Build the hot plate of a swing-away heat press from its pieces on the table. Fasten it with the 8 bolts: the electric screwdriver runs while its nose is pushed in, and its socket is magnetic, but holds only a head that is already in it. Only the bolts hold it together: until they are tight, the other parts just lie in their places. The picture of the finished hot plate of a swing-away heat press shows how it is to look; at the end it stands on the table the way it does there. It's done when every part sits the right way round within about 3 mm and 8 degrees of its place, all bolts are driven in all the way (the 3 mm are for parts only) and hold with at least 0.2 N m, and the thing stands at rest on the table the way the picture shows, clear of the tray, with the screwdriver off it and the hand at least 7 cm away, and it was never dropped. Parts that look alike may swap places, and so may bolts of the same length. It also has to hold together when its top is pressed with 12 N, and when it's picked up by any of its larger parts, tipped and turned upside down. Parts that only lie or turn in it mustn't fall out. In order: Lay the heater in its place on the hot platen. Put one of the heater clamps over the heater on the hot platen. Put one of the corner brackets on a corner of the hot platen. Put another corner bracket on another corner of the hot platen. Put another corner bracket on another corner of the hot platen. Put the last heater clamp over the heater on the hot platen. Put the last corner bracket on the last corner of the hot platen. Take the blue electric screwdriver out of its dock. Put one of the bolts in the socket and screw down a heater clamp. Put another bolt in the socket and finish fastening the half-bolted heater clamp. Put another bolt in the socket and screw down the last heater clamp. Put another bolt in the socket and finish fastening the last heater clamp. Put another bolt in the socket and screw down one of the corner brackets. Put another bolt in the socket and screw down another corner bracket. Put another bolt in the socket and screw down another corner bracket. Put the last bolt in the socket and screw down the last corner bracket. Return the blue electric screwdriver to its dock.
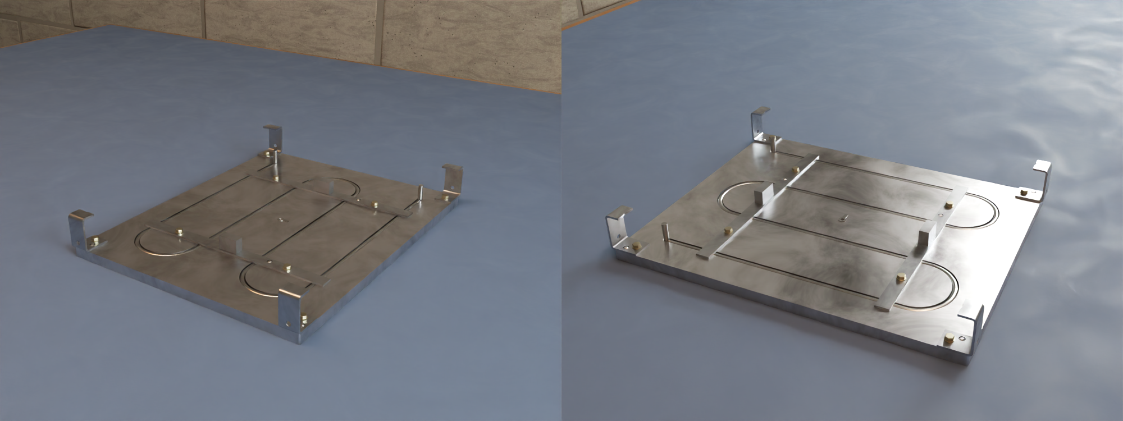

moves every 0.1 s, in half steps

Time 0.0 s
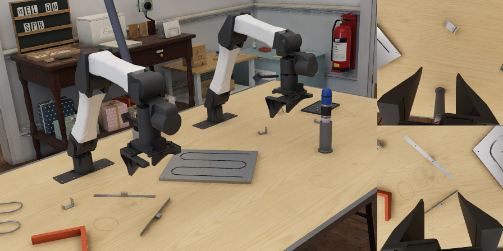C520 R461638548499600503575499566075 L571640647497600502575501566075

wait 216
R498500498500502500500
R489502491500508500500
R476506480498518500500
R455510461496532500500
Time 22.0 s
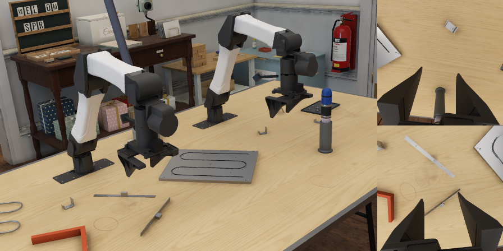C520 R459639546499600502580500561075 L571640647497600502575501566075

R436512448496546500500
R421508435494558498500
R411506432492564499500
R403508435492566499500
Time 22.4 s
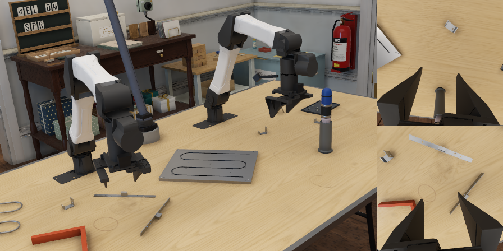C520 R444641534500600499596501529075 L571640647497600502575501566075

R396508441492566501500
R390506448492566501500
R386504454492566501500
R385502462492566501500
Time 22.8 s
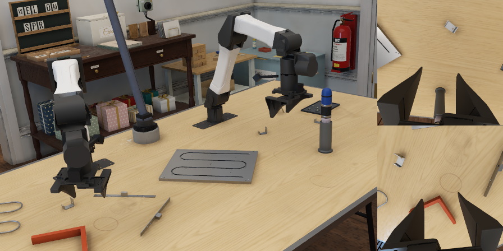C520 R424644524498600497599501487075 L571640647497600502575501566075

R381500468490566501500
R382502476490566501500
R381504484492564501500
R381504492492564501500
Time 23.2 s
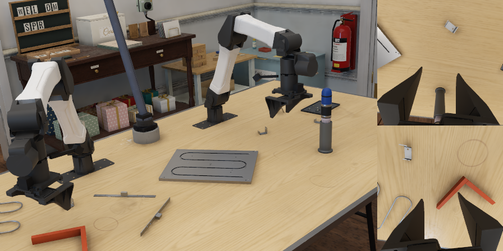C520 R402646519496600494586500448075 L571640647497600502575501566075

R378502501492564503500
R376504509492564503500
R377508517492562503500
R379506523492562503500
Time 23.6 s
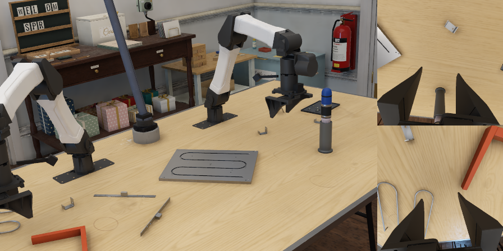C520 R379649521493599493558498419075 L571640647497600502575501566075

R386506526492560505500
R392502530492556505500
R406498529494548504500
R433494523494534504500
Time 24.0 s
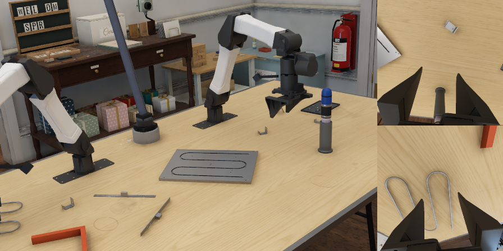C520 R361650525489599493529496404075 L571640647497600502575501566075

R457494517496522502500
hold
R490494505
hold
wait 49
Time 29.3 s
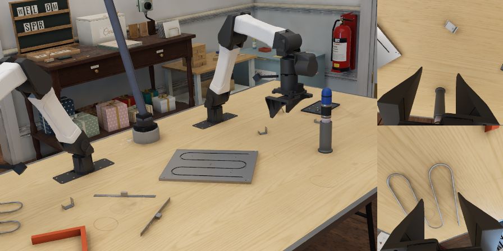C520 R357650527489599493524496403075 L571640647497600502575501566075

hold
R494498498
R488508495498500502500
R479516489500498500500
R467526486500498500500
R457532481
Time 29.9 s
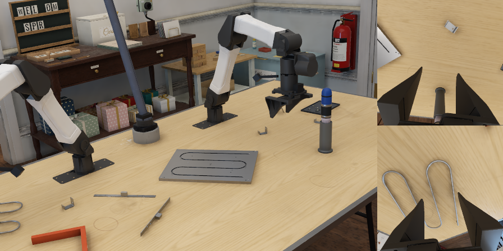C520 R355652525488599492525495403075 L571640647497600502575501566075

R448536480
R448536480498498500500
R457534481
R471532488
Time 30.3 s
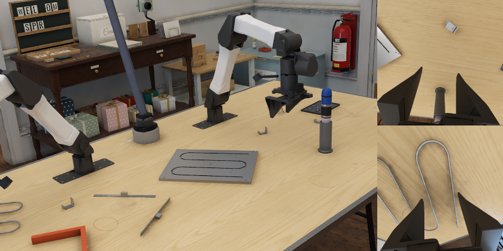C520 R347658523488599492525495403075 L571640647497600502575501566075

R484532495500498500500
R492530501502500498500
R498524502
R500520504
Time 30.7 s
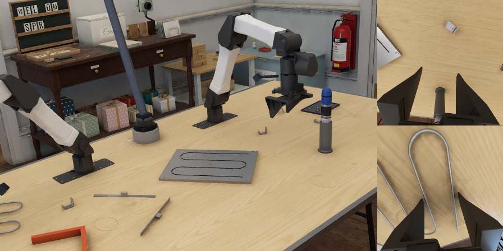C520 R345662522488599492525495403075 L571640647497600502575501566075

hold
hold
R500516506502500498494
hold
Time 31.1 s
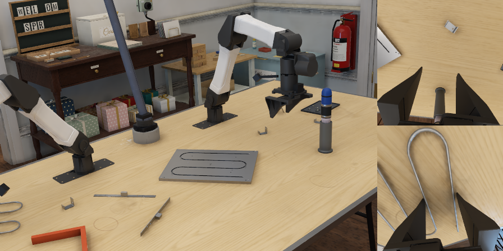C520 R345662522487599492525495403069 L571640647497600502575501566075

R500516506502500496494
hold
R500512504502500498494
hold
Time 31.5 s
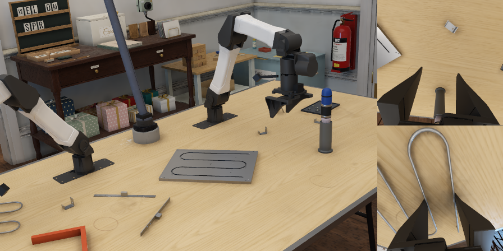C520 R345662522488599492525495403060 L571640647497600502575501566075

R500514504502500498494
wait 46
R500500502500500500500 L494496498498500500500
R498480496498500502500 L484488497492500499500
R500460494496500502500 L468474498482500499500
R505440492494500500500 L446458500470500500500
R522428492492500499500 L428446499460500501500
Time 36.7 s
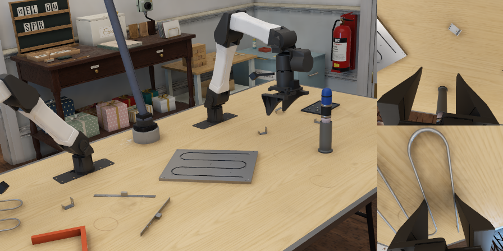C520 R346659522489599492526495403060 L567637647497600493575507566075

R546424497492500495500 L414444500452500503500
R574424501489502487500 L407448495446502506500
R599426505487502481500 L407456487442506508500
R615434514488502475500 L410456478441510510500
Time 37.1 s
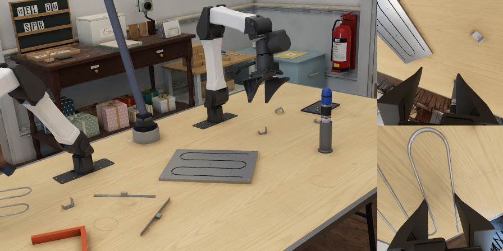C520 R357648522497599487524488404060 L551627646494592461576530558075

R622440521492502472500 L416454474441514510500
R622444527494502470500 L418450476441518512500
R621446532494504468500 L417450486441524512500
R619446532490502469500 L414450498441526514500
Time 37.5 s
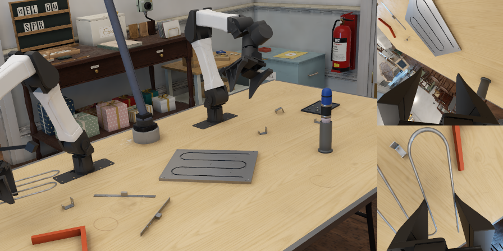C520 R378639525514597483520480404060 L537618641483570431578553534075

R618446528486498471500 L412450508443528514500
R620448524480488475500 L415456510447530512500
R622450517474478478500 L414466508451534510500
R626452517467468480500 L416484502456536507500
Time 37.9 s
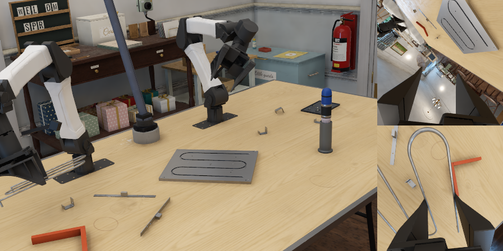C520 R399631530531592474523466409060 L521610643464540416577564498075

R628452519463464481500 L421502496460536505500
R626452527459460481500 L429514491466534504500
R623450535458458479500 L435520495472530504500
R618450548458456479500 L446518500478524504500
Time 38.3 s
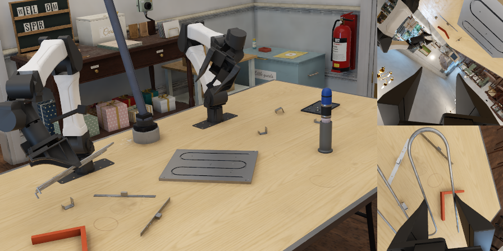C520 R422623534549579464538443427060 L509611641446520419572562468075

R614454556460454479500 L458512505484518501500
R613462564461452481500 L474508506
R611470568461450483500 L484506505
R610478574459448483500 L492504505500504502500
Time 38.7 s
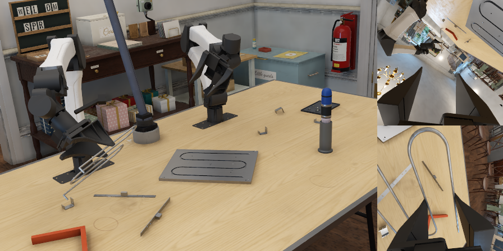C520 R443617545567564464549425456060 L504612641440514421569559458075

R604484579461450483500 L494504502
R600488587461450481500
R593488594462450479500
R585488602462448477500
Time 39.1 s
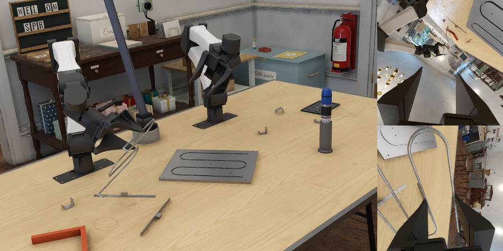C520 R461616561583550474549413491060 L504612641440514422569559458075

R576488607464448476500
R568486607462446475500
R564482604460444473500
R563478598460444471500
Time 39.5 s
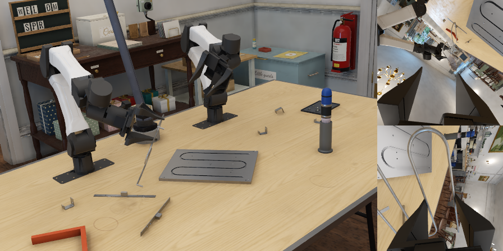C520 R474616579594534493535409524060 L504612641440514422569559458075

R567476593462444469500
R563476596464446467500
R555474602465446464500
R546470611467446462500
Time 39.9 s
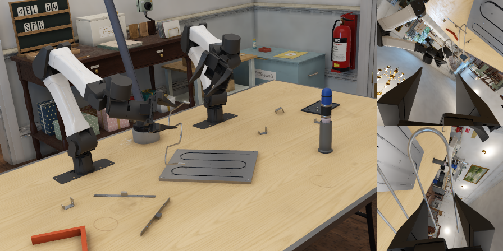C520 R486612596597517519505414551060 L504612641440514422569559458075

R538470618469446460500
R527472624471446458500
R513474627473446456500
R499472628477448456500
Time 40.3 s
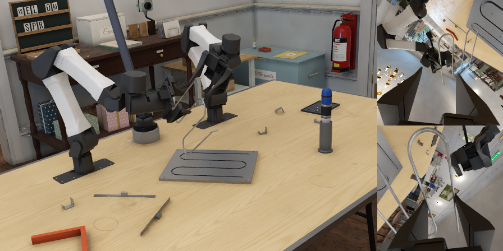C520 R493608618588500548467427561060 L504612641440514422569559458075

R485470631479450455500
R475470626483454455500
R466474611487458457500
R466480587489466465500
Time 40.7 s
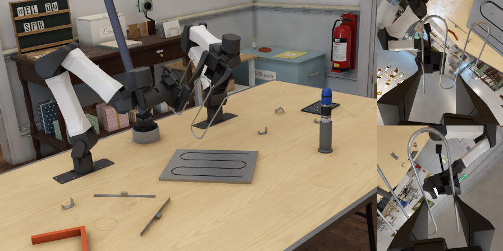C520 R489604641569487571435446553060 L504612641440514422569559458075

R472484558492476472500
R480486533497486480500
hold
hold
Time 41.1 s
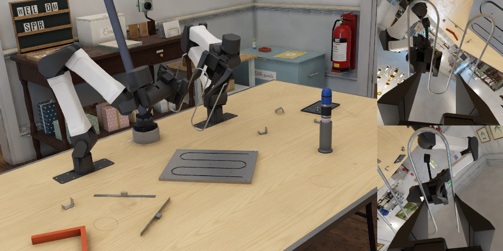C520 R486602648560483578425454547060 L504612641440514422569559458075

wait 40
L496506500
L498508496502500502500
L495512490
L493518484
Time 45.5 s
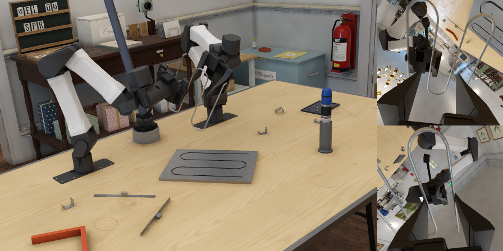C520 R486602648560483578425454547060 L503613641440514422568560458075

L489520483
L487518481502500500500
L487514483
L491510487502500500500
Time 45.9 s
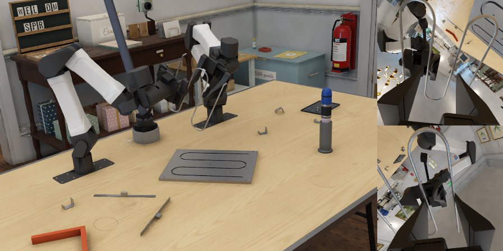C520 R486602648560483578425454547060 L501615637439515422568560458075

L493508490
L495506492
hold
hold
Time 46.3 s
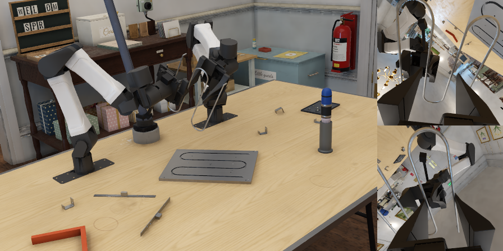C520 R486602648560483578425454547060 L501616636439515422568560458075

hold
hold
hold
hold
hold
hold
hold
R496492504
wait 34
L500500496
L500498494
L497492490498500500500
L497488488496500498500
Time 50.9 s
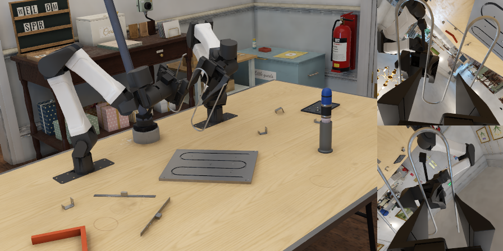C520 R486602648560483578425453547060 L500616636439515422568561459075

L497488488
L497488488
L495488488
hold
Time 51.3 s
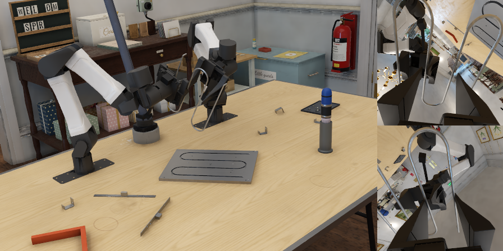C520 R486602648560483578425453547060 L499616635439515422568560458075

L497488490
hold
hold
L500488494496498500496
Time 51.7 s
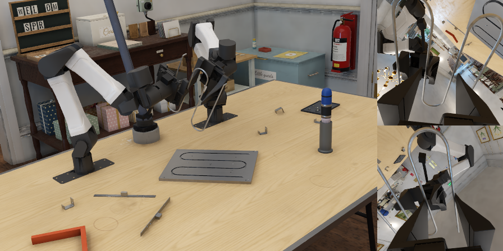C520 R486602648560483578425453547060 L499616634439515422568560458075

hold
L500488494496500500496
L500490496496500498500
L500492496496500498496
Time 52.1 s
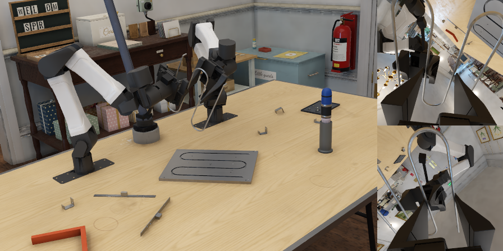C520 R486602648560483578425453547060 L499616634439515422568560458063

hold
L500492496498500500496
L500492496
L500492496498500498496
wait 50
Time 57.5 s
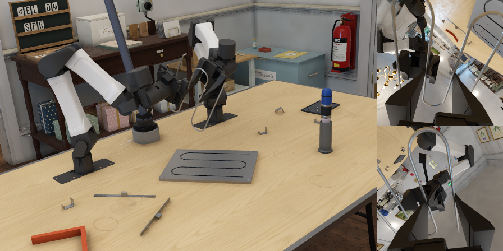C520 R486602648560483578425454547060 L499615634439515422568560458060

R496492504500498494515
R498496502500500496511 L500488494496500498500
R500500500500500498500 L500484494494500498500
R500502500
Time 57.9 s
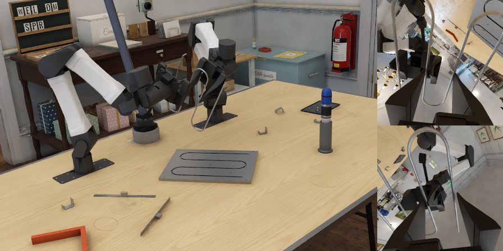C520 R486603648560483578425453547071 L499615634439515422568560458060

R498502500
R494502496
R489506491500500502503
R486510477500502504500 L504484498496500500500
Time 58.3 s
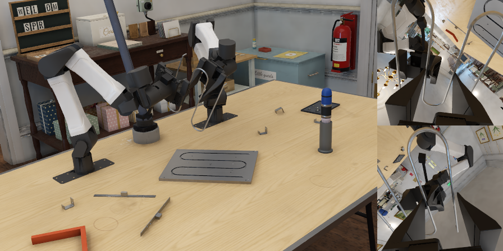C520 R486603647560483578425454547074 L499615634439515422568560458060

R485508463498506504494 L508486497500498502500
R492502444494514504500 L513486489511494507500
R501500430490522507494 L520484476519488511500
R508504417489534511500 L519482457531482514500
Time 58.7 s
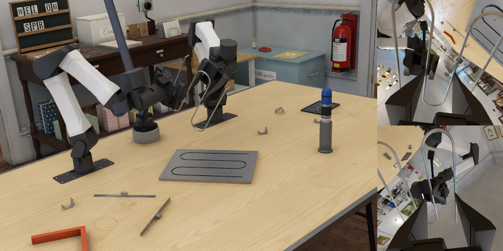C520 R485604638567487573431452554062 L501616633441520421567566466060

R512506411487540515494 L516486445541480519500
R509510405485544517500 L515490433550476521500
R509520405483546519494 L513498431552476520500
R513538403482546525500 L509506433553474516500
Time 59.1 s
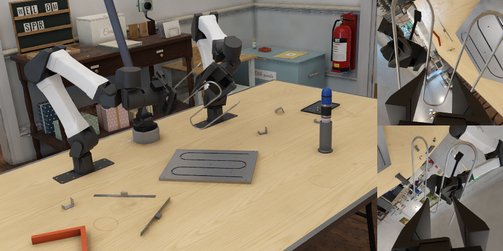C520 R486608621585502553455450574050 L504617623450539423561580501060

R517552401478544532494 L509514435553472514500
R513562397474542536500 L509522435555470512500
R503570398473538538494 L510528437555470510500
R483578397473536544500 L508534443555470506500
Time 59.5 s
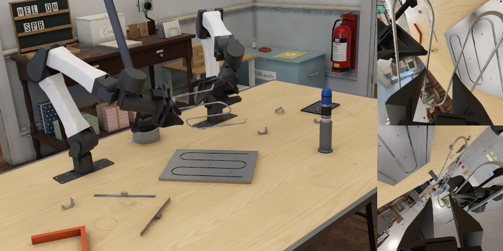C520 R488619603592528528487456589038 L506623612460563434551575542060

R465580400471532548494 L504540450556470502500
R449578409472526552500 L503546456556468498500
R436574416474522554496 L503552460556468496500
R422566423476516558500 L504560466556468492500
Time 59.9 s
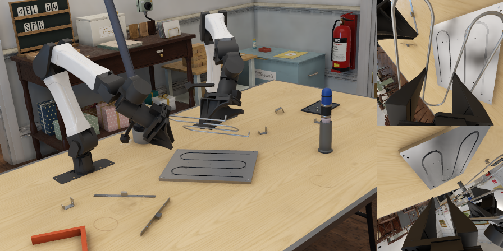C520 R479635587580560505515472595028 L508633605472586456539552576060

R413556432478512560500 L502564476555470488500
R408544440482506563500 L503566486555470482500
R404536445484502563500 L502568494553472478500
R408530442491496565500 L502564500546478477500
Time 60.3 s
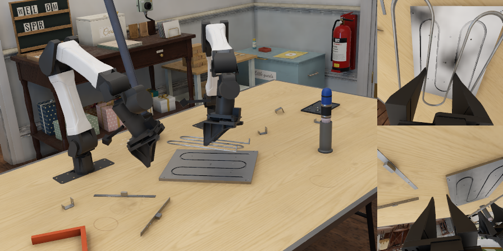C520 R463645576551586493527492596028 L510646603489598487525516595060

R414528440495492565500 L500562504539482479500
R425526439500488560500 L498554504525488486500
R436520446504488552500 L496546502514494493500
R453514457505490538500 L496532498
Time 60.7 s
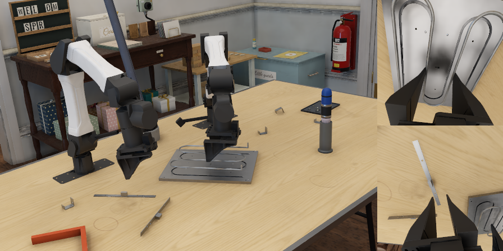C520 R448651565515599494521503598028 L510657604499600506518495598060

R470506472504494524500 L498520496
R485502485503496512500
L496512500
hold
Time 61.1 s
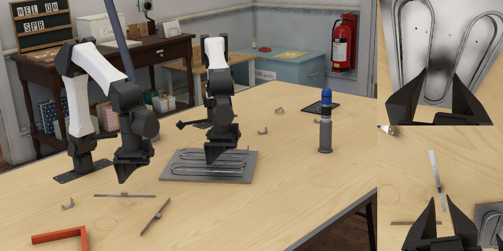C520 R445652562505600496518503598028 L510658604500600505518495598060

hold
hold
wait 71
L498510500
L498514498502500498500
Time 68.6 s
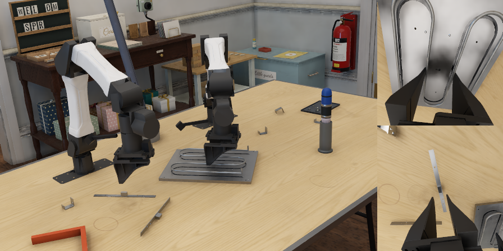C520 R445651562505600496518503598028 L510659604500600505518495598060

L498518498
L500518498502498498500
L500514496
L498514498
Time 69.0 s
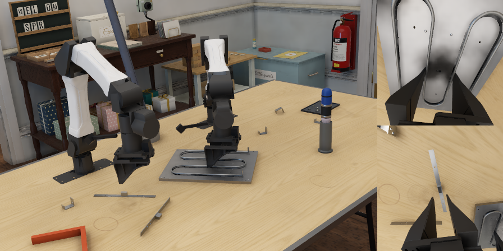C520 R445651562505600496518503598028 L511661603501600506517494598060

L496514500
L498514500
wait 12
L498512500
L500506500
L502500500500500500514
hold
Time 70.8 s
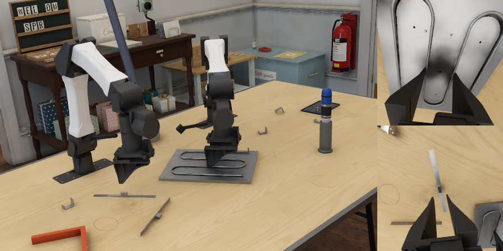C520 R445651562505600496518503598028 L511661604501600507517493598070

L497502492
hold
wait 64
R498502496 L499498492
R498510500 L496488494
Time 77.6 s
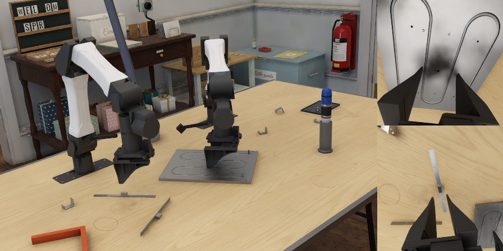C520 R445652562505600496518503598028 L511661604501600507517493598074

R498522502 L492478495496500500500
R498536504500500504500 L491468493494500500500
R496544504 L495458490
R496546504500500504500 L507446491492502501500
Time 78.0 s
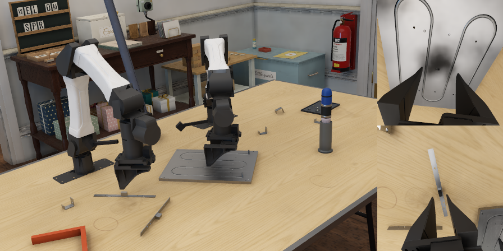C520 R445657562505600496518503598028 L511658604501600507517493598074

R496542504 L526440500492504501497
R496534504 L547446519494510500507
R498526502 L573458535496512502495
R498518502 L590470552496516502500
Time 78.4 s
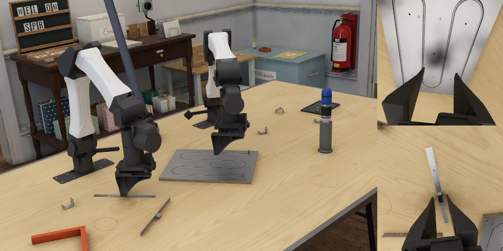C520 R445662562505600495518504598028 L520651608500600505523495597065

R498514502 L593480564498518502496
R496510504 L589484570498520500500
R496508504500500502495 L583488572498522500496
L580490577498522500500
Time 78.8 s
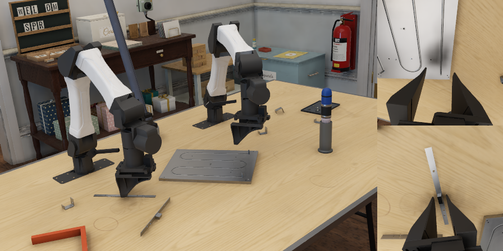C520 R445663562505600495518504598023 L536650620500600505536495593057

L578490583498522502496
R498506502500500502495 L576490587498522502500
L571492591498522500495
R498506502500500502495 L565494596498522500500
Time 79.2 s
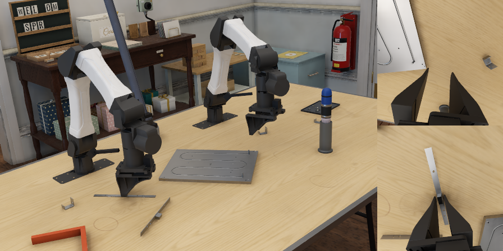C520 R445663562505600495518504598013 L550649636499600505549496587048

L559496598498524502496
R498504502500500502496 L553502600498524502500
L545506601498524502496
R498506502500500502497 L535506598498522502500
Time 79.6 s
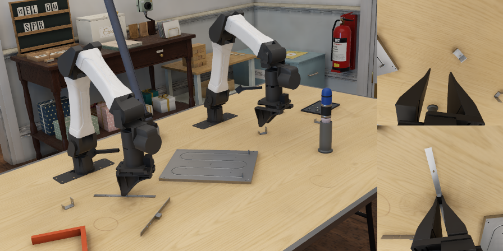C520 R445663562505600495518504598008 L559650655498600506562497579040

L528504584496518500500
L518502561496512500500
L511500537498508500500
L503500518
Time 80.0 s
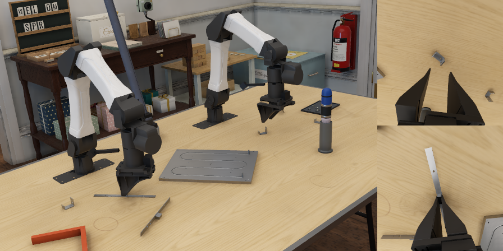C520 R445663562505600495518504598007 L563651665498600505567498574040

L501500508498502500503
hold
L502498502498500498496
hold
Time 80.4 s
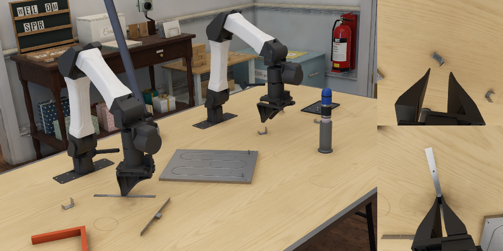C520 R445663562505600495518504598007 L563651665498600505568498574039

L500498502
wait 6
R498504502
R502494500498500500500
R506482496496500498500
R508464495
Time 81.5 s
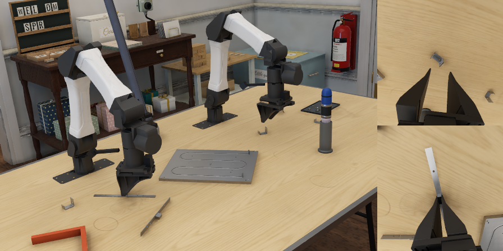C520 R445662562504600495517504598007 L563651666498600505568498574039

R514448495496504496500
R534444500498514496500
R554450504502526498500
R579460512504540498500
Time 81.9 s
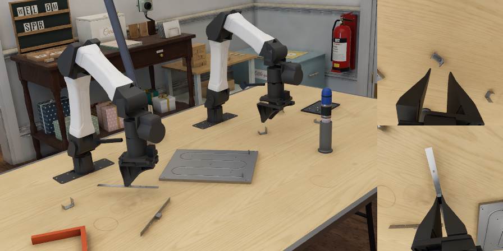C520 R450654563506600495525503597007 L563651666498600505568498574039

R600472521506552498500
R612480530508560497500
R615482534508560497500
R615486540508560497500
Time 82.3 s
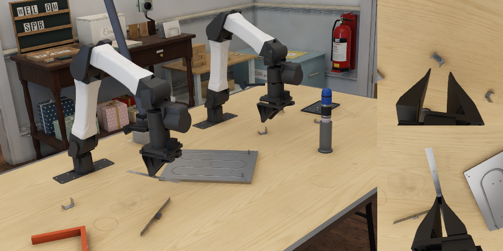C520 R469650567507600496558499581007 L563651666498600505568498574039

R615488544508558497500
R614492550508558499500
R608496554508556499500
R607500561508556499500
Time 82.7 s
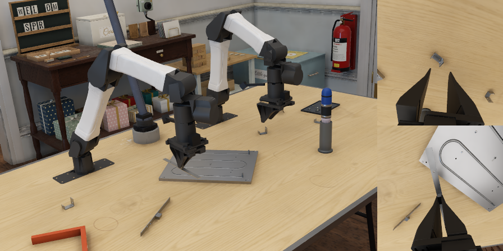C520 R490648575508600498584495553007 L563651666498600505568498574039

R603502563508556499500
R601504567508556501500
R599504571508556501500
R598506575508556501500
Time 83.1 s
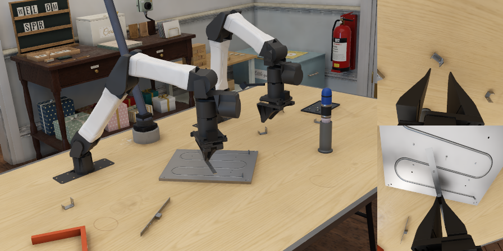C520 R510648586508600499598492518007 L563651666498600505568498574039

R592510578508556501500
R581518572508552501500
R565524564508544503500
R541532547506530504500
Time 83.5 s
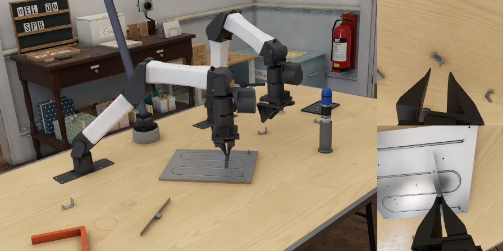C520 R525650599508600500598492484007 L563651666498600505568498574039

R522538531504516504500
R511526517502508500500
R507510510502502498500
R501504508
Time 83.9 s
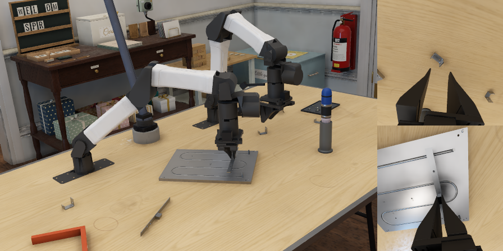C520 R529654602509600500597492477007 L563651666498600505568498574039

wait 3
R501498508
hold
hold
R500498506502500498500
hold
R498506506500500500500
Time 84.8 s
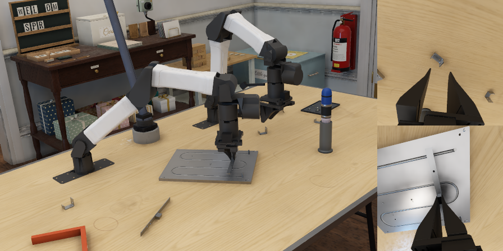C520 R528656602508600501597493477007 L563651666498600505568498574039

R500510504500500502500
R502516500498500502500
R502520498
R502524496498500502500
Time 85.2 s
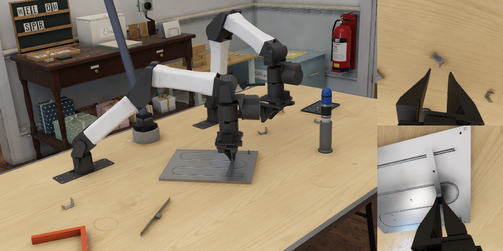C520 R528657601508600500597492477007 L563651666498600505568498574039

R500528498
R496530500
R496526500
R496524498
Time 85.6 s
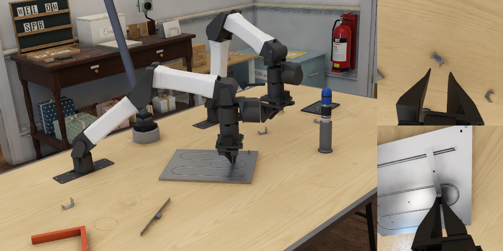C520 R528659601508600500597493477007 L563651666498600505568498574039

R498520500
hold
R496518498
R494524498500500506500
R490532499499500508500
R488534501
hold
hold
R488534501499500510500
hold
R488534497
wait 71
R490528499499500508500 L500496500498504498497
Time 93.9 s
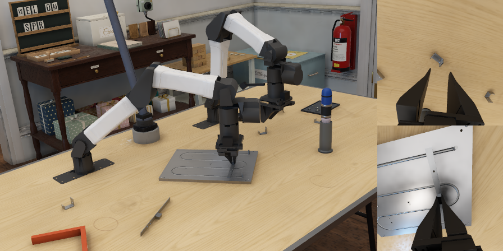C520 R528659601508600500597493477007 L562651666498600505568498574039

R494512498500500504500 L496496500498510500500
R498504496500500502515 L494494500498520502495
R498502500 L492490503498538502500
R498504500498500500500 L490488505496550504495
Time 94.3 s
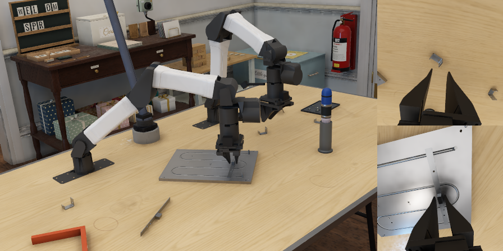C520 R528659601508600500597493477022 L562651666497600506576498565033

L492486505496558504500
R498502496 L494488504496552504495
R500492498 L494490504498540504500
R500488500500500500500 L494494502498524502495
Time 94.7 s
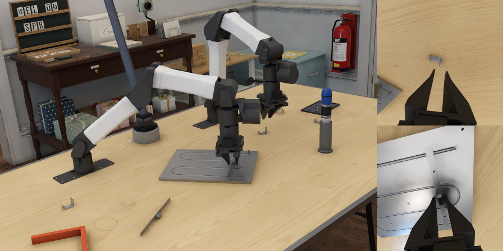C520 R528660601507600500597493477022 L562649667497600505593501538023

R502486496500500502500 L492496503
R504482498 L492496503500506502496
R504474498 L492496503
R500470498
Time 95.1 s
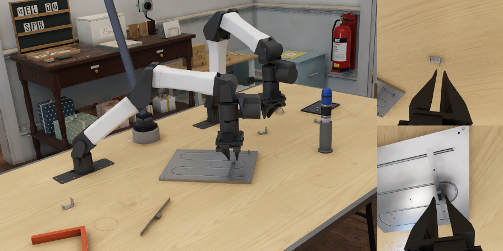C520 R529655601508600500597492477022 L562649667497600505594501534014

R498468498500500504500
R498472498
R498482498
R498494496
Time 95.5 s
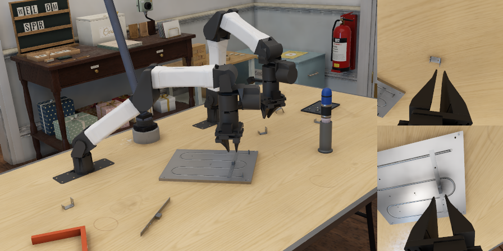C520 R529648600508600500597492477022 L562649667497600505594501534014

R496500498
hold
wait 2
R484508499
hold
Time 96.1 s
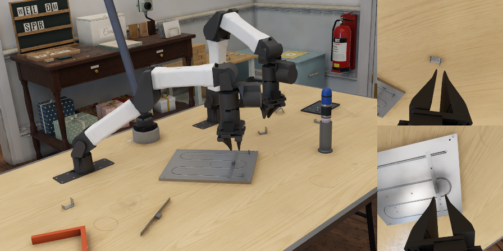C520 R530647600510599499597490477022 L562649667497600505594501534014

hold
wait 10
L496506498
L496516498500500502500
L496530500502500502500
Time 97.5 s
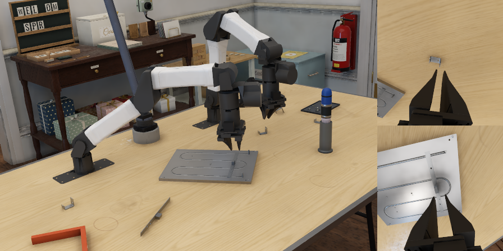C520 R530647600510599499597490477022 L562650667497600505594501534014

L496542500504500502500
L496548502
L496546504
L496538504
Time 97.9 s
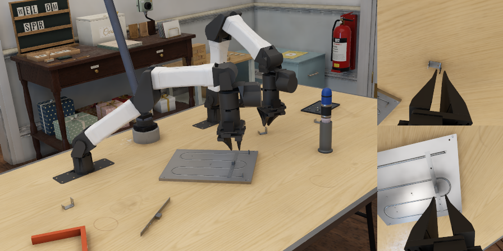C520 R530647600510599499597490477022 L562657667497600506594501534014

L496532502502500500500
L496524500
L498518502
hold
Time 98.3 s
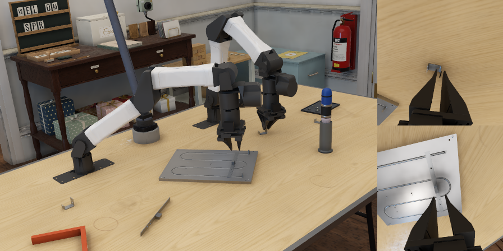C520 R530647600510599499597490477022 L562660667497600506594501534014

hold
L496508502502500500496
hold
L498506502502500500497
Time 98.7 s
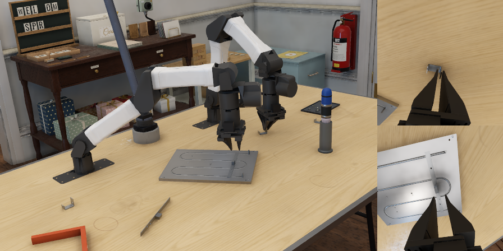C520 R530647600510599499597490477022 L562660667497600506594501534004

hold
L498506502502500500497
hold
hold
hold
hold
L498506500502500500505
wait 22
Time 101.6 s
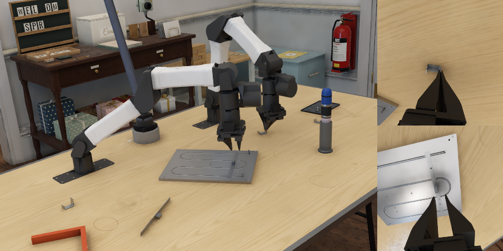C520 R531647600510599499597490477022 L562660667497600506594501534001

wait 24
R484502505500496506500 L500500500
R493488513498490498500 L504488496500500498500
R491474519493482492504 L503474492498500498500
R484452531491468485500 L501458488494500498500
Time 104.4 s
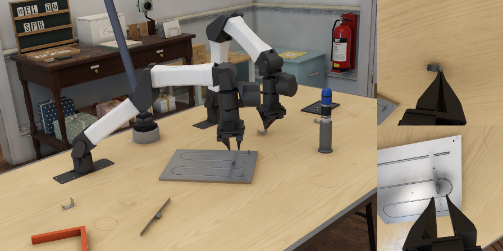C520 R529647602511599498598489484026 L562658667496600506594502534001

R479432542488456479500 L492454476492500501500
R473420546486446473500 L477462460488500507500
R469422546482442469500 L459474437485500513500
R459434543480440471500 L442484414479500520500
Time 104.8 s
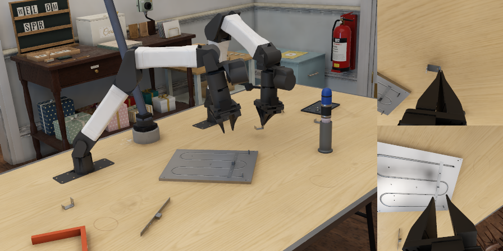C520 R524635611527596496595474519026 L557653659491600499594509534001

R453444541478440473500 L427490403478502524500
R447454540476442476500 L413494402478502528500
R442460536476444476504 L405492408480504529500
R440466530474444476500 L402488413480504529500
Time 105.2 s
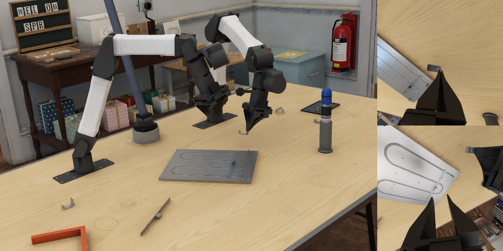C520 R514627618543590496576467555030 L541651643474595486591529529001

R438472526472444474500 L398482417482504531500
R434478525470444474500 L394478423484504533500
R431484521470444474500 L393474429486506535500
R433490517468446474500 L389472438489508537500
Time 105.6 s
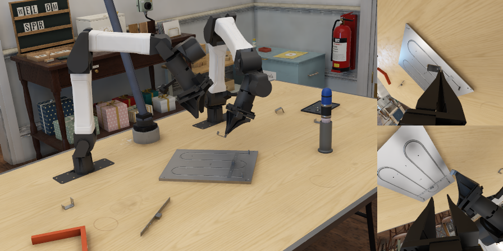C520 R502623622558582498546470583030 L522647631454586479584550523001

R433498513468448474500 L386470444491510537500
R435504511466450472500 L382466452495510538500
R436510507466450472505 L385464460497510536500
R440510504464452470500 L396466469498510534500
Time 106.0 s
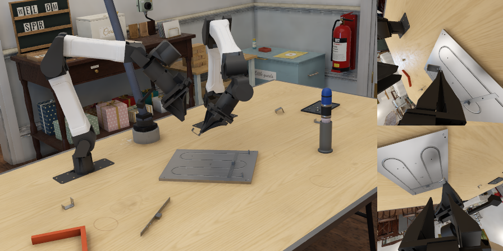C520 R490623624571571502513485598035 L501641624434573481571568516001

R444514502464454470500 L414472476500510530500
R450520502466460472500 L439480482500508522500
R462520501472468478500 L463488485499504514500
R476516502481478485500
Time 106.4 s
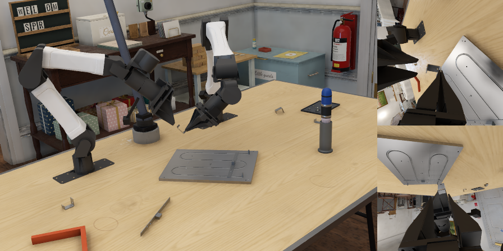C520 R482626623580559506489505599035 L491638622426565485563576514001

R488510501489486491503 L489496491
R494506502
R496504502498496496495
hold
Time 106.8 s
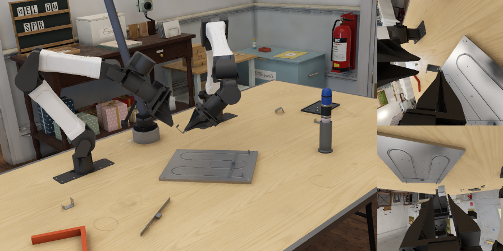C520 R481627623582557507485508599033 L491638622425565484563576514001

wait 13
R502506502498498500500
R504512502
R510516501500498502500
R516520501
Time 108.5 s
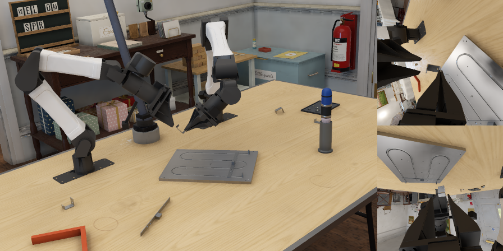C520 R481628623582557507485508599033 L491638622425565484563576514001

R520522505
R520522503498498502500
R518520501
R514518499
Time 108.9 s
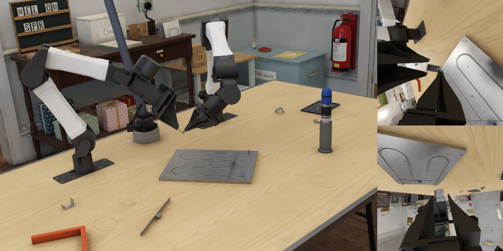C520 R485631624581558508484508598033 L491638622425565484563576514001

R510514499
hold
R502510500
hold
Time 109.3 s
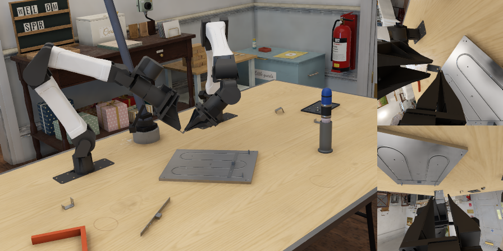C520 R486632624581558509484508598033 L491638622425565484563576514001

R500508498500500502495
R500508498
R500508498500498500495
hold
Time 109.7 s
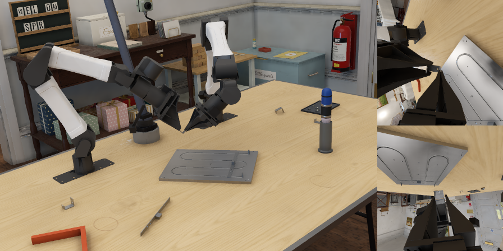C520 R486632624581558509483508598023 L491638622425565484563576514001

R500506498498500502495
hold
R500504498500500500495
R500502498500500500500
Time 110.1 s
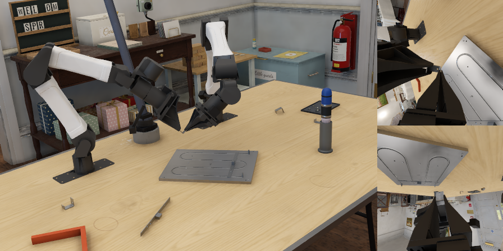C520 R486632624581558509484508598016 L491638622425565484563576514001

hold
hold
R500502498500500500495
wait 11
L493496492498500502515
R500504500 L498498496498500502510
R500506500 L502498500500500500500
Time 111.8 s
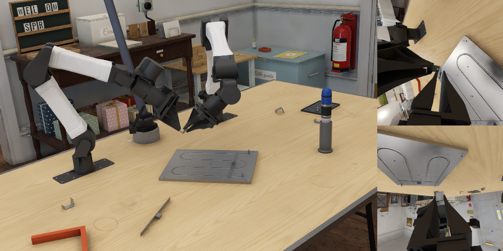C520 R486632624581558509484508598016 L491638622426565484563576514011

R502508498 L502498500
hold
L504492500498500500500
L508484499496500502505
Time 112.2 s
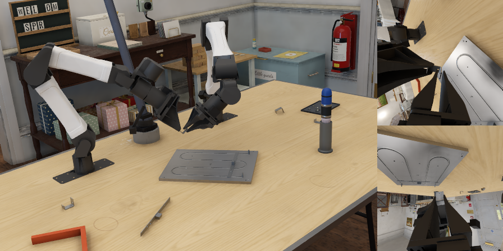C520 R486633624581558509484508598016 L491638622426565484563576515011

R498500496 L520476501496498500500
R496490494 L538470501496496496507
R493496480499504508500 L559466508495492492500
R493504462497510516500 L575464515495488488511
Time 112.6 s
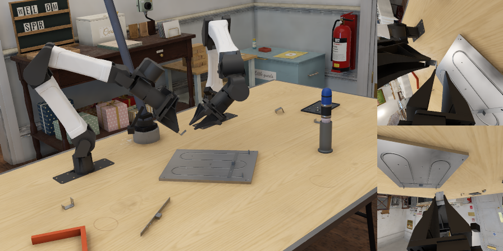C520 R485634622578562507485508599016 L499635623428567482564575517029

R496516438496516526500 L588470528499482484500
R494530420497522538500 L597478539503476482507
R483538405499528548500 L606486547507474479500
R471540398504532552500 L606494551509472479500
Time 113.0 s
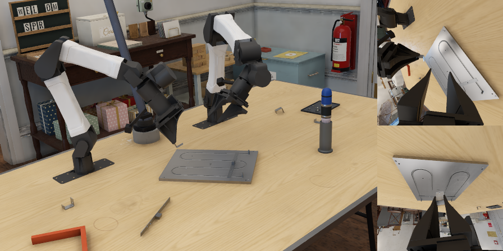C520 R482640607560580496498506600016 L517632629439575473569567529038

R459536397508532552500 L609506544513470479500
R449534405512532551500 L613518534517468481500
R450530423513528543500 L614520530517470481500
R458530439513524537500 L618518528517470481505
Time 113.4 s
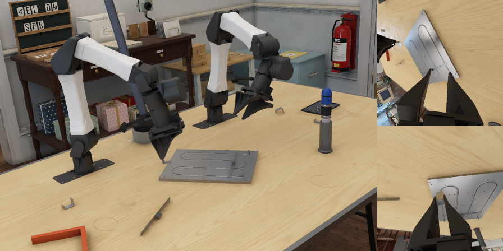C520 R473647590532595493517501599016 L538635634455584469568554549038

R471532458510516525500 L618518530515470481500
R482534475507510516500 L615520538517470481497
R491528489 L612520546517470483500
R496520496 L610520552519470483500
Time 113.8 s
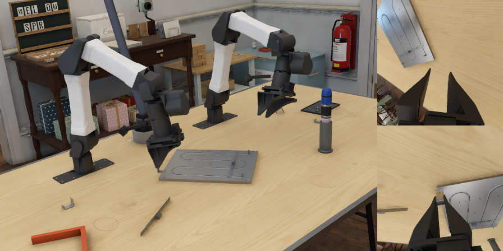C520 R471652586524597494523500597016 L558638641472591470562541567040

R494516500 L609518560519470485500
L603516567519470485500
L597512573519470487500
L592510580521472488500
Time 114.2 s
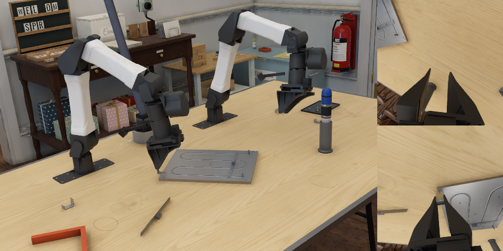C520 R470653586523597494523500597016 L577641653486596477551527582040

L588512582521472488500
L588516582521472490500
L590520578520474493500
L597526569518476493500
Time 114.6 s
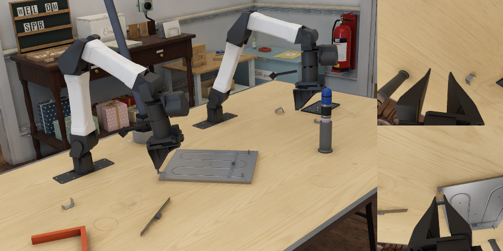C520 R470653586523597494523500597016 L593643667496599488537513592040

L597532567518478493500
L597534571518478495500
L589534572516480497500
L579532569516482497500
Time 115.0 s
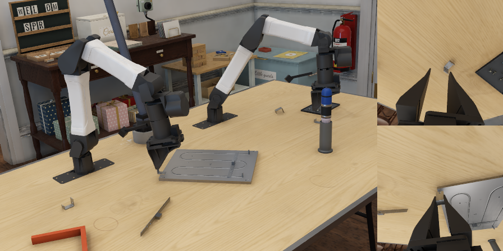C520 R470653586523597494523500597016 L610649679500600497524503597040

L556528556512486499500
L535520540508490499500
L518512525
L509508513504498500500
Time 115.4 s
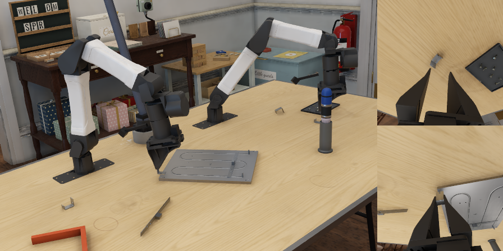C520 R470653586523597494523500597016 L616651685502600501519499598040

L507506508
hold
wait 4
R500508502500498504500
R502508502500496506500
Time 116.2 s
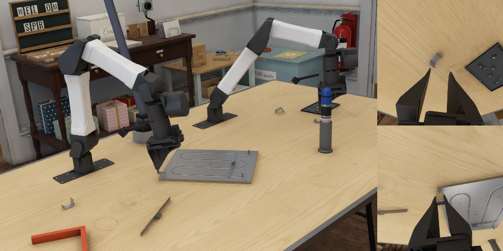C520 R470653586523597495523500597016 L616651685502600502519498598040

R502512502501498508500
R502512502500498506500
R502514502500498504500
R502514502
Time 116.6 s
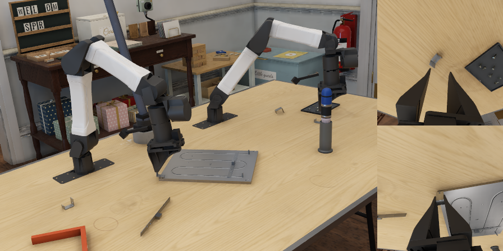C520 R470655587519598496522500597016 L616651685502600502519498598040

R502512502500498502500
R502512502
hold
R500514502
R496518502500498504500
R494520502500498506500
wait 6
R496518502
R500510502500498502500
R504504502500498500500
R508502501498500500500
R512500499
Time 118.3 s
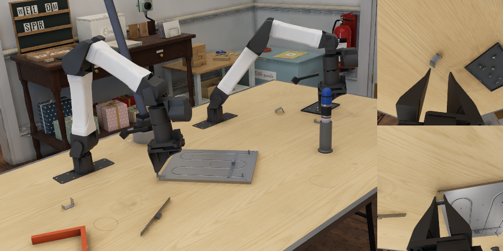C520 R470656587518598495522501597016 L616651685502600502519498598040

R518500499500500498500
R522500498500500496500
R520502499
R514504499
R512510501
R508514501502500498500
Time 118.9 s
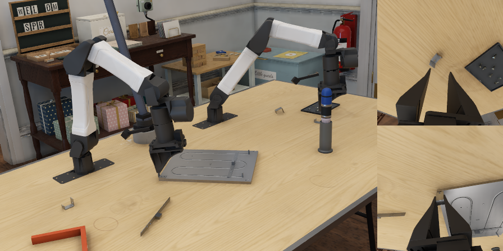C520 R471656587518598495522501597016 L616651685502600502519498598040

R504516502502500500500
R502518504
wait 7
R500508502500500500500
R496502502
R490502501500502500500
R484504501500504502500
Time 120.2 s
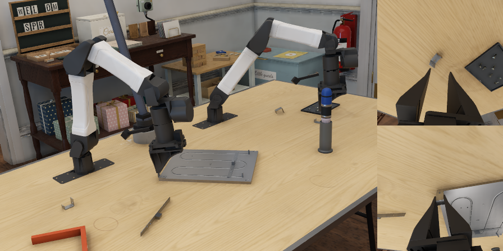C520 R470656586518598495523501597016 L616651685502600502519498598040

R480508503502504504500
R478510504502504506500
R478512504
hold
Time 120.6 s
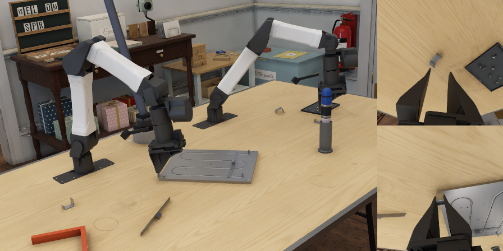C520 R470656586519598495523501597016 L616651685502600502519498598040

R478512506
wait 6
R480510503
R486508499
R486506497501504512500
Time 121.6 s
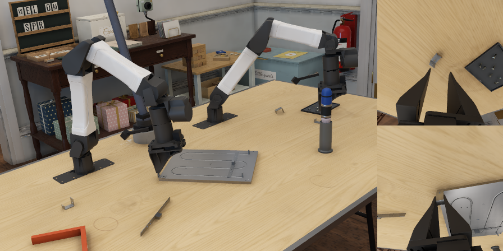C520 R470656586519598495523501597016 L616651685502600502519498598040

R480510497501504516500
R476512498501502518500
R476514500501502516500
R474514500
hold
hold
R474514500
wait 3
R478512500
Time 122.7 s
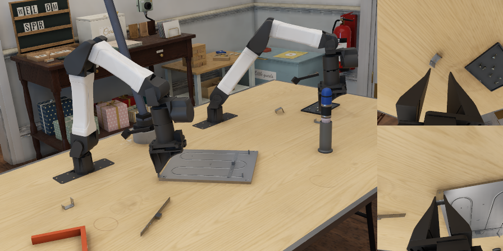C520 R470656586517599495524501597016 L616651685502600502518498598040

R490502499501502508500
R498496498500502504500
R498492500502500504500
R496490498
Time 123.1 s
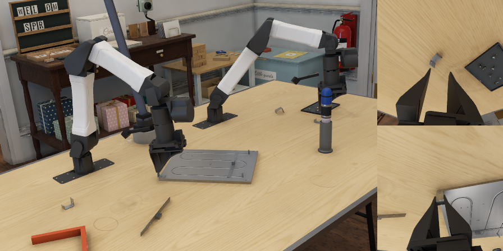C520 R470656587516599496524500597016 L616651685502600502518498598040

hold
R502494498
R502496498
R502498498502500502500
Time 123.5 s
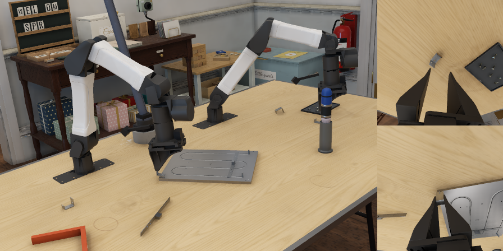C520 R470655587515599496523500597016 L616651685502600502518498598040

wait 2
R502498496500500500500
hold
R502498498
R500500498
R500502498500500498500
R500502496498502498500
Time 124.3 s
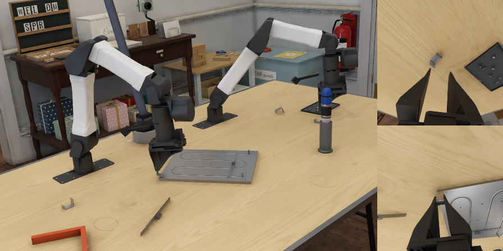C520 R470655587515599497524500597016 L616651685502600502518498598040

R500504496498502498500
R496510496 L502506506502500502500
R494514498500502502500
R496514498
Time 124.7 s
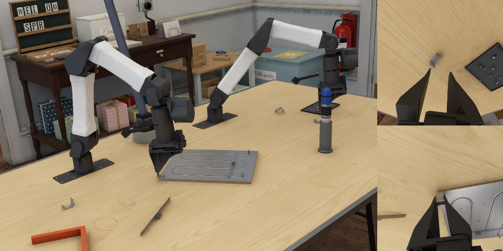C520 R470656587515599496524500597016 L616651685502600502518498598040

R496512498
hold
R496514498
R494516500500502504500
R492518501
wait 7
R496512498
R502508498500500500500
R508508495500500498500
R512508493500498496500
R516510493500498494500
R516512493
R514514493
R510516495500500496500
R508518495502500498500
hold
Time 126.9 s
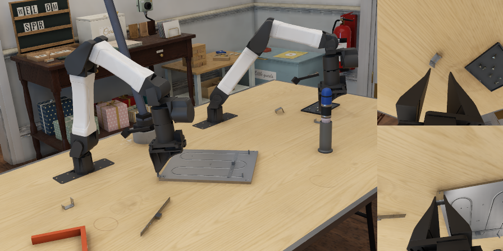C520 R470656586516599497523499597016 L616651685502600502518498598040

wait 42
R506510498
R506500498498498496500
R510498497497498492500
R516498497495496488500
R518502497495496488500
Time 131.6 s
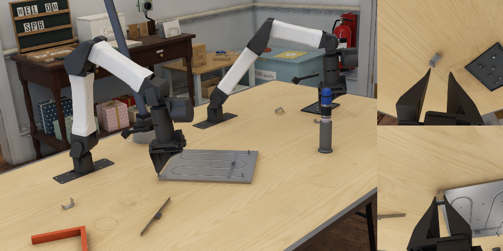C520 R471656586518598496523500597016 L617651685502600502518498598040

R514504497
R510506497
R508506499
R508506499
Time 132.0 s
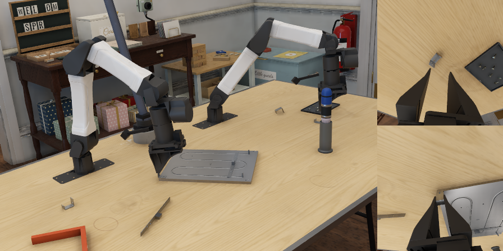C520 R471656587519598496522500597016 L617651685502600502518498598040

R508506497498498496500
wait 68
R506504498 L500502504502504500500
R502502500500500498500 L496494500502510500500
R500500500500500500515 L494490500502522498497
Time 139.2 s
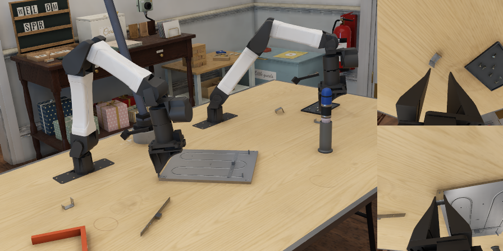C520 R471656587519598496523500597016 L617651685502600502521498598040

L492488503502538498507
L492486505502552498497
L494482506502562498500
R502498500 L496482506502568498497
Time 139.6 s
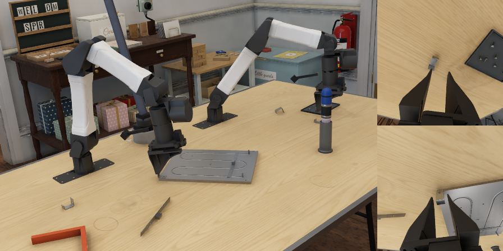C520 R471656587519598496523500597031 L615651686501600502548498588034

R502492500500500498500 L498484504502570500500
R502484498 L498486502502572500497
R504476498 L500488502502572502500
R504464498 L500488502502572502500
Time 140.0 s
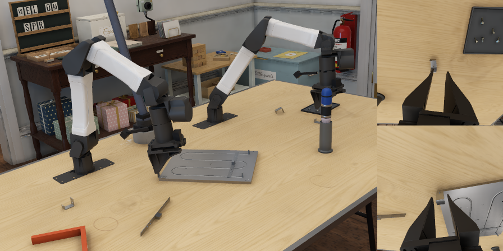C520 R470655587518598496523500597031 L615650687500600502582499557028

R504452496 L502488498502572502500
R500446498 L500486496502572502495
R500446498498500496500 L501486492502570502500
R498452498 L501488492502570502497
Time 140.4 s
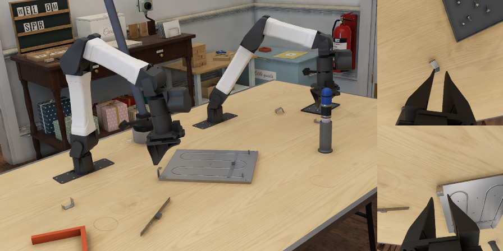C520 R470648587519598496523500597031 L616650686499600503599501515023

R500464496 L501490490500572502500
R500474498 L501490488500572502497
L503488484500570502500
L503490480500568502500
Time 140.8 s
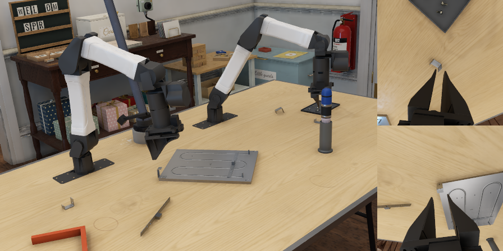C520 R469644587518598496523500597031 L617649684497600503595503470017

R504488496 L500490478500564502500
L497490482500552500497
L497490488500536500500
L498490494500522500500
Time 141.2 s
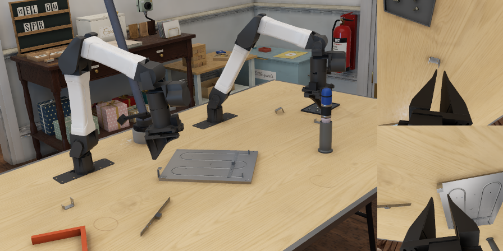C520 R469644587519598496523500597031 L617649681497600504580505440014

L498490496502512498500
hold
hold
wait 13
L498494500500502498500
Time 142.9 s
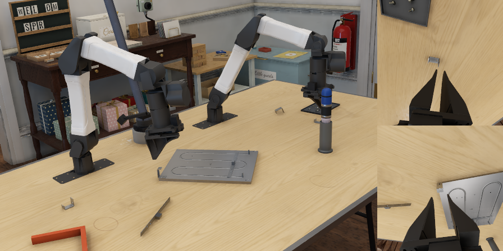C520 R469644587519598496523500597031 L617649681497600504578505437014

L500508500500502500500
L500522500500500502500
L498538504500498504500
L494554506500496504500
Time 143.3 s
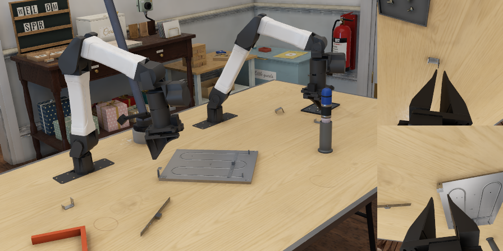C520 R469644587519598496523500597031 L617651681497600504578505438014

L492562507500496506500
L492558507
L494546506
L496532506
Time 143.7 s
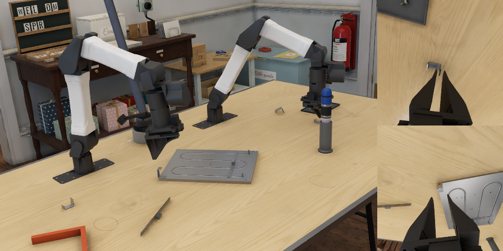C520 R469644587519598496523500597031 L616659682495600504578506438014

L498524504
hold
hold
L496516504500498504496
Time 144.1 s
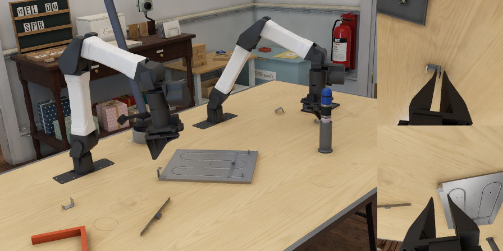C520 R469644587519598496523500597031 L616660682495600504578506438014

hold
L496516502500498504497
L496514502
L496512504500498502497
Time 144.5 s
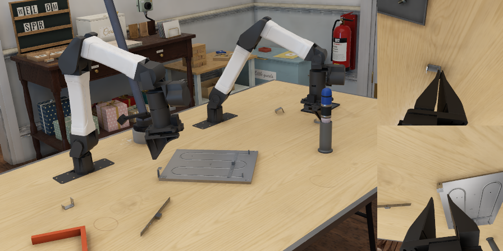C520 R469644587519598496523500597031 L616661682495600504578507438004

hold
hold
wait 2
L494512504500498504505
hold
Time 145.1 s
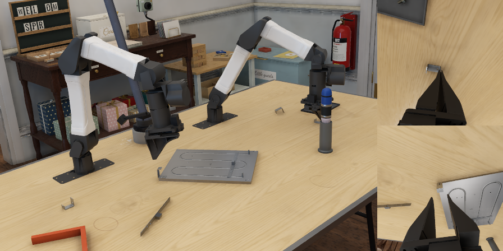C520 R469644587519598496523500597031 L616661682495600504578506438001

hold
L496512504
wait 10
R504490498498498496500 L496508502500498502500
R516494501496494496500 L502490502498498500500
R530498504492490495500 L504470500498498496500
R559496508485482489500 L503454492496498496500
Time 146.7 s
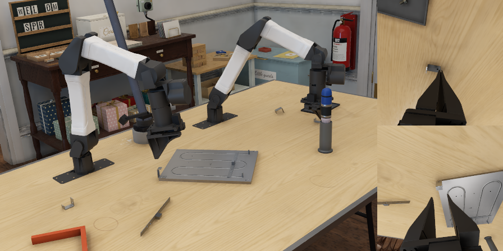C520 R472644587521598493519503598031 L616660682495600504578507438001

R581492512481476483500 L501444482494498496500
R602488523478472477500 L492442469490494497500
R611484532476468476500 L477450452486488499500
R613478542476468474500 L457468429480482505500
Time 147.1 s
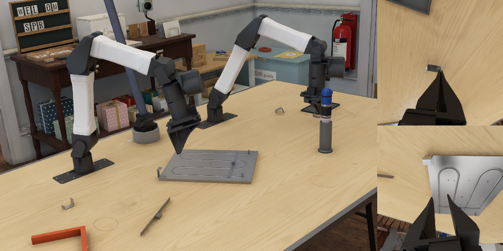C520 R490642592536592485503515599031 L613653676493600499581505442001

R610474550478470473504 L442484414477478512500
R607472561480472471500 L429490407475474516500
R601470569480472471497 L419490409475474518500
R594470578482474471500 L410490412477474522500
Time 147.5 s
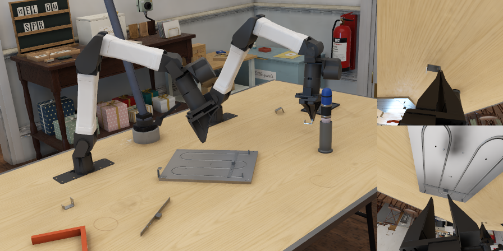C520 R508637603554582482490528596032 L600653660484597482589507455001

R588468582484476473500 L406488412480474524500
R580468587486476473500 L406486416482476527500
R574466587488478473500 L406482422484476529500
R564468586490480475500 L403480429486476531500
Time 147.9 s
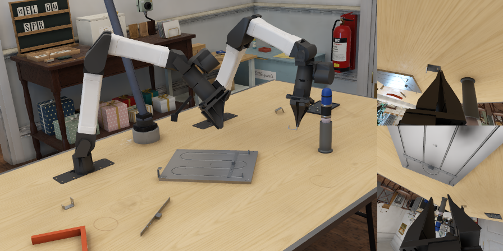C520 R522631619569571484482537591032 L583652645470590469593520469001

R554470576492484478500 L399476431486478531500
R538476559495488482500 L395472435488480533500
R525484538495492488500 L395470437490482535500
R516490521 L394466443495482538500
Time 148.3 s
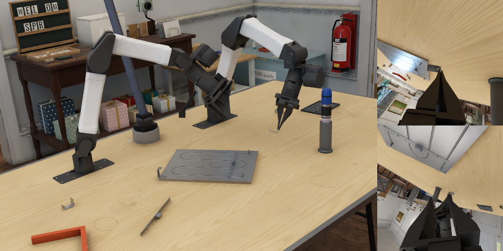C520 R527628628576564487480542589032 L565648634456580460590539479001

L392464450497482540500
L393460456499484542500
L395456459499486542500
L403454465501490540500
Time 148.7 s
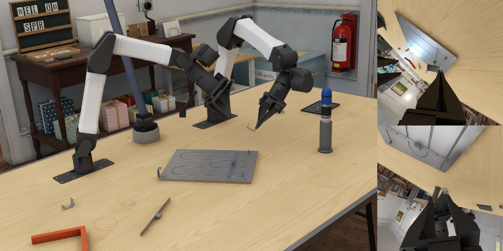C520 R527627628576564487480542589032 L546642626440567456577562489001

L414456472502492534500
L436466480502494526500
L457476489501496516500
L477484494499498508500
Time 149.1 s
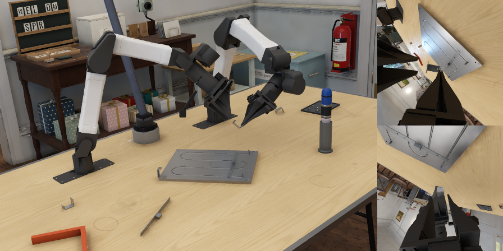C520 R527627628576564487480542589032 L536638623432559456568573494001

hold
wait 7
R510500501
R514502497500500498500
R520506495
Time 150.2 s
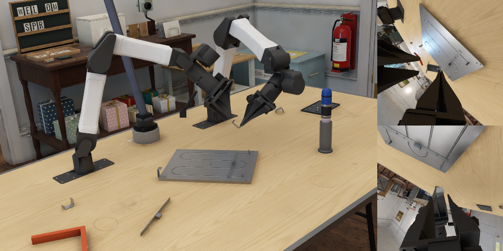C520 R528628628576564487480542589032 L536638623432559456568573494001

R526512494
R529518492
R528518492
R524514494
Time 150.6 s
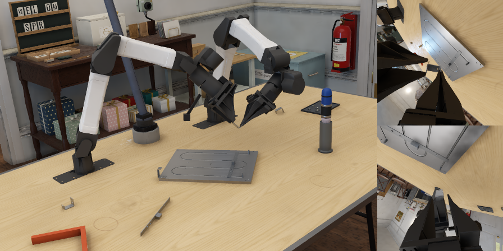C520 R531631627576563487480542589032 L536638623432559456568573494001

R520508497
R516504497
hold
hold
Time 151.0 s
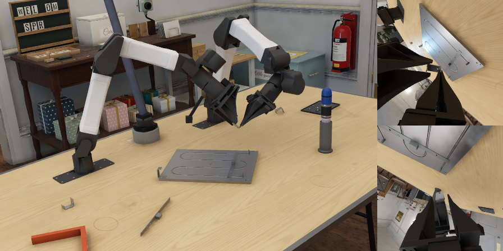C520 R532632627576563487480542589032 L536638623432559456568573494001

R510498499500498498495
hold
R510500499500500500495
hold
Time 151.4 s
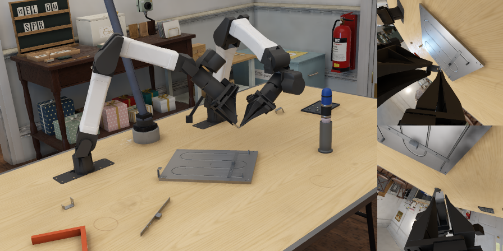C520 R532632627576563487480542588022 L536638623432559456568573494001

R508500497500500500495
R506500498
R506502498500500500495
hold
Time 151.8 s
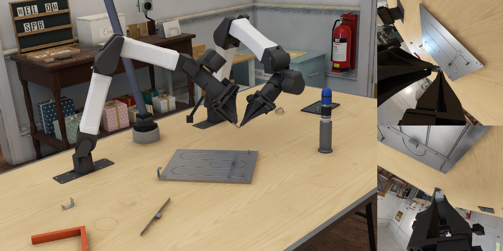C520 R533632627576563487480542588016 L536638623432559456568573494001

R506502498500500500495
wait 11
R508500497 L494492498496500502514
R510500499500500498500 L500496498498500500510
L502498498500500500500
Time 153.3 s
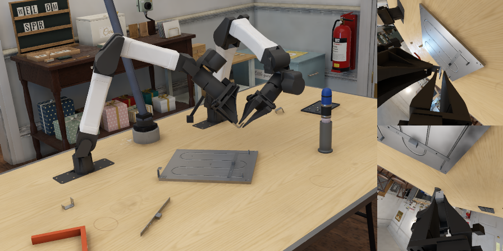C520 R533632627577563487480542588016 L536638623432559455568574494011

hold
R508500499 L502498500
R508500499 L510498501500500500500
R502500500502498500500 L519496507502498500500
R491498509502498502500 L533492516504496498500
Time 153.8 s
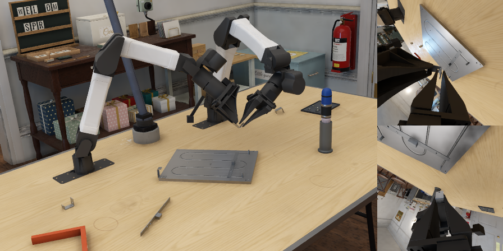C520 R533632627577563488480542589016 L537638624432559456567574495011

R475502514504500506500 L550486529508490495512
R459512515511504513500 L569480541511482491500
R441524520520508521500 L582484554519472487516
R422534528526514530500 L589492568525464486500
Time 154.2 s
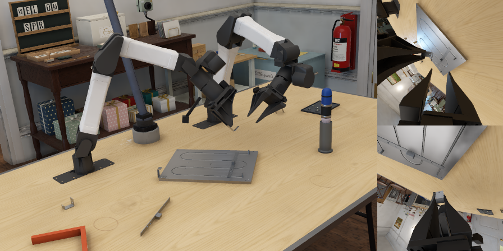C520 R527635629571570490479534591016 L548636631439565453570571508036

R406542531531520538500 L592498578527460486504
R394540532533526544500 L594504584527456486500
R390534530531530546500 L590510588529456486500
R388526528527534548500 L581514596533454488500
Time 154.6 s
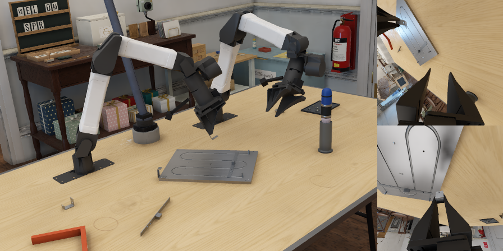C520 R510644635548588497488510599016 L565637644459577452569561539040

R388516526523536546500 L570516605533454492500
R391508524521538545500 L564518612534452494500
R401506523517536541500 L558516614532452494500
R411514518511532539500 L554514616531450492500
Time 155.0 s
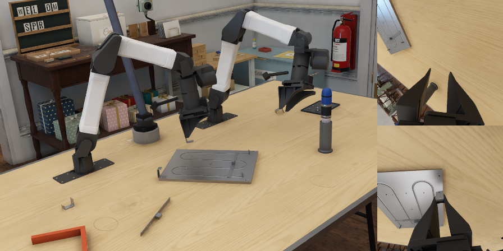C520 R490648639520598502511496599016 L578641664475588460555547569040

R435520515506524532500 L548512617531450492500
R461524511503514518500 L541510619532450494500
R480528507503508510500 L529510624532450496500
R488528503 L519510627532448498500
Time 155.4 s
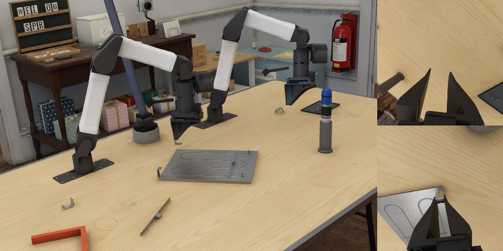C520 R483651641508600503523495597016 L586644685489596473530529591040

R492520503 L513512629532448498500
R496514504500500502500 L505514628532448498500
L495516621532450498500
L486518609528454498500
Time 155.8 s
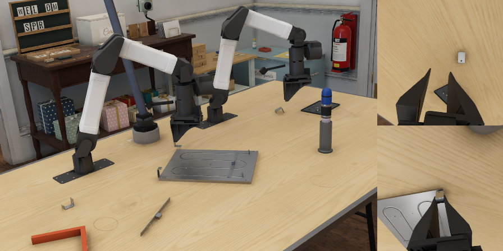C520 R482652641507600503523495597016 L587647709495599491498509600040

L484516589524462498500
L488512563516472499500
L495506538510484499500
L497502520506492498500
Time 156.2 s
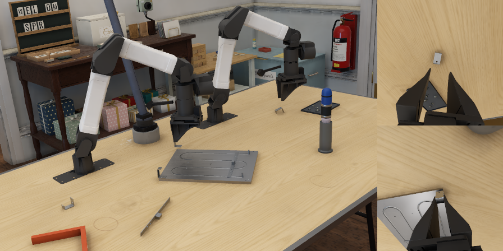C520 R482652641507600503523495597016 L585650721495600501480498598040

hold
hold
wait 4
R498508500500502504500
R502508498500504504500
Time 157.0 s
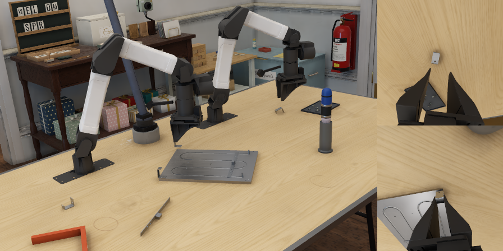C520 R482653641507600503523495597016 L585650722495600502480497598040

R502510500500504504500
R504512500500504506500
R502516500
R502516498500504504500
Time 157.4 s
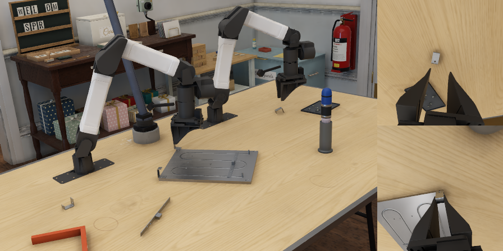C520 R482655640504600503524496597016 L585650722495600502480497598040

R502514498
R500514498
R498514498
hold
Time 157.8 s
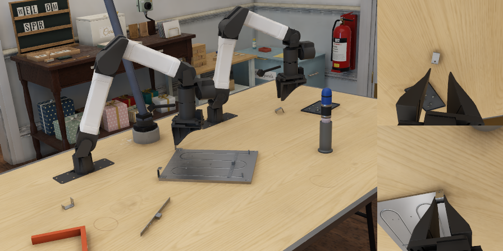C520 R483656641505600503524496597016 L585650722495600502480497598040

R496514498
R494518496498504506500
R494518496
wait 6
R494514496498502506500
R494510496498500506500
R492506495
R489508491499500508500
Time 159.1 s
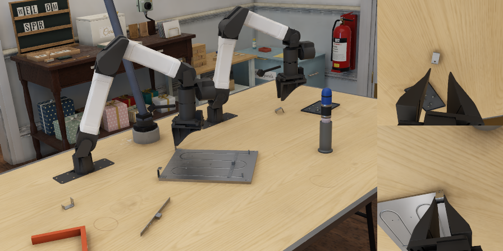C520 R483656640504600503525496597016 L585650722495600502480497598040

R485510491499498510500
R485512489497498512500
R485514489
R485516489
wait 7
R485514491
R492510495498500506500
R494506494
R489508493499500508500
R485510491497500510500
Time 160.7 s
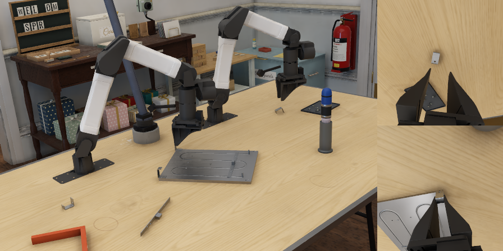C520 R483656640503600503524496597016 L585650722495600502480497598040

R483514489
R483518489497500512500
R483520489
hold
R483520489495500510500
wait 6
R487514493497500508500
R490510495498498506500
R483512493497498508500
R477514492495498510500
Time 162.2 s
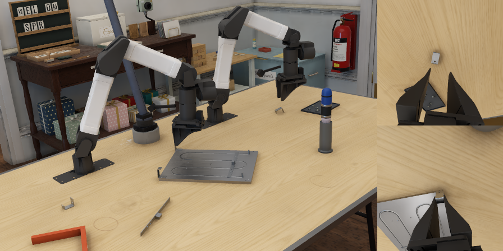C520 R483656641503600504524495597016 L585650722495600502479497598040

R477518490495498512500
R477520490
R477522492
R479522489
hold
hold
hold
hold
hold
hold
hold
hold
hold
hold
hold
hold
hold
hold
hold
hold
hold
hold
hold
hold
hold
hold
hold
hold
hold
hold
hold
hold
hold
hold
hold
hold
hold
hold
hold
hold
L500498504
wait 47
R481520491495498510500 L500500502502498498503
R490510497496498504500 L500508498502500500500
R498500498500500500515 L500520494500500502495
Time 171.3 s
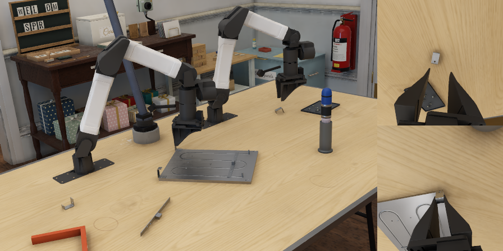C520 R483656641503600504524495597016 L585651721495600502480497598043

L501534488
R496500500 L503548482502502504495
L503554482
R498498498 L501554484
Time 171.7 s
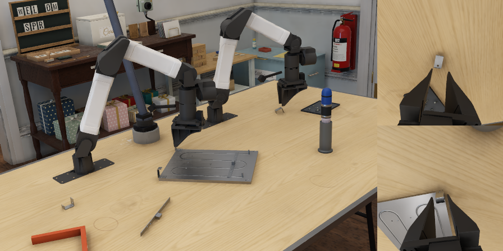C520 R483656641503600504524495597031 L586657719495600502481497598033

R500492498500500498500 L499544492
R500486500 L498532496
R500478500 L498522496
R504466498 L496518496
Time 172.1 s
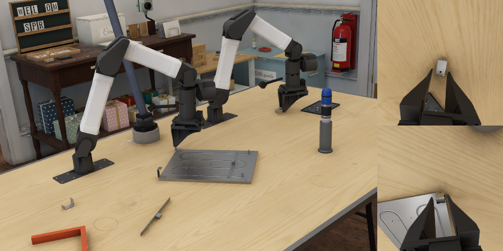C520 R482655640502600504524496597031 L586662718495600502480497598033

R508454499 L496514498
R510444499 L496510498502500502495
R508442499
R506444498 L496508498500500502495
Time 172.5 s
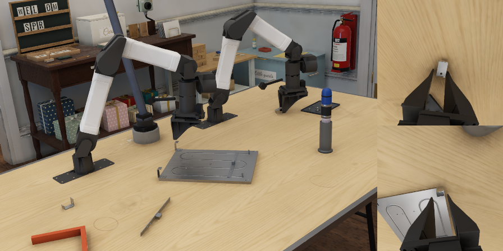C520 R483648640503600504524496597031 L586663718495600502481497598028

R502456498
R502468498 L498508500502500502495
hold
L498506500500500502495
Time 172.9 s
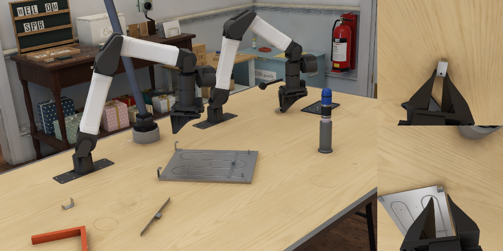C520 R483644640502600504524496597031 L586663718495600503481496598019

hold
L498508498500500502495
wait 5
R508486499502498494500 L498502500
R516486503505498490500 L502490500502500498500
R532484506511494483504 L508474497500500496500
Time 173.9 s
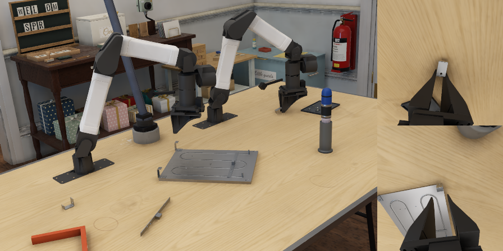C520 R484644640505600505523494597031 L586662718495600502480497598016

R555474510518488473500 L510458493
R575466513526482464500 L511448479496498494500
R589462514529476454500 L509450453488494495500
R597464511528472448500 L505460425480492495500
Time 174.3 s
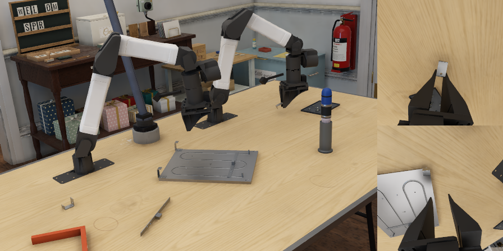C520 R497641642524595521508476597035 L587656713495600498478501598016

R599466509524470444500 L497474400474490500500
R594468503520470444503 L490482382468488504500
R586468498516470443500 L483482375467486508500
R582464492512470443495 L473478376467484512500
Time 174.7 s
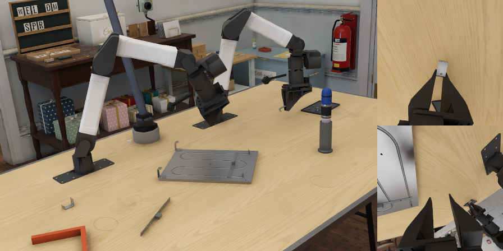C520 R515636643550578539479467592037 L586653692493597478470519594016

R577456488510472441500 L461476374467486518500
R573448485506472439500 L453474375466486523500
R565442481502472438500 L445470376466486524500
R557440480498474438500 L441464382468486528500
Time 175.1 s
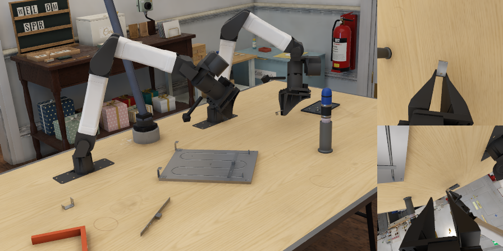C520 R529628641567554551453478585033 L578650670483589457458533585016

R551438478495476436500 L441460382470488532500
R546446475491476436500 L440456386472490536500
R540462473490478441500 L434450390473490540500
R534476474488480443500 L427448397475492544500
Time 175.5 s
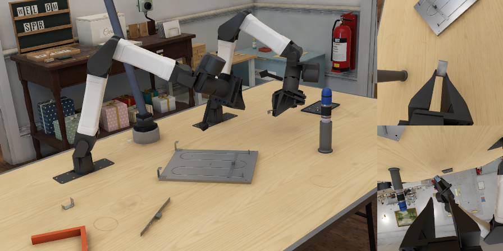C520 R538620636575530559437504578033 L567642649467574442444535575016

R526480476486482447500 L421444405477492548500
R519488479487486455500 L420440415481494549500
R509500485490490471500 L427440429485498549500
R503512490493494484500 L436444440487500545500
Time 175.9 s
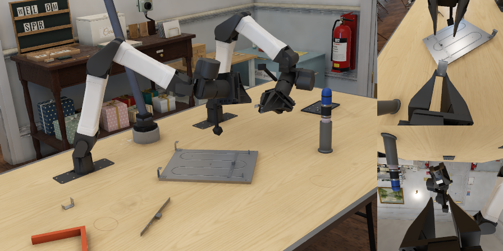C520 R541615633576513563436528571033 L554632634449555434433523571016

L451458459490500535500
L468474476496500522500
hold
hold
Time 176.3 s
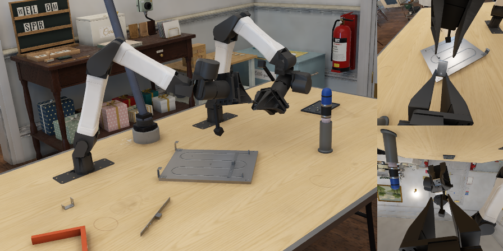C520 R541614633576512564436530571033 L549628630443547433431516570016

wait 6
R503518508502496500500
R507516518502496498500
R515512517504496496500
R520508521504496494500
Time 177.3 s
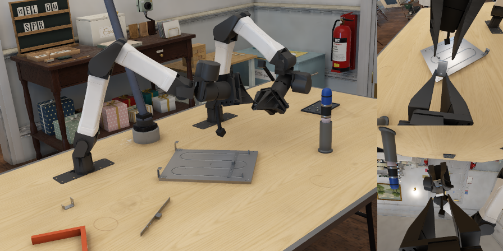C520 R542615634576510565436531570033 L549628630443547433431516570016

R524508522
R524504520504498496500
R519498515
R513496509
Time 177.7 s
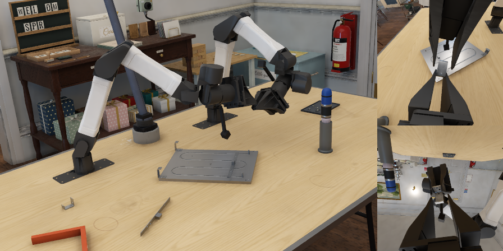C520 R545617637575507566436531570033 L549628630443547433431516570016

hold
hold
R508498503500500500495
hold
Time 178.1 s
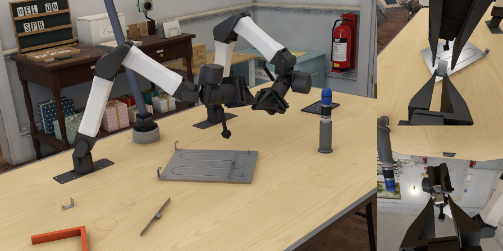C520 R546616637575507566436531570028 L549628630443547433431516570016

R506502506500500500495
hold
R504506504500500500495
hold
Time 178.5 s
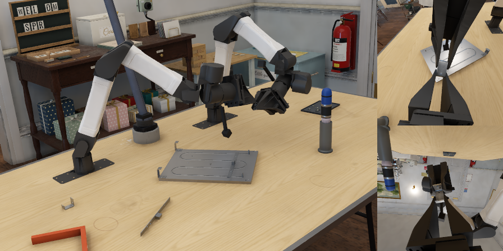C520 R546616637575507566436531570018 L549628630443547433431516570016

R504506504500500500495
hold
hold
hold
R504506504500500500495
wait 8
L496496498498500502515
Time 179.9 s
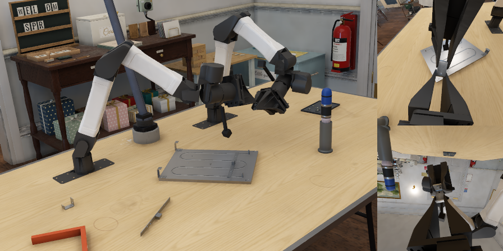C520 R546616637575507566436531570016 L549628630443547433431516570016

R506502504 L500500498500500500510
L502502498
L502502496
L504502498500500500500
L510504501502498500500
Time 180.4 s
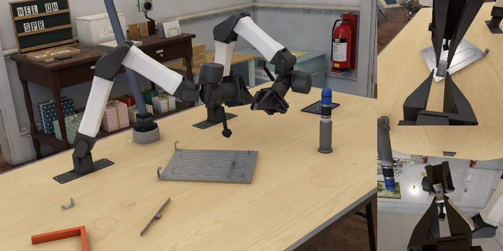C520 R546616637575507566436531570016 L549628630443547433430516570026

R504500498500502500500 L513504507
R501496486500504502500 L517498513
R504504470503508508500 L519492519502500498500
R517522453503516518500 L520488521
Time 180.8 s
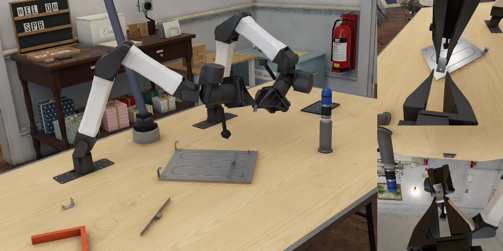C520 R546618635576509564437528572016 L551627633443547433430516570026

R533532427506528528500 L517490519
R545540407507538536500 L513496513
R544550391507544544500 L509500507
R538560385508548550500
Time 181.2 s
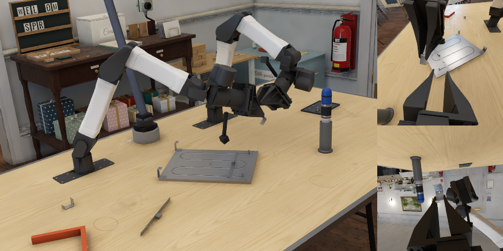C520 R553625618585526545450512586016 L553625635443547433430516570026

R526566382508550552500 L506504504502500500500
R512566381506552552500
R495564380504552552500 L506504502
R480560381504554552500
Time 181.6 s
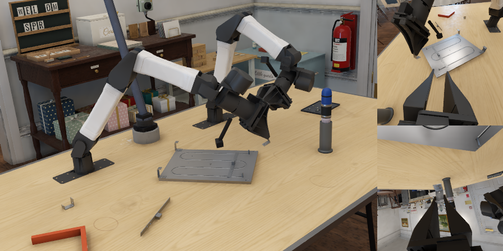C520 R554636597583553519479497598016 L553626635443547433430516570026

R466554384502554550500
R454550389500552550500
R449544397499548546500
R445544410499542540500
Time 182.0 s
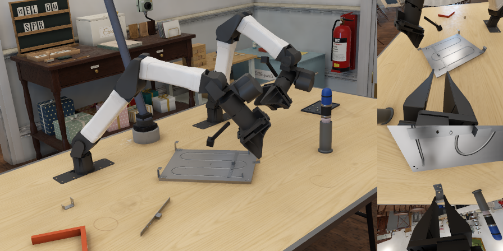C520 R545644578565576495512496599016 L553626635443547433430516570026

R453544431498532530500
R467548456499520520500
R482544477501512512500
R491532489
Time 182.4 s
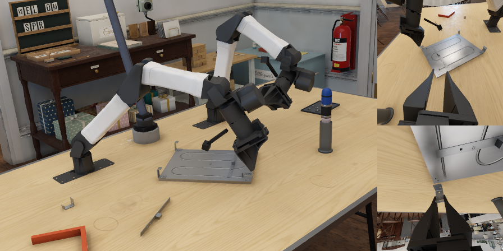C520 R540650571556582488523499597016 L553626635443547433430516570026

R493524492
R494522494
hold
hold
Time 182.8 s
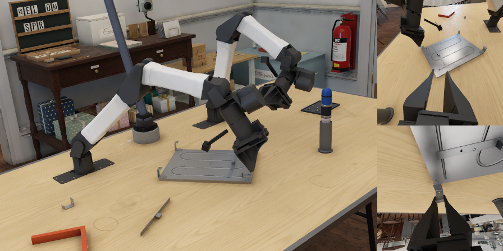C520 R540650571556582488523499597016 L553626635443547433430516570026

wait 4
R495512492500504500500
R497498492498504496500
R495494492498504494500
R495490492497504492500
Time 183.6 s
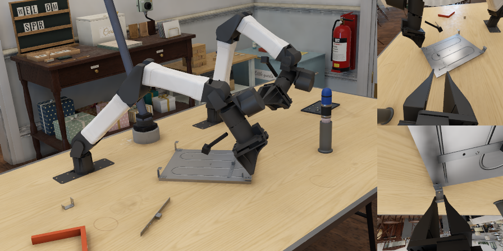C520 R540653571555582487524499597016 L553626635443547433430516570026

R497486492
R499488492497502492500
R497496492
R497504492500502498500
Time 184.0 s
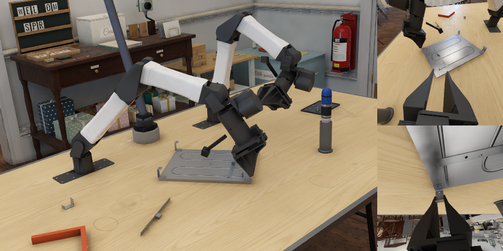C520 R539653570558580486524499597016 L553626635443547433430516570026

R496508494
R496510494
R490518495500502504500
R482534499503502510500
R478538500503504512500
R478538500
hold
hold
R478538500503502512500
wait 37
R482530501503502510500
R492512501500500504500
R498504500500500500515
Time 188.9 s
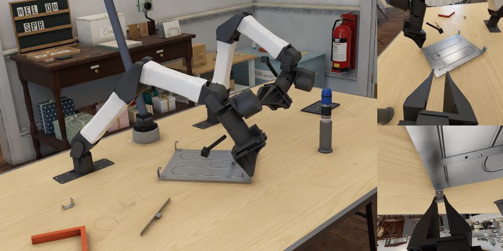C520 R540654571558580487523499597016 L553626635443547433430516570026

R498502498
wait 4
R498496500
R498486500500500498500
R498474498
R494464498
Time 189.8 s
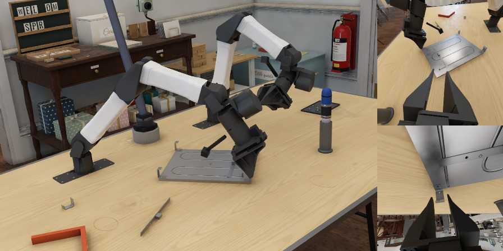C520 R539653571558580487524499597031 L553626635443547433430516570026

R490450497
R490432495500502494500
R485424485500508494503
R474430470504518498500
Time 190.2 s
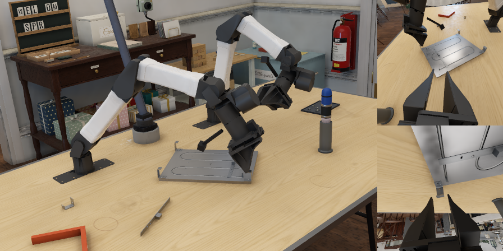C520 R536648571556581487525499597034 L553626635443547433430516570026

R458456451508530503495
R445492432515542511500
R434514418519550517497
R430520413521558517500
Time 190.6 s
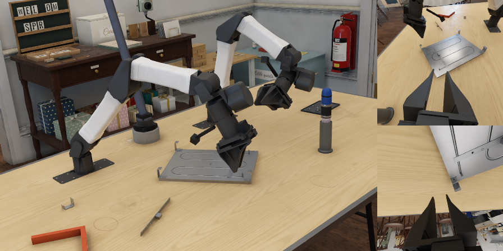C520 R526646560547587482547493588026 L553626635443547433430516570026

R426524413521560517500
R418530418523562518500
R414528420523562518496
R410526424523562518500
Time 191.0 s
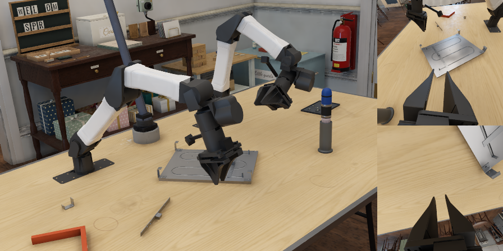C520 R512649544531593479577488562022 L553626635443547433430516570026

R409518430521562519500
R407516436521564517500
R408514440519564517496
R406516445519564517500
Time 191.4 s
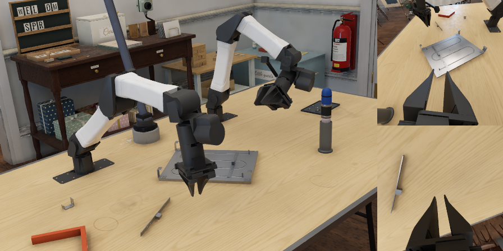C520 R495651532514598483596491526018 L553626635443547433430516570026

R404516449519564517500
R400514453519564517500
R405508461517560517496
R413506466515556517500
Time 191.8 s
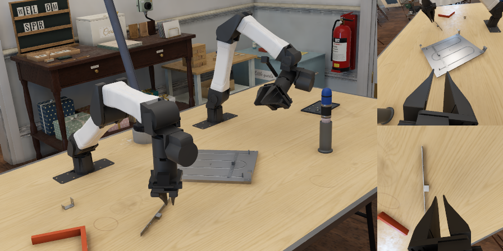C520 R478652524499600492599500486014 L553626635443547433430516570026

R428506473513546513500
R449506482509534509500
R458504503511520511500
R469504514513512511500
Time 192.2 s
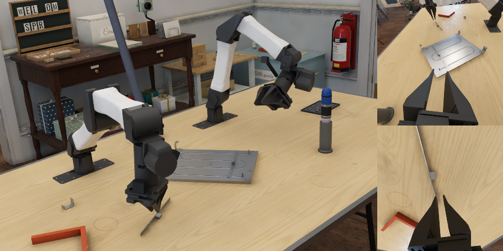C520 R470652517495600493593502464014 L553626635443547433430516570026

R475504522
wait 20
R480502524513502509500
R487502511504500504500
R488508507502500502500
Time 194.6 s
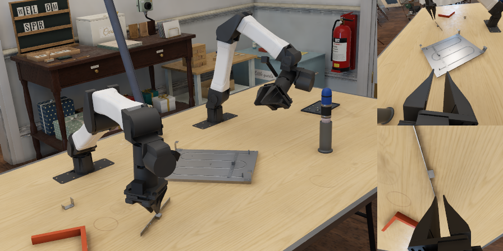C520 R470653516496600493593501463014 L553625635443547433430516570026

R481520515504500504500
R477524522506500504500
R479518518504500504500
R484510507
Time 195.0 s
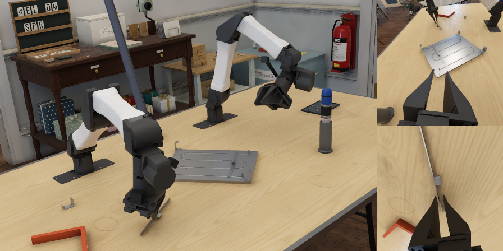C520 R467660520492600498593507463014 L553625635443547433430516570026

R488506501
R494500496
R496498494
R496496496
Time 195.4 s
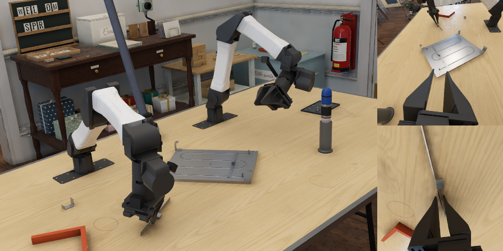C520 R466663520492600498593507463014 L553625635443547433430516570026

hold
R496490496498498500495
hold
R496490494498500498497
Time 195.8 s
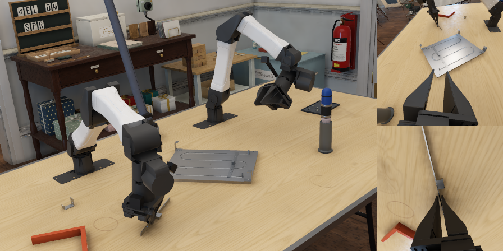C520 R466663521492600499593507463008 L553625635443547433430516570026

hold
R498490494496500498497
hold
hold
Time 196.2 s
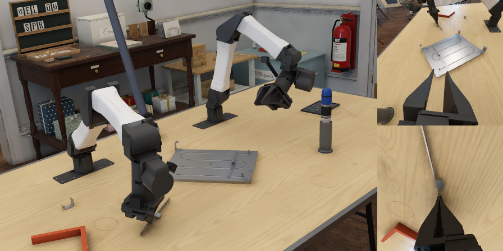C520 R466663521492600498593507463001 L553625635443547433430516570026

R498492494498500500504
R498492494498500500490
hold
R499492492496500498504
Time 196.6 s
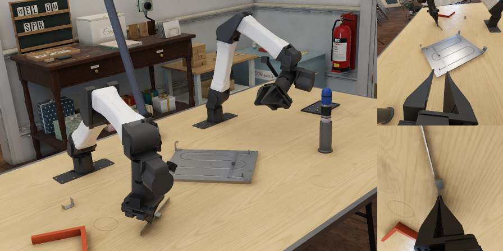C520 R466662521492600498593507463001 L553625635443547433430516570026

R498492494498500498490
R498494496498500500504
hold
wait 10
R498492496
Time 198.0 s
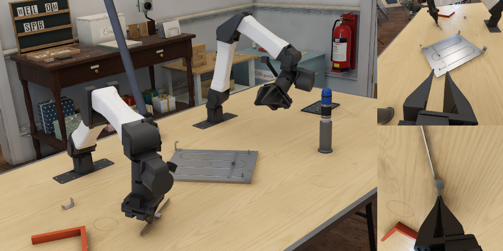C520 R466662520492600498593506463001 L553625635443547433430516570026

R498484496 L498504496502506498500
R498472494496500498500 L489506489502512494500
R502458496496498496500 L478508473501522484500
R508448501498498494500 L463510459498534474500
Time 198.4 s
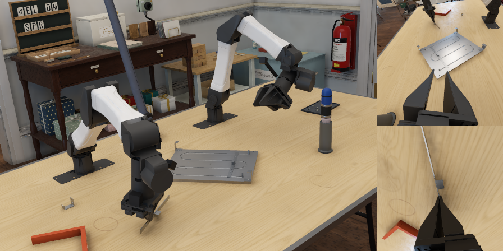C520 R466660521492600498593506464001 L550626632440551438438520576026

R521436513497496484500 L454512445496546466500
R534432528496492472500 L447516438491552463500
R544428551495488458500 L439518432489554461500
R549428575496482446500 L429516433487554461500
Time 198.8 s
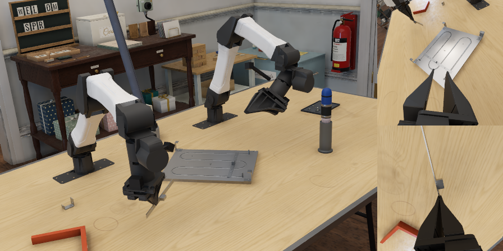C520 R472650527511599497594489467001 L540628621436562455471536589026

R549434591496478440500 L425514435487554461500
R543442599493476436500 L421514435485556461500
R530450606494476438500 L417516438481554461500
R516456615494474440500 L408518440481556463504
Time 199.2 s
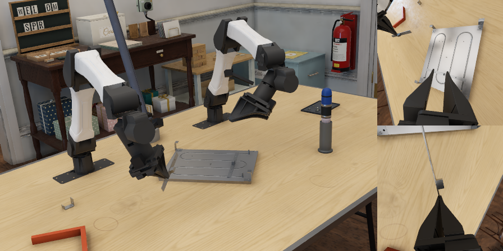C520 R479640545548588499586452481001 L525629610439573469513548587026

R507462620492472444500 L402516447479554465500
R501468624492470446500 L400514447478554468500
R493478627492468448500 L394512453476554468497
R483488624492470450500 L391510458476552470500
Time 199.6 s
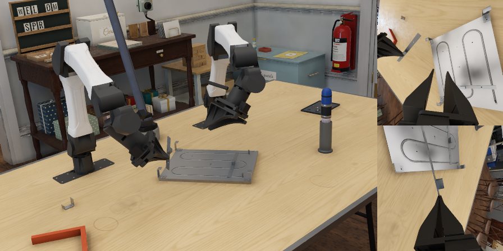C520 R478635567573567507568427497001 L506630601446581477550553568027

R478494616491472455500 L387510468476550472500
R477496606491474459500 L386512472476550472500
R484498581492478469500 L392510480476546476500
R488500555494484478500 L403508485478540479500
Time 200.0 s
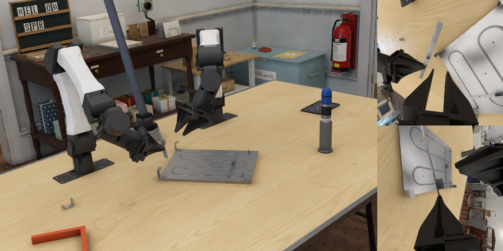C520 R474635584585551515550414509001 L485631596452585479575552540027

R494498530 L425506493485530483500
L452506495489520489500
L474506500
L488508499500506496500
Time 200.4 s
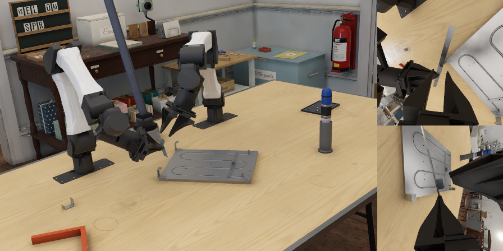C520 R473635586586549516548413510001 L477631595454586478582550528027

hold
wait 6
L498506500
L494500500498502500500
L490496499494502502500
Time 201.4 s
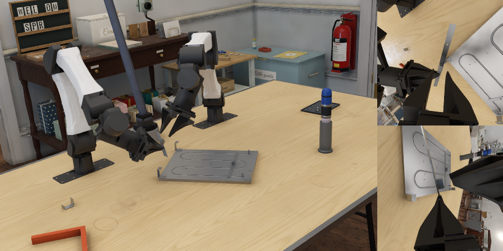C520 R473635586586549516548413510001 L477630595454586478582551527027

L486504497494502504500
L486512497498500504500
L486520497500500504500
L486528495502500504500
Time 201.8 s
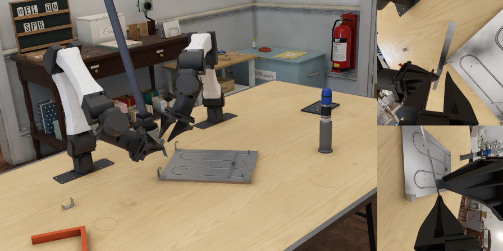C520 R473635586586549516548413510001 L475635594453586477581551527027

L488526499
L490520499
hold
hold
L490516505504502502495
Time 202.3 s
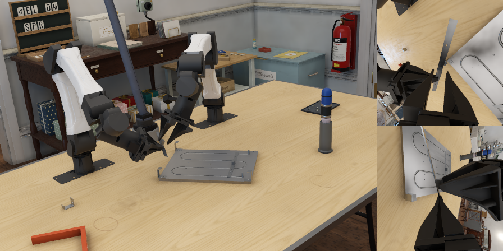C520 R473635586586549516548413510001 L475636593453585477581552527027

hold
L492516503504500502495
hold
L492512503504500502495
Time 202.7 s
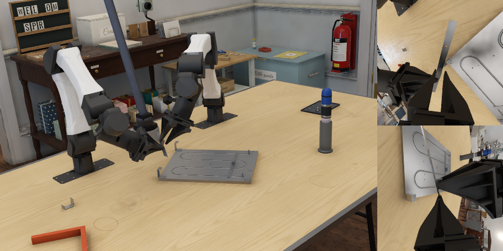C520 R473635586586549516548413510001 L475636593453585477581552527018

hold
L492510501502502500496
hold
L496512502504500500497
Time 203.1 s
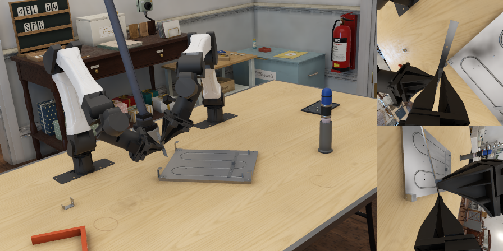C520 R473635586586549516548413510001 L474636593453585477581552527008

hold
L496512502
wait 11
R500496506500498496514
R500498502500500498511 L494514500
R500498500500500500500 L494514500504500502500
L494514500
R498496502
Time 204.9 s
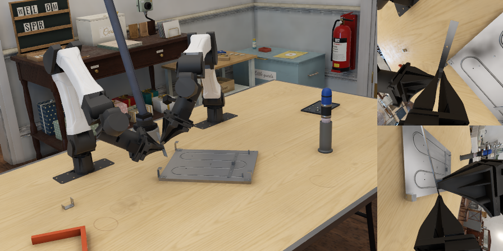C520 R473635586586549516548413510009 L474636593453585477581552527007

R496490498500500498500
R490484495498500498503 L496510500502500500500
R479478485496502498500 L502498504500500498500
R470478470492504505513 L511492509498504494500
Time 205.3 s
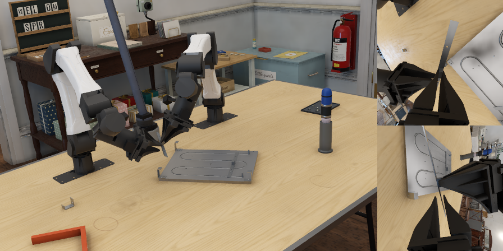C520 R470634584585550515549413510026 L475636593453585477581552527007

R462490447489512517500 L517500519495510484500
R454504423484518529511 L522512529492520474500
R443522408483524539500 L535524536489528463500
R433532403483524545500 L543530539487536455500
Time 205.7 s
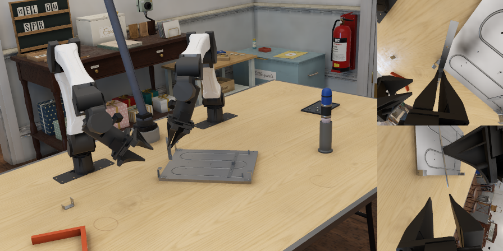C520 R461636570575566500566425511039 L480642598467592480592536514007

R419536407485520547500 L551534544490540451500
R408534412487518549500 L553534542493542452500
R398532421491514549500 L549532539495538458500
R391530430495512548500 L538528531498530466500
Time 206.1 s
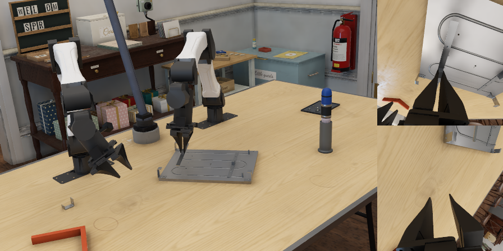C520 R444643554551585487586450508039 L490651606490598483599508489007

R384526442499510548500 L524526520498520478500
R378522455504508550500 L511526509499512488500
R373522463508504550500 L502526506500506494500
R374524471509502545500 L498522502500502496500
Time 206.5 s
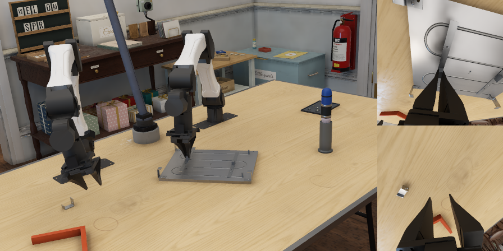C520 R422648546521597486598479503039 L493657608497599485599501483007

R385522484511502541500 L498516502500502498500
R403516493513500535500
R432508497512500523500
R456504497507500514500
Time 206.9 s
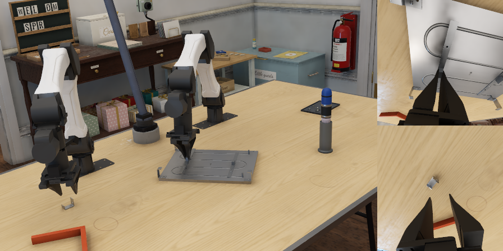C520 R406651544501600493600499502039 L492657608497599484598501483007

hold
R490500499
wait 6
L498508500
L500514500502500498500
L502518500502498498500
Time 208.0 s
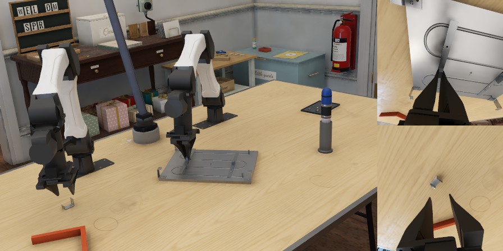C520 R404651544500600493600500501039 L493658608497599485598500483007

L502522500
L502522500500498498500
L502522500
L502520502502498498500
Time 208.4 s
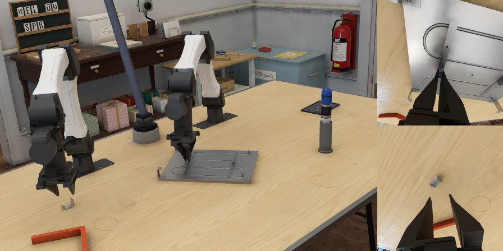C520 R404651544500600493600500501039 L493660608497599484599500484007

L502516500
L502518502
hold
L502520504
L505526508506498498500
L509530509
hold
hold
L505530510508498497500
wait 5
L505528510
L502520506506498498500
L502512502504498498500
L506512502504498496500
L508512503506498494500
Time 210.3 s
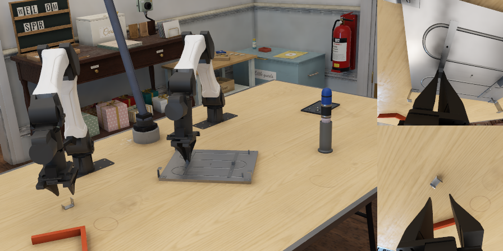C520 R404651544500600493600500501039 L493660608498599484599500483007

L510516503506498494500
L511516507508498493500
L507522510
L509526511508498493500
L509528513
L509530513510498493500
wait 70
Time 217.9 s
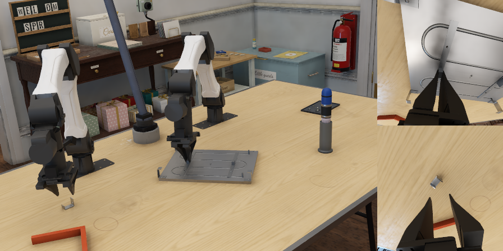C520 R404651544500600493600500501039 L493660608499599485599499483007

R496500502502496502503 L507526512508498495500
R501498508502490502500 L504510506504498498500
R505496514500482502494 L498500500500500500515
R507494520500466502500 L498498498
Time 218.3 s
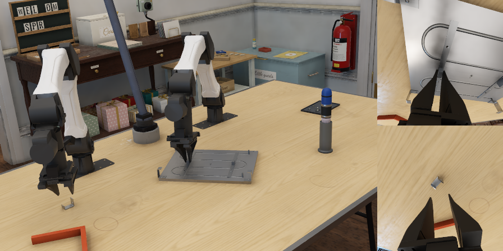C520 R405651545500600493600500509036 L493660608498599485599499483021

R508492526500450504494
R506490528500440504500
R504490530500434504494 L500494496498500500500
R504492528500436504500 L500486494496500500500
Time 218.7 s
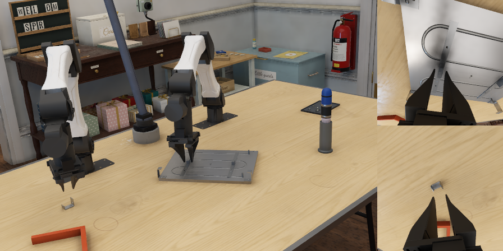C520 R406649550501600493589502545024 L493660608498599485599499484022

R502496524500446504494 L498476494
R501498518500462504500 L502468494
R501498514500474502496 L502460496
L500452500
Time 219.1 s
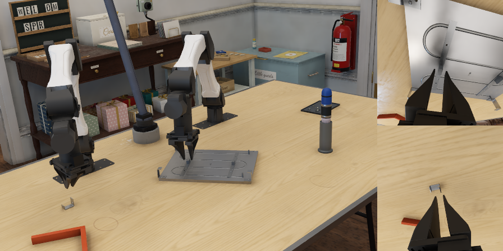C520 R406649552501600493577504564014 L493657608498599485599499484022

L500442502494500500500
L500436500
L500438500
L500450500
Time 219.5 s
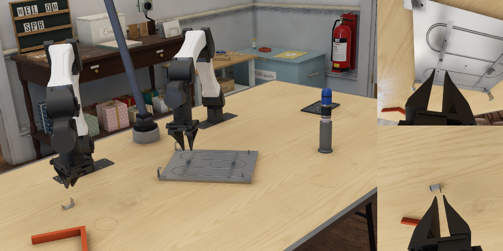C520 R406649552501600493576504564014 L493649609498599484599499484022

L502464500
hold
hold
L500480498
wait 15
R500502506
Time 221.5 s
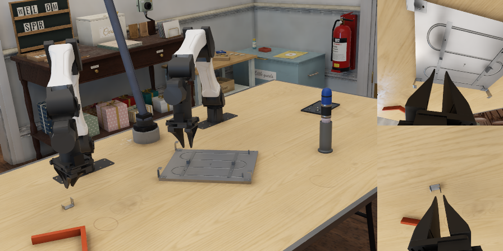C520 R406649552501600493576504564014 L494648609498599485599499484022

R500512504502498502500
R500522502
R502536502502500502500
R502546502
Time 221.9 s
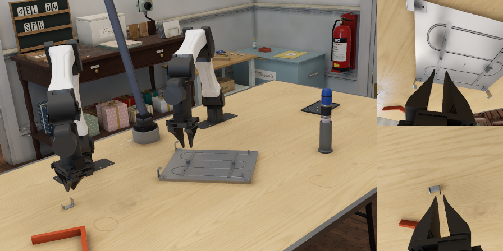C520 R407653552501600493576504564014 L494648609498599485599499484022

R500548504
R498540504
R500532506
R500524504
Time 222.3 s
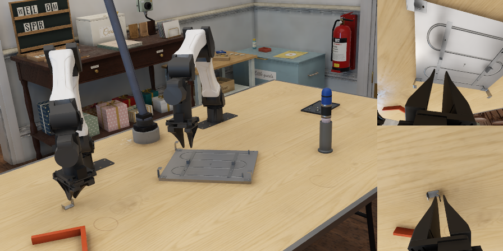C520 R407659552501600493576504565014 L494648609498599485599499484022

R498518504
R498514504
hold
hold
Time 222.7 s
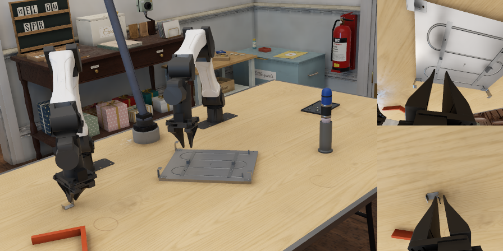C520 R407660552501600493576504565014 L494648609498599485599499484022

R498506504502502502496
hold
R500506502502500500497
hold
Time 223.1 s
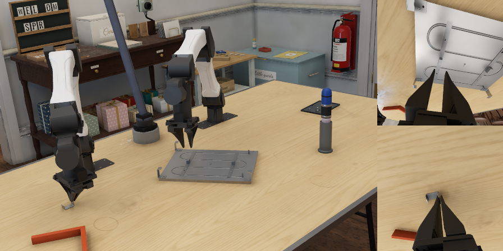C520 R406660552501600494577504564004 L494648609498599485599499484022

R500506502502500502497
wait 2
R500506504502500500500
hold
R500506504502500500505
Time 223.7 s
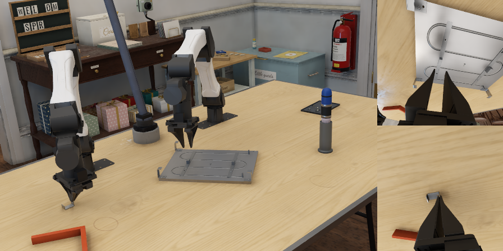C520 R406660552500600493577504564001 L494648609498599485599499484022

hold
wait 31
R502494500500500500500 L506484500498494502500
R502480496498500500500 L512484501500488506500
R501466492496498500500 L522482502501474510500
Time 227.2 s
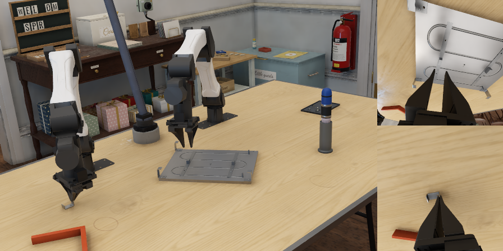C520 R406660552500600494576504564001 L494648609498599486599500486022

R505454486492494501500 L536478501501462516505
R518452473486484503500 L548472505503450520500
R531462462482472505500 L555470508506444522500
R549484454480458507500 L555468510506440524500
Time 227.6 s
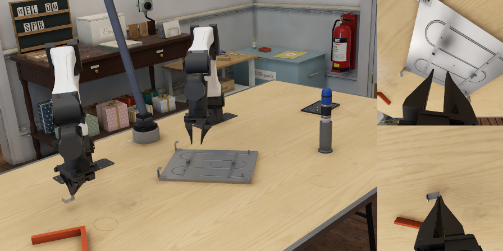C520 R409653549499599489571508570001 L502645609491599486598511515027

R561504454481448509500 L555466512506440524500
R577508448479442512500 L555462512506440526500
R587508448477438512500 L557460512506440526504
R595502451475438510500 L555458512506440526500
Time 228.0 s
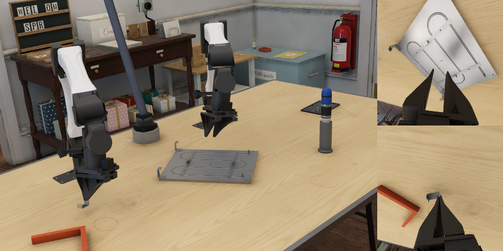C520 R423654541500597476542522588001 L513640609482597484583523551030

R603496457471438508500 L555458512506442526500
R610492466470440506500 L553456512506442526500
R617492478470440506500 L555458512506440526500
R618494490472442508500 L555458514506440528500
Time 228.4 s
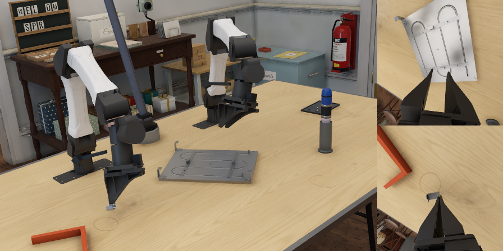C520 R443652534510591459506540591001 L523633610474594480553531578031

R620494501471444508500 L555456514506440528504
R617494512472446506500 L551456514504446526500
R618492522472448504500 L545460515504452524500
R615490532472450504500 L533468514501464520497
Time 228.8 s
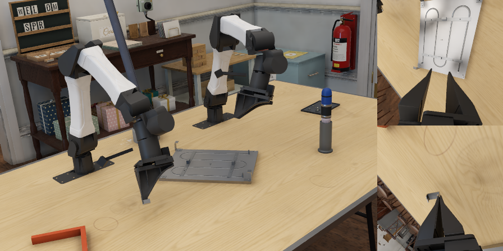C520 R466650535524582449475556579001 L534627612468591472518534592035

R613488542472452504500 L521476511501476514500
R610486550474452502500 L509484509
R606484559474456502500 L501488508500494504500
R601482567474458500500
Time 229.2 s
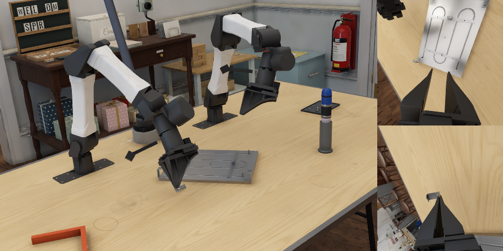C520 R487646544541573445455569557001 L537625612467589470507534594032

R596482575474458500500
R590480580476460498500
R584480586476460496500
R577482593476462496500
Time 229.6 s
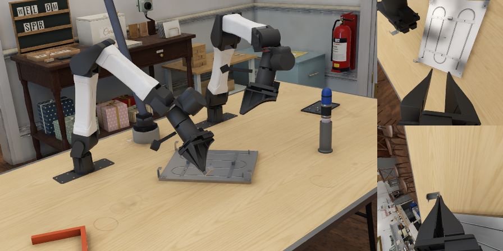C520 R505640559557563447445577532001 L537625612467589470506534594032

R571482597476464496500
R565480600475466494500
R559480602477466494500
R552482607477466494500
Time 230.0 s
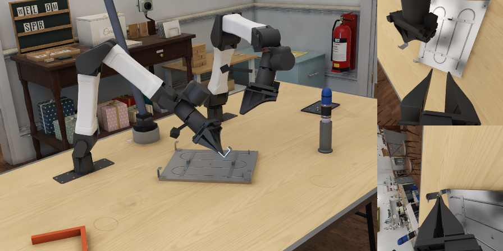C520 R518635577572552453445583508001 L537625612467589470506534594032

R542482609477468494500
R534482614479470491500
R528482614479470491500
R520482609481472491500
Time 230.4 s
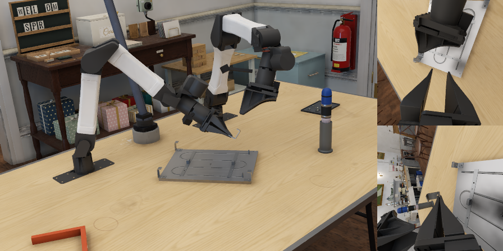C520 R526630598583542463451586486001 L537625612467589470506534594032

R513486599483476491500
R507490574487484493500
R503498548492490497500
R498504524
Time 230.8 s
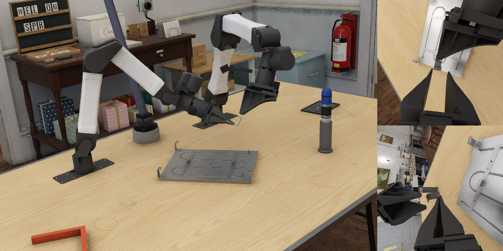C520 R528626613589534471458587474001 L537625612467589470506534594032

R497508512496498500500
hold
hold
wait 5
L496492504
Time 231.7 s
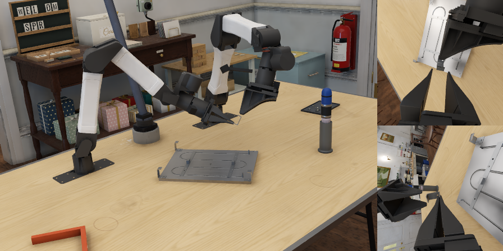C520 R528626614589534471458587474001 L537625612467589470506534594032

L494498500498500502500
L490506495
L487518491500500502500
L483528489500502504500
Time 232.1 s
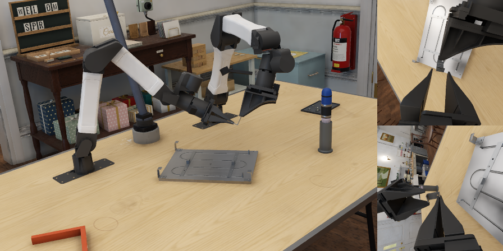C520 R528627614589534471458587474001 L536627612466589470506534594032

L483532489502502504500
L485532489
L489528491
L492524495
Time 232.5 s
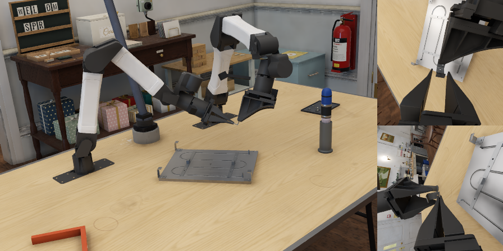C520 R528627614589534471458587474001 L534631610466589470507534594032

L494518496502500502500
hold
hold
hold
L494510498502500502495
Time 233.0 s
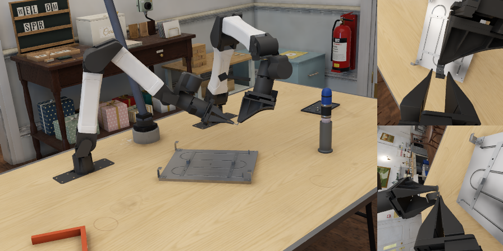C520 R528627614589534471458587474001 L534631610466589470507534594032

hold
L496510498502500502495
hold
L494510498502502502495
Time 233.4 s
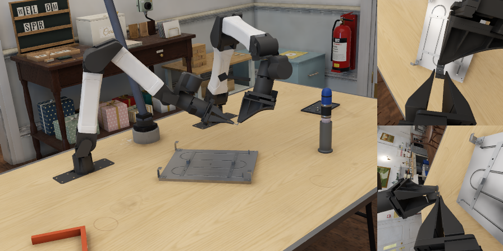C520 R528627614590534471458587474001 L534631610466589470507534594017

hold
L496510498502500502495
hold
hold
hold
L496510498502500502495
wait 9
R498508500498500500514
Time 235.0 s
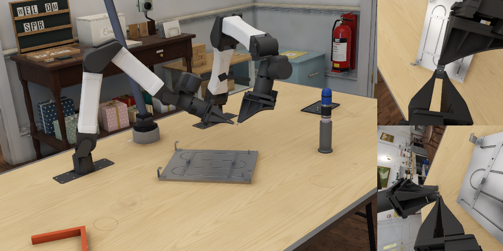C520 R528627614590534471458587474001 L534631610466589470507534594016

R500504500498500500510
R500500500 L496510496
R500500500500500502500
hold
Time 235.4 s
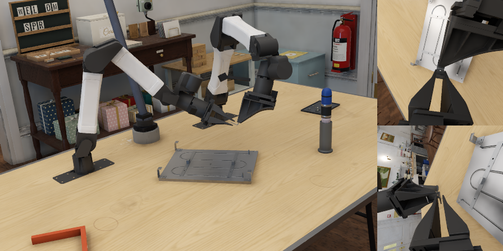C520 R528627613589534471458587474011 L534631610466589470507534594016

R496498504
R488494505
R480490501502502500500 L500506500502500500500
R468486500 L506502504504500498500
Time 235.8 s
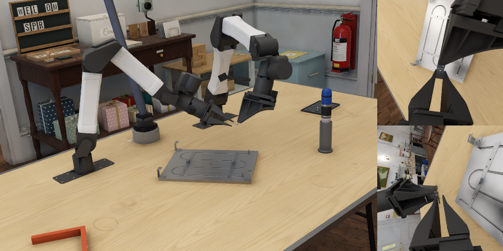C520 R527627614589535471458587474011 L534631610466589470506534594016

R469480486508506501500 L513500509507502489500
R475478460518514503500 L517498513513504481500
R479486433526522504500 L531510518520504469500
R483498409534530506500 L540530525527504458500
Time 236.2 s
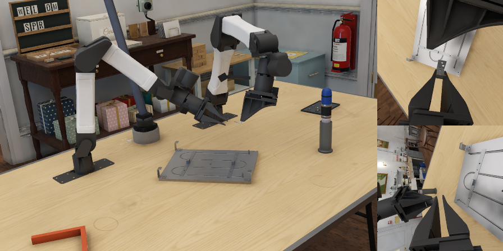C520 R522625608586540468454587485011 L538631613476594477511526596016

R481508399538534505500 L544558531533504452500
R475518400540538503500 L548580533533504452500
R470528412538538503500 L544590531529502458500
R468538422534536506500 L536594530524502466500
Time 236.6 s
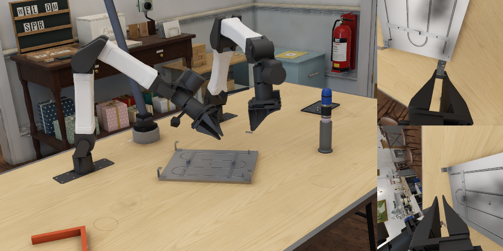C520 R517631590575553460449584518011 L547643618506600495517504599016

R472542440527528506500 L524582520517500479500
R475542460519518507500 L511566513511500489500
R484532477511510507500 L504548506
R489524489 L498534504504500498500
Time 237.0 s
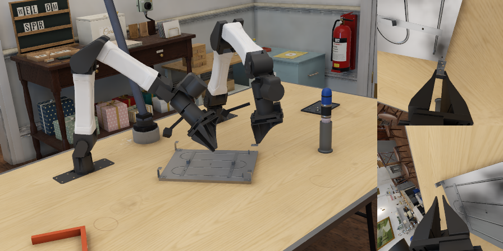C520 R512636581568560458451580535011 L550654621516599502517496598016

L496524502
hold
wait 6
L500508500502500498500
L500506498500500496500
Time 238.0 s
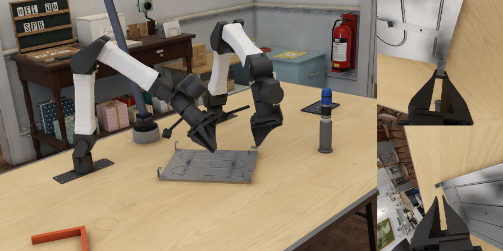C520 R512636581568560458451580535011 L550656621516599502517495598016

L502508498498500494500
L502510498496500494500
L502512500498500494500
L500512500500500496500
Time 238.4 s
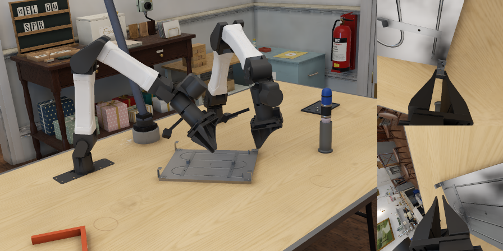C520 R512636581568560458451580535011 L550658621518598501517495598016

L500512500
L500516500502500498500
L498516502
hold
L498520504
L500524506506500500500
hold
L498524506
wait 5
L500524506
L502518504504500500500
L506512502502500498500
L510510501502498498500
L514510501
L516514501
L516516501
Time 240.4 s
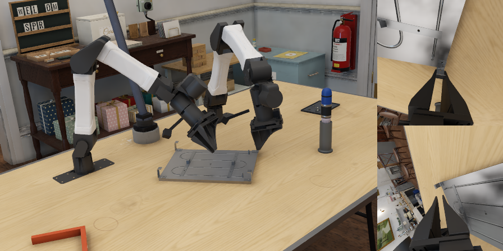C520 R512637581568560458451580535011 L551659621518598501517496598016

L514518501
L514520503
L514522503504500498500
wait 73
L512520503
L506512502502500498500
L500502498500500498515
L500498498
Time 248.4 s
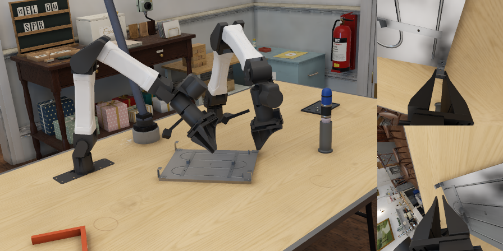C520 R512637581568560458451580535011 L551659620518598501517496598026

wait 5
L502490498498500498500
L502482496
L498472494
L500460494496500496500
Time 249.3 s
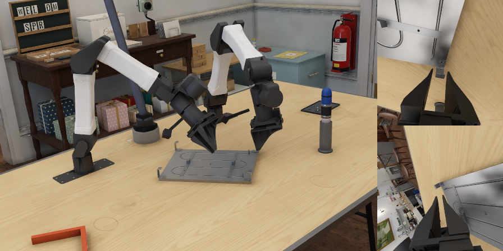C520 R512637581568560458451580535011 L550658621517598501517496598031

L498448494
L498440496494502496504
L510444493490504495500
L527458490481510493500
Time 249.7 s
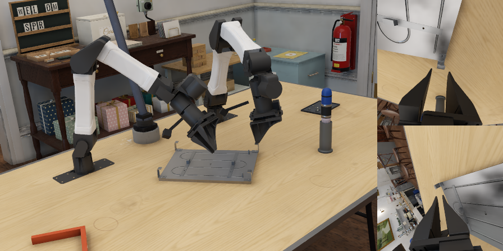C520 R512637581568560458451580535011 L551651620518598499518498598035

L549472482471516486500
L573486477460522479505
L585494480458526471500
L591498485457528465504
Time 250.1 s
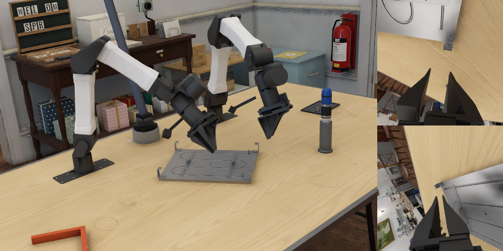C520 R512637581568560458451580535011 L562649616528593475532516594040

L590488496459526461500
L588478504461526457503
L585466512466524450500
L582460518470520446504
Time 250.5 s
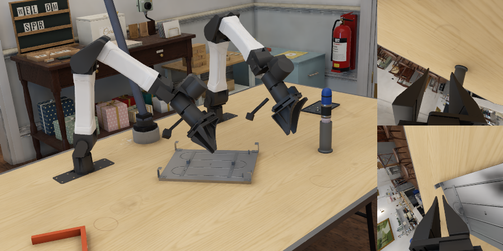C520 R512637581568560458451580535011 L579647616545573449552525582047

L574452529474518444500
L567448539476514444500
L557446544482510445500
L545450543486508449503
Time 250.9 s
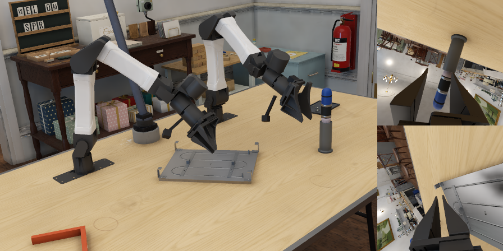C520 R512637581568560458451580535011 L592639622561546435566515573051

L533458536489506461500
L520472527494504474500
L509482515497502486500
hold
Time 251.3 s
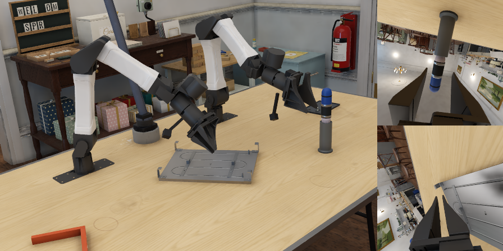C520 R512637581568560458451580535011 L597634626567531432570505571054

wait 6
L502494500
L507496491
L513498479
L518504469498504498500
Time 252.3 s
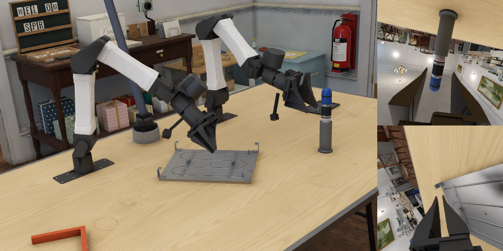C520 R512637581568560458451580535011 L597634625567531432570505571054

L523508462
L525508458498504498500
L525506458
L523502460
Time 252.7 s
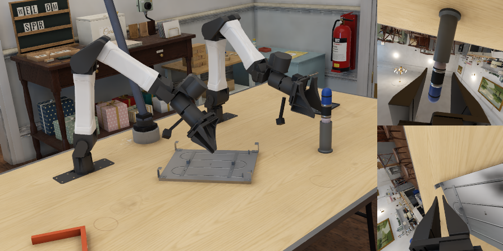C520 R512637581568560458451580535011 L601637620566531432571505571054

L522502464
L520502469
L516502473
L510500477
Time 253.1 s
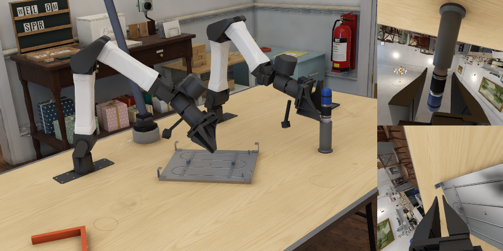C520 R512637581568560458451580535011 L605638616566531432571505570054

hold
hold
hold
L501494488498502498460
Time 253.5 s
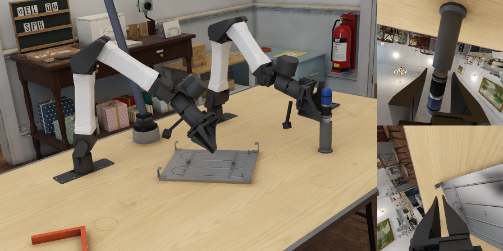C520 R512637581568560458451580535011 L605639615566531432571505570054

L501494488498502498460
L501494488498502498460
L499496488498504498468
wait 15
R498512500502500504505 L501488488498504496500
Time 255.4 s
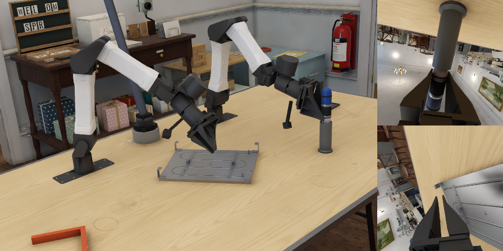C520 R512637581568561458451580535011 L605638615566531432571505571032

R504504506506498502500 L505454482489504491500
R515494513510496499504 L508416477483502483500
R532474530520490497500 L510398477481502481500
R549452543528486492506 L510380477
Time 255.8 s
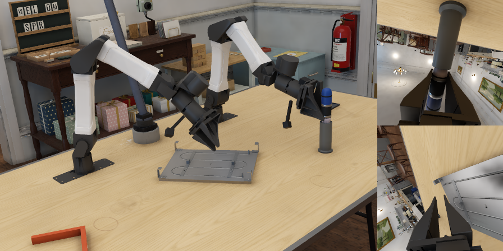C520 R516634585570563466450577539023 L605638615566532432570505571032

R556434556535484489500 L511356479
R555426564539482491506 L513336479
R545422571542480493500 L511322479
R537422574544478495505 L505322480
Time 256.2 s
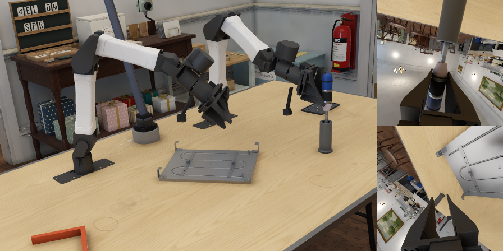C520 R525619596577563490450570551034 L606623615567530432570505571032

R523418577542478497500 L497328486483506481500
R516416579542478499506 L485338491485510481500
R504412578540478499500 L462350501489518481500
R495412577540480501505 L436366509493526480500
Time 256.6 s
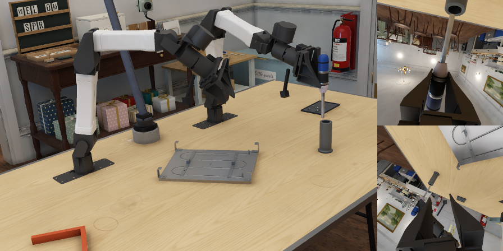C520 R527603609578559518444556560045 L601609616562532428575502566032

R483412575538478501500 L411388516499534480500
R475414574538478503504 L397408519501542482500
R469424570534480504500 L391422518501548480500
R468434562528482504500 L389436514501554480500
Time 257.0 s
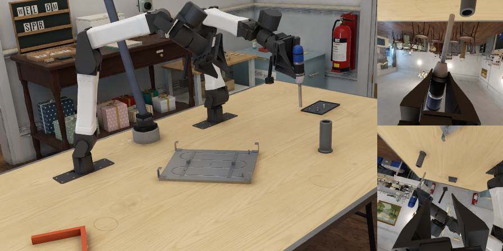C520 R523586622575553540436542564049 L582602621543537417590494544032

R473454548520486505500 L388440506500560478500
R482472531514490505500 L392438500496566478500
R491488517 L392440500494570476500
R497496510 L392438504490570477500
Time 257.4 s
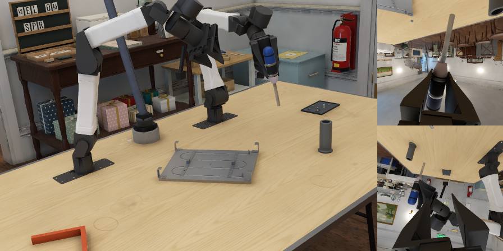C520 R520581626572551548432536563049 L561602624508543410599488503032

L386434508484570477500
L384432510478572479500
L386438502475574484500
L393450488473572488500
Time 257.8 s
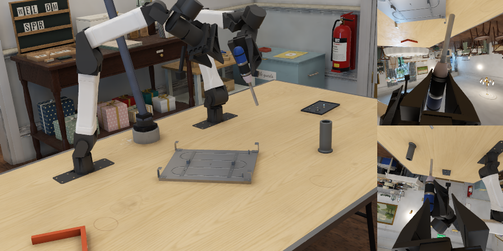C520 R520581626572551548432537563049 L540600627471541414591484461032

L404468471471566490500
L419482456469558492500
L441488458473544494500
L462490469478530496500
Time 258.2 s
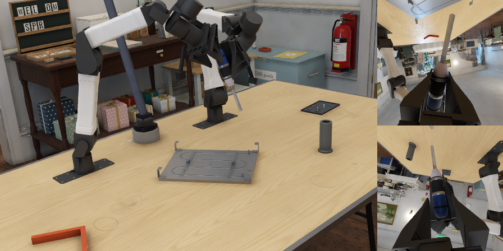C520 R520581626572551548432537563049 L527601622446534423575478438032

L479484481484518497500
hold
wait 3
L491474489
hold
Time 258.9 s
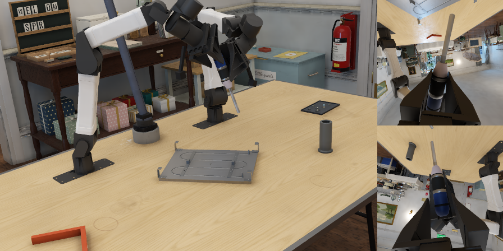C520 R520581626572551548432537563049 L526602622444534425573478435032

R500502506
R507506508502500502500
R513512509500502502500
R521518513
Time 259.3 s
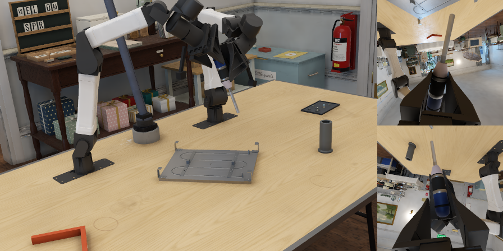C520 R520582627572551548432536564049 L526602622444534425573478435032

R523524514500502502500
R523526516
R519526515
R515522511
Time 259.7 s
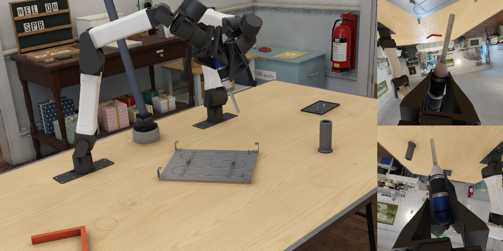C520 R524584629572550547432537564049 L526602622444534425573478435032

R511520507
hold
hold
R506514504502502504460
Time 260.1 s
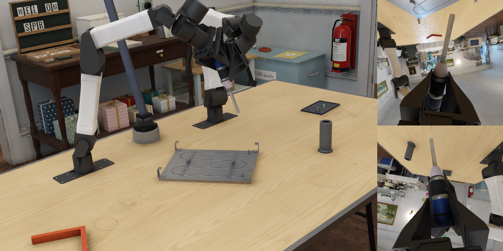C520 R524584629572550547432537564049 L526602622443534425573478435032

R506514504502502504460
R506514504500500502460
hold
hold
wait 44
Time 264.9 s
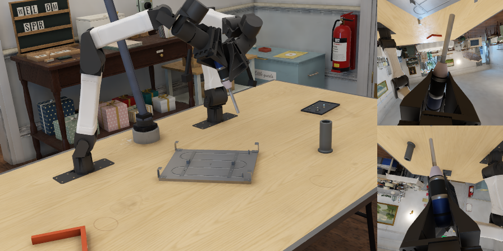C520 R524584629572550548432536564032 L526602622443534425573478435032

R508500503500500498500 L495480492488506497514
R512478503501500488500 L500490498496502498510
R516466505501498484500 L500496500500500500500
R514464505501498482500
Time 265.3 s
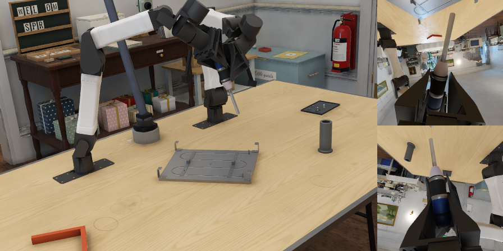C520 R524585629572550547433536564032 L526603622444534425573478435042

L502490502
L505482508496500498500
R506450502 L511478513496500500500
R498438496501498480500 L525482518498498502500
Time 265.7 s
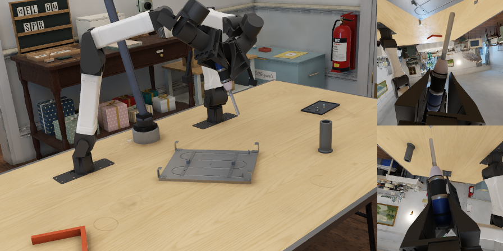C520 R524585629572551547433536565032 L528602623444534425574479436042

R492428497500496478500 L545488519506490504503
R492422497500496476500 L569500513514478505500
R494420496 L589512508523466508493
R494420496 L607524508529458512500
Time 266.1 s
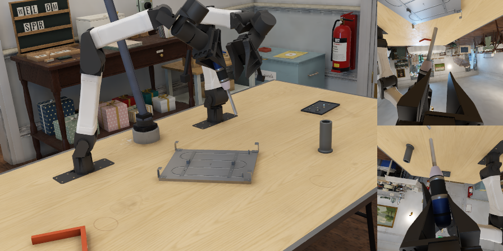C520 R523584628571551547432535564032 L541603625455541420584488447038

L615530512531454514500
L620532518533450514500
L616532526533450514496
L614530530531450516500
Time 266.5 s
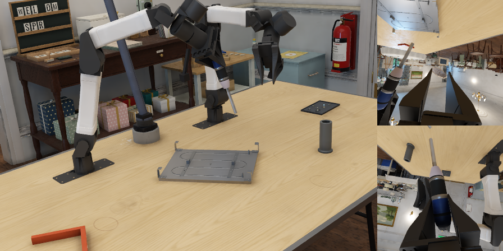C520 R523584628572551547432536564032 L562609629476554419596504474034

R500436498 L615532538529448516500
R504444498500498478500 L615534544529448518500
R506450498501498480500 L612536552529448518495
L610538556527448518500
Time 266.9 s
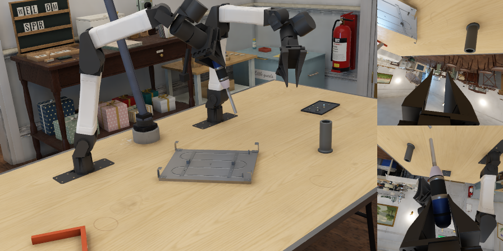C520 R523584628572551547432536565032 L582615636495566425598516508029

L603540565525450516500
R504450500501498480500 L599542573525450518500
L594544582525448518496
R506450498 L586544588525448518500
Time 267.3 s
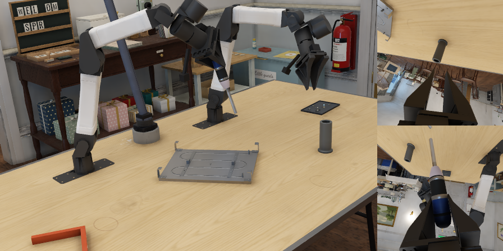C520 R523584628572551547432536565032 L600622650510577437588523541025

L577542591523450518500
L573542591523450518500
L569542593523448518496
L565542600523448518500
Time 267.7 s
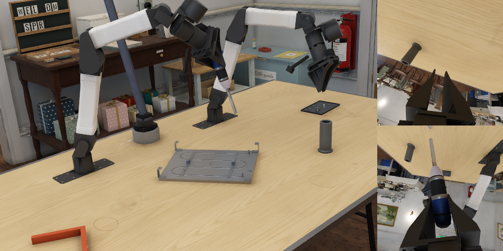C520 R523584628572551547433536565032 L613630666518587454568523570021

L560542606521448517497
L552540611521450517500
L546540613521450519500
L542542613521450519500
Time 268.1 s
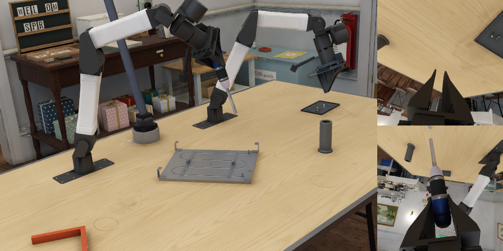C520 R523584628572551547433536565032 L622636686520594472540518590018

L536546614519450517496
L528546614519452517500
L522546617519452517500
L516544619519452519500
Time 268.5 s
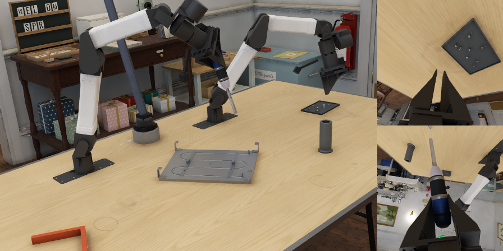C520 R523584628572551547433536565032 L627644706517598489510509599014

L508542616519454517496
L502540606517458515500
L494534585515466513500
L496526558509476509500
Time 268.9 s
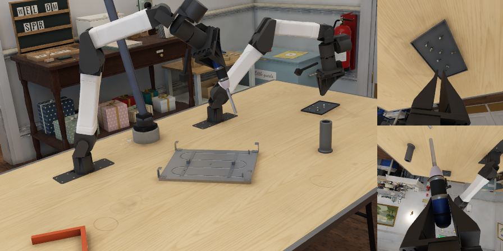C520 R523584628572551547433536565032 L627650724510599502485499599010

L498518534506486506500
L499510516502492504500
hold
hold
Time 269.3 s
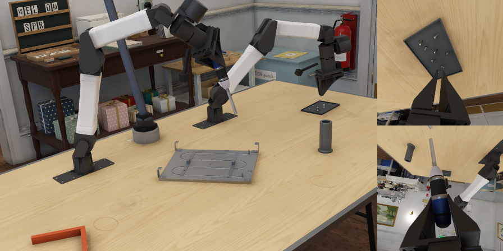C520 R523584628572551547433536565032 L627651726509600504481498598010

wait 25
L498508506500492504500
L501510508500482504500
L503514508498468504500
L505516510498456504500
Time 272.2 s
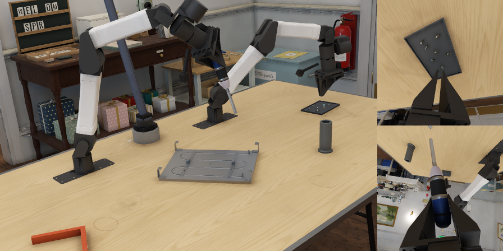C520 R523584628572551547433536565032 L628651726507600504472499596010

L507518512498446504500
L507520512498442504500
L509520513496438504500
L511520515498438506500
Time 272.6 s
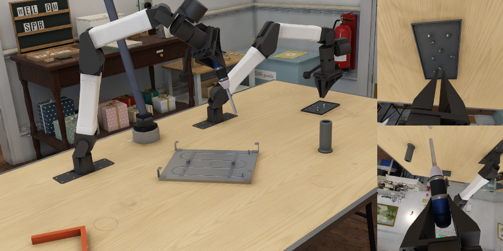C520 R523584628572551547433536565032 L629654727505600503440500580010

L513520517498438506500
L511520517498440506500
L511520519498444504500
L511518519500452504500
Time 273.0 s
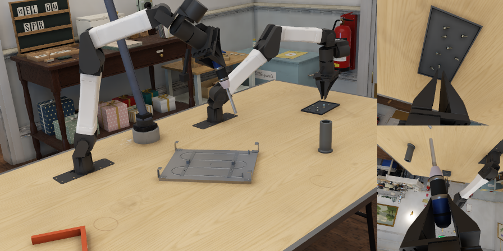C520 R523584628572551547433536565032 L632656729501600503415499552010

L507516516500466504500
L505512510500480504500
hold
hold
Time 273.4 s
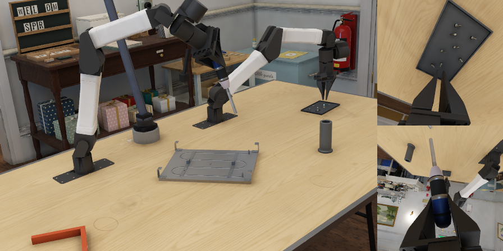C520 R523584628572551547433536565032 L633657730499600503408498539010

hold
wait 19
L498504506502494500500
L500496506502490498500
L498496506502482498500
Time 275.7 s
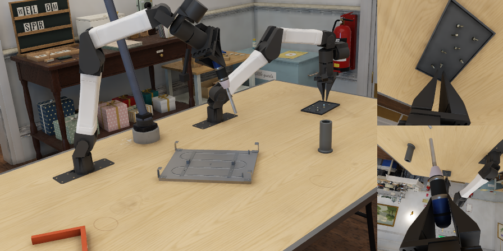C520 R523584628572551547433536565032 L633658730499600503407499536010

L498496506502472498500
L498500506502464498500
L501500508502464498500
L501498508502472496500
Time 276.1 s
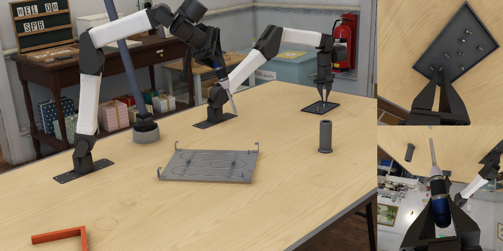C520 R523584628572551547433536565032 L633661730498600502401498516010

L500498506502482498500
L500496506
L502496506
L500496506
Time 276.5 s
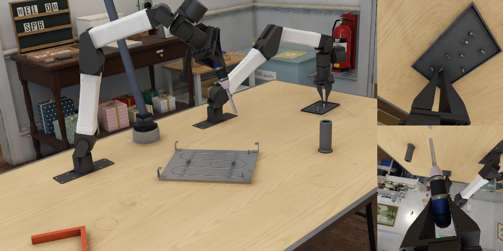C520 R523584628572551547433536565032 L633662730498600502401497512010

L500498506
hold
hold
L502492506502498496497
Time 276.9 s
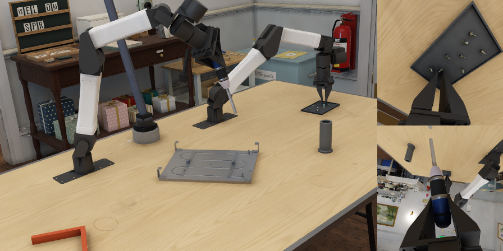C520 R523584628572551547433536565032 L632662730497600502401497512010

hold
hold
L504492506502498496497
hold
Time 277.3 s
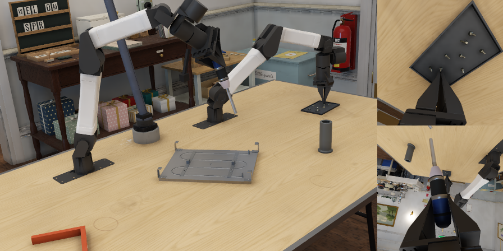C520 R523584628572551547433536565032 L632662730498600502401497512001

hold
hold
hold
L504492506502498498505
hold
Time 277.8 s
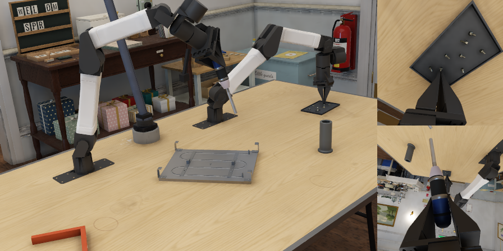C520 R523584628572551547433536565032 L632662730497600502401497512001

hold
L504492506502498496500
hold
hold
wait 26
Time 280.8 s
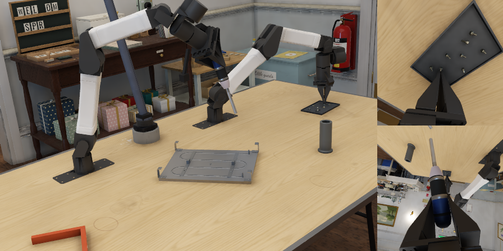C520 R523584627572551547433536565032 L633662731498600502401498512001

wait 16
R500444506500496478500 L500494504502498500500
R491436515500492472500 L498498502500498502500
R475432520502490466500 L500486494500500500500
R456434525501488458500 L507460479500504496500
R448442534503484452500 L505448460496510494500
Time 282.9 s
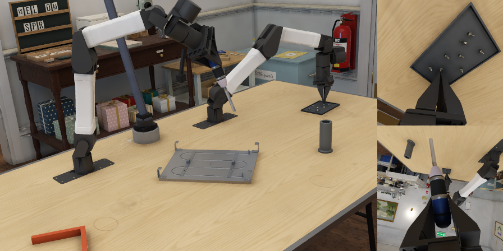C520 R518582629574546549434540563032 L632661729497600502401497513001

R451460544502482446500 L501450430493516492500
R461480547504482444500 L493458404489522493500
R463498549508482443500 L486462387487526493500
R459508547508482443500 L480466383486528495500
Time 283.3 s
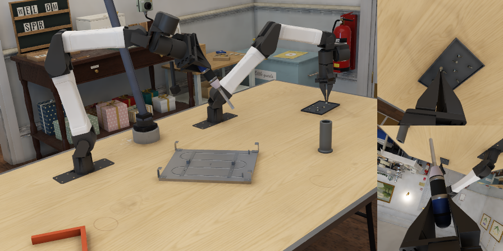C520 R510587636578528556439553559032 L631656714499600497403500524001

R451512544508482443500 L470470384486526495500
R457514543508482445500 L458476387484526497500
R477520542508486449500 L450478389484528497500
R493518543509488453500 L446480392484528497500
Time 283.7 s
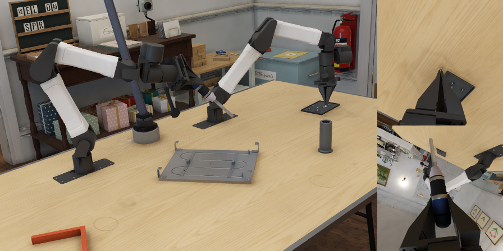C520 R503602643577511563446562556032 L624653694498599488408503540001

R501510540509490457500 L440480394484528497500
R502492534507492461500 L431480399484528497500
R502478526508494465500 L421482403484528497500
R499464516 L413484408484528499500
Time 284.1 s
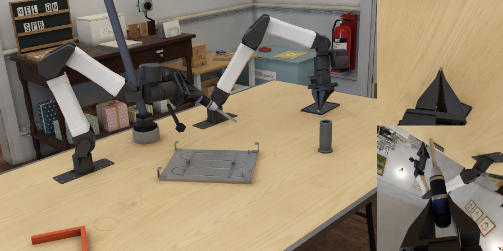C520 R503612649575501566450566556032 L612651675496598479416508554001

L410484412484528499500
L404486419484530501500
L398486425484530501500
R502450506 L397488431482530501500
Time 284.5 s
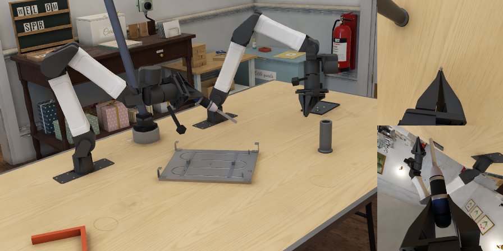C520 R502612649575500567450567556032 L595650660489595471427512567001

R502454506503498482500 L395490437482528503500
R502456506 L394494445484528503500
L388496452484528503500
R504450504 L383496460482530503500
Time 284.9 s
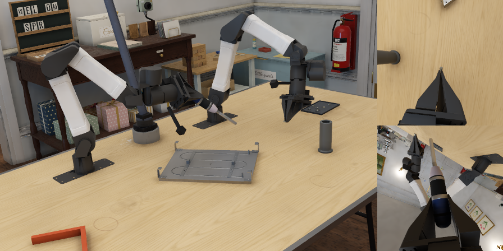C520 R502614649574501567450566555032 L576650650481592465440517578001

L381496468482530505500
L380500478484528505500
L381502486484528507500
L391500492486524507500
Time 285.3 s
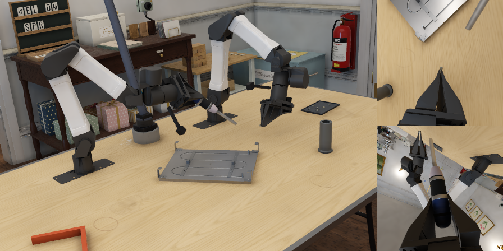C520 R502614649574501567449566555032 L554651646471588462454522586001

L409494494488518505500
L430490499492512505500
L448486502496506504500
L464486501
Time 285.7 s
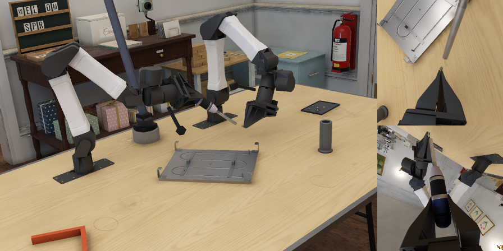C520 R502614649574501567449566555032 L541650646465585461461525589001

L474488502
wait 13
R504446504
R504438500504500476500 L490496501
R504432500504500474500 L490496499498500502500
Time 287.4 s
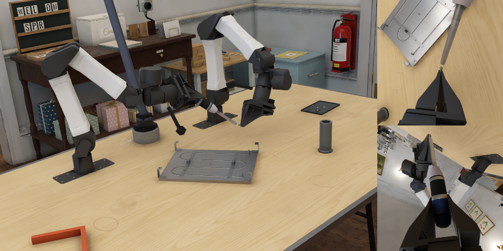C520 R503614649575501566450566556032 L539649646465585460461525589001

R504432502 L490496497
L490494495496502500500
L488494495
L488494495494502502500
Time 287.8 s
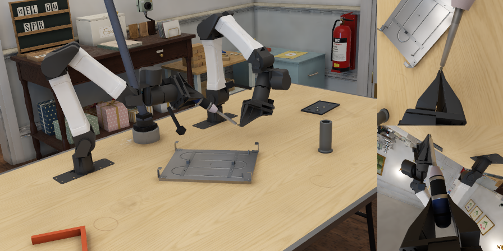C520 R503614649575501567450566556032 L538648645465585460462526589001

L488494497
R504434500 L490492497
R506438500502500476500 L488492497496502502500
R506444500502500478500 L486490497496502506500
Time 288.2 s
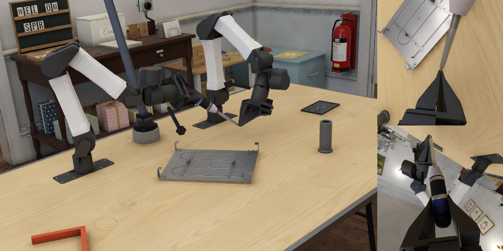C520 R503614649575501566450566556032 L537648645464584460462526589001

R508450497503502480500 L484490497
R508452497503502482500 L480488497497502508500
hold
hold
R508454497
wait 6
R508452497 L482488499
R506448500503502480500 L484490501496500506500
R506444500502502478500 L486490503498500506500
L486490507
L487492509501500508500
L485492509
R506448496503502480500
R506454496503502482500 L480488505499500510500
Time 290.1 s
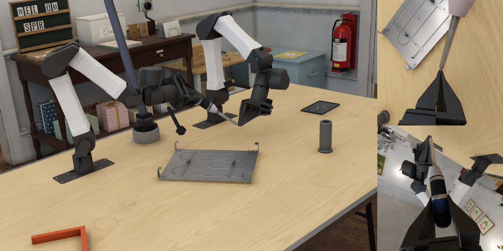C520 R503614649575501566450566556032 L537648645464584460462526589001

R506458496501504484500 L478484506
hold
R508460493 L480486505499500510500
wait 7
R506454496501502482500 L486488505499500508500
R506448496503502480500 L492488503498500506500
R506446498 L494488502500500504500
L496490502
R506446498502502478500 L498492500
hold
R508452493503504480500 L494490502500500506500
R508458493501504484500 L490488503501500508500
R508460495 L490488503501500510500
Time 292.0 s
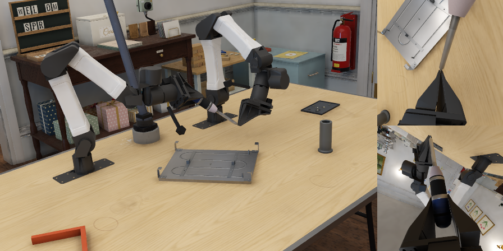C520 R503613649575501566450566556032 L537647646464584460461526588001

hold
R508462493
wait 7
R508464493501504486500 L488488503
R508470493 L484486503501502510500
R509484489499506492500 L476480506499502516500
R511498485498508498500 L470474506499502520500
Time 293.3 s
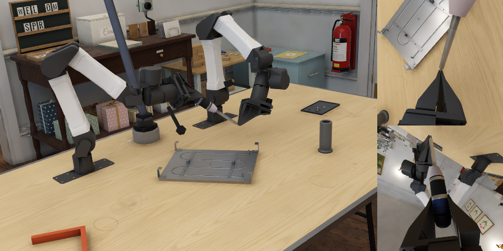C520 R502614649575501567450566556032 L536647646463584460461525589001

R511502485498510498500 L462474505
R511506483498510500500 L458474507499502518500
R512526477497514508500 L446466508500504522500
R514544471495516514500 L434458509498506528500
L434458509498506530500
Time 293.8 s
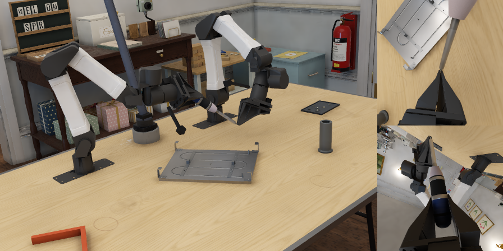C520 R502614649575501567449565556032 L535647646463584461462524589001

R516536473493516511500 L436460509
R516528473495516508500 L436462509
R516518475494514502500 L441464510
R515498483498512496500 L455472509498502522500
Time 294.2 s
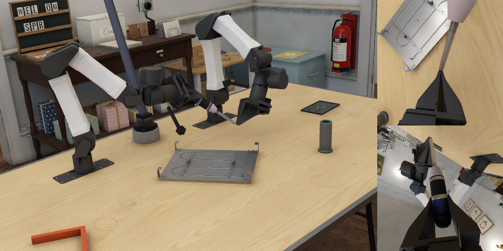C520 R502614649575501567449566556032 L535647646463584461462524589001

R513476489499508488500 L470482506499502514500
R510460493501504484500 L486492503498500506500
R506448498502502478500 L500502500500498500500
R506444500 L508506501502498496500
R506444498504502478500 L512508501501498492500
L512510501
hold
R506444500
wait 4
L510508501
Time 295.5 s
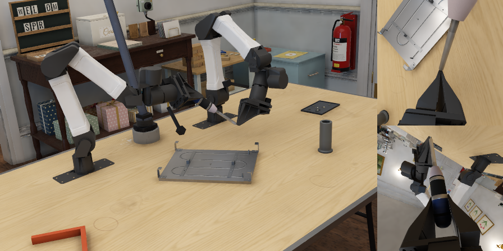C520 R502614649574501567449566555032 L536647646465585461461525589001

hold
hold
hold
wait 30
R504438502504500476500 L502502502502500498500
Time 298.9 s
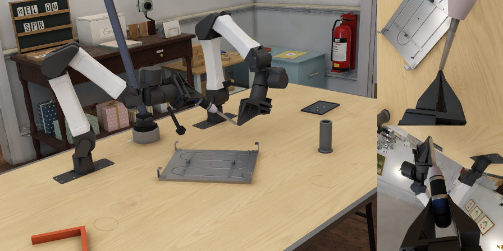C520 R502614649575501567450566556032 L536647646466585460462526589001

R504432502504500474500 L498498502502500502514
L500498502502498502511
R504432500504500474500
L500498500500500500500
hold
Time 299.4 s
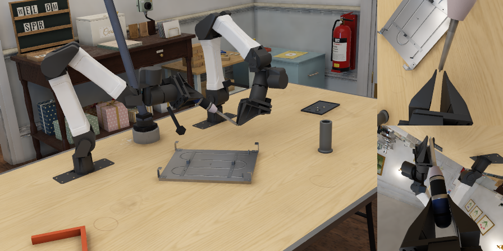C520 R502613649574501567450566555032 L536647646465585461461525589015

hold
L502498498
L508500497498500500500
R504430498 L514502495496500500500
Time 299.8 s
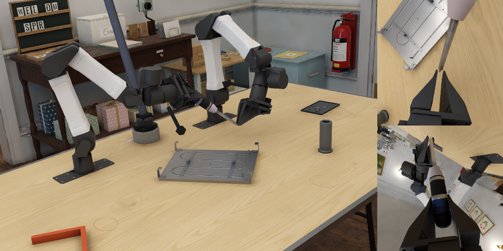C520 R502614649574501567450566555032 L536647646465585461461525589012

R503422492506502477500 L516512495496502498500
R497414484509506481500 L513520491494506494500
R486404473511510491500 L506524477485514483500
R475394462514516497500 L493526464478524469500
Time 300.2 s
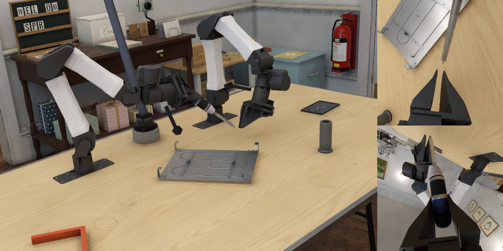C520 R501613647576504564447562558032 L538650644467585458466531589012

R471390454516520505500 L474526450471532462500
R473398452519526513500 L460520441465536458500
R485414453524530520500 L451508433459536459500
R497430456524534526500 L445500434455534459500
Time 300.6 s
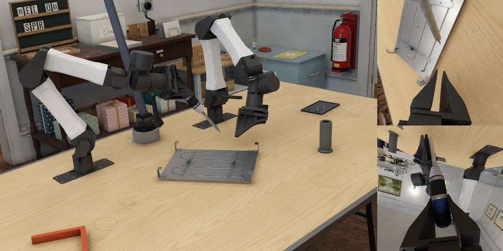C520 R494607639583517553445542572032 L532654633477581446495554584012

R503434456524538528500 L435488434451534461500
R503432456524542526500 L428480441451534465500
R505434456524544526500 L424472451454530471500
R511444457522546527500 L427472463458526477500
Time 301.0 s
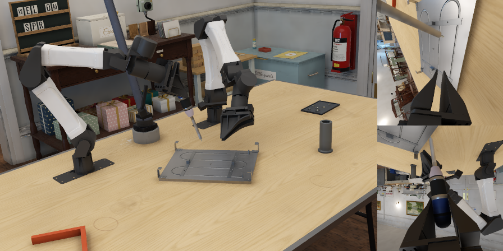C520 R492606631586539534458515589032 L519651622479566428524575561012

R527458462520546523500 L444478478469518484500
R544470469517544517500 L465486488479512489500
R556478476513536507500
R555478484510524495500 L494498500
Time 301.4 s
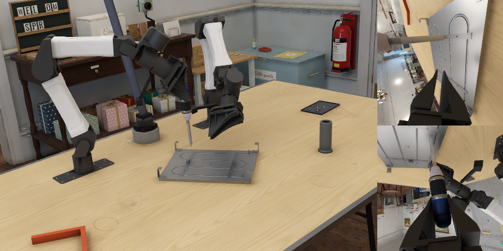C520 R495608625581556515482500598032 L512648619476556421534581547012

R537480491505514490500
R522478496
R518474501
R518476501
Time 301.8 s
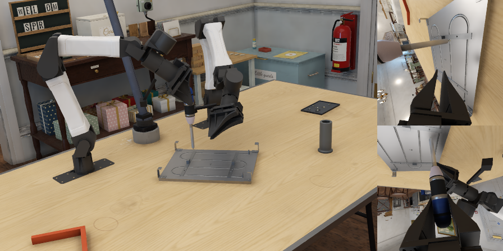C520 R498611624581558511487499599032 L512648619476556421534581547012

hold
hold
hold
hold
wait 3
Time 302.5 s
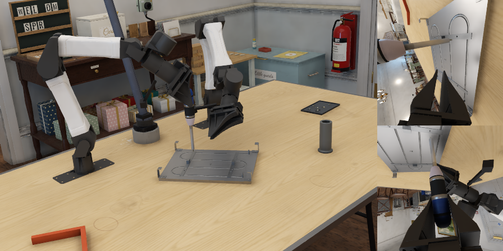C520 R498612624581558511487499599032 L512648619476556421534581547012

hold
hold
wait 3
R518462501505502482500
R518460501
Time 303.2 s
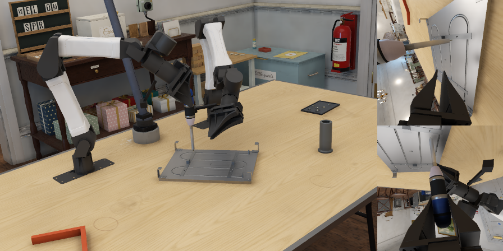C520 R498612624581558511488498599032 L512648619476556421534581547012

R516462503503500482500
R514466505503498482500
R514470503
R514470505
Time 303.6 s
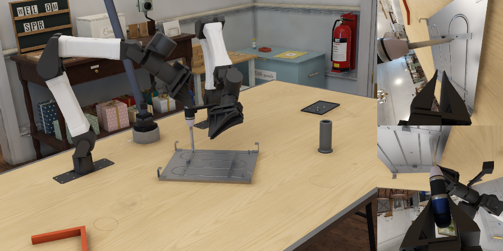C520 R497613624581558512487498599032 L512648619476556421534581547012

R514470503503498484500
R514468503
R515468507
R514470503
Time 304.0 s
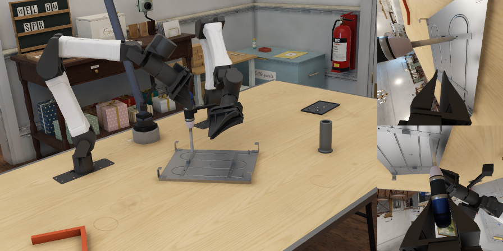C520 R497615624580559512487498599032 L512648619476556421534581547012

R514470503
R514466505
R516464503
hold
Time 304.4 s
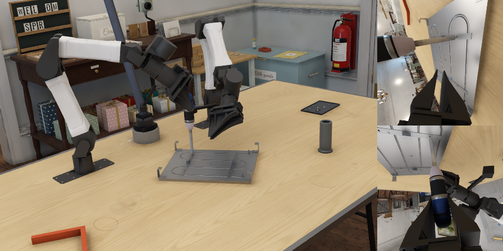C520 R497615624580558512487498599032 L512648619476556421534581547012

R514466503501498484500
R512468503
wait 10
R512472501501500488500
R506486496501502492500
R497498492500502498500
R493502490500502500500
R489504489
R489502489
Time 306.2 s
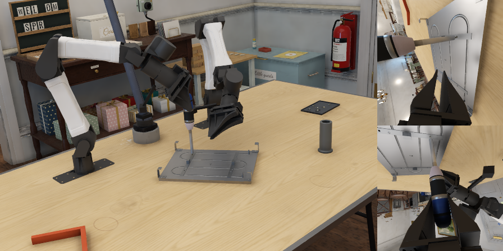C520 R496616623580559512487497599032 L512648619476556421534581547012

R493500490498502500500
R493496490
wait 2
R495492492498502498500
R504484498500500494500
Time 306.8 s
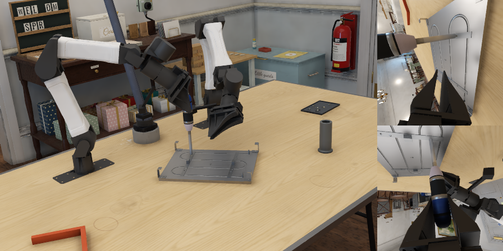C520 R496616623580559512487497599032 L512648619476556421534581547012

R512478505499498492500
R515474507499498490500
R517472507
hold
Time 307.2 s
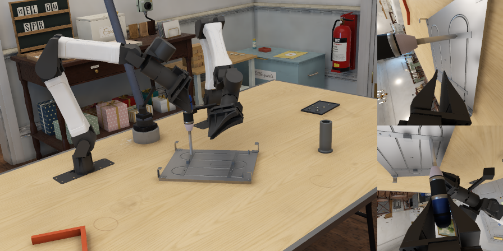C520 R496617624580559512487497599032 L512648619476556421534581547012

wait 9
R514472505
R510484503498498494500
R508494503496498498500
R510496501
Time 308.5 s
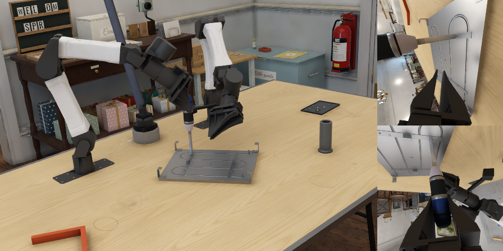C520 R496617624580559512486498599032 L512648619476556421534581547012

R512498497496500498500
R514500495496502498500
R514498493496502498500
R515498489494504496500
R515502489494504498500
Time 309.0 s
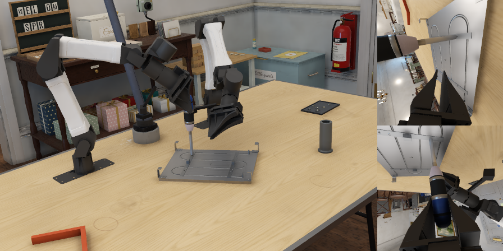C520 R497617624580559512486499599032 L512648619476556421534581547012

R505512490496502504500
R494524494497500510500
R492524495497500510500
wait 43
R490526495
R490526495497502510500
R491524493499502510500
R493522492
R494522494499502510500
R494524494
R485536493499502514500
R477552492497502520500
R467572490496502528500
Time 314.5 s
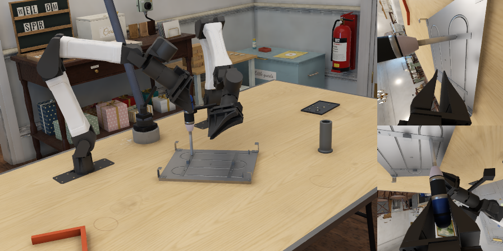C520 R497618624579560512486498599032 L512648619476556421534581547012

R453592487495504538500
R439610486493504547500
R427624485492502553500
R421628484490502557500
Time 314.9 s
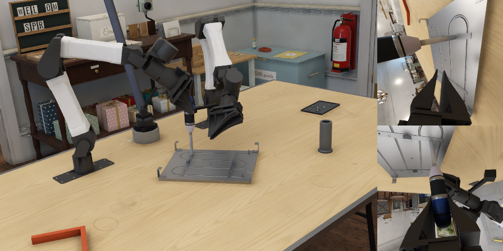C520 R497619625578561513486497599032 L512648619476556421534581547012

R418632482490502559500
hold
hold
R417630482
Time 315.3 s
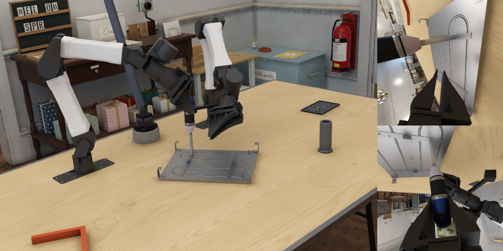C520 R497619624578561513486497599032 L512648619476556421535581547012

hold
L500496500
hold
hold
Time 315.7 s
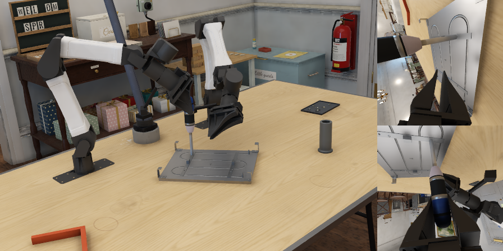C520 R497619624578561513486497599032 L512648619476556421535581547012

hold
hold
hold
hold
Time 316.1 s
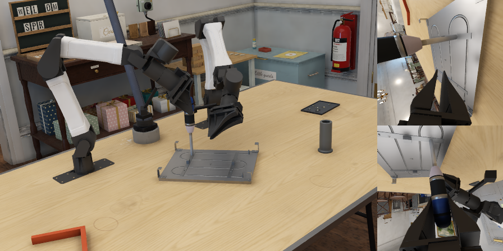C520 R497619624578561513486497599032 L512648619476556421535581547012

hold
hold
hold
hold
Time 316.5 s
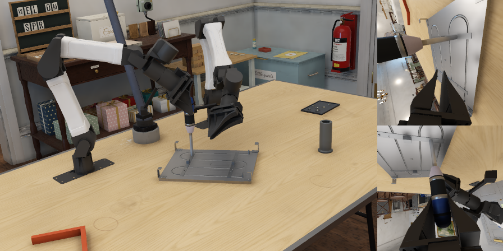C520 R497620624578561513486497599032 L512648619476556421535581547012

hold
hold
hold
hold
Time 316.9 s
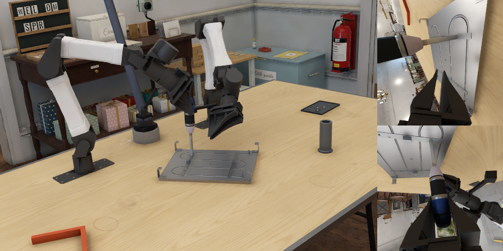C520 R497620624578561513486497599032 L512648619476556421535581547012

hold
hold
hold
R417624482
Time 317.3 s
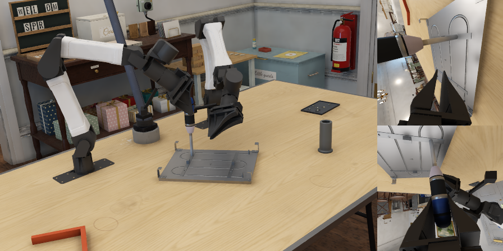C520 R497620625578561513486497599032 L512648619476556421535581547012

hold
hold
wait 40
R421620484490504557500 L506496496498498498500
R427610485492502551500 L519496491502492500500
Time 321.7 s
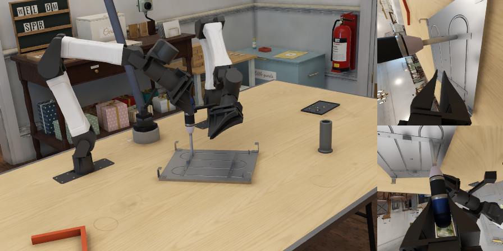C520 R497620625578561513485497599032 L512648619477556421534581547012

R439592486493502543500 L539488481506486502500
R453570491496502532500 L564476469510478503500
R469542492497502520500 L584464462512472505503
R488514495499502508500 L598454463516468505500
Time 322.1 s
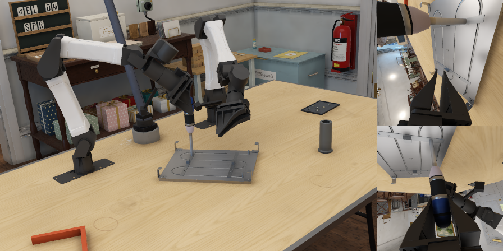C520 R497619624579560513485498599032 L521644615484560421527579555015

R502488498500502498500 L608446470517464507495
R512466501503502488500 L611442480517464507500
R516454501505502484500 L614444490517462509500
L614450500519462509500
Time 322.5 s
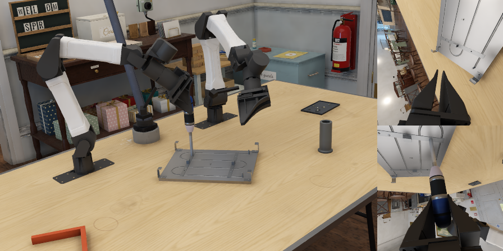C520 R497618624580559513486498599032 L540633610498567426511574567010

R514454503503502486500 L619460510519462509500
R516448503 L623472515517462509500
R518436499 L626484521517460511500
R518418499 L626494527517460511500
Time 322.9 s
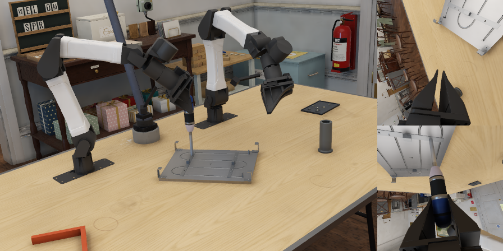C520 R497617624579560512486498599032 L562627613511575435490566574010

R518408499 L625500531517460511500
R518406499 L623504537515460511500
R516416497 L622508545515460513500
R516430499 L618510554515460513500
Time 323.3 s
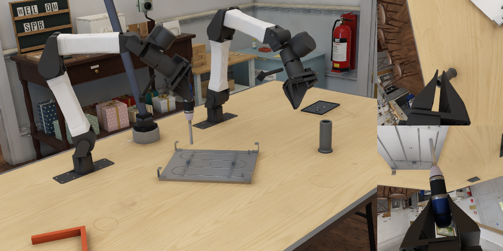C520 R497606624580559512486498599032 L584627619520582446467558575010

R516444499503502486500 L615512560515460513500
L609512566515460513500
L606514575515460513500
L600514583513460513500
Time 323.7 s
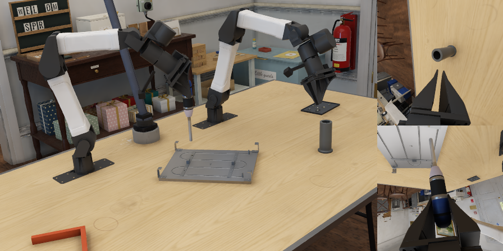C520 R497605624580559512486498599032 L604629630526588459445548569010

L595514592511462513500
L589512596511462513500
L585512602511462513500
L580514607511462513500
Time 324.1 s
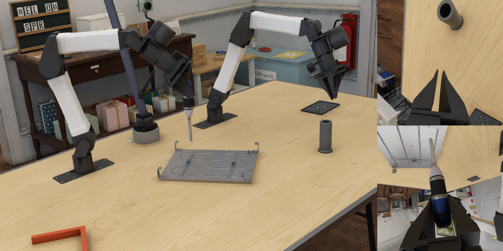C520 R497605624580559512486498599032 L620630647527592471427539556010

L572516611511462513500
L564516614511462513500
L556516616509462513500
L551516619509462513500
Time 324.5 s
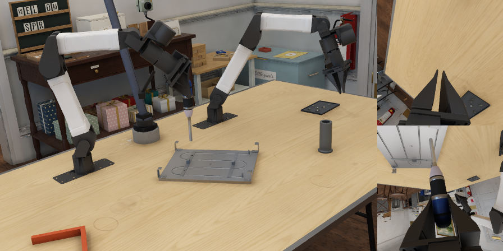C520 R497605624580559512486498599032 L632632667525595483413530539010

L543522619509462513500
L537528622507464516500
L527536620507466516500
L518546619507466518500
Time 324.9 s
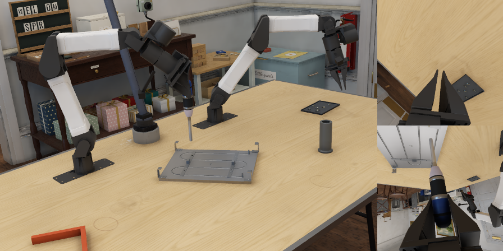C520 R497604624580559512486498599032 L639636688520598492404522520010

L510556618507466520500
L506564616507468520500
L500568614505468520500
L492566615505468520500
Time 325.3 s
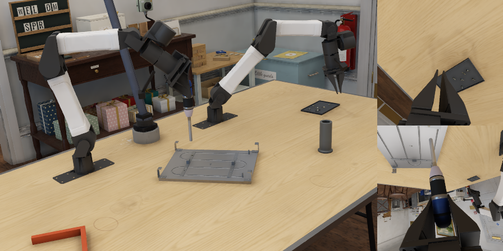C520 R497604624580559512486498599032 L640646709510600499400510501010

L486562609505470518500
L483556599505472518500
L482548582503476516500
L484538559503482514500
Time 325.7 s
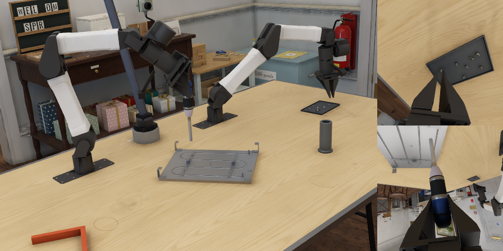C520 R497604624580559512486498599032 L638655727500600502401501484010

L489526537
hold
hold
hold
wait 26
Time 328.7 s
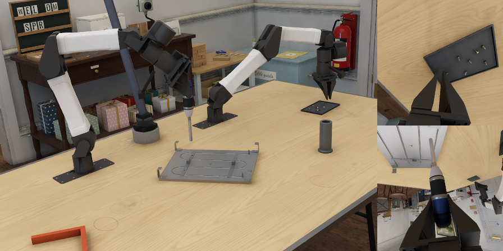C520 R497604624580559512486498599032 L637657731497600502402498480010

L498502500502496500500
L499490490502492498500
L491486485502482498500
L480482475504472498500
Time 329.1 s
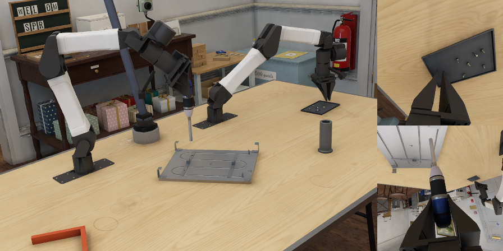C520 R497604624580559512486498599032 L635658729496600502404497472010

L472482470504464498500
L470482468504462498500
L472486476502468498500
L477492484502478498500
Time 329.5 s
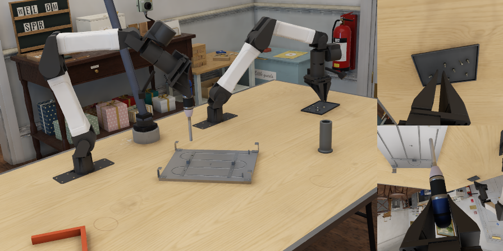C520 R497604624580559512486498599032 L630657724496600502412497452010

L485494493502488498500
L494494494
hold
L500490496502500498500
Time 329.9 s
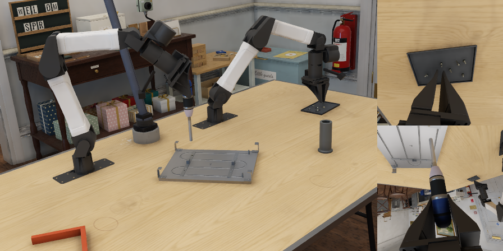C520 R497604624580559512486498599032 L628658723495600502414497449010

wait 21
L502496498
L502506496500500500500
L499520492
L495536488498500504500
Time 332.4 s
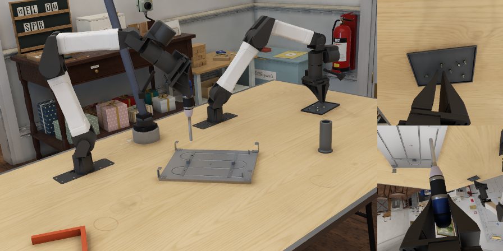C520 R497604624580559512486498599032 L629659723495600502414497449010

L493540490
L495532492
L498528494
L498526494
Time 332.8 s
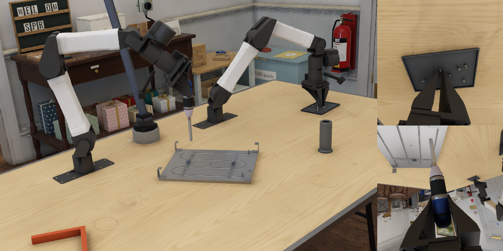C520 R497604624580559512486498599032 L628662722495600502414496449010

hold
hold
hold
L498516494498498504497
hold
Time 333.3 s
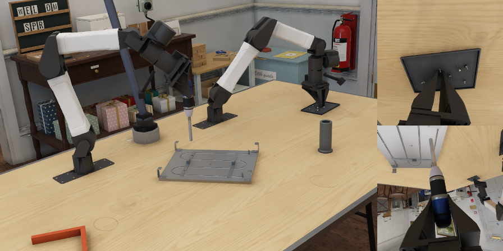C520 R497604624580559512486498599032 L628663722494600502414496449008

L498516494
L498516494498500502497
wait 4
L498518494498500502505
hold
hold
hold
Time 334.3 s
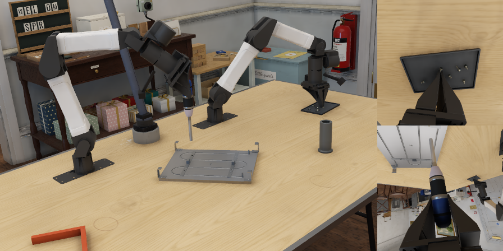C520 R497604624580559512486498599032 L628663722494600502414496449001

hold
hold
hold
hold
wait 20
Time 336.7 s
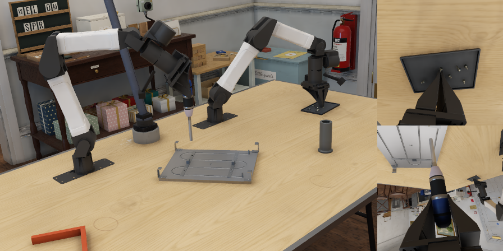C520 R497604624580559512486498599032 L628663722494600502414496449001

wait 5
R518462503 L498512494
R523468508501496482500 L504492496500500498500
R531472518500488476500 L506472494500500496500
R544478529496476466500 L505456488500504494500
R553484540493466458500 L504448476497510492500
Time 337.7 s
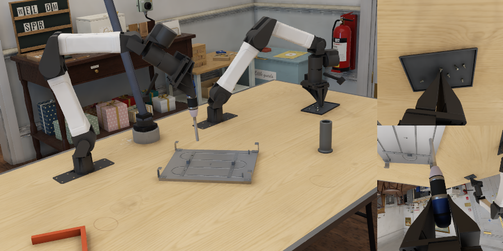C520 R501605626583553518477502597032 L627661722493600502414495450001

R556482552488458449500 L501448452493520490500
R552476558486454441500 L491456428489528491500
R544468559485454435500 L479466405487536493500
R532464556483456433500 L462478392486540495500
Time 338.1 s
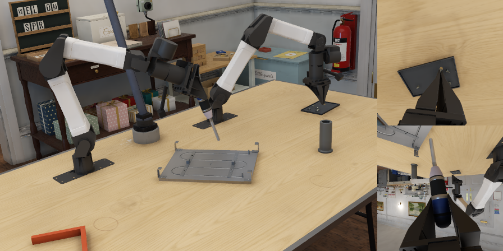C520 R508609635586533537455521587032 L625656708497600497406496466001

R518458553483458431500 L454486387484544497500
R506454552483460431500 L450488389484544497500
R492450551481462429500 L448486391484544495500
R481444547481464427500 L442484394481544493500
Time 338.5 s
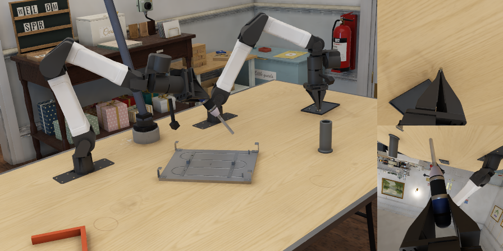C520 R508612644582514555445547570032 L616655688495599488400495494001

R473442542483468429500 L436482396481546493500
R470438534487472433500 L433482401482546495500
R474436526490480443500 L423482405482546495500
R481436519495486452500 L414482412480546495500
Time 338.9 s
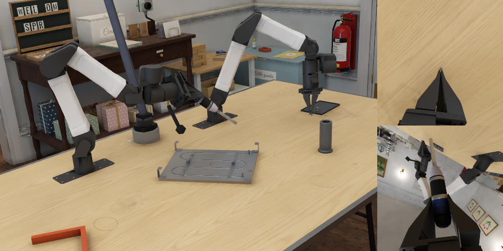C520 R503612649574500567449565556032 L603653671492597478403498524001

L406484416480548495500
R494440506 L404486423480548495500
L399488429480548495500
R498444504 L393490437480548497500
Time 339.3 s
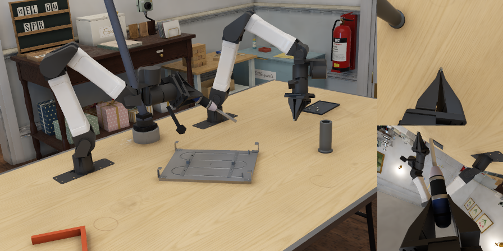C520 R502612649573499568450567555032 L585652657486594470414503552001

R500450506502498478500 L390490444478548498500
R501458508503498482500 L386490450478548498500
R502460506 L385490460476548498500
R502460504503498482500 L385490468476548498500
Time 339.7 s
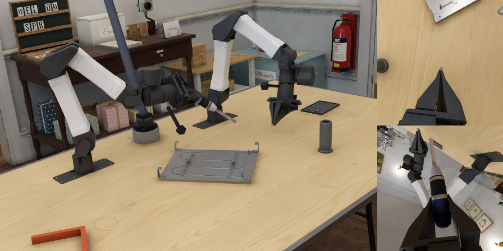C520 R502613649573499568449566555032 L564651649476590464434513574001

R502456504 L386492478476548498500
L387492484478546498500
L399490491480538499500
L416488496484528501500
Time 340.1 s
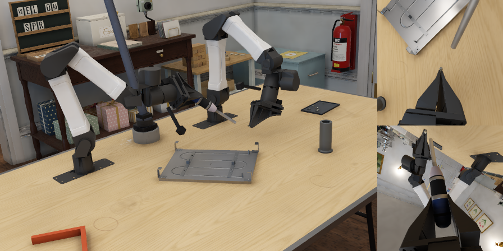C520 R502613649573500568449566555032 L545650646466585461456523587001

L440484498490516503500
L456484499496508502500
L472486500
L480492501
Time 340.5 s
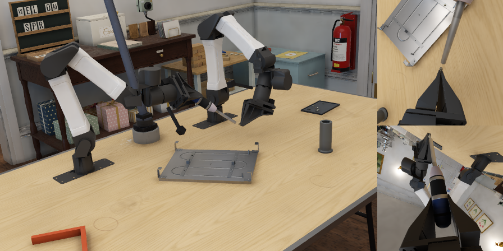C520 R502613649573500568449566555032 L539648646464584460461525588001

L486494501500500504500
L490496501
hold
L492496501500500502500
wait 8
R502448502
R504440500502500476500 L492494501
R504434500 L490494499498500500500
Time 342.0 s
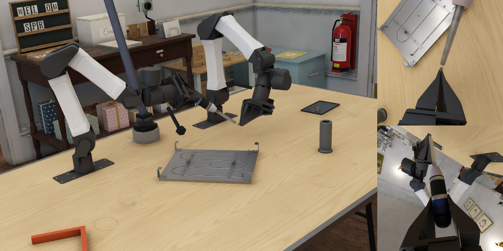C520 R502613649573500568449566555032 L538648646463584461460524589001

L490494499
R504434502504500474500 L490494497496502500500
L488494497
L488494497
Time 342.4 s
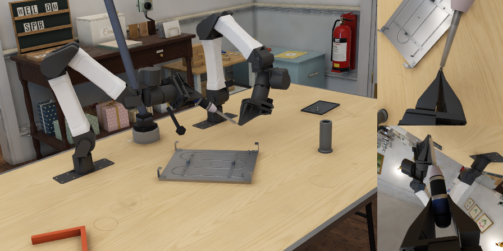C520 R502613649573499568450566555032 L537647646464584460461525589001

L490494497
R504438500502500476500 L490494497
R506444498502500478500 L488494497
R506450498503502480500 L486492499496502504500
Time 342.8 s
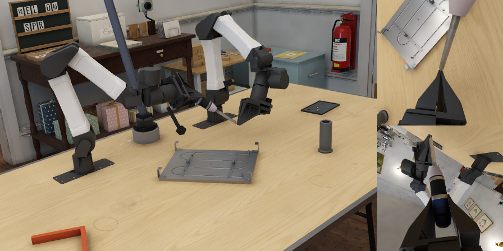C520 R502613649574499568450566555032 L536647646464584460461525589001

R508454497503502482500 L484490499496502506500
R508456495 L482488499497502508500
R508456497501502484500
L482490497
R508458495
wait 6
R508454497501502482500 L482490499
R506450498503502480500 L486490499496500506500
R506448496 L488492503498500504500
L490492507
R506448498 L491494509500500504500
L489494511
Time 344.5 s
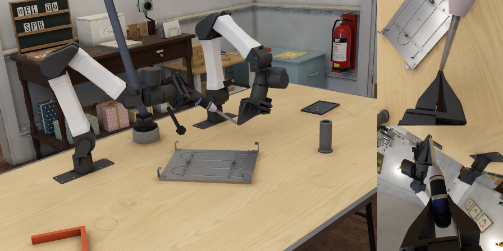C520 R502613649574499568450566555032 L536647646464585460461525589001

L491496511
L491496511502500504500
R508452495 L489494509
R508458493501502484500 L486490507500500506500
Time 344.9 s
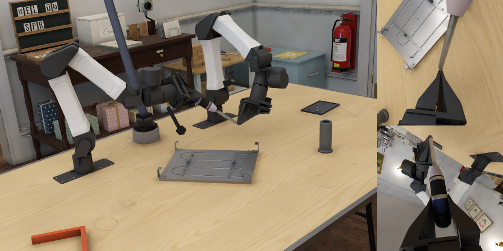C520 R502613649574499568450566555032 L536647647464585461461525589001

R508462493501504484500 L486490505499500508500
hold
hold
L484490505
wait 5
R508460493 L486490505
R508454495501502482500 L490492503500500506500
R506450496503502480500 L492494501500500504500
R506448498 L492492497
L491492493500500506500
L491490491
L491488489498502506500
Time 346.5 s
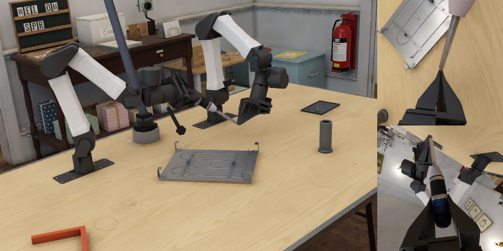C520 R502613649574499568450566555032 L536647646464585461461524589001

R506448496
L489488493497502508500
R506454496501502482500 L484486495497502510500
R508460495501502484500 L480484495497502512500
R508462495
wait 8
L480484495
R510464493501504486500 L478482496497502514500
R509472491501504488500 L472478494497502516500
R511486489500506494500 L464470495496504522500
R513494487498508496500 L456466495494504525500
L452464497490508523500
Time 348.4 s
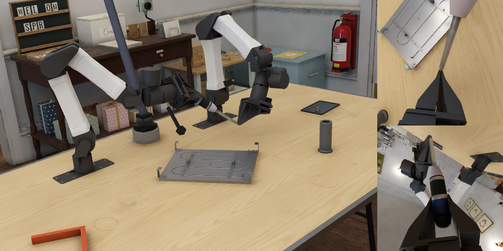C520 R502613649574500567450566556032 L536647646463585462461523589001

R513504483498510500500 L444456498488508525500
R515524479496512506500 L430444499486508533500
R516532475495514510500 L422438498485508539500
R516528477495514508500 L424440499487508541500
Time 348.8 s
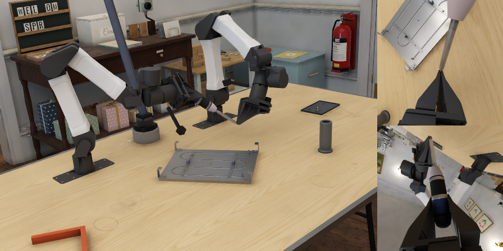C520 R502614648574500567450566556032 L535646646462584461462525589001

R516520477496514506500 L428444499
R517512479496512502500
R517498483498510498500 L436452499490506535500
R513482489499508490500 L452464499492504525500
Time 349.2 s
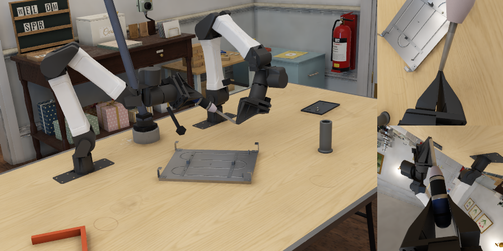C520 R502613648574500567450566556032 L534646646462584461463525589002

R510466493501504486500 L470476498493502515500
R506454500503500482500 L488488499496502506500
R502448502503498480500 L500496500498500500500
R502448502 L506502502500500496500
L510506501500500494500
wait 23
R502446500
R504442500504500478500 L506502500500500496500
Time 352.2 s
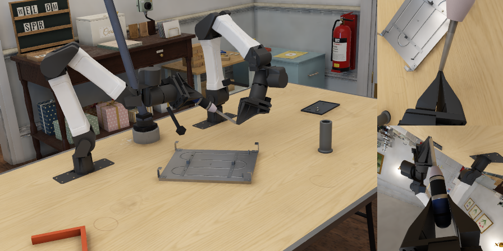C520 R502613649574500568450567555032 L536646646465585461463526589001

R504436502502500476500 L504500500500500498515
L504500500500498500510
R504436498502500474500
hold
hold
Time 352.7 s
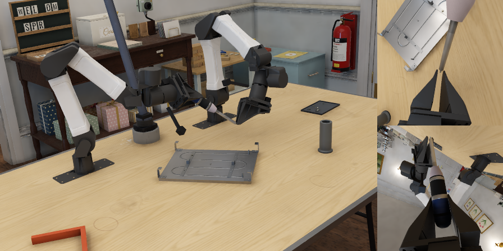C520 R502613649574500568450567555032 L536646646465585461462525589011

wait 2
L508502497
R504432500504500474500 L516504497498500498500
R503426492504502478500 L520510493500502494500
R501418482507506481500 L521516484501506490500
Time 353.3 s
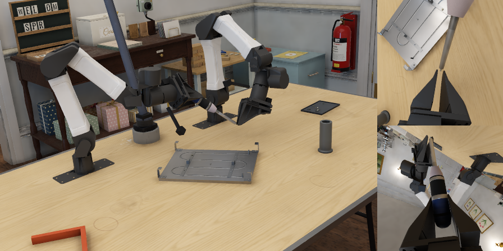C520 R502613648574500567449566555032 L537647646465585461463525589011

R493406460509514487500 L515520463500512478500
R484392443514520493500 L508520441500520466500
R477388427516528501500 L488518417497526456500
R472394420519534507500 L475518400492528450500
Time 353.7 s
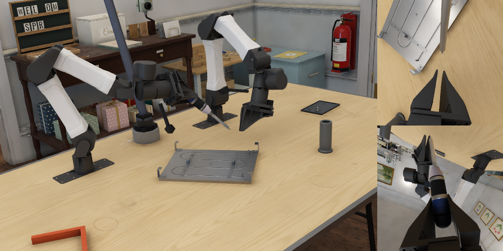C520 R498609639581508559448556565032 L537651637476590465478531593011

R478410419521538513500 L460512391486528449500
R488424419523542514500 L450502387480524451500
R498434420523546518500 L440492388475520458500
R502440420523548518500 L432484393471518464500
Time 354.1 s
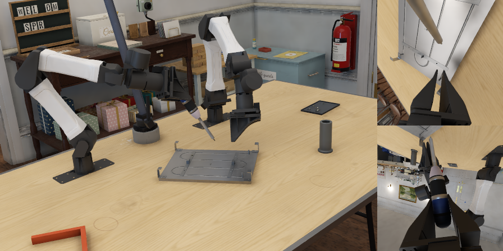C520 R494607625590523537457533584032 L528652618498590456505544590011

R496436420523550516500 L423480399470516468500
R492436422523550516500 L413480408470514472500
R490442422523552516500 L408488424472512478500
R496450422521554515500 L414498442477508484500
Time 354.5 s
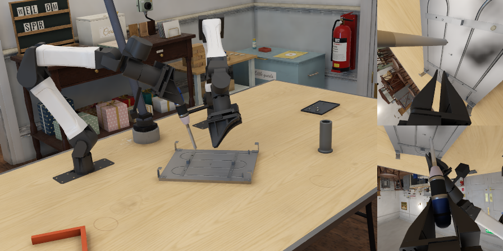C520 R489606611590542512482512598032 L513649602508580441523556579011

R510464421519554513500 L435500459481506489500
R527476424517552509500 L458500471487504493500
R536486437512540501500 L477502484494502496500
R535492453508530495500
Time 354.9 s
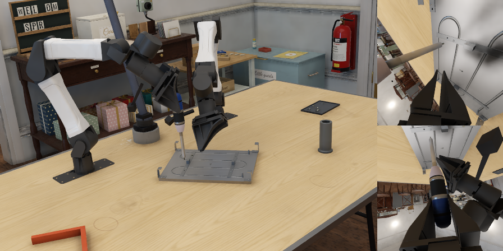C520 R490609598582557490512500599032 L504649597510574434528562573011

R528486472
R521476484499508484500
R519468491
R517472491
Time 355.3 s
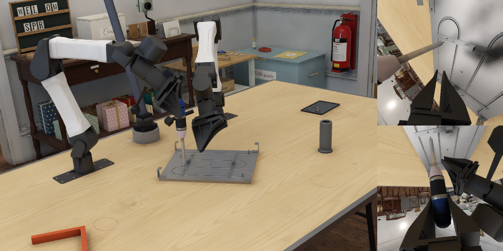C520 R491612595580559486518498598032 L504649597510574434529562573011

hold
hold
hold
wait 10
R516466493497504482500
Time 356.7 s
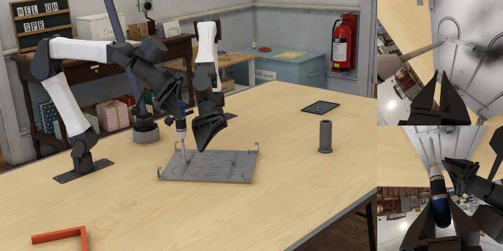C520 R491613595580559486518498598032 L504649597510574434529562573011

R515468491
R513470491
R513472491
R513472489
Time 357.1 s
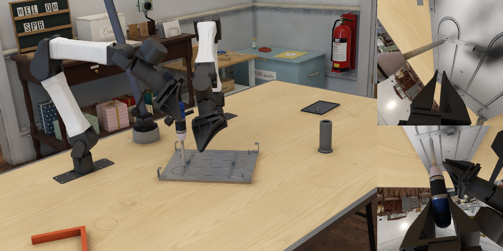C520 R491614595579559485519498598032 L504649597510574434529562573011

R513472489497504482500
R513470491
R516470493
R518468493
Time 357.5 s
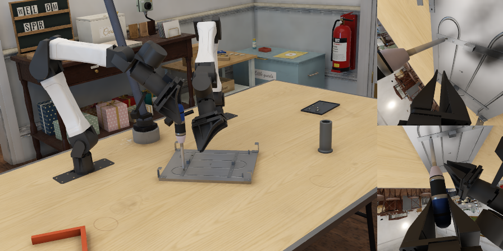C520 R490616594579559485520499598032 L504649597510574434529562573011

hold
R514470495
R514470495499502486500
R512474495
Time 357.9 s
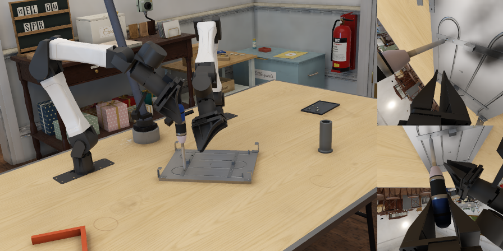C520 R491616594580558485520498598032 L504649597510574434529562573011

R512474495
hold
hold
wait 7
R510478497499500488500
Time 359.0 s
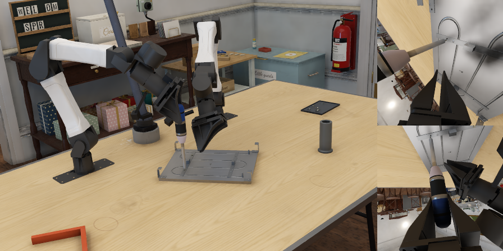C520 R490616594580558485520498598032 L504649597510574434529562573011

R502490506500498494500
R497504514500496498500
R491508515500496500500
R489508513500496502500
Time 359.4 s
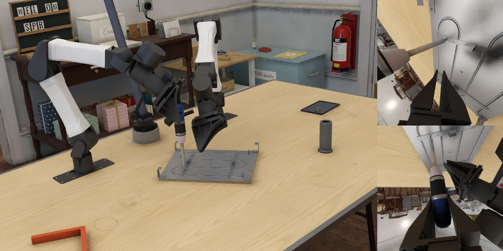C520 R490616595580558485519498598032 L504649597510574434529562573011

R491508513
R493508511500496502500
R493504511
hold
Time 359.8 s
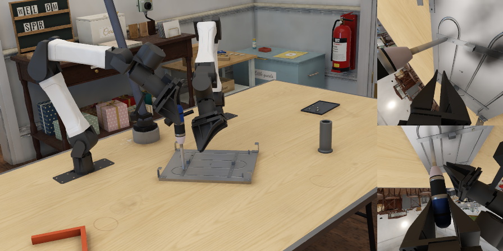C520 R490617596580558485519499598032 L504649597510574434529562573011

hold
R492496507
R502488500500498496500
R510478493500500494500
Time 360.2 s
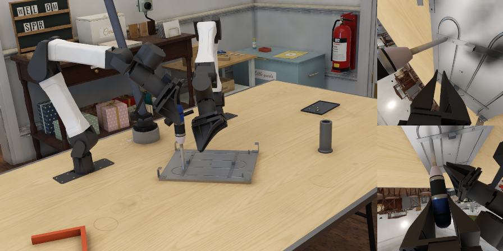C520 R490617595580558485519499598032 L504649597510574434529562573011

R513474491499502492500
R515472491
hold
hold
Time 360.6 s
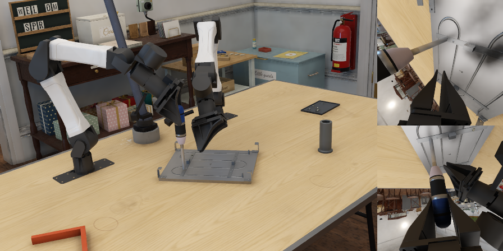C520 R490617595579559485519499598032 L504649597510574434529562573011

hold
hold
hold
L498502494498498500500
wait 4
R512474495
R510482497500500494500
R506490498500500498500
R502500498502500502500
R498508498502500506500
R494516498503500510500
R492520499503500512500
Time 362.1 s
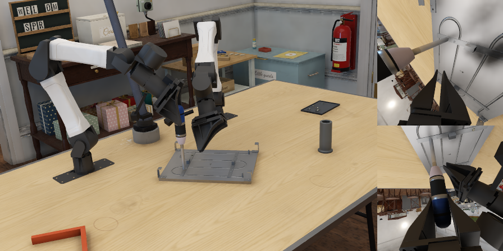C520 R490617595579559485519498598032 L503649597510574433528562573011

R492522499
R488530499503500514500
R486540499503500518500
R476558502504500524500
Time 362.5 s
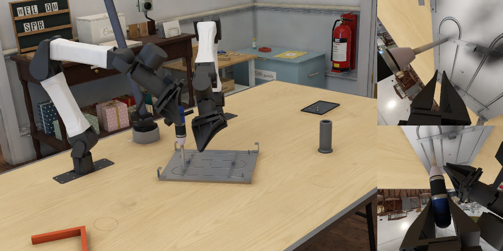C520 R490618595579560486519498598032 L503649597510574433528562573011

R462576505506500534500
R448594508507500542500
R434612509508500550500
R426618509510500553500
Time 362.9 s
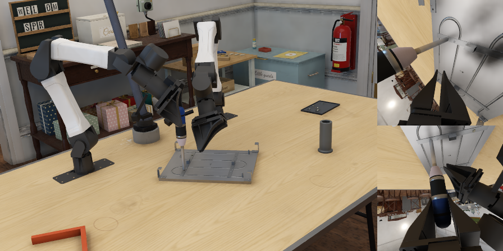C520 R490619595578561486519498598032 L503649597510574433528562573011

R423622512510500557500
R420624510
R420622510
hold
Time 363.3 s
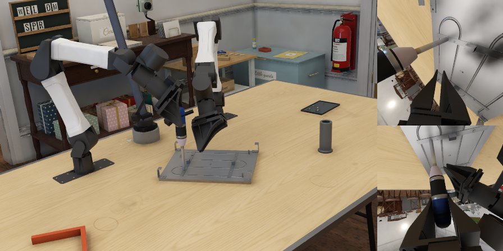C520 R490619595578561487519497598032 L503649597510574433528562573011

hold
hold
hold
hold
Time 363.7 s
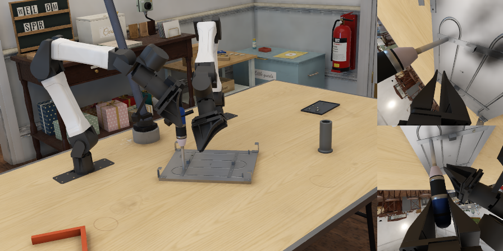C520 R490619595578561487519497598032 L503649597510574433528562573011

hold
hold
hold
hold
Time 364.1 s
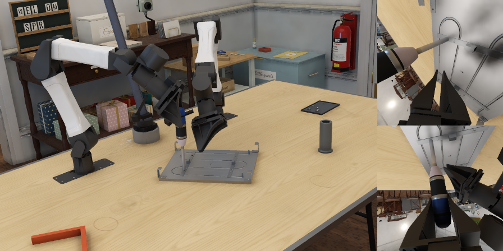C520 R490620595578561487519497598032 L503649597510574433528562573011

hold
hold
hold
hold
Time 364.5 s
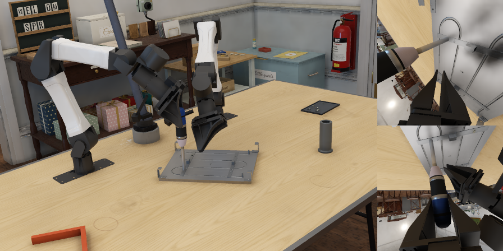C520 R490620595578561487519497598032 L503649597510574433528562573011

hold
hold
hold
hold
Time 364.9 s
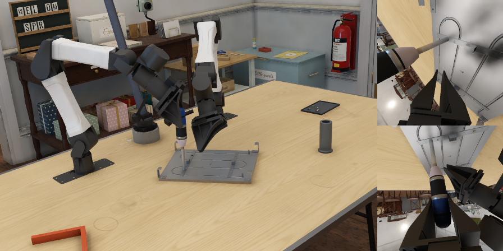C520 R490620595578561487519497598032 L503649597510574433528562573011

hold
hold
hold
hold
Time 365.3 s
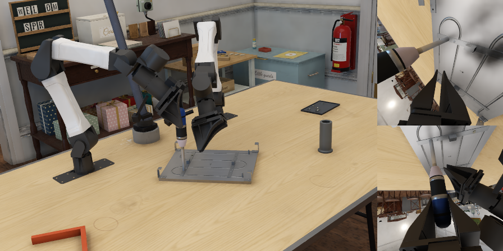C520 R490620595578561487519497598032 L503649597510574433528562573011

hold
hold
hold
hold
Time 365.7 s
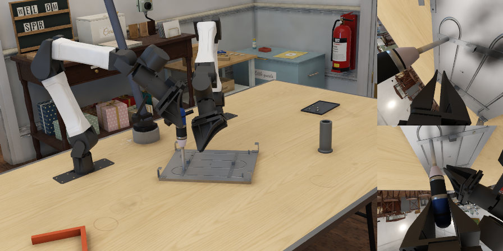C520 R490620595578562487518498598032 L503649597510574433528562573011

hold
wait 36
R420612510510502553500 L504498496
R427604511510502549500 L518488497498496498500
R435590511507502544500 L534480500500494498500
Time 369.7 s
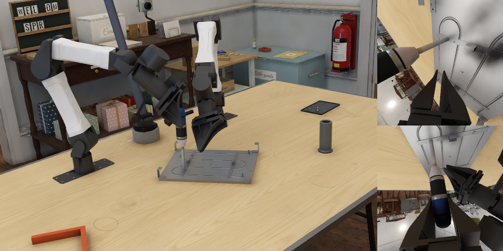C520 R491620595578561487518498598032 L505649597510574434528562573011

R448568508506502534500 L562474504504488500500
R464544503504504522500 L589468510504480500500
R482518503503504510500 L605464517504476500500
R498492498500504498500 L610464524506474500503
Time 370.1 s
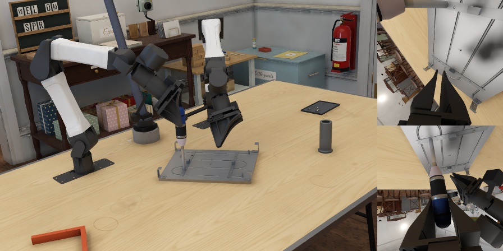C520 R491618595579560486519498598032 L521647600519578440518557580011

R510470497497502488500 L612466530508474501500
R516456497497502482500 L611468536510474501500
L611472544510474503496
R514456497499502484500 L610476546510474503495
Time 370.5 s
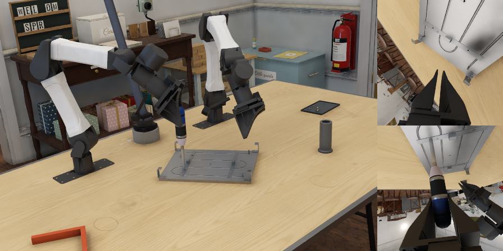C520 R491618595579560486519498598032 L542644607528582451502550586009

R518450497 L612488546512474505500
R520438497 L611496542513474507500
R520420493 L613502542513474507500
R516400493497502482500 L609508544513472507500
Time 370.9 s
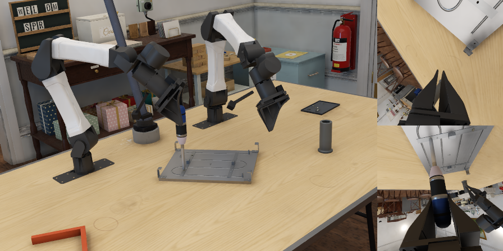C520 R491615594578561486519498598032 L563643615534587463485544589009

R514388495 L606512553513472509500
R512402495 L600512557511474511500
R510426495 L603510563511474511500
R510444497 L603506567511472511500
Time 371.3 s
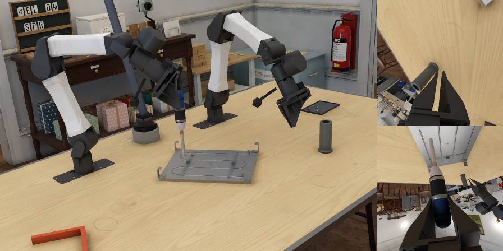C520 R491605594580559486519498598032 L583645626535591476466536587009

L599506571509472511500
R516458493 L592508576509474511500
L586510582507474512500
L578510587507474514500
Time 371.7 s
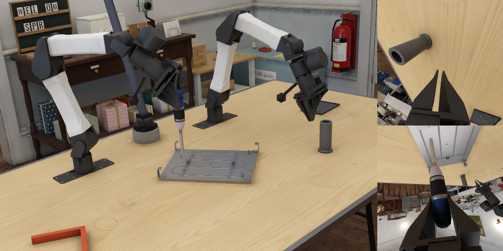C520 R490605594579560486519498598032 L600646641532594487448529581009

L573510593507474514500
L567510597505474514500
L559508602505472514500
L554508604503472514500
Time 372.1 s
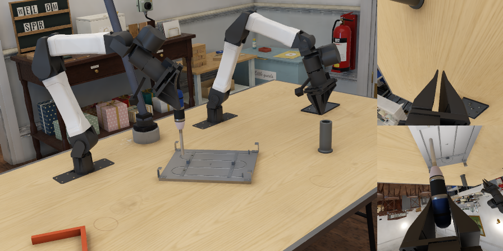C520 R490605594579559486519498598032 L612647659527596497432521570009

L548508605503474514500
L542508607501474516500
L536508610501474516500
L532508612501472516500
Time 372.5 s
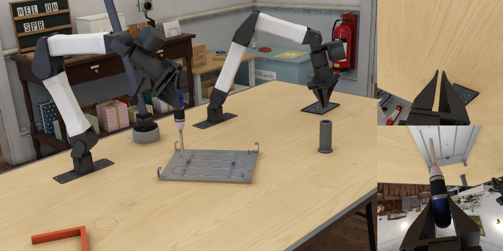C520 R490605594579559486519498598032 L620648679519598502419514557009

L530510610499472514500
L532512610499474514500
L536514610497474514500
L538518608497474514500
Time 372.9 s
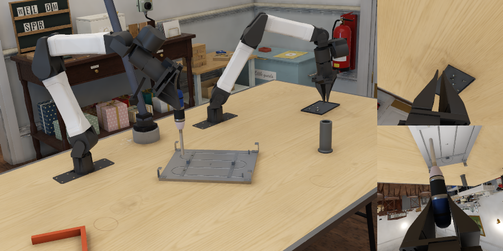C520 R490605594579559486519498598032 L626650700511599505409508542009

L534522610497476514500
L528526608495476512500
L524528611495476512500
L516530607495476512500
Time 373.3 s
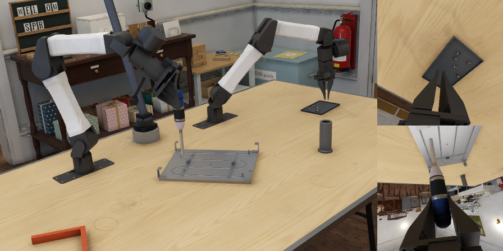C520 R490605594579559486519498598032 L632653720503600505404501526009

L507532602495478512500
L496530584495480510500
L494522563494486506500
L495516536
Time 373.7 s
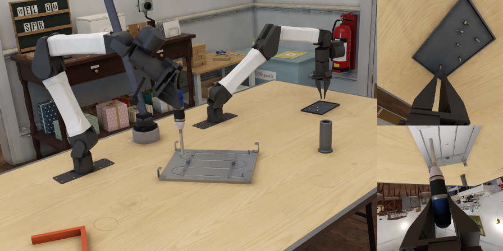C520 R490605594579559486519498598032 L632657734498600503401497515009

L497510518496498502500
hold
hold
L498508500
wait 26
L500506498
L504500496498498498500
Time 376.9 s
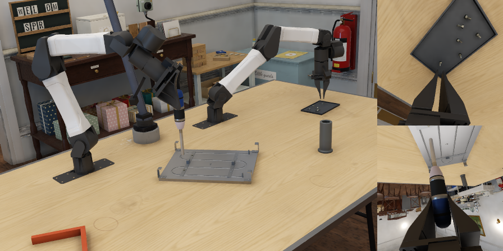C520 R490605594579559486519498598032 L632657735497600502401497515009

L506496496500496496500
L505504492500494496500
L503506488500492496500
L503504488500492496500
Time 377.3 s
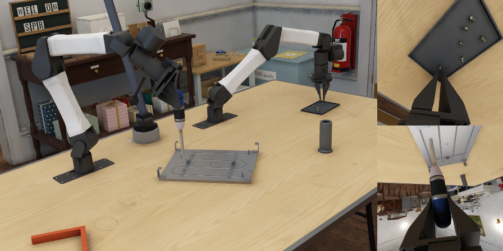C520 R490605594579559486519498598032 L632661735497600502401497510009

L507496489
L509492491500498494500
L507490491
L505490492
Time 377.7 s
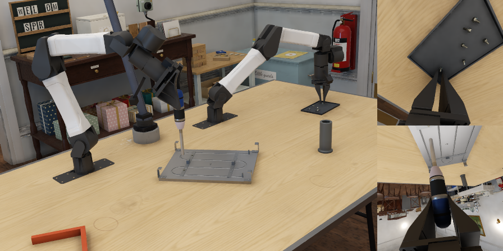C520 R490605594579559486519498598032 L632662735497600502400497509009

L505490492
hold
L505488492500500496497
hold
L510488493500500494497
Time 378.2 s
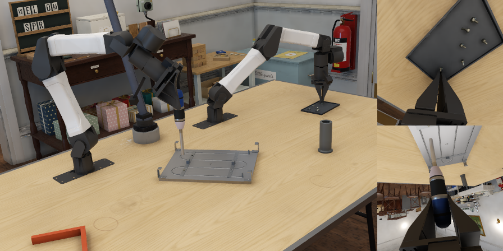C520 R490605594579559486519498598032 L632662734497600502400496509003

hold
hold
hold
hold
L510488493500500494505
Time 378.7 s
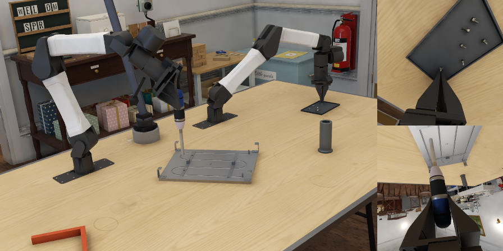C520 R490605594579559486519498598032 L632662734497600502400496509001

hold
hold
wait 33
R520466501497498484500 L508490493500500496500
R529474512495490482500 L505494492498500500500
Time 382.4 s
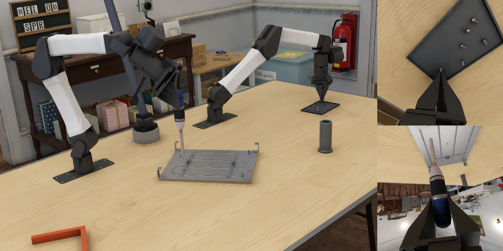C520 R491604595579559486519498598032 L632662734496600502400496509001

R546480525490480477500 L505482486498502498500
R563486542486468471500 L509458479498506494500
R572488559481456463500 L509448459495510492500
R575484571479448457500 L505450431493516490500
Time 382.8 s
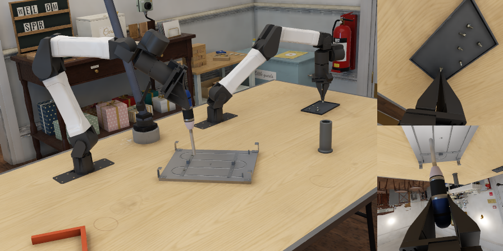C520 R498607601586551496502504600032 L632659731497600501401497512001

R572482581477446454500 L497456406489520491500
R564478588477446452500 L488462387487524493500
R553474590474446448500 L480466381485528493500
R541470591474448446500 L469472380486528495500
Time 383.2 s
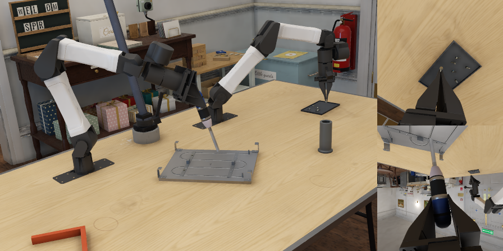C520 R507610616592534521471520594032 L630654713500600494403501525001

R527466592476448442500 L462478382484528495500
R515460595478450441500 L456482385484528497500
R503456596478452437500 L448482385484530497500
R491452597477454435500 L442482388486530497500
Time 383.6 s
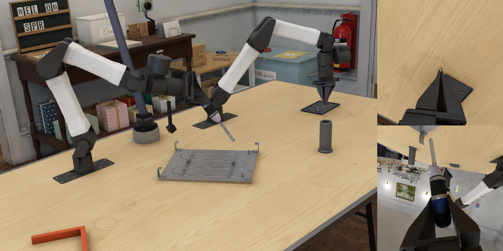C520 R509612632588516545452543577032 L622652692498599485409505542001

R480450588479458435500 L436482392484528497500
R471448578482462439500 L428480397484528497500
R470446562486468445500 L419482404484528499500
R477446546493478454500 L413486410484530499500
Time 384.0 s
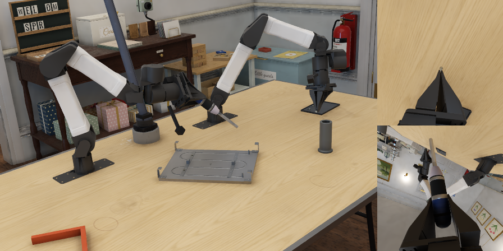C520 R504613646577502564449563558032 L609651673495597477418509556001

R488446527497488464500 L410488416484530501500
R495446514500494470500 L402488423484530501500
L395490429482528501500
L389492436482528501500
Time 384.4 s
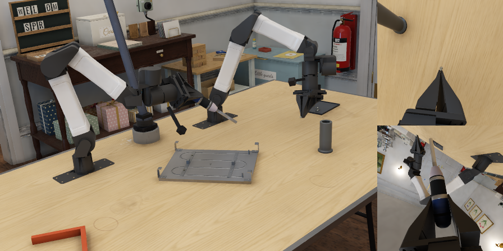C520 R502613649574499568450567555032 L592650659488594469429513569001

R500450506502496478500 L388494444482530503500
R500454506503496480500 L386496450484530503500
R500456506503498482500 L383496458484530505500
R500454506 L377496467484530505500
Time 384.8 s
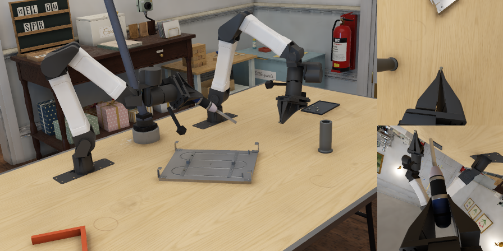C520 R502613649573500568449567555032 L571650649478591464442518580001

L376496475482530505500
L376498483482528505500
L387496488486526505500
L405492495490520507500
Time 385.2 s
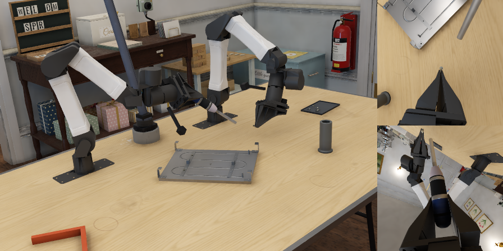C520 R502613649573500568449566555032 L549651646468586461457524587001

L428488499492512507500
L448486502
L464486503498502504500
L478488500
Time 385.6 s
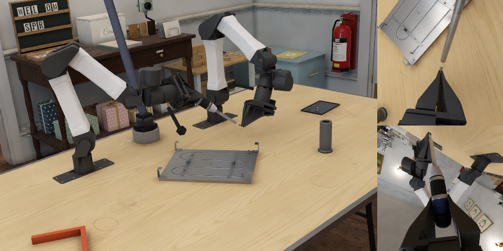C520 R502613649573500568449566555032 L539649646464585461461524589001

hold
hold
L490496501
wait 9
R502450504
R504442500502500476500 L490496501500500502500
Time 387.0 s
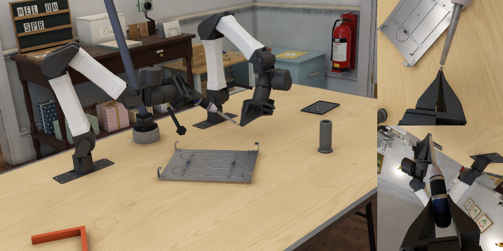C520 R502613649573500568449566555032 L538648646464585461461524589001

R504436498502500474500 L490496503
R504434500 L490496503502500500500
L488496503
L488496503502502498500
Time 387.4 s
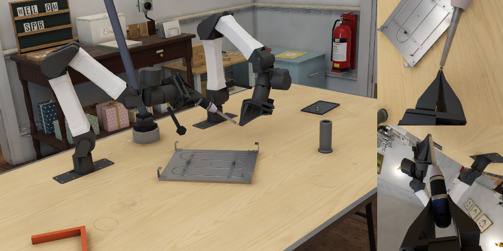C520 R502613649573500568449567555032 L538648646464585461461524589001

L488496505
L488496505
R504436500 L490498505
R506440500502500476500 L488498505502500502500
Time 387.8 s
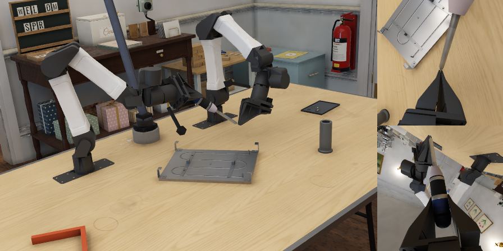C520 R502613649573500568449567555032 L537647646464585461462525589001

R506444500502502478500 L486496505
R506450498503502480500 L482494505502502504500
R508454493503504482500 L480494505500502506500
hold
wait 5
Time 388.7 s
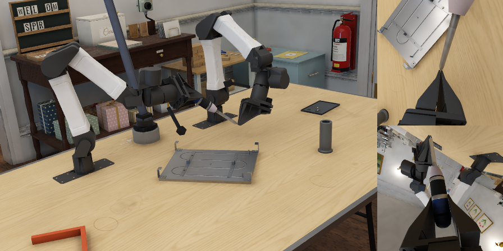C520 R502613649573500568449566555032 L537647646465585461462524589001

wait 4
R506450496501502480500 L484494503
R506448498503502480500 L486496501
R506446498 L486496497
L484498495499502508500
L484498495
R506448498 L486496495
R506452496 L482494495497500510500
R508458495501504484500 L478492496497502512500
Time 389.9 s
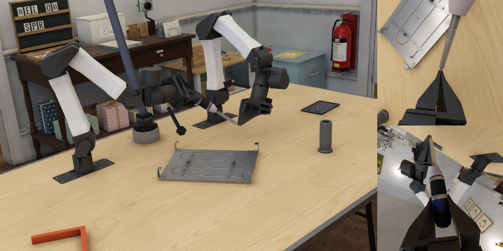C520 R502614649574500568449566555032 L536647646464585461462524589001

R508460495 L476490496497502514500
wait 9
R508462493
R508466493501504486500 L474488496497502514500
R507476491499506490500 L468482496495502518500
R509492487500508496500 L458474497494504525500
R511498485498510498500 L452470497494504527500
R509500487 L448466500492506527500
R511514481496512504500 L440456502490506531500
R512538473495514512500 L426444501489506539500
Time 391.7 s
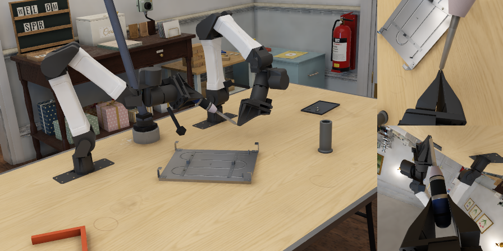C520 R502614649574501567449566556032 L535647646463584462462524589001

R514544473495516514500 L420440500489506543500
R514536475495516510500 L424442499489506543500
R516528475494514506500 L424442501
R518520477494514504500
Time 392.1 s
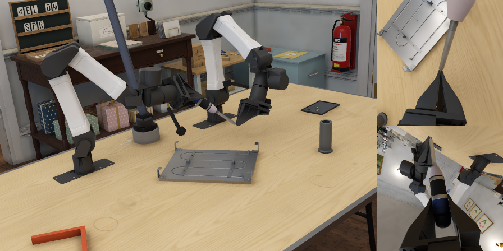C520 R502614649574501567449565555032 L534647646461584462462524590001

R517502481496512498500 L438454500492506535500
R515482489497508490500 L456468499494504525500
R512464495501504486500 L474480498495502514500
R508450499503502480500 L490492497498500504500
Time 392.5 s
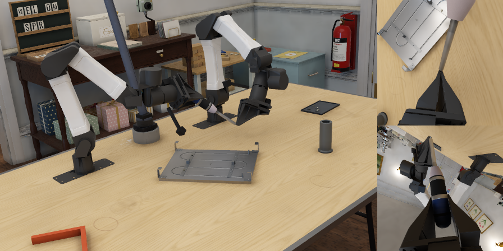C520 R502614649573501568449566555032 L535647646463585462462524590001

R508446501502500478500 L500500498500500498500
R508446499 L506506500502500494500
L508506499502500494500
hold
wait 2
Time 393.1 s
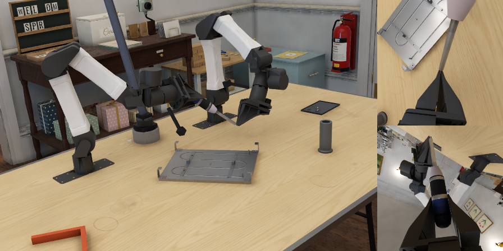C520 R502614649573501568449566555032 L536648646464585462462524589001

hold
hold
hold
hold
hold
hold
hold
hold
hold
hold
hold
hold
hold
hold
hold
L508506499
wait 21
R506440500 L504504498500500496500
R508436499502500474500 L502500498500500498514
R506434502 L502498498500500500510
hold
hold
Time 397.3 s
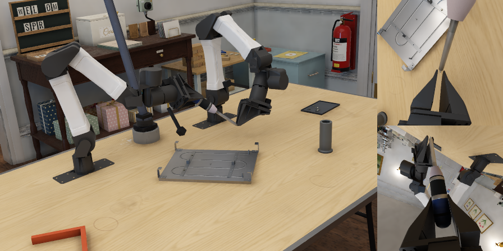C520 R502614649573501568449566555032 L536648646463585462462524589011

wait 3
L506500496498500498500
L514500493
R508428493504504478500 L520504493498500496500
R511418483507508479500 L528510494500500494500
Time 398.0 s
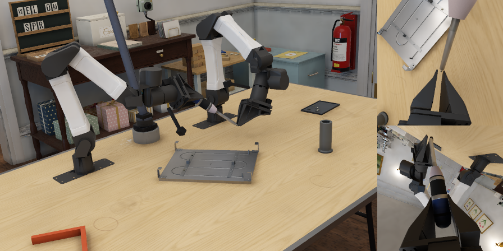C520 R502614649574501567449566555032 L537648646464585462462524589011

R510404465509514489500 L533504484495506488500
R508388445514522495500 L536492465491512481500
R511380425518532503500 L536478441484518469500
R514382415521538509500 L535470421479522459500
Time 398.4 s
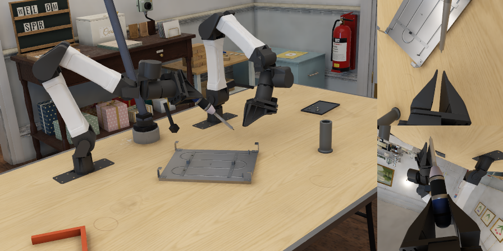C520 R503610640581509558448555565032 L542647641470586459470532590011

R530398408523542514500 L527474402475526456500
R545416407523546518500 L522486390473524454500
R557426406524550520500 L516494385469524454500
R559432406524552520500 L509494379467522456500
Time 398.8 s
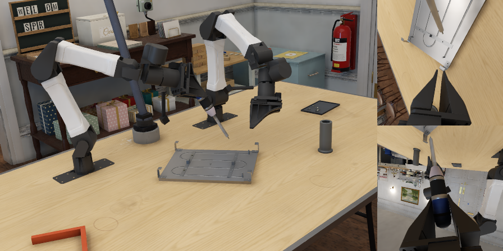C520 R508605624590525535458531585032 L545643622487584448496552585011

R555434404523552516500 L503486377465520458500
R549438402523554516500 L493482378463518461500
R551444400523554514500 L482494389465516464500
R555452398521554513500 L471514400468516468500
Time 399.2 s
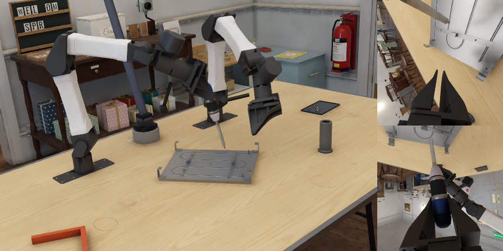C520 R515603606590543509486510598032 L544641601499572431519568571011

R561464399519552509500 L468530412470514472500
R568478407514548505500 L465542428474512476500
R565488425510536499500 L470542450481508483500
R554494442506526496500 L478536468487506489500
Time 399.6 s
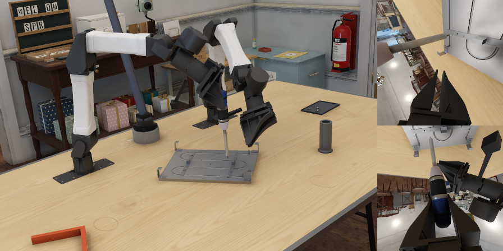C520 R523607590582556488514500599032 L539645587503557418535576555011

R537490461503516492500 L487526483
R526482476501510486500
R519468487499506482500 L494516500
hold
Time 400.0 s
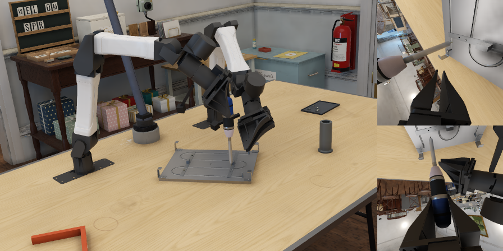C520 R526610587580557484521498598032 L537646584503555416537577552011

R513466491497502484500
R511464491497502484500
hold
hold
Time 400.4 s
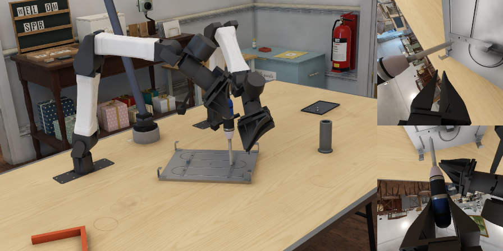C520 R526611586580558484521498598032 L537646584503555416537577552011

R515458491
R513464491497502484500
R513464491
R515460489497502484500
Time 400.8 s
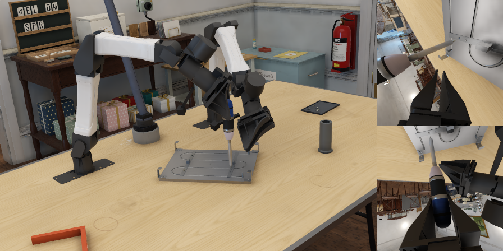C520 R526612587580558484521498598032 L537646584503555416537577552011

R515460489
R515460491
hold
hold
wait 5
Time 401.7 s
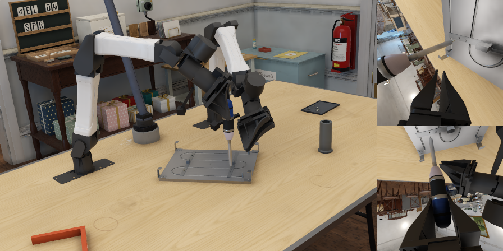C520 R526612586580558484521498598032 L537647584503555416537577552011

hold
R515456491495502482500
R515452491495500480500
R513454491
R514458495
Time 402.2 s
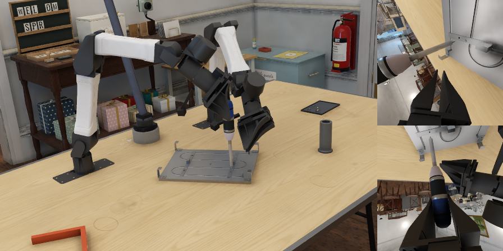C520 R526613586580558484521498598032 L537647584503555416537577552011

R512460495
R512458495495498480500
R514458495
R514454495
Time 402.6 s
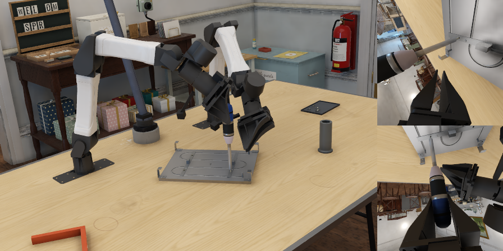C520 R526615586580559484520499598032 L537647584503555416537577552011

R514450495
R514452497
hold
R512452493497500482500
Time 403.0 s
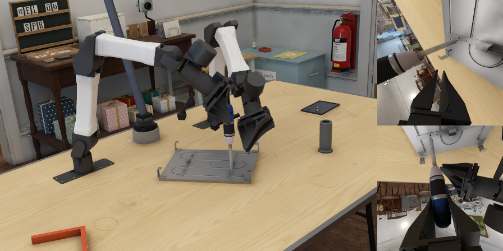C520 R526615586580558484520499598032 L537647584503555416537577552011

R510456495497500484500
R510458497
hold
hold
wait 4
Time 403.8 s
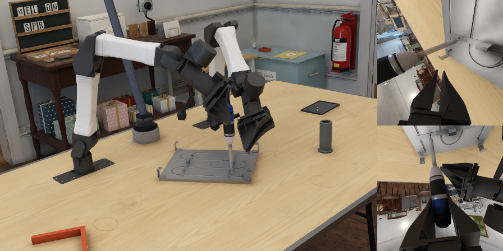C520 R526615586580558484520499598032 L537647584503555416537577552011

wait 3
R510460497497498486500
R504476506497498490500
R499492514500498496500
R495496512500498496500
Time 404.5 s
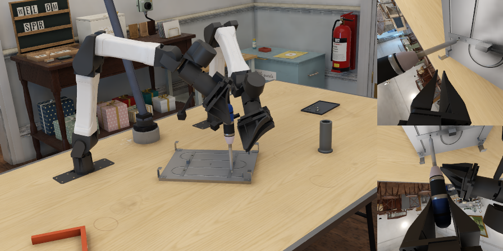C520 R526616587580558485520499598032 L537647584503555416537577552011

R493494513
R493494513
R495494512
R495492512500496498500
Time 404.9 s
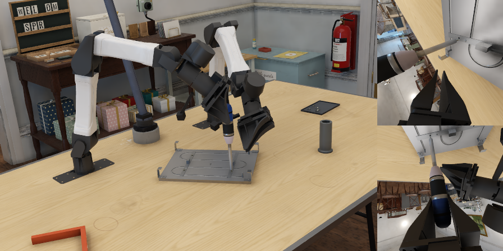C520 R526615588581557484520499598032 L537647584503555416537577552011

R493492513
hold
R493492511
R498492502500498498500
R502494494500500498500
R503492492500502498500
R506490494
hold
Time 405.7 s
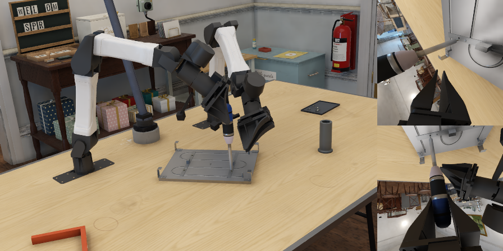C520 R525616587581557484520499598032 L537647584503555416537577552011

hold
R506488494
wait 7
R504490498
R497494508500498498500
R493496515
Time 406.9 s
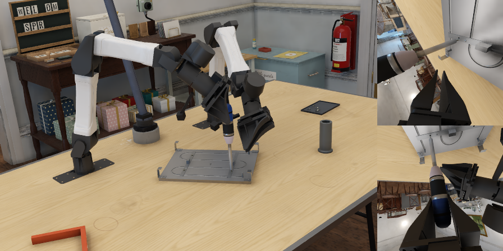C520 R526616587581557484520499598032 L537647584503555416537577552011

R489496511500498496500
R489494513
R489494513
hold
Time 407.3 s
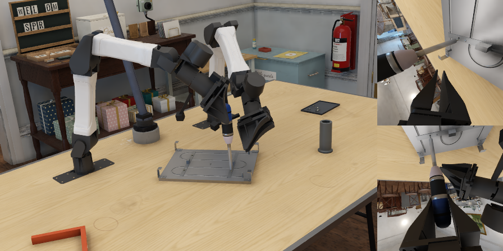C520 R525615588582556484520499598032 L537647584503555416537577552011

R491492511
R491492509500498498500
hold
R494492506
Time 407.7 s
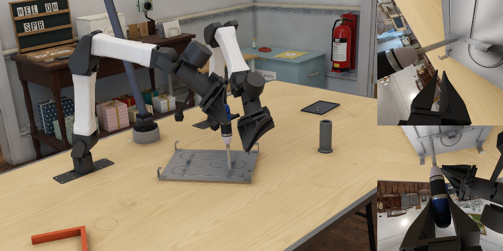C520 R524616588581556484520499598032 L537647584503555416537577552011

R502488498500500498500
R505486492
R508484493500500498500
R508484493
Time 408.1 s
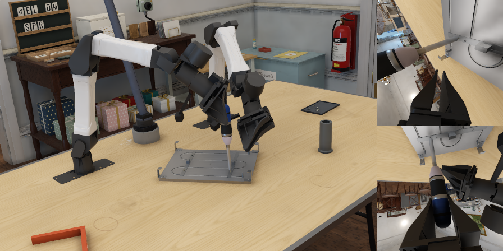C520 R524616587581556484520499598032 L537647584503555416537577552011

R508482493
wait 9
R506482496
R506486496500500496500
R508490495502500498500
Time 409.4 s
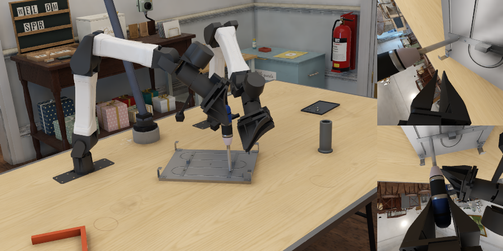C520 R525617587581557484520499598032 L537647584503555416537577552011

R506496496502500500500
R506500496502500502500
R504508496502502504500
R502514496504502506500
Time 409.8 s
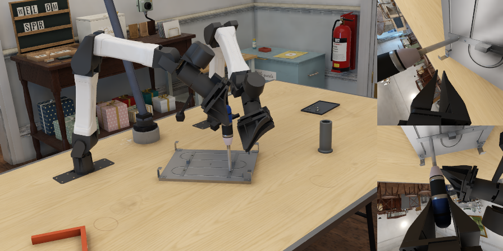C520 R525617587580558484520499598032 L537647584503555416537577552011

R500520496505502510500
R498526496505500512500
R494530496505500512500
R492532497505502514500
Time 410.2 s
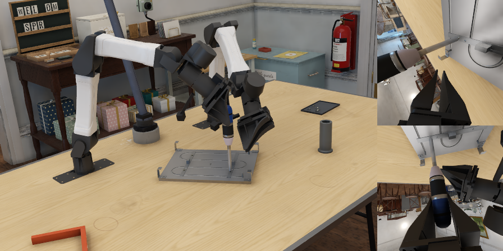C520 R525617587579559485520498598032 L537647584503555416537577552011

R492534499
R490538499
R486548499505502516500
R480566501506502522500
R466590502508502531500
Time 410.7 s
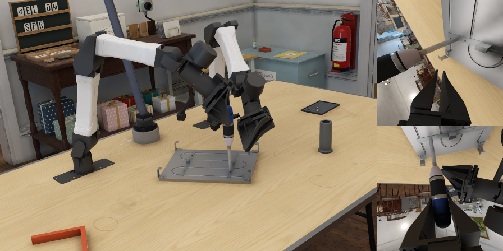C520 R526618587579560485520498598032 L537647584503555416537577552011

R452612505509502541500
R437634511512502551500
R425646511512502557500
R419650512512502559500
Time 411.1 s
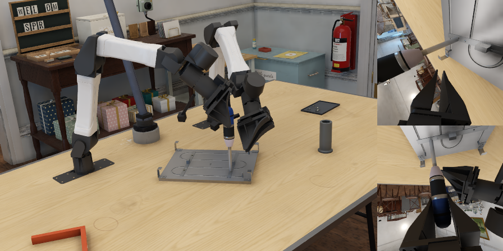C520 R526619587578560485520498598032 L537647584503555416537577552011

R417652514
R417652514512502561500
hold
hold
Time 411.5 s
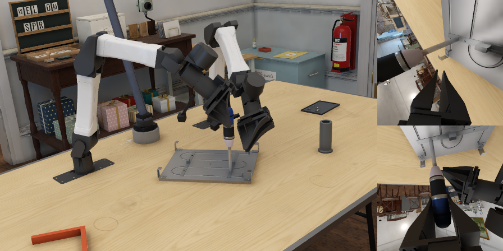C520 R526619587578561485520498598032 L537647584503555416537577552011

hold
hold
hold
hold
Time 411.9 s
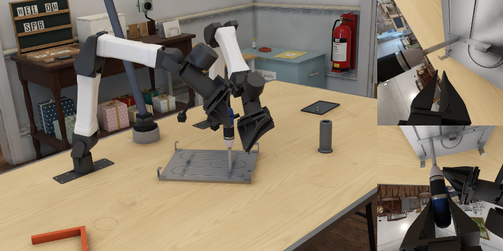C520 R526620587578561485520497598032 L537647584503555416537577552011

hold
hold
hold
hold
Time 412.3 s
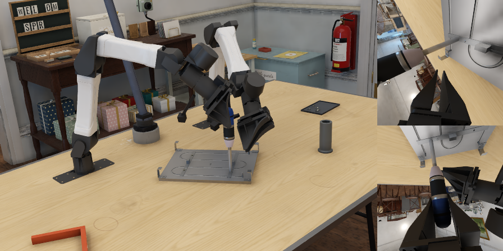C520 R526620587578561485520497598032 L537647584503555416537577552011

hold
hold
hold
hold
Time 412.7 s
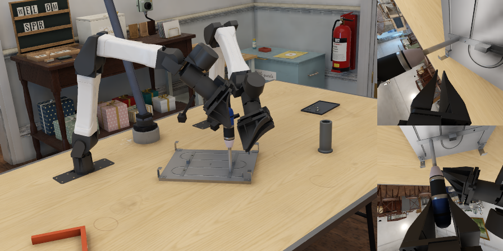C520 R526620587578561485520497598032 L537647584503555416537577552011

hold
hold
hold
hold
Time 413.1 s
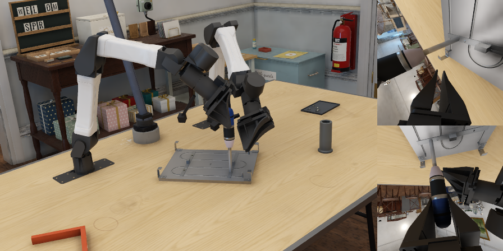C520 R526620587578561485520497598032 L537647584503555416537577552011

hold
hold
hold
hold
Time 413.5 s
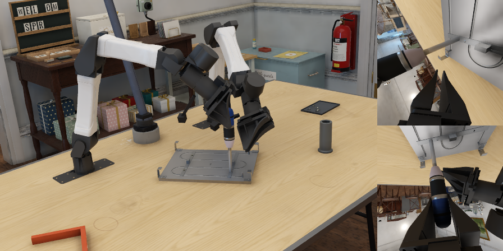C520 R526620587578561485520497598032 L537647584503555416537577552011

hold
hold
hold
hold
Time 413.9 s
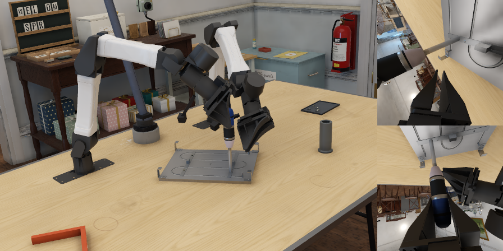C520 R526620587578561486520498598032 L537647584503555416537577552011

hold
hold
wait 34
R417640512512502557500 L504506502
R423628512512502553500 L520492503500496496500
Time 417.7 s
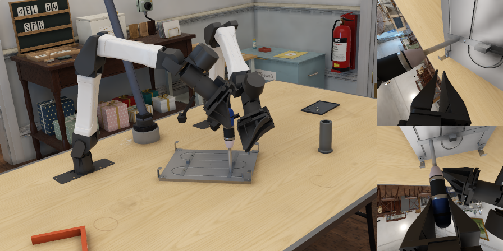C520 R526620587578561486520498598032 L538647585503555416537577552011

R432612509509502547500 L537480509502494494500
R444586506507502538500 L562478524507490491500
R460556503506504526500 L581474538509486489503
R478526500503504512500 L594474551511482489500
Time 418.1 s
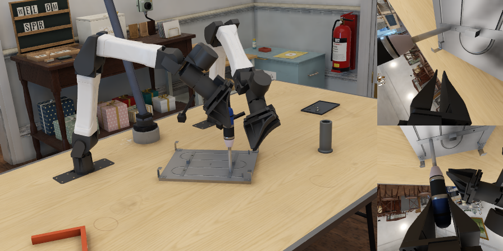C520 R526619587579560485520498598032 L546648589509560420537572559014

R494496496500502500500 L599474561513482489496
R508466493497502490500 L597480569517484489500
R516448495497502482500 L594486576519484491500
R516446493 L592500580524484494500
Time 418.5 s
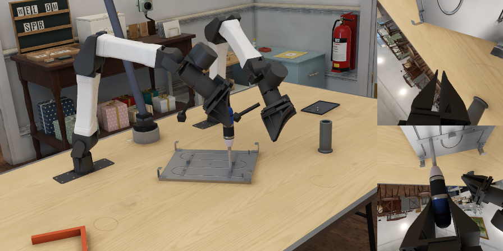C520 R526618586579559485520498598032 L563647602520568430534563570010

R514444495 L594510580526484496500
R514438495 L600510575526484496500
R516428495 L603510571524484496500
R516414493 L600516575526484500500
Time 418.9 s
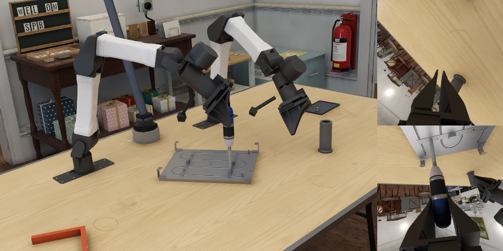C520 R526617586579559485520498598032 L580648616528577443527550582010

R516402493 L590522582526486502500
R516398493 L583522590526486504500
R516404493 L577520595527486506500
R516418493 L575514599527486506500
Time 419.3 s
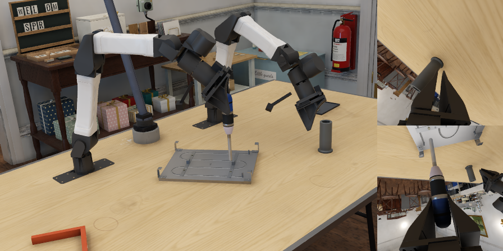C520 R526607586580558485520498598032 L595651631531586459518537591010

R516438493 L570512603525488508500
L562510608525488508500
L554510610523490510500
L546508613523490512500
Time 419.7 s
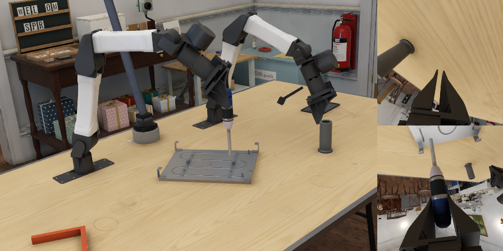C520 R526604586580558485520498598032 L606653650529592474509524597010

L542508615521490515500
L534506618521490517500
L529506620519490517500
L524504619517490519500
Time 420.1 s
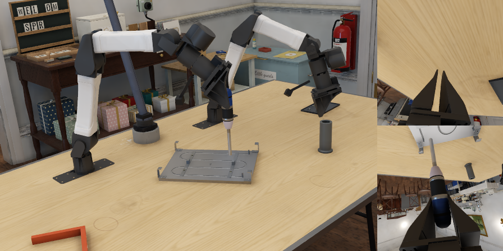C520 R526604586580558485520498598032 L613653671521597488501512599010

L524502617515492519500
L532504612515492519500
L536508612514492521500
L536516610512492521500
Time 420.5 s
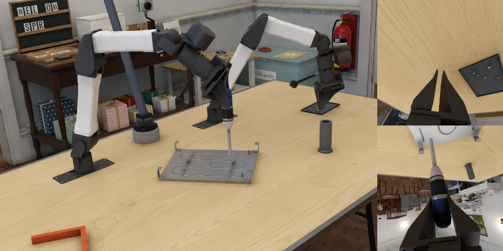C520 R526604586580558485520498598032 L619653692510599498495503600010

L530520610510494521500
L521522605508494522500
L515522591507496518500
L505518566505496514500
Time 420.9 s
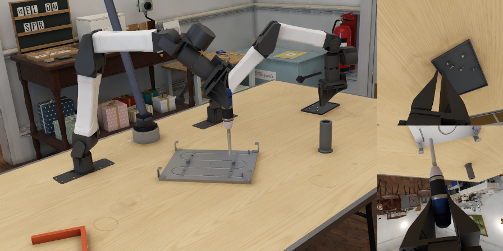C520 R526604586580558485520498598032 L623656710498600502491498600010

L501514542503498510500
L502510524
L501508514
hold
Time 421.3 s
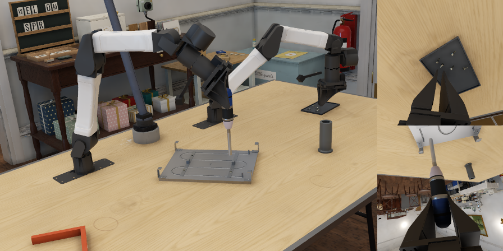C520 R526604586580558485520498598032 L624657714495600503490497599010

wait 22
L498510506
L496518504
L494524506
L495526508
L497522508502502502500
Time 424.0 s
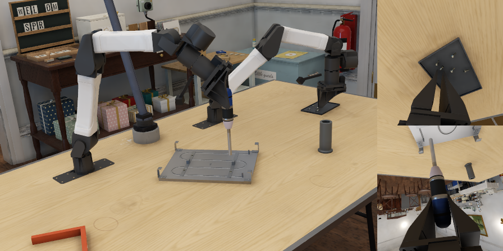C520 R526604586580558485520498598032 L623659714494600503490497599010

L499524508
L498526506
L498524506500502504500
L499520508
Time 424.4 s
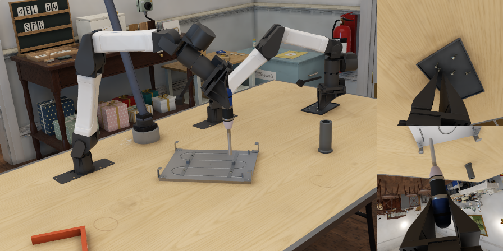C520 R526604586580558485520498598032 L623662714495600503491497600010

L498520506
hold
hold
L498518506502500504497
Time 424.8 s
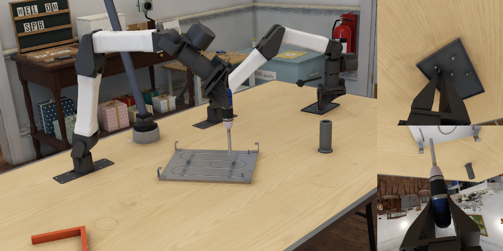C520 R526604586580558485520498598032 L623662714494600503491497600010

hold
L498518506500500502497
hold
R516460495
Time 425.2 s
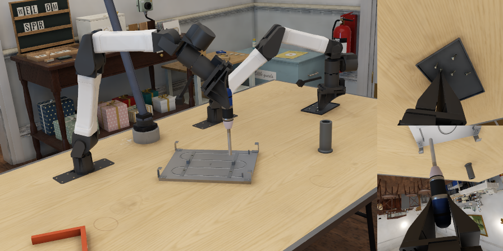C520 R526604586580558485520498598032 L623662714494600503491497600001

hold
L498520506502500504497
hold
hold
L498518506500500502505
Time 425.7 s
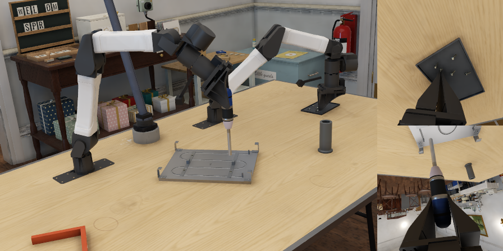C520 R526604586580558485520498598032 L623662714494600503491497600001

hold
hold
hold
hold
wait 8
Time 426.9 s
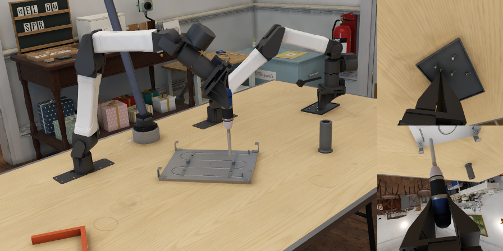C520 R526604586580558485520498598032 L623662714494600503491497600001

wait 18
R518456499497500484500 L498516506
R519446511494494478500 L500506506
R520434527490484473500 L502492500500500500500
R524426554485470465500 L505466486498500496500
R522422583481456459500 L504448468495498492500
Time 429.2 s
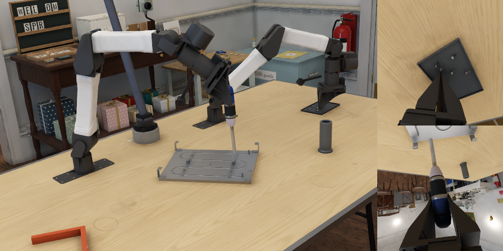C520 R528602592585553492509502600032 L623660713494600502491497600001

R517422601477448454500 L494452442491496493500
R512424609474444448500 L482460415489496493500
R500432610474444444500 L469468396486494497500
R490442609474446442500 L458474389484494499500
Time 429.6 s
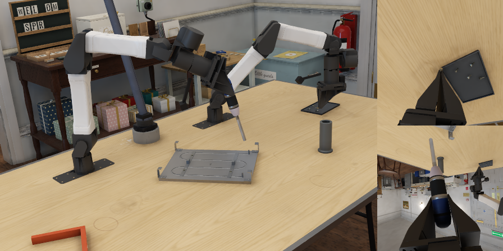C520 R528600612592536517476517596032 L619655698496600495487504599001

R476448610474448442500 L450478389482492501500
R464448609474448440500 L440482392482492503500
R453446606473448436500 L432484397482492503500
R443450598475450434500 L425484399484492505500
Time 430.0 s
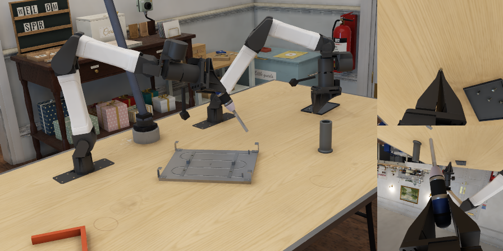C520 R521603631589519542454539580032 L608654679493599485482514597001

R435460595477454431500 L421480403484492507500
R426468587481458431500 L417480408482492507500
R423474576483462435500 L410482414483492509500
R428472559488468441500 L404484421485494511500
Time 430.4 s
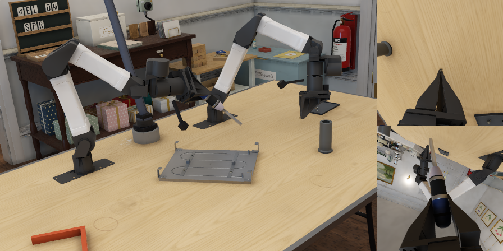C520 R507610645578504562449561561032 L593652663488596475476522595001

R447460540492478448500 L399488429487494513500
R466446524497486458500 L393490437487494513500
R483434513 L388492446487494515500
R491432509502496468500 L388492452487494517500
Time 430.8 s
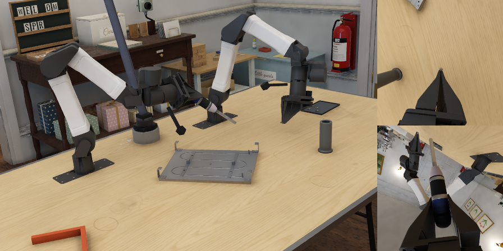C520 R502613649573500568449566555032 L573651652480593468471526592001

L385492456487494519500
R496436506502498472500 L385492464489494521500
R498446504502498478500 L388494474491494521500
R500452504503498480500 L394494481493496519500
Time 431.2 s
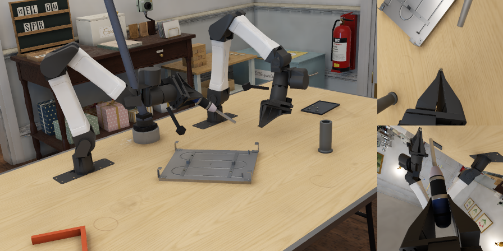C520 R501613649573500568449566555032 L553651646469587462464526590001

R500454504503498480500 L407492489493498517500
R500452506503498480500 L423488493495498512500
L442486500499498510500
L458484503
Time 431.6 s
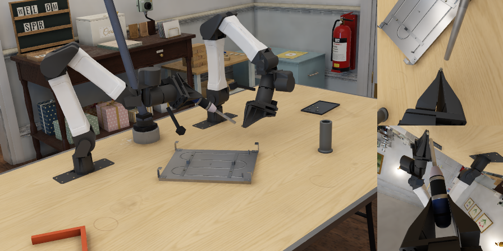C520 R501613649573500568449566555032 L540649646464585461461525589001

L472486502
L480490501
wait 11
R500450504
R502444502502500478500
R502436500502500476500 L490494501
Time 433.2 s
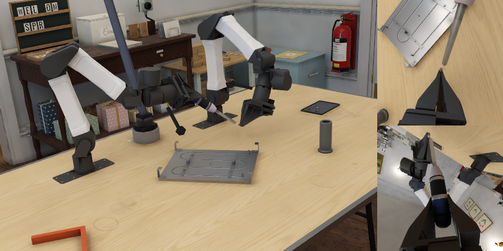C520 R501613649573500568449566555032 L538648646464585461461525589001

R502436500 L486494501
L484494501
R502434502504500474500 L482492503
L482492503
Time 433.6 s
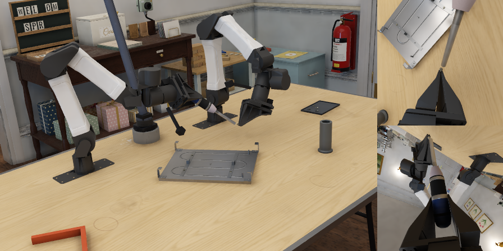C520 R501613649573500568449566555032 L537648646464584461461525589001

L484492505
L484494505
L486494503
L486494501
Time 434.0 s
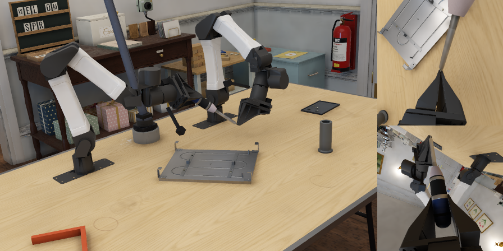C520 R501613649573500568449566555032 L536647646464584461461525589001

R504440500502500476500 L484494501498500506500
R504446498502502478500 L482492501499500508500
R506450498503502480500 L480490501499502508500
R508454493503504482500 L478486502497502510500
hold
hold
R508454495
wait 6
L478486500
R508460495501504484500 L476484500497502512500
R508466493501504486500 L470482500497502514500
R511476489499506490500 L462476501495502518500
R511486489500508494500 L454468501494504525500
R511490489 L450466502494504525500
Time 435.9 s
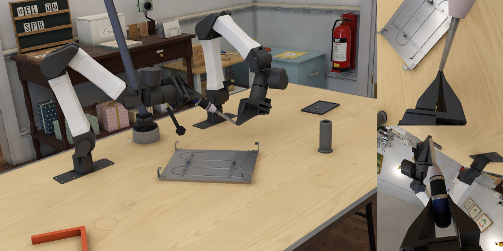C520 R502614649574500568449566555032 L535647646462584461461524589001

L448466502
R513500485498510498500 L438458500492504531500
R517516479496514504500 L426448503491506539500
R516516477 L422446504491508543500
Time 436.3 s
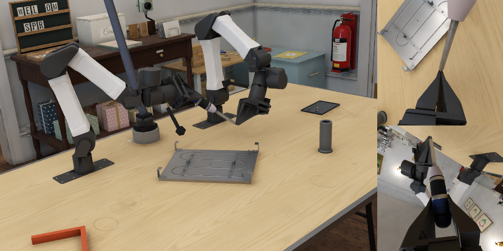C520 R502614649574500568449566555032 L534646647461583461461524589002

R519510479496514500500
R519502479496514498500
R519494481496512494500 L430450503493506539500
R517482485497510490500 L442460502494504532500
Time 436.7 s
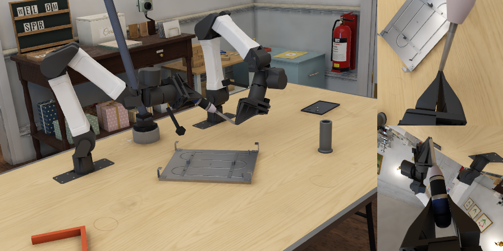C520 R502614649573500568449566555032 L534647647461584461461524589002

R511468491499508486500 L458472501496502522500
R508458495501504482500 L476482500497502512500
R504452498503502480500 L492490499498500504500
R500448502503500480500 L502498498500500500500
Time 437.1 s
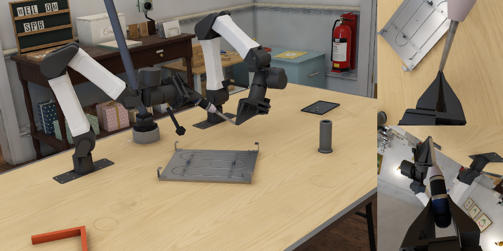C520 R501614650573500569449566555032 L535647646463584461461524589001

L508504499502498496500
L510504499
L508504499502500494500
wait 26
R502448500502500478500 L508504499502500496500
R504442500 L506502500500500498500
R504436502502500476500 L502498498500500498514
L502498498500500498510
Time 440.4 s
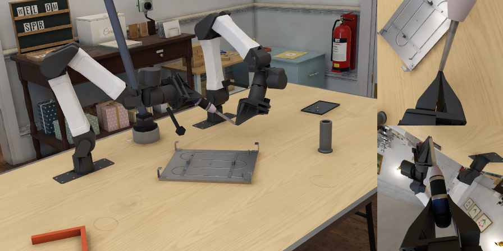C520 R501614650573500569449566554032 L535647646463584461461524589003

hold
R504436500
hold
hold
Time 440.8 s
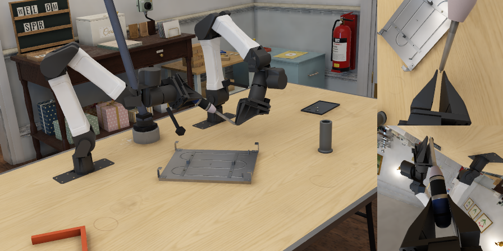C520 R501614650573501568448566554032 L535647646464584461461524589011

L506498498
L510498495498500498500
R504432500504500476500 L516500493
R506430496507500479500 L524508492498502494500
R508426493513500487500 L529514492497504490500
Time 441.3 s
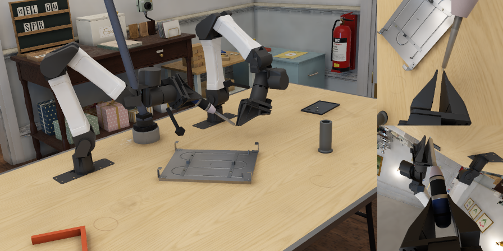C520 R501614649573501568447564555032 L537648646464585461462525589011

R509422485520498501500 L529512482493512480500
R511416479527498510500 L528504468488522469500
R508410473533500520500 L527496452481528457500
R510410465536504526500 L524490440476532450500
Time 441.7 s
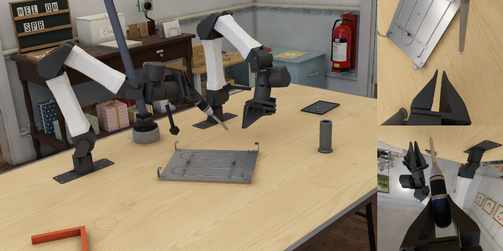C520 R502613645572508568434539565032 L541649640475587458480538590011

R525416450534516530500 L523488432474532446500
R543422433528526528500 L525484428472532444500
R558424420524538526500 L519492426472530448500
R570430413520544527500 L511500429475528452500
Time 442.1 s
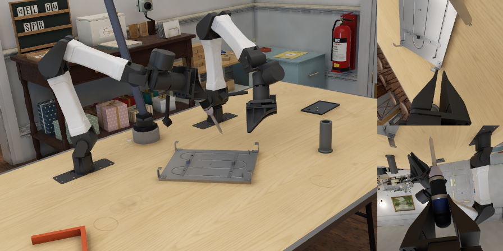C520 R507608633580521556442505581032 L544649628493585447512553584011

R576440418518548529500 L505502429477526454500
R581448432516548529500 L500508438479522459500
R585452454512548527500 L497514456486516473500
R588456470506546524500 L496518476493508484500
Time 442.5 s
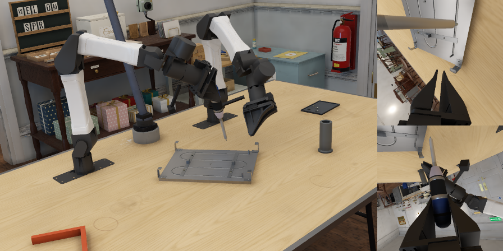C520 R520607621585542532472485595032 L544648617505577436534559573011

R588458474491544517500 L495516492499504492500
R583464480481536509500 L496512498
R567470485478524502500 L498510500502502498500
R549474490482514495500
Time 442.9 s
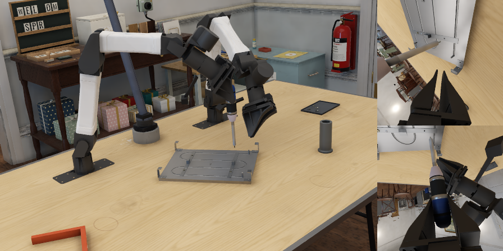C520 R531609616582557508494495600032 L544648617506576435536559572011

R532474496489506489500
R522470502495502484500
R520466505
hold
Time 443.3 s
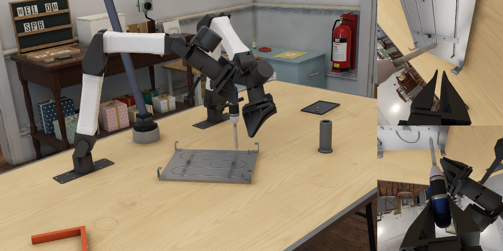C520 R532609615582557504497498600032 L544648617506576435536559572011

R516470505499500484500
hold
hold
hold
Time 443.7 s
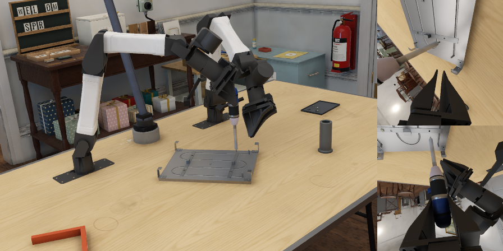C520 R532611616582557503497498600032 L544648617506576435536559572011

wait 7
R516458503
R516452503499500480500
R516454503
R516460501501500482500
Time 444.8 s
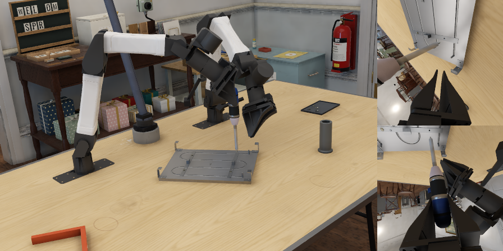C520 R533611616582557503497499600032 L544648617506576435536559572011

R514466501
R516468503503500484500
R516472501503500486500
R518472501
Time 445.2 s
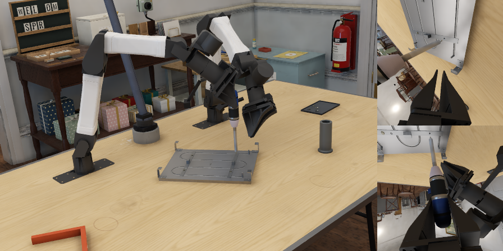C520 R532613615581558503497498600032 L544648617506576435536559572011

R518478499503500486500
R520478499
R520476499
hold
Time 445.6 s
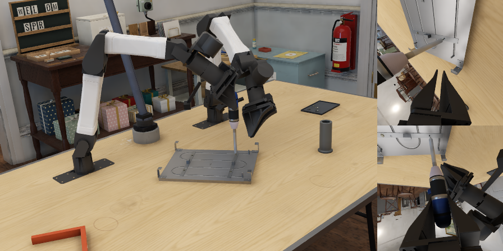C520 R532614615581558504497498600032 L544648617506576435536559572011

R518472497
hold
R518472497
R518472497501500486500
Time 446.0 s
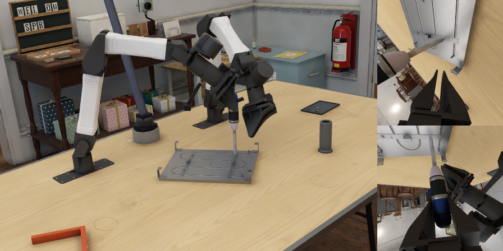C520 R532615615581558504497498600032 L544648617506576435536559572011

hold
R516472497
hold
hold
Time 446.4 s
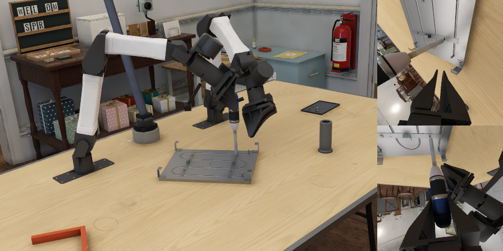C520 R533615615582558504497498600032 L544648617506576435536559572011

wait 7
R508480495501502490500
R497492492500502496500
R491498489500502498500
R491498489
R491496489
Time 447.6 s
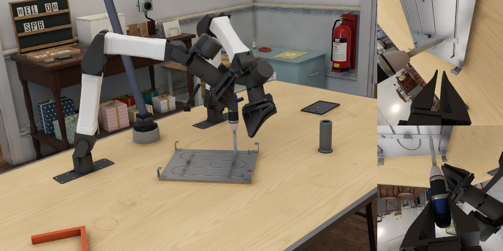C520 R532616615581558503498498600032 L544648617505576435536559572011

R493492488500502496500
R493486486
R491484487498504496500
hold
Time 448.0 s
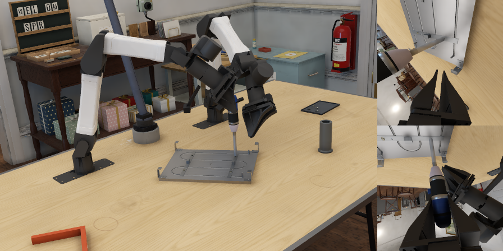C520 R532616614582558504497497600032 L544648617505576435536559572011

hold
R493484492498502496500
R498484502498500498500
R500482506
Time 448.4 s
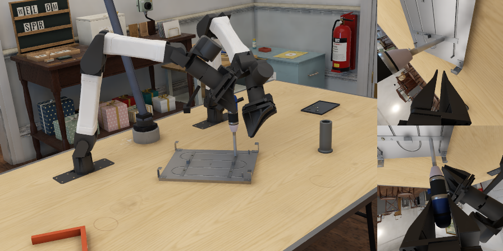C520 R532617615582558504497497600032 L544648617505576435536559572011

R502480506498500496500
R504480506
hold
hold
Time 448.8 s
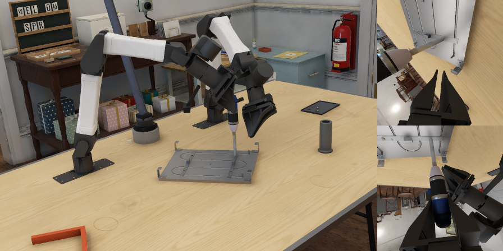C520 R532617615582558504497497600032 L544648617505576435536559572011

hold
hold
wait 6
R506486504
R506494504498500498500
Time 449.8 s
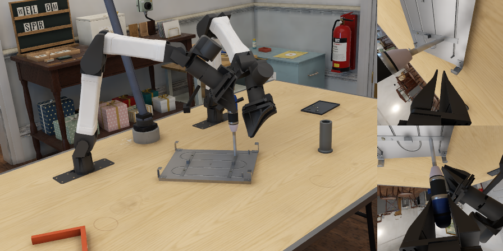C520 R532617615582558504497497600032 L544649617505576435536559572011

R504502504498500502500
R502510502498498506500
R498518502497498510500
R496526502497498512500
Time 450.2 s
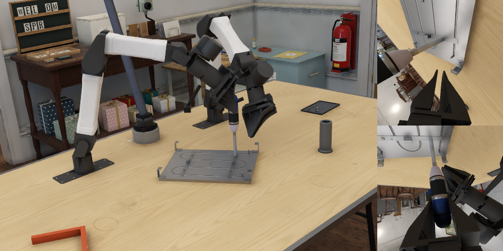C520 R532617616581559504496498600032 L544649617505576435536559572011

R492530501497500514500
R490534501497500514500
R486542501497500516500
R482556499497500520500
R470578500496500528500
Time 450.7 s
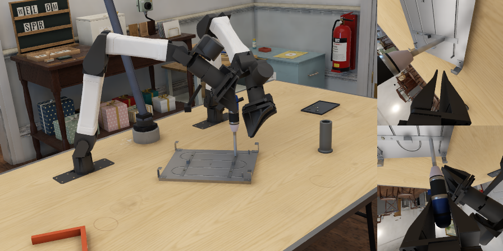C520 R532617616580560504497498600032 L544649617505576436536559572011

R456604499495500538500
R442626498495500548500
R429646495496500556500
R421652496494500559500
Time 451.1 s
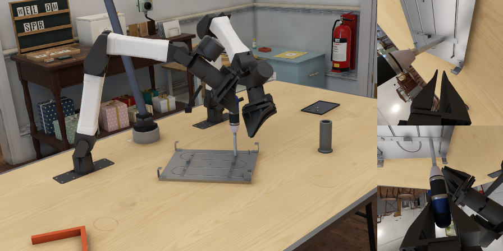C520 R532619616580560504497498600032 L544649617505576436536559572011

R417654496494500561500
R417654492494500563500
R417654494
hold
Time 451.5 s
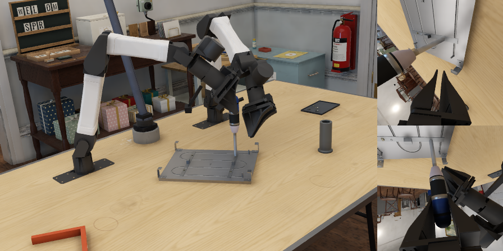C520 R532619616579561504496498600032 L544649617505576436536559573011

hold
hold
hold
hold
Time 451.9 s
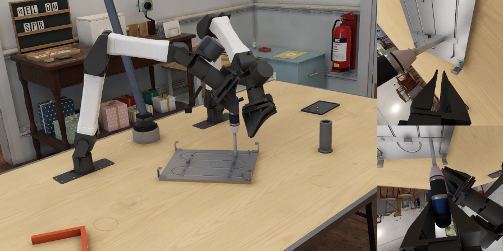C520 R532619616579561504497498600032 L544649617505576436536559573011

hold
hold
hold
hold
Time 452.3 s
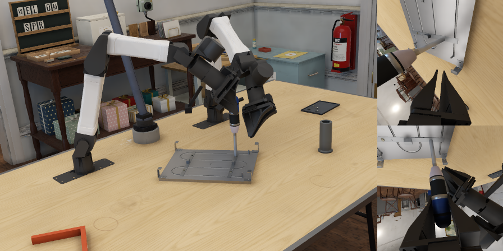C520 R532619616579561504497498600032 L544649617505576436536559573011

hold
hold
hold
hold
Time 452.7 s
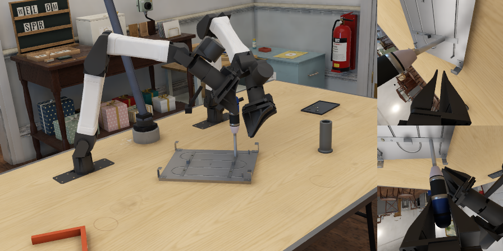C520 R532619616579561504497498600032 L544649617505576436536559573011

hold
hold
hold
hold
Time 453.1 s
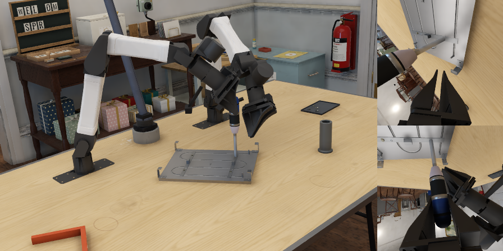C520 R532620616579561504497498600032 L544649617505576436536559573011

hold
hold
hold
hold
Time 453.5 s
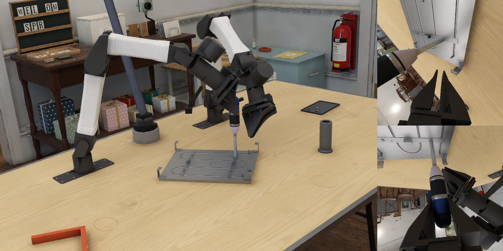C520 R532620616579561504497498600032 L544649617505576436536559573011

hold
hold
hold
L500508500
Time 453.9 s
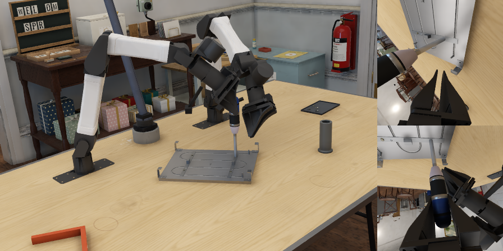C520 R532620616579561504496498600032 L544649617505576436536559573011

hold
hold
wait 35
R421638494496502556500 L512504501502500498500
R427624495496500552500 L526498504504496496500
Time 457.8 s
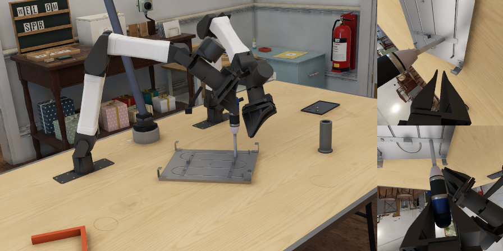C520 R532620616579561505496498600032 L544649617506576436536559573011

R439604492497502542500 L551492506510494493500
R453582489498504532500 L579484510513494491503
R469552490499504520500 L602480519517494489500
R487522491501504508500 L613480532519494489496
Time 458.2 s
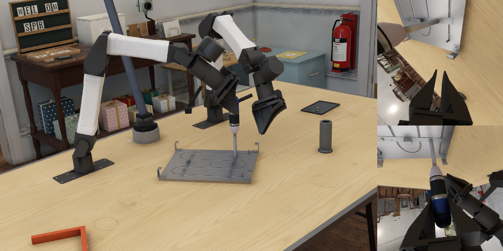C520 R532618616580560504496499600032 L556646619511580442536551578014

R499494492502504498500 L617484542521494488500
R512470493501504488500 L616490550523494490500
R516456495501504486500 L612496556526494492505
R514448495503504484500 L609500562524494494500
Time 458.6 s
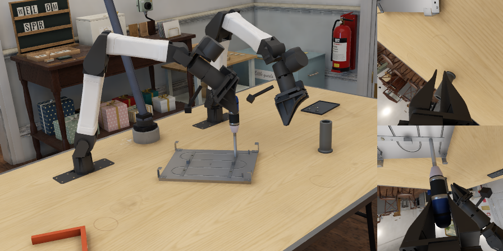C520 R533618615581559503497499600032 L577644627519587454536538585014

R516440493 L605504571524496496500
R518436495 L598508577524496498500
R520422495 L590512582524498500500
R518404495 L584514588524498500500
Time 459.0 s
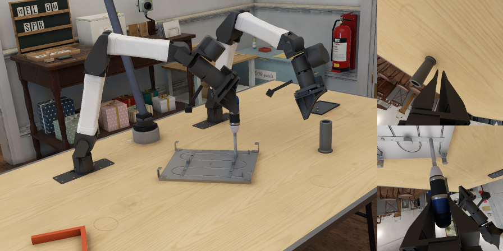C520 R533617615580560503497498600032 L595644640521592467535525590009

R514386495 L581514593522498502500
R512376495 L579512597522498504500
R512392495 L575510603521500507500
R510414495 L568510607521500509500
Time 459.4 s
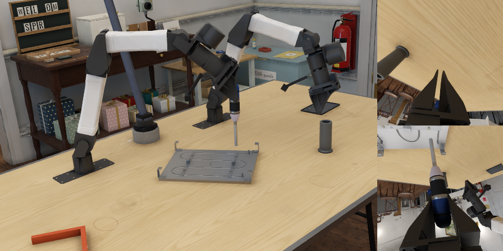C520 R533606615581559503497498600032 L609646657520596479534513593009

R510436495501502484500 L558510612519500511500
L552510615519500511500
L544512617517500511500
L539512620517502513500
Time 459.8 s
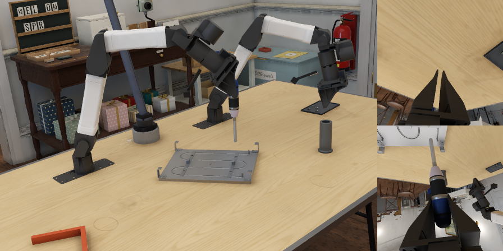C520 R533604615581559503497498600032 L619647678514599490533505594009

L531518620515502515500
L524526619513502515500
L516534619511502515500
L511536620511502517500
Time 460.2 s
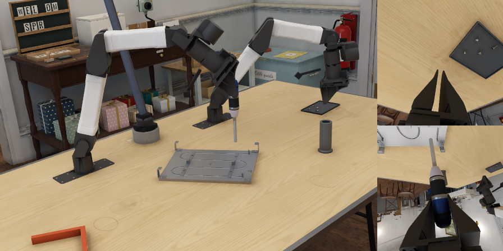C520 R533604615581559503497498600032 L623651699505600498534500594009

L504536616509502517500
L500534606507502516500
L496526583505502512500
L496518556505502508500
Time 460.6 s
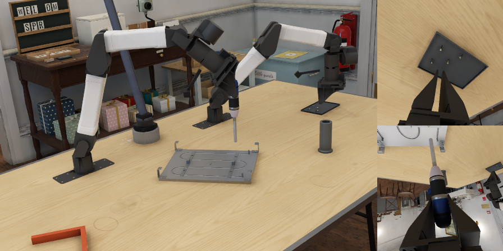C520 R533604615581559503497498600032 L624656717496600502535500594009

L496512534502502506500
hold
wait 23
L498500506502500500500
L499494508502502498500
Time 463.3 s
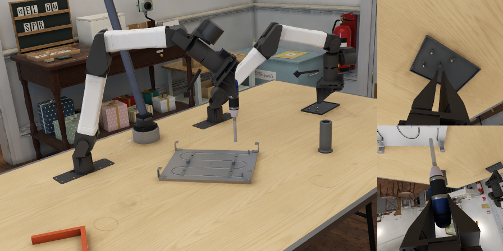C520 R533604615581559503497498600032 L623656720495600503536499593009

L495498510
L489504511502504498500
L487506511502504496500
L491502511502504496500
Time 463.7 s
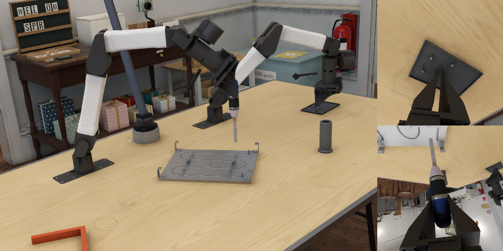C520 R533604615581559503497498600032 L621659721494600502538500593009

L495500510
L497500510502502496500
L497504508502502498500
L497510508502502500500
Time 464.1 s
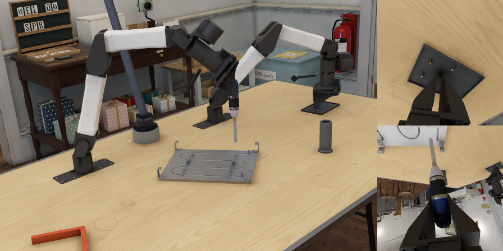C520 R533604615581559503497498600032 L620662721494600503539500592009

L499510508502500500500
L498510506
L498510506502500502500
L499510508502500502497
hold
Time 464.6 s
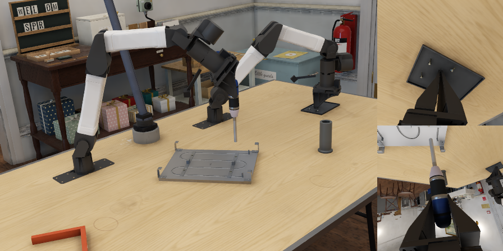C520 R533604615581559503497498600032 L620662722494600503539500592003

L498510504500500502497
hold
hold
hold
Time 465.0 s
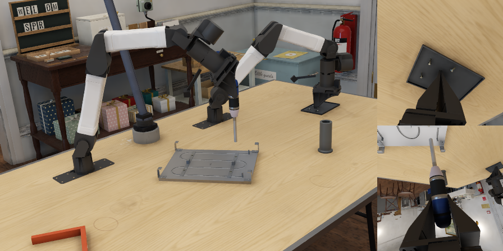C520 R533604615581559503497498600032 L620662722494600503539500592001

hold
L496510506502500502505
hold
hold
hold
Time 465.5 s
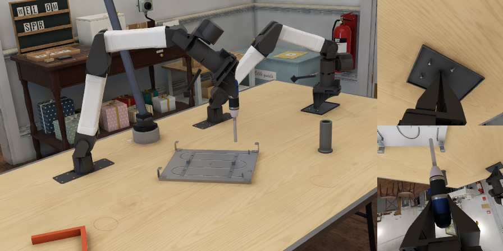C520 R533604615581559503497498600032 L620662722494600503539500592001

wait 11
L498506504
L502490504502502498500
L506474504502504496500
L502472500500516496500
L500474498498534498500
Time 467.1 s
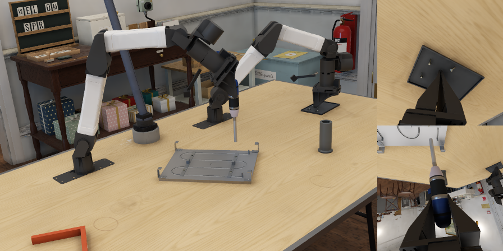C520 R533604615581559503497498600032 L620661721494600503543500590001

L502478500498558498500
L504480502496576496500
L506486502496584498500
L508492499496584498500
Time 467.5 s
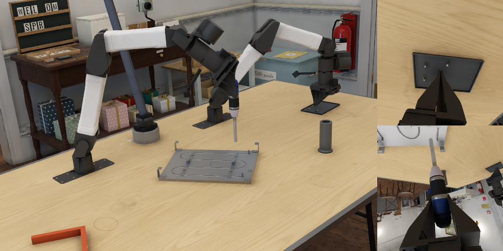C520 R533604615581559503497498600032 L621659723495600503577502564001

L508500495496568498500
L504506496498548500500
L500516496498528502500
L498524496498514504500
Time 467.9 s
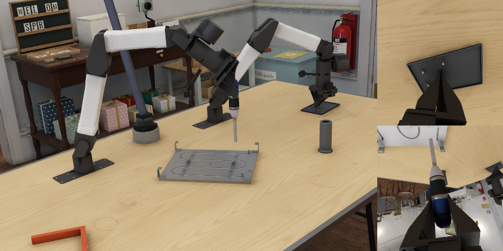C520 R533604615581559503497498600032 L621662723494600503594505535001

L500520496
hold
hold
L500518496500502502514
L500518496500502502508
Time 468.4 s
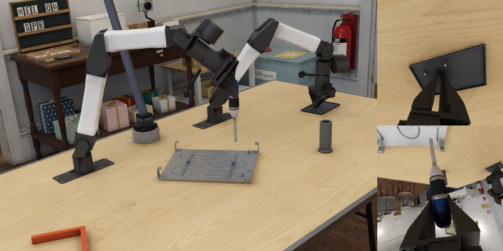C520 R533604615581559503497498600032 L619662722491600503594507534015

hold
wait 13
L506508498498502498500
L508486497498502496500
L510470497500500494500
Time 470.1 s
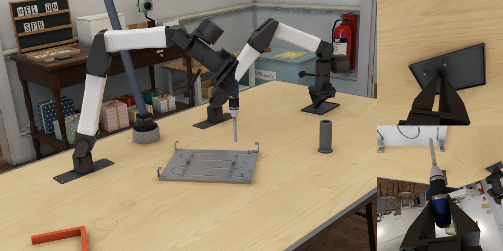C520 R533604615581559503497498600032 L620662723492600503594506534009

L510462501499492492500
L506460506499478490500
L500462506499464488500
L490468507501450490500
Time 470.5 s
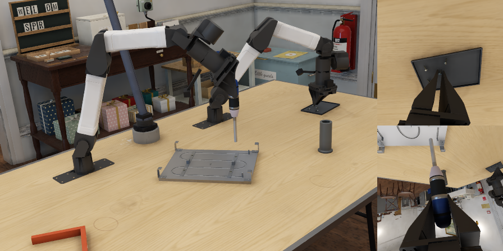C520 R533604615581559503497498600032 L619658723494600502588504548009

L480478505502440494500
L476488502502434496500
L476492502502430496500
L478492498502430496500
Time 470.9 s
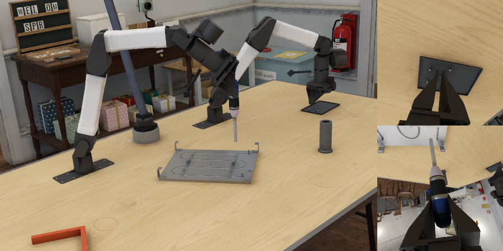C520 R533604615581559503497498600032 L615658724495600502560501580009

L482490495502430496500
L485490493502430496500
L487490493502430496500
L491492493502430496500
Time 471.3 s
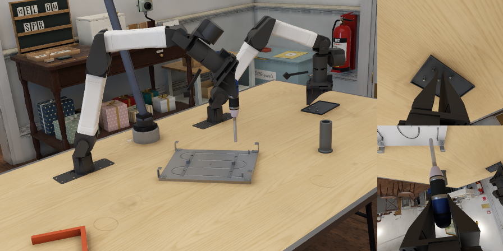C520 R533604615581559503497498600032 L613657722495600502520499598009

L493492492504430496500
L495490492504430496500
L499490492504430496500
L502492494504430494500
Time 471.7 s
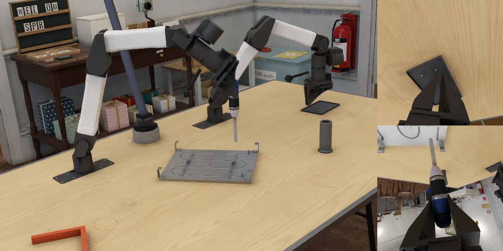C520 R533604615581559503497498600032 L612657720495600502475496597009

L506492496504430494500
L508490497504430496500
L510490499504430496500
L512490501504430496500
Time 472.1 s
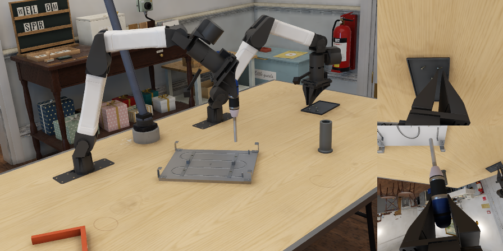C520 R533604615581559503497498600032 L613658719495600502436495576009

L514490501504430496500
L514490503504430496500
L516490505504430496500
L517490509504430496500
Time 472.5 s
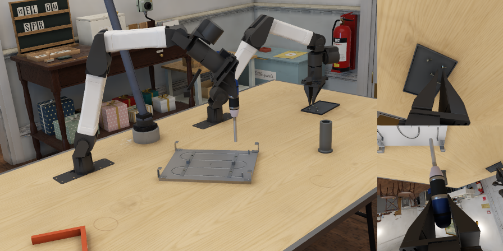C520 R533604615581559503497498600032 L616657718495600502409495541009

L519490513504430496500
L519490517504430496500
L521490519504430496500
L519492519504432496500
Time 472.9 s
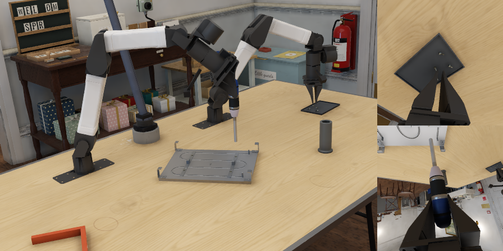C520 R533604615581559503497498600032 L620657721495600502400495497009

L518492521504438496500
L513490519504448496500
L509490515502464496500
L507490512502478498500
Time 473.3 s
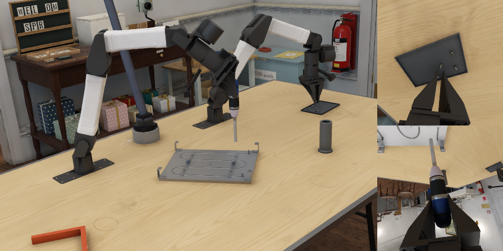C520 R533604615581559503497498600032 L622657723495600502405496468009

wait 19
L502490506
hold
hold
L502492506
L500500504502500498500
L496510504500502500500
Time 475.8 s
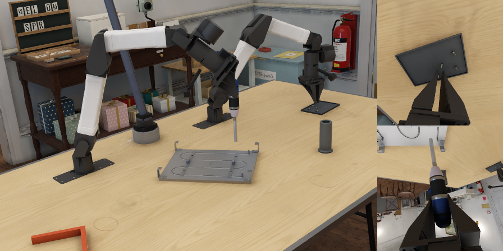C520 R533604615581559503497498600032 L622658723495600502406496466009

L494524506500502502500
L494532506500502504500
L494536506
L492536505
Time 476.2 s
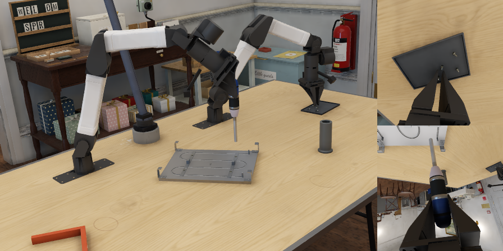C520 R533604615581559503497498600032 L622661723495600502406496467009

L492534505
L492528507
L494524506
hold
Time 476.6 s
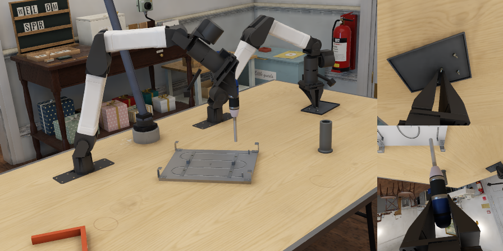C520 R533604615581559503497498600032 L622663724495600502406495467009

L494518504502502504500
L494518504502502504497
hold
L496518506500500504497
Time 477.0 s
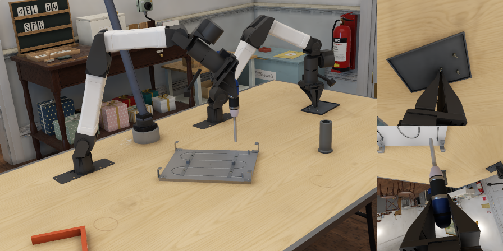C520 R533604615581559503497498600032 L622663724494600502405495468002

hold
hold
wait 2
L496518504502500504505
hold
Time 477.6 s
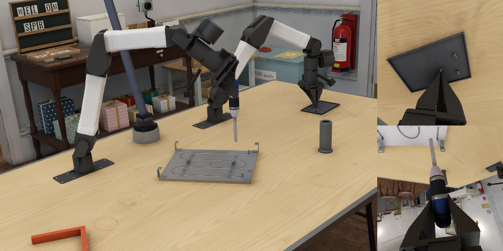C520 R533604615581559503497498600032 L622663723494600502405495468001

hold
L496518506
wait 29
R514450505501496480500 L500500506502500500500
R513444519498490474500 L506478506502500498500
R512440533494478466500 L508462493502504496500
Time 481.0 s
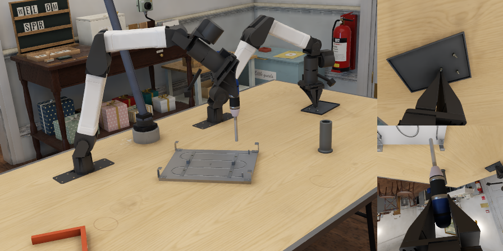C520 R534604616582557505495499600032 L622662723494600501405495468001

R505438548489466459500 L508454477500508494500
R499436564486456449500 L499456452495516492500
R491434575484450441500 L488460423491526493500
R479438578481448435500 L475468398487536493500
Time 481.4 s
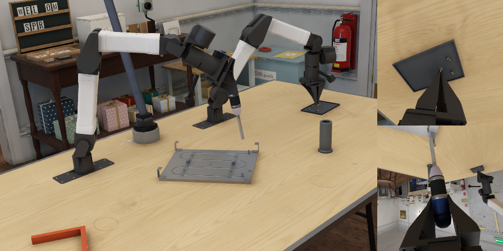C520 R532604625587544521472510595032 L622657716496600500403496476001

R469442574479448433500 L462478386484540495500
R455446569479452431500 L454484383482542495500
R443448566479454429500 L450486387482542495500
R430452561479456427500 L444486390482544495500
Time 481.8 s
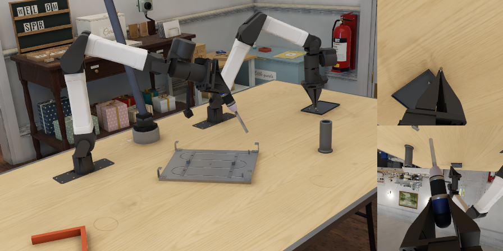C520 R524606638587523544451533580032 L614655696497599490400497502001

R420456558479458425500 L436486390482544495500
R415460552481462425500 L428484395482544495500
R413464546483466429500 L421486399480544495500
R426458535488474439500 L417486404480544495500
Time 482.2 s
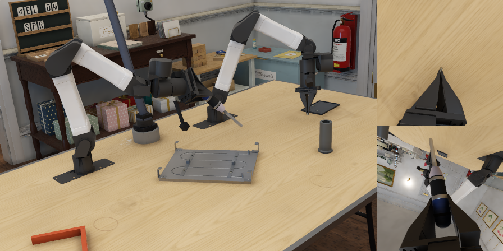C520 R508611647578505562447559561032 L601654676494598480405500530001

R450448524492482448500 L413486408480546497500
R473436514 L410486412480546497500
L402486419478546498500
L395488429478546498500
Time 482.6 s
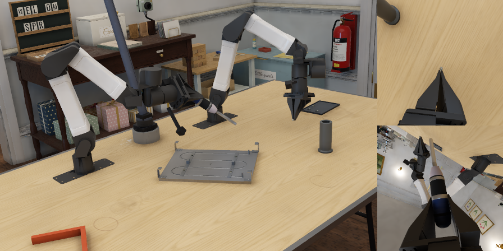C520 R502614649574500567449566555032 L585653660487595471417506556001

L389488438478546500500
R496438506502496474500 L384490444478546500500
R498448506502496478500 L380492452476548500500
R498450506 L379494462476548500500
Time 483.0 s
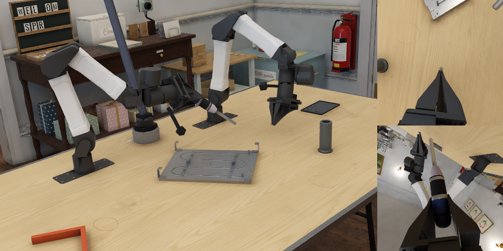C520 R502614649573500568449566555032 L564652650477590464437514576001

R500450506502498478500 L382494472476546502500
L392492480480540501500
L409488486484532501500
L431484493488520503500
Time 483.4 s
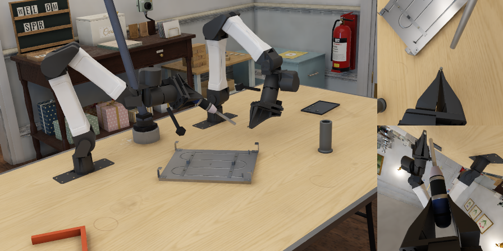C520 R502614649573501568449566555032 L545651646466586461458523588001

L450484498494510504500
L466486500
L476488502
L484490501500500502500
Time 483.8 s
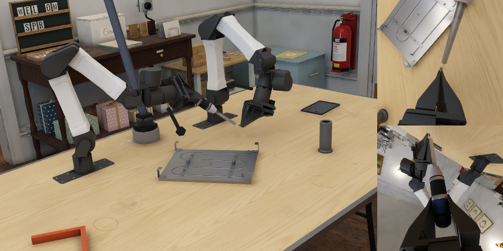C520 R502614649573501568449566555032 L539649646464585461462525589001

hold
hold
hold
L492496503
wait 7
R502442502 L492496501
R504438500502500476500 L492496499498500500500
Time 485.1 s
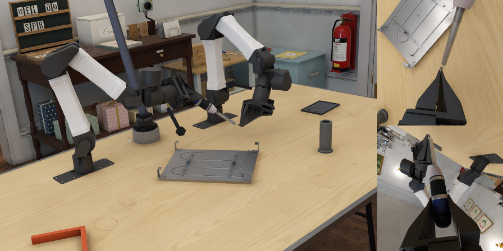C520 R502614649573501568449566555032 L538648646464585461461525589001

L490496497
R502436502 L488496497
L488496499
R502436502504500474500 L488498499
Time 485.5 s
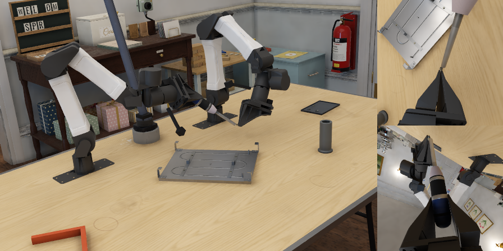C520 R502614649573501568449566555032 L537648645464585461462525589001

L490498499
R504436500 L490498499496500502500
R504444500502500478500 L490494499
R506450500503502480500 L488492499496502504500
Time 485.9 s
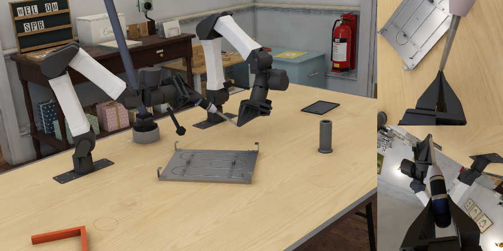C520 R502614649574500568449566555032 L536648646463584461461525589001

R506456500501502482500 L486490499496502506500
R508460495501504484500 L482488499497502508500
hold
hold
hold
hold
L482486497
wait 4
L484488499
R508454497503502480500 L488488499496500504500
R506450498 L494488500498500502500
R506450500 L500486502498500500500
L504486504500500500500
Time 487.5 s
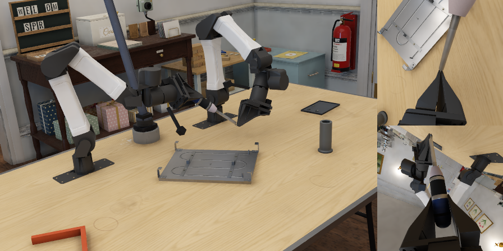C520 R502614649574500568450566555032 L536648646464585461461525589001

hold
L502486500498500498500
L502486500
R506454498 L500486500498500500500
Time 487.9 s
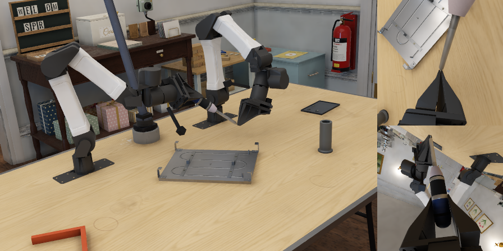C520 R502614649574500568450566555032 L537647646465585461461525589001

R508460495501504484500 L494486500498502502500
R508464495501504486500 L492486501496502504500
hold
R508464495
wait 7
R510466493 L490484501
R510468493 L488480503
R511480491499506492500 L484476503497502508500
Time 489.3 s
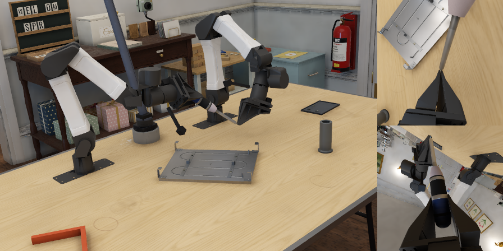C520 R502613649574500568450566555032 L536647646464585461462525589001

R513494487500508496500 L474472504497502514500
R513498487498508498500 L466474506499502516500
R513500487 L458476507499502518500
R515516481496512504500 L446468508500504524500
R516536475495516512500 L432460509500506532500
R516538475 L430458509
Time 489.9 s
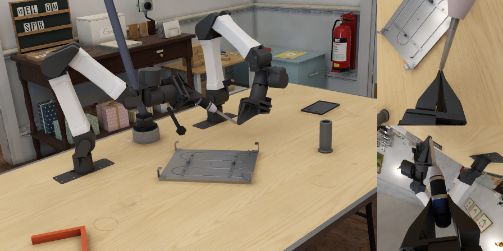C520 R502614649574500567449566556032 L535647646463585461462524589001

R516530477495516508500 L432460509498506532500
R518520477494514506500
R519512479496514502500 L437462511
R515496483498512496500 L448470508500504526500
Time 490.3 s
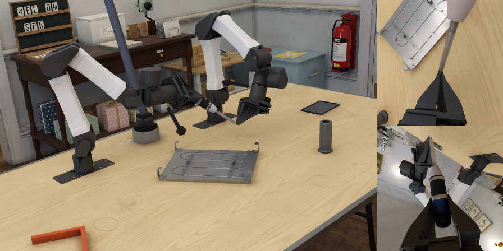C520 R502614649574500568449566555032 L535647647463585462462523590001

R513476487499508490500 L468480504499502516500
R510462493501504484500 L484490501499500508500
R504450502503500480500 L500498500500500500500
R504446502 L508502501500498496500
R504446500505500480500 L514506501501498492500
L514508501
hold
R504446502
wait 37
L512506501
R504440502504500478500 L506504500500498496500
R504436502502500476500 L502500500500500498514
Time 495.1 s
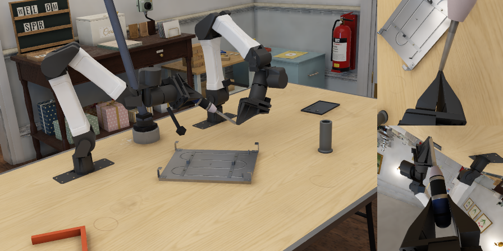C520 R502614650573500568449567554032 L536647646464585462461524589001

R506436500 L502500502500500498510
hold
R504432502504500474500 L502500500
hold
R506432500
hold
L510500499498500498500
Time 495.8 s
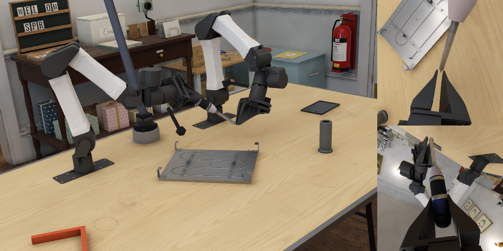C520 R502614650573501568449567554032 L536647646464585462461524589011

R506430500 L518504497
R505424488506504477500 L525510490496502496500
R504416474507510483500 L529512478493504492500
R496404448509518491500 L525510454489514485500
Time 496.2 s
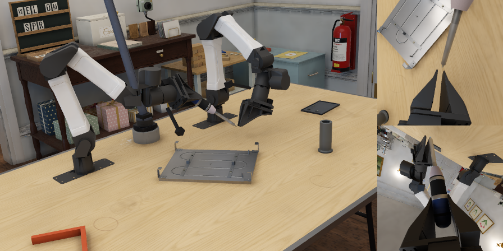C520 R501614648574502567448564556032 L538649646465585461463525589011

R487392427514526495500 L519506428482522479500
R476386412516534501500 L509502403476528474500
R471392404519538507500 L496502386472530472500
R475402402521542511500 L481502379468532472500
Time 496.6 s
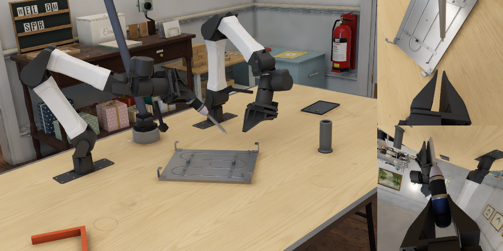C520 R496608633585512551450550571032 L540649630470584455481542589011

R483414401521546513500 L469504378468530476500
R487426403521550517500 L457502381468528478500
R487432403523554516500 L447500381469528480500
R479430407523554514500 L436496386467528480500
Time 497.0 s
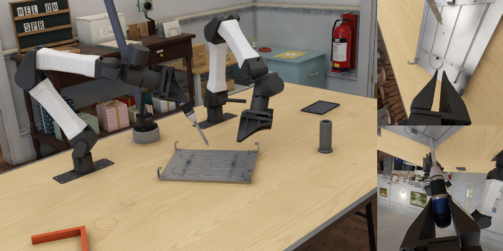C520 R492606615592530525466528590032 L532649609471577443505560580011

R470430410523556512500 L430494391467528482500
R464430412521558511500 L423492399467526486500
R462440414521560511500 L417492404467526488500
R470454414519560509500 L409494410467524490500
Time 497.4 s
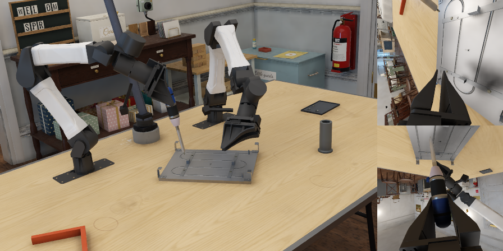C520 R483603599588547497499509600032 L518647591466567433524574562011

R482472415519558509500 L402494417467524490500
R495492426515550507500 L397498427467524492500
R502506442510540503500 L395500437470524494500
R507502459504526494500 L398504447472522496500
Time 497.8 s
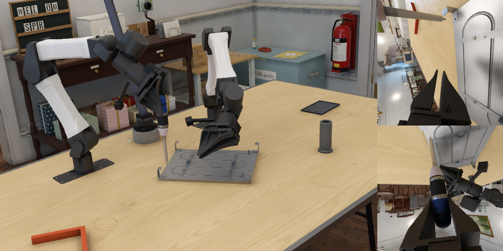C520 R478608587576561476530500595032 L499646578458554427535584541011

R512494473499516484500 L409504458474518498500
R513496483 L432504471480514497500
R511498489 L457504481488508499500
R509488491 L477502486494504498500
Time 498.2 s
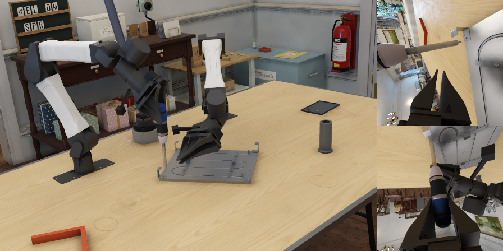C520 R477612585574562473536498593032 L486647574451545426539588527011

R511478491
hold
hold
hold
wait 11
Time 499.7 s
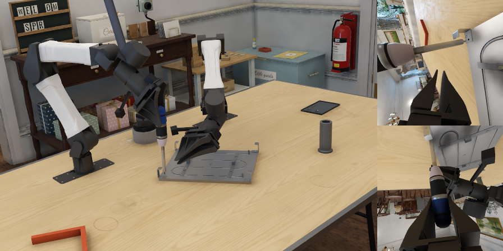C520 R477614585574562473536498593032 L485646573450545426539588527011

R515468489493502482500
R513472489493500482500
R511474491493500484500
R509476491
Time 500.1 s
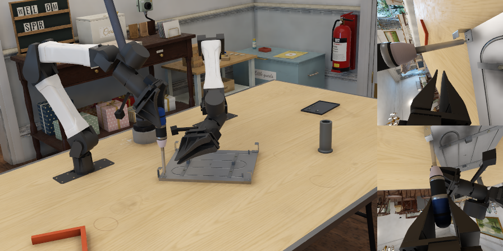C520 R476615584574561473536499593032 L485646573450545426539588527011

R511476491
R513476491
R516474493
hold
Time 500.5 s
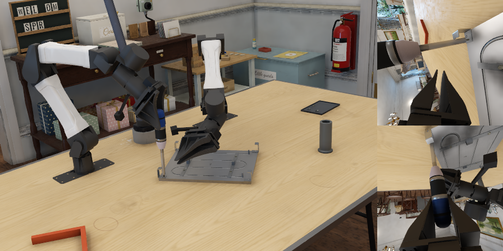C520 R476616584574561472536499593032 L485646573450545426539588527011

R516472493
R516472493
R514472493493500486500
hold
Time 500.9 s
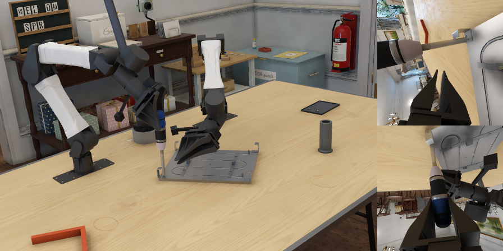C520 R476617585574562473536499593032 L485646573450545426539588527011

hold
hold
hold
R516470493
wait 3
R514474493495500488500
R508492493498498494500
R502508498498498500500
R502510500500498502500
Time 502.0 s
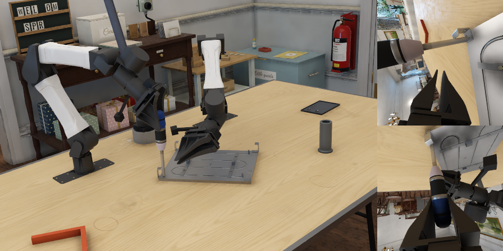C520 R476618585574562474534498594032 L485646573450545426539588526011

R502512504502498502500
R503514508502496504500
R503518510504496504500
R503518512506494504500
R503522514506494506500
R497526508505496510500
R488530501503500512500
R486530501501500512500
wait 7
R488528503
R496516502500500506500
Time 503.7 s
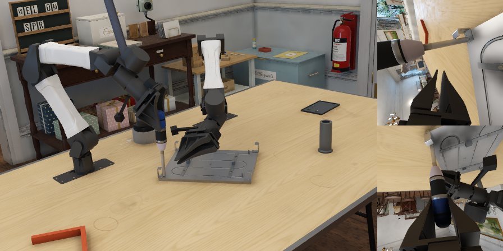C520 R476618585574562474534498594032 L485646573450545426539588526011

R500504502500502500500
R500506498498502500500
R498512494498504504500
R495516490498504504500
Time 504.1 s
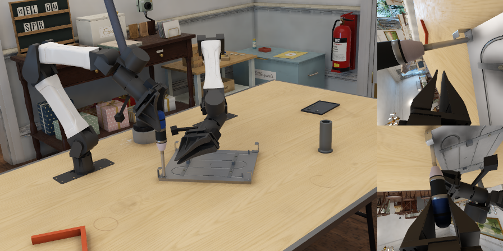C520 R476618585574562473535499594032 L485646573450544426539588526011

R493516484496506506500
R493518482495506508500
R493518480495508508500
R491524491499504510500
R490530503505502512500
R490530505505500512500
hold
R488530501
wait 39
R488530503
R488528505
R490526507503498510500
R490522507501498510500
R492520507
hold
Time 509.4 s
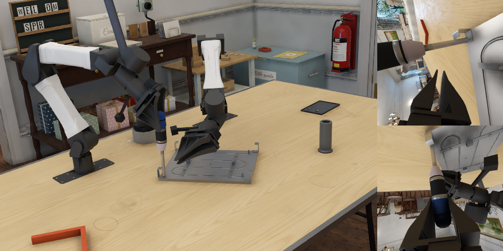C520 R476618585574562473535499594032 L485646573450544426539588526011

R488528507503498512500
R482538507505498516500
R473554512508498522500
R461572517510498529500
R447590520513498539500
R437606522515498545500
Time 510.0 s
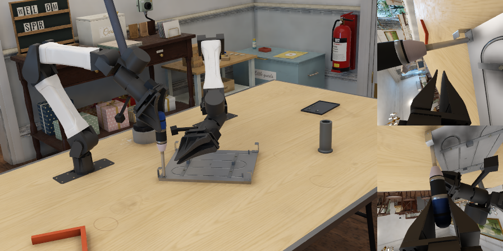C520 R476619586573563474535499594032 L485646573450544426539588526011

R432610525516498549500
R430612527516498551500
R428612525
R428610525516498551500
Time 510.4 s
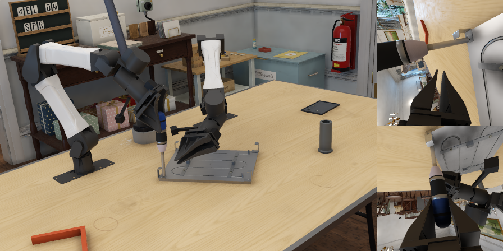C520 R476620586573563474535499594032 L485646573450544426539588526011

hold
hold
hold
hold
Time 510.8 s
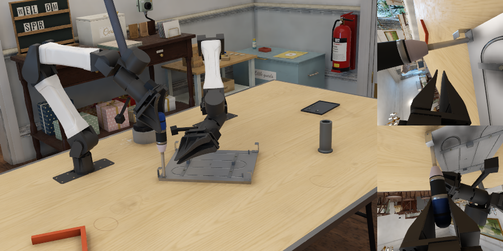C520 R476620586573563474535499594032 L485646573450544426539588526011

hold
hold
hold
hold
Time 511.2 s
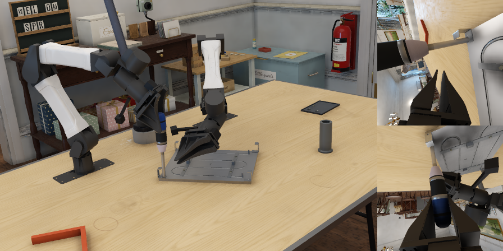C520 R476620586573563474535499594032 L485646573450544426539588526011

hold
hold
hold
hold
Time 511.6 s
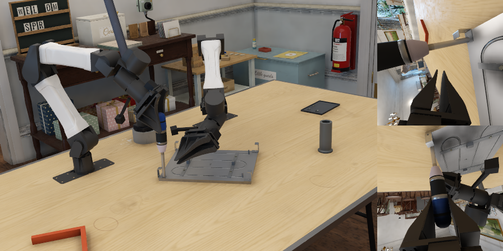C520 R476620586573563474535499594032 L485646573450544426539588526011

hold
hold
hold
hold
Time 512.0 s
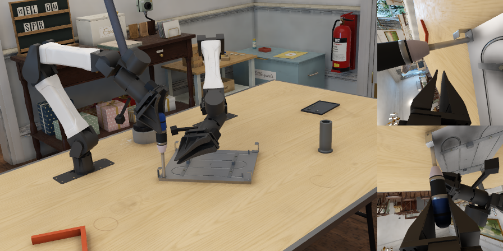C520 R476620586573563474534499594032 L485646573450544426539588526011

hold
hold
hold
hold
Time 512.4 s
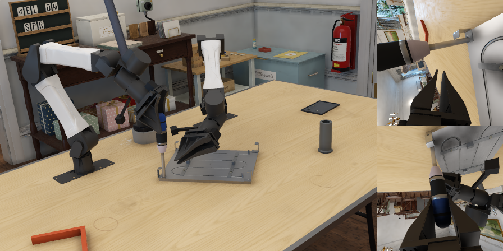C520 R476620586573563474534499594032 L485646573450544426539588526011

hold
hold
hold
hold
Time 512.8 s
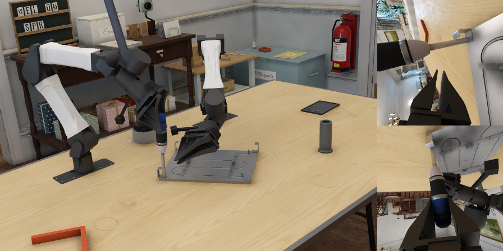C520 R476620586573563475533499594032 L485646573450544426539588526011

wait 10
R427604523
R431596523515502547500 L512500497500496496500
R437586521513500541500 L530496502500494494500
R447572516512502533500 L553496510501492490500
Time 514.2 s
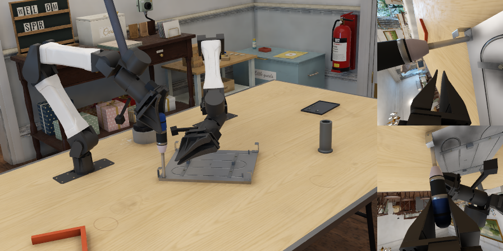C520 R476620586573563474534499594032 L486647573452545425540588527011

R459552509510504525500 L581496516503488486500
R472530506507504516500 L606492521503484482500
R486508501504504506500 L618492528503484480503
R498488498502504498500 L621494538504484478500
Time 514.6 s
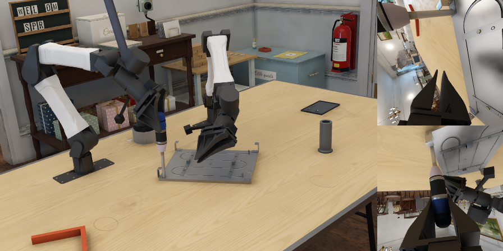C520 R476619585574562473534499594032 L503647576462551423546583532014

R506472496499504490500 L620498548508484477495
R510470493499504490500 L614502556511484479500
R512470493 L613504560511484479500
R516462493499502488500 L611504562513486479500
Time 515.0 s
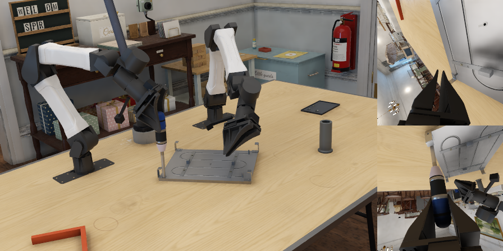C520 R476618585574561473535499594032 L525648584478559423553574541009

R518452493 L611504560513486479500
R520434495497502486500 L612512554515486481500
R522414496497500484500 L616524548517486483500
R522398496 L614522550519488483500
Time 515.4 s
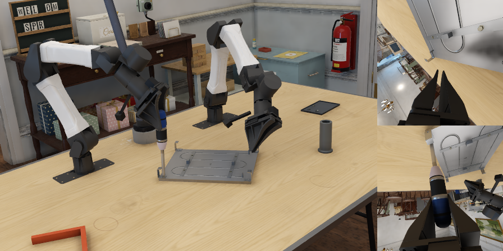C520 R477615585573563473535499594032 L545652594491569428557563553009

R526402498495498482500 L612516550519488481500
R524422498 L608516558519488483500
R520442499 L607520569521488484500
R516454499 L602520577523490486500
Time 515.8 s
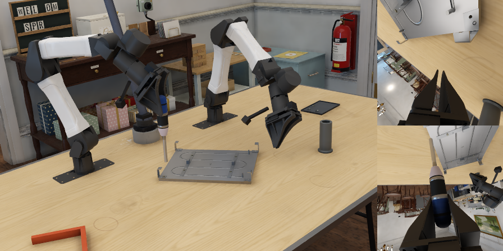C520 R478605585575561473534499594032 L565654605505576436560550563009

L596518581523492488500
L590516586523492490500
L586514588523492490500
L581512591524494492500
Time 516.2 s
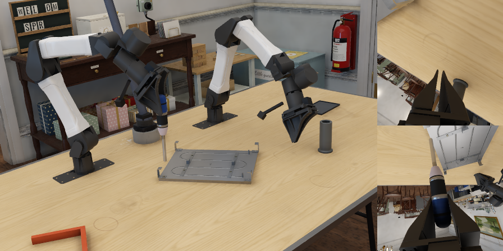C520 R478605585574562474534499594032 L581656620514584447559536572009

L577510595524494494500
L571508601524494496500
L566506606526496496500
L558504612526496498500
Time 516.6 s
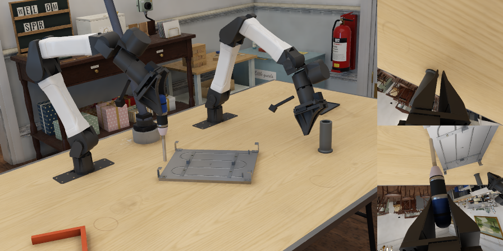C520 R478605585574562474534499594032 L594657638518590461558523578009

L552500615524496500500
L542500617524498502500
L536500618524498504500
L528498618525500506500
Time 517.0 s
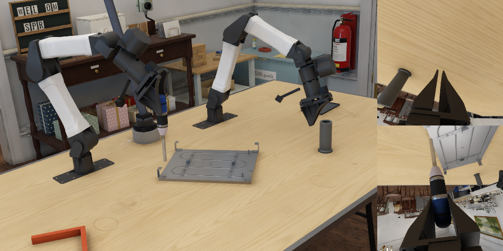C520 R478605585574562474534499594032 L602657659519595475556511582009

L524492619523500508500
L527492620523500510500
L530496618521500513500
L532502618519500515500
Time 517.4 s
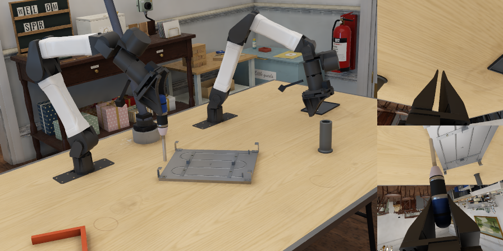C520 R478605585574562474534499594032 L607655680513598488556503583009

L535504620517500515500
L535504624517502517500
L533504624515502517500
L522508615513502517500
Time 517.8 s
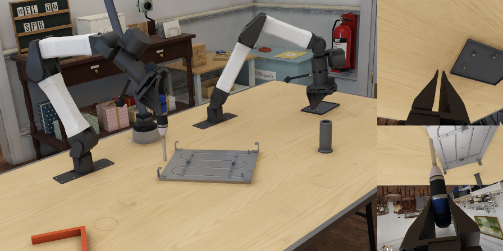C520 R478605585574562474534499594032 L613655702504600498556500583009

L511510603511502517500
L506510580509502515500
L504508554
L502506530502502506500
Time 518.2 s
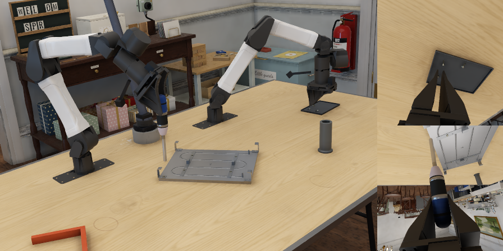C520 R478605585574562474534499594032 L614657717495600503557500582009

L501504516
hold
hold
hold
hold
L501504508502500502500
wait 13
L499498508502496500500
L499494508502494496500
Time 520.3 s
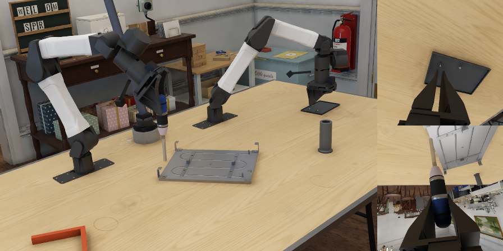C520 R478605585574562474534499594032 L615656718495600503557501582009

L495500510502490496500
L491506513502486498500
L487508513502482498500
L489508511502484496500
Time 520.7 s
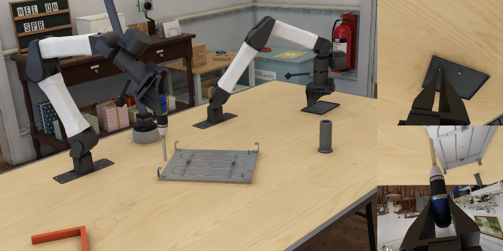C520 R478605585574562474534499594032 L613659719495600503551501586009

L491512509502488498500
L494514506
L496516506502496500500
L496518506502496502500
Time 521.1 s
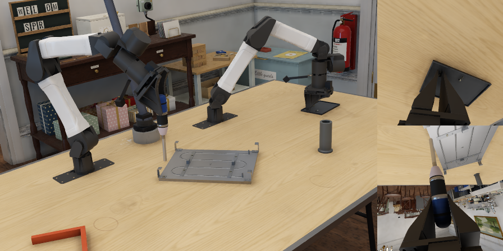C520 R478605585574562474534499594032 L612662719495600503547500588009

L496514506
L496514506
L496514506502498504500
L496514506502498504497
hold
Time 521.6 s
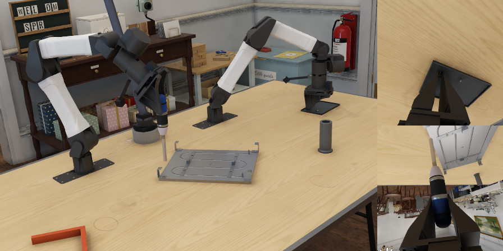C520 R478605585574562474534499594032 L612662719495600503547500588006

hold
L496514506502498504497
hold
hold
L496514506502498504505
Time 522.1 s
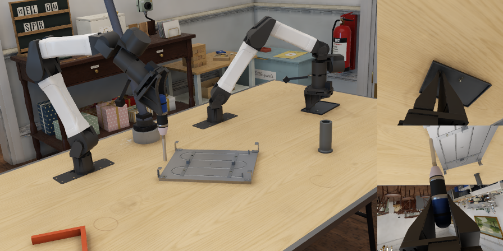C520 R478605585574562474534499594032 L612662719495600503547500588006

hold
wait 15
L498506504502500502500
L504488504502500498500
L506476504502508496500
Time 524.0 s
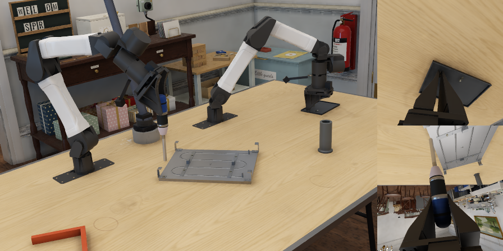C520 R478605585574562474534499594032 L612662719495600503547500588006

L508470501502520496500
L510470501500538496500
L514474501498560496500
L516480499498574496500
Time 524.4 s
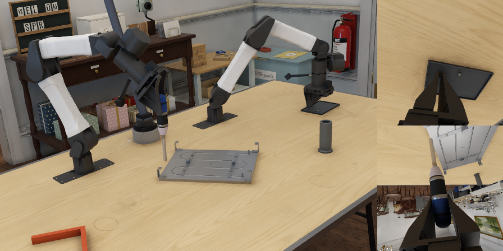C520 R478605585574562474534499594032 L613660720495600503570501571006

L514488497498580498500
L510496495498574500500
L508502495500556500500
L504510496500536502500
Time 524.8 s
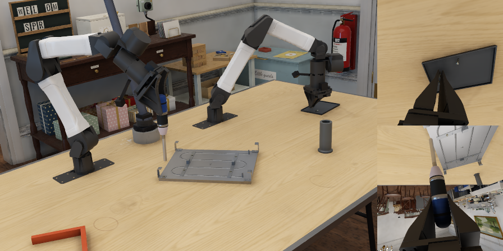C520 R478605585574562474534499594032 L615661719495600503593503537006

L500518496500520504500
L500522498
L500522498
L498520498500502504500
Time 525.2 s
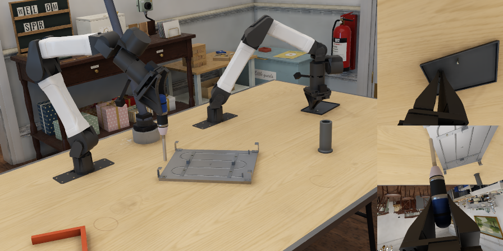C520 R478605585574562474534499594032 L615662719495600503595504532006

hold
L496514498502502504514
L498514498502502504507
hold
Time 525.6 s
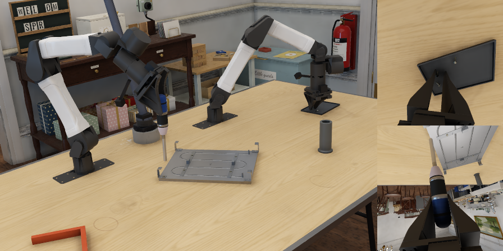C520 R478605585574562474534499594032 L615662719496600504595503532013

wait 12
L494510494498502504500
L500494494498502500500
L504478494498500498500
L502468498498492496500
L500462502498482496500
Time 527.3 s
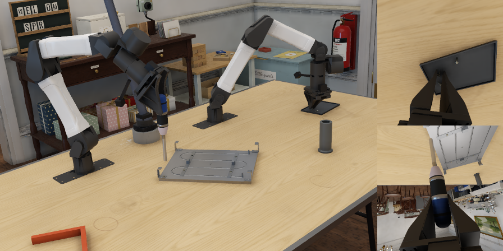C520 R478605585574562474534499594032 L615661720495600504594503534013

L494464502498468494500
L488468503500454494500
L480478503502442496500
L478486502502434496500
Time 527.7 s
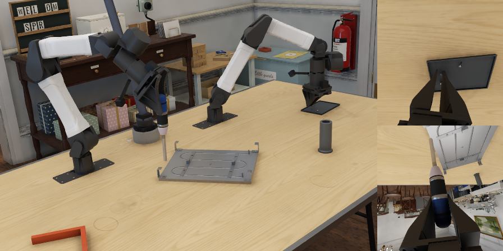C520 R478605585574562474534499594032 L612658720494600503582503557013

L480488499502432494500
L482488499502430494500
L482490497502430496500
L484492495502430496500
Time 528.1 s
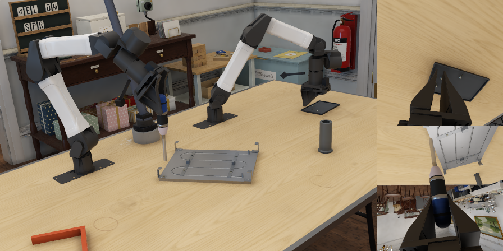C520 R478605585574562474534499594032 L609658719495600503550500587013

L485492493502430496500
L487492493502430496503
L491492493502430496500
L495492492502430496497
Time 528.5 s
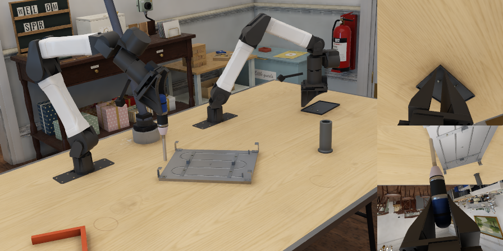C520 R478605585574562474534499594032 L606658718495600503508498600016

L497492492502430496500
L500492494504430494500
L504492494504430496500
L506492496504430496500
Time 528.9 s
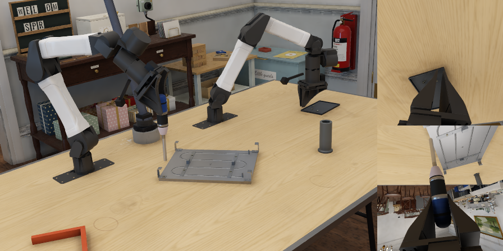C520 R478605585574562474534499594032 L606658716495600503463496593011

L510490497502430496500
L510490499504430496500
L512492499504430496500
L512492499504430496500
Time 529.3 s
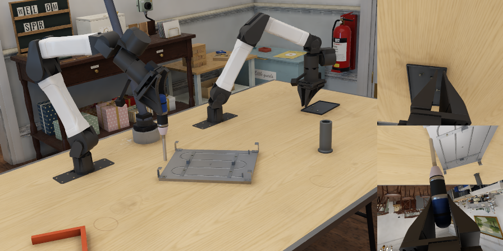C520 R478605585574562474534499594032 L608657715495600502427495568011

L514492505504430496500
L517492509504430496503
L519494513504430496500
L519494513504430496496
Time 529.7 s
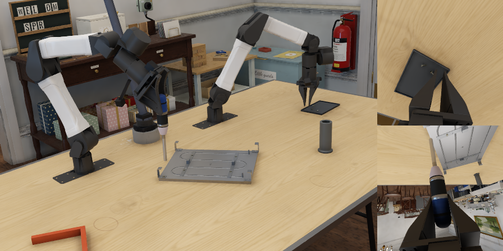C520 R478605585574561474534499594032 L611657716495600502404494529014

L521494517504430496500
L519492519504432496497
L518492521504436496500
L516492521504446496500
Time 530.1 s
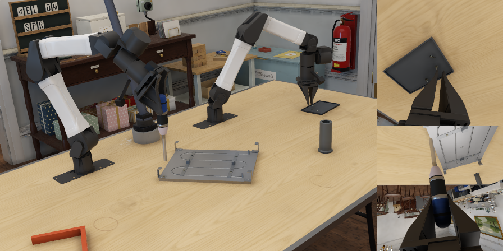C520 R478605585574561474534499594032 L615658718495600502401495486010

L511492517504460496500
L507492512502474496500
hold
hold
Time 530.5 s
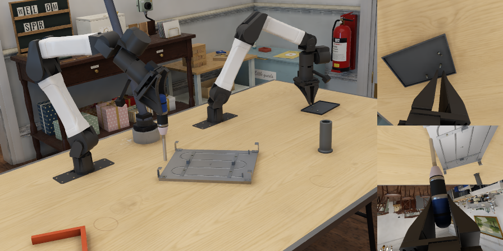C520 R478605585574561474534499594032 L616658720495600502405495468010

hold
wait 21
L502494506502494496500
L502498506502492496500
L502504506502488498500
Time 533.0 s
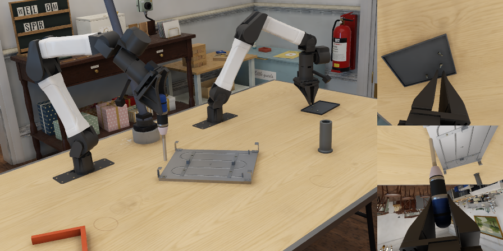C520 R478605585574561474534499594032 L616658720495600502406496466010

L500510506502484498500
L498518506502484498500
L494526504502486500500
L496524504
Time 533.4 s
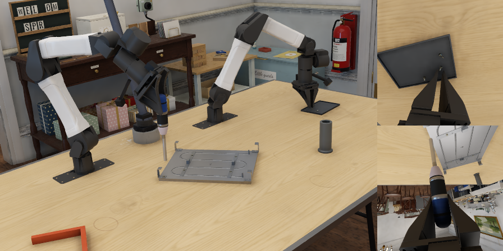C520 R478605585574561474534499594032 L616662720494600502409495458010

L498520504502494502500
L498516504
L496516506500498502500
hold
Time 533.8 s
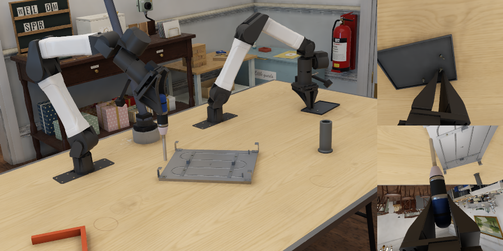C520 R478605585574561474534499594032 L616663720494600502410496457010

L496514502500500504497
R516464497497500486500
L498514504500498502497
L498514504
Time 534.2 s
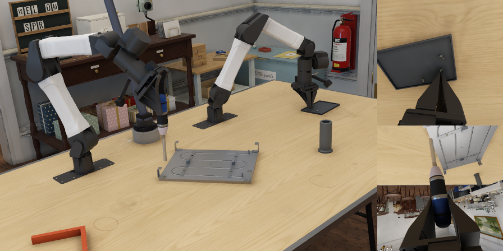C520 R478605585574562474534499594032 L616663720494600502410496457001

hold
hold
hold
L498516504500500502505
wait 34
L498514504
R524468500495496484500 L500498504502500500500
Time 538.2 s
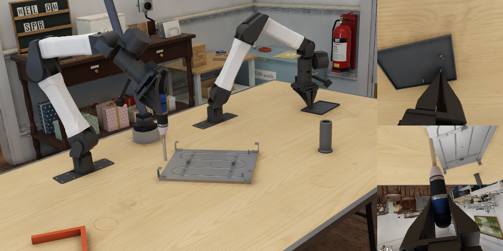C520 R478605585574562474534499594032 L616663720494600502410496457001

R535472508493488482500 L504480504502500498500
R558472520486476477500 L506466494500504496500
R577472535482464473500 L505456480498510494500
R592474552480454467500 L497456456495518492500
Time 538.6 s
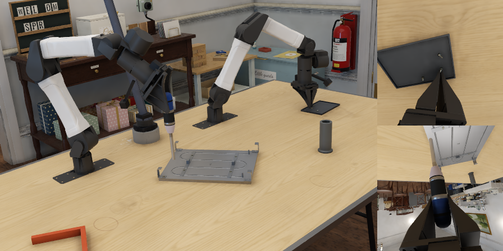C520 R485604588580556480523502597032 L615661719493600501409494459001

R597472563477448464500 L485464431492528495500
R594472576475446460500 L475474406486536495500
R588470582475444458500 L464488392484542495500
R574470587475446454500 L456492387482544495500
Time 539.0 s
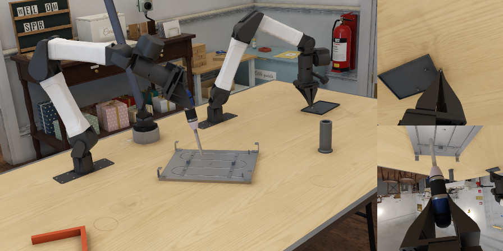C520 R499606601591542503491513599032 L612657704497600495402496479001

R563468590475448452500 L452490389482546495500
R549466597474448450500 L448484391482548495500
R541460599474448450500 L442482394482548495500
R527458600476450446500 L435482398480548495500
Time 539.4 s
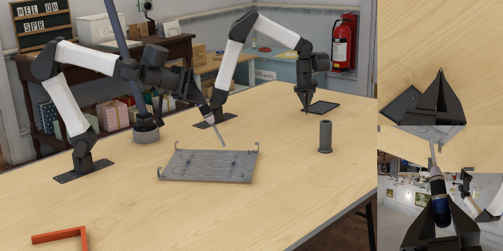C520 R507608618593526528465532588032 L603656684495599486400496509001

R515458601478450443500 L427486405480548495500
R501462602478452441500 L422488411480548495500
R491464605480454439500 L416488414478548496500
R481466600482458439500 L410486418478550496500
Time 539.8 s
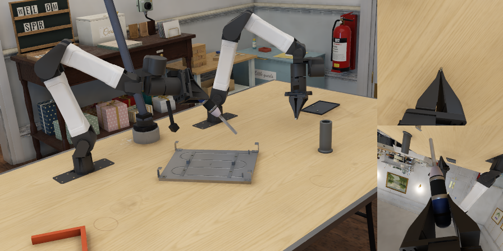C520 R507610636585510552451552570032 L589655668490596475408501538001

R474464588486462443500 L404484425478550498500
R477458566490470451500 L399486433478550498500
R483452545493480458500 L395488439476550498500
R492448525498490466500 L392488448476552498500
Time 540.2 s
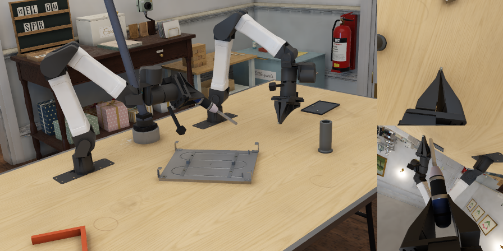C520 R503613648574500567449566556032 L571653655482593467424508565001

L388486452474552498500
L387486460474550500500
R501448508 L387486468476548500500
R501452508502496478500 L402486475480542499500
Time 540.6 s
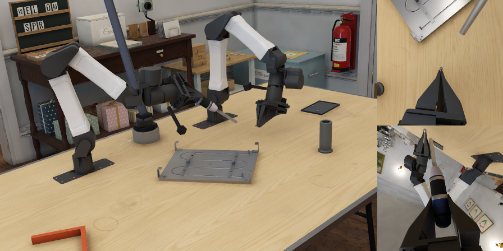C520 R502613649574499568450567555032 L551651648470587461448519583001

R501458508503496482500 L419484484484532501500
R500458506 L441484492490518503500
L456484499
L470486502498504502500
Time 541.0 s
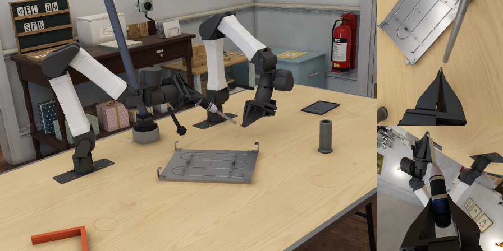C520 R502614649573500568449566555032 L539649646464585461461524589001

L480488501
hold
hold
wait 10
R504444502502500478500 L490494501
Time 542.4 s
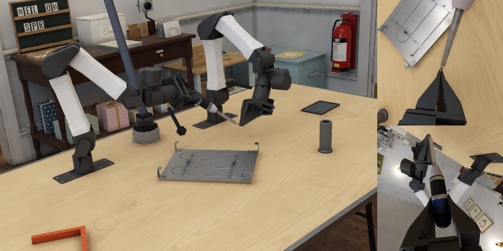C520 R502614649573500568449566555032 L538648646464585461461524589001

R506438500502500476500 L488494501
R506436500502500474500 L486494501
L486494501
L486494501
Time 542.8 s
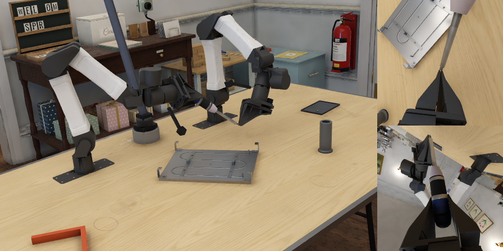C520 R502614649573500568449566555032 L537648646464585461461525589001

L486494503
L486496503
L488496503498500504500
R506440500502500476500 L486494501498502506500
R506446500502502478500 L482490501499502508500
R506450500503502480500 L480488501497502510500
R508454493503502482500 L478486500
L476484500497502512500
R508454497501502482500
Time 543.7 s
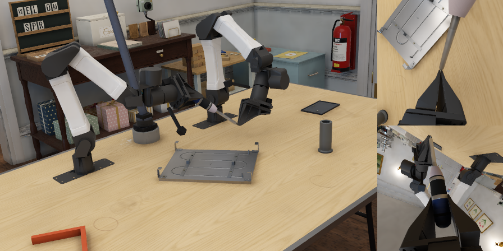C520 R502614649573500568449566555032 L536647646463585461461524589001

hold
R508456495
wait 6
R510460495501504484500 L474482500
R510466493501504486500 L470480500497502514500
R513478489499506492500 L460472501495502520500
R513492487500508496500 L450466502494504525500
R513494487 L448464500494504527500
R513496487498508498500 L446462500
R513514481496512504500 L436452501490504535500
R512532475495514510500 L424442501489506543500
R514532475495516510500 L422440500
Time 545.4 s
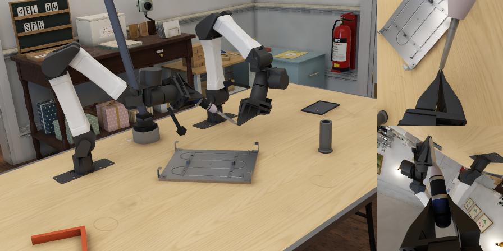C520 R502614649574500568449566555032 L535647646462584461462524589002

R516524475495516508500 L424442499491504543500
R518516477496514504500 L428444501491504541500
R519508479496514500500 L430446501
R517490483498510494500 L444456500492504531500
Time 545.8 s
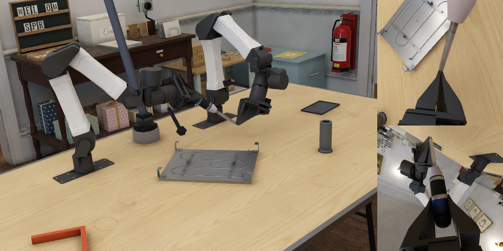C520 R502614649574500568449566555032 L534647646461584462461523589002

R513472489499508488500 L462470499493502521500
R510458495501502484500 L480482497497502510500
R504448502503500480500 L494492496498500502500
R504446504502498478500 L504500498500498498500
L510504497502498494500
R504444502 L510504499
hold
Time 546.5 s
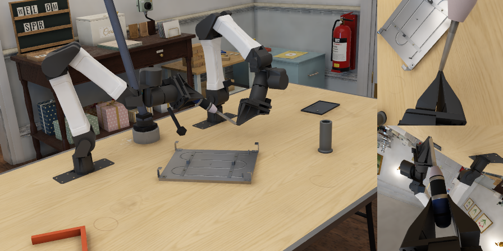C520 R502614649573500568449566555032 L536647646463585462461523589001

L508504497500500494500
hold
hold
R504444502
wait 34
L508502497
R504440502504500476500 L504500498500500496500
R504436502 L502498498500500498514
R506434500502500474500 L502498498500500500510
hold
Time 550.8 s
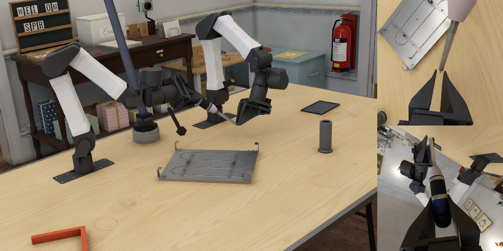C520 R502614649573500568449566555032 L536647646463585462461523589014

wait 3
L504498498
L510500495498500498500
R506434502504500476500 L516502493
R508430503507502479500 L521508490496502496500
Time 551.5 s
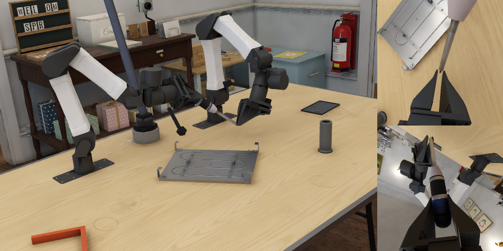C520 R502614649573500568449566555032 L536648646463585462461524589011

R512426503509504487500 L519512489491506493500
R520424503514508501500 L503514482485516483500
R526418502519514513500 L482514471478524473500
R526414498522520521500 L459514461472532468500
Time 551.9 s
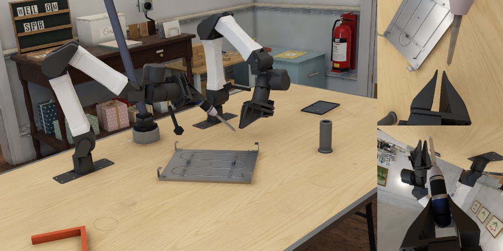C520 R504615649576509564442554561032 L537650643468585457471534589011

R520412497524524524500 L444508452465538462500
R508410493524526528500 L440504448459540461500
R497410490524528530500 L434500449455540463500
R485410487522532531500 L426496453454540467500
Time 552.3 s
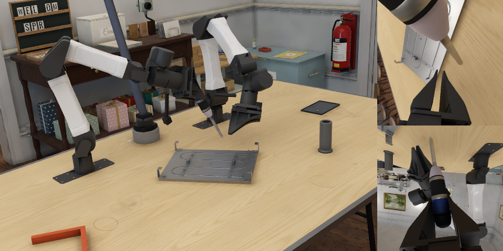C520 R504612647580530552441525577032 L526651633474578444503559581011

R475410484520534529500 L419492456452538469500
R463412481518536529500 L409488462448538472500
R454416477516536525500 L404484473448538476500
R457430481513532517500 L409484482450534479500
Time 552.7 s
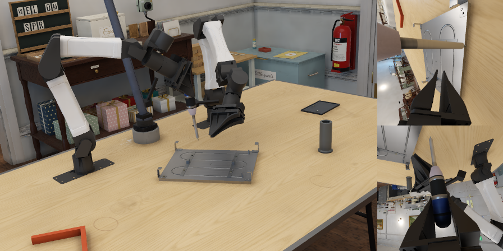C520 R496608642577553536457502590032 L510648626470562428532578553011

R467450488510524505500 L421486492457530485500
R484474497508512495500 L442492498467522488500
R498488504507504489500 L464496503479512491500
R505494508 L482498503
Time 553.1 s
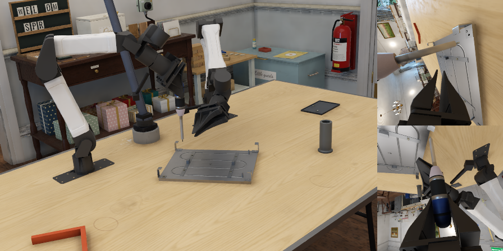C520 R489609640575560529467497594032 L498646624462547421544585530011

R509492507
R513482507
R515472509
R515466509
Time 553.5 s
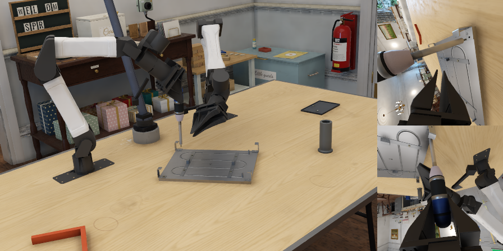C520 R489613640574561528467496594032 L497646625462547421544585529011

hold
hold
hold
hold
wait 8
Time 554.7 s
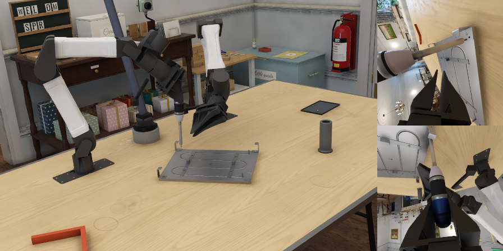C520 R489613640574561528467496594032 L497646625462547421544585529011

R513466507507500481500
R511468507505500482500
R511470507
R511472507505498482500
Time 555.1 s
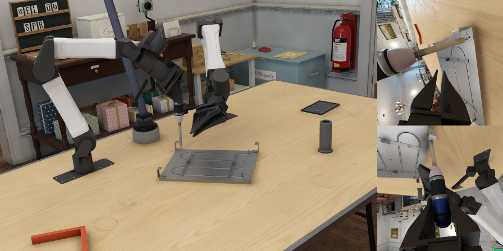C520 R488614640575560528467497594032 L497646625462547421544585529011

R510472505
R510472505
R513468509
R515468509
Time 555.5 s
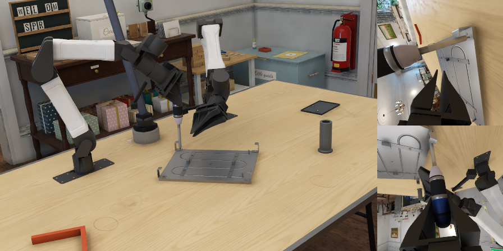C520 R487616640575560528467497594032 L497646625462547421544585529011

R517466507
hold
R515466507505498484500
R513468507
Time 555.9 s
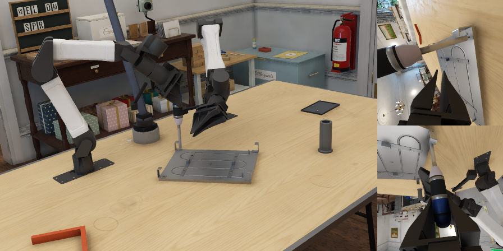C520 R487616640575560528467497594032 L497646625462547421544585529011

R513468507503498486500
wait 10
R512472505
R510492501502500494500
R506510498500500500500
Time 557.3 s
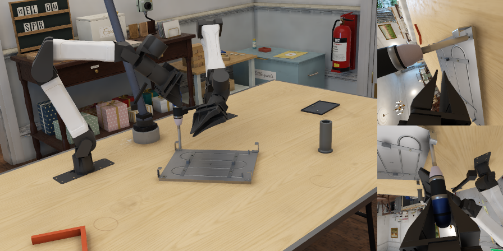C520 R487617640575560528467497594032 L497646625462547421544585529011

R506510502500498502500
R504508504
R505506508500498502500
R505506512502496502500
R507504514504496500500
R505504516504496502500
R499514508498498506500
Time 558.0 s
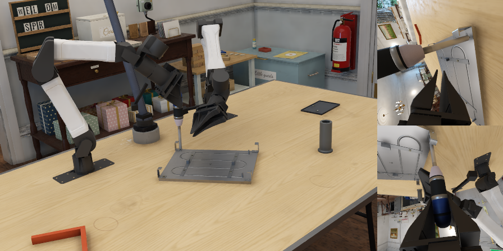C520 R488617640574561529466497594032 L497646625462547421544585529011

R492522499495498508500
R490524497495498508500
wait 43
R490524499497500510500
hold
R490522499
R492520499499500508500
R492518499
R492522499
R486534499497500512500
R480550495495500518500
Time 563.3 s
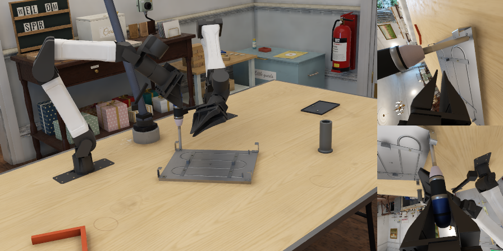C520 R487617640574561529466497594032 L497646625462547421544585529011

R469570490492502527500
R455590487488500535500
R442606480485500543500
R430618479483500549500
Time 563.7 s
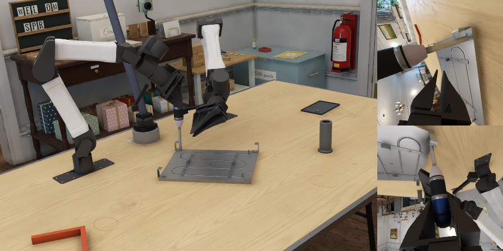C520 R487619641573562529466496594032 L497646625462547421544585529011

R426622475482500551500
R426624471480502554500
R424624473
hold
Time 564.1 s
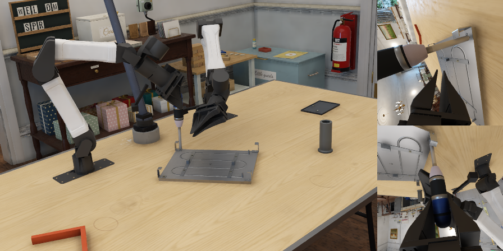C520 R487619641573562529466496594032 L497646625461547421544585529011

hold
hold
hold
R426622471
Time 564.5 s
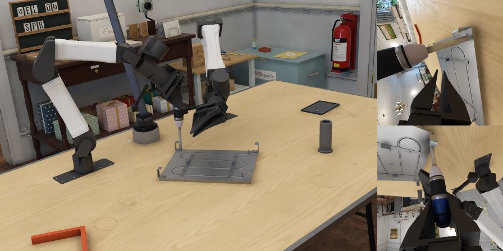C520 R487619641573562529466496594032 L497646625461547421544585529011

hold
hold
hold
hold
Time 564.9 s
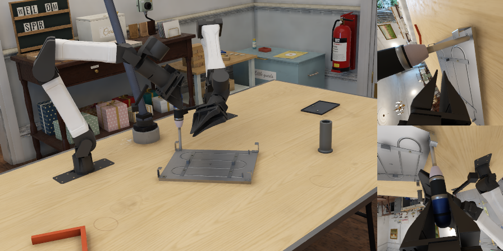C520 R487619641573562529466496594032 L497646625461547421544585529011

hold
hold
hold
hold
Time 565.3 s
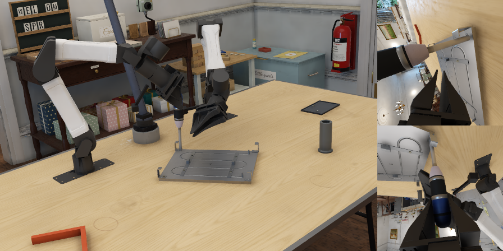C520 R487619641573562529466496594032 L497646625461547421544585529011

hold
hold
hold
hold
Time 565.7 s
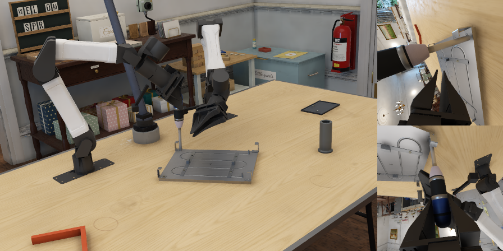C520 R487620641573562529466496594032 L497646625461547421544585529011

hold
hold
hold
hold
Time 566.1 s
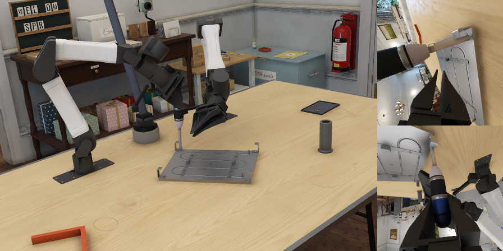C520 R487620641573562529466496594032 L497646625461547421544585529011

hold
hold
hold
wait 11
R428614471481502549500 L506498496
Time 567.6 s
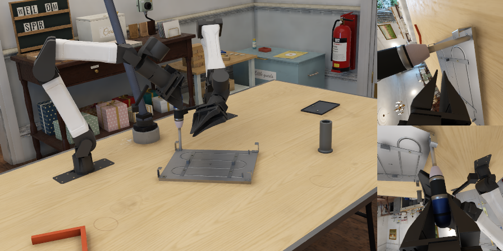C520 R487620641573562529466496594032 L497646625462547421544585529011

R432604475483502545500 L519500489502494496500
R442588478487502539500 L538498477505490492500
R458566479490504529500 L564496463507486487500
R475542484493504519500 L587490456509482485500
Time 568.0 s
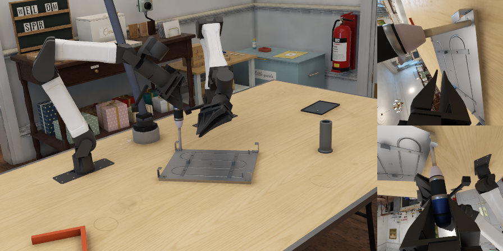C520 R487619640574561529466497594032 L505646621469552420547581534011

R491516489497504508500 L603488457513480483500
R504490494502504498500 L616486462515478481500
R514466497505504488500 L620488469517478481500
R520458499507502485500 L623492479519478481500
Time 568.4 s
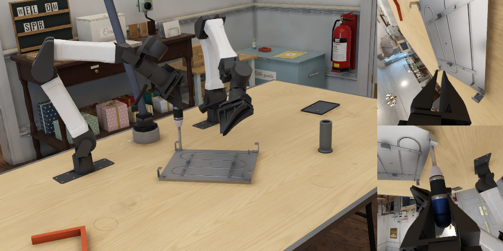C520 R488618640575560528467497594032 L525644614486561422550572548011

R518460501505502488500 L622494489519480483500
R518458501 L620498497519482485500
R520450503 L621506507521482486500
R522436502 L621512515523482486500
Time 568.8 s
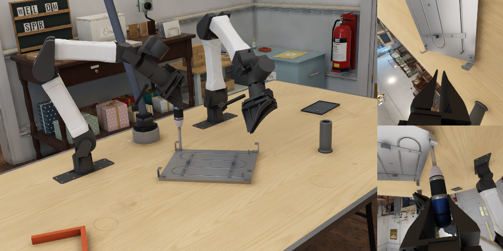C520 R488618639574561528467497594032 L546644614501571430550560562011

R524418500505504486500 L622514523523484488500
R524398500 L618512530523484490500
R526396500507504481500 L617510538524484492500
R524412500 L613510544524486492500
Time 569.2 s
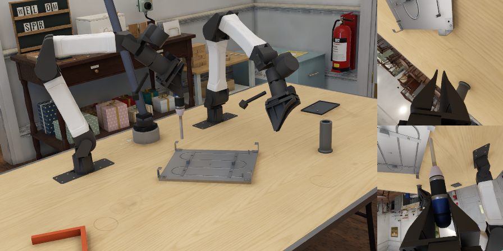C520 R490607639575559528467497594032 L568646620512580441546548575011

R520436499 L612512552524488494500
R518450499 L608512558524488496500
L605510567526488498500
L601510573526488498500
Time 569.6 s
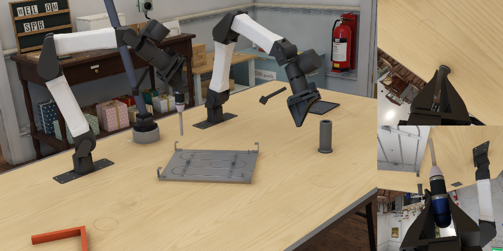C520 R490605639575561527468497595032 L587647630518588455541535584011

L594512580524490500500
L586514586524490502500
L579512593524490504500
L575510599524492504500
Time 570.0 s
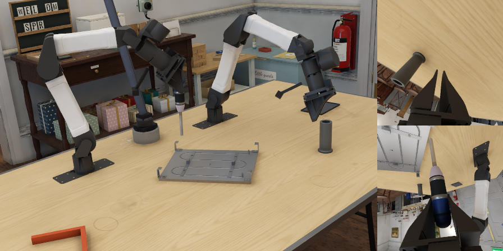C520 R490605639575561527468497595032 L603649646520593470535522591011

L572510603523492506500
L566512606521492509500
L558514610521492511500
L548514613521494513500
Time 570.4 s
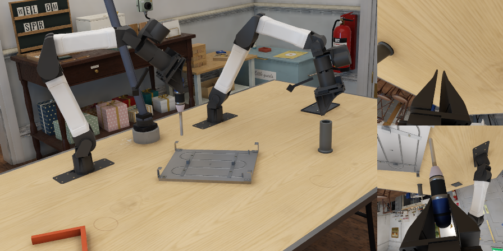C520 R490604639575561527468497595032 L614650665516597483530512595011

L540514615521494513500
L534516618519494513500
L524520619517496515500
L520524619515496517500
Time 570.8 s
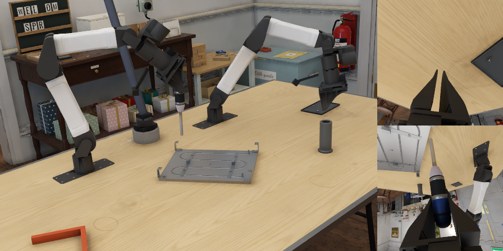C520 R490604639575561527468497595032 L620652686508599494526504597011

L514528617515496517500
L512528615513496517500
L506524606511498517500
L500518588509498515500
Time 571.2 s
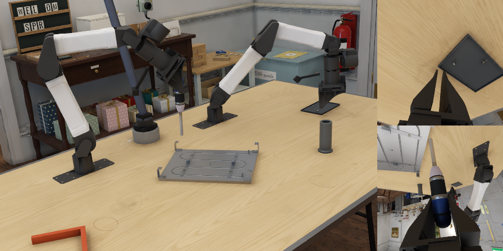C520 R490604639575561527468497595032 L621656706498600501524499597011

L498514562507498512500
L499510538
L502508522502500504500
hold
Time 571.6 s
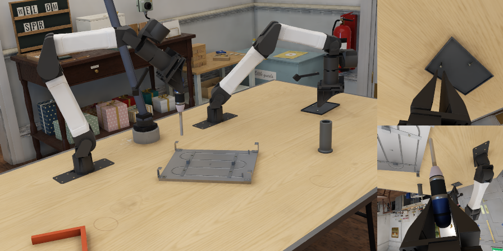C520 R490604639575561527468497595032 L621657711495600503523498597011

hold
hold
L499506508
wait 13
L499508508
L497516508
L496522506
L496528506502498504500
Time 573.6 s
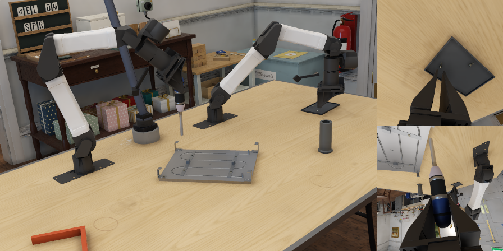C520 R490604639575561527468497595032 L621658711495600503523498597011

L494528506
L494532506
L494534506502498504500
L496528506502498504500
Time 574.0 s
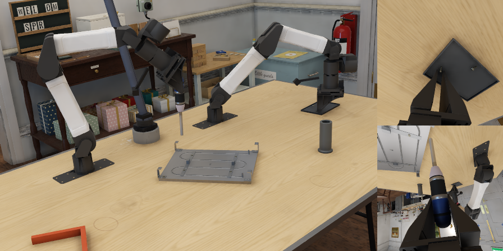C520 R490604639575561527468497595032 L621662711495600503522498597011

L496522506
hold
L496518506
hold
L496518506502498504497
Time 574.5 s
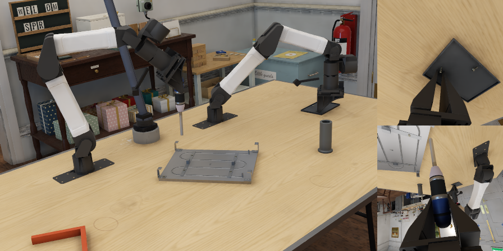C520 R490604639575561527468497595032 L621662711495600503522498597010

hold
L496518504502498504497
hold
L496518506
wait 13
L498510504502498502500
L502490504502500498500
L502476502502506496500
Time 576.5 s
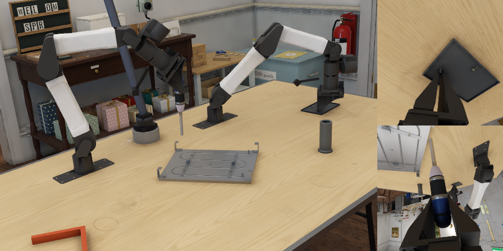C520 R490604639575561527468497595032 L621662711495600503523498597006

L498472502500518498500
L496472504500534498500
L500472506500558496500
L505474508498576496500
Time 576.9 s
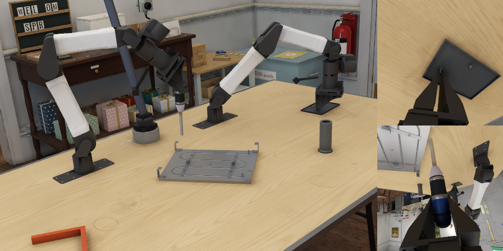C520 R490604639575561527468497595032 L620660712494600504542499591006

L507482510496588498500
L507490510496592500500
L506496506498590500500
L508496501498582500500
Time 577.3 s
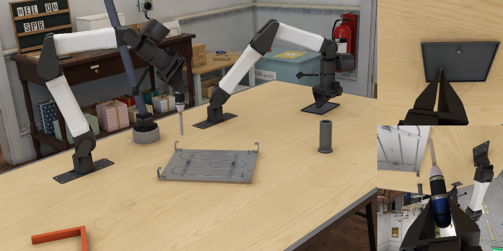C520 R490604639575561527468497595032 L621660714495600504584502554006

L508498499498564498500
L508502499498544498500
L502514498500524502500
L498520498500512504500
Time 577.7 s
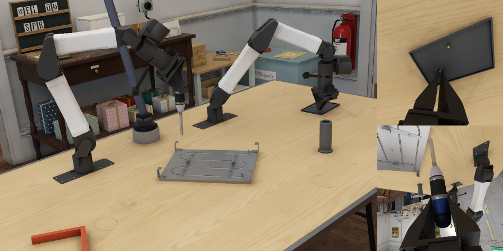C520 R490604639575561527468497595032 L622662715495600504597504525006

L498518498
hold
hold
L496516498500502504507
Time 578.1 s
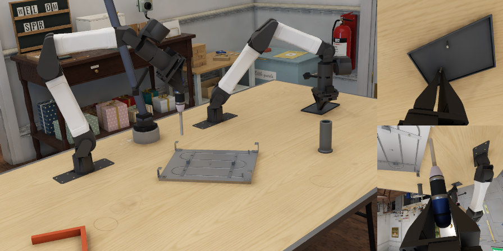C520 R490604639575561527468497595032 L622662715495600504597504524006

hold
L496514496
hold
R516462503505502486500
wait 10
L498504498500502502500
L504484496500502498500
L506470498500498496500
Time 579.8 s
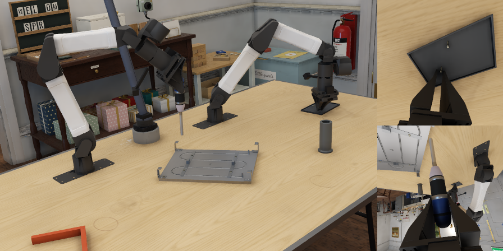C520 R490604639575561527468497595032 L622662714494600504597505524013

L502462504500490494500
L498460506499478492500
L492462507499464492500
L487468509499448492500
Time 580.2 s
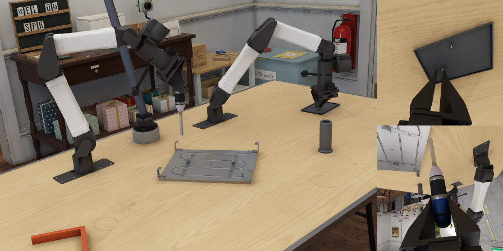C520 R490604639575561527468497595032 L620659715495600503594504535013

L479480510502438494500
L476486508502432496500
L476490504502432496500
L478490502502430496500
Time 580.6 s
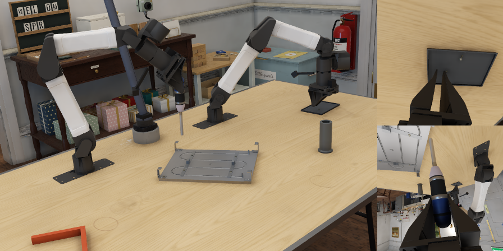C520 R490604639575561527468497595032 L617658716496600503571501570013

L480490499502430496500
L484490499502430496503
L486490499502432496500
L488490497502430496497
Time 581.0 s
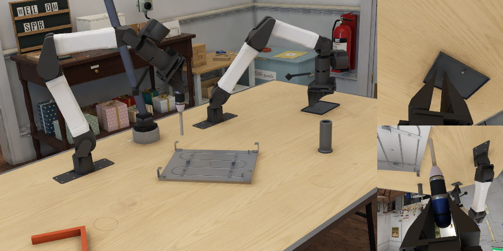C520 R490604639575561527468497595032 L614657716495600503534499594016

L492490497502430496500
L494490496502430496500
R516462503 L498490496504430496500
L500490496504430496500
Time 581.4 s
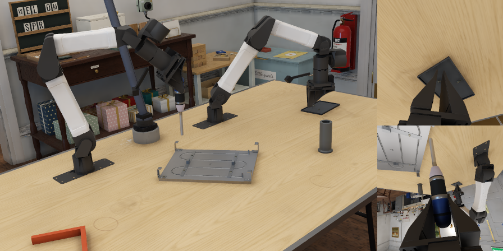C520 R490604639575561527468497595032 L612657714495600503490497599011

L504490496504430496500
L504490498502432496500
L508490499504430496500
L510490501504430496500
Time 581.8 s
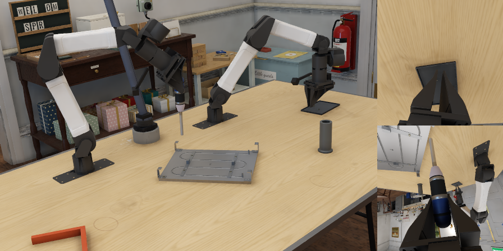C520 R490604639575561527468497595032 L613657713495600503448495585011

L512490503504430496500
L512490505504432496503
L515492507504430496500
L515492509504430496496
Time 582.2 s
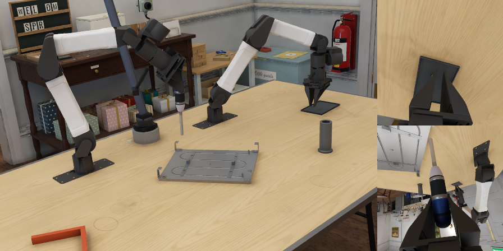C520 R490604639575561527468497595032 L616657713495600502416495554014

L517492513504430496500
L519490517504430496500
L521490519504430496500
L522492521504432496500
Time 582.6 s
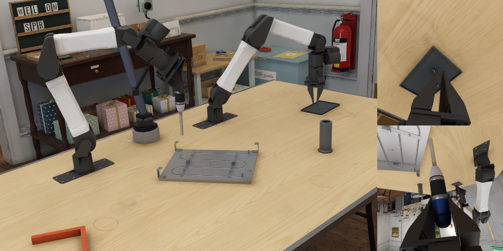C520 R490604639575561527468497595032 L619657715495600502401495512010

L520492521504438496500
L514492521504450496500
L509490517504464496500
L505490512502478496500
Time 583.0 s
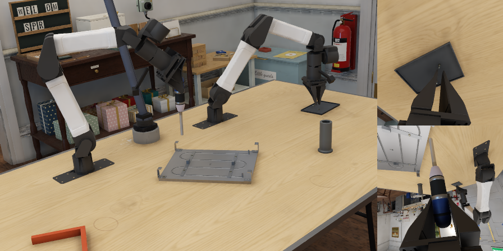C520 R490604639575560527468497595032 L622657718495600502402495479010

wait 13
L502490506
hold
L500500506502498500500
L496514506500500502500
L496526506500502504500
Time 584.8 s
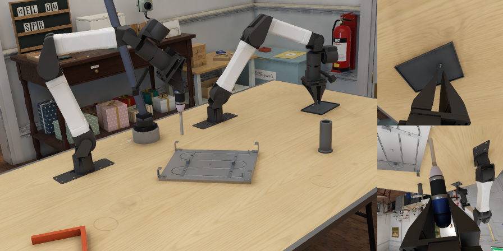C520 R490604639575560527468497595032 L622658718495600502403495476010

L496534506500504504500
L496536506500504504500
L494536506500504504500
L494532506
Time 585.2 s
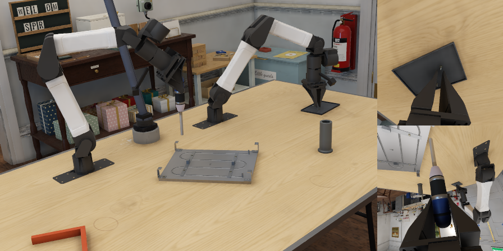C520 R490604639575560527468497595032 L623661718495600502403495478010

L496528506500502504500
L496522506
L494518506
L494516506
L494516506500500504497
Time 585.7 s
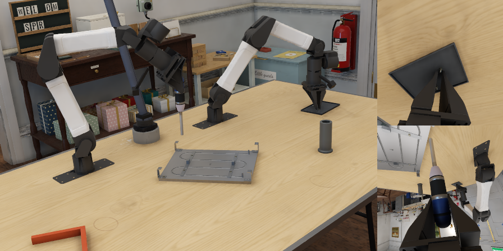C520 R490604639575560527468497595032 L623663718494600502402495479010

hold
hold
L494516506502500504497
hold
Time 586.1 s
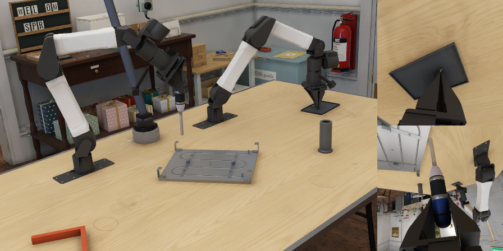C520 R490604639575560527468497595032 L623663718494600502402495479001

hold
hold
hold
L494516504500500504505
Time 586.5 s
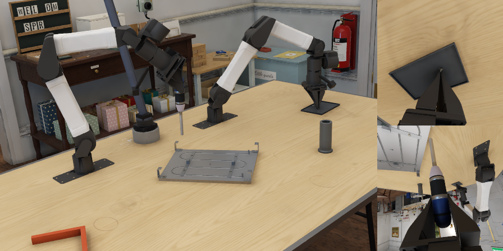C520 R490604639575560527468497595032 L623663718494600502402495479001

hold
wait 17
R520466505505500484500 L496508506502500502500
R529472508505494480500 L500488506502500498500
R541480515502486472500 L504470502502502496500
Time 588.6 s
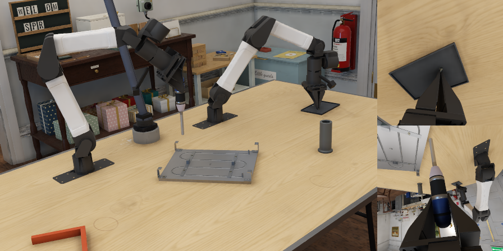C520 R491604639576559528467498594032 L623663718494600502402495479001

R558490524499476460500 L503458486500506494500
R568494529496468448500 L502450466495512492500
R572492531493462436500 L494454438491520493500
R566486531489460429500 L484462413487528493500
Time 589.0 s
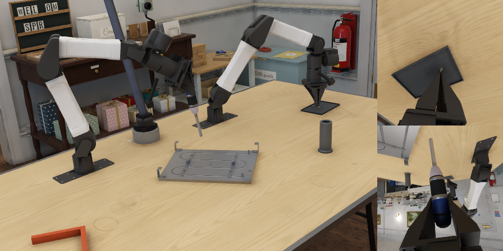C520 R500608643581543541451510586032 L622659713495600500401495485001

R552478526487460425500 L469474396484536495500
R536468522484462423500 L452482387482538497500
R519460517482466419500 L444484388482540497500
R507456514482470417500 L440482390482540497500
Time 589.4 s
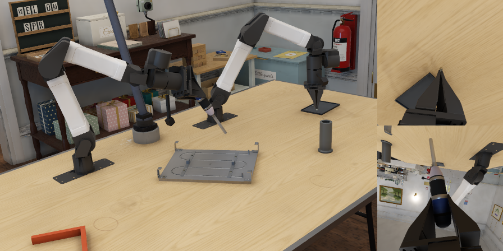C520 R505612647580518557441541570032 L615656694495599491400496508001

R493452511482474421500 L436482394482542495500
R486448505485480431500 L433484399480542495500
R486444503490486445500 L427486403480542495500
R492444503495492456500 L421486409480542497500
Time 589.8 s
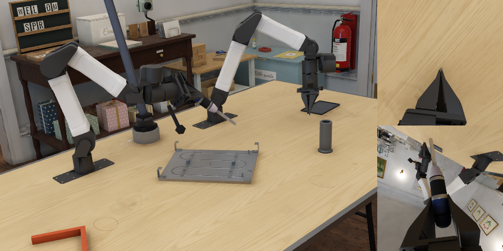C520 R503613648574501567448564556032 L602654675493598481406500534001

L414486414480542497500
R500448498 L406486418478542500500
R502448498 L400488423478542500500
R502450500 L395486429478542500500
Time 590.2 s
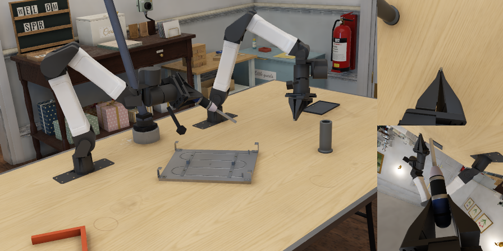C520 R502613649574499568450567555032 L586653660486595471418505558001

R502452500503500480500 L391486436478542500500
R502456498503500482500 L388484444476544500500
R504456498 L382486452476544502500
L381488460476544502500
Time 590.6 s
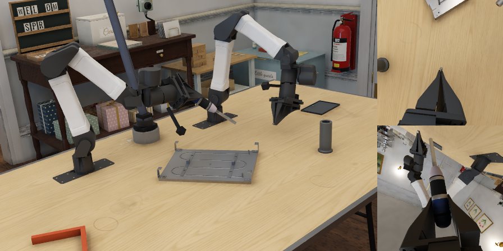C520 R502613649574500568450566555032 L566651650476590464437514576001

L382490470476542502500
L392492478478538502500
L407490487482532503500
L425486491486524503500
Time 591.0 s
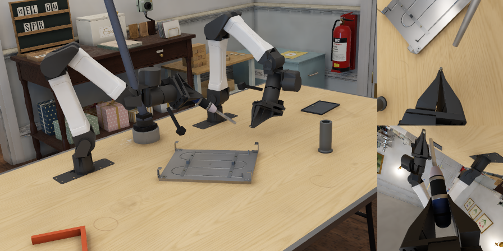C520 R502613649574500568450566555032 L546650646465585461456522587001

L446484496492512503500
L462484499496504502500
L476488500
L482492499
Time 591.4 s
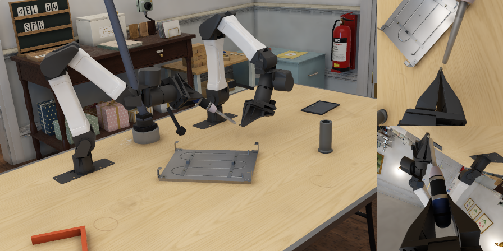C520 R502613649574500568450566555032 L539648645462584460461524589001

hold
L490496501
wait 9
R504448500
R504440502502500476500 L492494499500500502500
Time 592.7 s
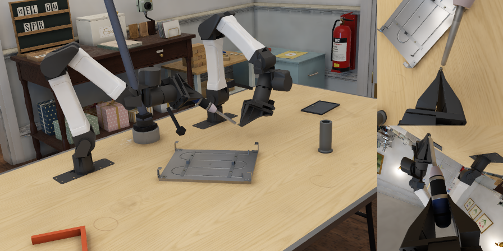C520 R502613649573500568449566555032 L538648646462584461461524589001

R502436502 L490494499
R504434500502500474500 L488492499
L486492501
L486492503498502502500
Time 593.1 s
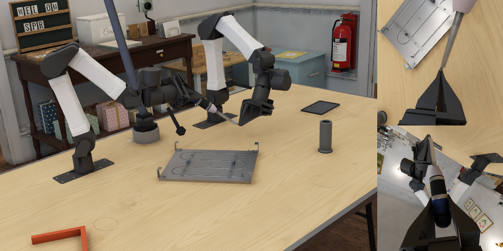C520 R502614649574500568449566555032 L537647645462584461461524589001

L484494503
hold
R504436500 L486494503
R504440498502500476500 L486492503498500504500
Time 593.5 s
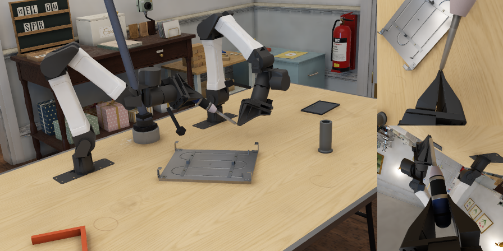C520 R502613649574500568449566555032 L536647646462584461461524589001

R506446498503500480500 L482490501496500506500
R508452497503502482500 L480488501497502508500
R508456495 L478486500497502510500
R510456495501504482500
L480484499
hold
R510456493
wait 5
R508454495 L480486499
R508450495503502480500 L482488501499500508500
R508448495 L484492503500500506500
L486494505500502504500
L486496505
R508448495 L486496507502502502500
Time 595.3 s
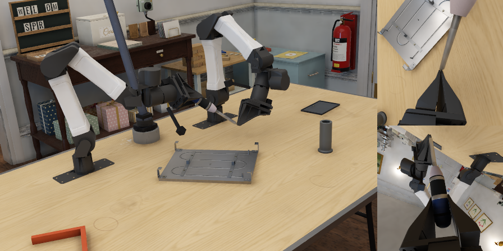C520 R502613649573500568449566555032 L536647646462584461461524589001

R508450495 L484496507
R508456495501502484500 L482494505500502506500
R510460495501504484500 L480492505
hold
L480492503499502508500
R510460493
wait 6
L482490503
R510464493501504486500 L480490503
R509470491501504488500 L478486504499502508500
R511484489499506492500 L468480504497502514500
R513494485500508496500 L460474503497504518500
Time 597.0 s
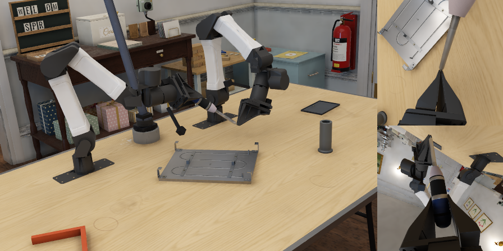C520 R502614649574500568449566555032 L535647646462584461461524589001

L456468501496504522500
R515500483498510498500 L448458500492504529500
R516520477496512504500 L434446501491504537500
R518534471495514510500 L424438501489504543500
R518530473495514508500 L424440501491504543500
R518522473496516504500
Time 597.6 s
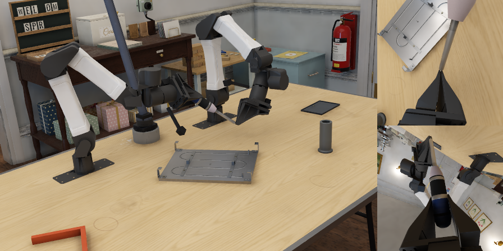C520 R502614649573500568449566555032 L534646646460583461461523589001

R518516475496514502500 L428444501
R518504477496514498500 L434448501491504537500
R517488485497510492500 L450462500494504528500
R513472491499506486500 L468476498495502518500
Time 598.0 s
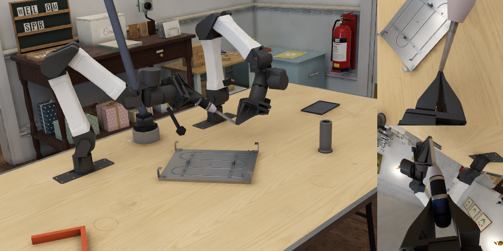C520 R502614649573500568449566555032 L534646646460583461461523589001

R510458497501502482500 L486488499497500508500
R506450502503500480500 L500498500498500500500
R506450500 L508504501500498496500
L510508501502498494500
L510508501
R506450500
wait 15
R506446500502500478500 L508506501
R504440502502500476500 L504502502500500498500
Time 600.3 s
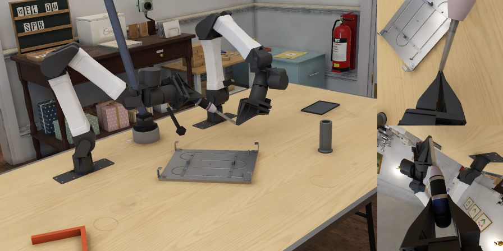C520 R502614649573500568449567555032 L535647646462584461461524589001

R504436502 L504500502500500500514
L504498500500500500511
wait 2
L504500500
hold
L506500500
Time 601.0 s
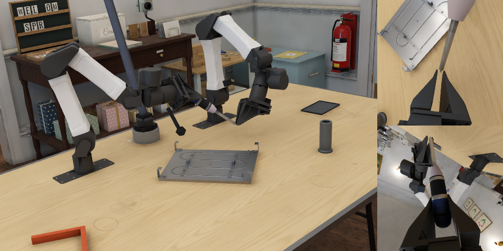C520 R501614649573500569449566554032 L535647646462584461461524589012

L514504499500498498500
R508430497504500476500 L522506494498500496500
R511422491507504479500 L529506488494502496500
R515408485509508485500 L536502475483506493500
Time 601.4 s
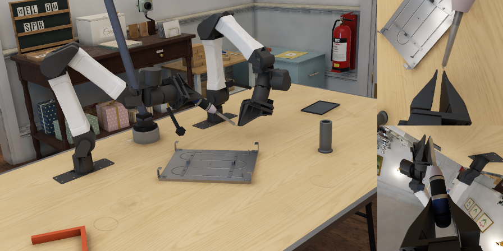C520 R502614648574502568447564556032 L538648645463584460462526589012

R518388473512514495500 L545494459471510486500
R525372462516520503500 L550488442458516479500
R535368455519528511500 L549484428448524472500
R551378454521532517500 L545486425444528468500
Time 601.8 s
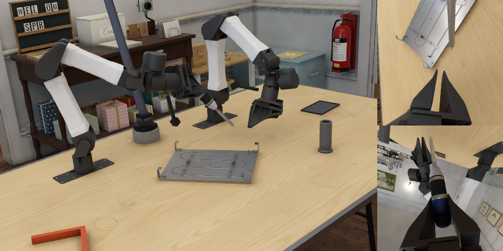C520 R506606642581513557444548568032 L546647635468576443477553582012

R567390457524536522500 L545486425441530466500
R586404462526540524500 L543490429441530464500
R591420461526544526500 L539492431443532462500
R591432459524546526500 L532498440447530464500
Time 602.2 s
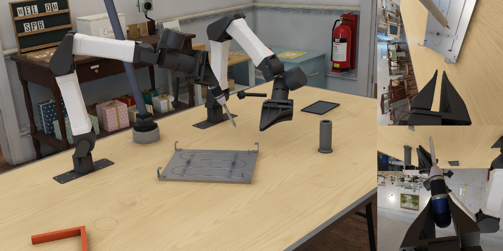C520 R519599635587531538455522586032 L554645623472559424507580560012

R591438457522546525500 L523508450452528467500
R595446459520546521500 L513514463460524473500
R603460461517544517500 L504516478473518482500
R604480465515540511500 L497514488485512491500
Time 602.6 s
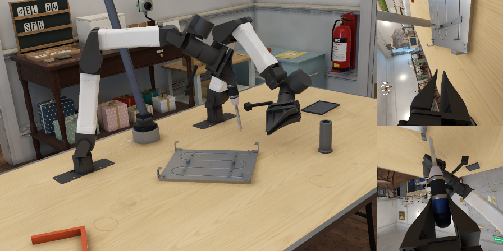C520 R535599628585549517478504598032 L558646617471545416527588538012

R596496469512532505500
R579510476508522499500
R559516484506514494500
R537508489
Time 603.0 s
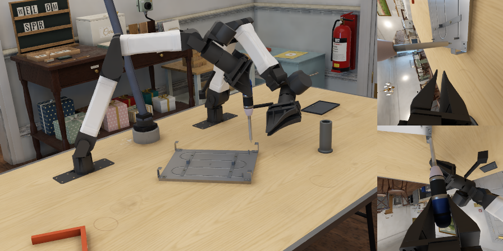C520 R545608625582556508490499600032 L558647617470545416528589537012

R526480494503504482500
R518466495503504480500
R516464495
R512456495
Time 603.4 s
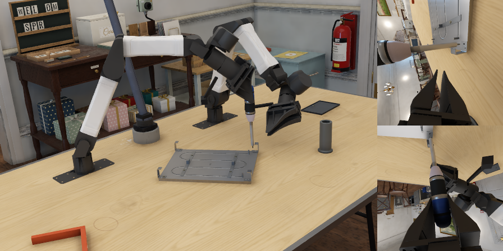C520 R546612625583556508491499600032 L558647617470545416528589537012

hold
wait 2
R514448497
R514456497503502484500
R512458495501502484500
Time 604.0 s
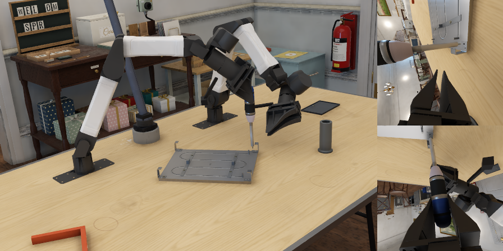C520 R546612624582556508491499600032 L558647617470545416528589537012

hold
hold
hold
R514452497
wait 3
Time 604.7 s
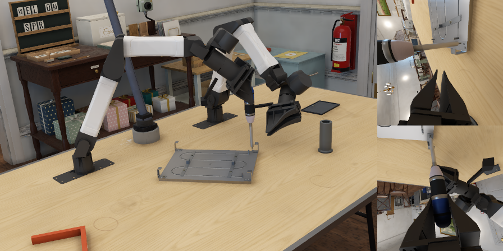C520 R546613624582557508491499600032 L558647617470545416528589537012

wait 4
R516450497
R518448497503502480500
hold
R516448499504502478500
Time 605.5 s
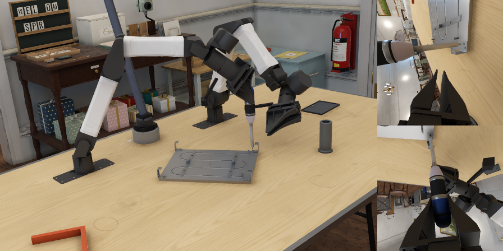C520 R546613624582556508491499600032 L558647617470545416528589537012

R516452499
R514452499
R514446499503500480500
hold
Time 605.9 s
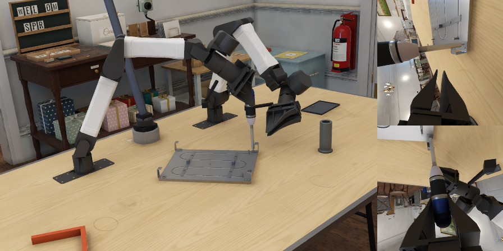C520 R546615625583556508491499600032 L558647617470545416528589537012

R512444499
hold
R512448499503500482500
R512448499
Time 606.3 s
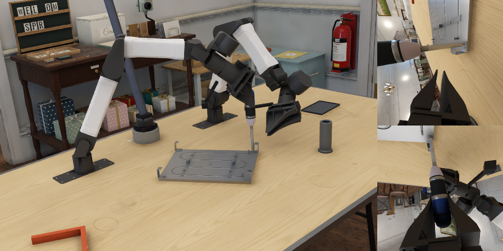C520 R546615625582556508491499600032 L558647617470545416528589537012

hold
hold
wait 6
R510446499503500482500
R508470499501500490500 L492508501
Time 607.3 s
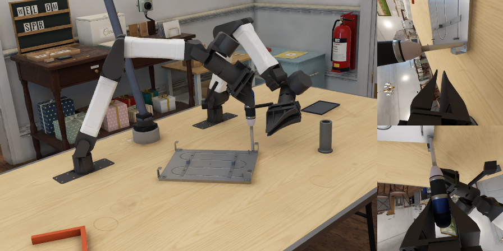C520 R546615625582556508491499600032 L558647617470545416528589537012

R504498498500500500500
R504508496500500504500
R504510498
R504514498500500504500
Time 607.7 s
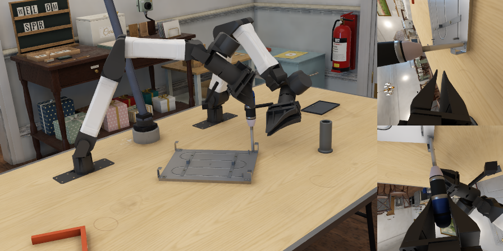C520 R546616625582557508491498600032 L558647617470545416528589537012

R504516496
R506518496
R506520496
R500528496499500508500
R490540497499500516500
R486544497
R486544495499500516500
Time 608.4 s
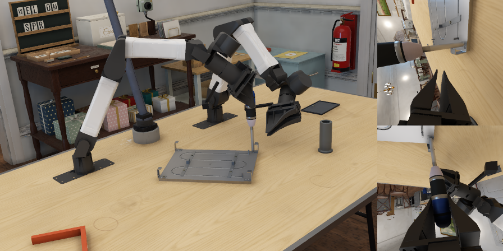C520 R547617625582557508491498600032 L558647617470545416528589537012

hold
hold
hold
hold
hold
L492508501
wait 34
R486546497
R488542499499500514500
R490538501499500512500
R492538501
R492538501
R488548499499500514500
R480564499497500520500
R468592500496500530500
R456620495495500540500
R439646494494500551500
R425668493492500559500
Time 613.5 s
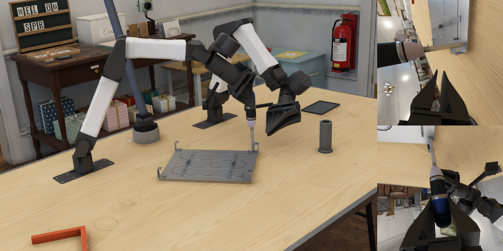C520 R546618626581558509491498600032 L557647617470545416528589537012

R417678490492502563500
R413680490493502567500
R413682490
R413680490491500567500
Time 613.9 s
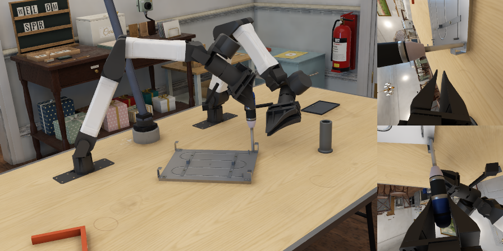C520 R546619626581558509491498600032 L557647617470545416528589537012

hold
hold
hold
hold
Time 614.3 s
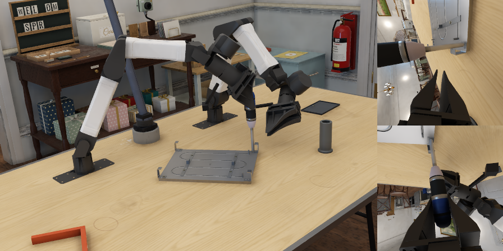C520 R546619626581558509491498600032 L557647617470545416528589537012

hold
hold
hold
hold
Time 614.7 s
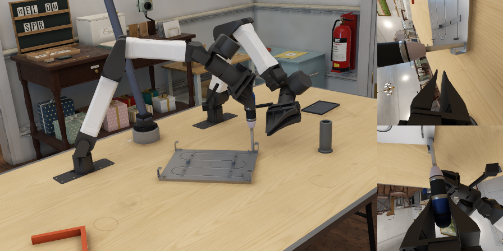C520 R546619626581558509491498600032 L557647617470545416528589537012

hold
hold
hold
hold
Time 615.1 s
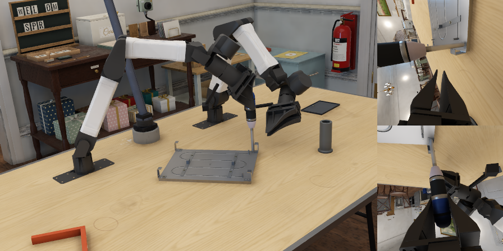C520 R546619626581558509491498600032 L557647617470545416528589537012

hold
hold
hold
hold
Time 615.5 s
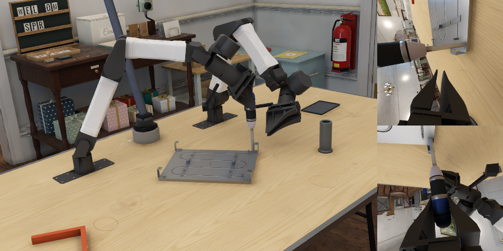C520 R546619626581558509491498600032 L557647617470545416528589537012

hold
hold
hold
hold
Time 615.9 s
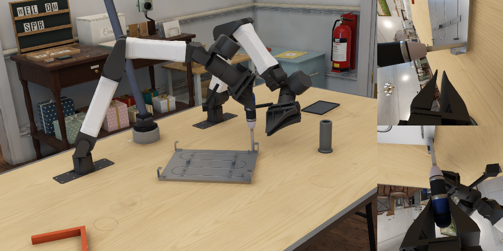C520 R546619626581558509491498600032 L557647617470545416528589537012

hold
hold
hold
hold
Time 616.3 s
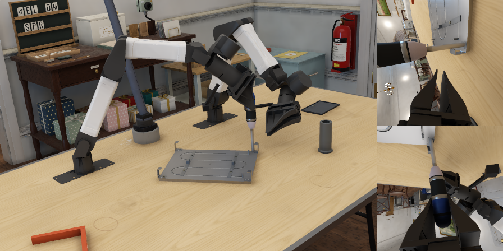C520 R546620626581558509490498599032 L557647617470545416528589537012

hold
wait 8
R417668490493502565500 L500508502500500500500
R423654491494502559500 L520508503504496496500
R433630493496502550500 L541510507507494489500
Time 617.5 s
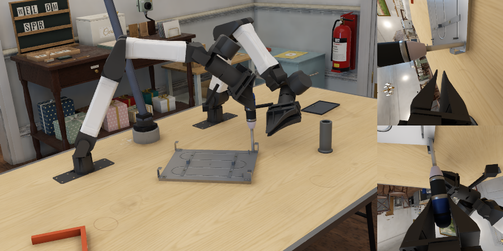C520 R546619625581558509490498599032 L559648617472546416529588538012

R445600494497502540500 L571508517511490481500
R460566497498502528500 L594504527514488473500
R476528500499502516500 L609502540518488467500
R492496499500502504500 L612506552524492464500
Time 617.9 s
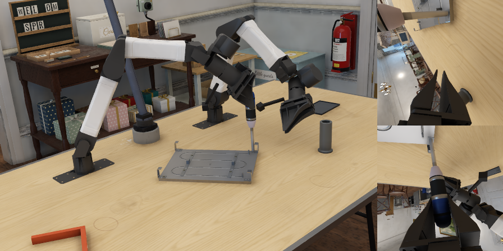C520 R546617625582557509490499600032 L575648622486557419541578548012

R500466498502502494500 L609514562526494466500
R504446506503500486500 L603522573528496470500
R506442504503502486500 L596526583530498472500
R508436503503502484500 L593526592532500474500
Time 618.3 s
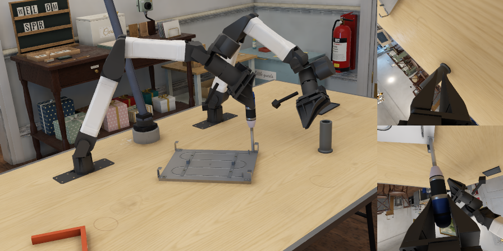C520 R546617625582556509490499600032 L594651636501572430554558561012

R506424504 L589524598532502476500
R506410506505500482500 L583520600533504480500
R502392506 L576520605533506484500
R503392508 L568518609533508486500
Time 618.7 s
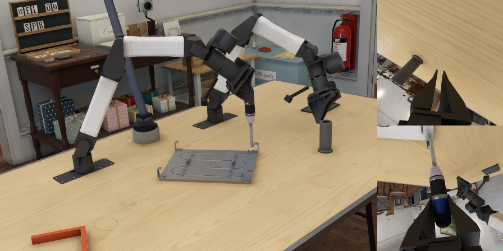C520 R546612625582556509491498600032 L608654654509583446563537568012

R503398508503500484500 L561514618535510487500
R505410510 L553510623535510491500
R509420511 L547506625536512493500
R511436509 L539506626534514498500
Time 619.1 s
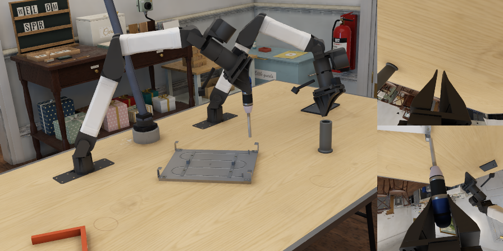C520 R544604626582556509490498600032 L617655676512593464570518569012

R511446507 L531504628532518500500
R513454507501500486500 L523504631532518504500
L515504629532520506500
L509508628531520508500
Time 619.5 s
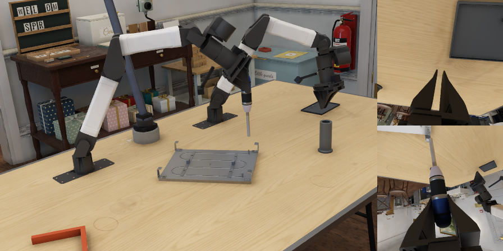C520 R544604626582557509490499600032 L621655699507598482578505563012

L505510628529522512500
L501512624527522514500
L498512616525522514500
L493510597521520515500
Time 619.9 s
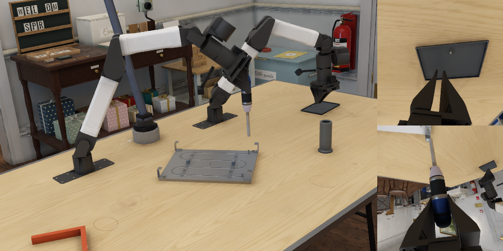C520 R544604626582557509490499600032 L621656720498600498586502552012

L495508569513514511500
L497506544509508507500
hold
hold
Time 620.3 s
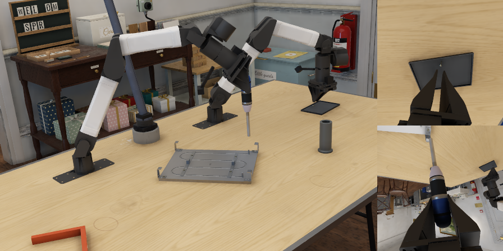C520 R544604626582557509490499600032 L620657727495600503588503548012

L501506508
hold
hold
hold
L499506508
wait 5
L499508508
L498514506500500504500
L496522506
L497530508
L495534508500500504500
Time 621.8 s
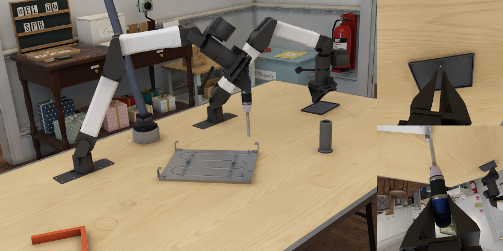C520 R544604626582557509490499600032 L621658727495600503588503548012

L493536509
L493532509
L494528506
L496524504
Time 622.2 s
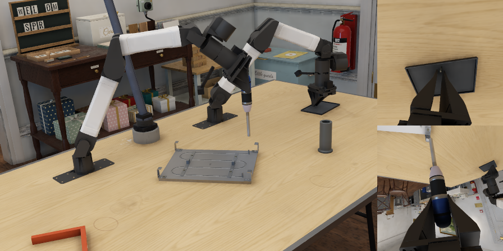C520 R544604626582557509490499600032 L620662727494600503588504548012

hold
hold
L496516504
L496516504500500504496
hold
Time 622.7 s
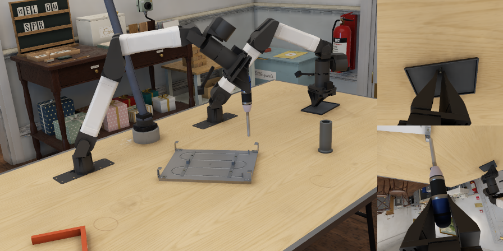C520 R544604626582557509490499600032 L620662727494600503588504548006

L496516504500500502497
hold
hold
L496518504500500504505
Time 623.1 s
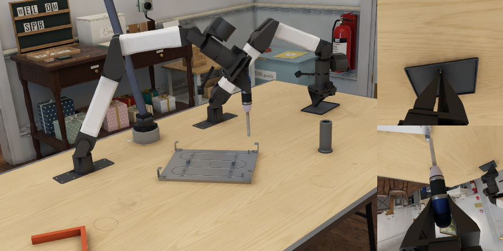C520 R544604626582557509490499600032 L620662727494600503588503548006

hold
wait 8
L500506500500500502500
L506494496500502500500
L509490491498506500500
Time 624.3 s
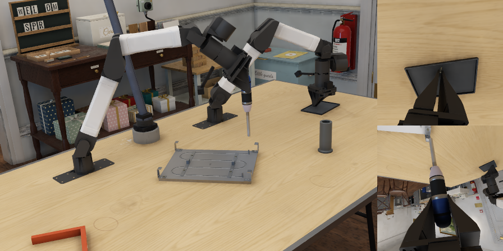C520 R544604626582557509490499600032 L620661727494600503588504547006

L515494485498512500500
L519502479498516502500
L518508477498518502500
L513516479498514502500
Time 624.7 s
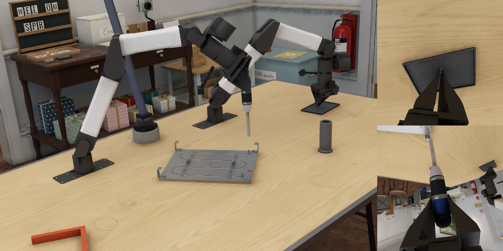C520 R544604626582557509490499600032 L623661724494600503592504539006

L503524486
L499524492
L498522494498502504500
hold
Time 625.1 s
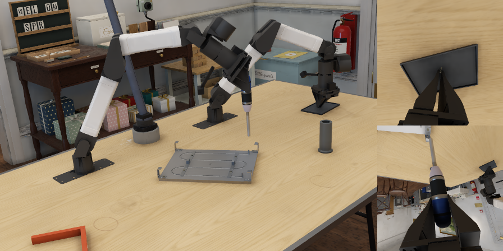C520 R544604626582557509490499600032 L624662724495600503592504538006

L496516494498502504514
L498516494498502504507
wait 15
L498504494498502502500
L502486494498502498500
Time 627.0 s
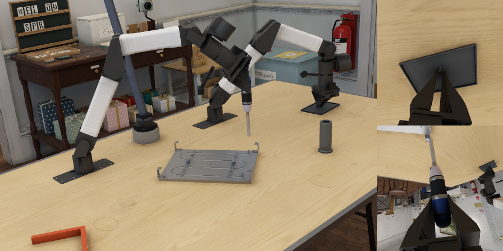C520 R544604626582557509490499600032 L624662724496600503592503538013

L500472498498496498500
L498462506498488496500
L496458506500474494500
L491464509500460494500
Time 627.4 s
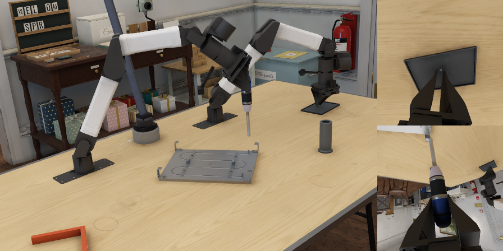C520 R544604626582557509490499600032 L623659724495600503588503547013

L484472507502446494500
L478482506502436494500
L478484502502432494500
L478486502502430496500
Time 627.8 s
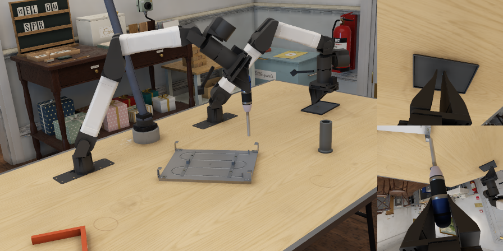C520 R544604626582557509490499600032 L619658725495600502563501578013

L480490499502430496500
L482490497502430496500
L484490495502430496500
L487488493502430496503
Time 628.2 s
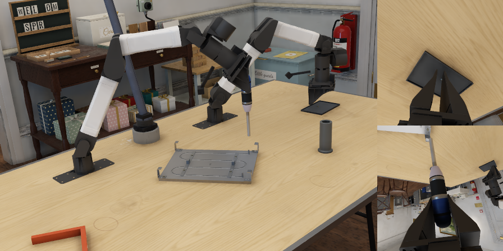C520 R544604626582557509490499600032 L615658724495600502522499597014

L490488495502430496500
L494490494504430496496
L496490494504430496500
L500490494504430496497
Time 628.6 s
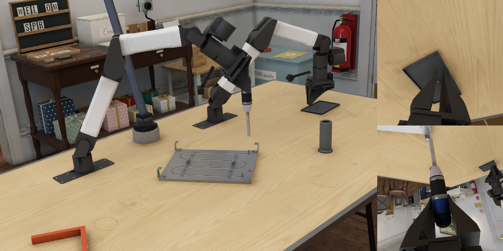C520 R544604626582557509490499600032 L614658722495600502478497598011

L504488498504430494500
L506490500504430494500
L508490501504430496500
L510490503504430496500
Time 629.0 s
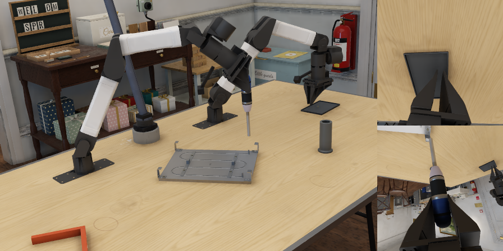C520 R544604626582557509490499600032 L615657721495600502438495578011

L512490503504430496500
L512490505504430496500
L513492507504430496500
L515492511504430496503
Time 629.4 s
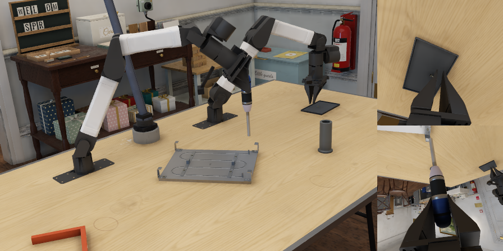C520 R544604626582557509490499600032 L618657722495600502410495543011

L517490513504430496500
L519490517504430496497
L519490519506430496500
L520490521506430496500
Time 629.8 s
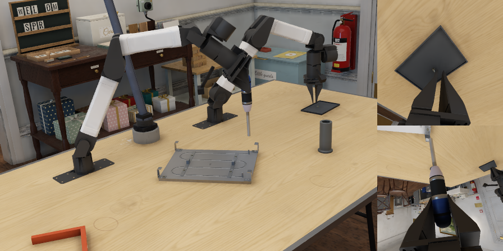C520 R544604626582557509490499600032 L621657724495600502400495500010

L518488523504434496500
L516488525504440496500
L512490521504454496500
L507490516504468496500
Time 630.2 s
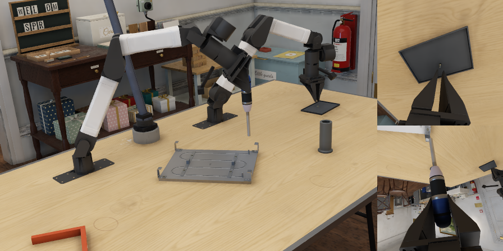C520 R544604626582557509490499600032 L624657727495600502406496466010

L503490512502482498500
hold
L501490508
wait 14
L502494502502494496500
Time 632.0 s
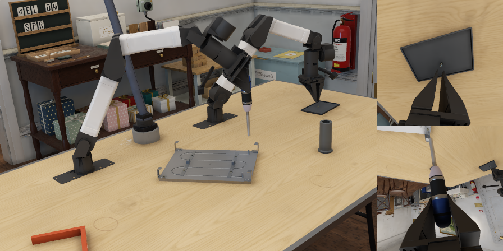C520 R544604626582557509490499600032 L624657727495600502408496462010

L502498498502492496500
L500506496502486498500
L500510496504484498500
L500510496504486498500
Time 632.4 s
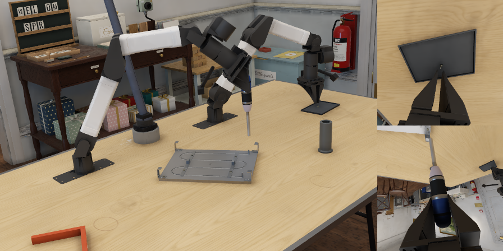C520 R544604626582557509490499600032 L624660727494600502411496455010

L500510494502490498500
L500518496500494500500
L498522496500498502500
L500520496
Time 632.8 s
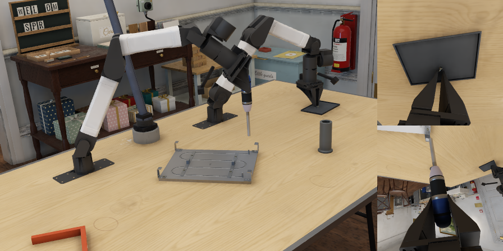C520 R544604626582557509490499600032 L623663727494600502413495451010

L498518496
hold
L496518494500500504497
hold
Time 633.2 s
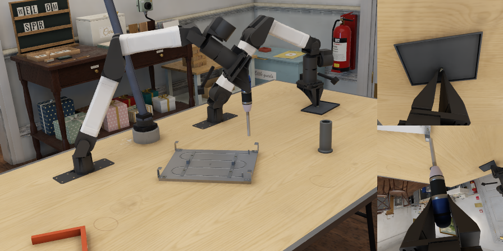C520 R544604626582557509490499600032 L623663727494600502413496451004

hold
L496516496500500502497
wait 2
L496518494500500504500
hold
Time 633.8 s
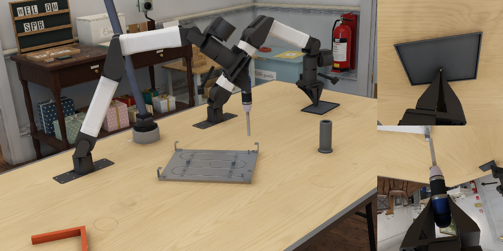C520 R544604626582557509490499599032 L623663727494600502413496451001

L496516496500500504505
hold
hold
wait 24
R515452507503498482500 L498508496500500502500
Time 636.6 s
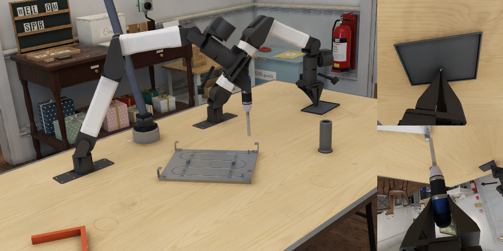C520 R544604626582557509490499599032 L623663727494600502413496451001

R511442513500492476500 L504488496502500498500
R506434524498484468500 L507472491502502496500
R496428534493472460500 L507458483500506494500
R483420547488462451500 L504450470495512492500
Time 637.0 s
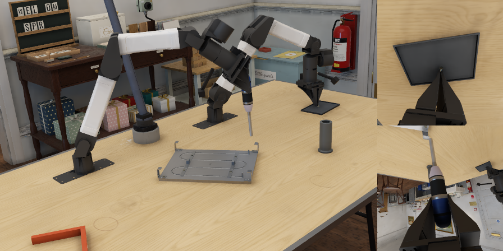C520 R544604629584552515482502598032 L623662726494600502413495452001

R474416556486454441500 L498454444493520492500
R460420557485452435500 L492462420489530493500
R448430556483452431500 L481472399485538493500
R434440553481454429500 L466480388484542495500
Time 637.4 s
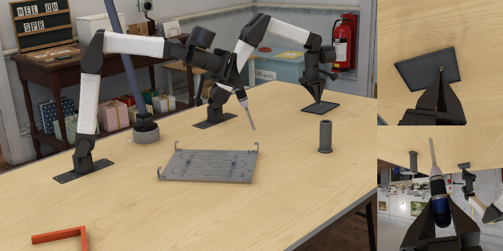C520 R536602638588533535457520588032 L622656713497600497406496467001

R421448550479456429500 L458484387484542495500
R411452544479458429500 L454486389484544495500
R403458539479460427500 L448486389484544495500
R400464533481464427500 L442484392482546495500
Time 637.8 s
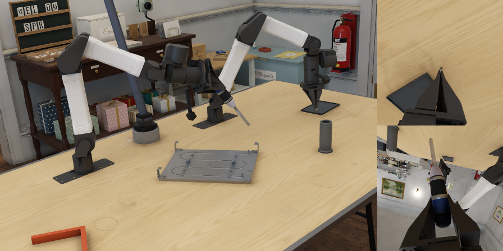C520 R520606645582514555446546570032 L614655693496599488400495495001

R404468529485470429500 L434482394482546495500
R413466524487476437500 L429484399481546493500
R437456517492482448500 L423486405482546495500
R461444509497488456500 L417490410480546495500
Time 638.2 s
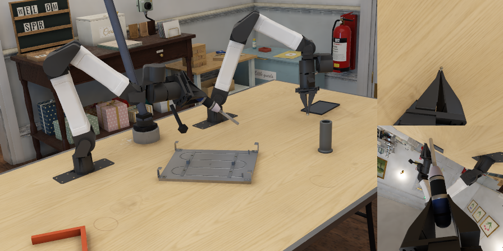C520 R504613649575502567448565556032 L601654675493597479403498524001

L412490414480548495500
L406490418480548495500
R496432502 L404486425480548495500
R498436502502498474500 L401486431478548498500
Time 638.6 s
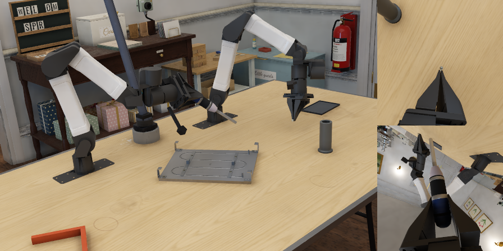C520 R502613650573500568449567555032 L585653660486594470414504552001

R500446502502498478500 L395488437478548498500
R500452504503498480500 L392490446478548498500
R500452502503498480500 L388492454476548498500
L387492464476548500500
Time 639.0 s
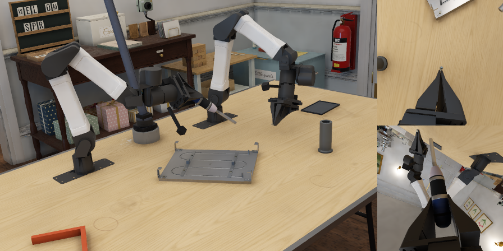C520 R502613649573500568449566555032 L565652650476590464434513574001

R500450504 L386492472476548500500
L392492480478544500500
L407490489480536499500
L427486495486524501500
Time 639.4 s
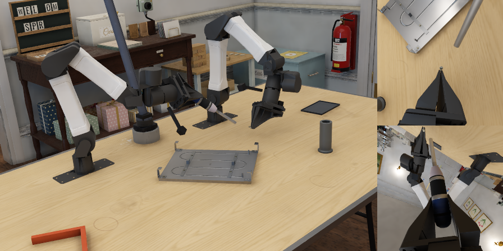C520 R502613650573500569449566554032 L546651646465585461456523587001

L446482498492514503500
L460482499498506502500
L472486500
L482490501
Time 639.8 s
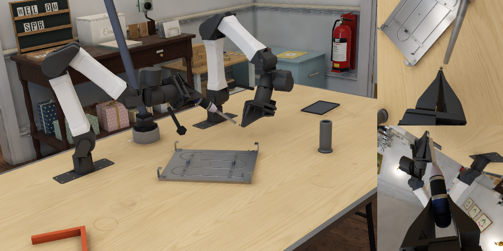C520 R502613650573500569449566554032 L539649646463584461461525589001

L488494503
L490496503
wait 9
R502446502
R504438500502500476500
R506434500 L490498503
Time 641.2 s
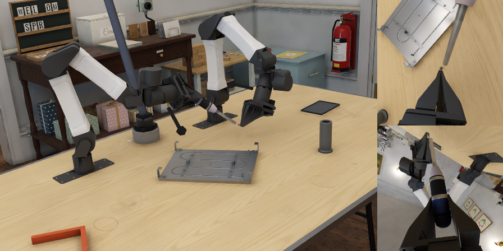C520 R502614649573500568449566555032 L539649646463584461462525589001

R506434500504500474500 L490498505502500500500
L488498507
L488498507
L488500507504500500500
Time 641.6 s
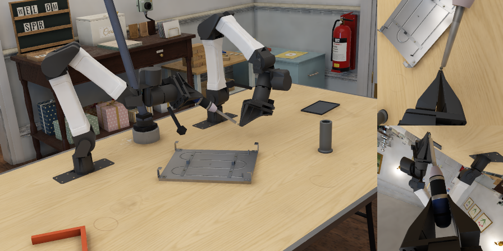C520 R502613649573500568449567555032 L538648646463584461462525589001

L488498507
L488498507
hold
R506440500502500476500 L490500507
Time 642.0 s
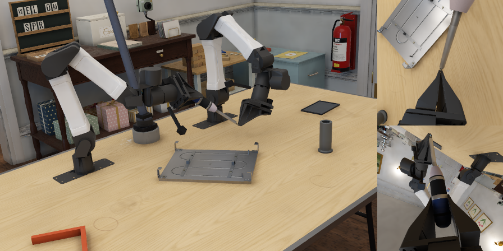C520 R502613649573500568449567555032 L537648646463585461462524589001

R506444498502500478500 L487498509502500502500
R508450497503502480500 L485496509502500504500
R508454495501502482500 L484494507
R510456495 L484492505500500506500
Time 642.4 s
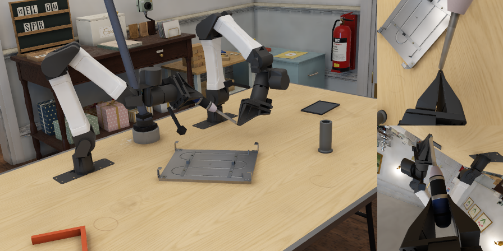C520 R502613649573500568449566555032 L536648647463585461461524589001

R510458495501502484500
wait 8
R508454495501502482500 L486492503500502504500
R508450497503502480500 L492490503500500502500
R508448497 L496490500
L496492500
L498492498
L500492498
L502492498
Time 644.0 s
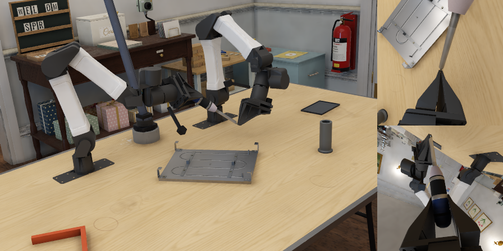C520 R502613649573500568449566555032 L537647647464585461461524589001

L500492498
R508452497 L496492500500500504500
R508460495501504484500 L494492500500500506500
R510462493 L492490501501502508500
hold
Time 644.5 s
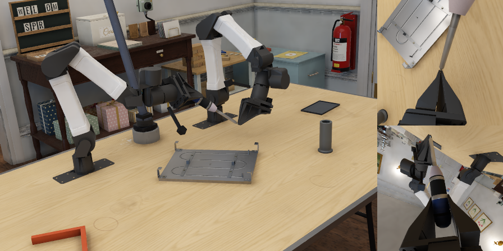C520 R502613649573500568449566555032 L537647647463585462462523589001

L494490500498500506500
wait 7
R510464495501504486500 L490490501499500508500
R510466493 L488488501
R511478489499506490500 L482482501499502512500
R511492487500508496500 L474476502499502516500
R513496487498508498500 L468474504499502518500
R513498487 L462474505499502516500
R513514483496512504500 L450468506497504520500
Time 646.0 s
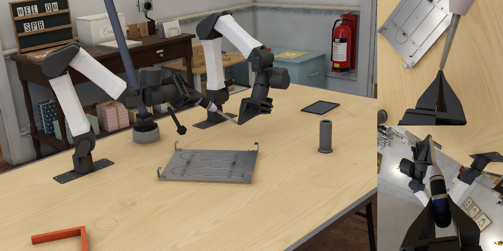C520 R502613649573500568449566555032 L536647647463585463462523590001

R512536477495516512500 L436458507496506526500
R514540473 L434458509496506530500
R516534473 L434460509
R516528475495514508500
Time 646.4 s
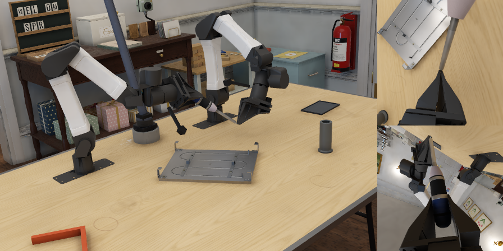C520 R502614649573500568449566555032 L535646647462585463463523590001

R518520475496514504500 L438462508498504530500
R517502481498512498500 L452470507500502524500
R513480487499508490500 L466480504497502518500
R510464493501504484500 L482488501497500510500
R504452500503500480500 L500496500498498502500
R502448502502500478500 L508500499500498496500
R504448500 L512504499500498494500
L514506501499498492500
L514506499
hold
R504448500
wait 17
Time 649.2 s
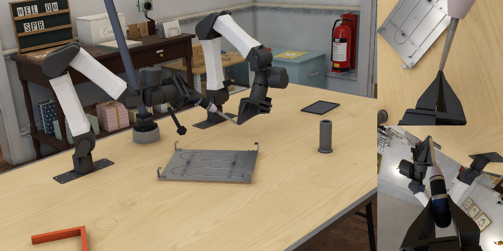C520 R502614650572500569449566554032 L536647647465586463462523590001

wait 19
R504446500
R504442500502500476500 L508502499500498496500
R504436498 L504498500500500498515
R504436502502500474500 L504498500500500498510
hold
hold
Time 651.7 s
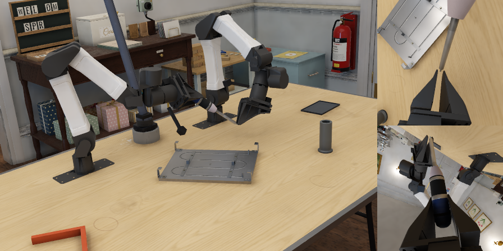C520 R502614650572500569448567554032 L536647647464586463462523590011

hold
R504434500
hold
L510500497498498498500
R506432498504500474500 L518500495
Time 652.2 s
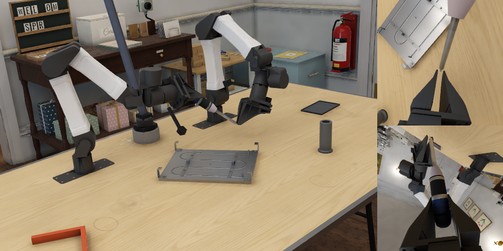C520 R502614650573500569449566554032 L537647647465586463462523589011

R509426487504504478500 L528504494500500496500
R514414477507510483500 L533506492503502492500
R519396451511520491500 L537492479507502483500
R523376426516528497500 L537474461508502473500
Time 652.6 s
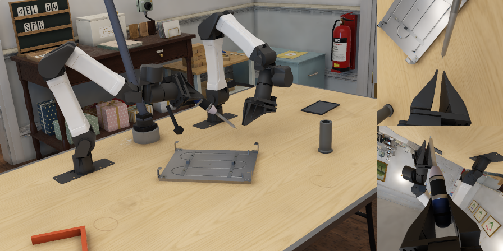C520 R503612644577505563447560560032 L542647645470589465464524590011

R528368408518536503500 L544464439507500461500
R533374399521542509500 L545466423505498454500
R549390396523548512500 L542482409500494450500
R565408393523550516500 L539498397494490448500
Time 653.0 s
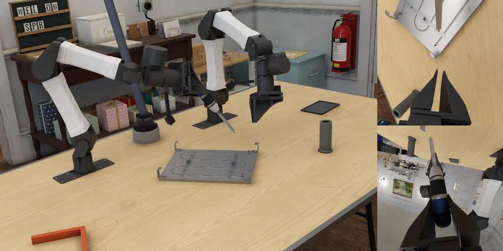C520 R509603626590518541456540580032 L550642631498594466471532590011

R574418388525552516500 L532504385486488449500
R572426385525554516500 L527500378480486451500
R560432379523556514500 L519488374473482456500
R551436376523556512500 L511480371469480458500
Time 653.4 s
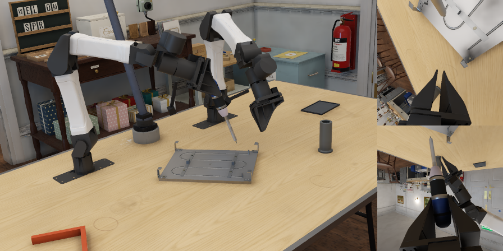C520 R519600605593535513480518596032 L554642610529585456474551582011

R545440374523556510500 L495482380465480462500
R545446376521556509500 L482494391466480468500
R554456380518552505500 L473512402464482474500
R562470387514546503500 L466536416464482478500
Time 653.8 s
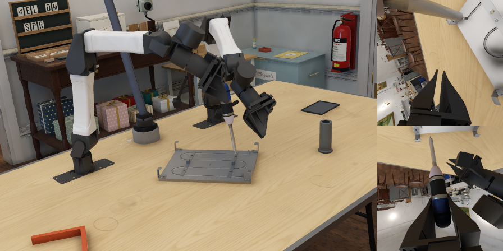C520 R526600584586549488512503599032 L551640589550565443478574564011

R561484401512540499500 L461554435467484484500
R554496420508532495500 L463558455471486488500
R542506445503520492500 L472544472477490492500
R534508466499512488500 L481530485486492495500
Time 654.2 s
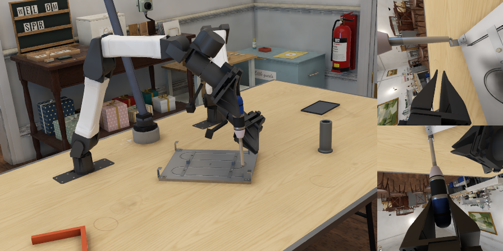C520 R532607572579556477529498596032 L545647581559550437479585548011

R525490480 L490518495
R519474487495504480500
R517470491
R514470493
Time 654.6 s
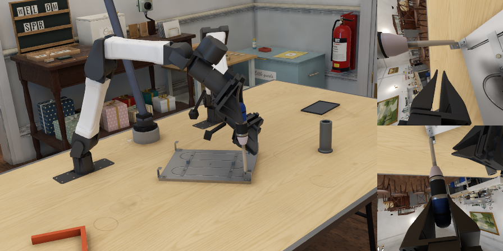C520 R534611572580556476530498595032 L545647580560548436479586545011

R511460491
hold
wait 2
R514454493495502482500
R513458491495500484500
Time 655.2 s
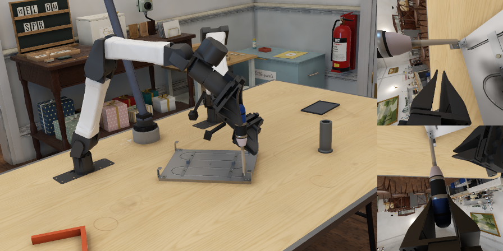C520 R533612572579556476530498595032 L545647580560548436479586545011

R513458489
hold
hold
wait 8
R515458491
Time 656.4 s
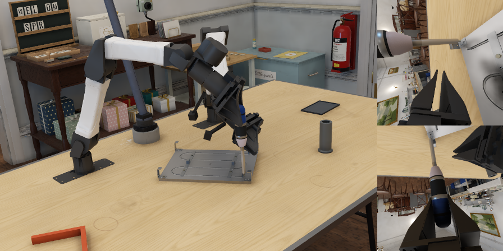C520 R533612571579556476530498595032 L544647580560548436479586545011

R518458493
R520462493
R522468492
R522474494497500484500
R522478496497498484500
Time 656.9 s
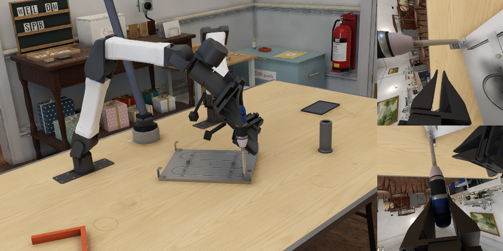C520 R534613572579556476530498595032 L544647580560548436479586545011

R524480500
R522480498
R522476496
hold
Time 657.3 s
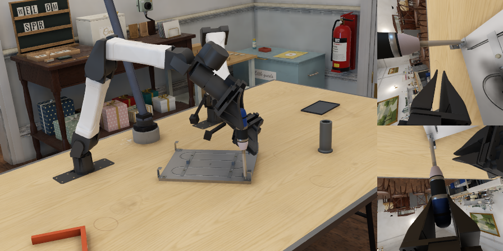C520 R534615572579556477529498596032 L544647580560548436479586545011

R520468499
hold
R518468499
R518468499497498486500
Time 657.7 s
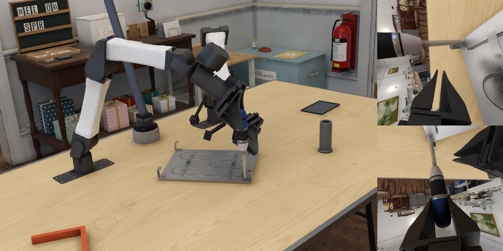C520 R534615572579556477529498596032 L544647580560548436479586546011

R518470499
hold
hold
hold
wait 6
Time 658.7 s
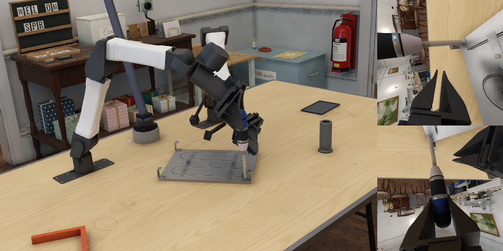C520 R534615572579556477529498596032 L544647580560548436479586546011

R512480495497500490500
R503502488500502498500
R501508488500502500500
R503498488
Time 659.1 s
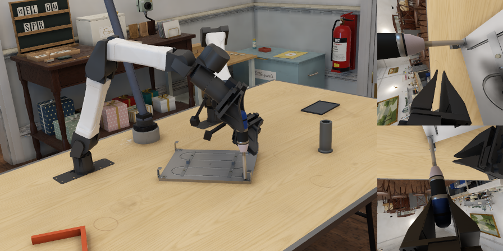C520 R534617571579557477530498596032 L544647580560548436479586546011

R503492486
hold
R503492486498504498500
R503492486
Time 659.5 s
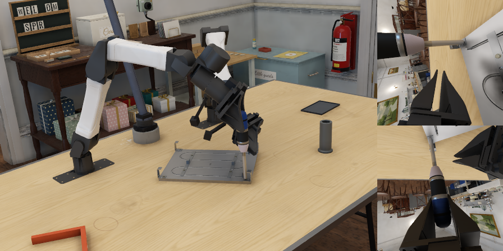C520 R534617571579557477530497595032 L544647580560548436479586546011

R503492484
hold
R503488492498502496500
R506480502498500494500
R506476506495500492500
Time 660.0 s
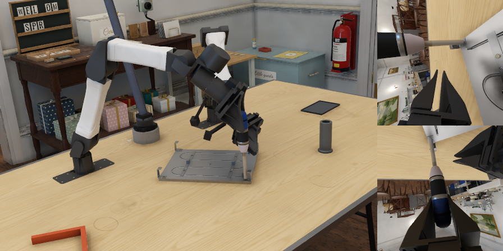C520 R535617572579557478529497596032 L544647580560548436479586546011

R504474504495500490500
R504474504
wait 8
R504482504498500494500
R504498504498498500500
R504506502496500504500
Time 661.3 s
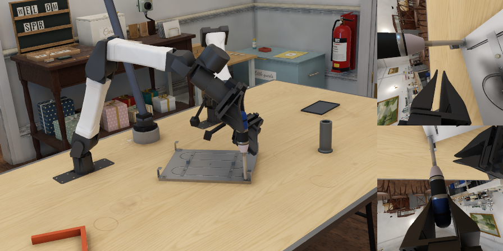C520 R535617572579557478529497596032 L544647580560548436479586546011

R504510498496500506500
R502514494496502506500
R499518490496502506500
R499520486494502506500
R499520482492504507500
R495528488495502510500
R490538501501500514500
R486544505503500516500
R484544501
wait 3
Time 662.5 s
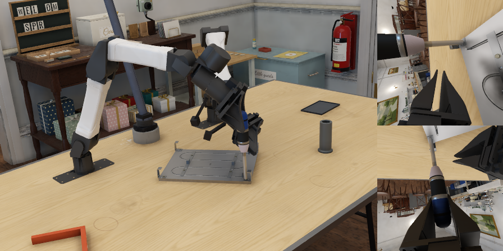C520 R535617572579558477529498596032 L544647580560548436479586546011

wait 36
R484546503
R484546503503500516500
R486544501503500514500
R490540503
R492538503501500512500
R494536502
R490544501503500514500
R484558503503500518500
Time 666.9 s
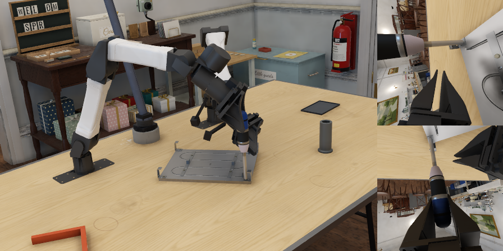C520 R535617572579558477529498596032 L544648580560548436479586546011

R472580508506500526500
R459608509509500535500
R445632516511500545500
R433654519514500555500
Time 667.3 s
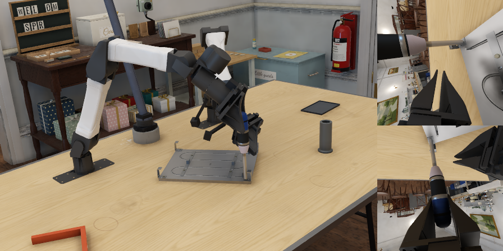C520 R535619572578558478529498596032 L544648580560548436479586546011

R423666518516500561500
R419670524517500563500
R418672526
hold
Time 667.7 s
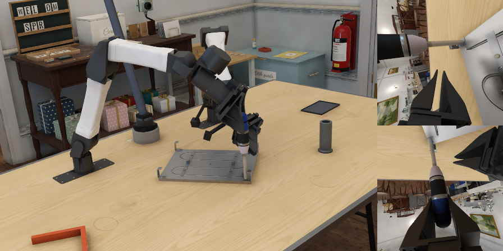C520 R535619572578558478529498596032 L544648580560549436479586546011

hold
hold
hold
hold
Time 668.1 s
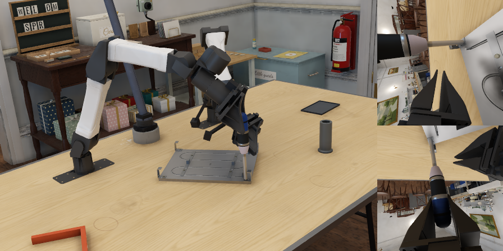C520 R535619572578558478529498596032 L544648580560549436479586546011

hold
hold
hold
hold
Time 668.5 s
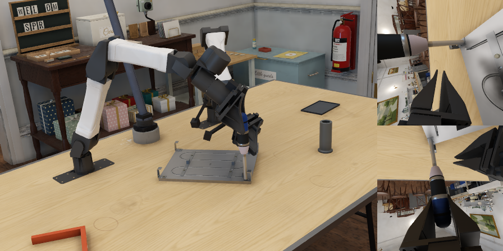C520 R535620572578558478529498596032 L544648580560549436479586546011

hold
hold
hold
hold
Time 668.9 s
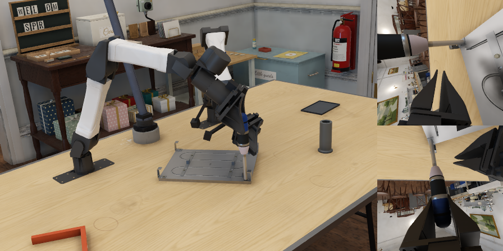C520 R535620572578558478529498596032 L544648580560549436479586546011

hold
hold
hold
hold
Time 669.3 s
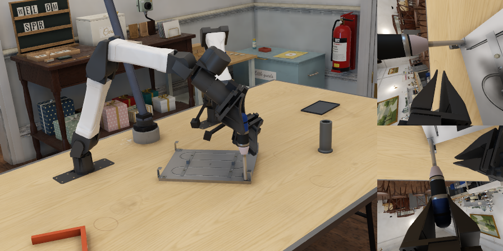C520 R535620572578558478529498596032 L544648580560549436479586546011

hold
hold
hold
hold
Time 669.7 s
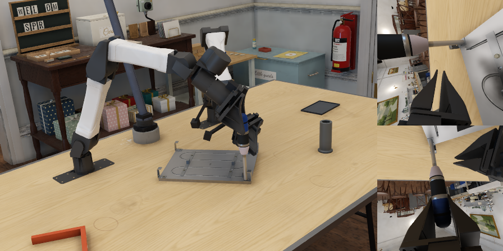C520 R535620572578558478529498596032 L544648580560549436479586546011

hold
hold
hold
hold
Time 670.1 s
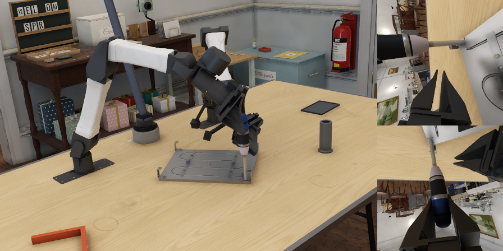C520 R535620572578558478528498596032 L544648580560549436479586546011

hold
hold
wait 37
R419660520 L500510504502500500504
R425648519516502557500 L503502508504504498500
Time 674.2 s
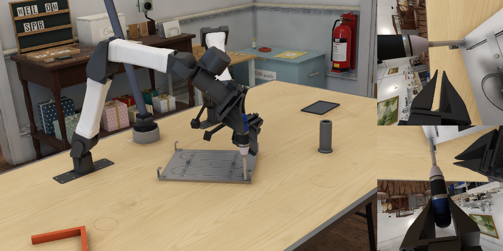C520 R535620572578558478528498596032 L545648581560549437479586546015

R435628519514502549500 L499494514510512495500
R449602518511502539500 L496486524517524491500
R463570509508502529500 L494476532523536484505
R478536506505502516500 L493468539525548480500
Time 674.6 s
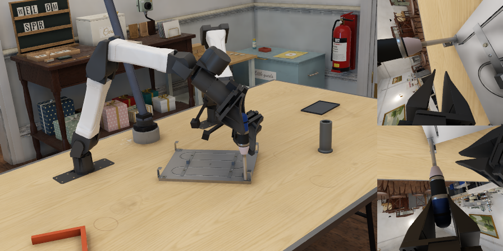C520 R535619572579558478528498596032 L544647584554552434491582557020

R492504503502504506500 L489466545524554476504
R502476498500504494500 L488468551524558474500
R510454493497502488500 L486474557524558472504
R512450495497502486500 L486476561522560470500
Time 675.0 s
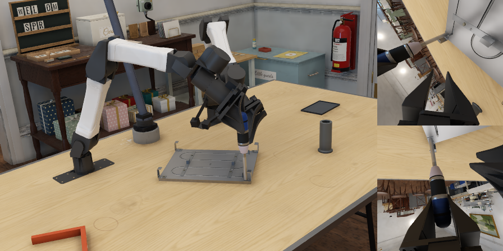C520 R535617572579557477529498596032 L541641591537555425527571565028

R512444497497502484500 L486476563518560469504
R512434495 L486472563512560467500
R510420495497502482500 L484472561508560467505
R506400494 L484470561506560468500
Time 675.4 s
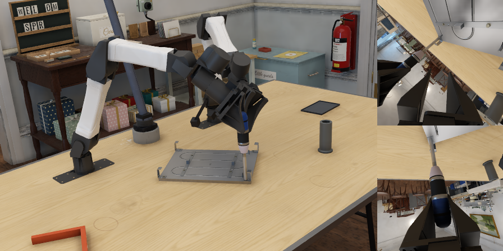C520 R535616571579557477529498596032 L539636601518555419564556552037

R502388496495502480500 L486470561502558466504
R500382496 L486472563497558464500
R498386496 L486472563495558464504
R498394496 L484472559491558463500
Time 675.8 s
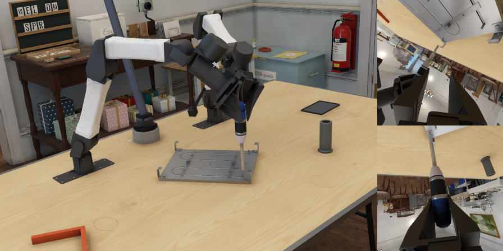C520 R533608572578558477529498596032 L536630612499552415590538522045

R502408498494500478500 L484470557487556463504
R511430509493494482500 L482470555483554463500
R518446523491484487500 L482470553481552463503
R521452537489470489500 L481472547481546465500
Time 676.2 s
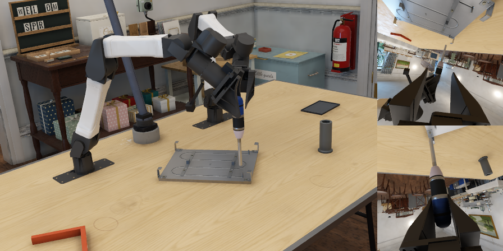C520 R532606574578559479526499597032 L534623621481545413598513485052

R524458554487454493500 L481476541482540469500
R523466573486442495500 L484482531486528479500
R522472581484434495500 L489492521491518489500
R516478583486432495500 L495500512
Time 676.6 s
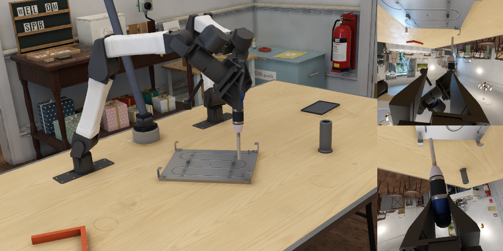C520 R533606585579561502494506600032 L531618626471540413594495466052

R512476583487430493500 L497504510500504498504
R508472584489430487500 L497506508502502500500
R506466586491430483500
R504462588492430478500 L498506506502502502497
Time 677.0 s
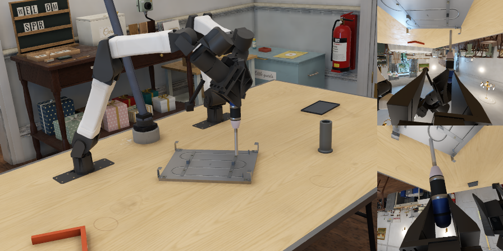C520 R532608600570564531452510587032 L531618626470540413593494465056

R502460590496430476500
R497460594500428474500
R493458595502430472500
R492454591506436470500
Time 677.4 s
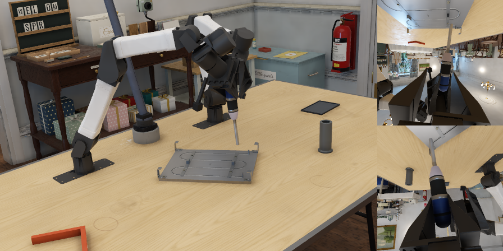C520 R530606616556559559421516560032 L531618626469540413593494464053

R492454581508444471500
R494456563508460475500
R497462542507474479500
R502466526505484484500
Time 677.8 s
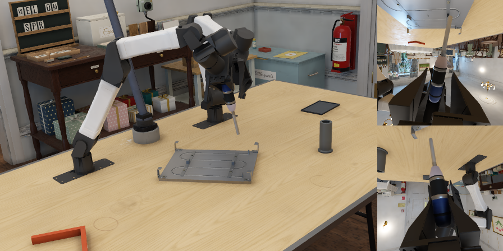C520 R528603626545552573411522539032 L531618626469540413593494464053

hold
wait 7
L498504504
L498502494500500500500
L497500484
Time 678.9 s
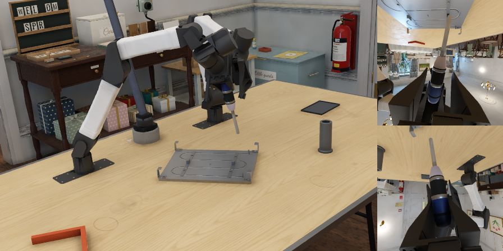C520 R527603627544552573410522538032 L531618626469540413593494464053

L496502474
L492502471500500500500
L492500469
L492496471
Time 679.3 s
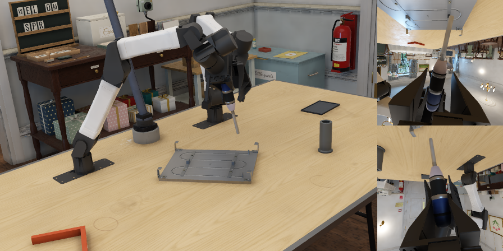C520 R527603627544552573410522538032 L529620622469541414593495464053

L496494474
L499494482
L501494488498498498500
hold
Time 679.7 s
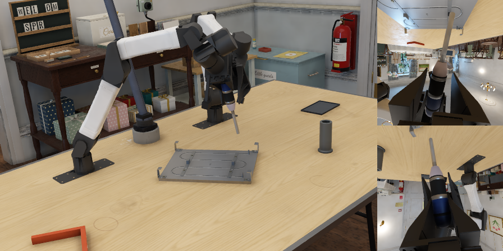C520 R527603627544552573410522538032 L529621620469540414593494464053

hold
hold
L501492492498500498460
L501492492498500498460
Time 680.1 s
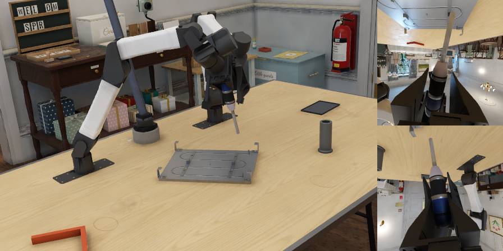C520 R528603626544552573410522538032 L528621620469541414593495464042

L503490492498498498460
R504466522507490485500 L501490492496500498490
L501490492496500498490
L501492492498500498490
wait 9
R504468522507490485514 L501490490496500498500
R501480514505494492510 L503472484490500497500
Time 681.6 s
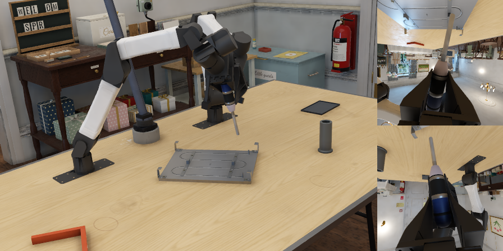C520 R528603626545552572411523539046 L529621620469541414593495464032

R498498502500498498500 L504450478481502493500
R496502500500500502500 L506444475479502491500
L506444475
R496500498 L504446476
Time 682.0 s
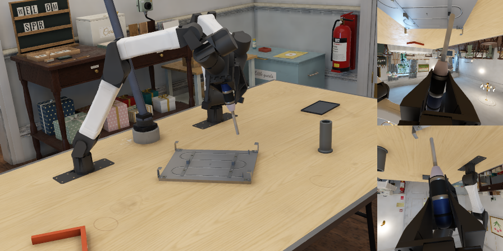C520 R528604625545553572411522539042 L529620620469540414593494464032

R493500492502498502500
R489498483500500504500 L507442483
R483494465500506506503 L512438493
R478498441499518512500 L523430508481494493500
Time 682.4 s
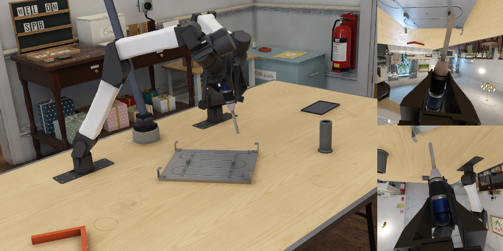C520 R525604621544554571411519541045 L529620621470541414593494465032

R466510420495532520503 L538420523481482493500
R459518405494544527500 L557404536481468493500
R451526397496552530503 L571396541481458493500
R446526396498556530500 L592396526479448493500
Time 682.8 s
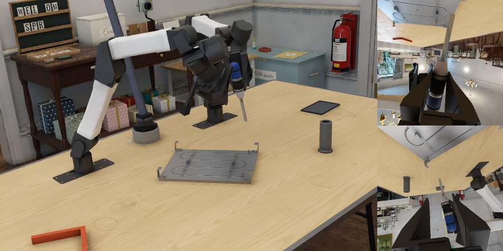C520 R518609604551565557423505564051 L539612629490541409599495486032

R440528396498560530504 L613404504477442494500
R435532402498562532500 L626412493475436494500
R433538408498562532503 L632414491473432494500
R427540411498562530500 L636414490472434494500
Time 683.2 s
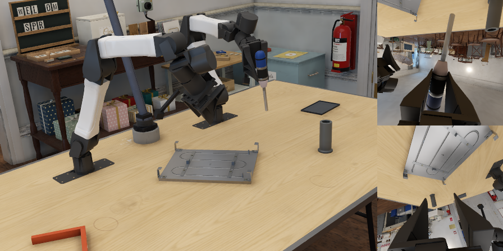C520 R506617586553577536454491588058 L560606631527538412596498528032

R422540411500564530503 L638414488467436492500
R416538416500564528500 L639420482467442490500
R414534422500566526504 L636428470467450488500
R411534432498566526500 L628438463469460486500
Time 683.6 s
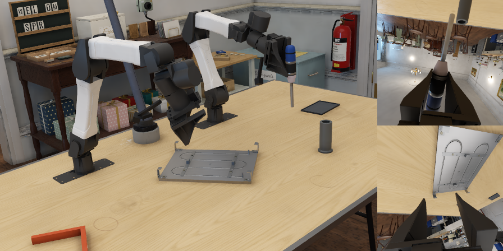C520 R491625571547587516495485599065 L583604629556533424580503560032

R408534440498566524503 L611444460471466484500
R402536447498566524500 L588444466473474484500
R400536451498566524503 L566440473475484484500
R401534459498566522500 L545434483477492484500
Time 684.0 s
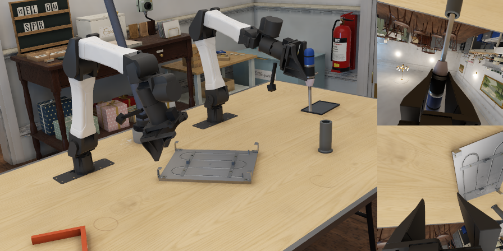C520 R473632561534594498538489592071 L595607626566531431571506570032

R397534465498566522503
R400532473497562520500
R410528480495558518500 L519426487
R433520489495544512500 L517438489483498485500
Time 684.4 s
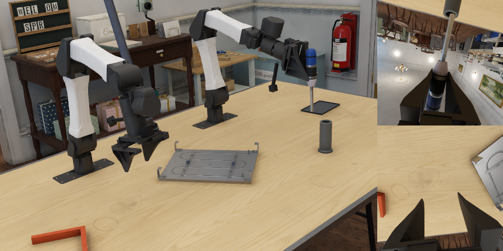C520 R455638557517598486570497571074 L596607626566531432570506571032

R455512493496530506500 L513454491487500489500
R477506494496516502500 L511458491
R490502497
R494498498498504500500
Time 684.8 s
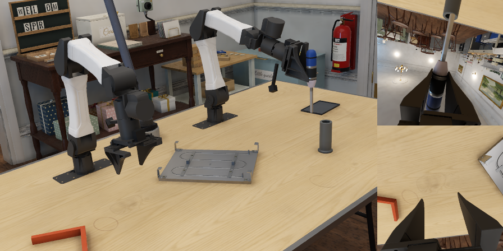C520 R452640556514598484576499565074 L596608626566532432571506571032

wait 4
L513450489
L519436483483500483500
L528424474479500481500
L541422461
L551424450477500482500
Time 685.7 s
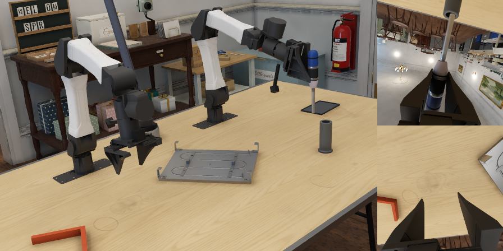C520 R452640556514598484576499565074 L598608624566531432571506571032

L556428446
L555432450
L547440459481498483500
L536452469
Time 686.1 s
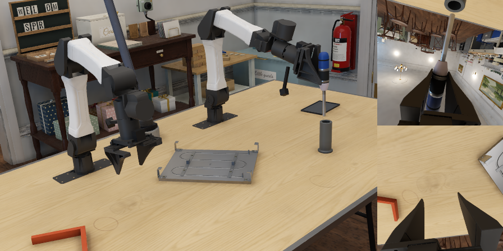C520 R452640556514598484576499565074 L604609617566531431570506571032

L525466480483500485500
L519472487483500485500
L513476491
L513478491
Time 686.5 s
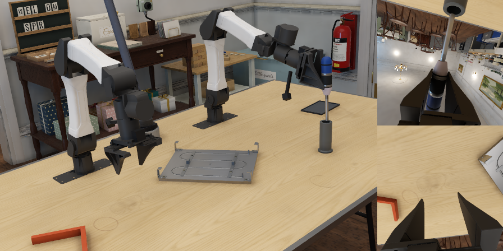C520 R452640556514598484576499565074 L606613616566530431571506571032

L513470491
L515462489
L515456489
hold
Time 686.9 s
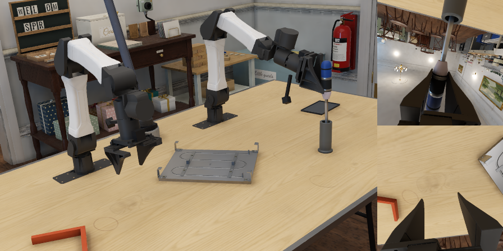C520 R452640556514598484576499565074 L606616616566530431570506571032

hold
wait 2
L515452489
L515458487
L513474485
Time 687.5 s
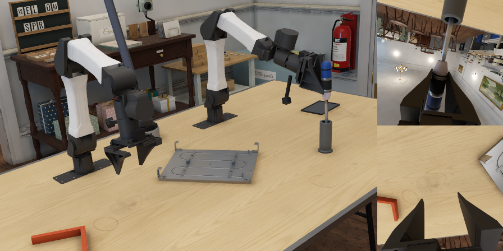C520 R452640556514598484576499565074 L606616616566530431570506571032

L511492483
L511508483
L509514481
L509512481
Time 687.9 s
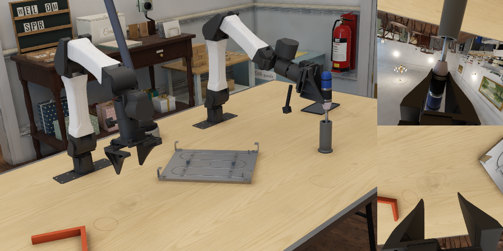C520 R452640556514598484576499565074 L605626615566530431570506571032

L507504481
L509490483
L509478483
L511470483
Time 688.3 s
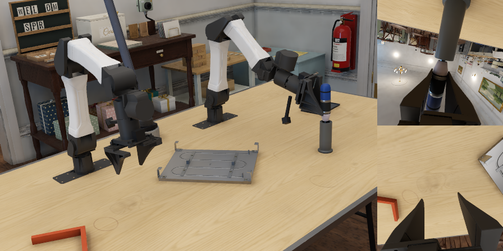C520 R452640556514598484576499565074 L605634615566531431571506571032

L513468483
L513466483
L511464483485500487500
L511464485
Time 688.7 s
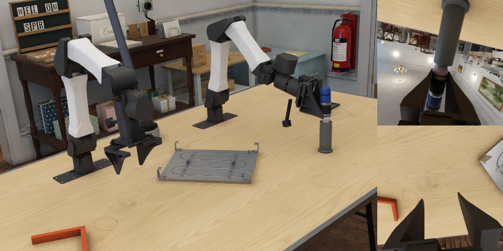C520 R452640556514598484576499565074 L605636615566530431571506571032

L511464485
hold
L509464483
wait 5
L511466485487500489524
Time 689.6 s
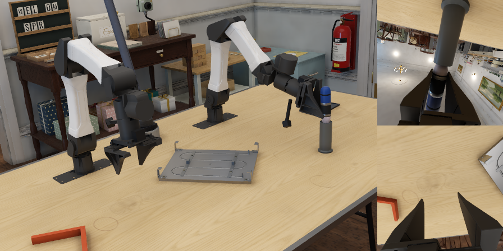C520 R452640556514598484576499565074 L605636615567529431570506571032

R488498497500506500500 L507476489491500493500
R474498496500510500500 L504492498496500498500
R451494489500520500500 L500500500500500500500
R427490485498530500500 L498502498
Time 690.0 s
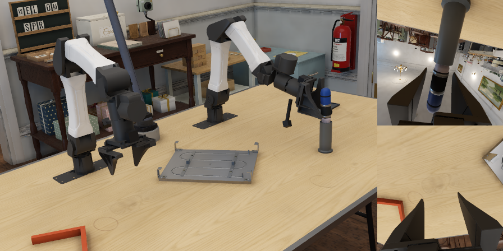C520 R446639554513598483581500559074 L605636615567529431570506571056

R408488480498540500500
R403488485498542498500
R419492492498536498500 L494500504500500502500
R444494500498526500500 L489502513502500502500
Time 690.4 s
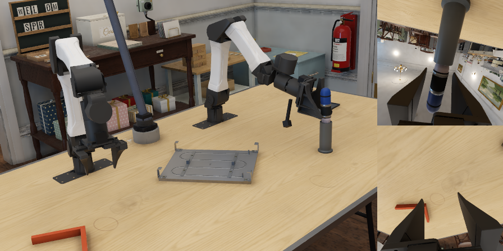C520 R431637550509597478592500539074 L605636616567529431570506571056

R470498502500516500500 L475500522
L466494534502500504504
L461496539507500508500
R494500506 L455506539515502513500
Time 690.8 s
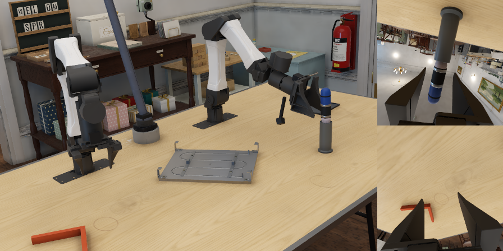C520 R428637550509597478594500535074 L600636621566533432570506571060

L455530537526504522500
L454550531538504533504
L450554534545504541500
L445536540547504543504
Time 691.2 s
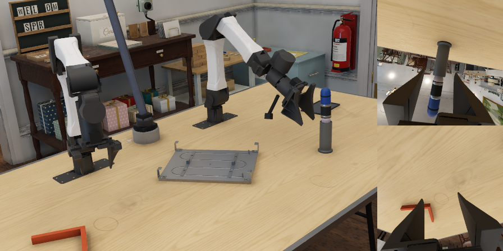C520 R428637550509597478594500535074 L591645629554562443570504571068

L440526552549504545500
L430520563551504546503
L423506572551504546500
L417488578551504546503
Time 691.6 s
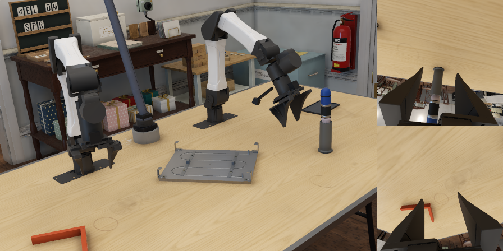C520 R428637550509597478594500535074 L578648642531590469570501571074

L421472574545504543500
L427462567541504539500
L442464552532504530500
L460472533520502521500
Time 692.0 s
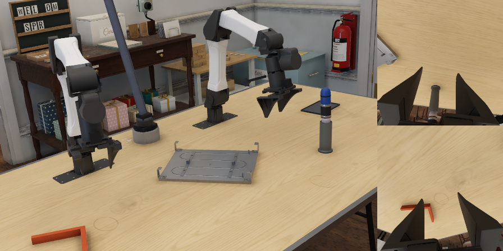C520 R428637550509597478594500535074 L566642655509599492571499570074

L477484516509502511500
hold
hold
hold
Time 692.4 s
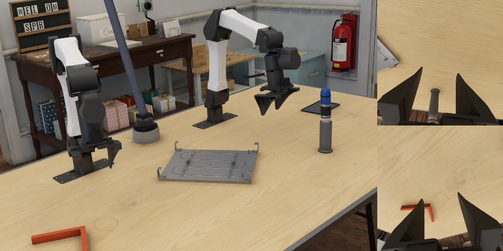C520 R428637550509597478594500535074 L564640656506600495571499570074

hold
hold
hold
hold
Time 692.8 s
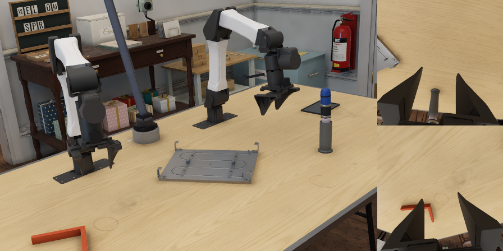C520 R428637550509597478594500535074 L564640656506600495571499570074

hold
hold
hold
hold
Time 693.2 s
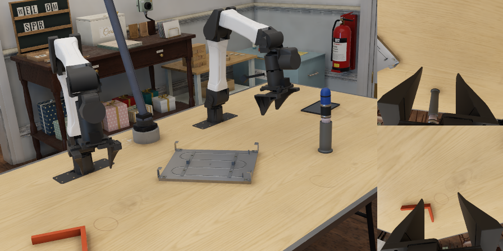C520 R428637550509597478594500535074 L564640656506600495571499570074

done
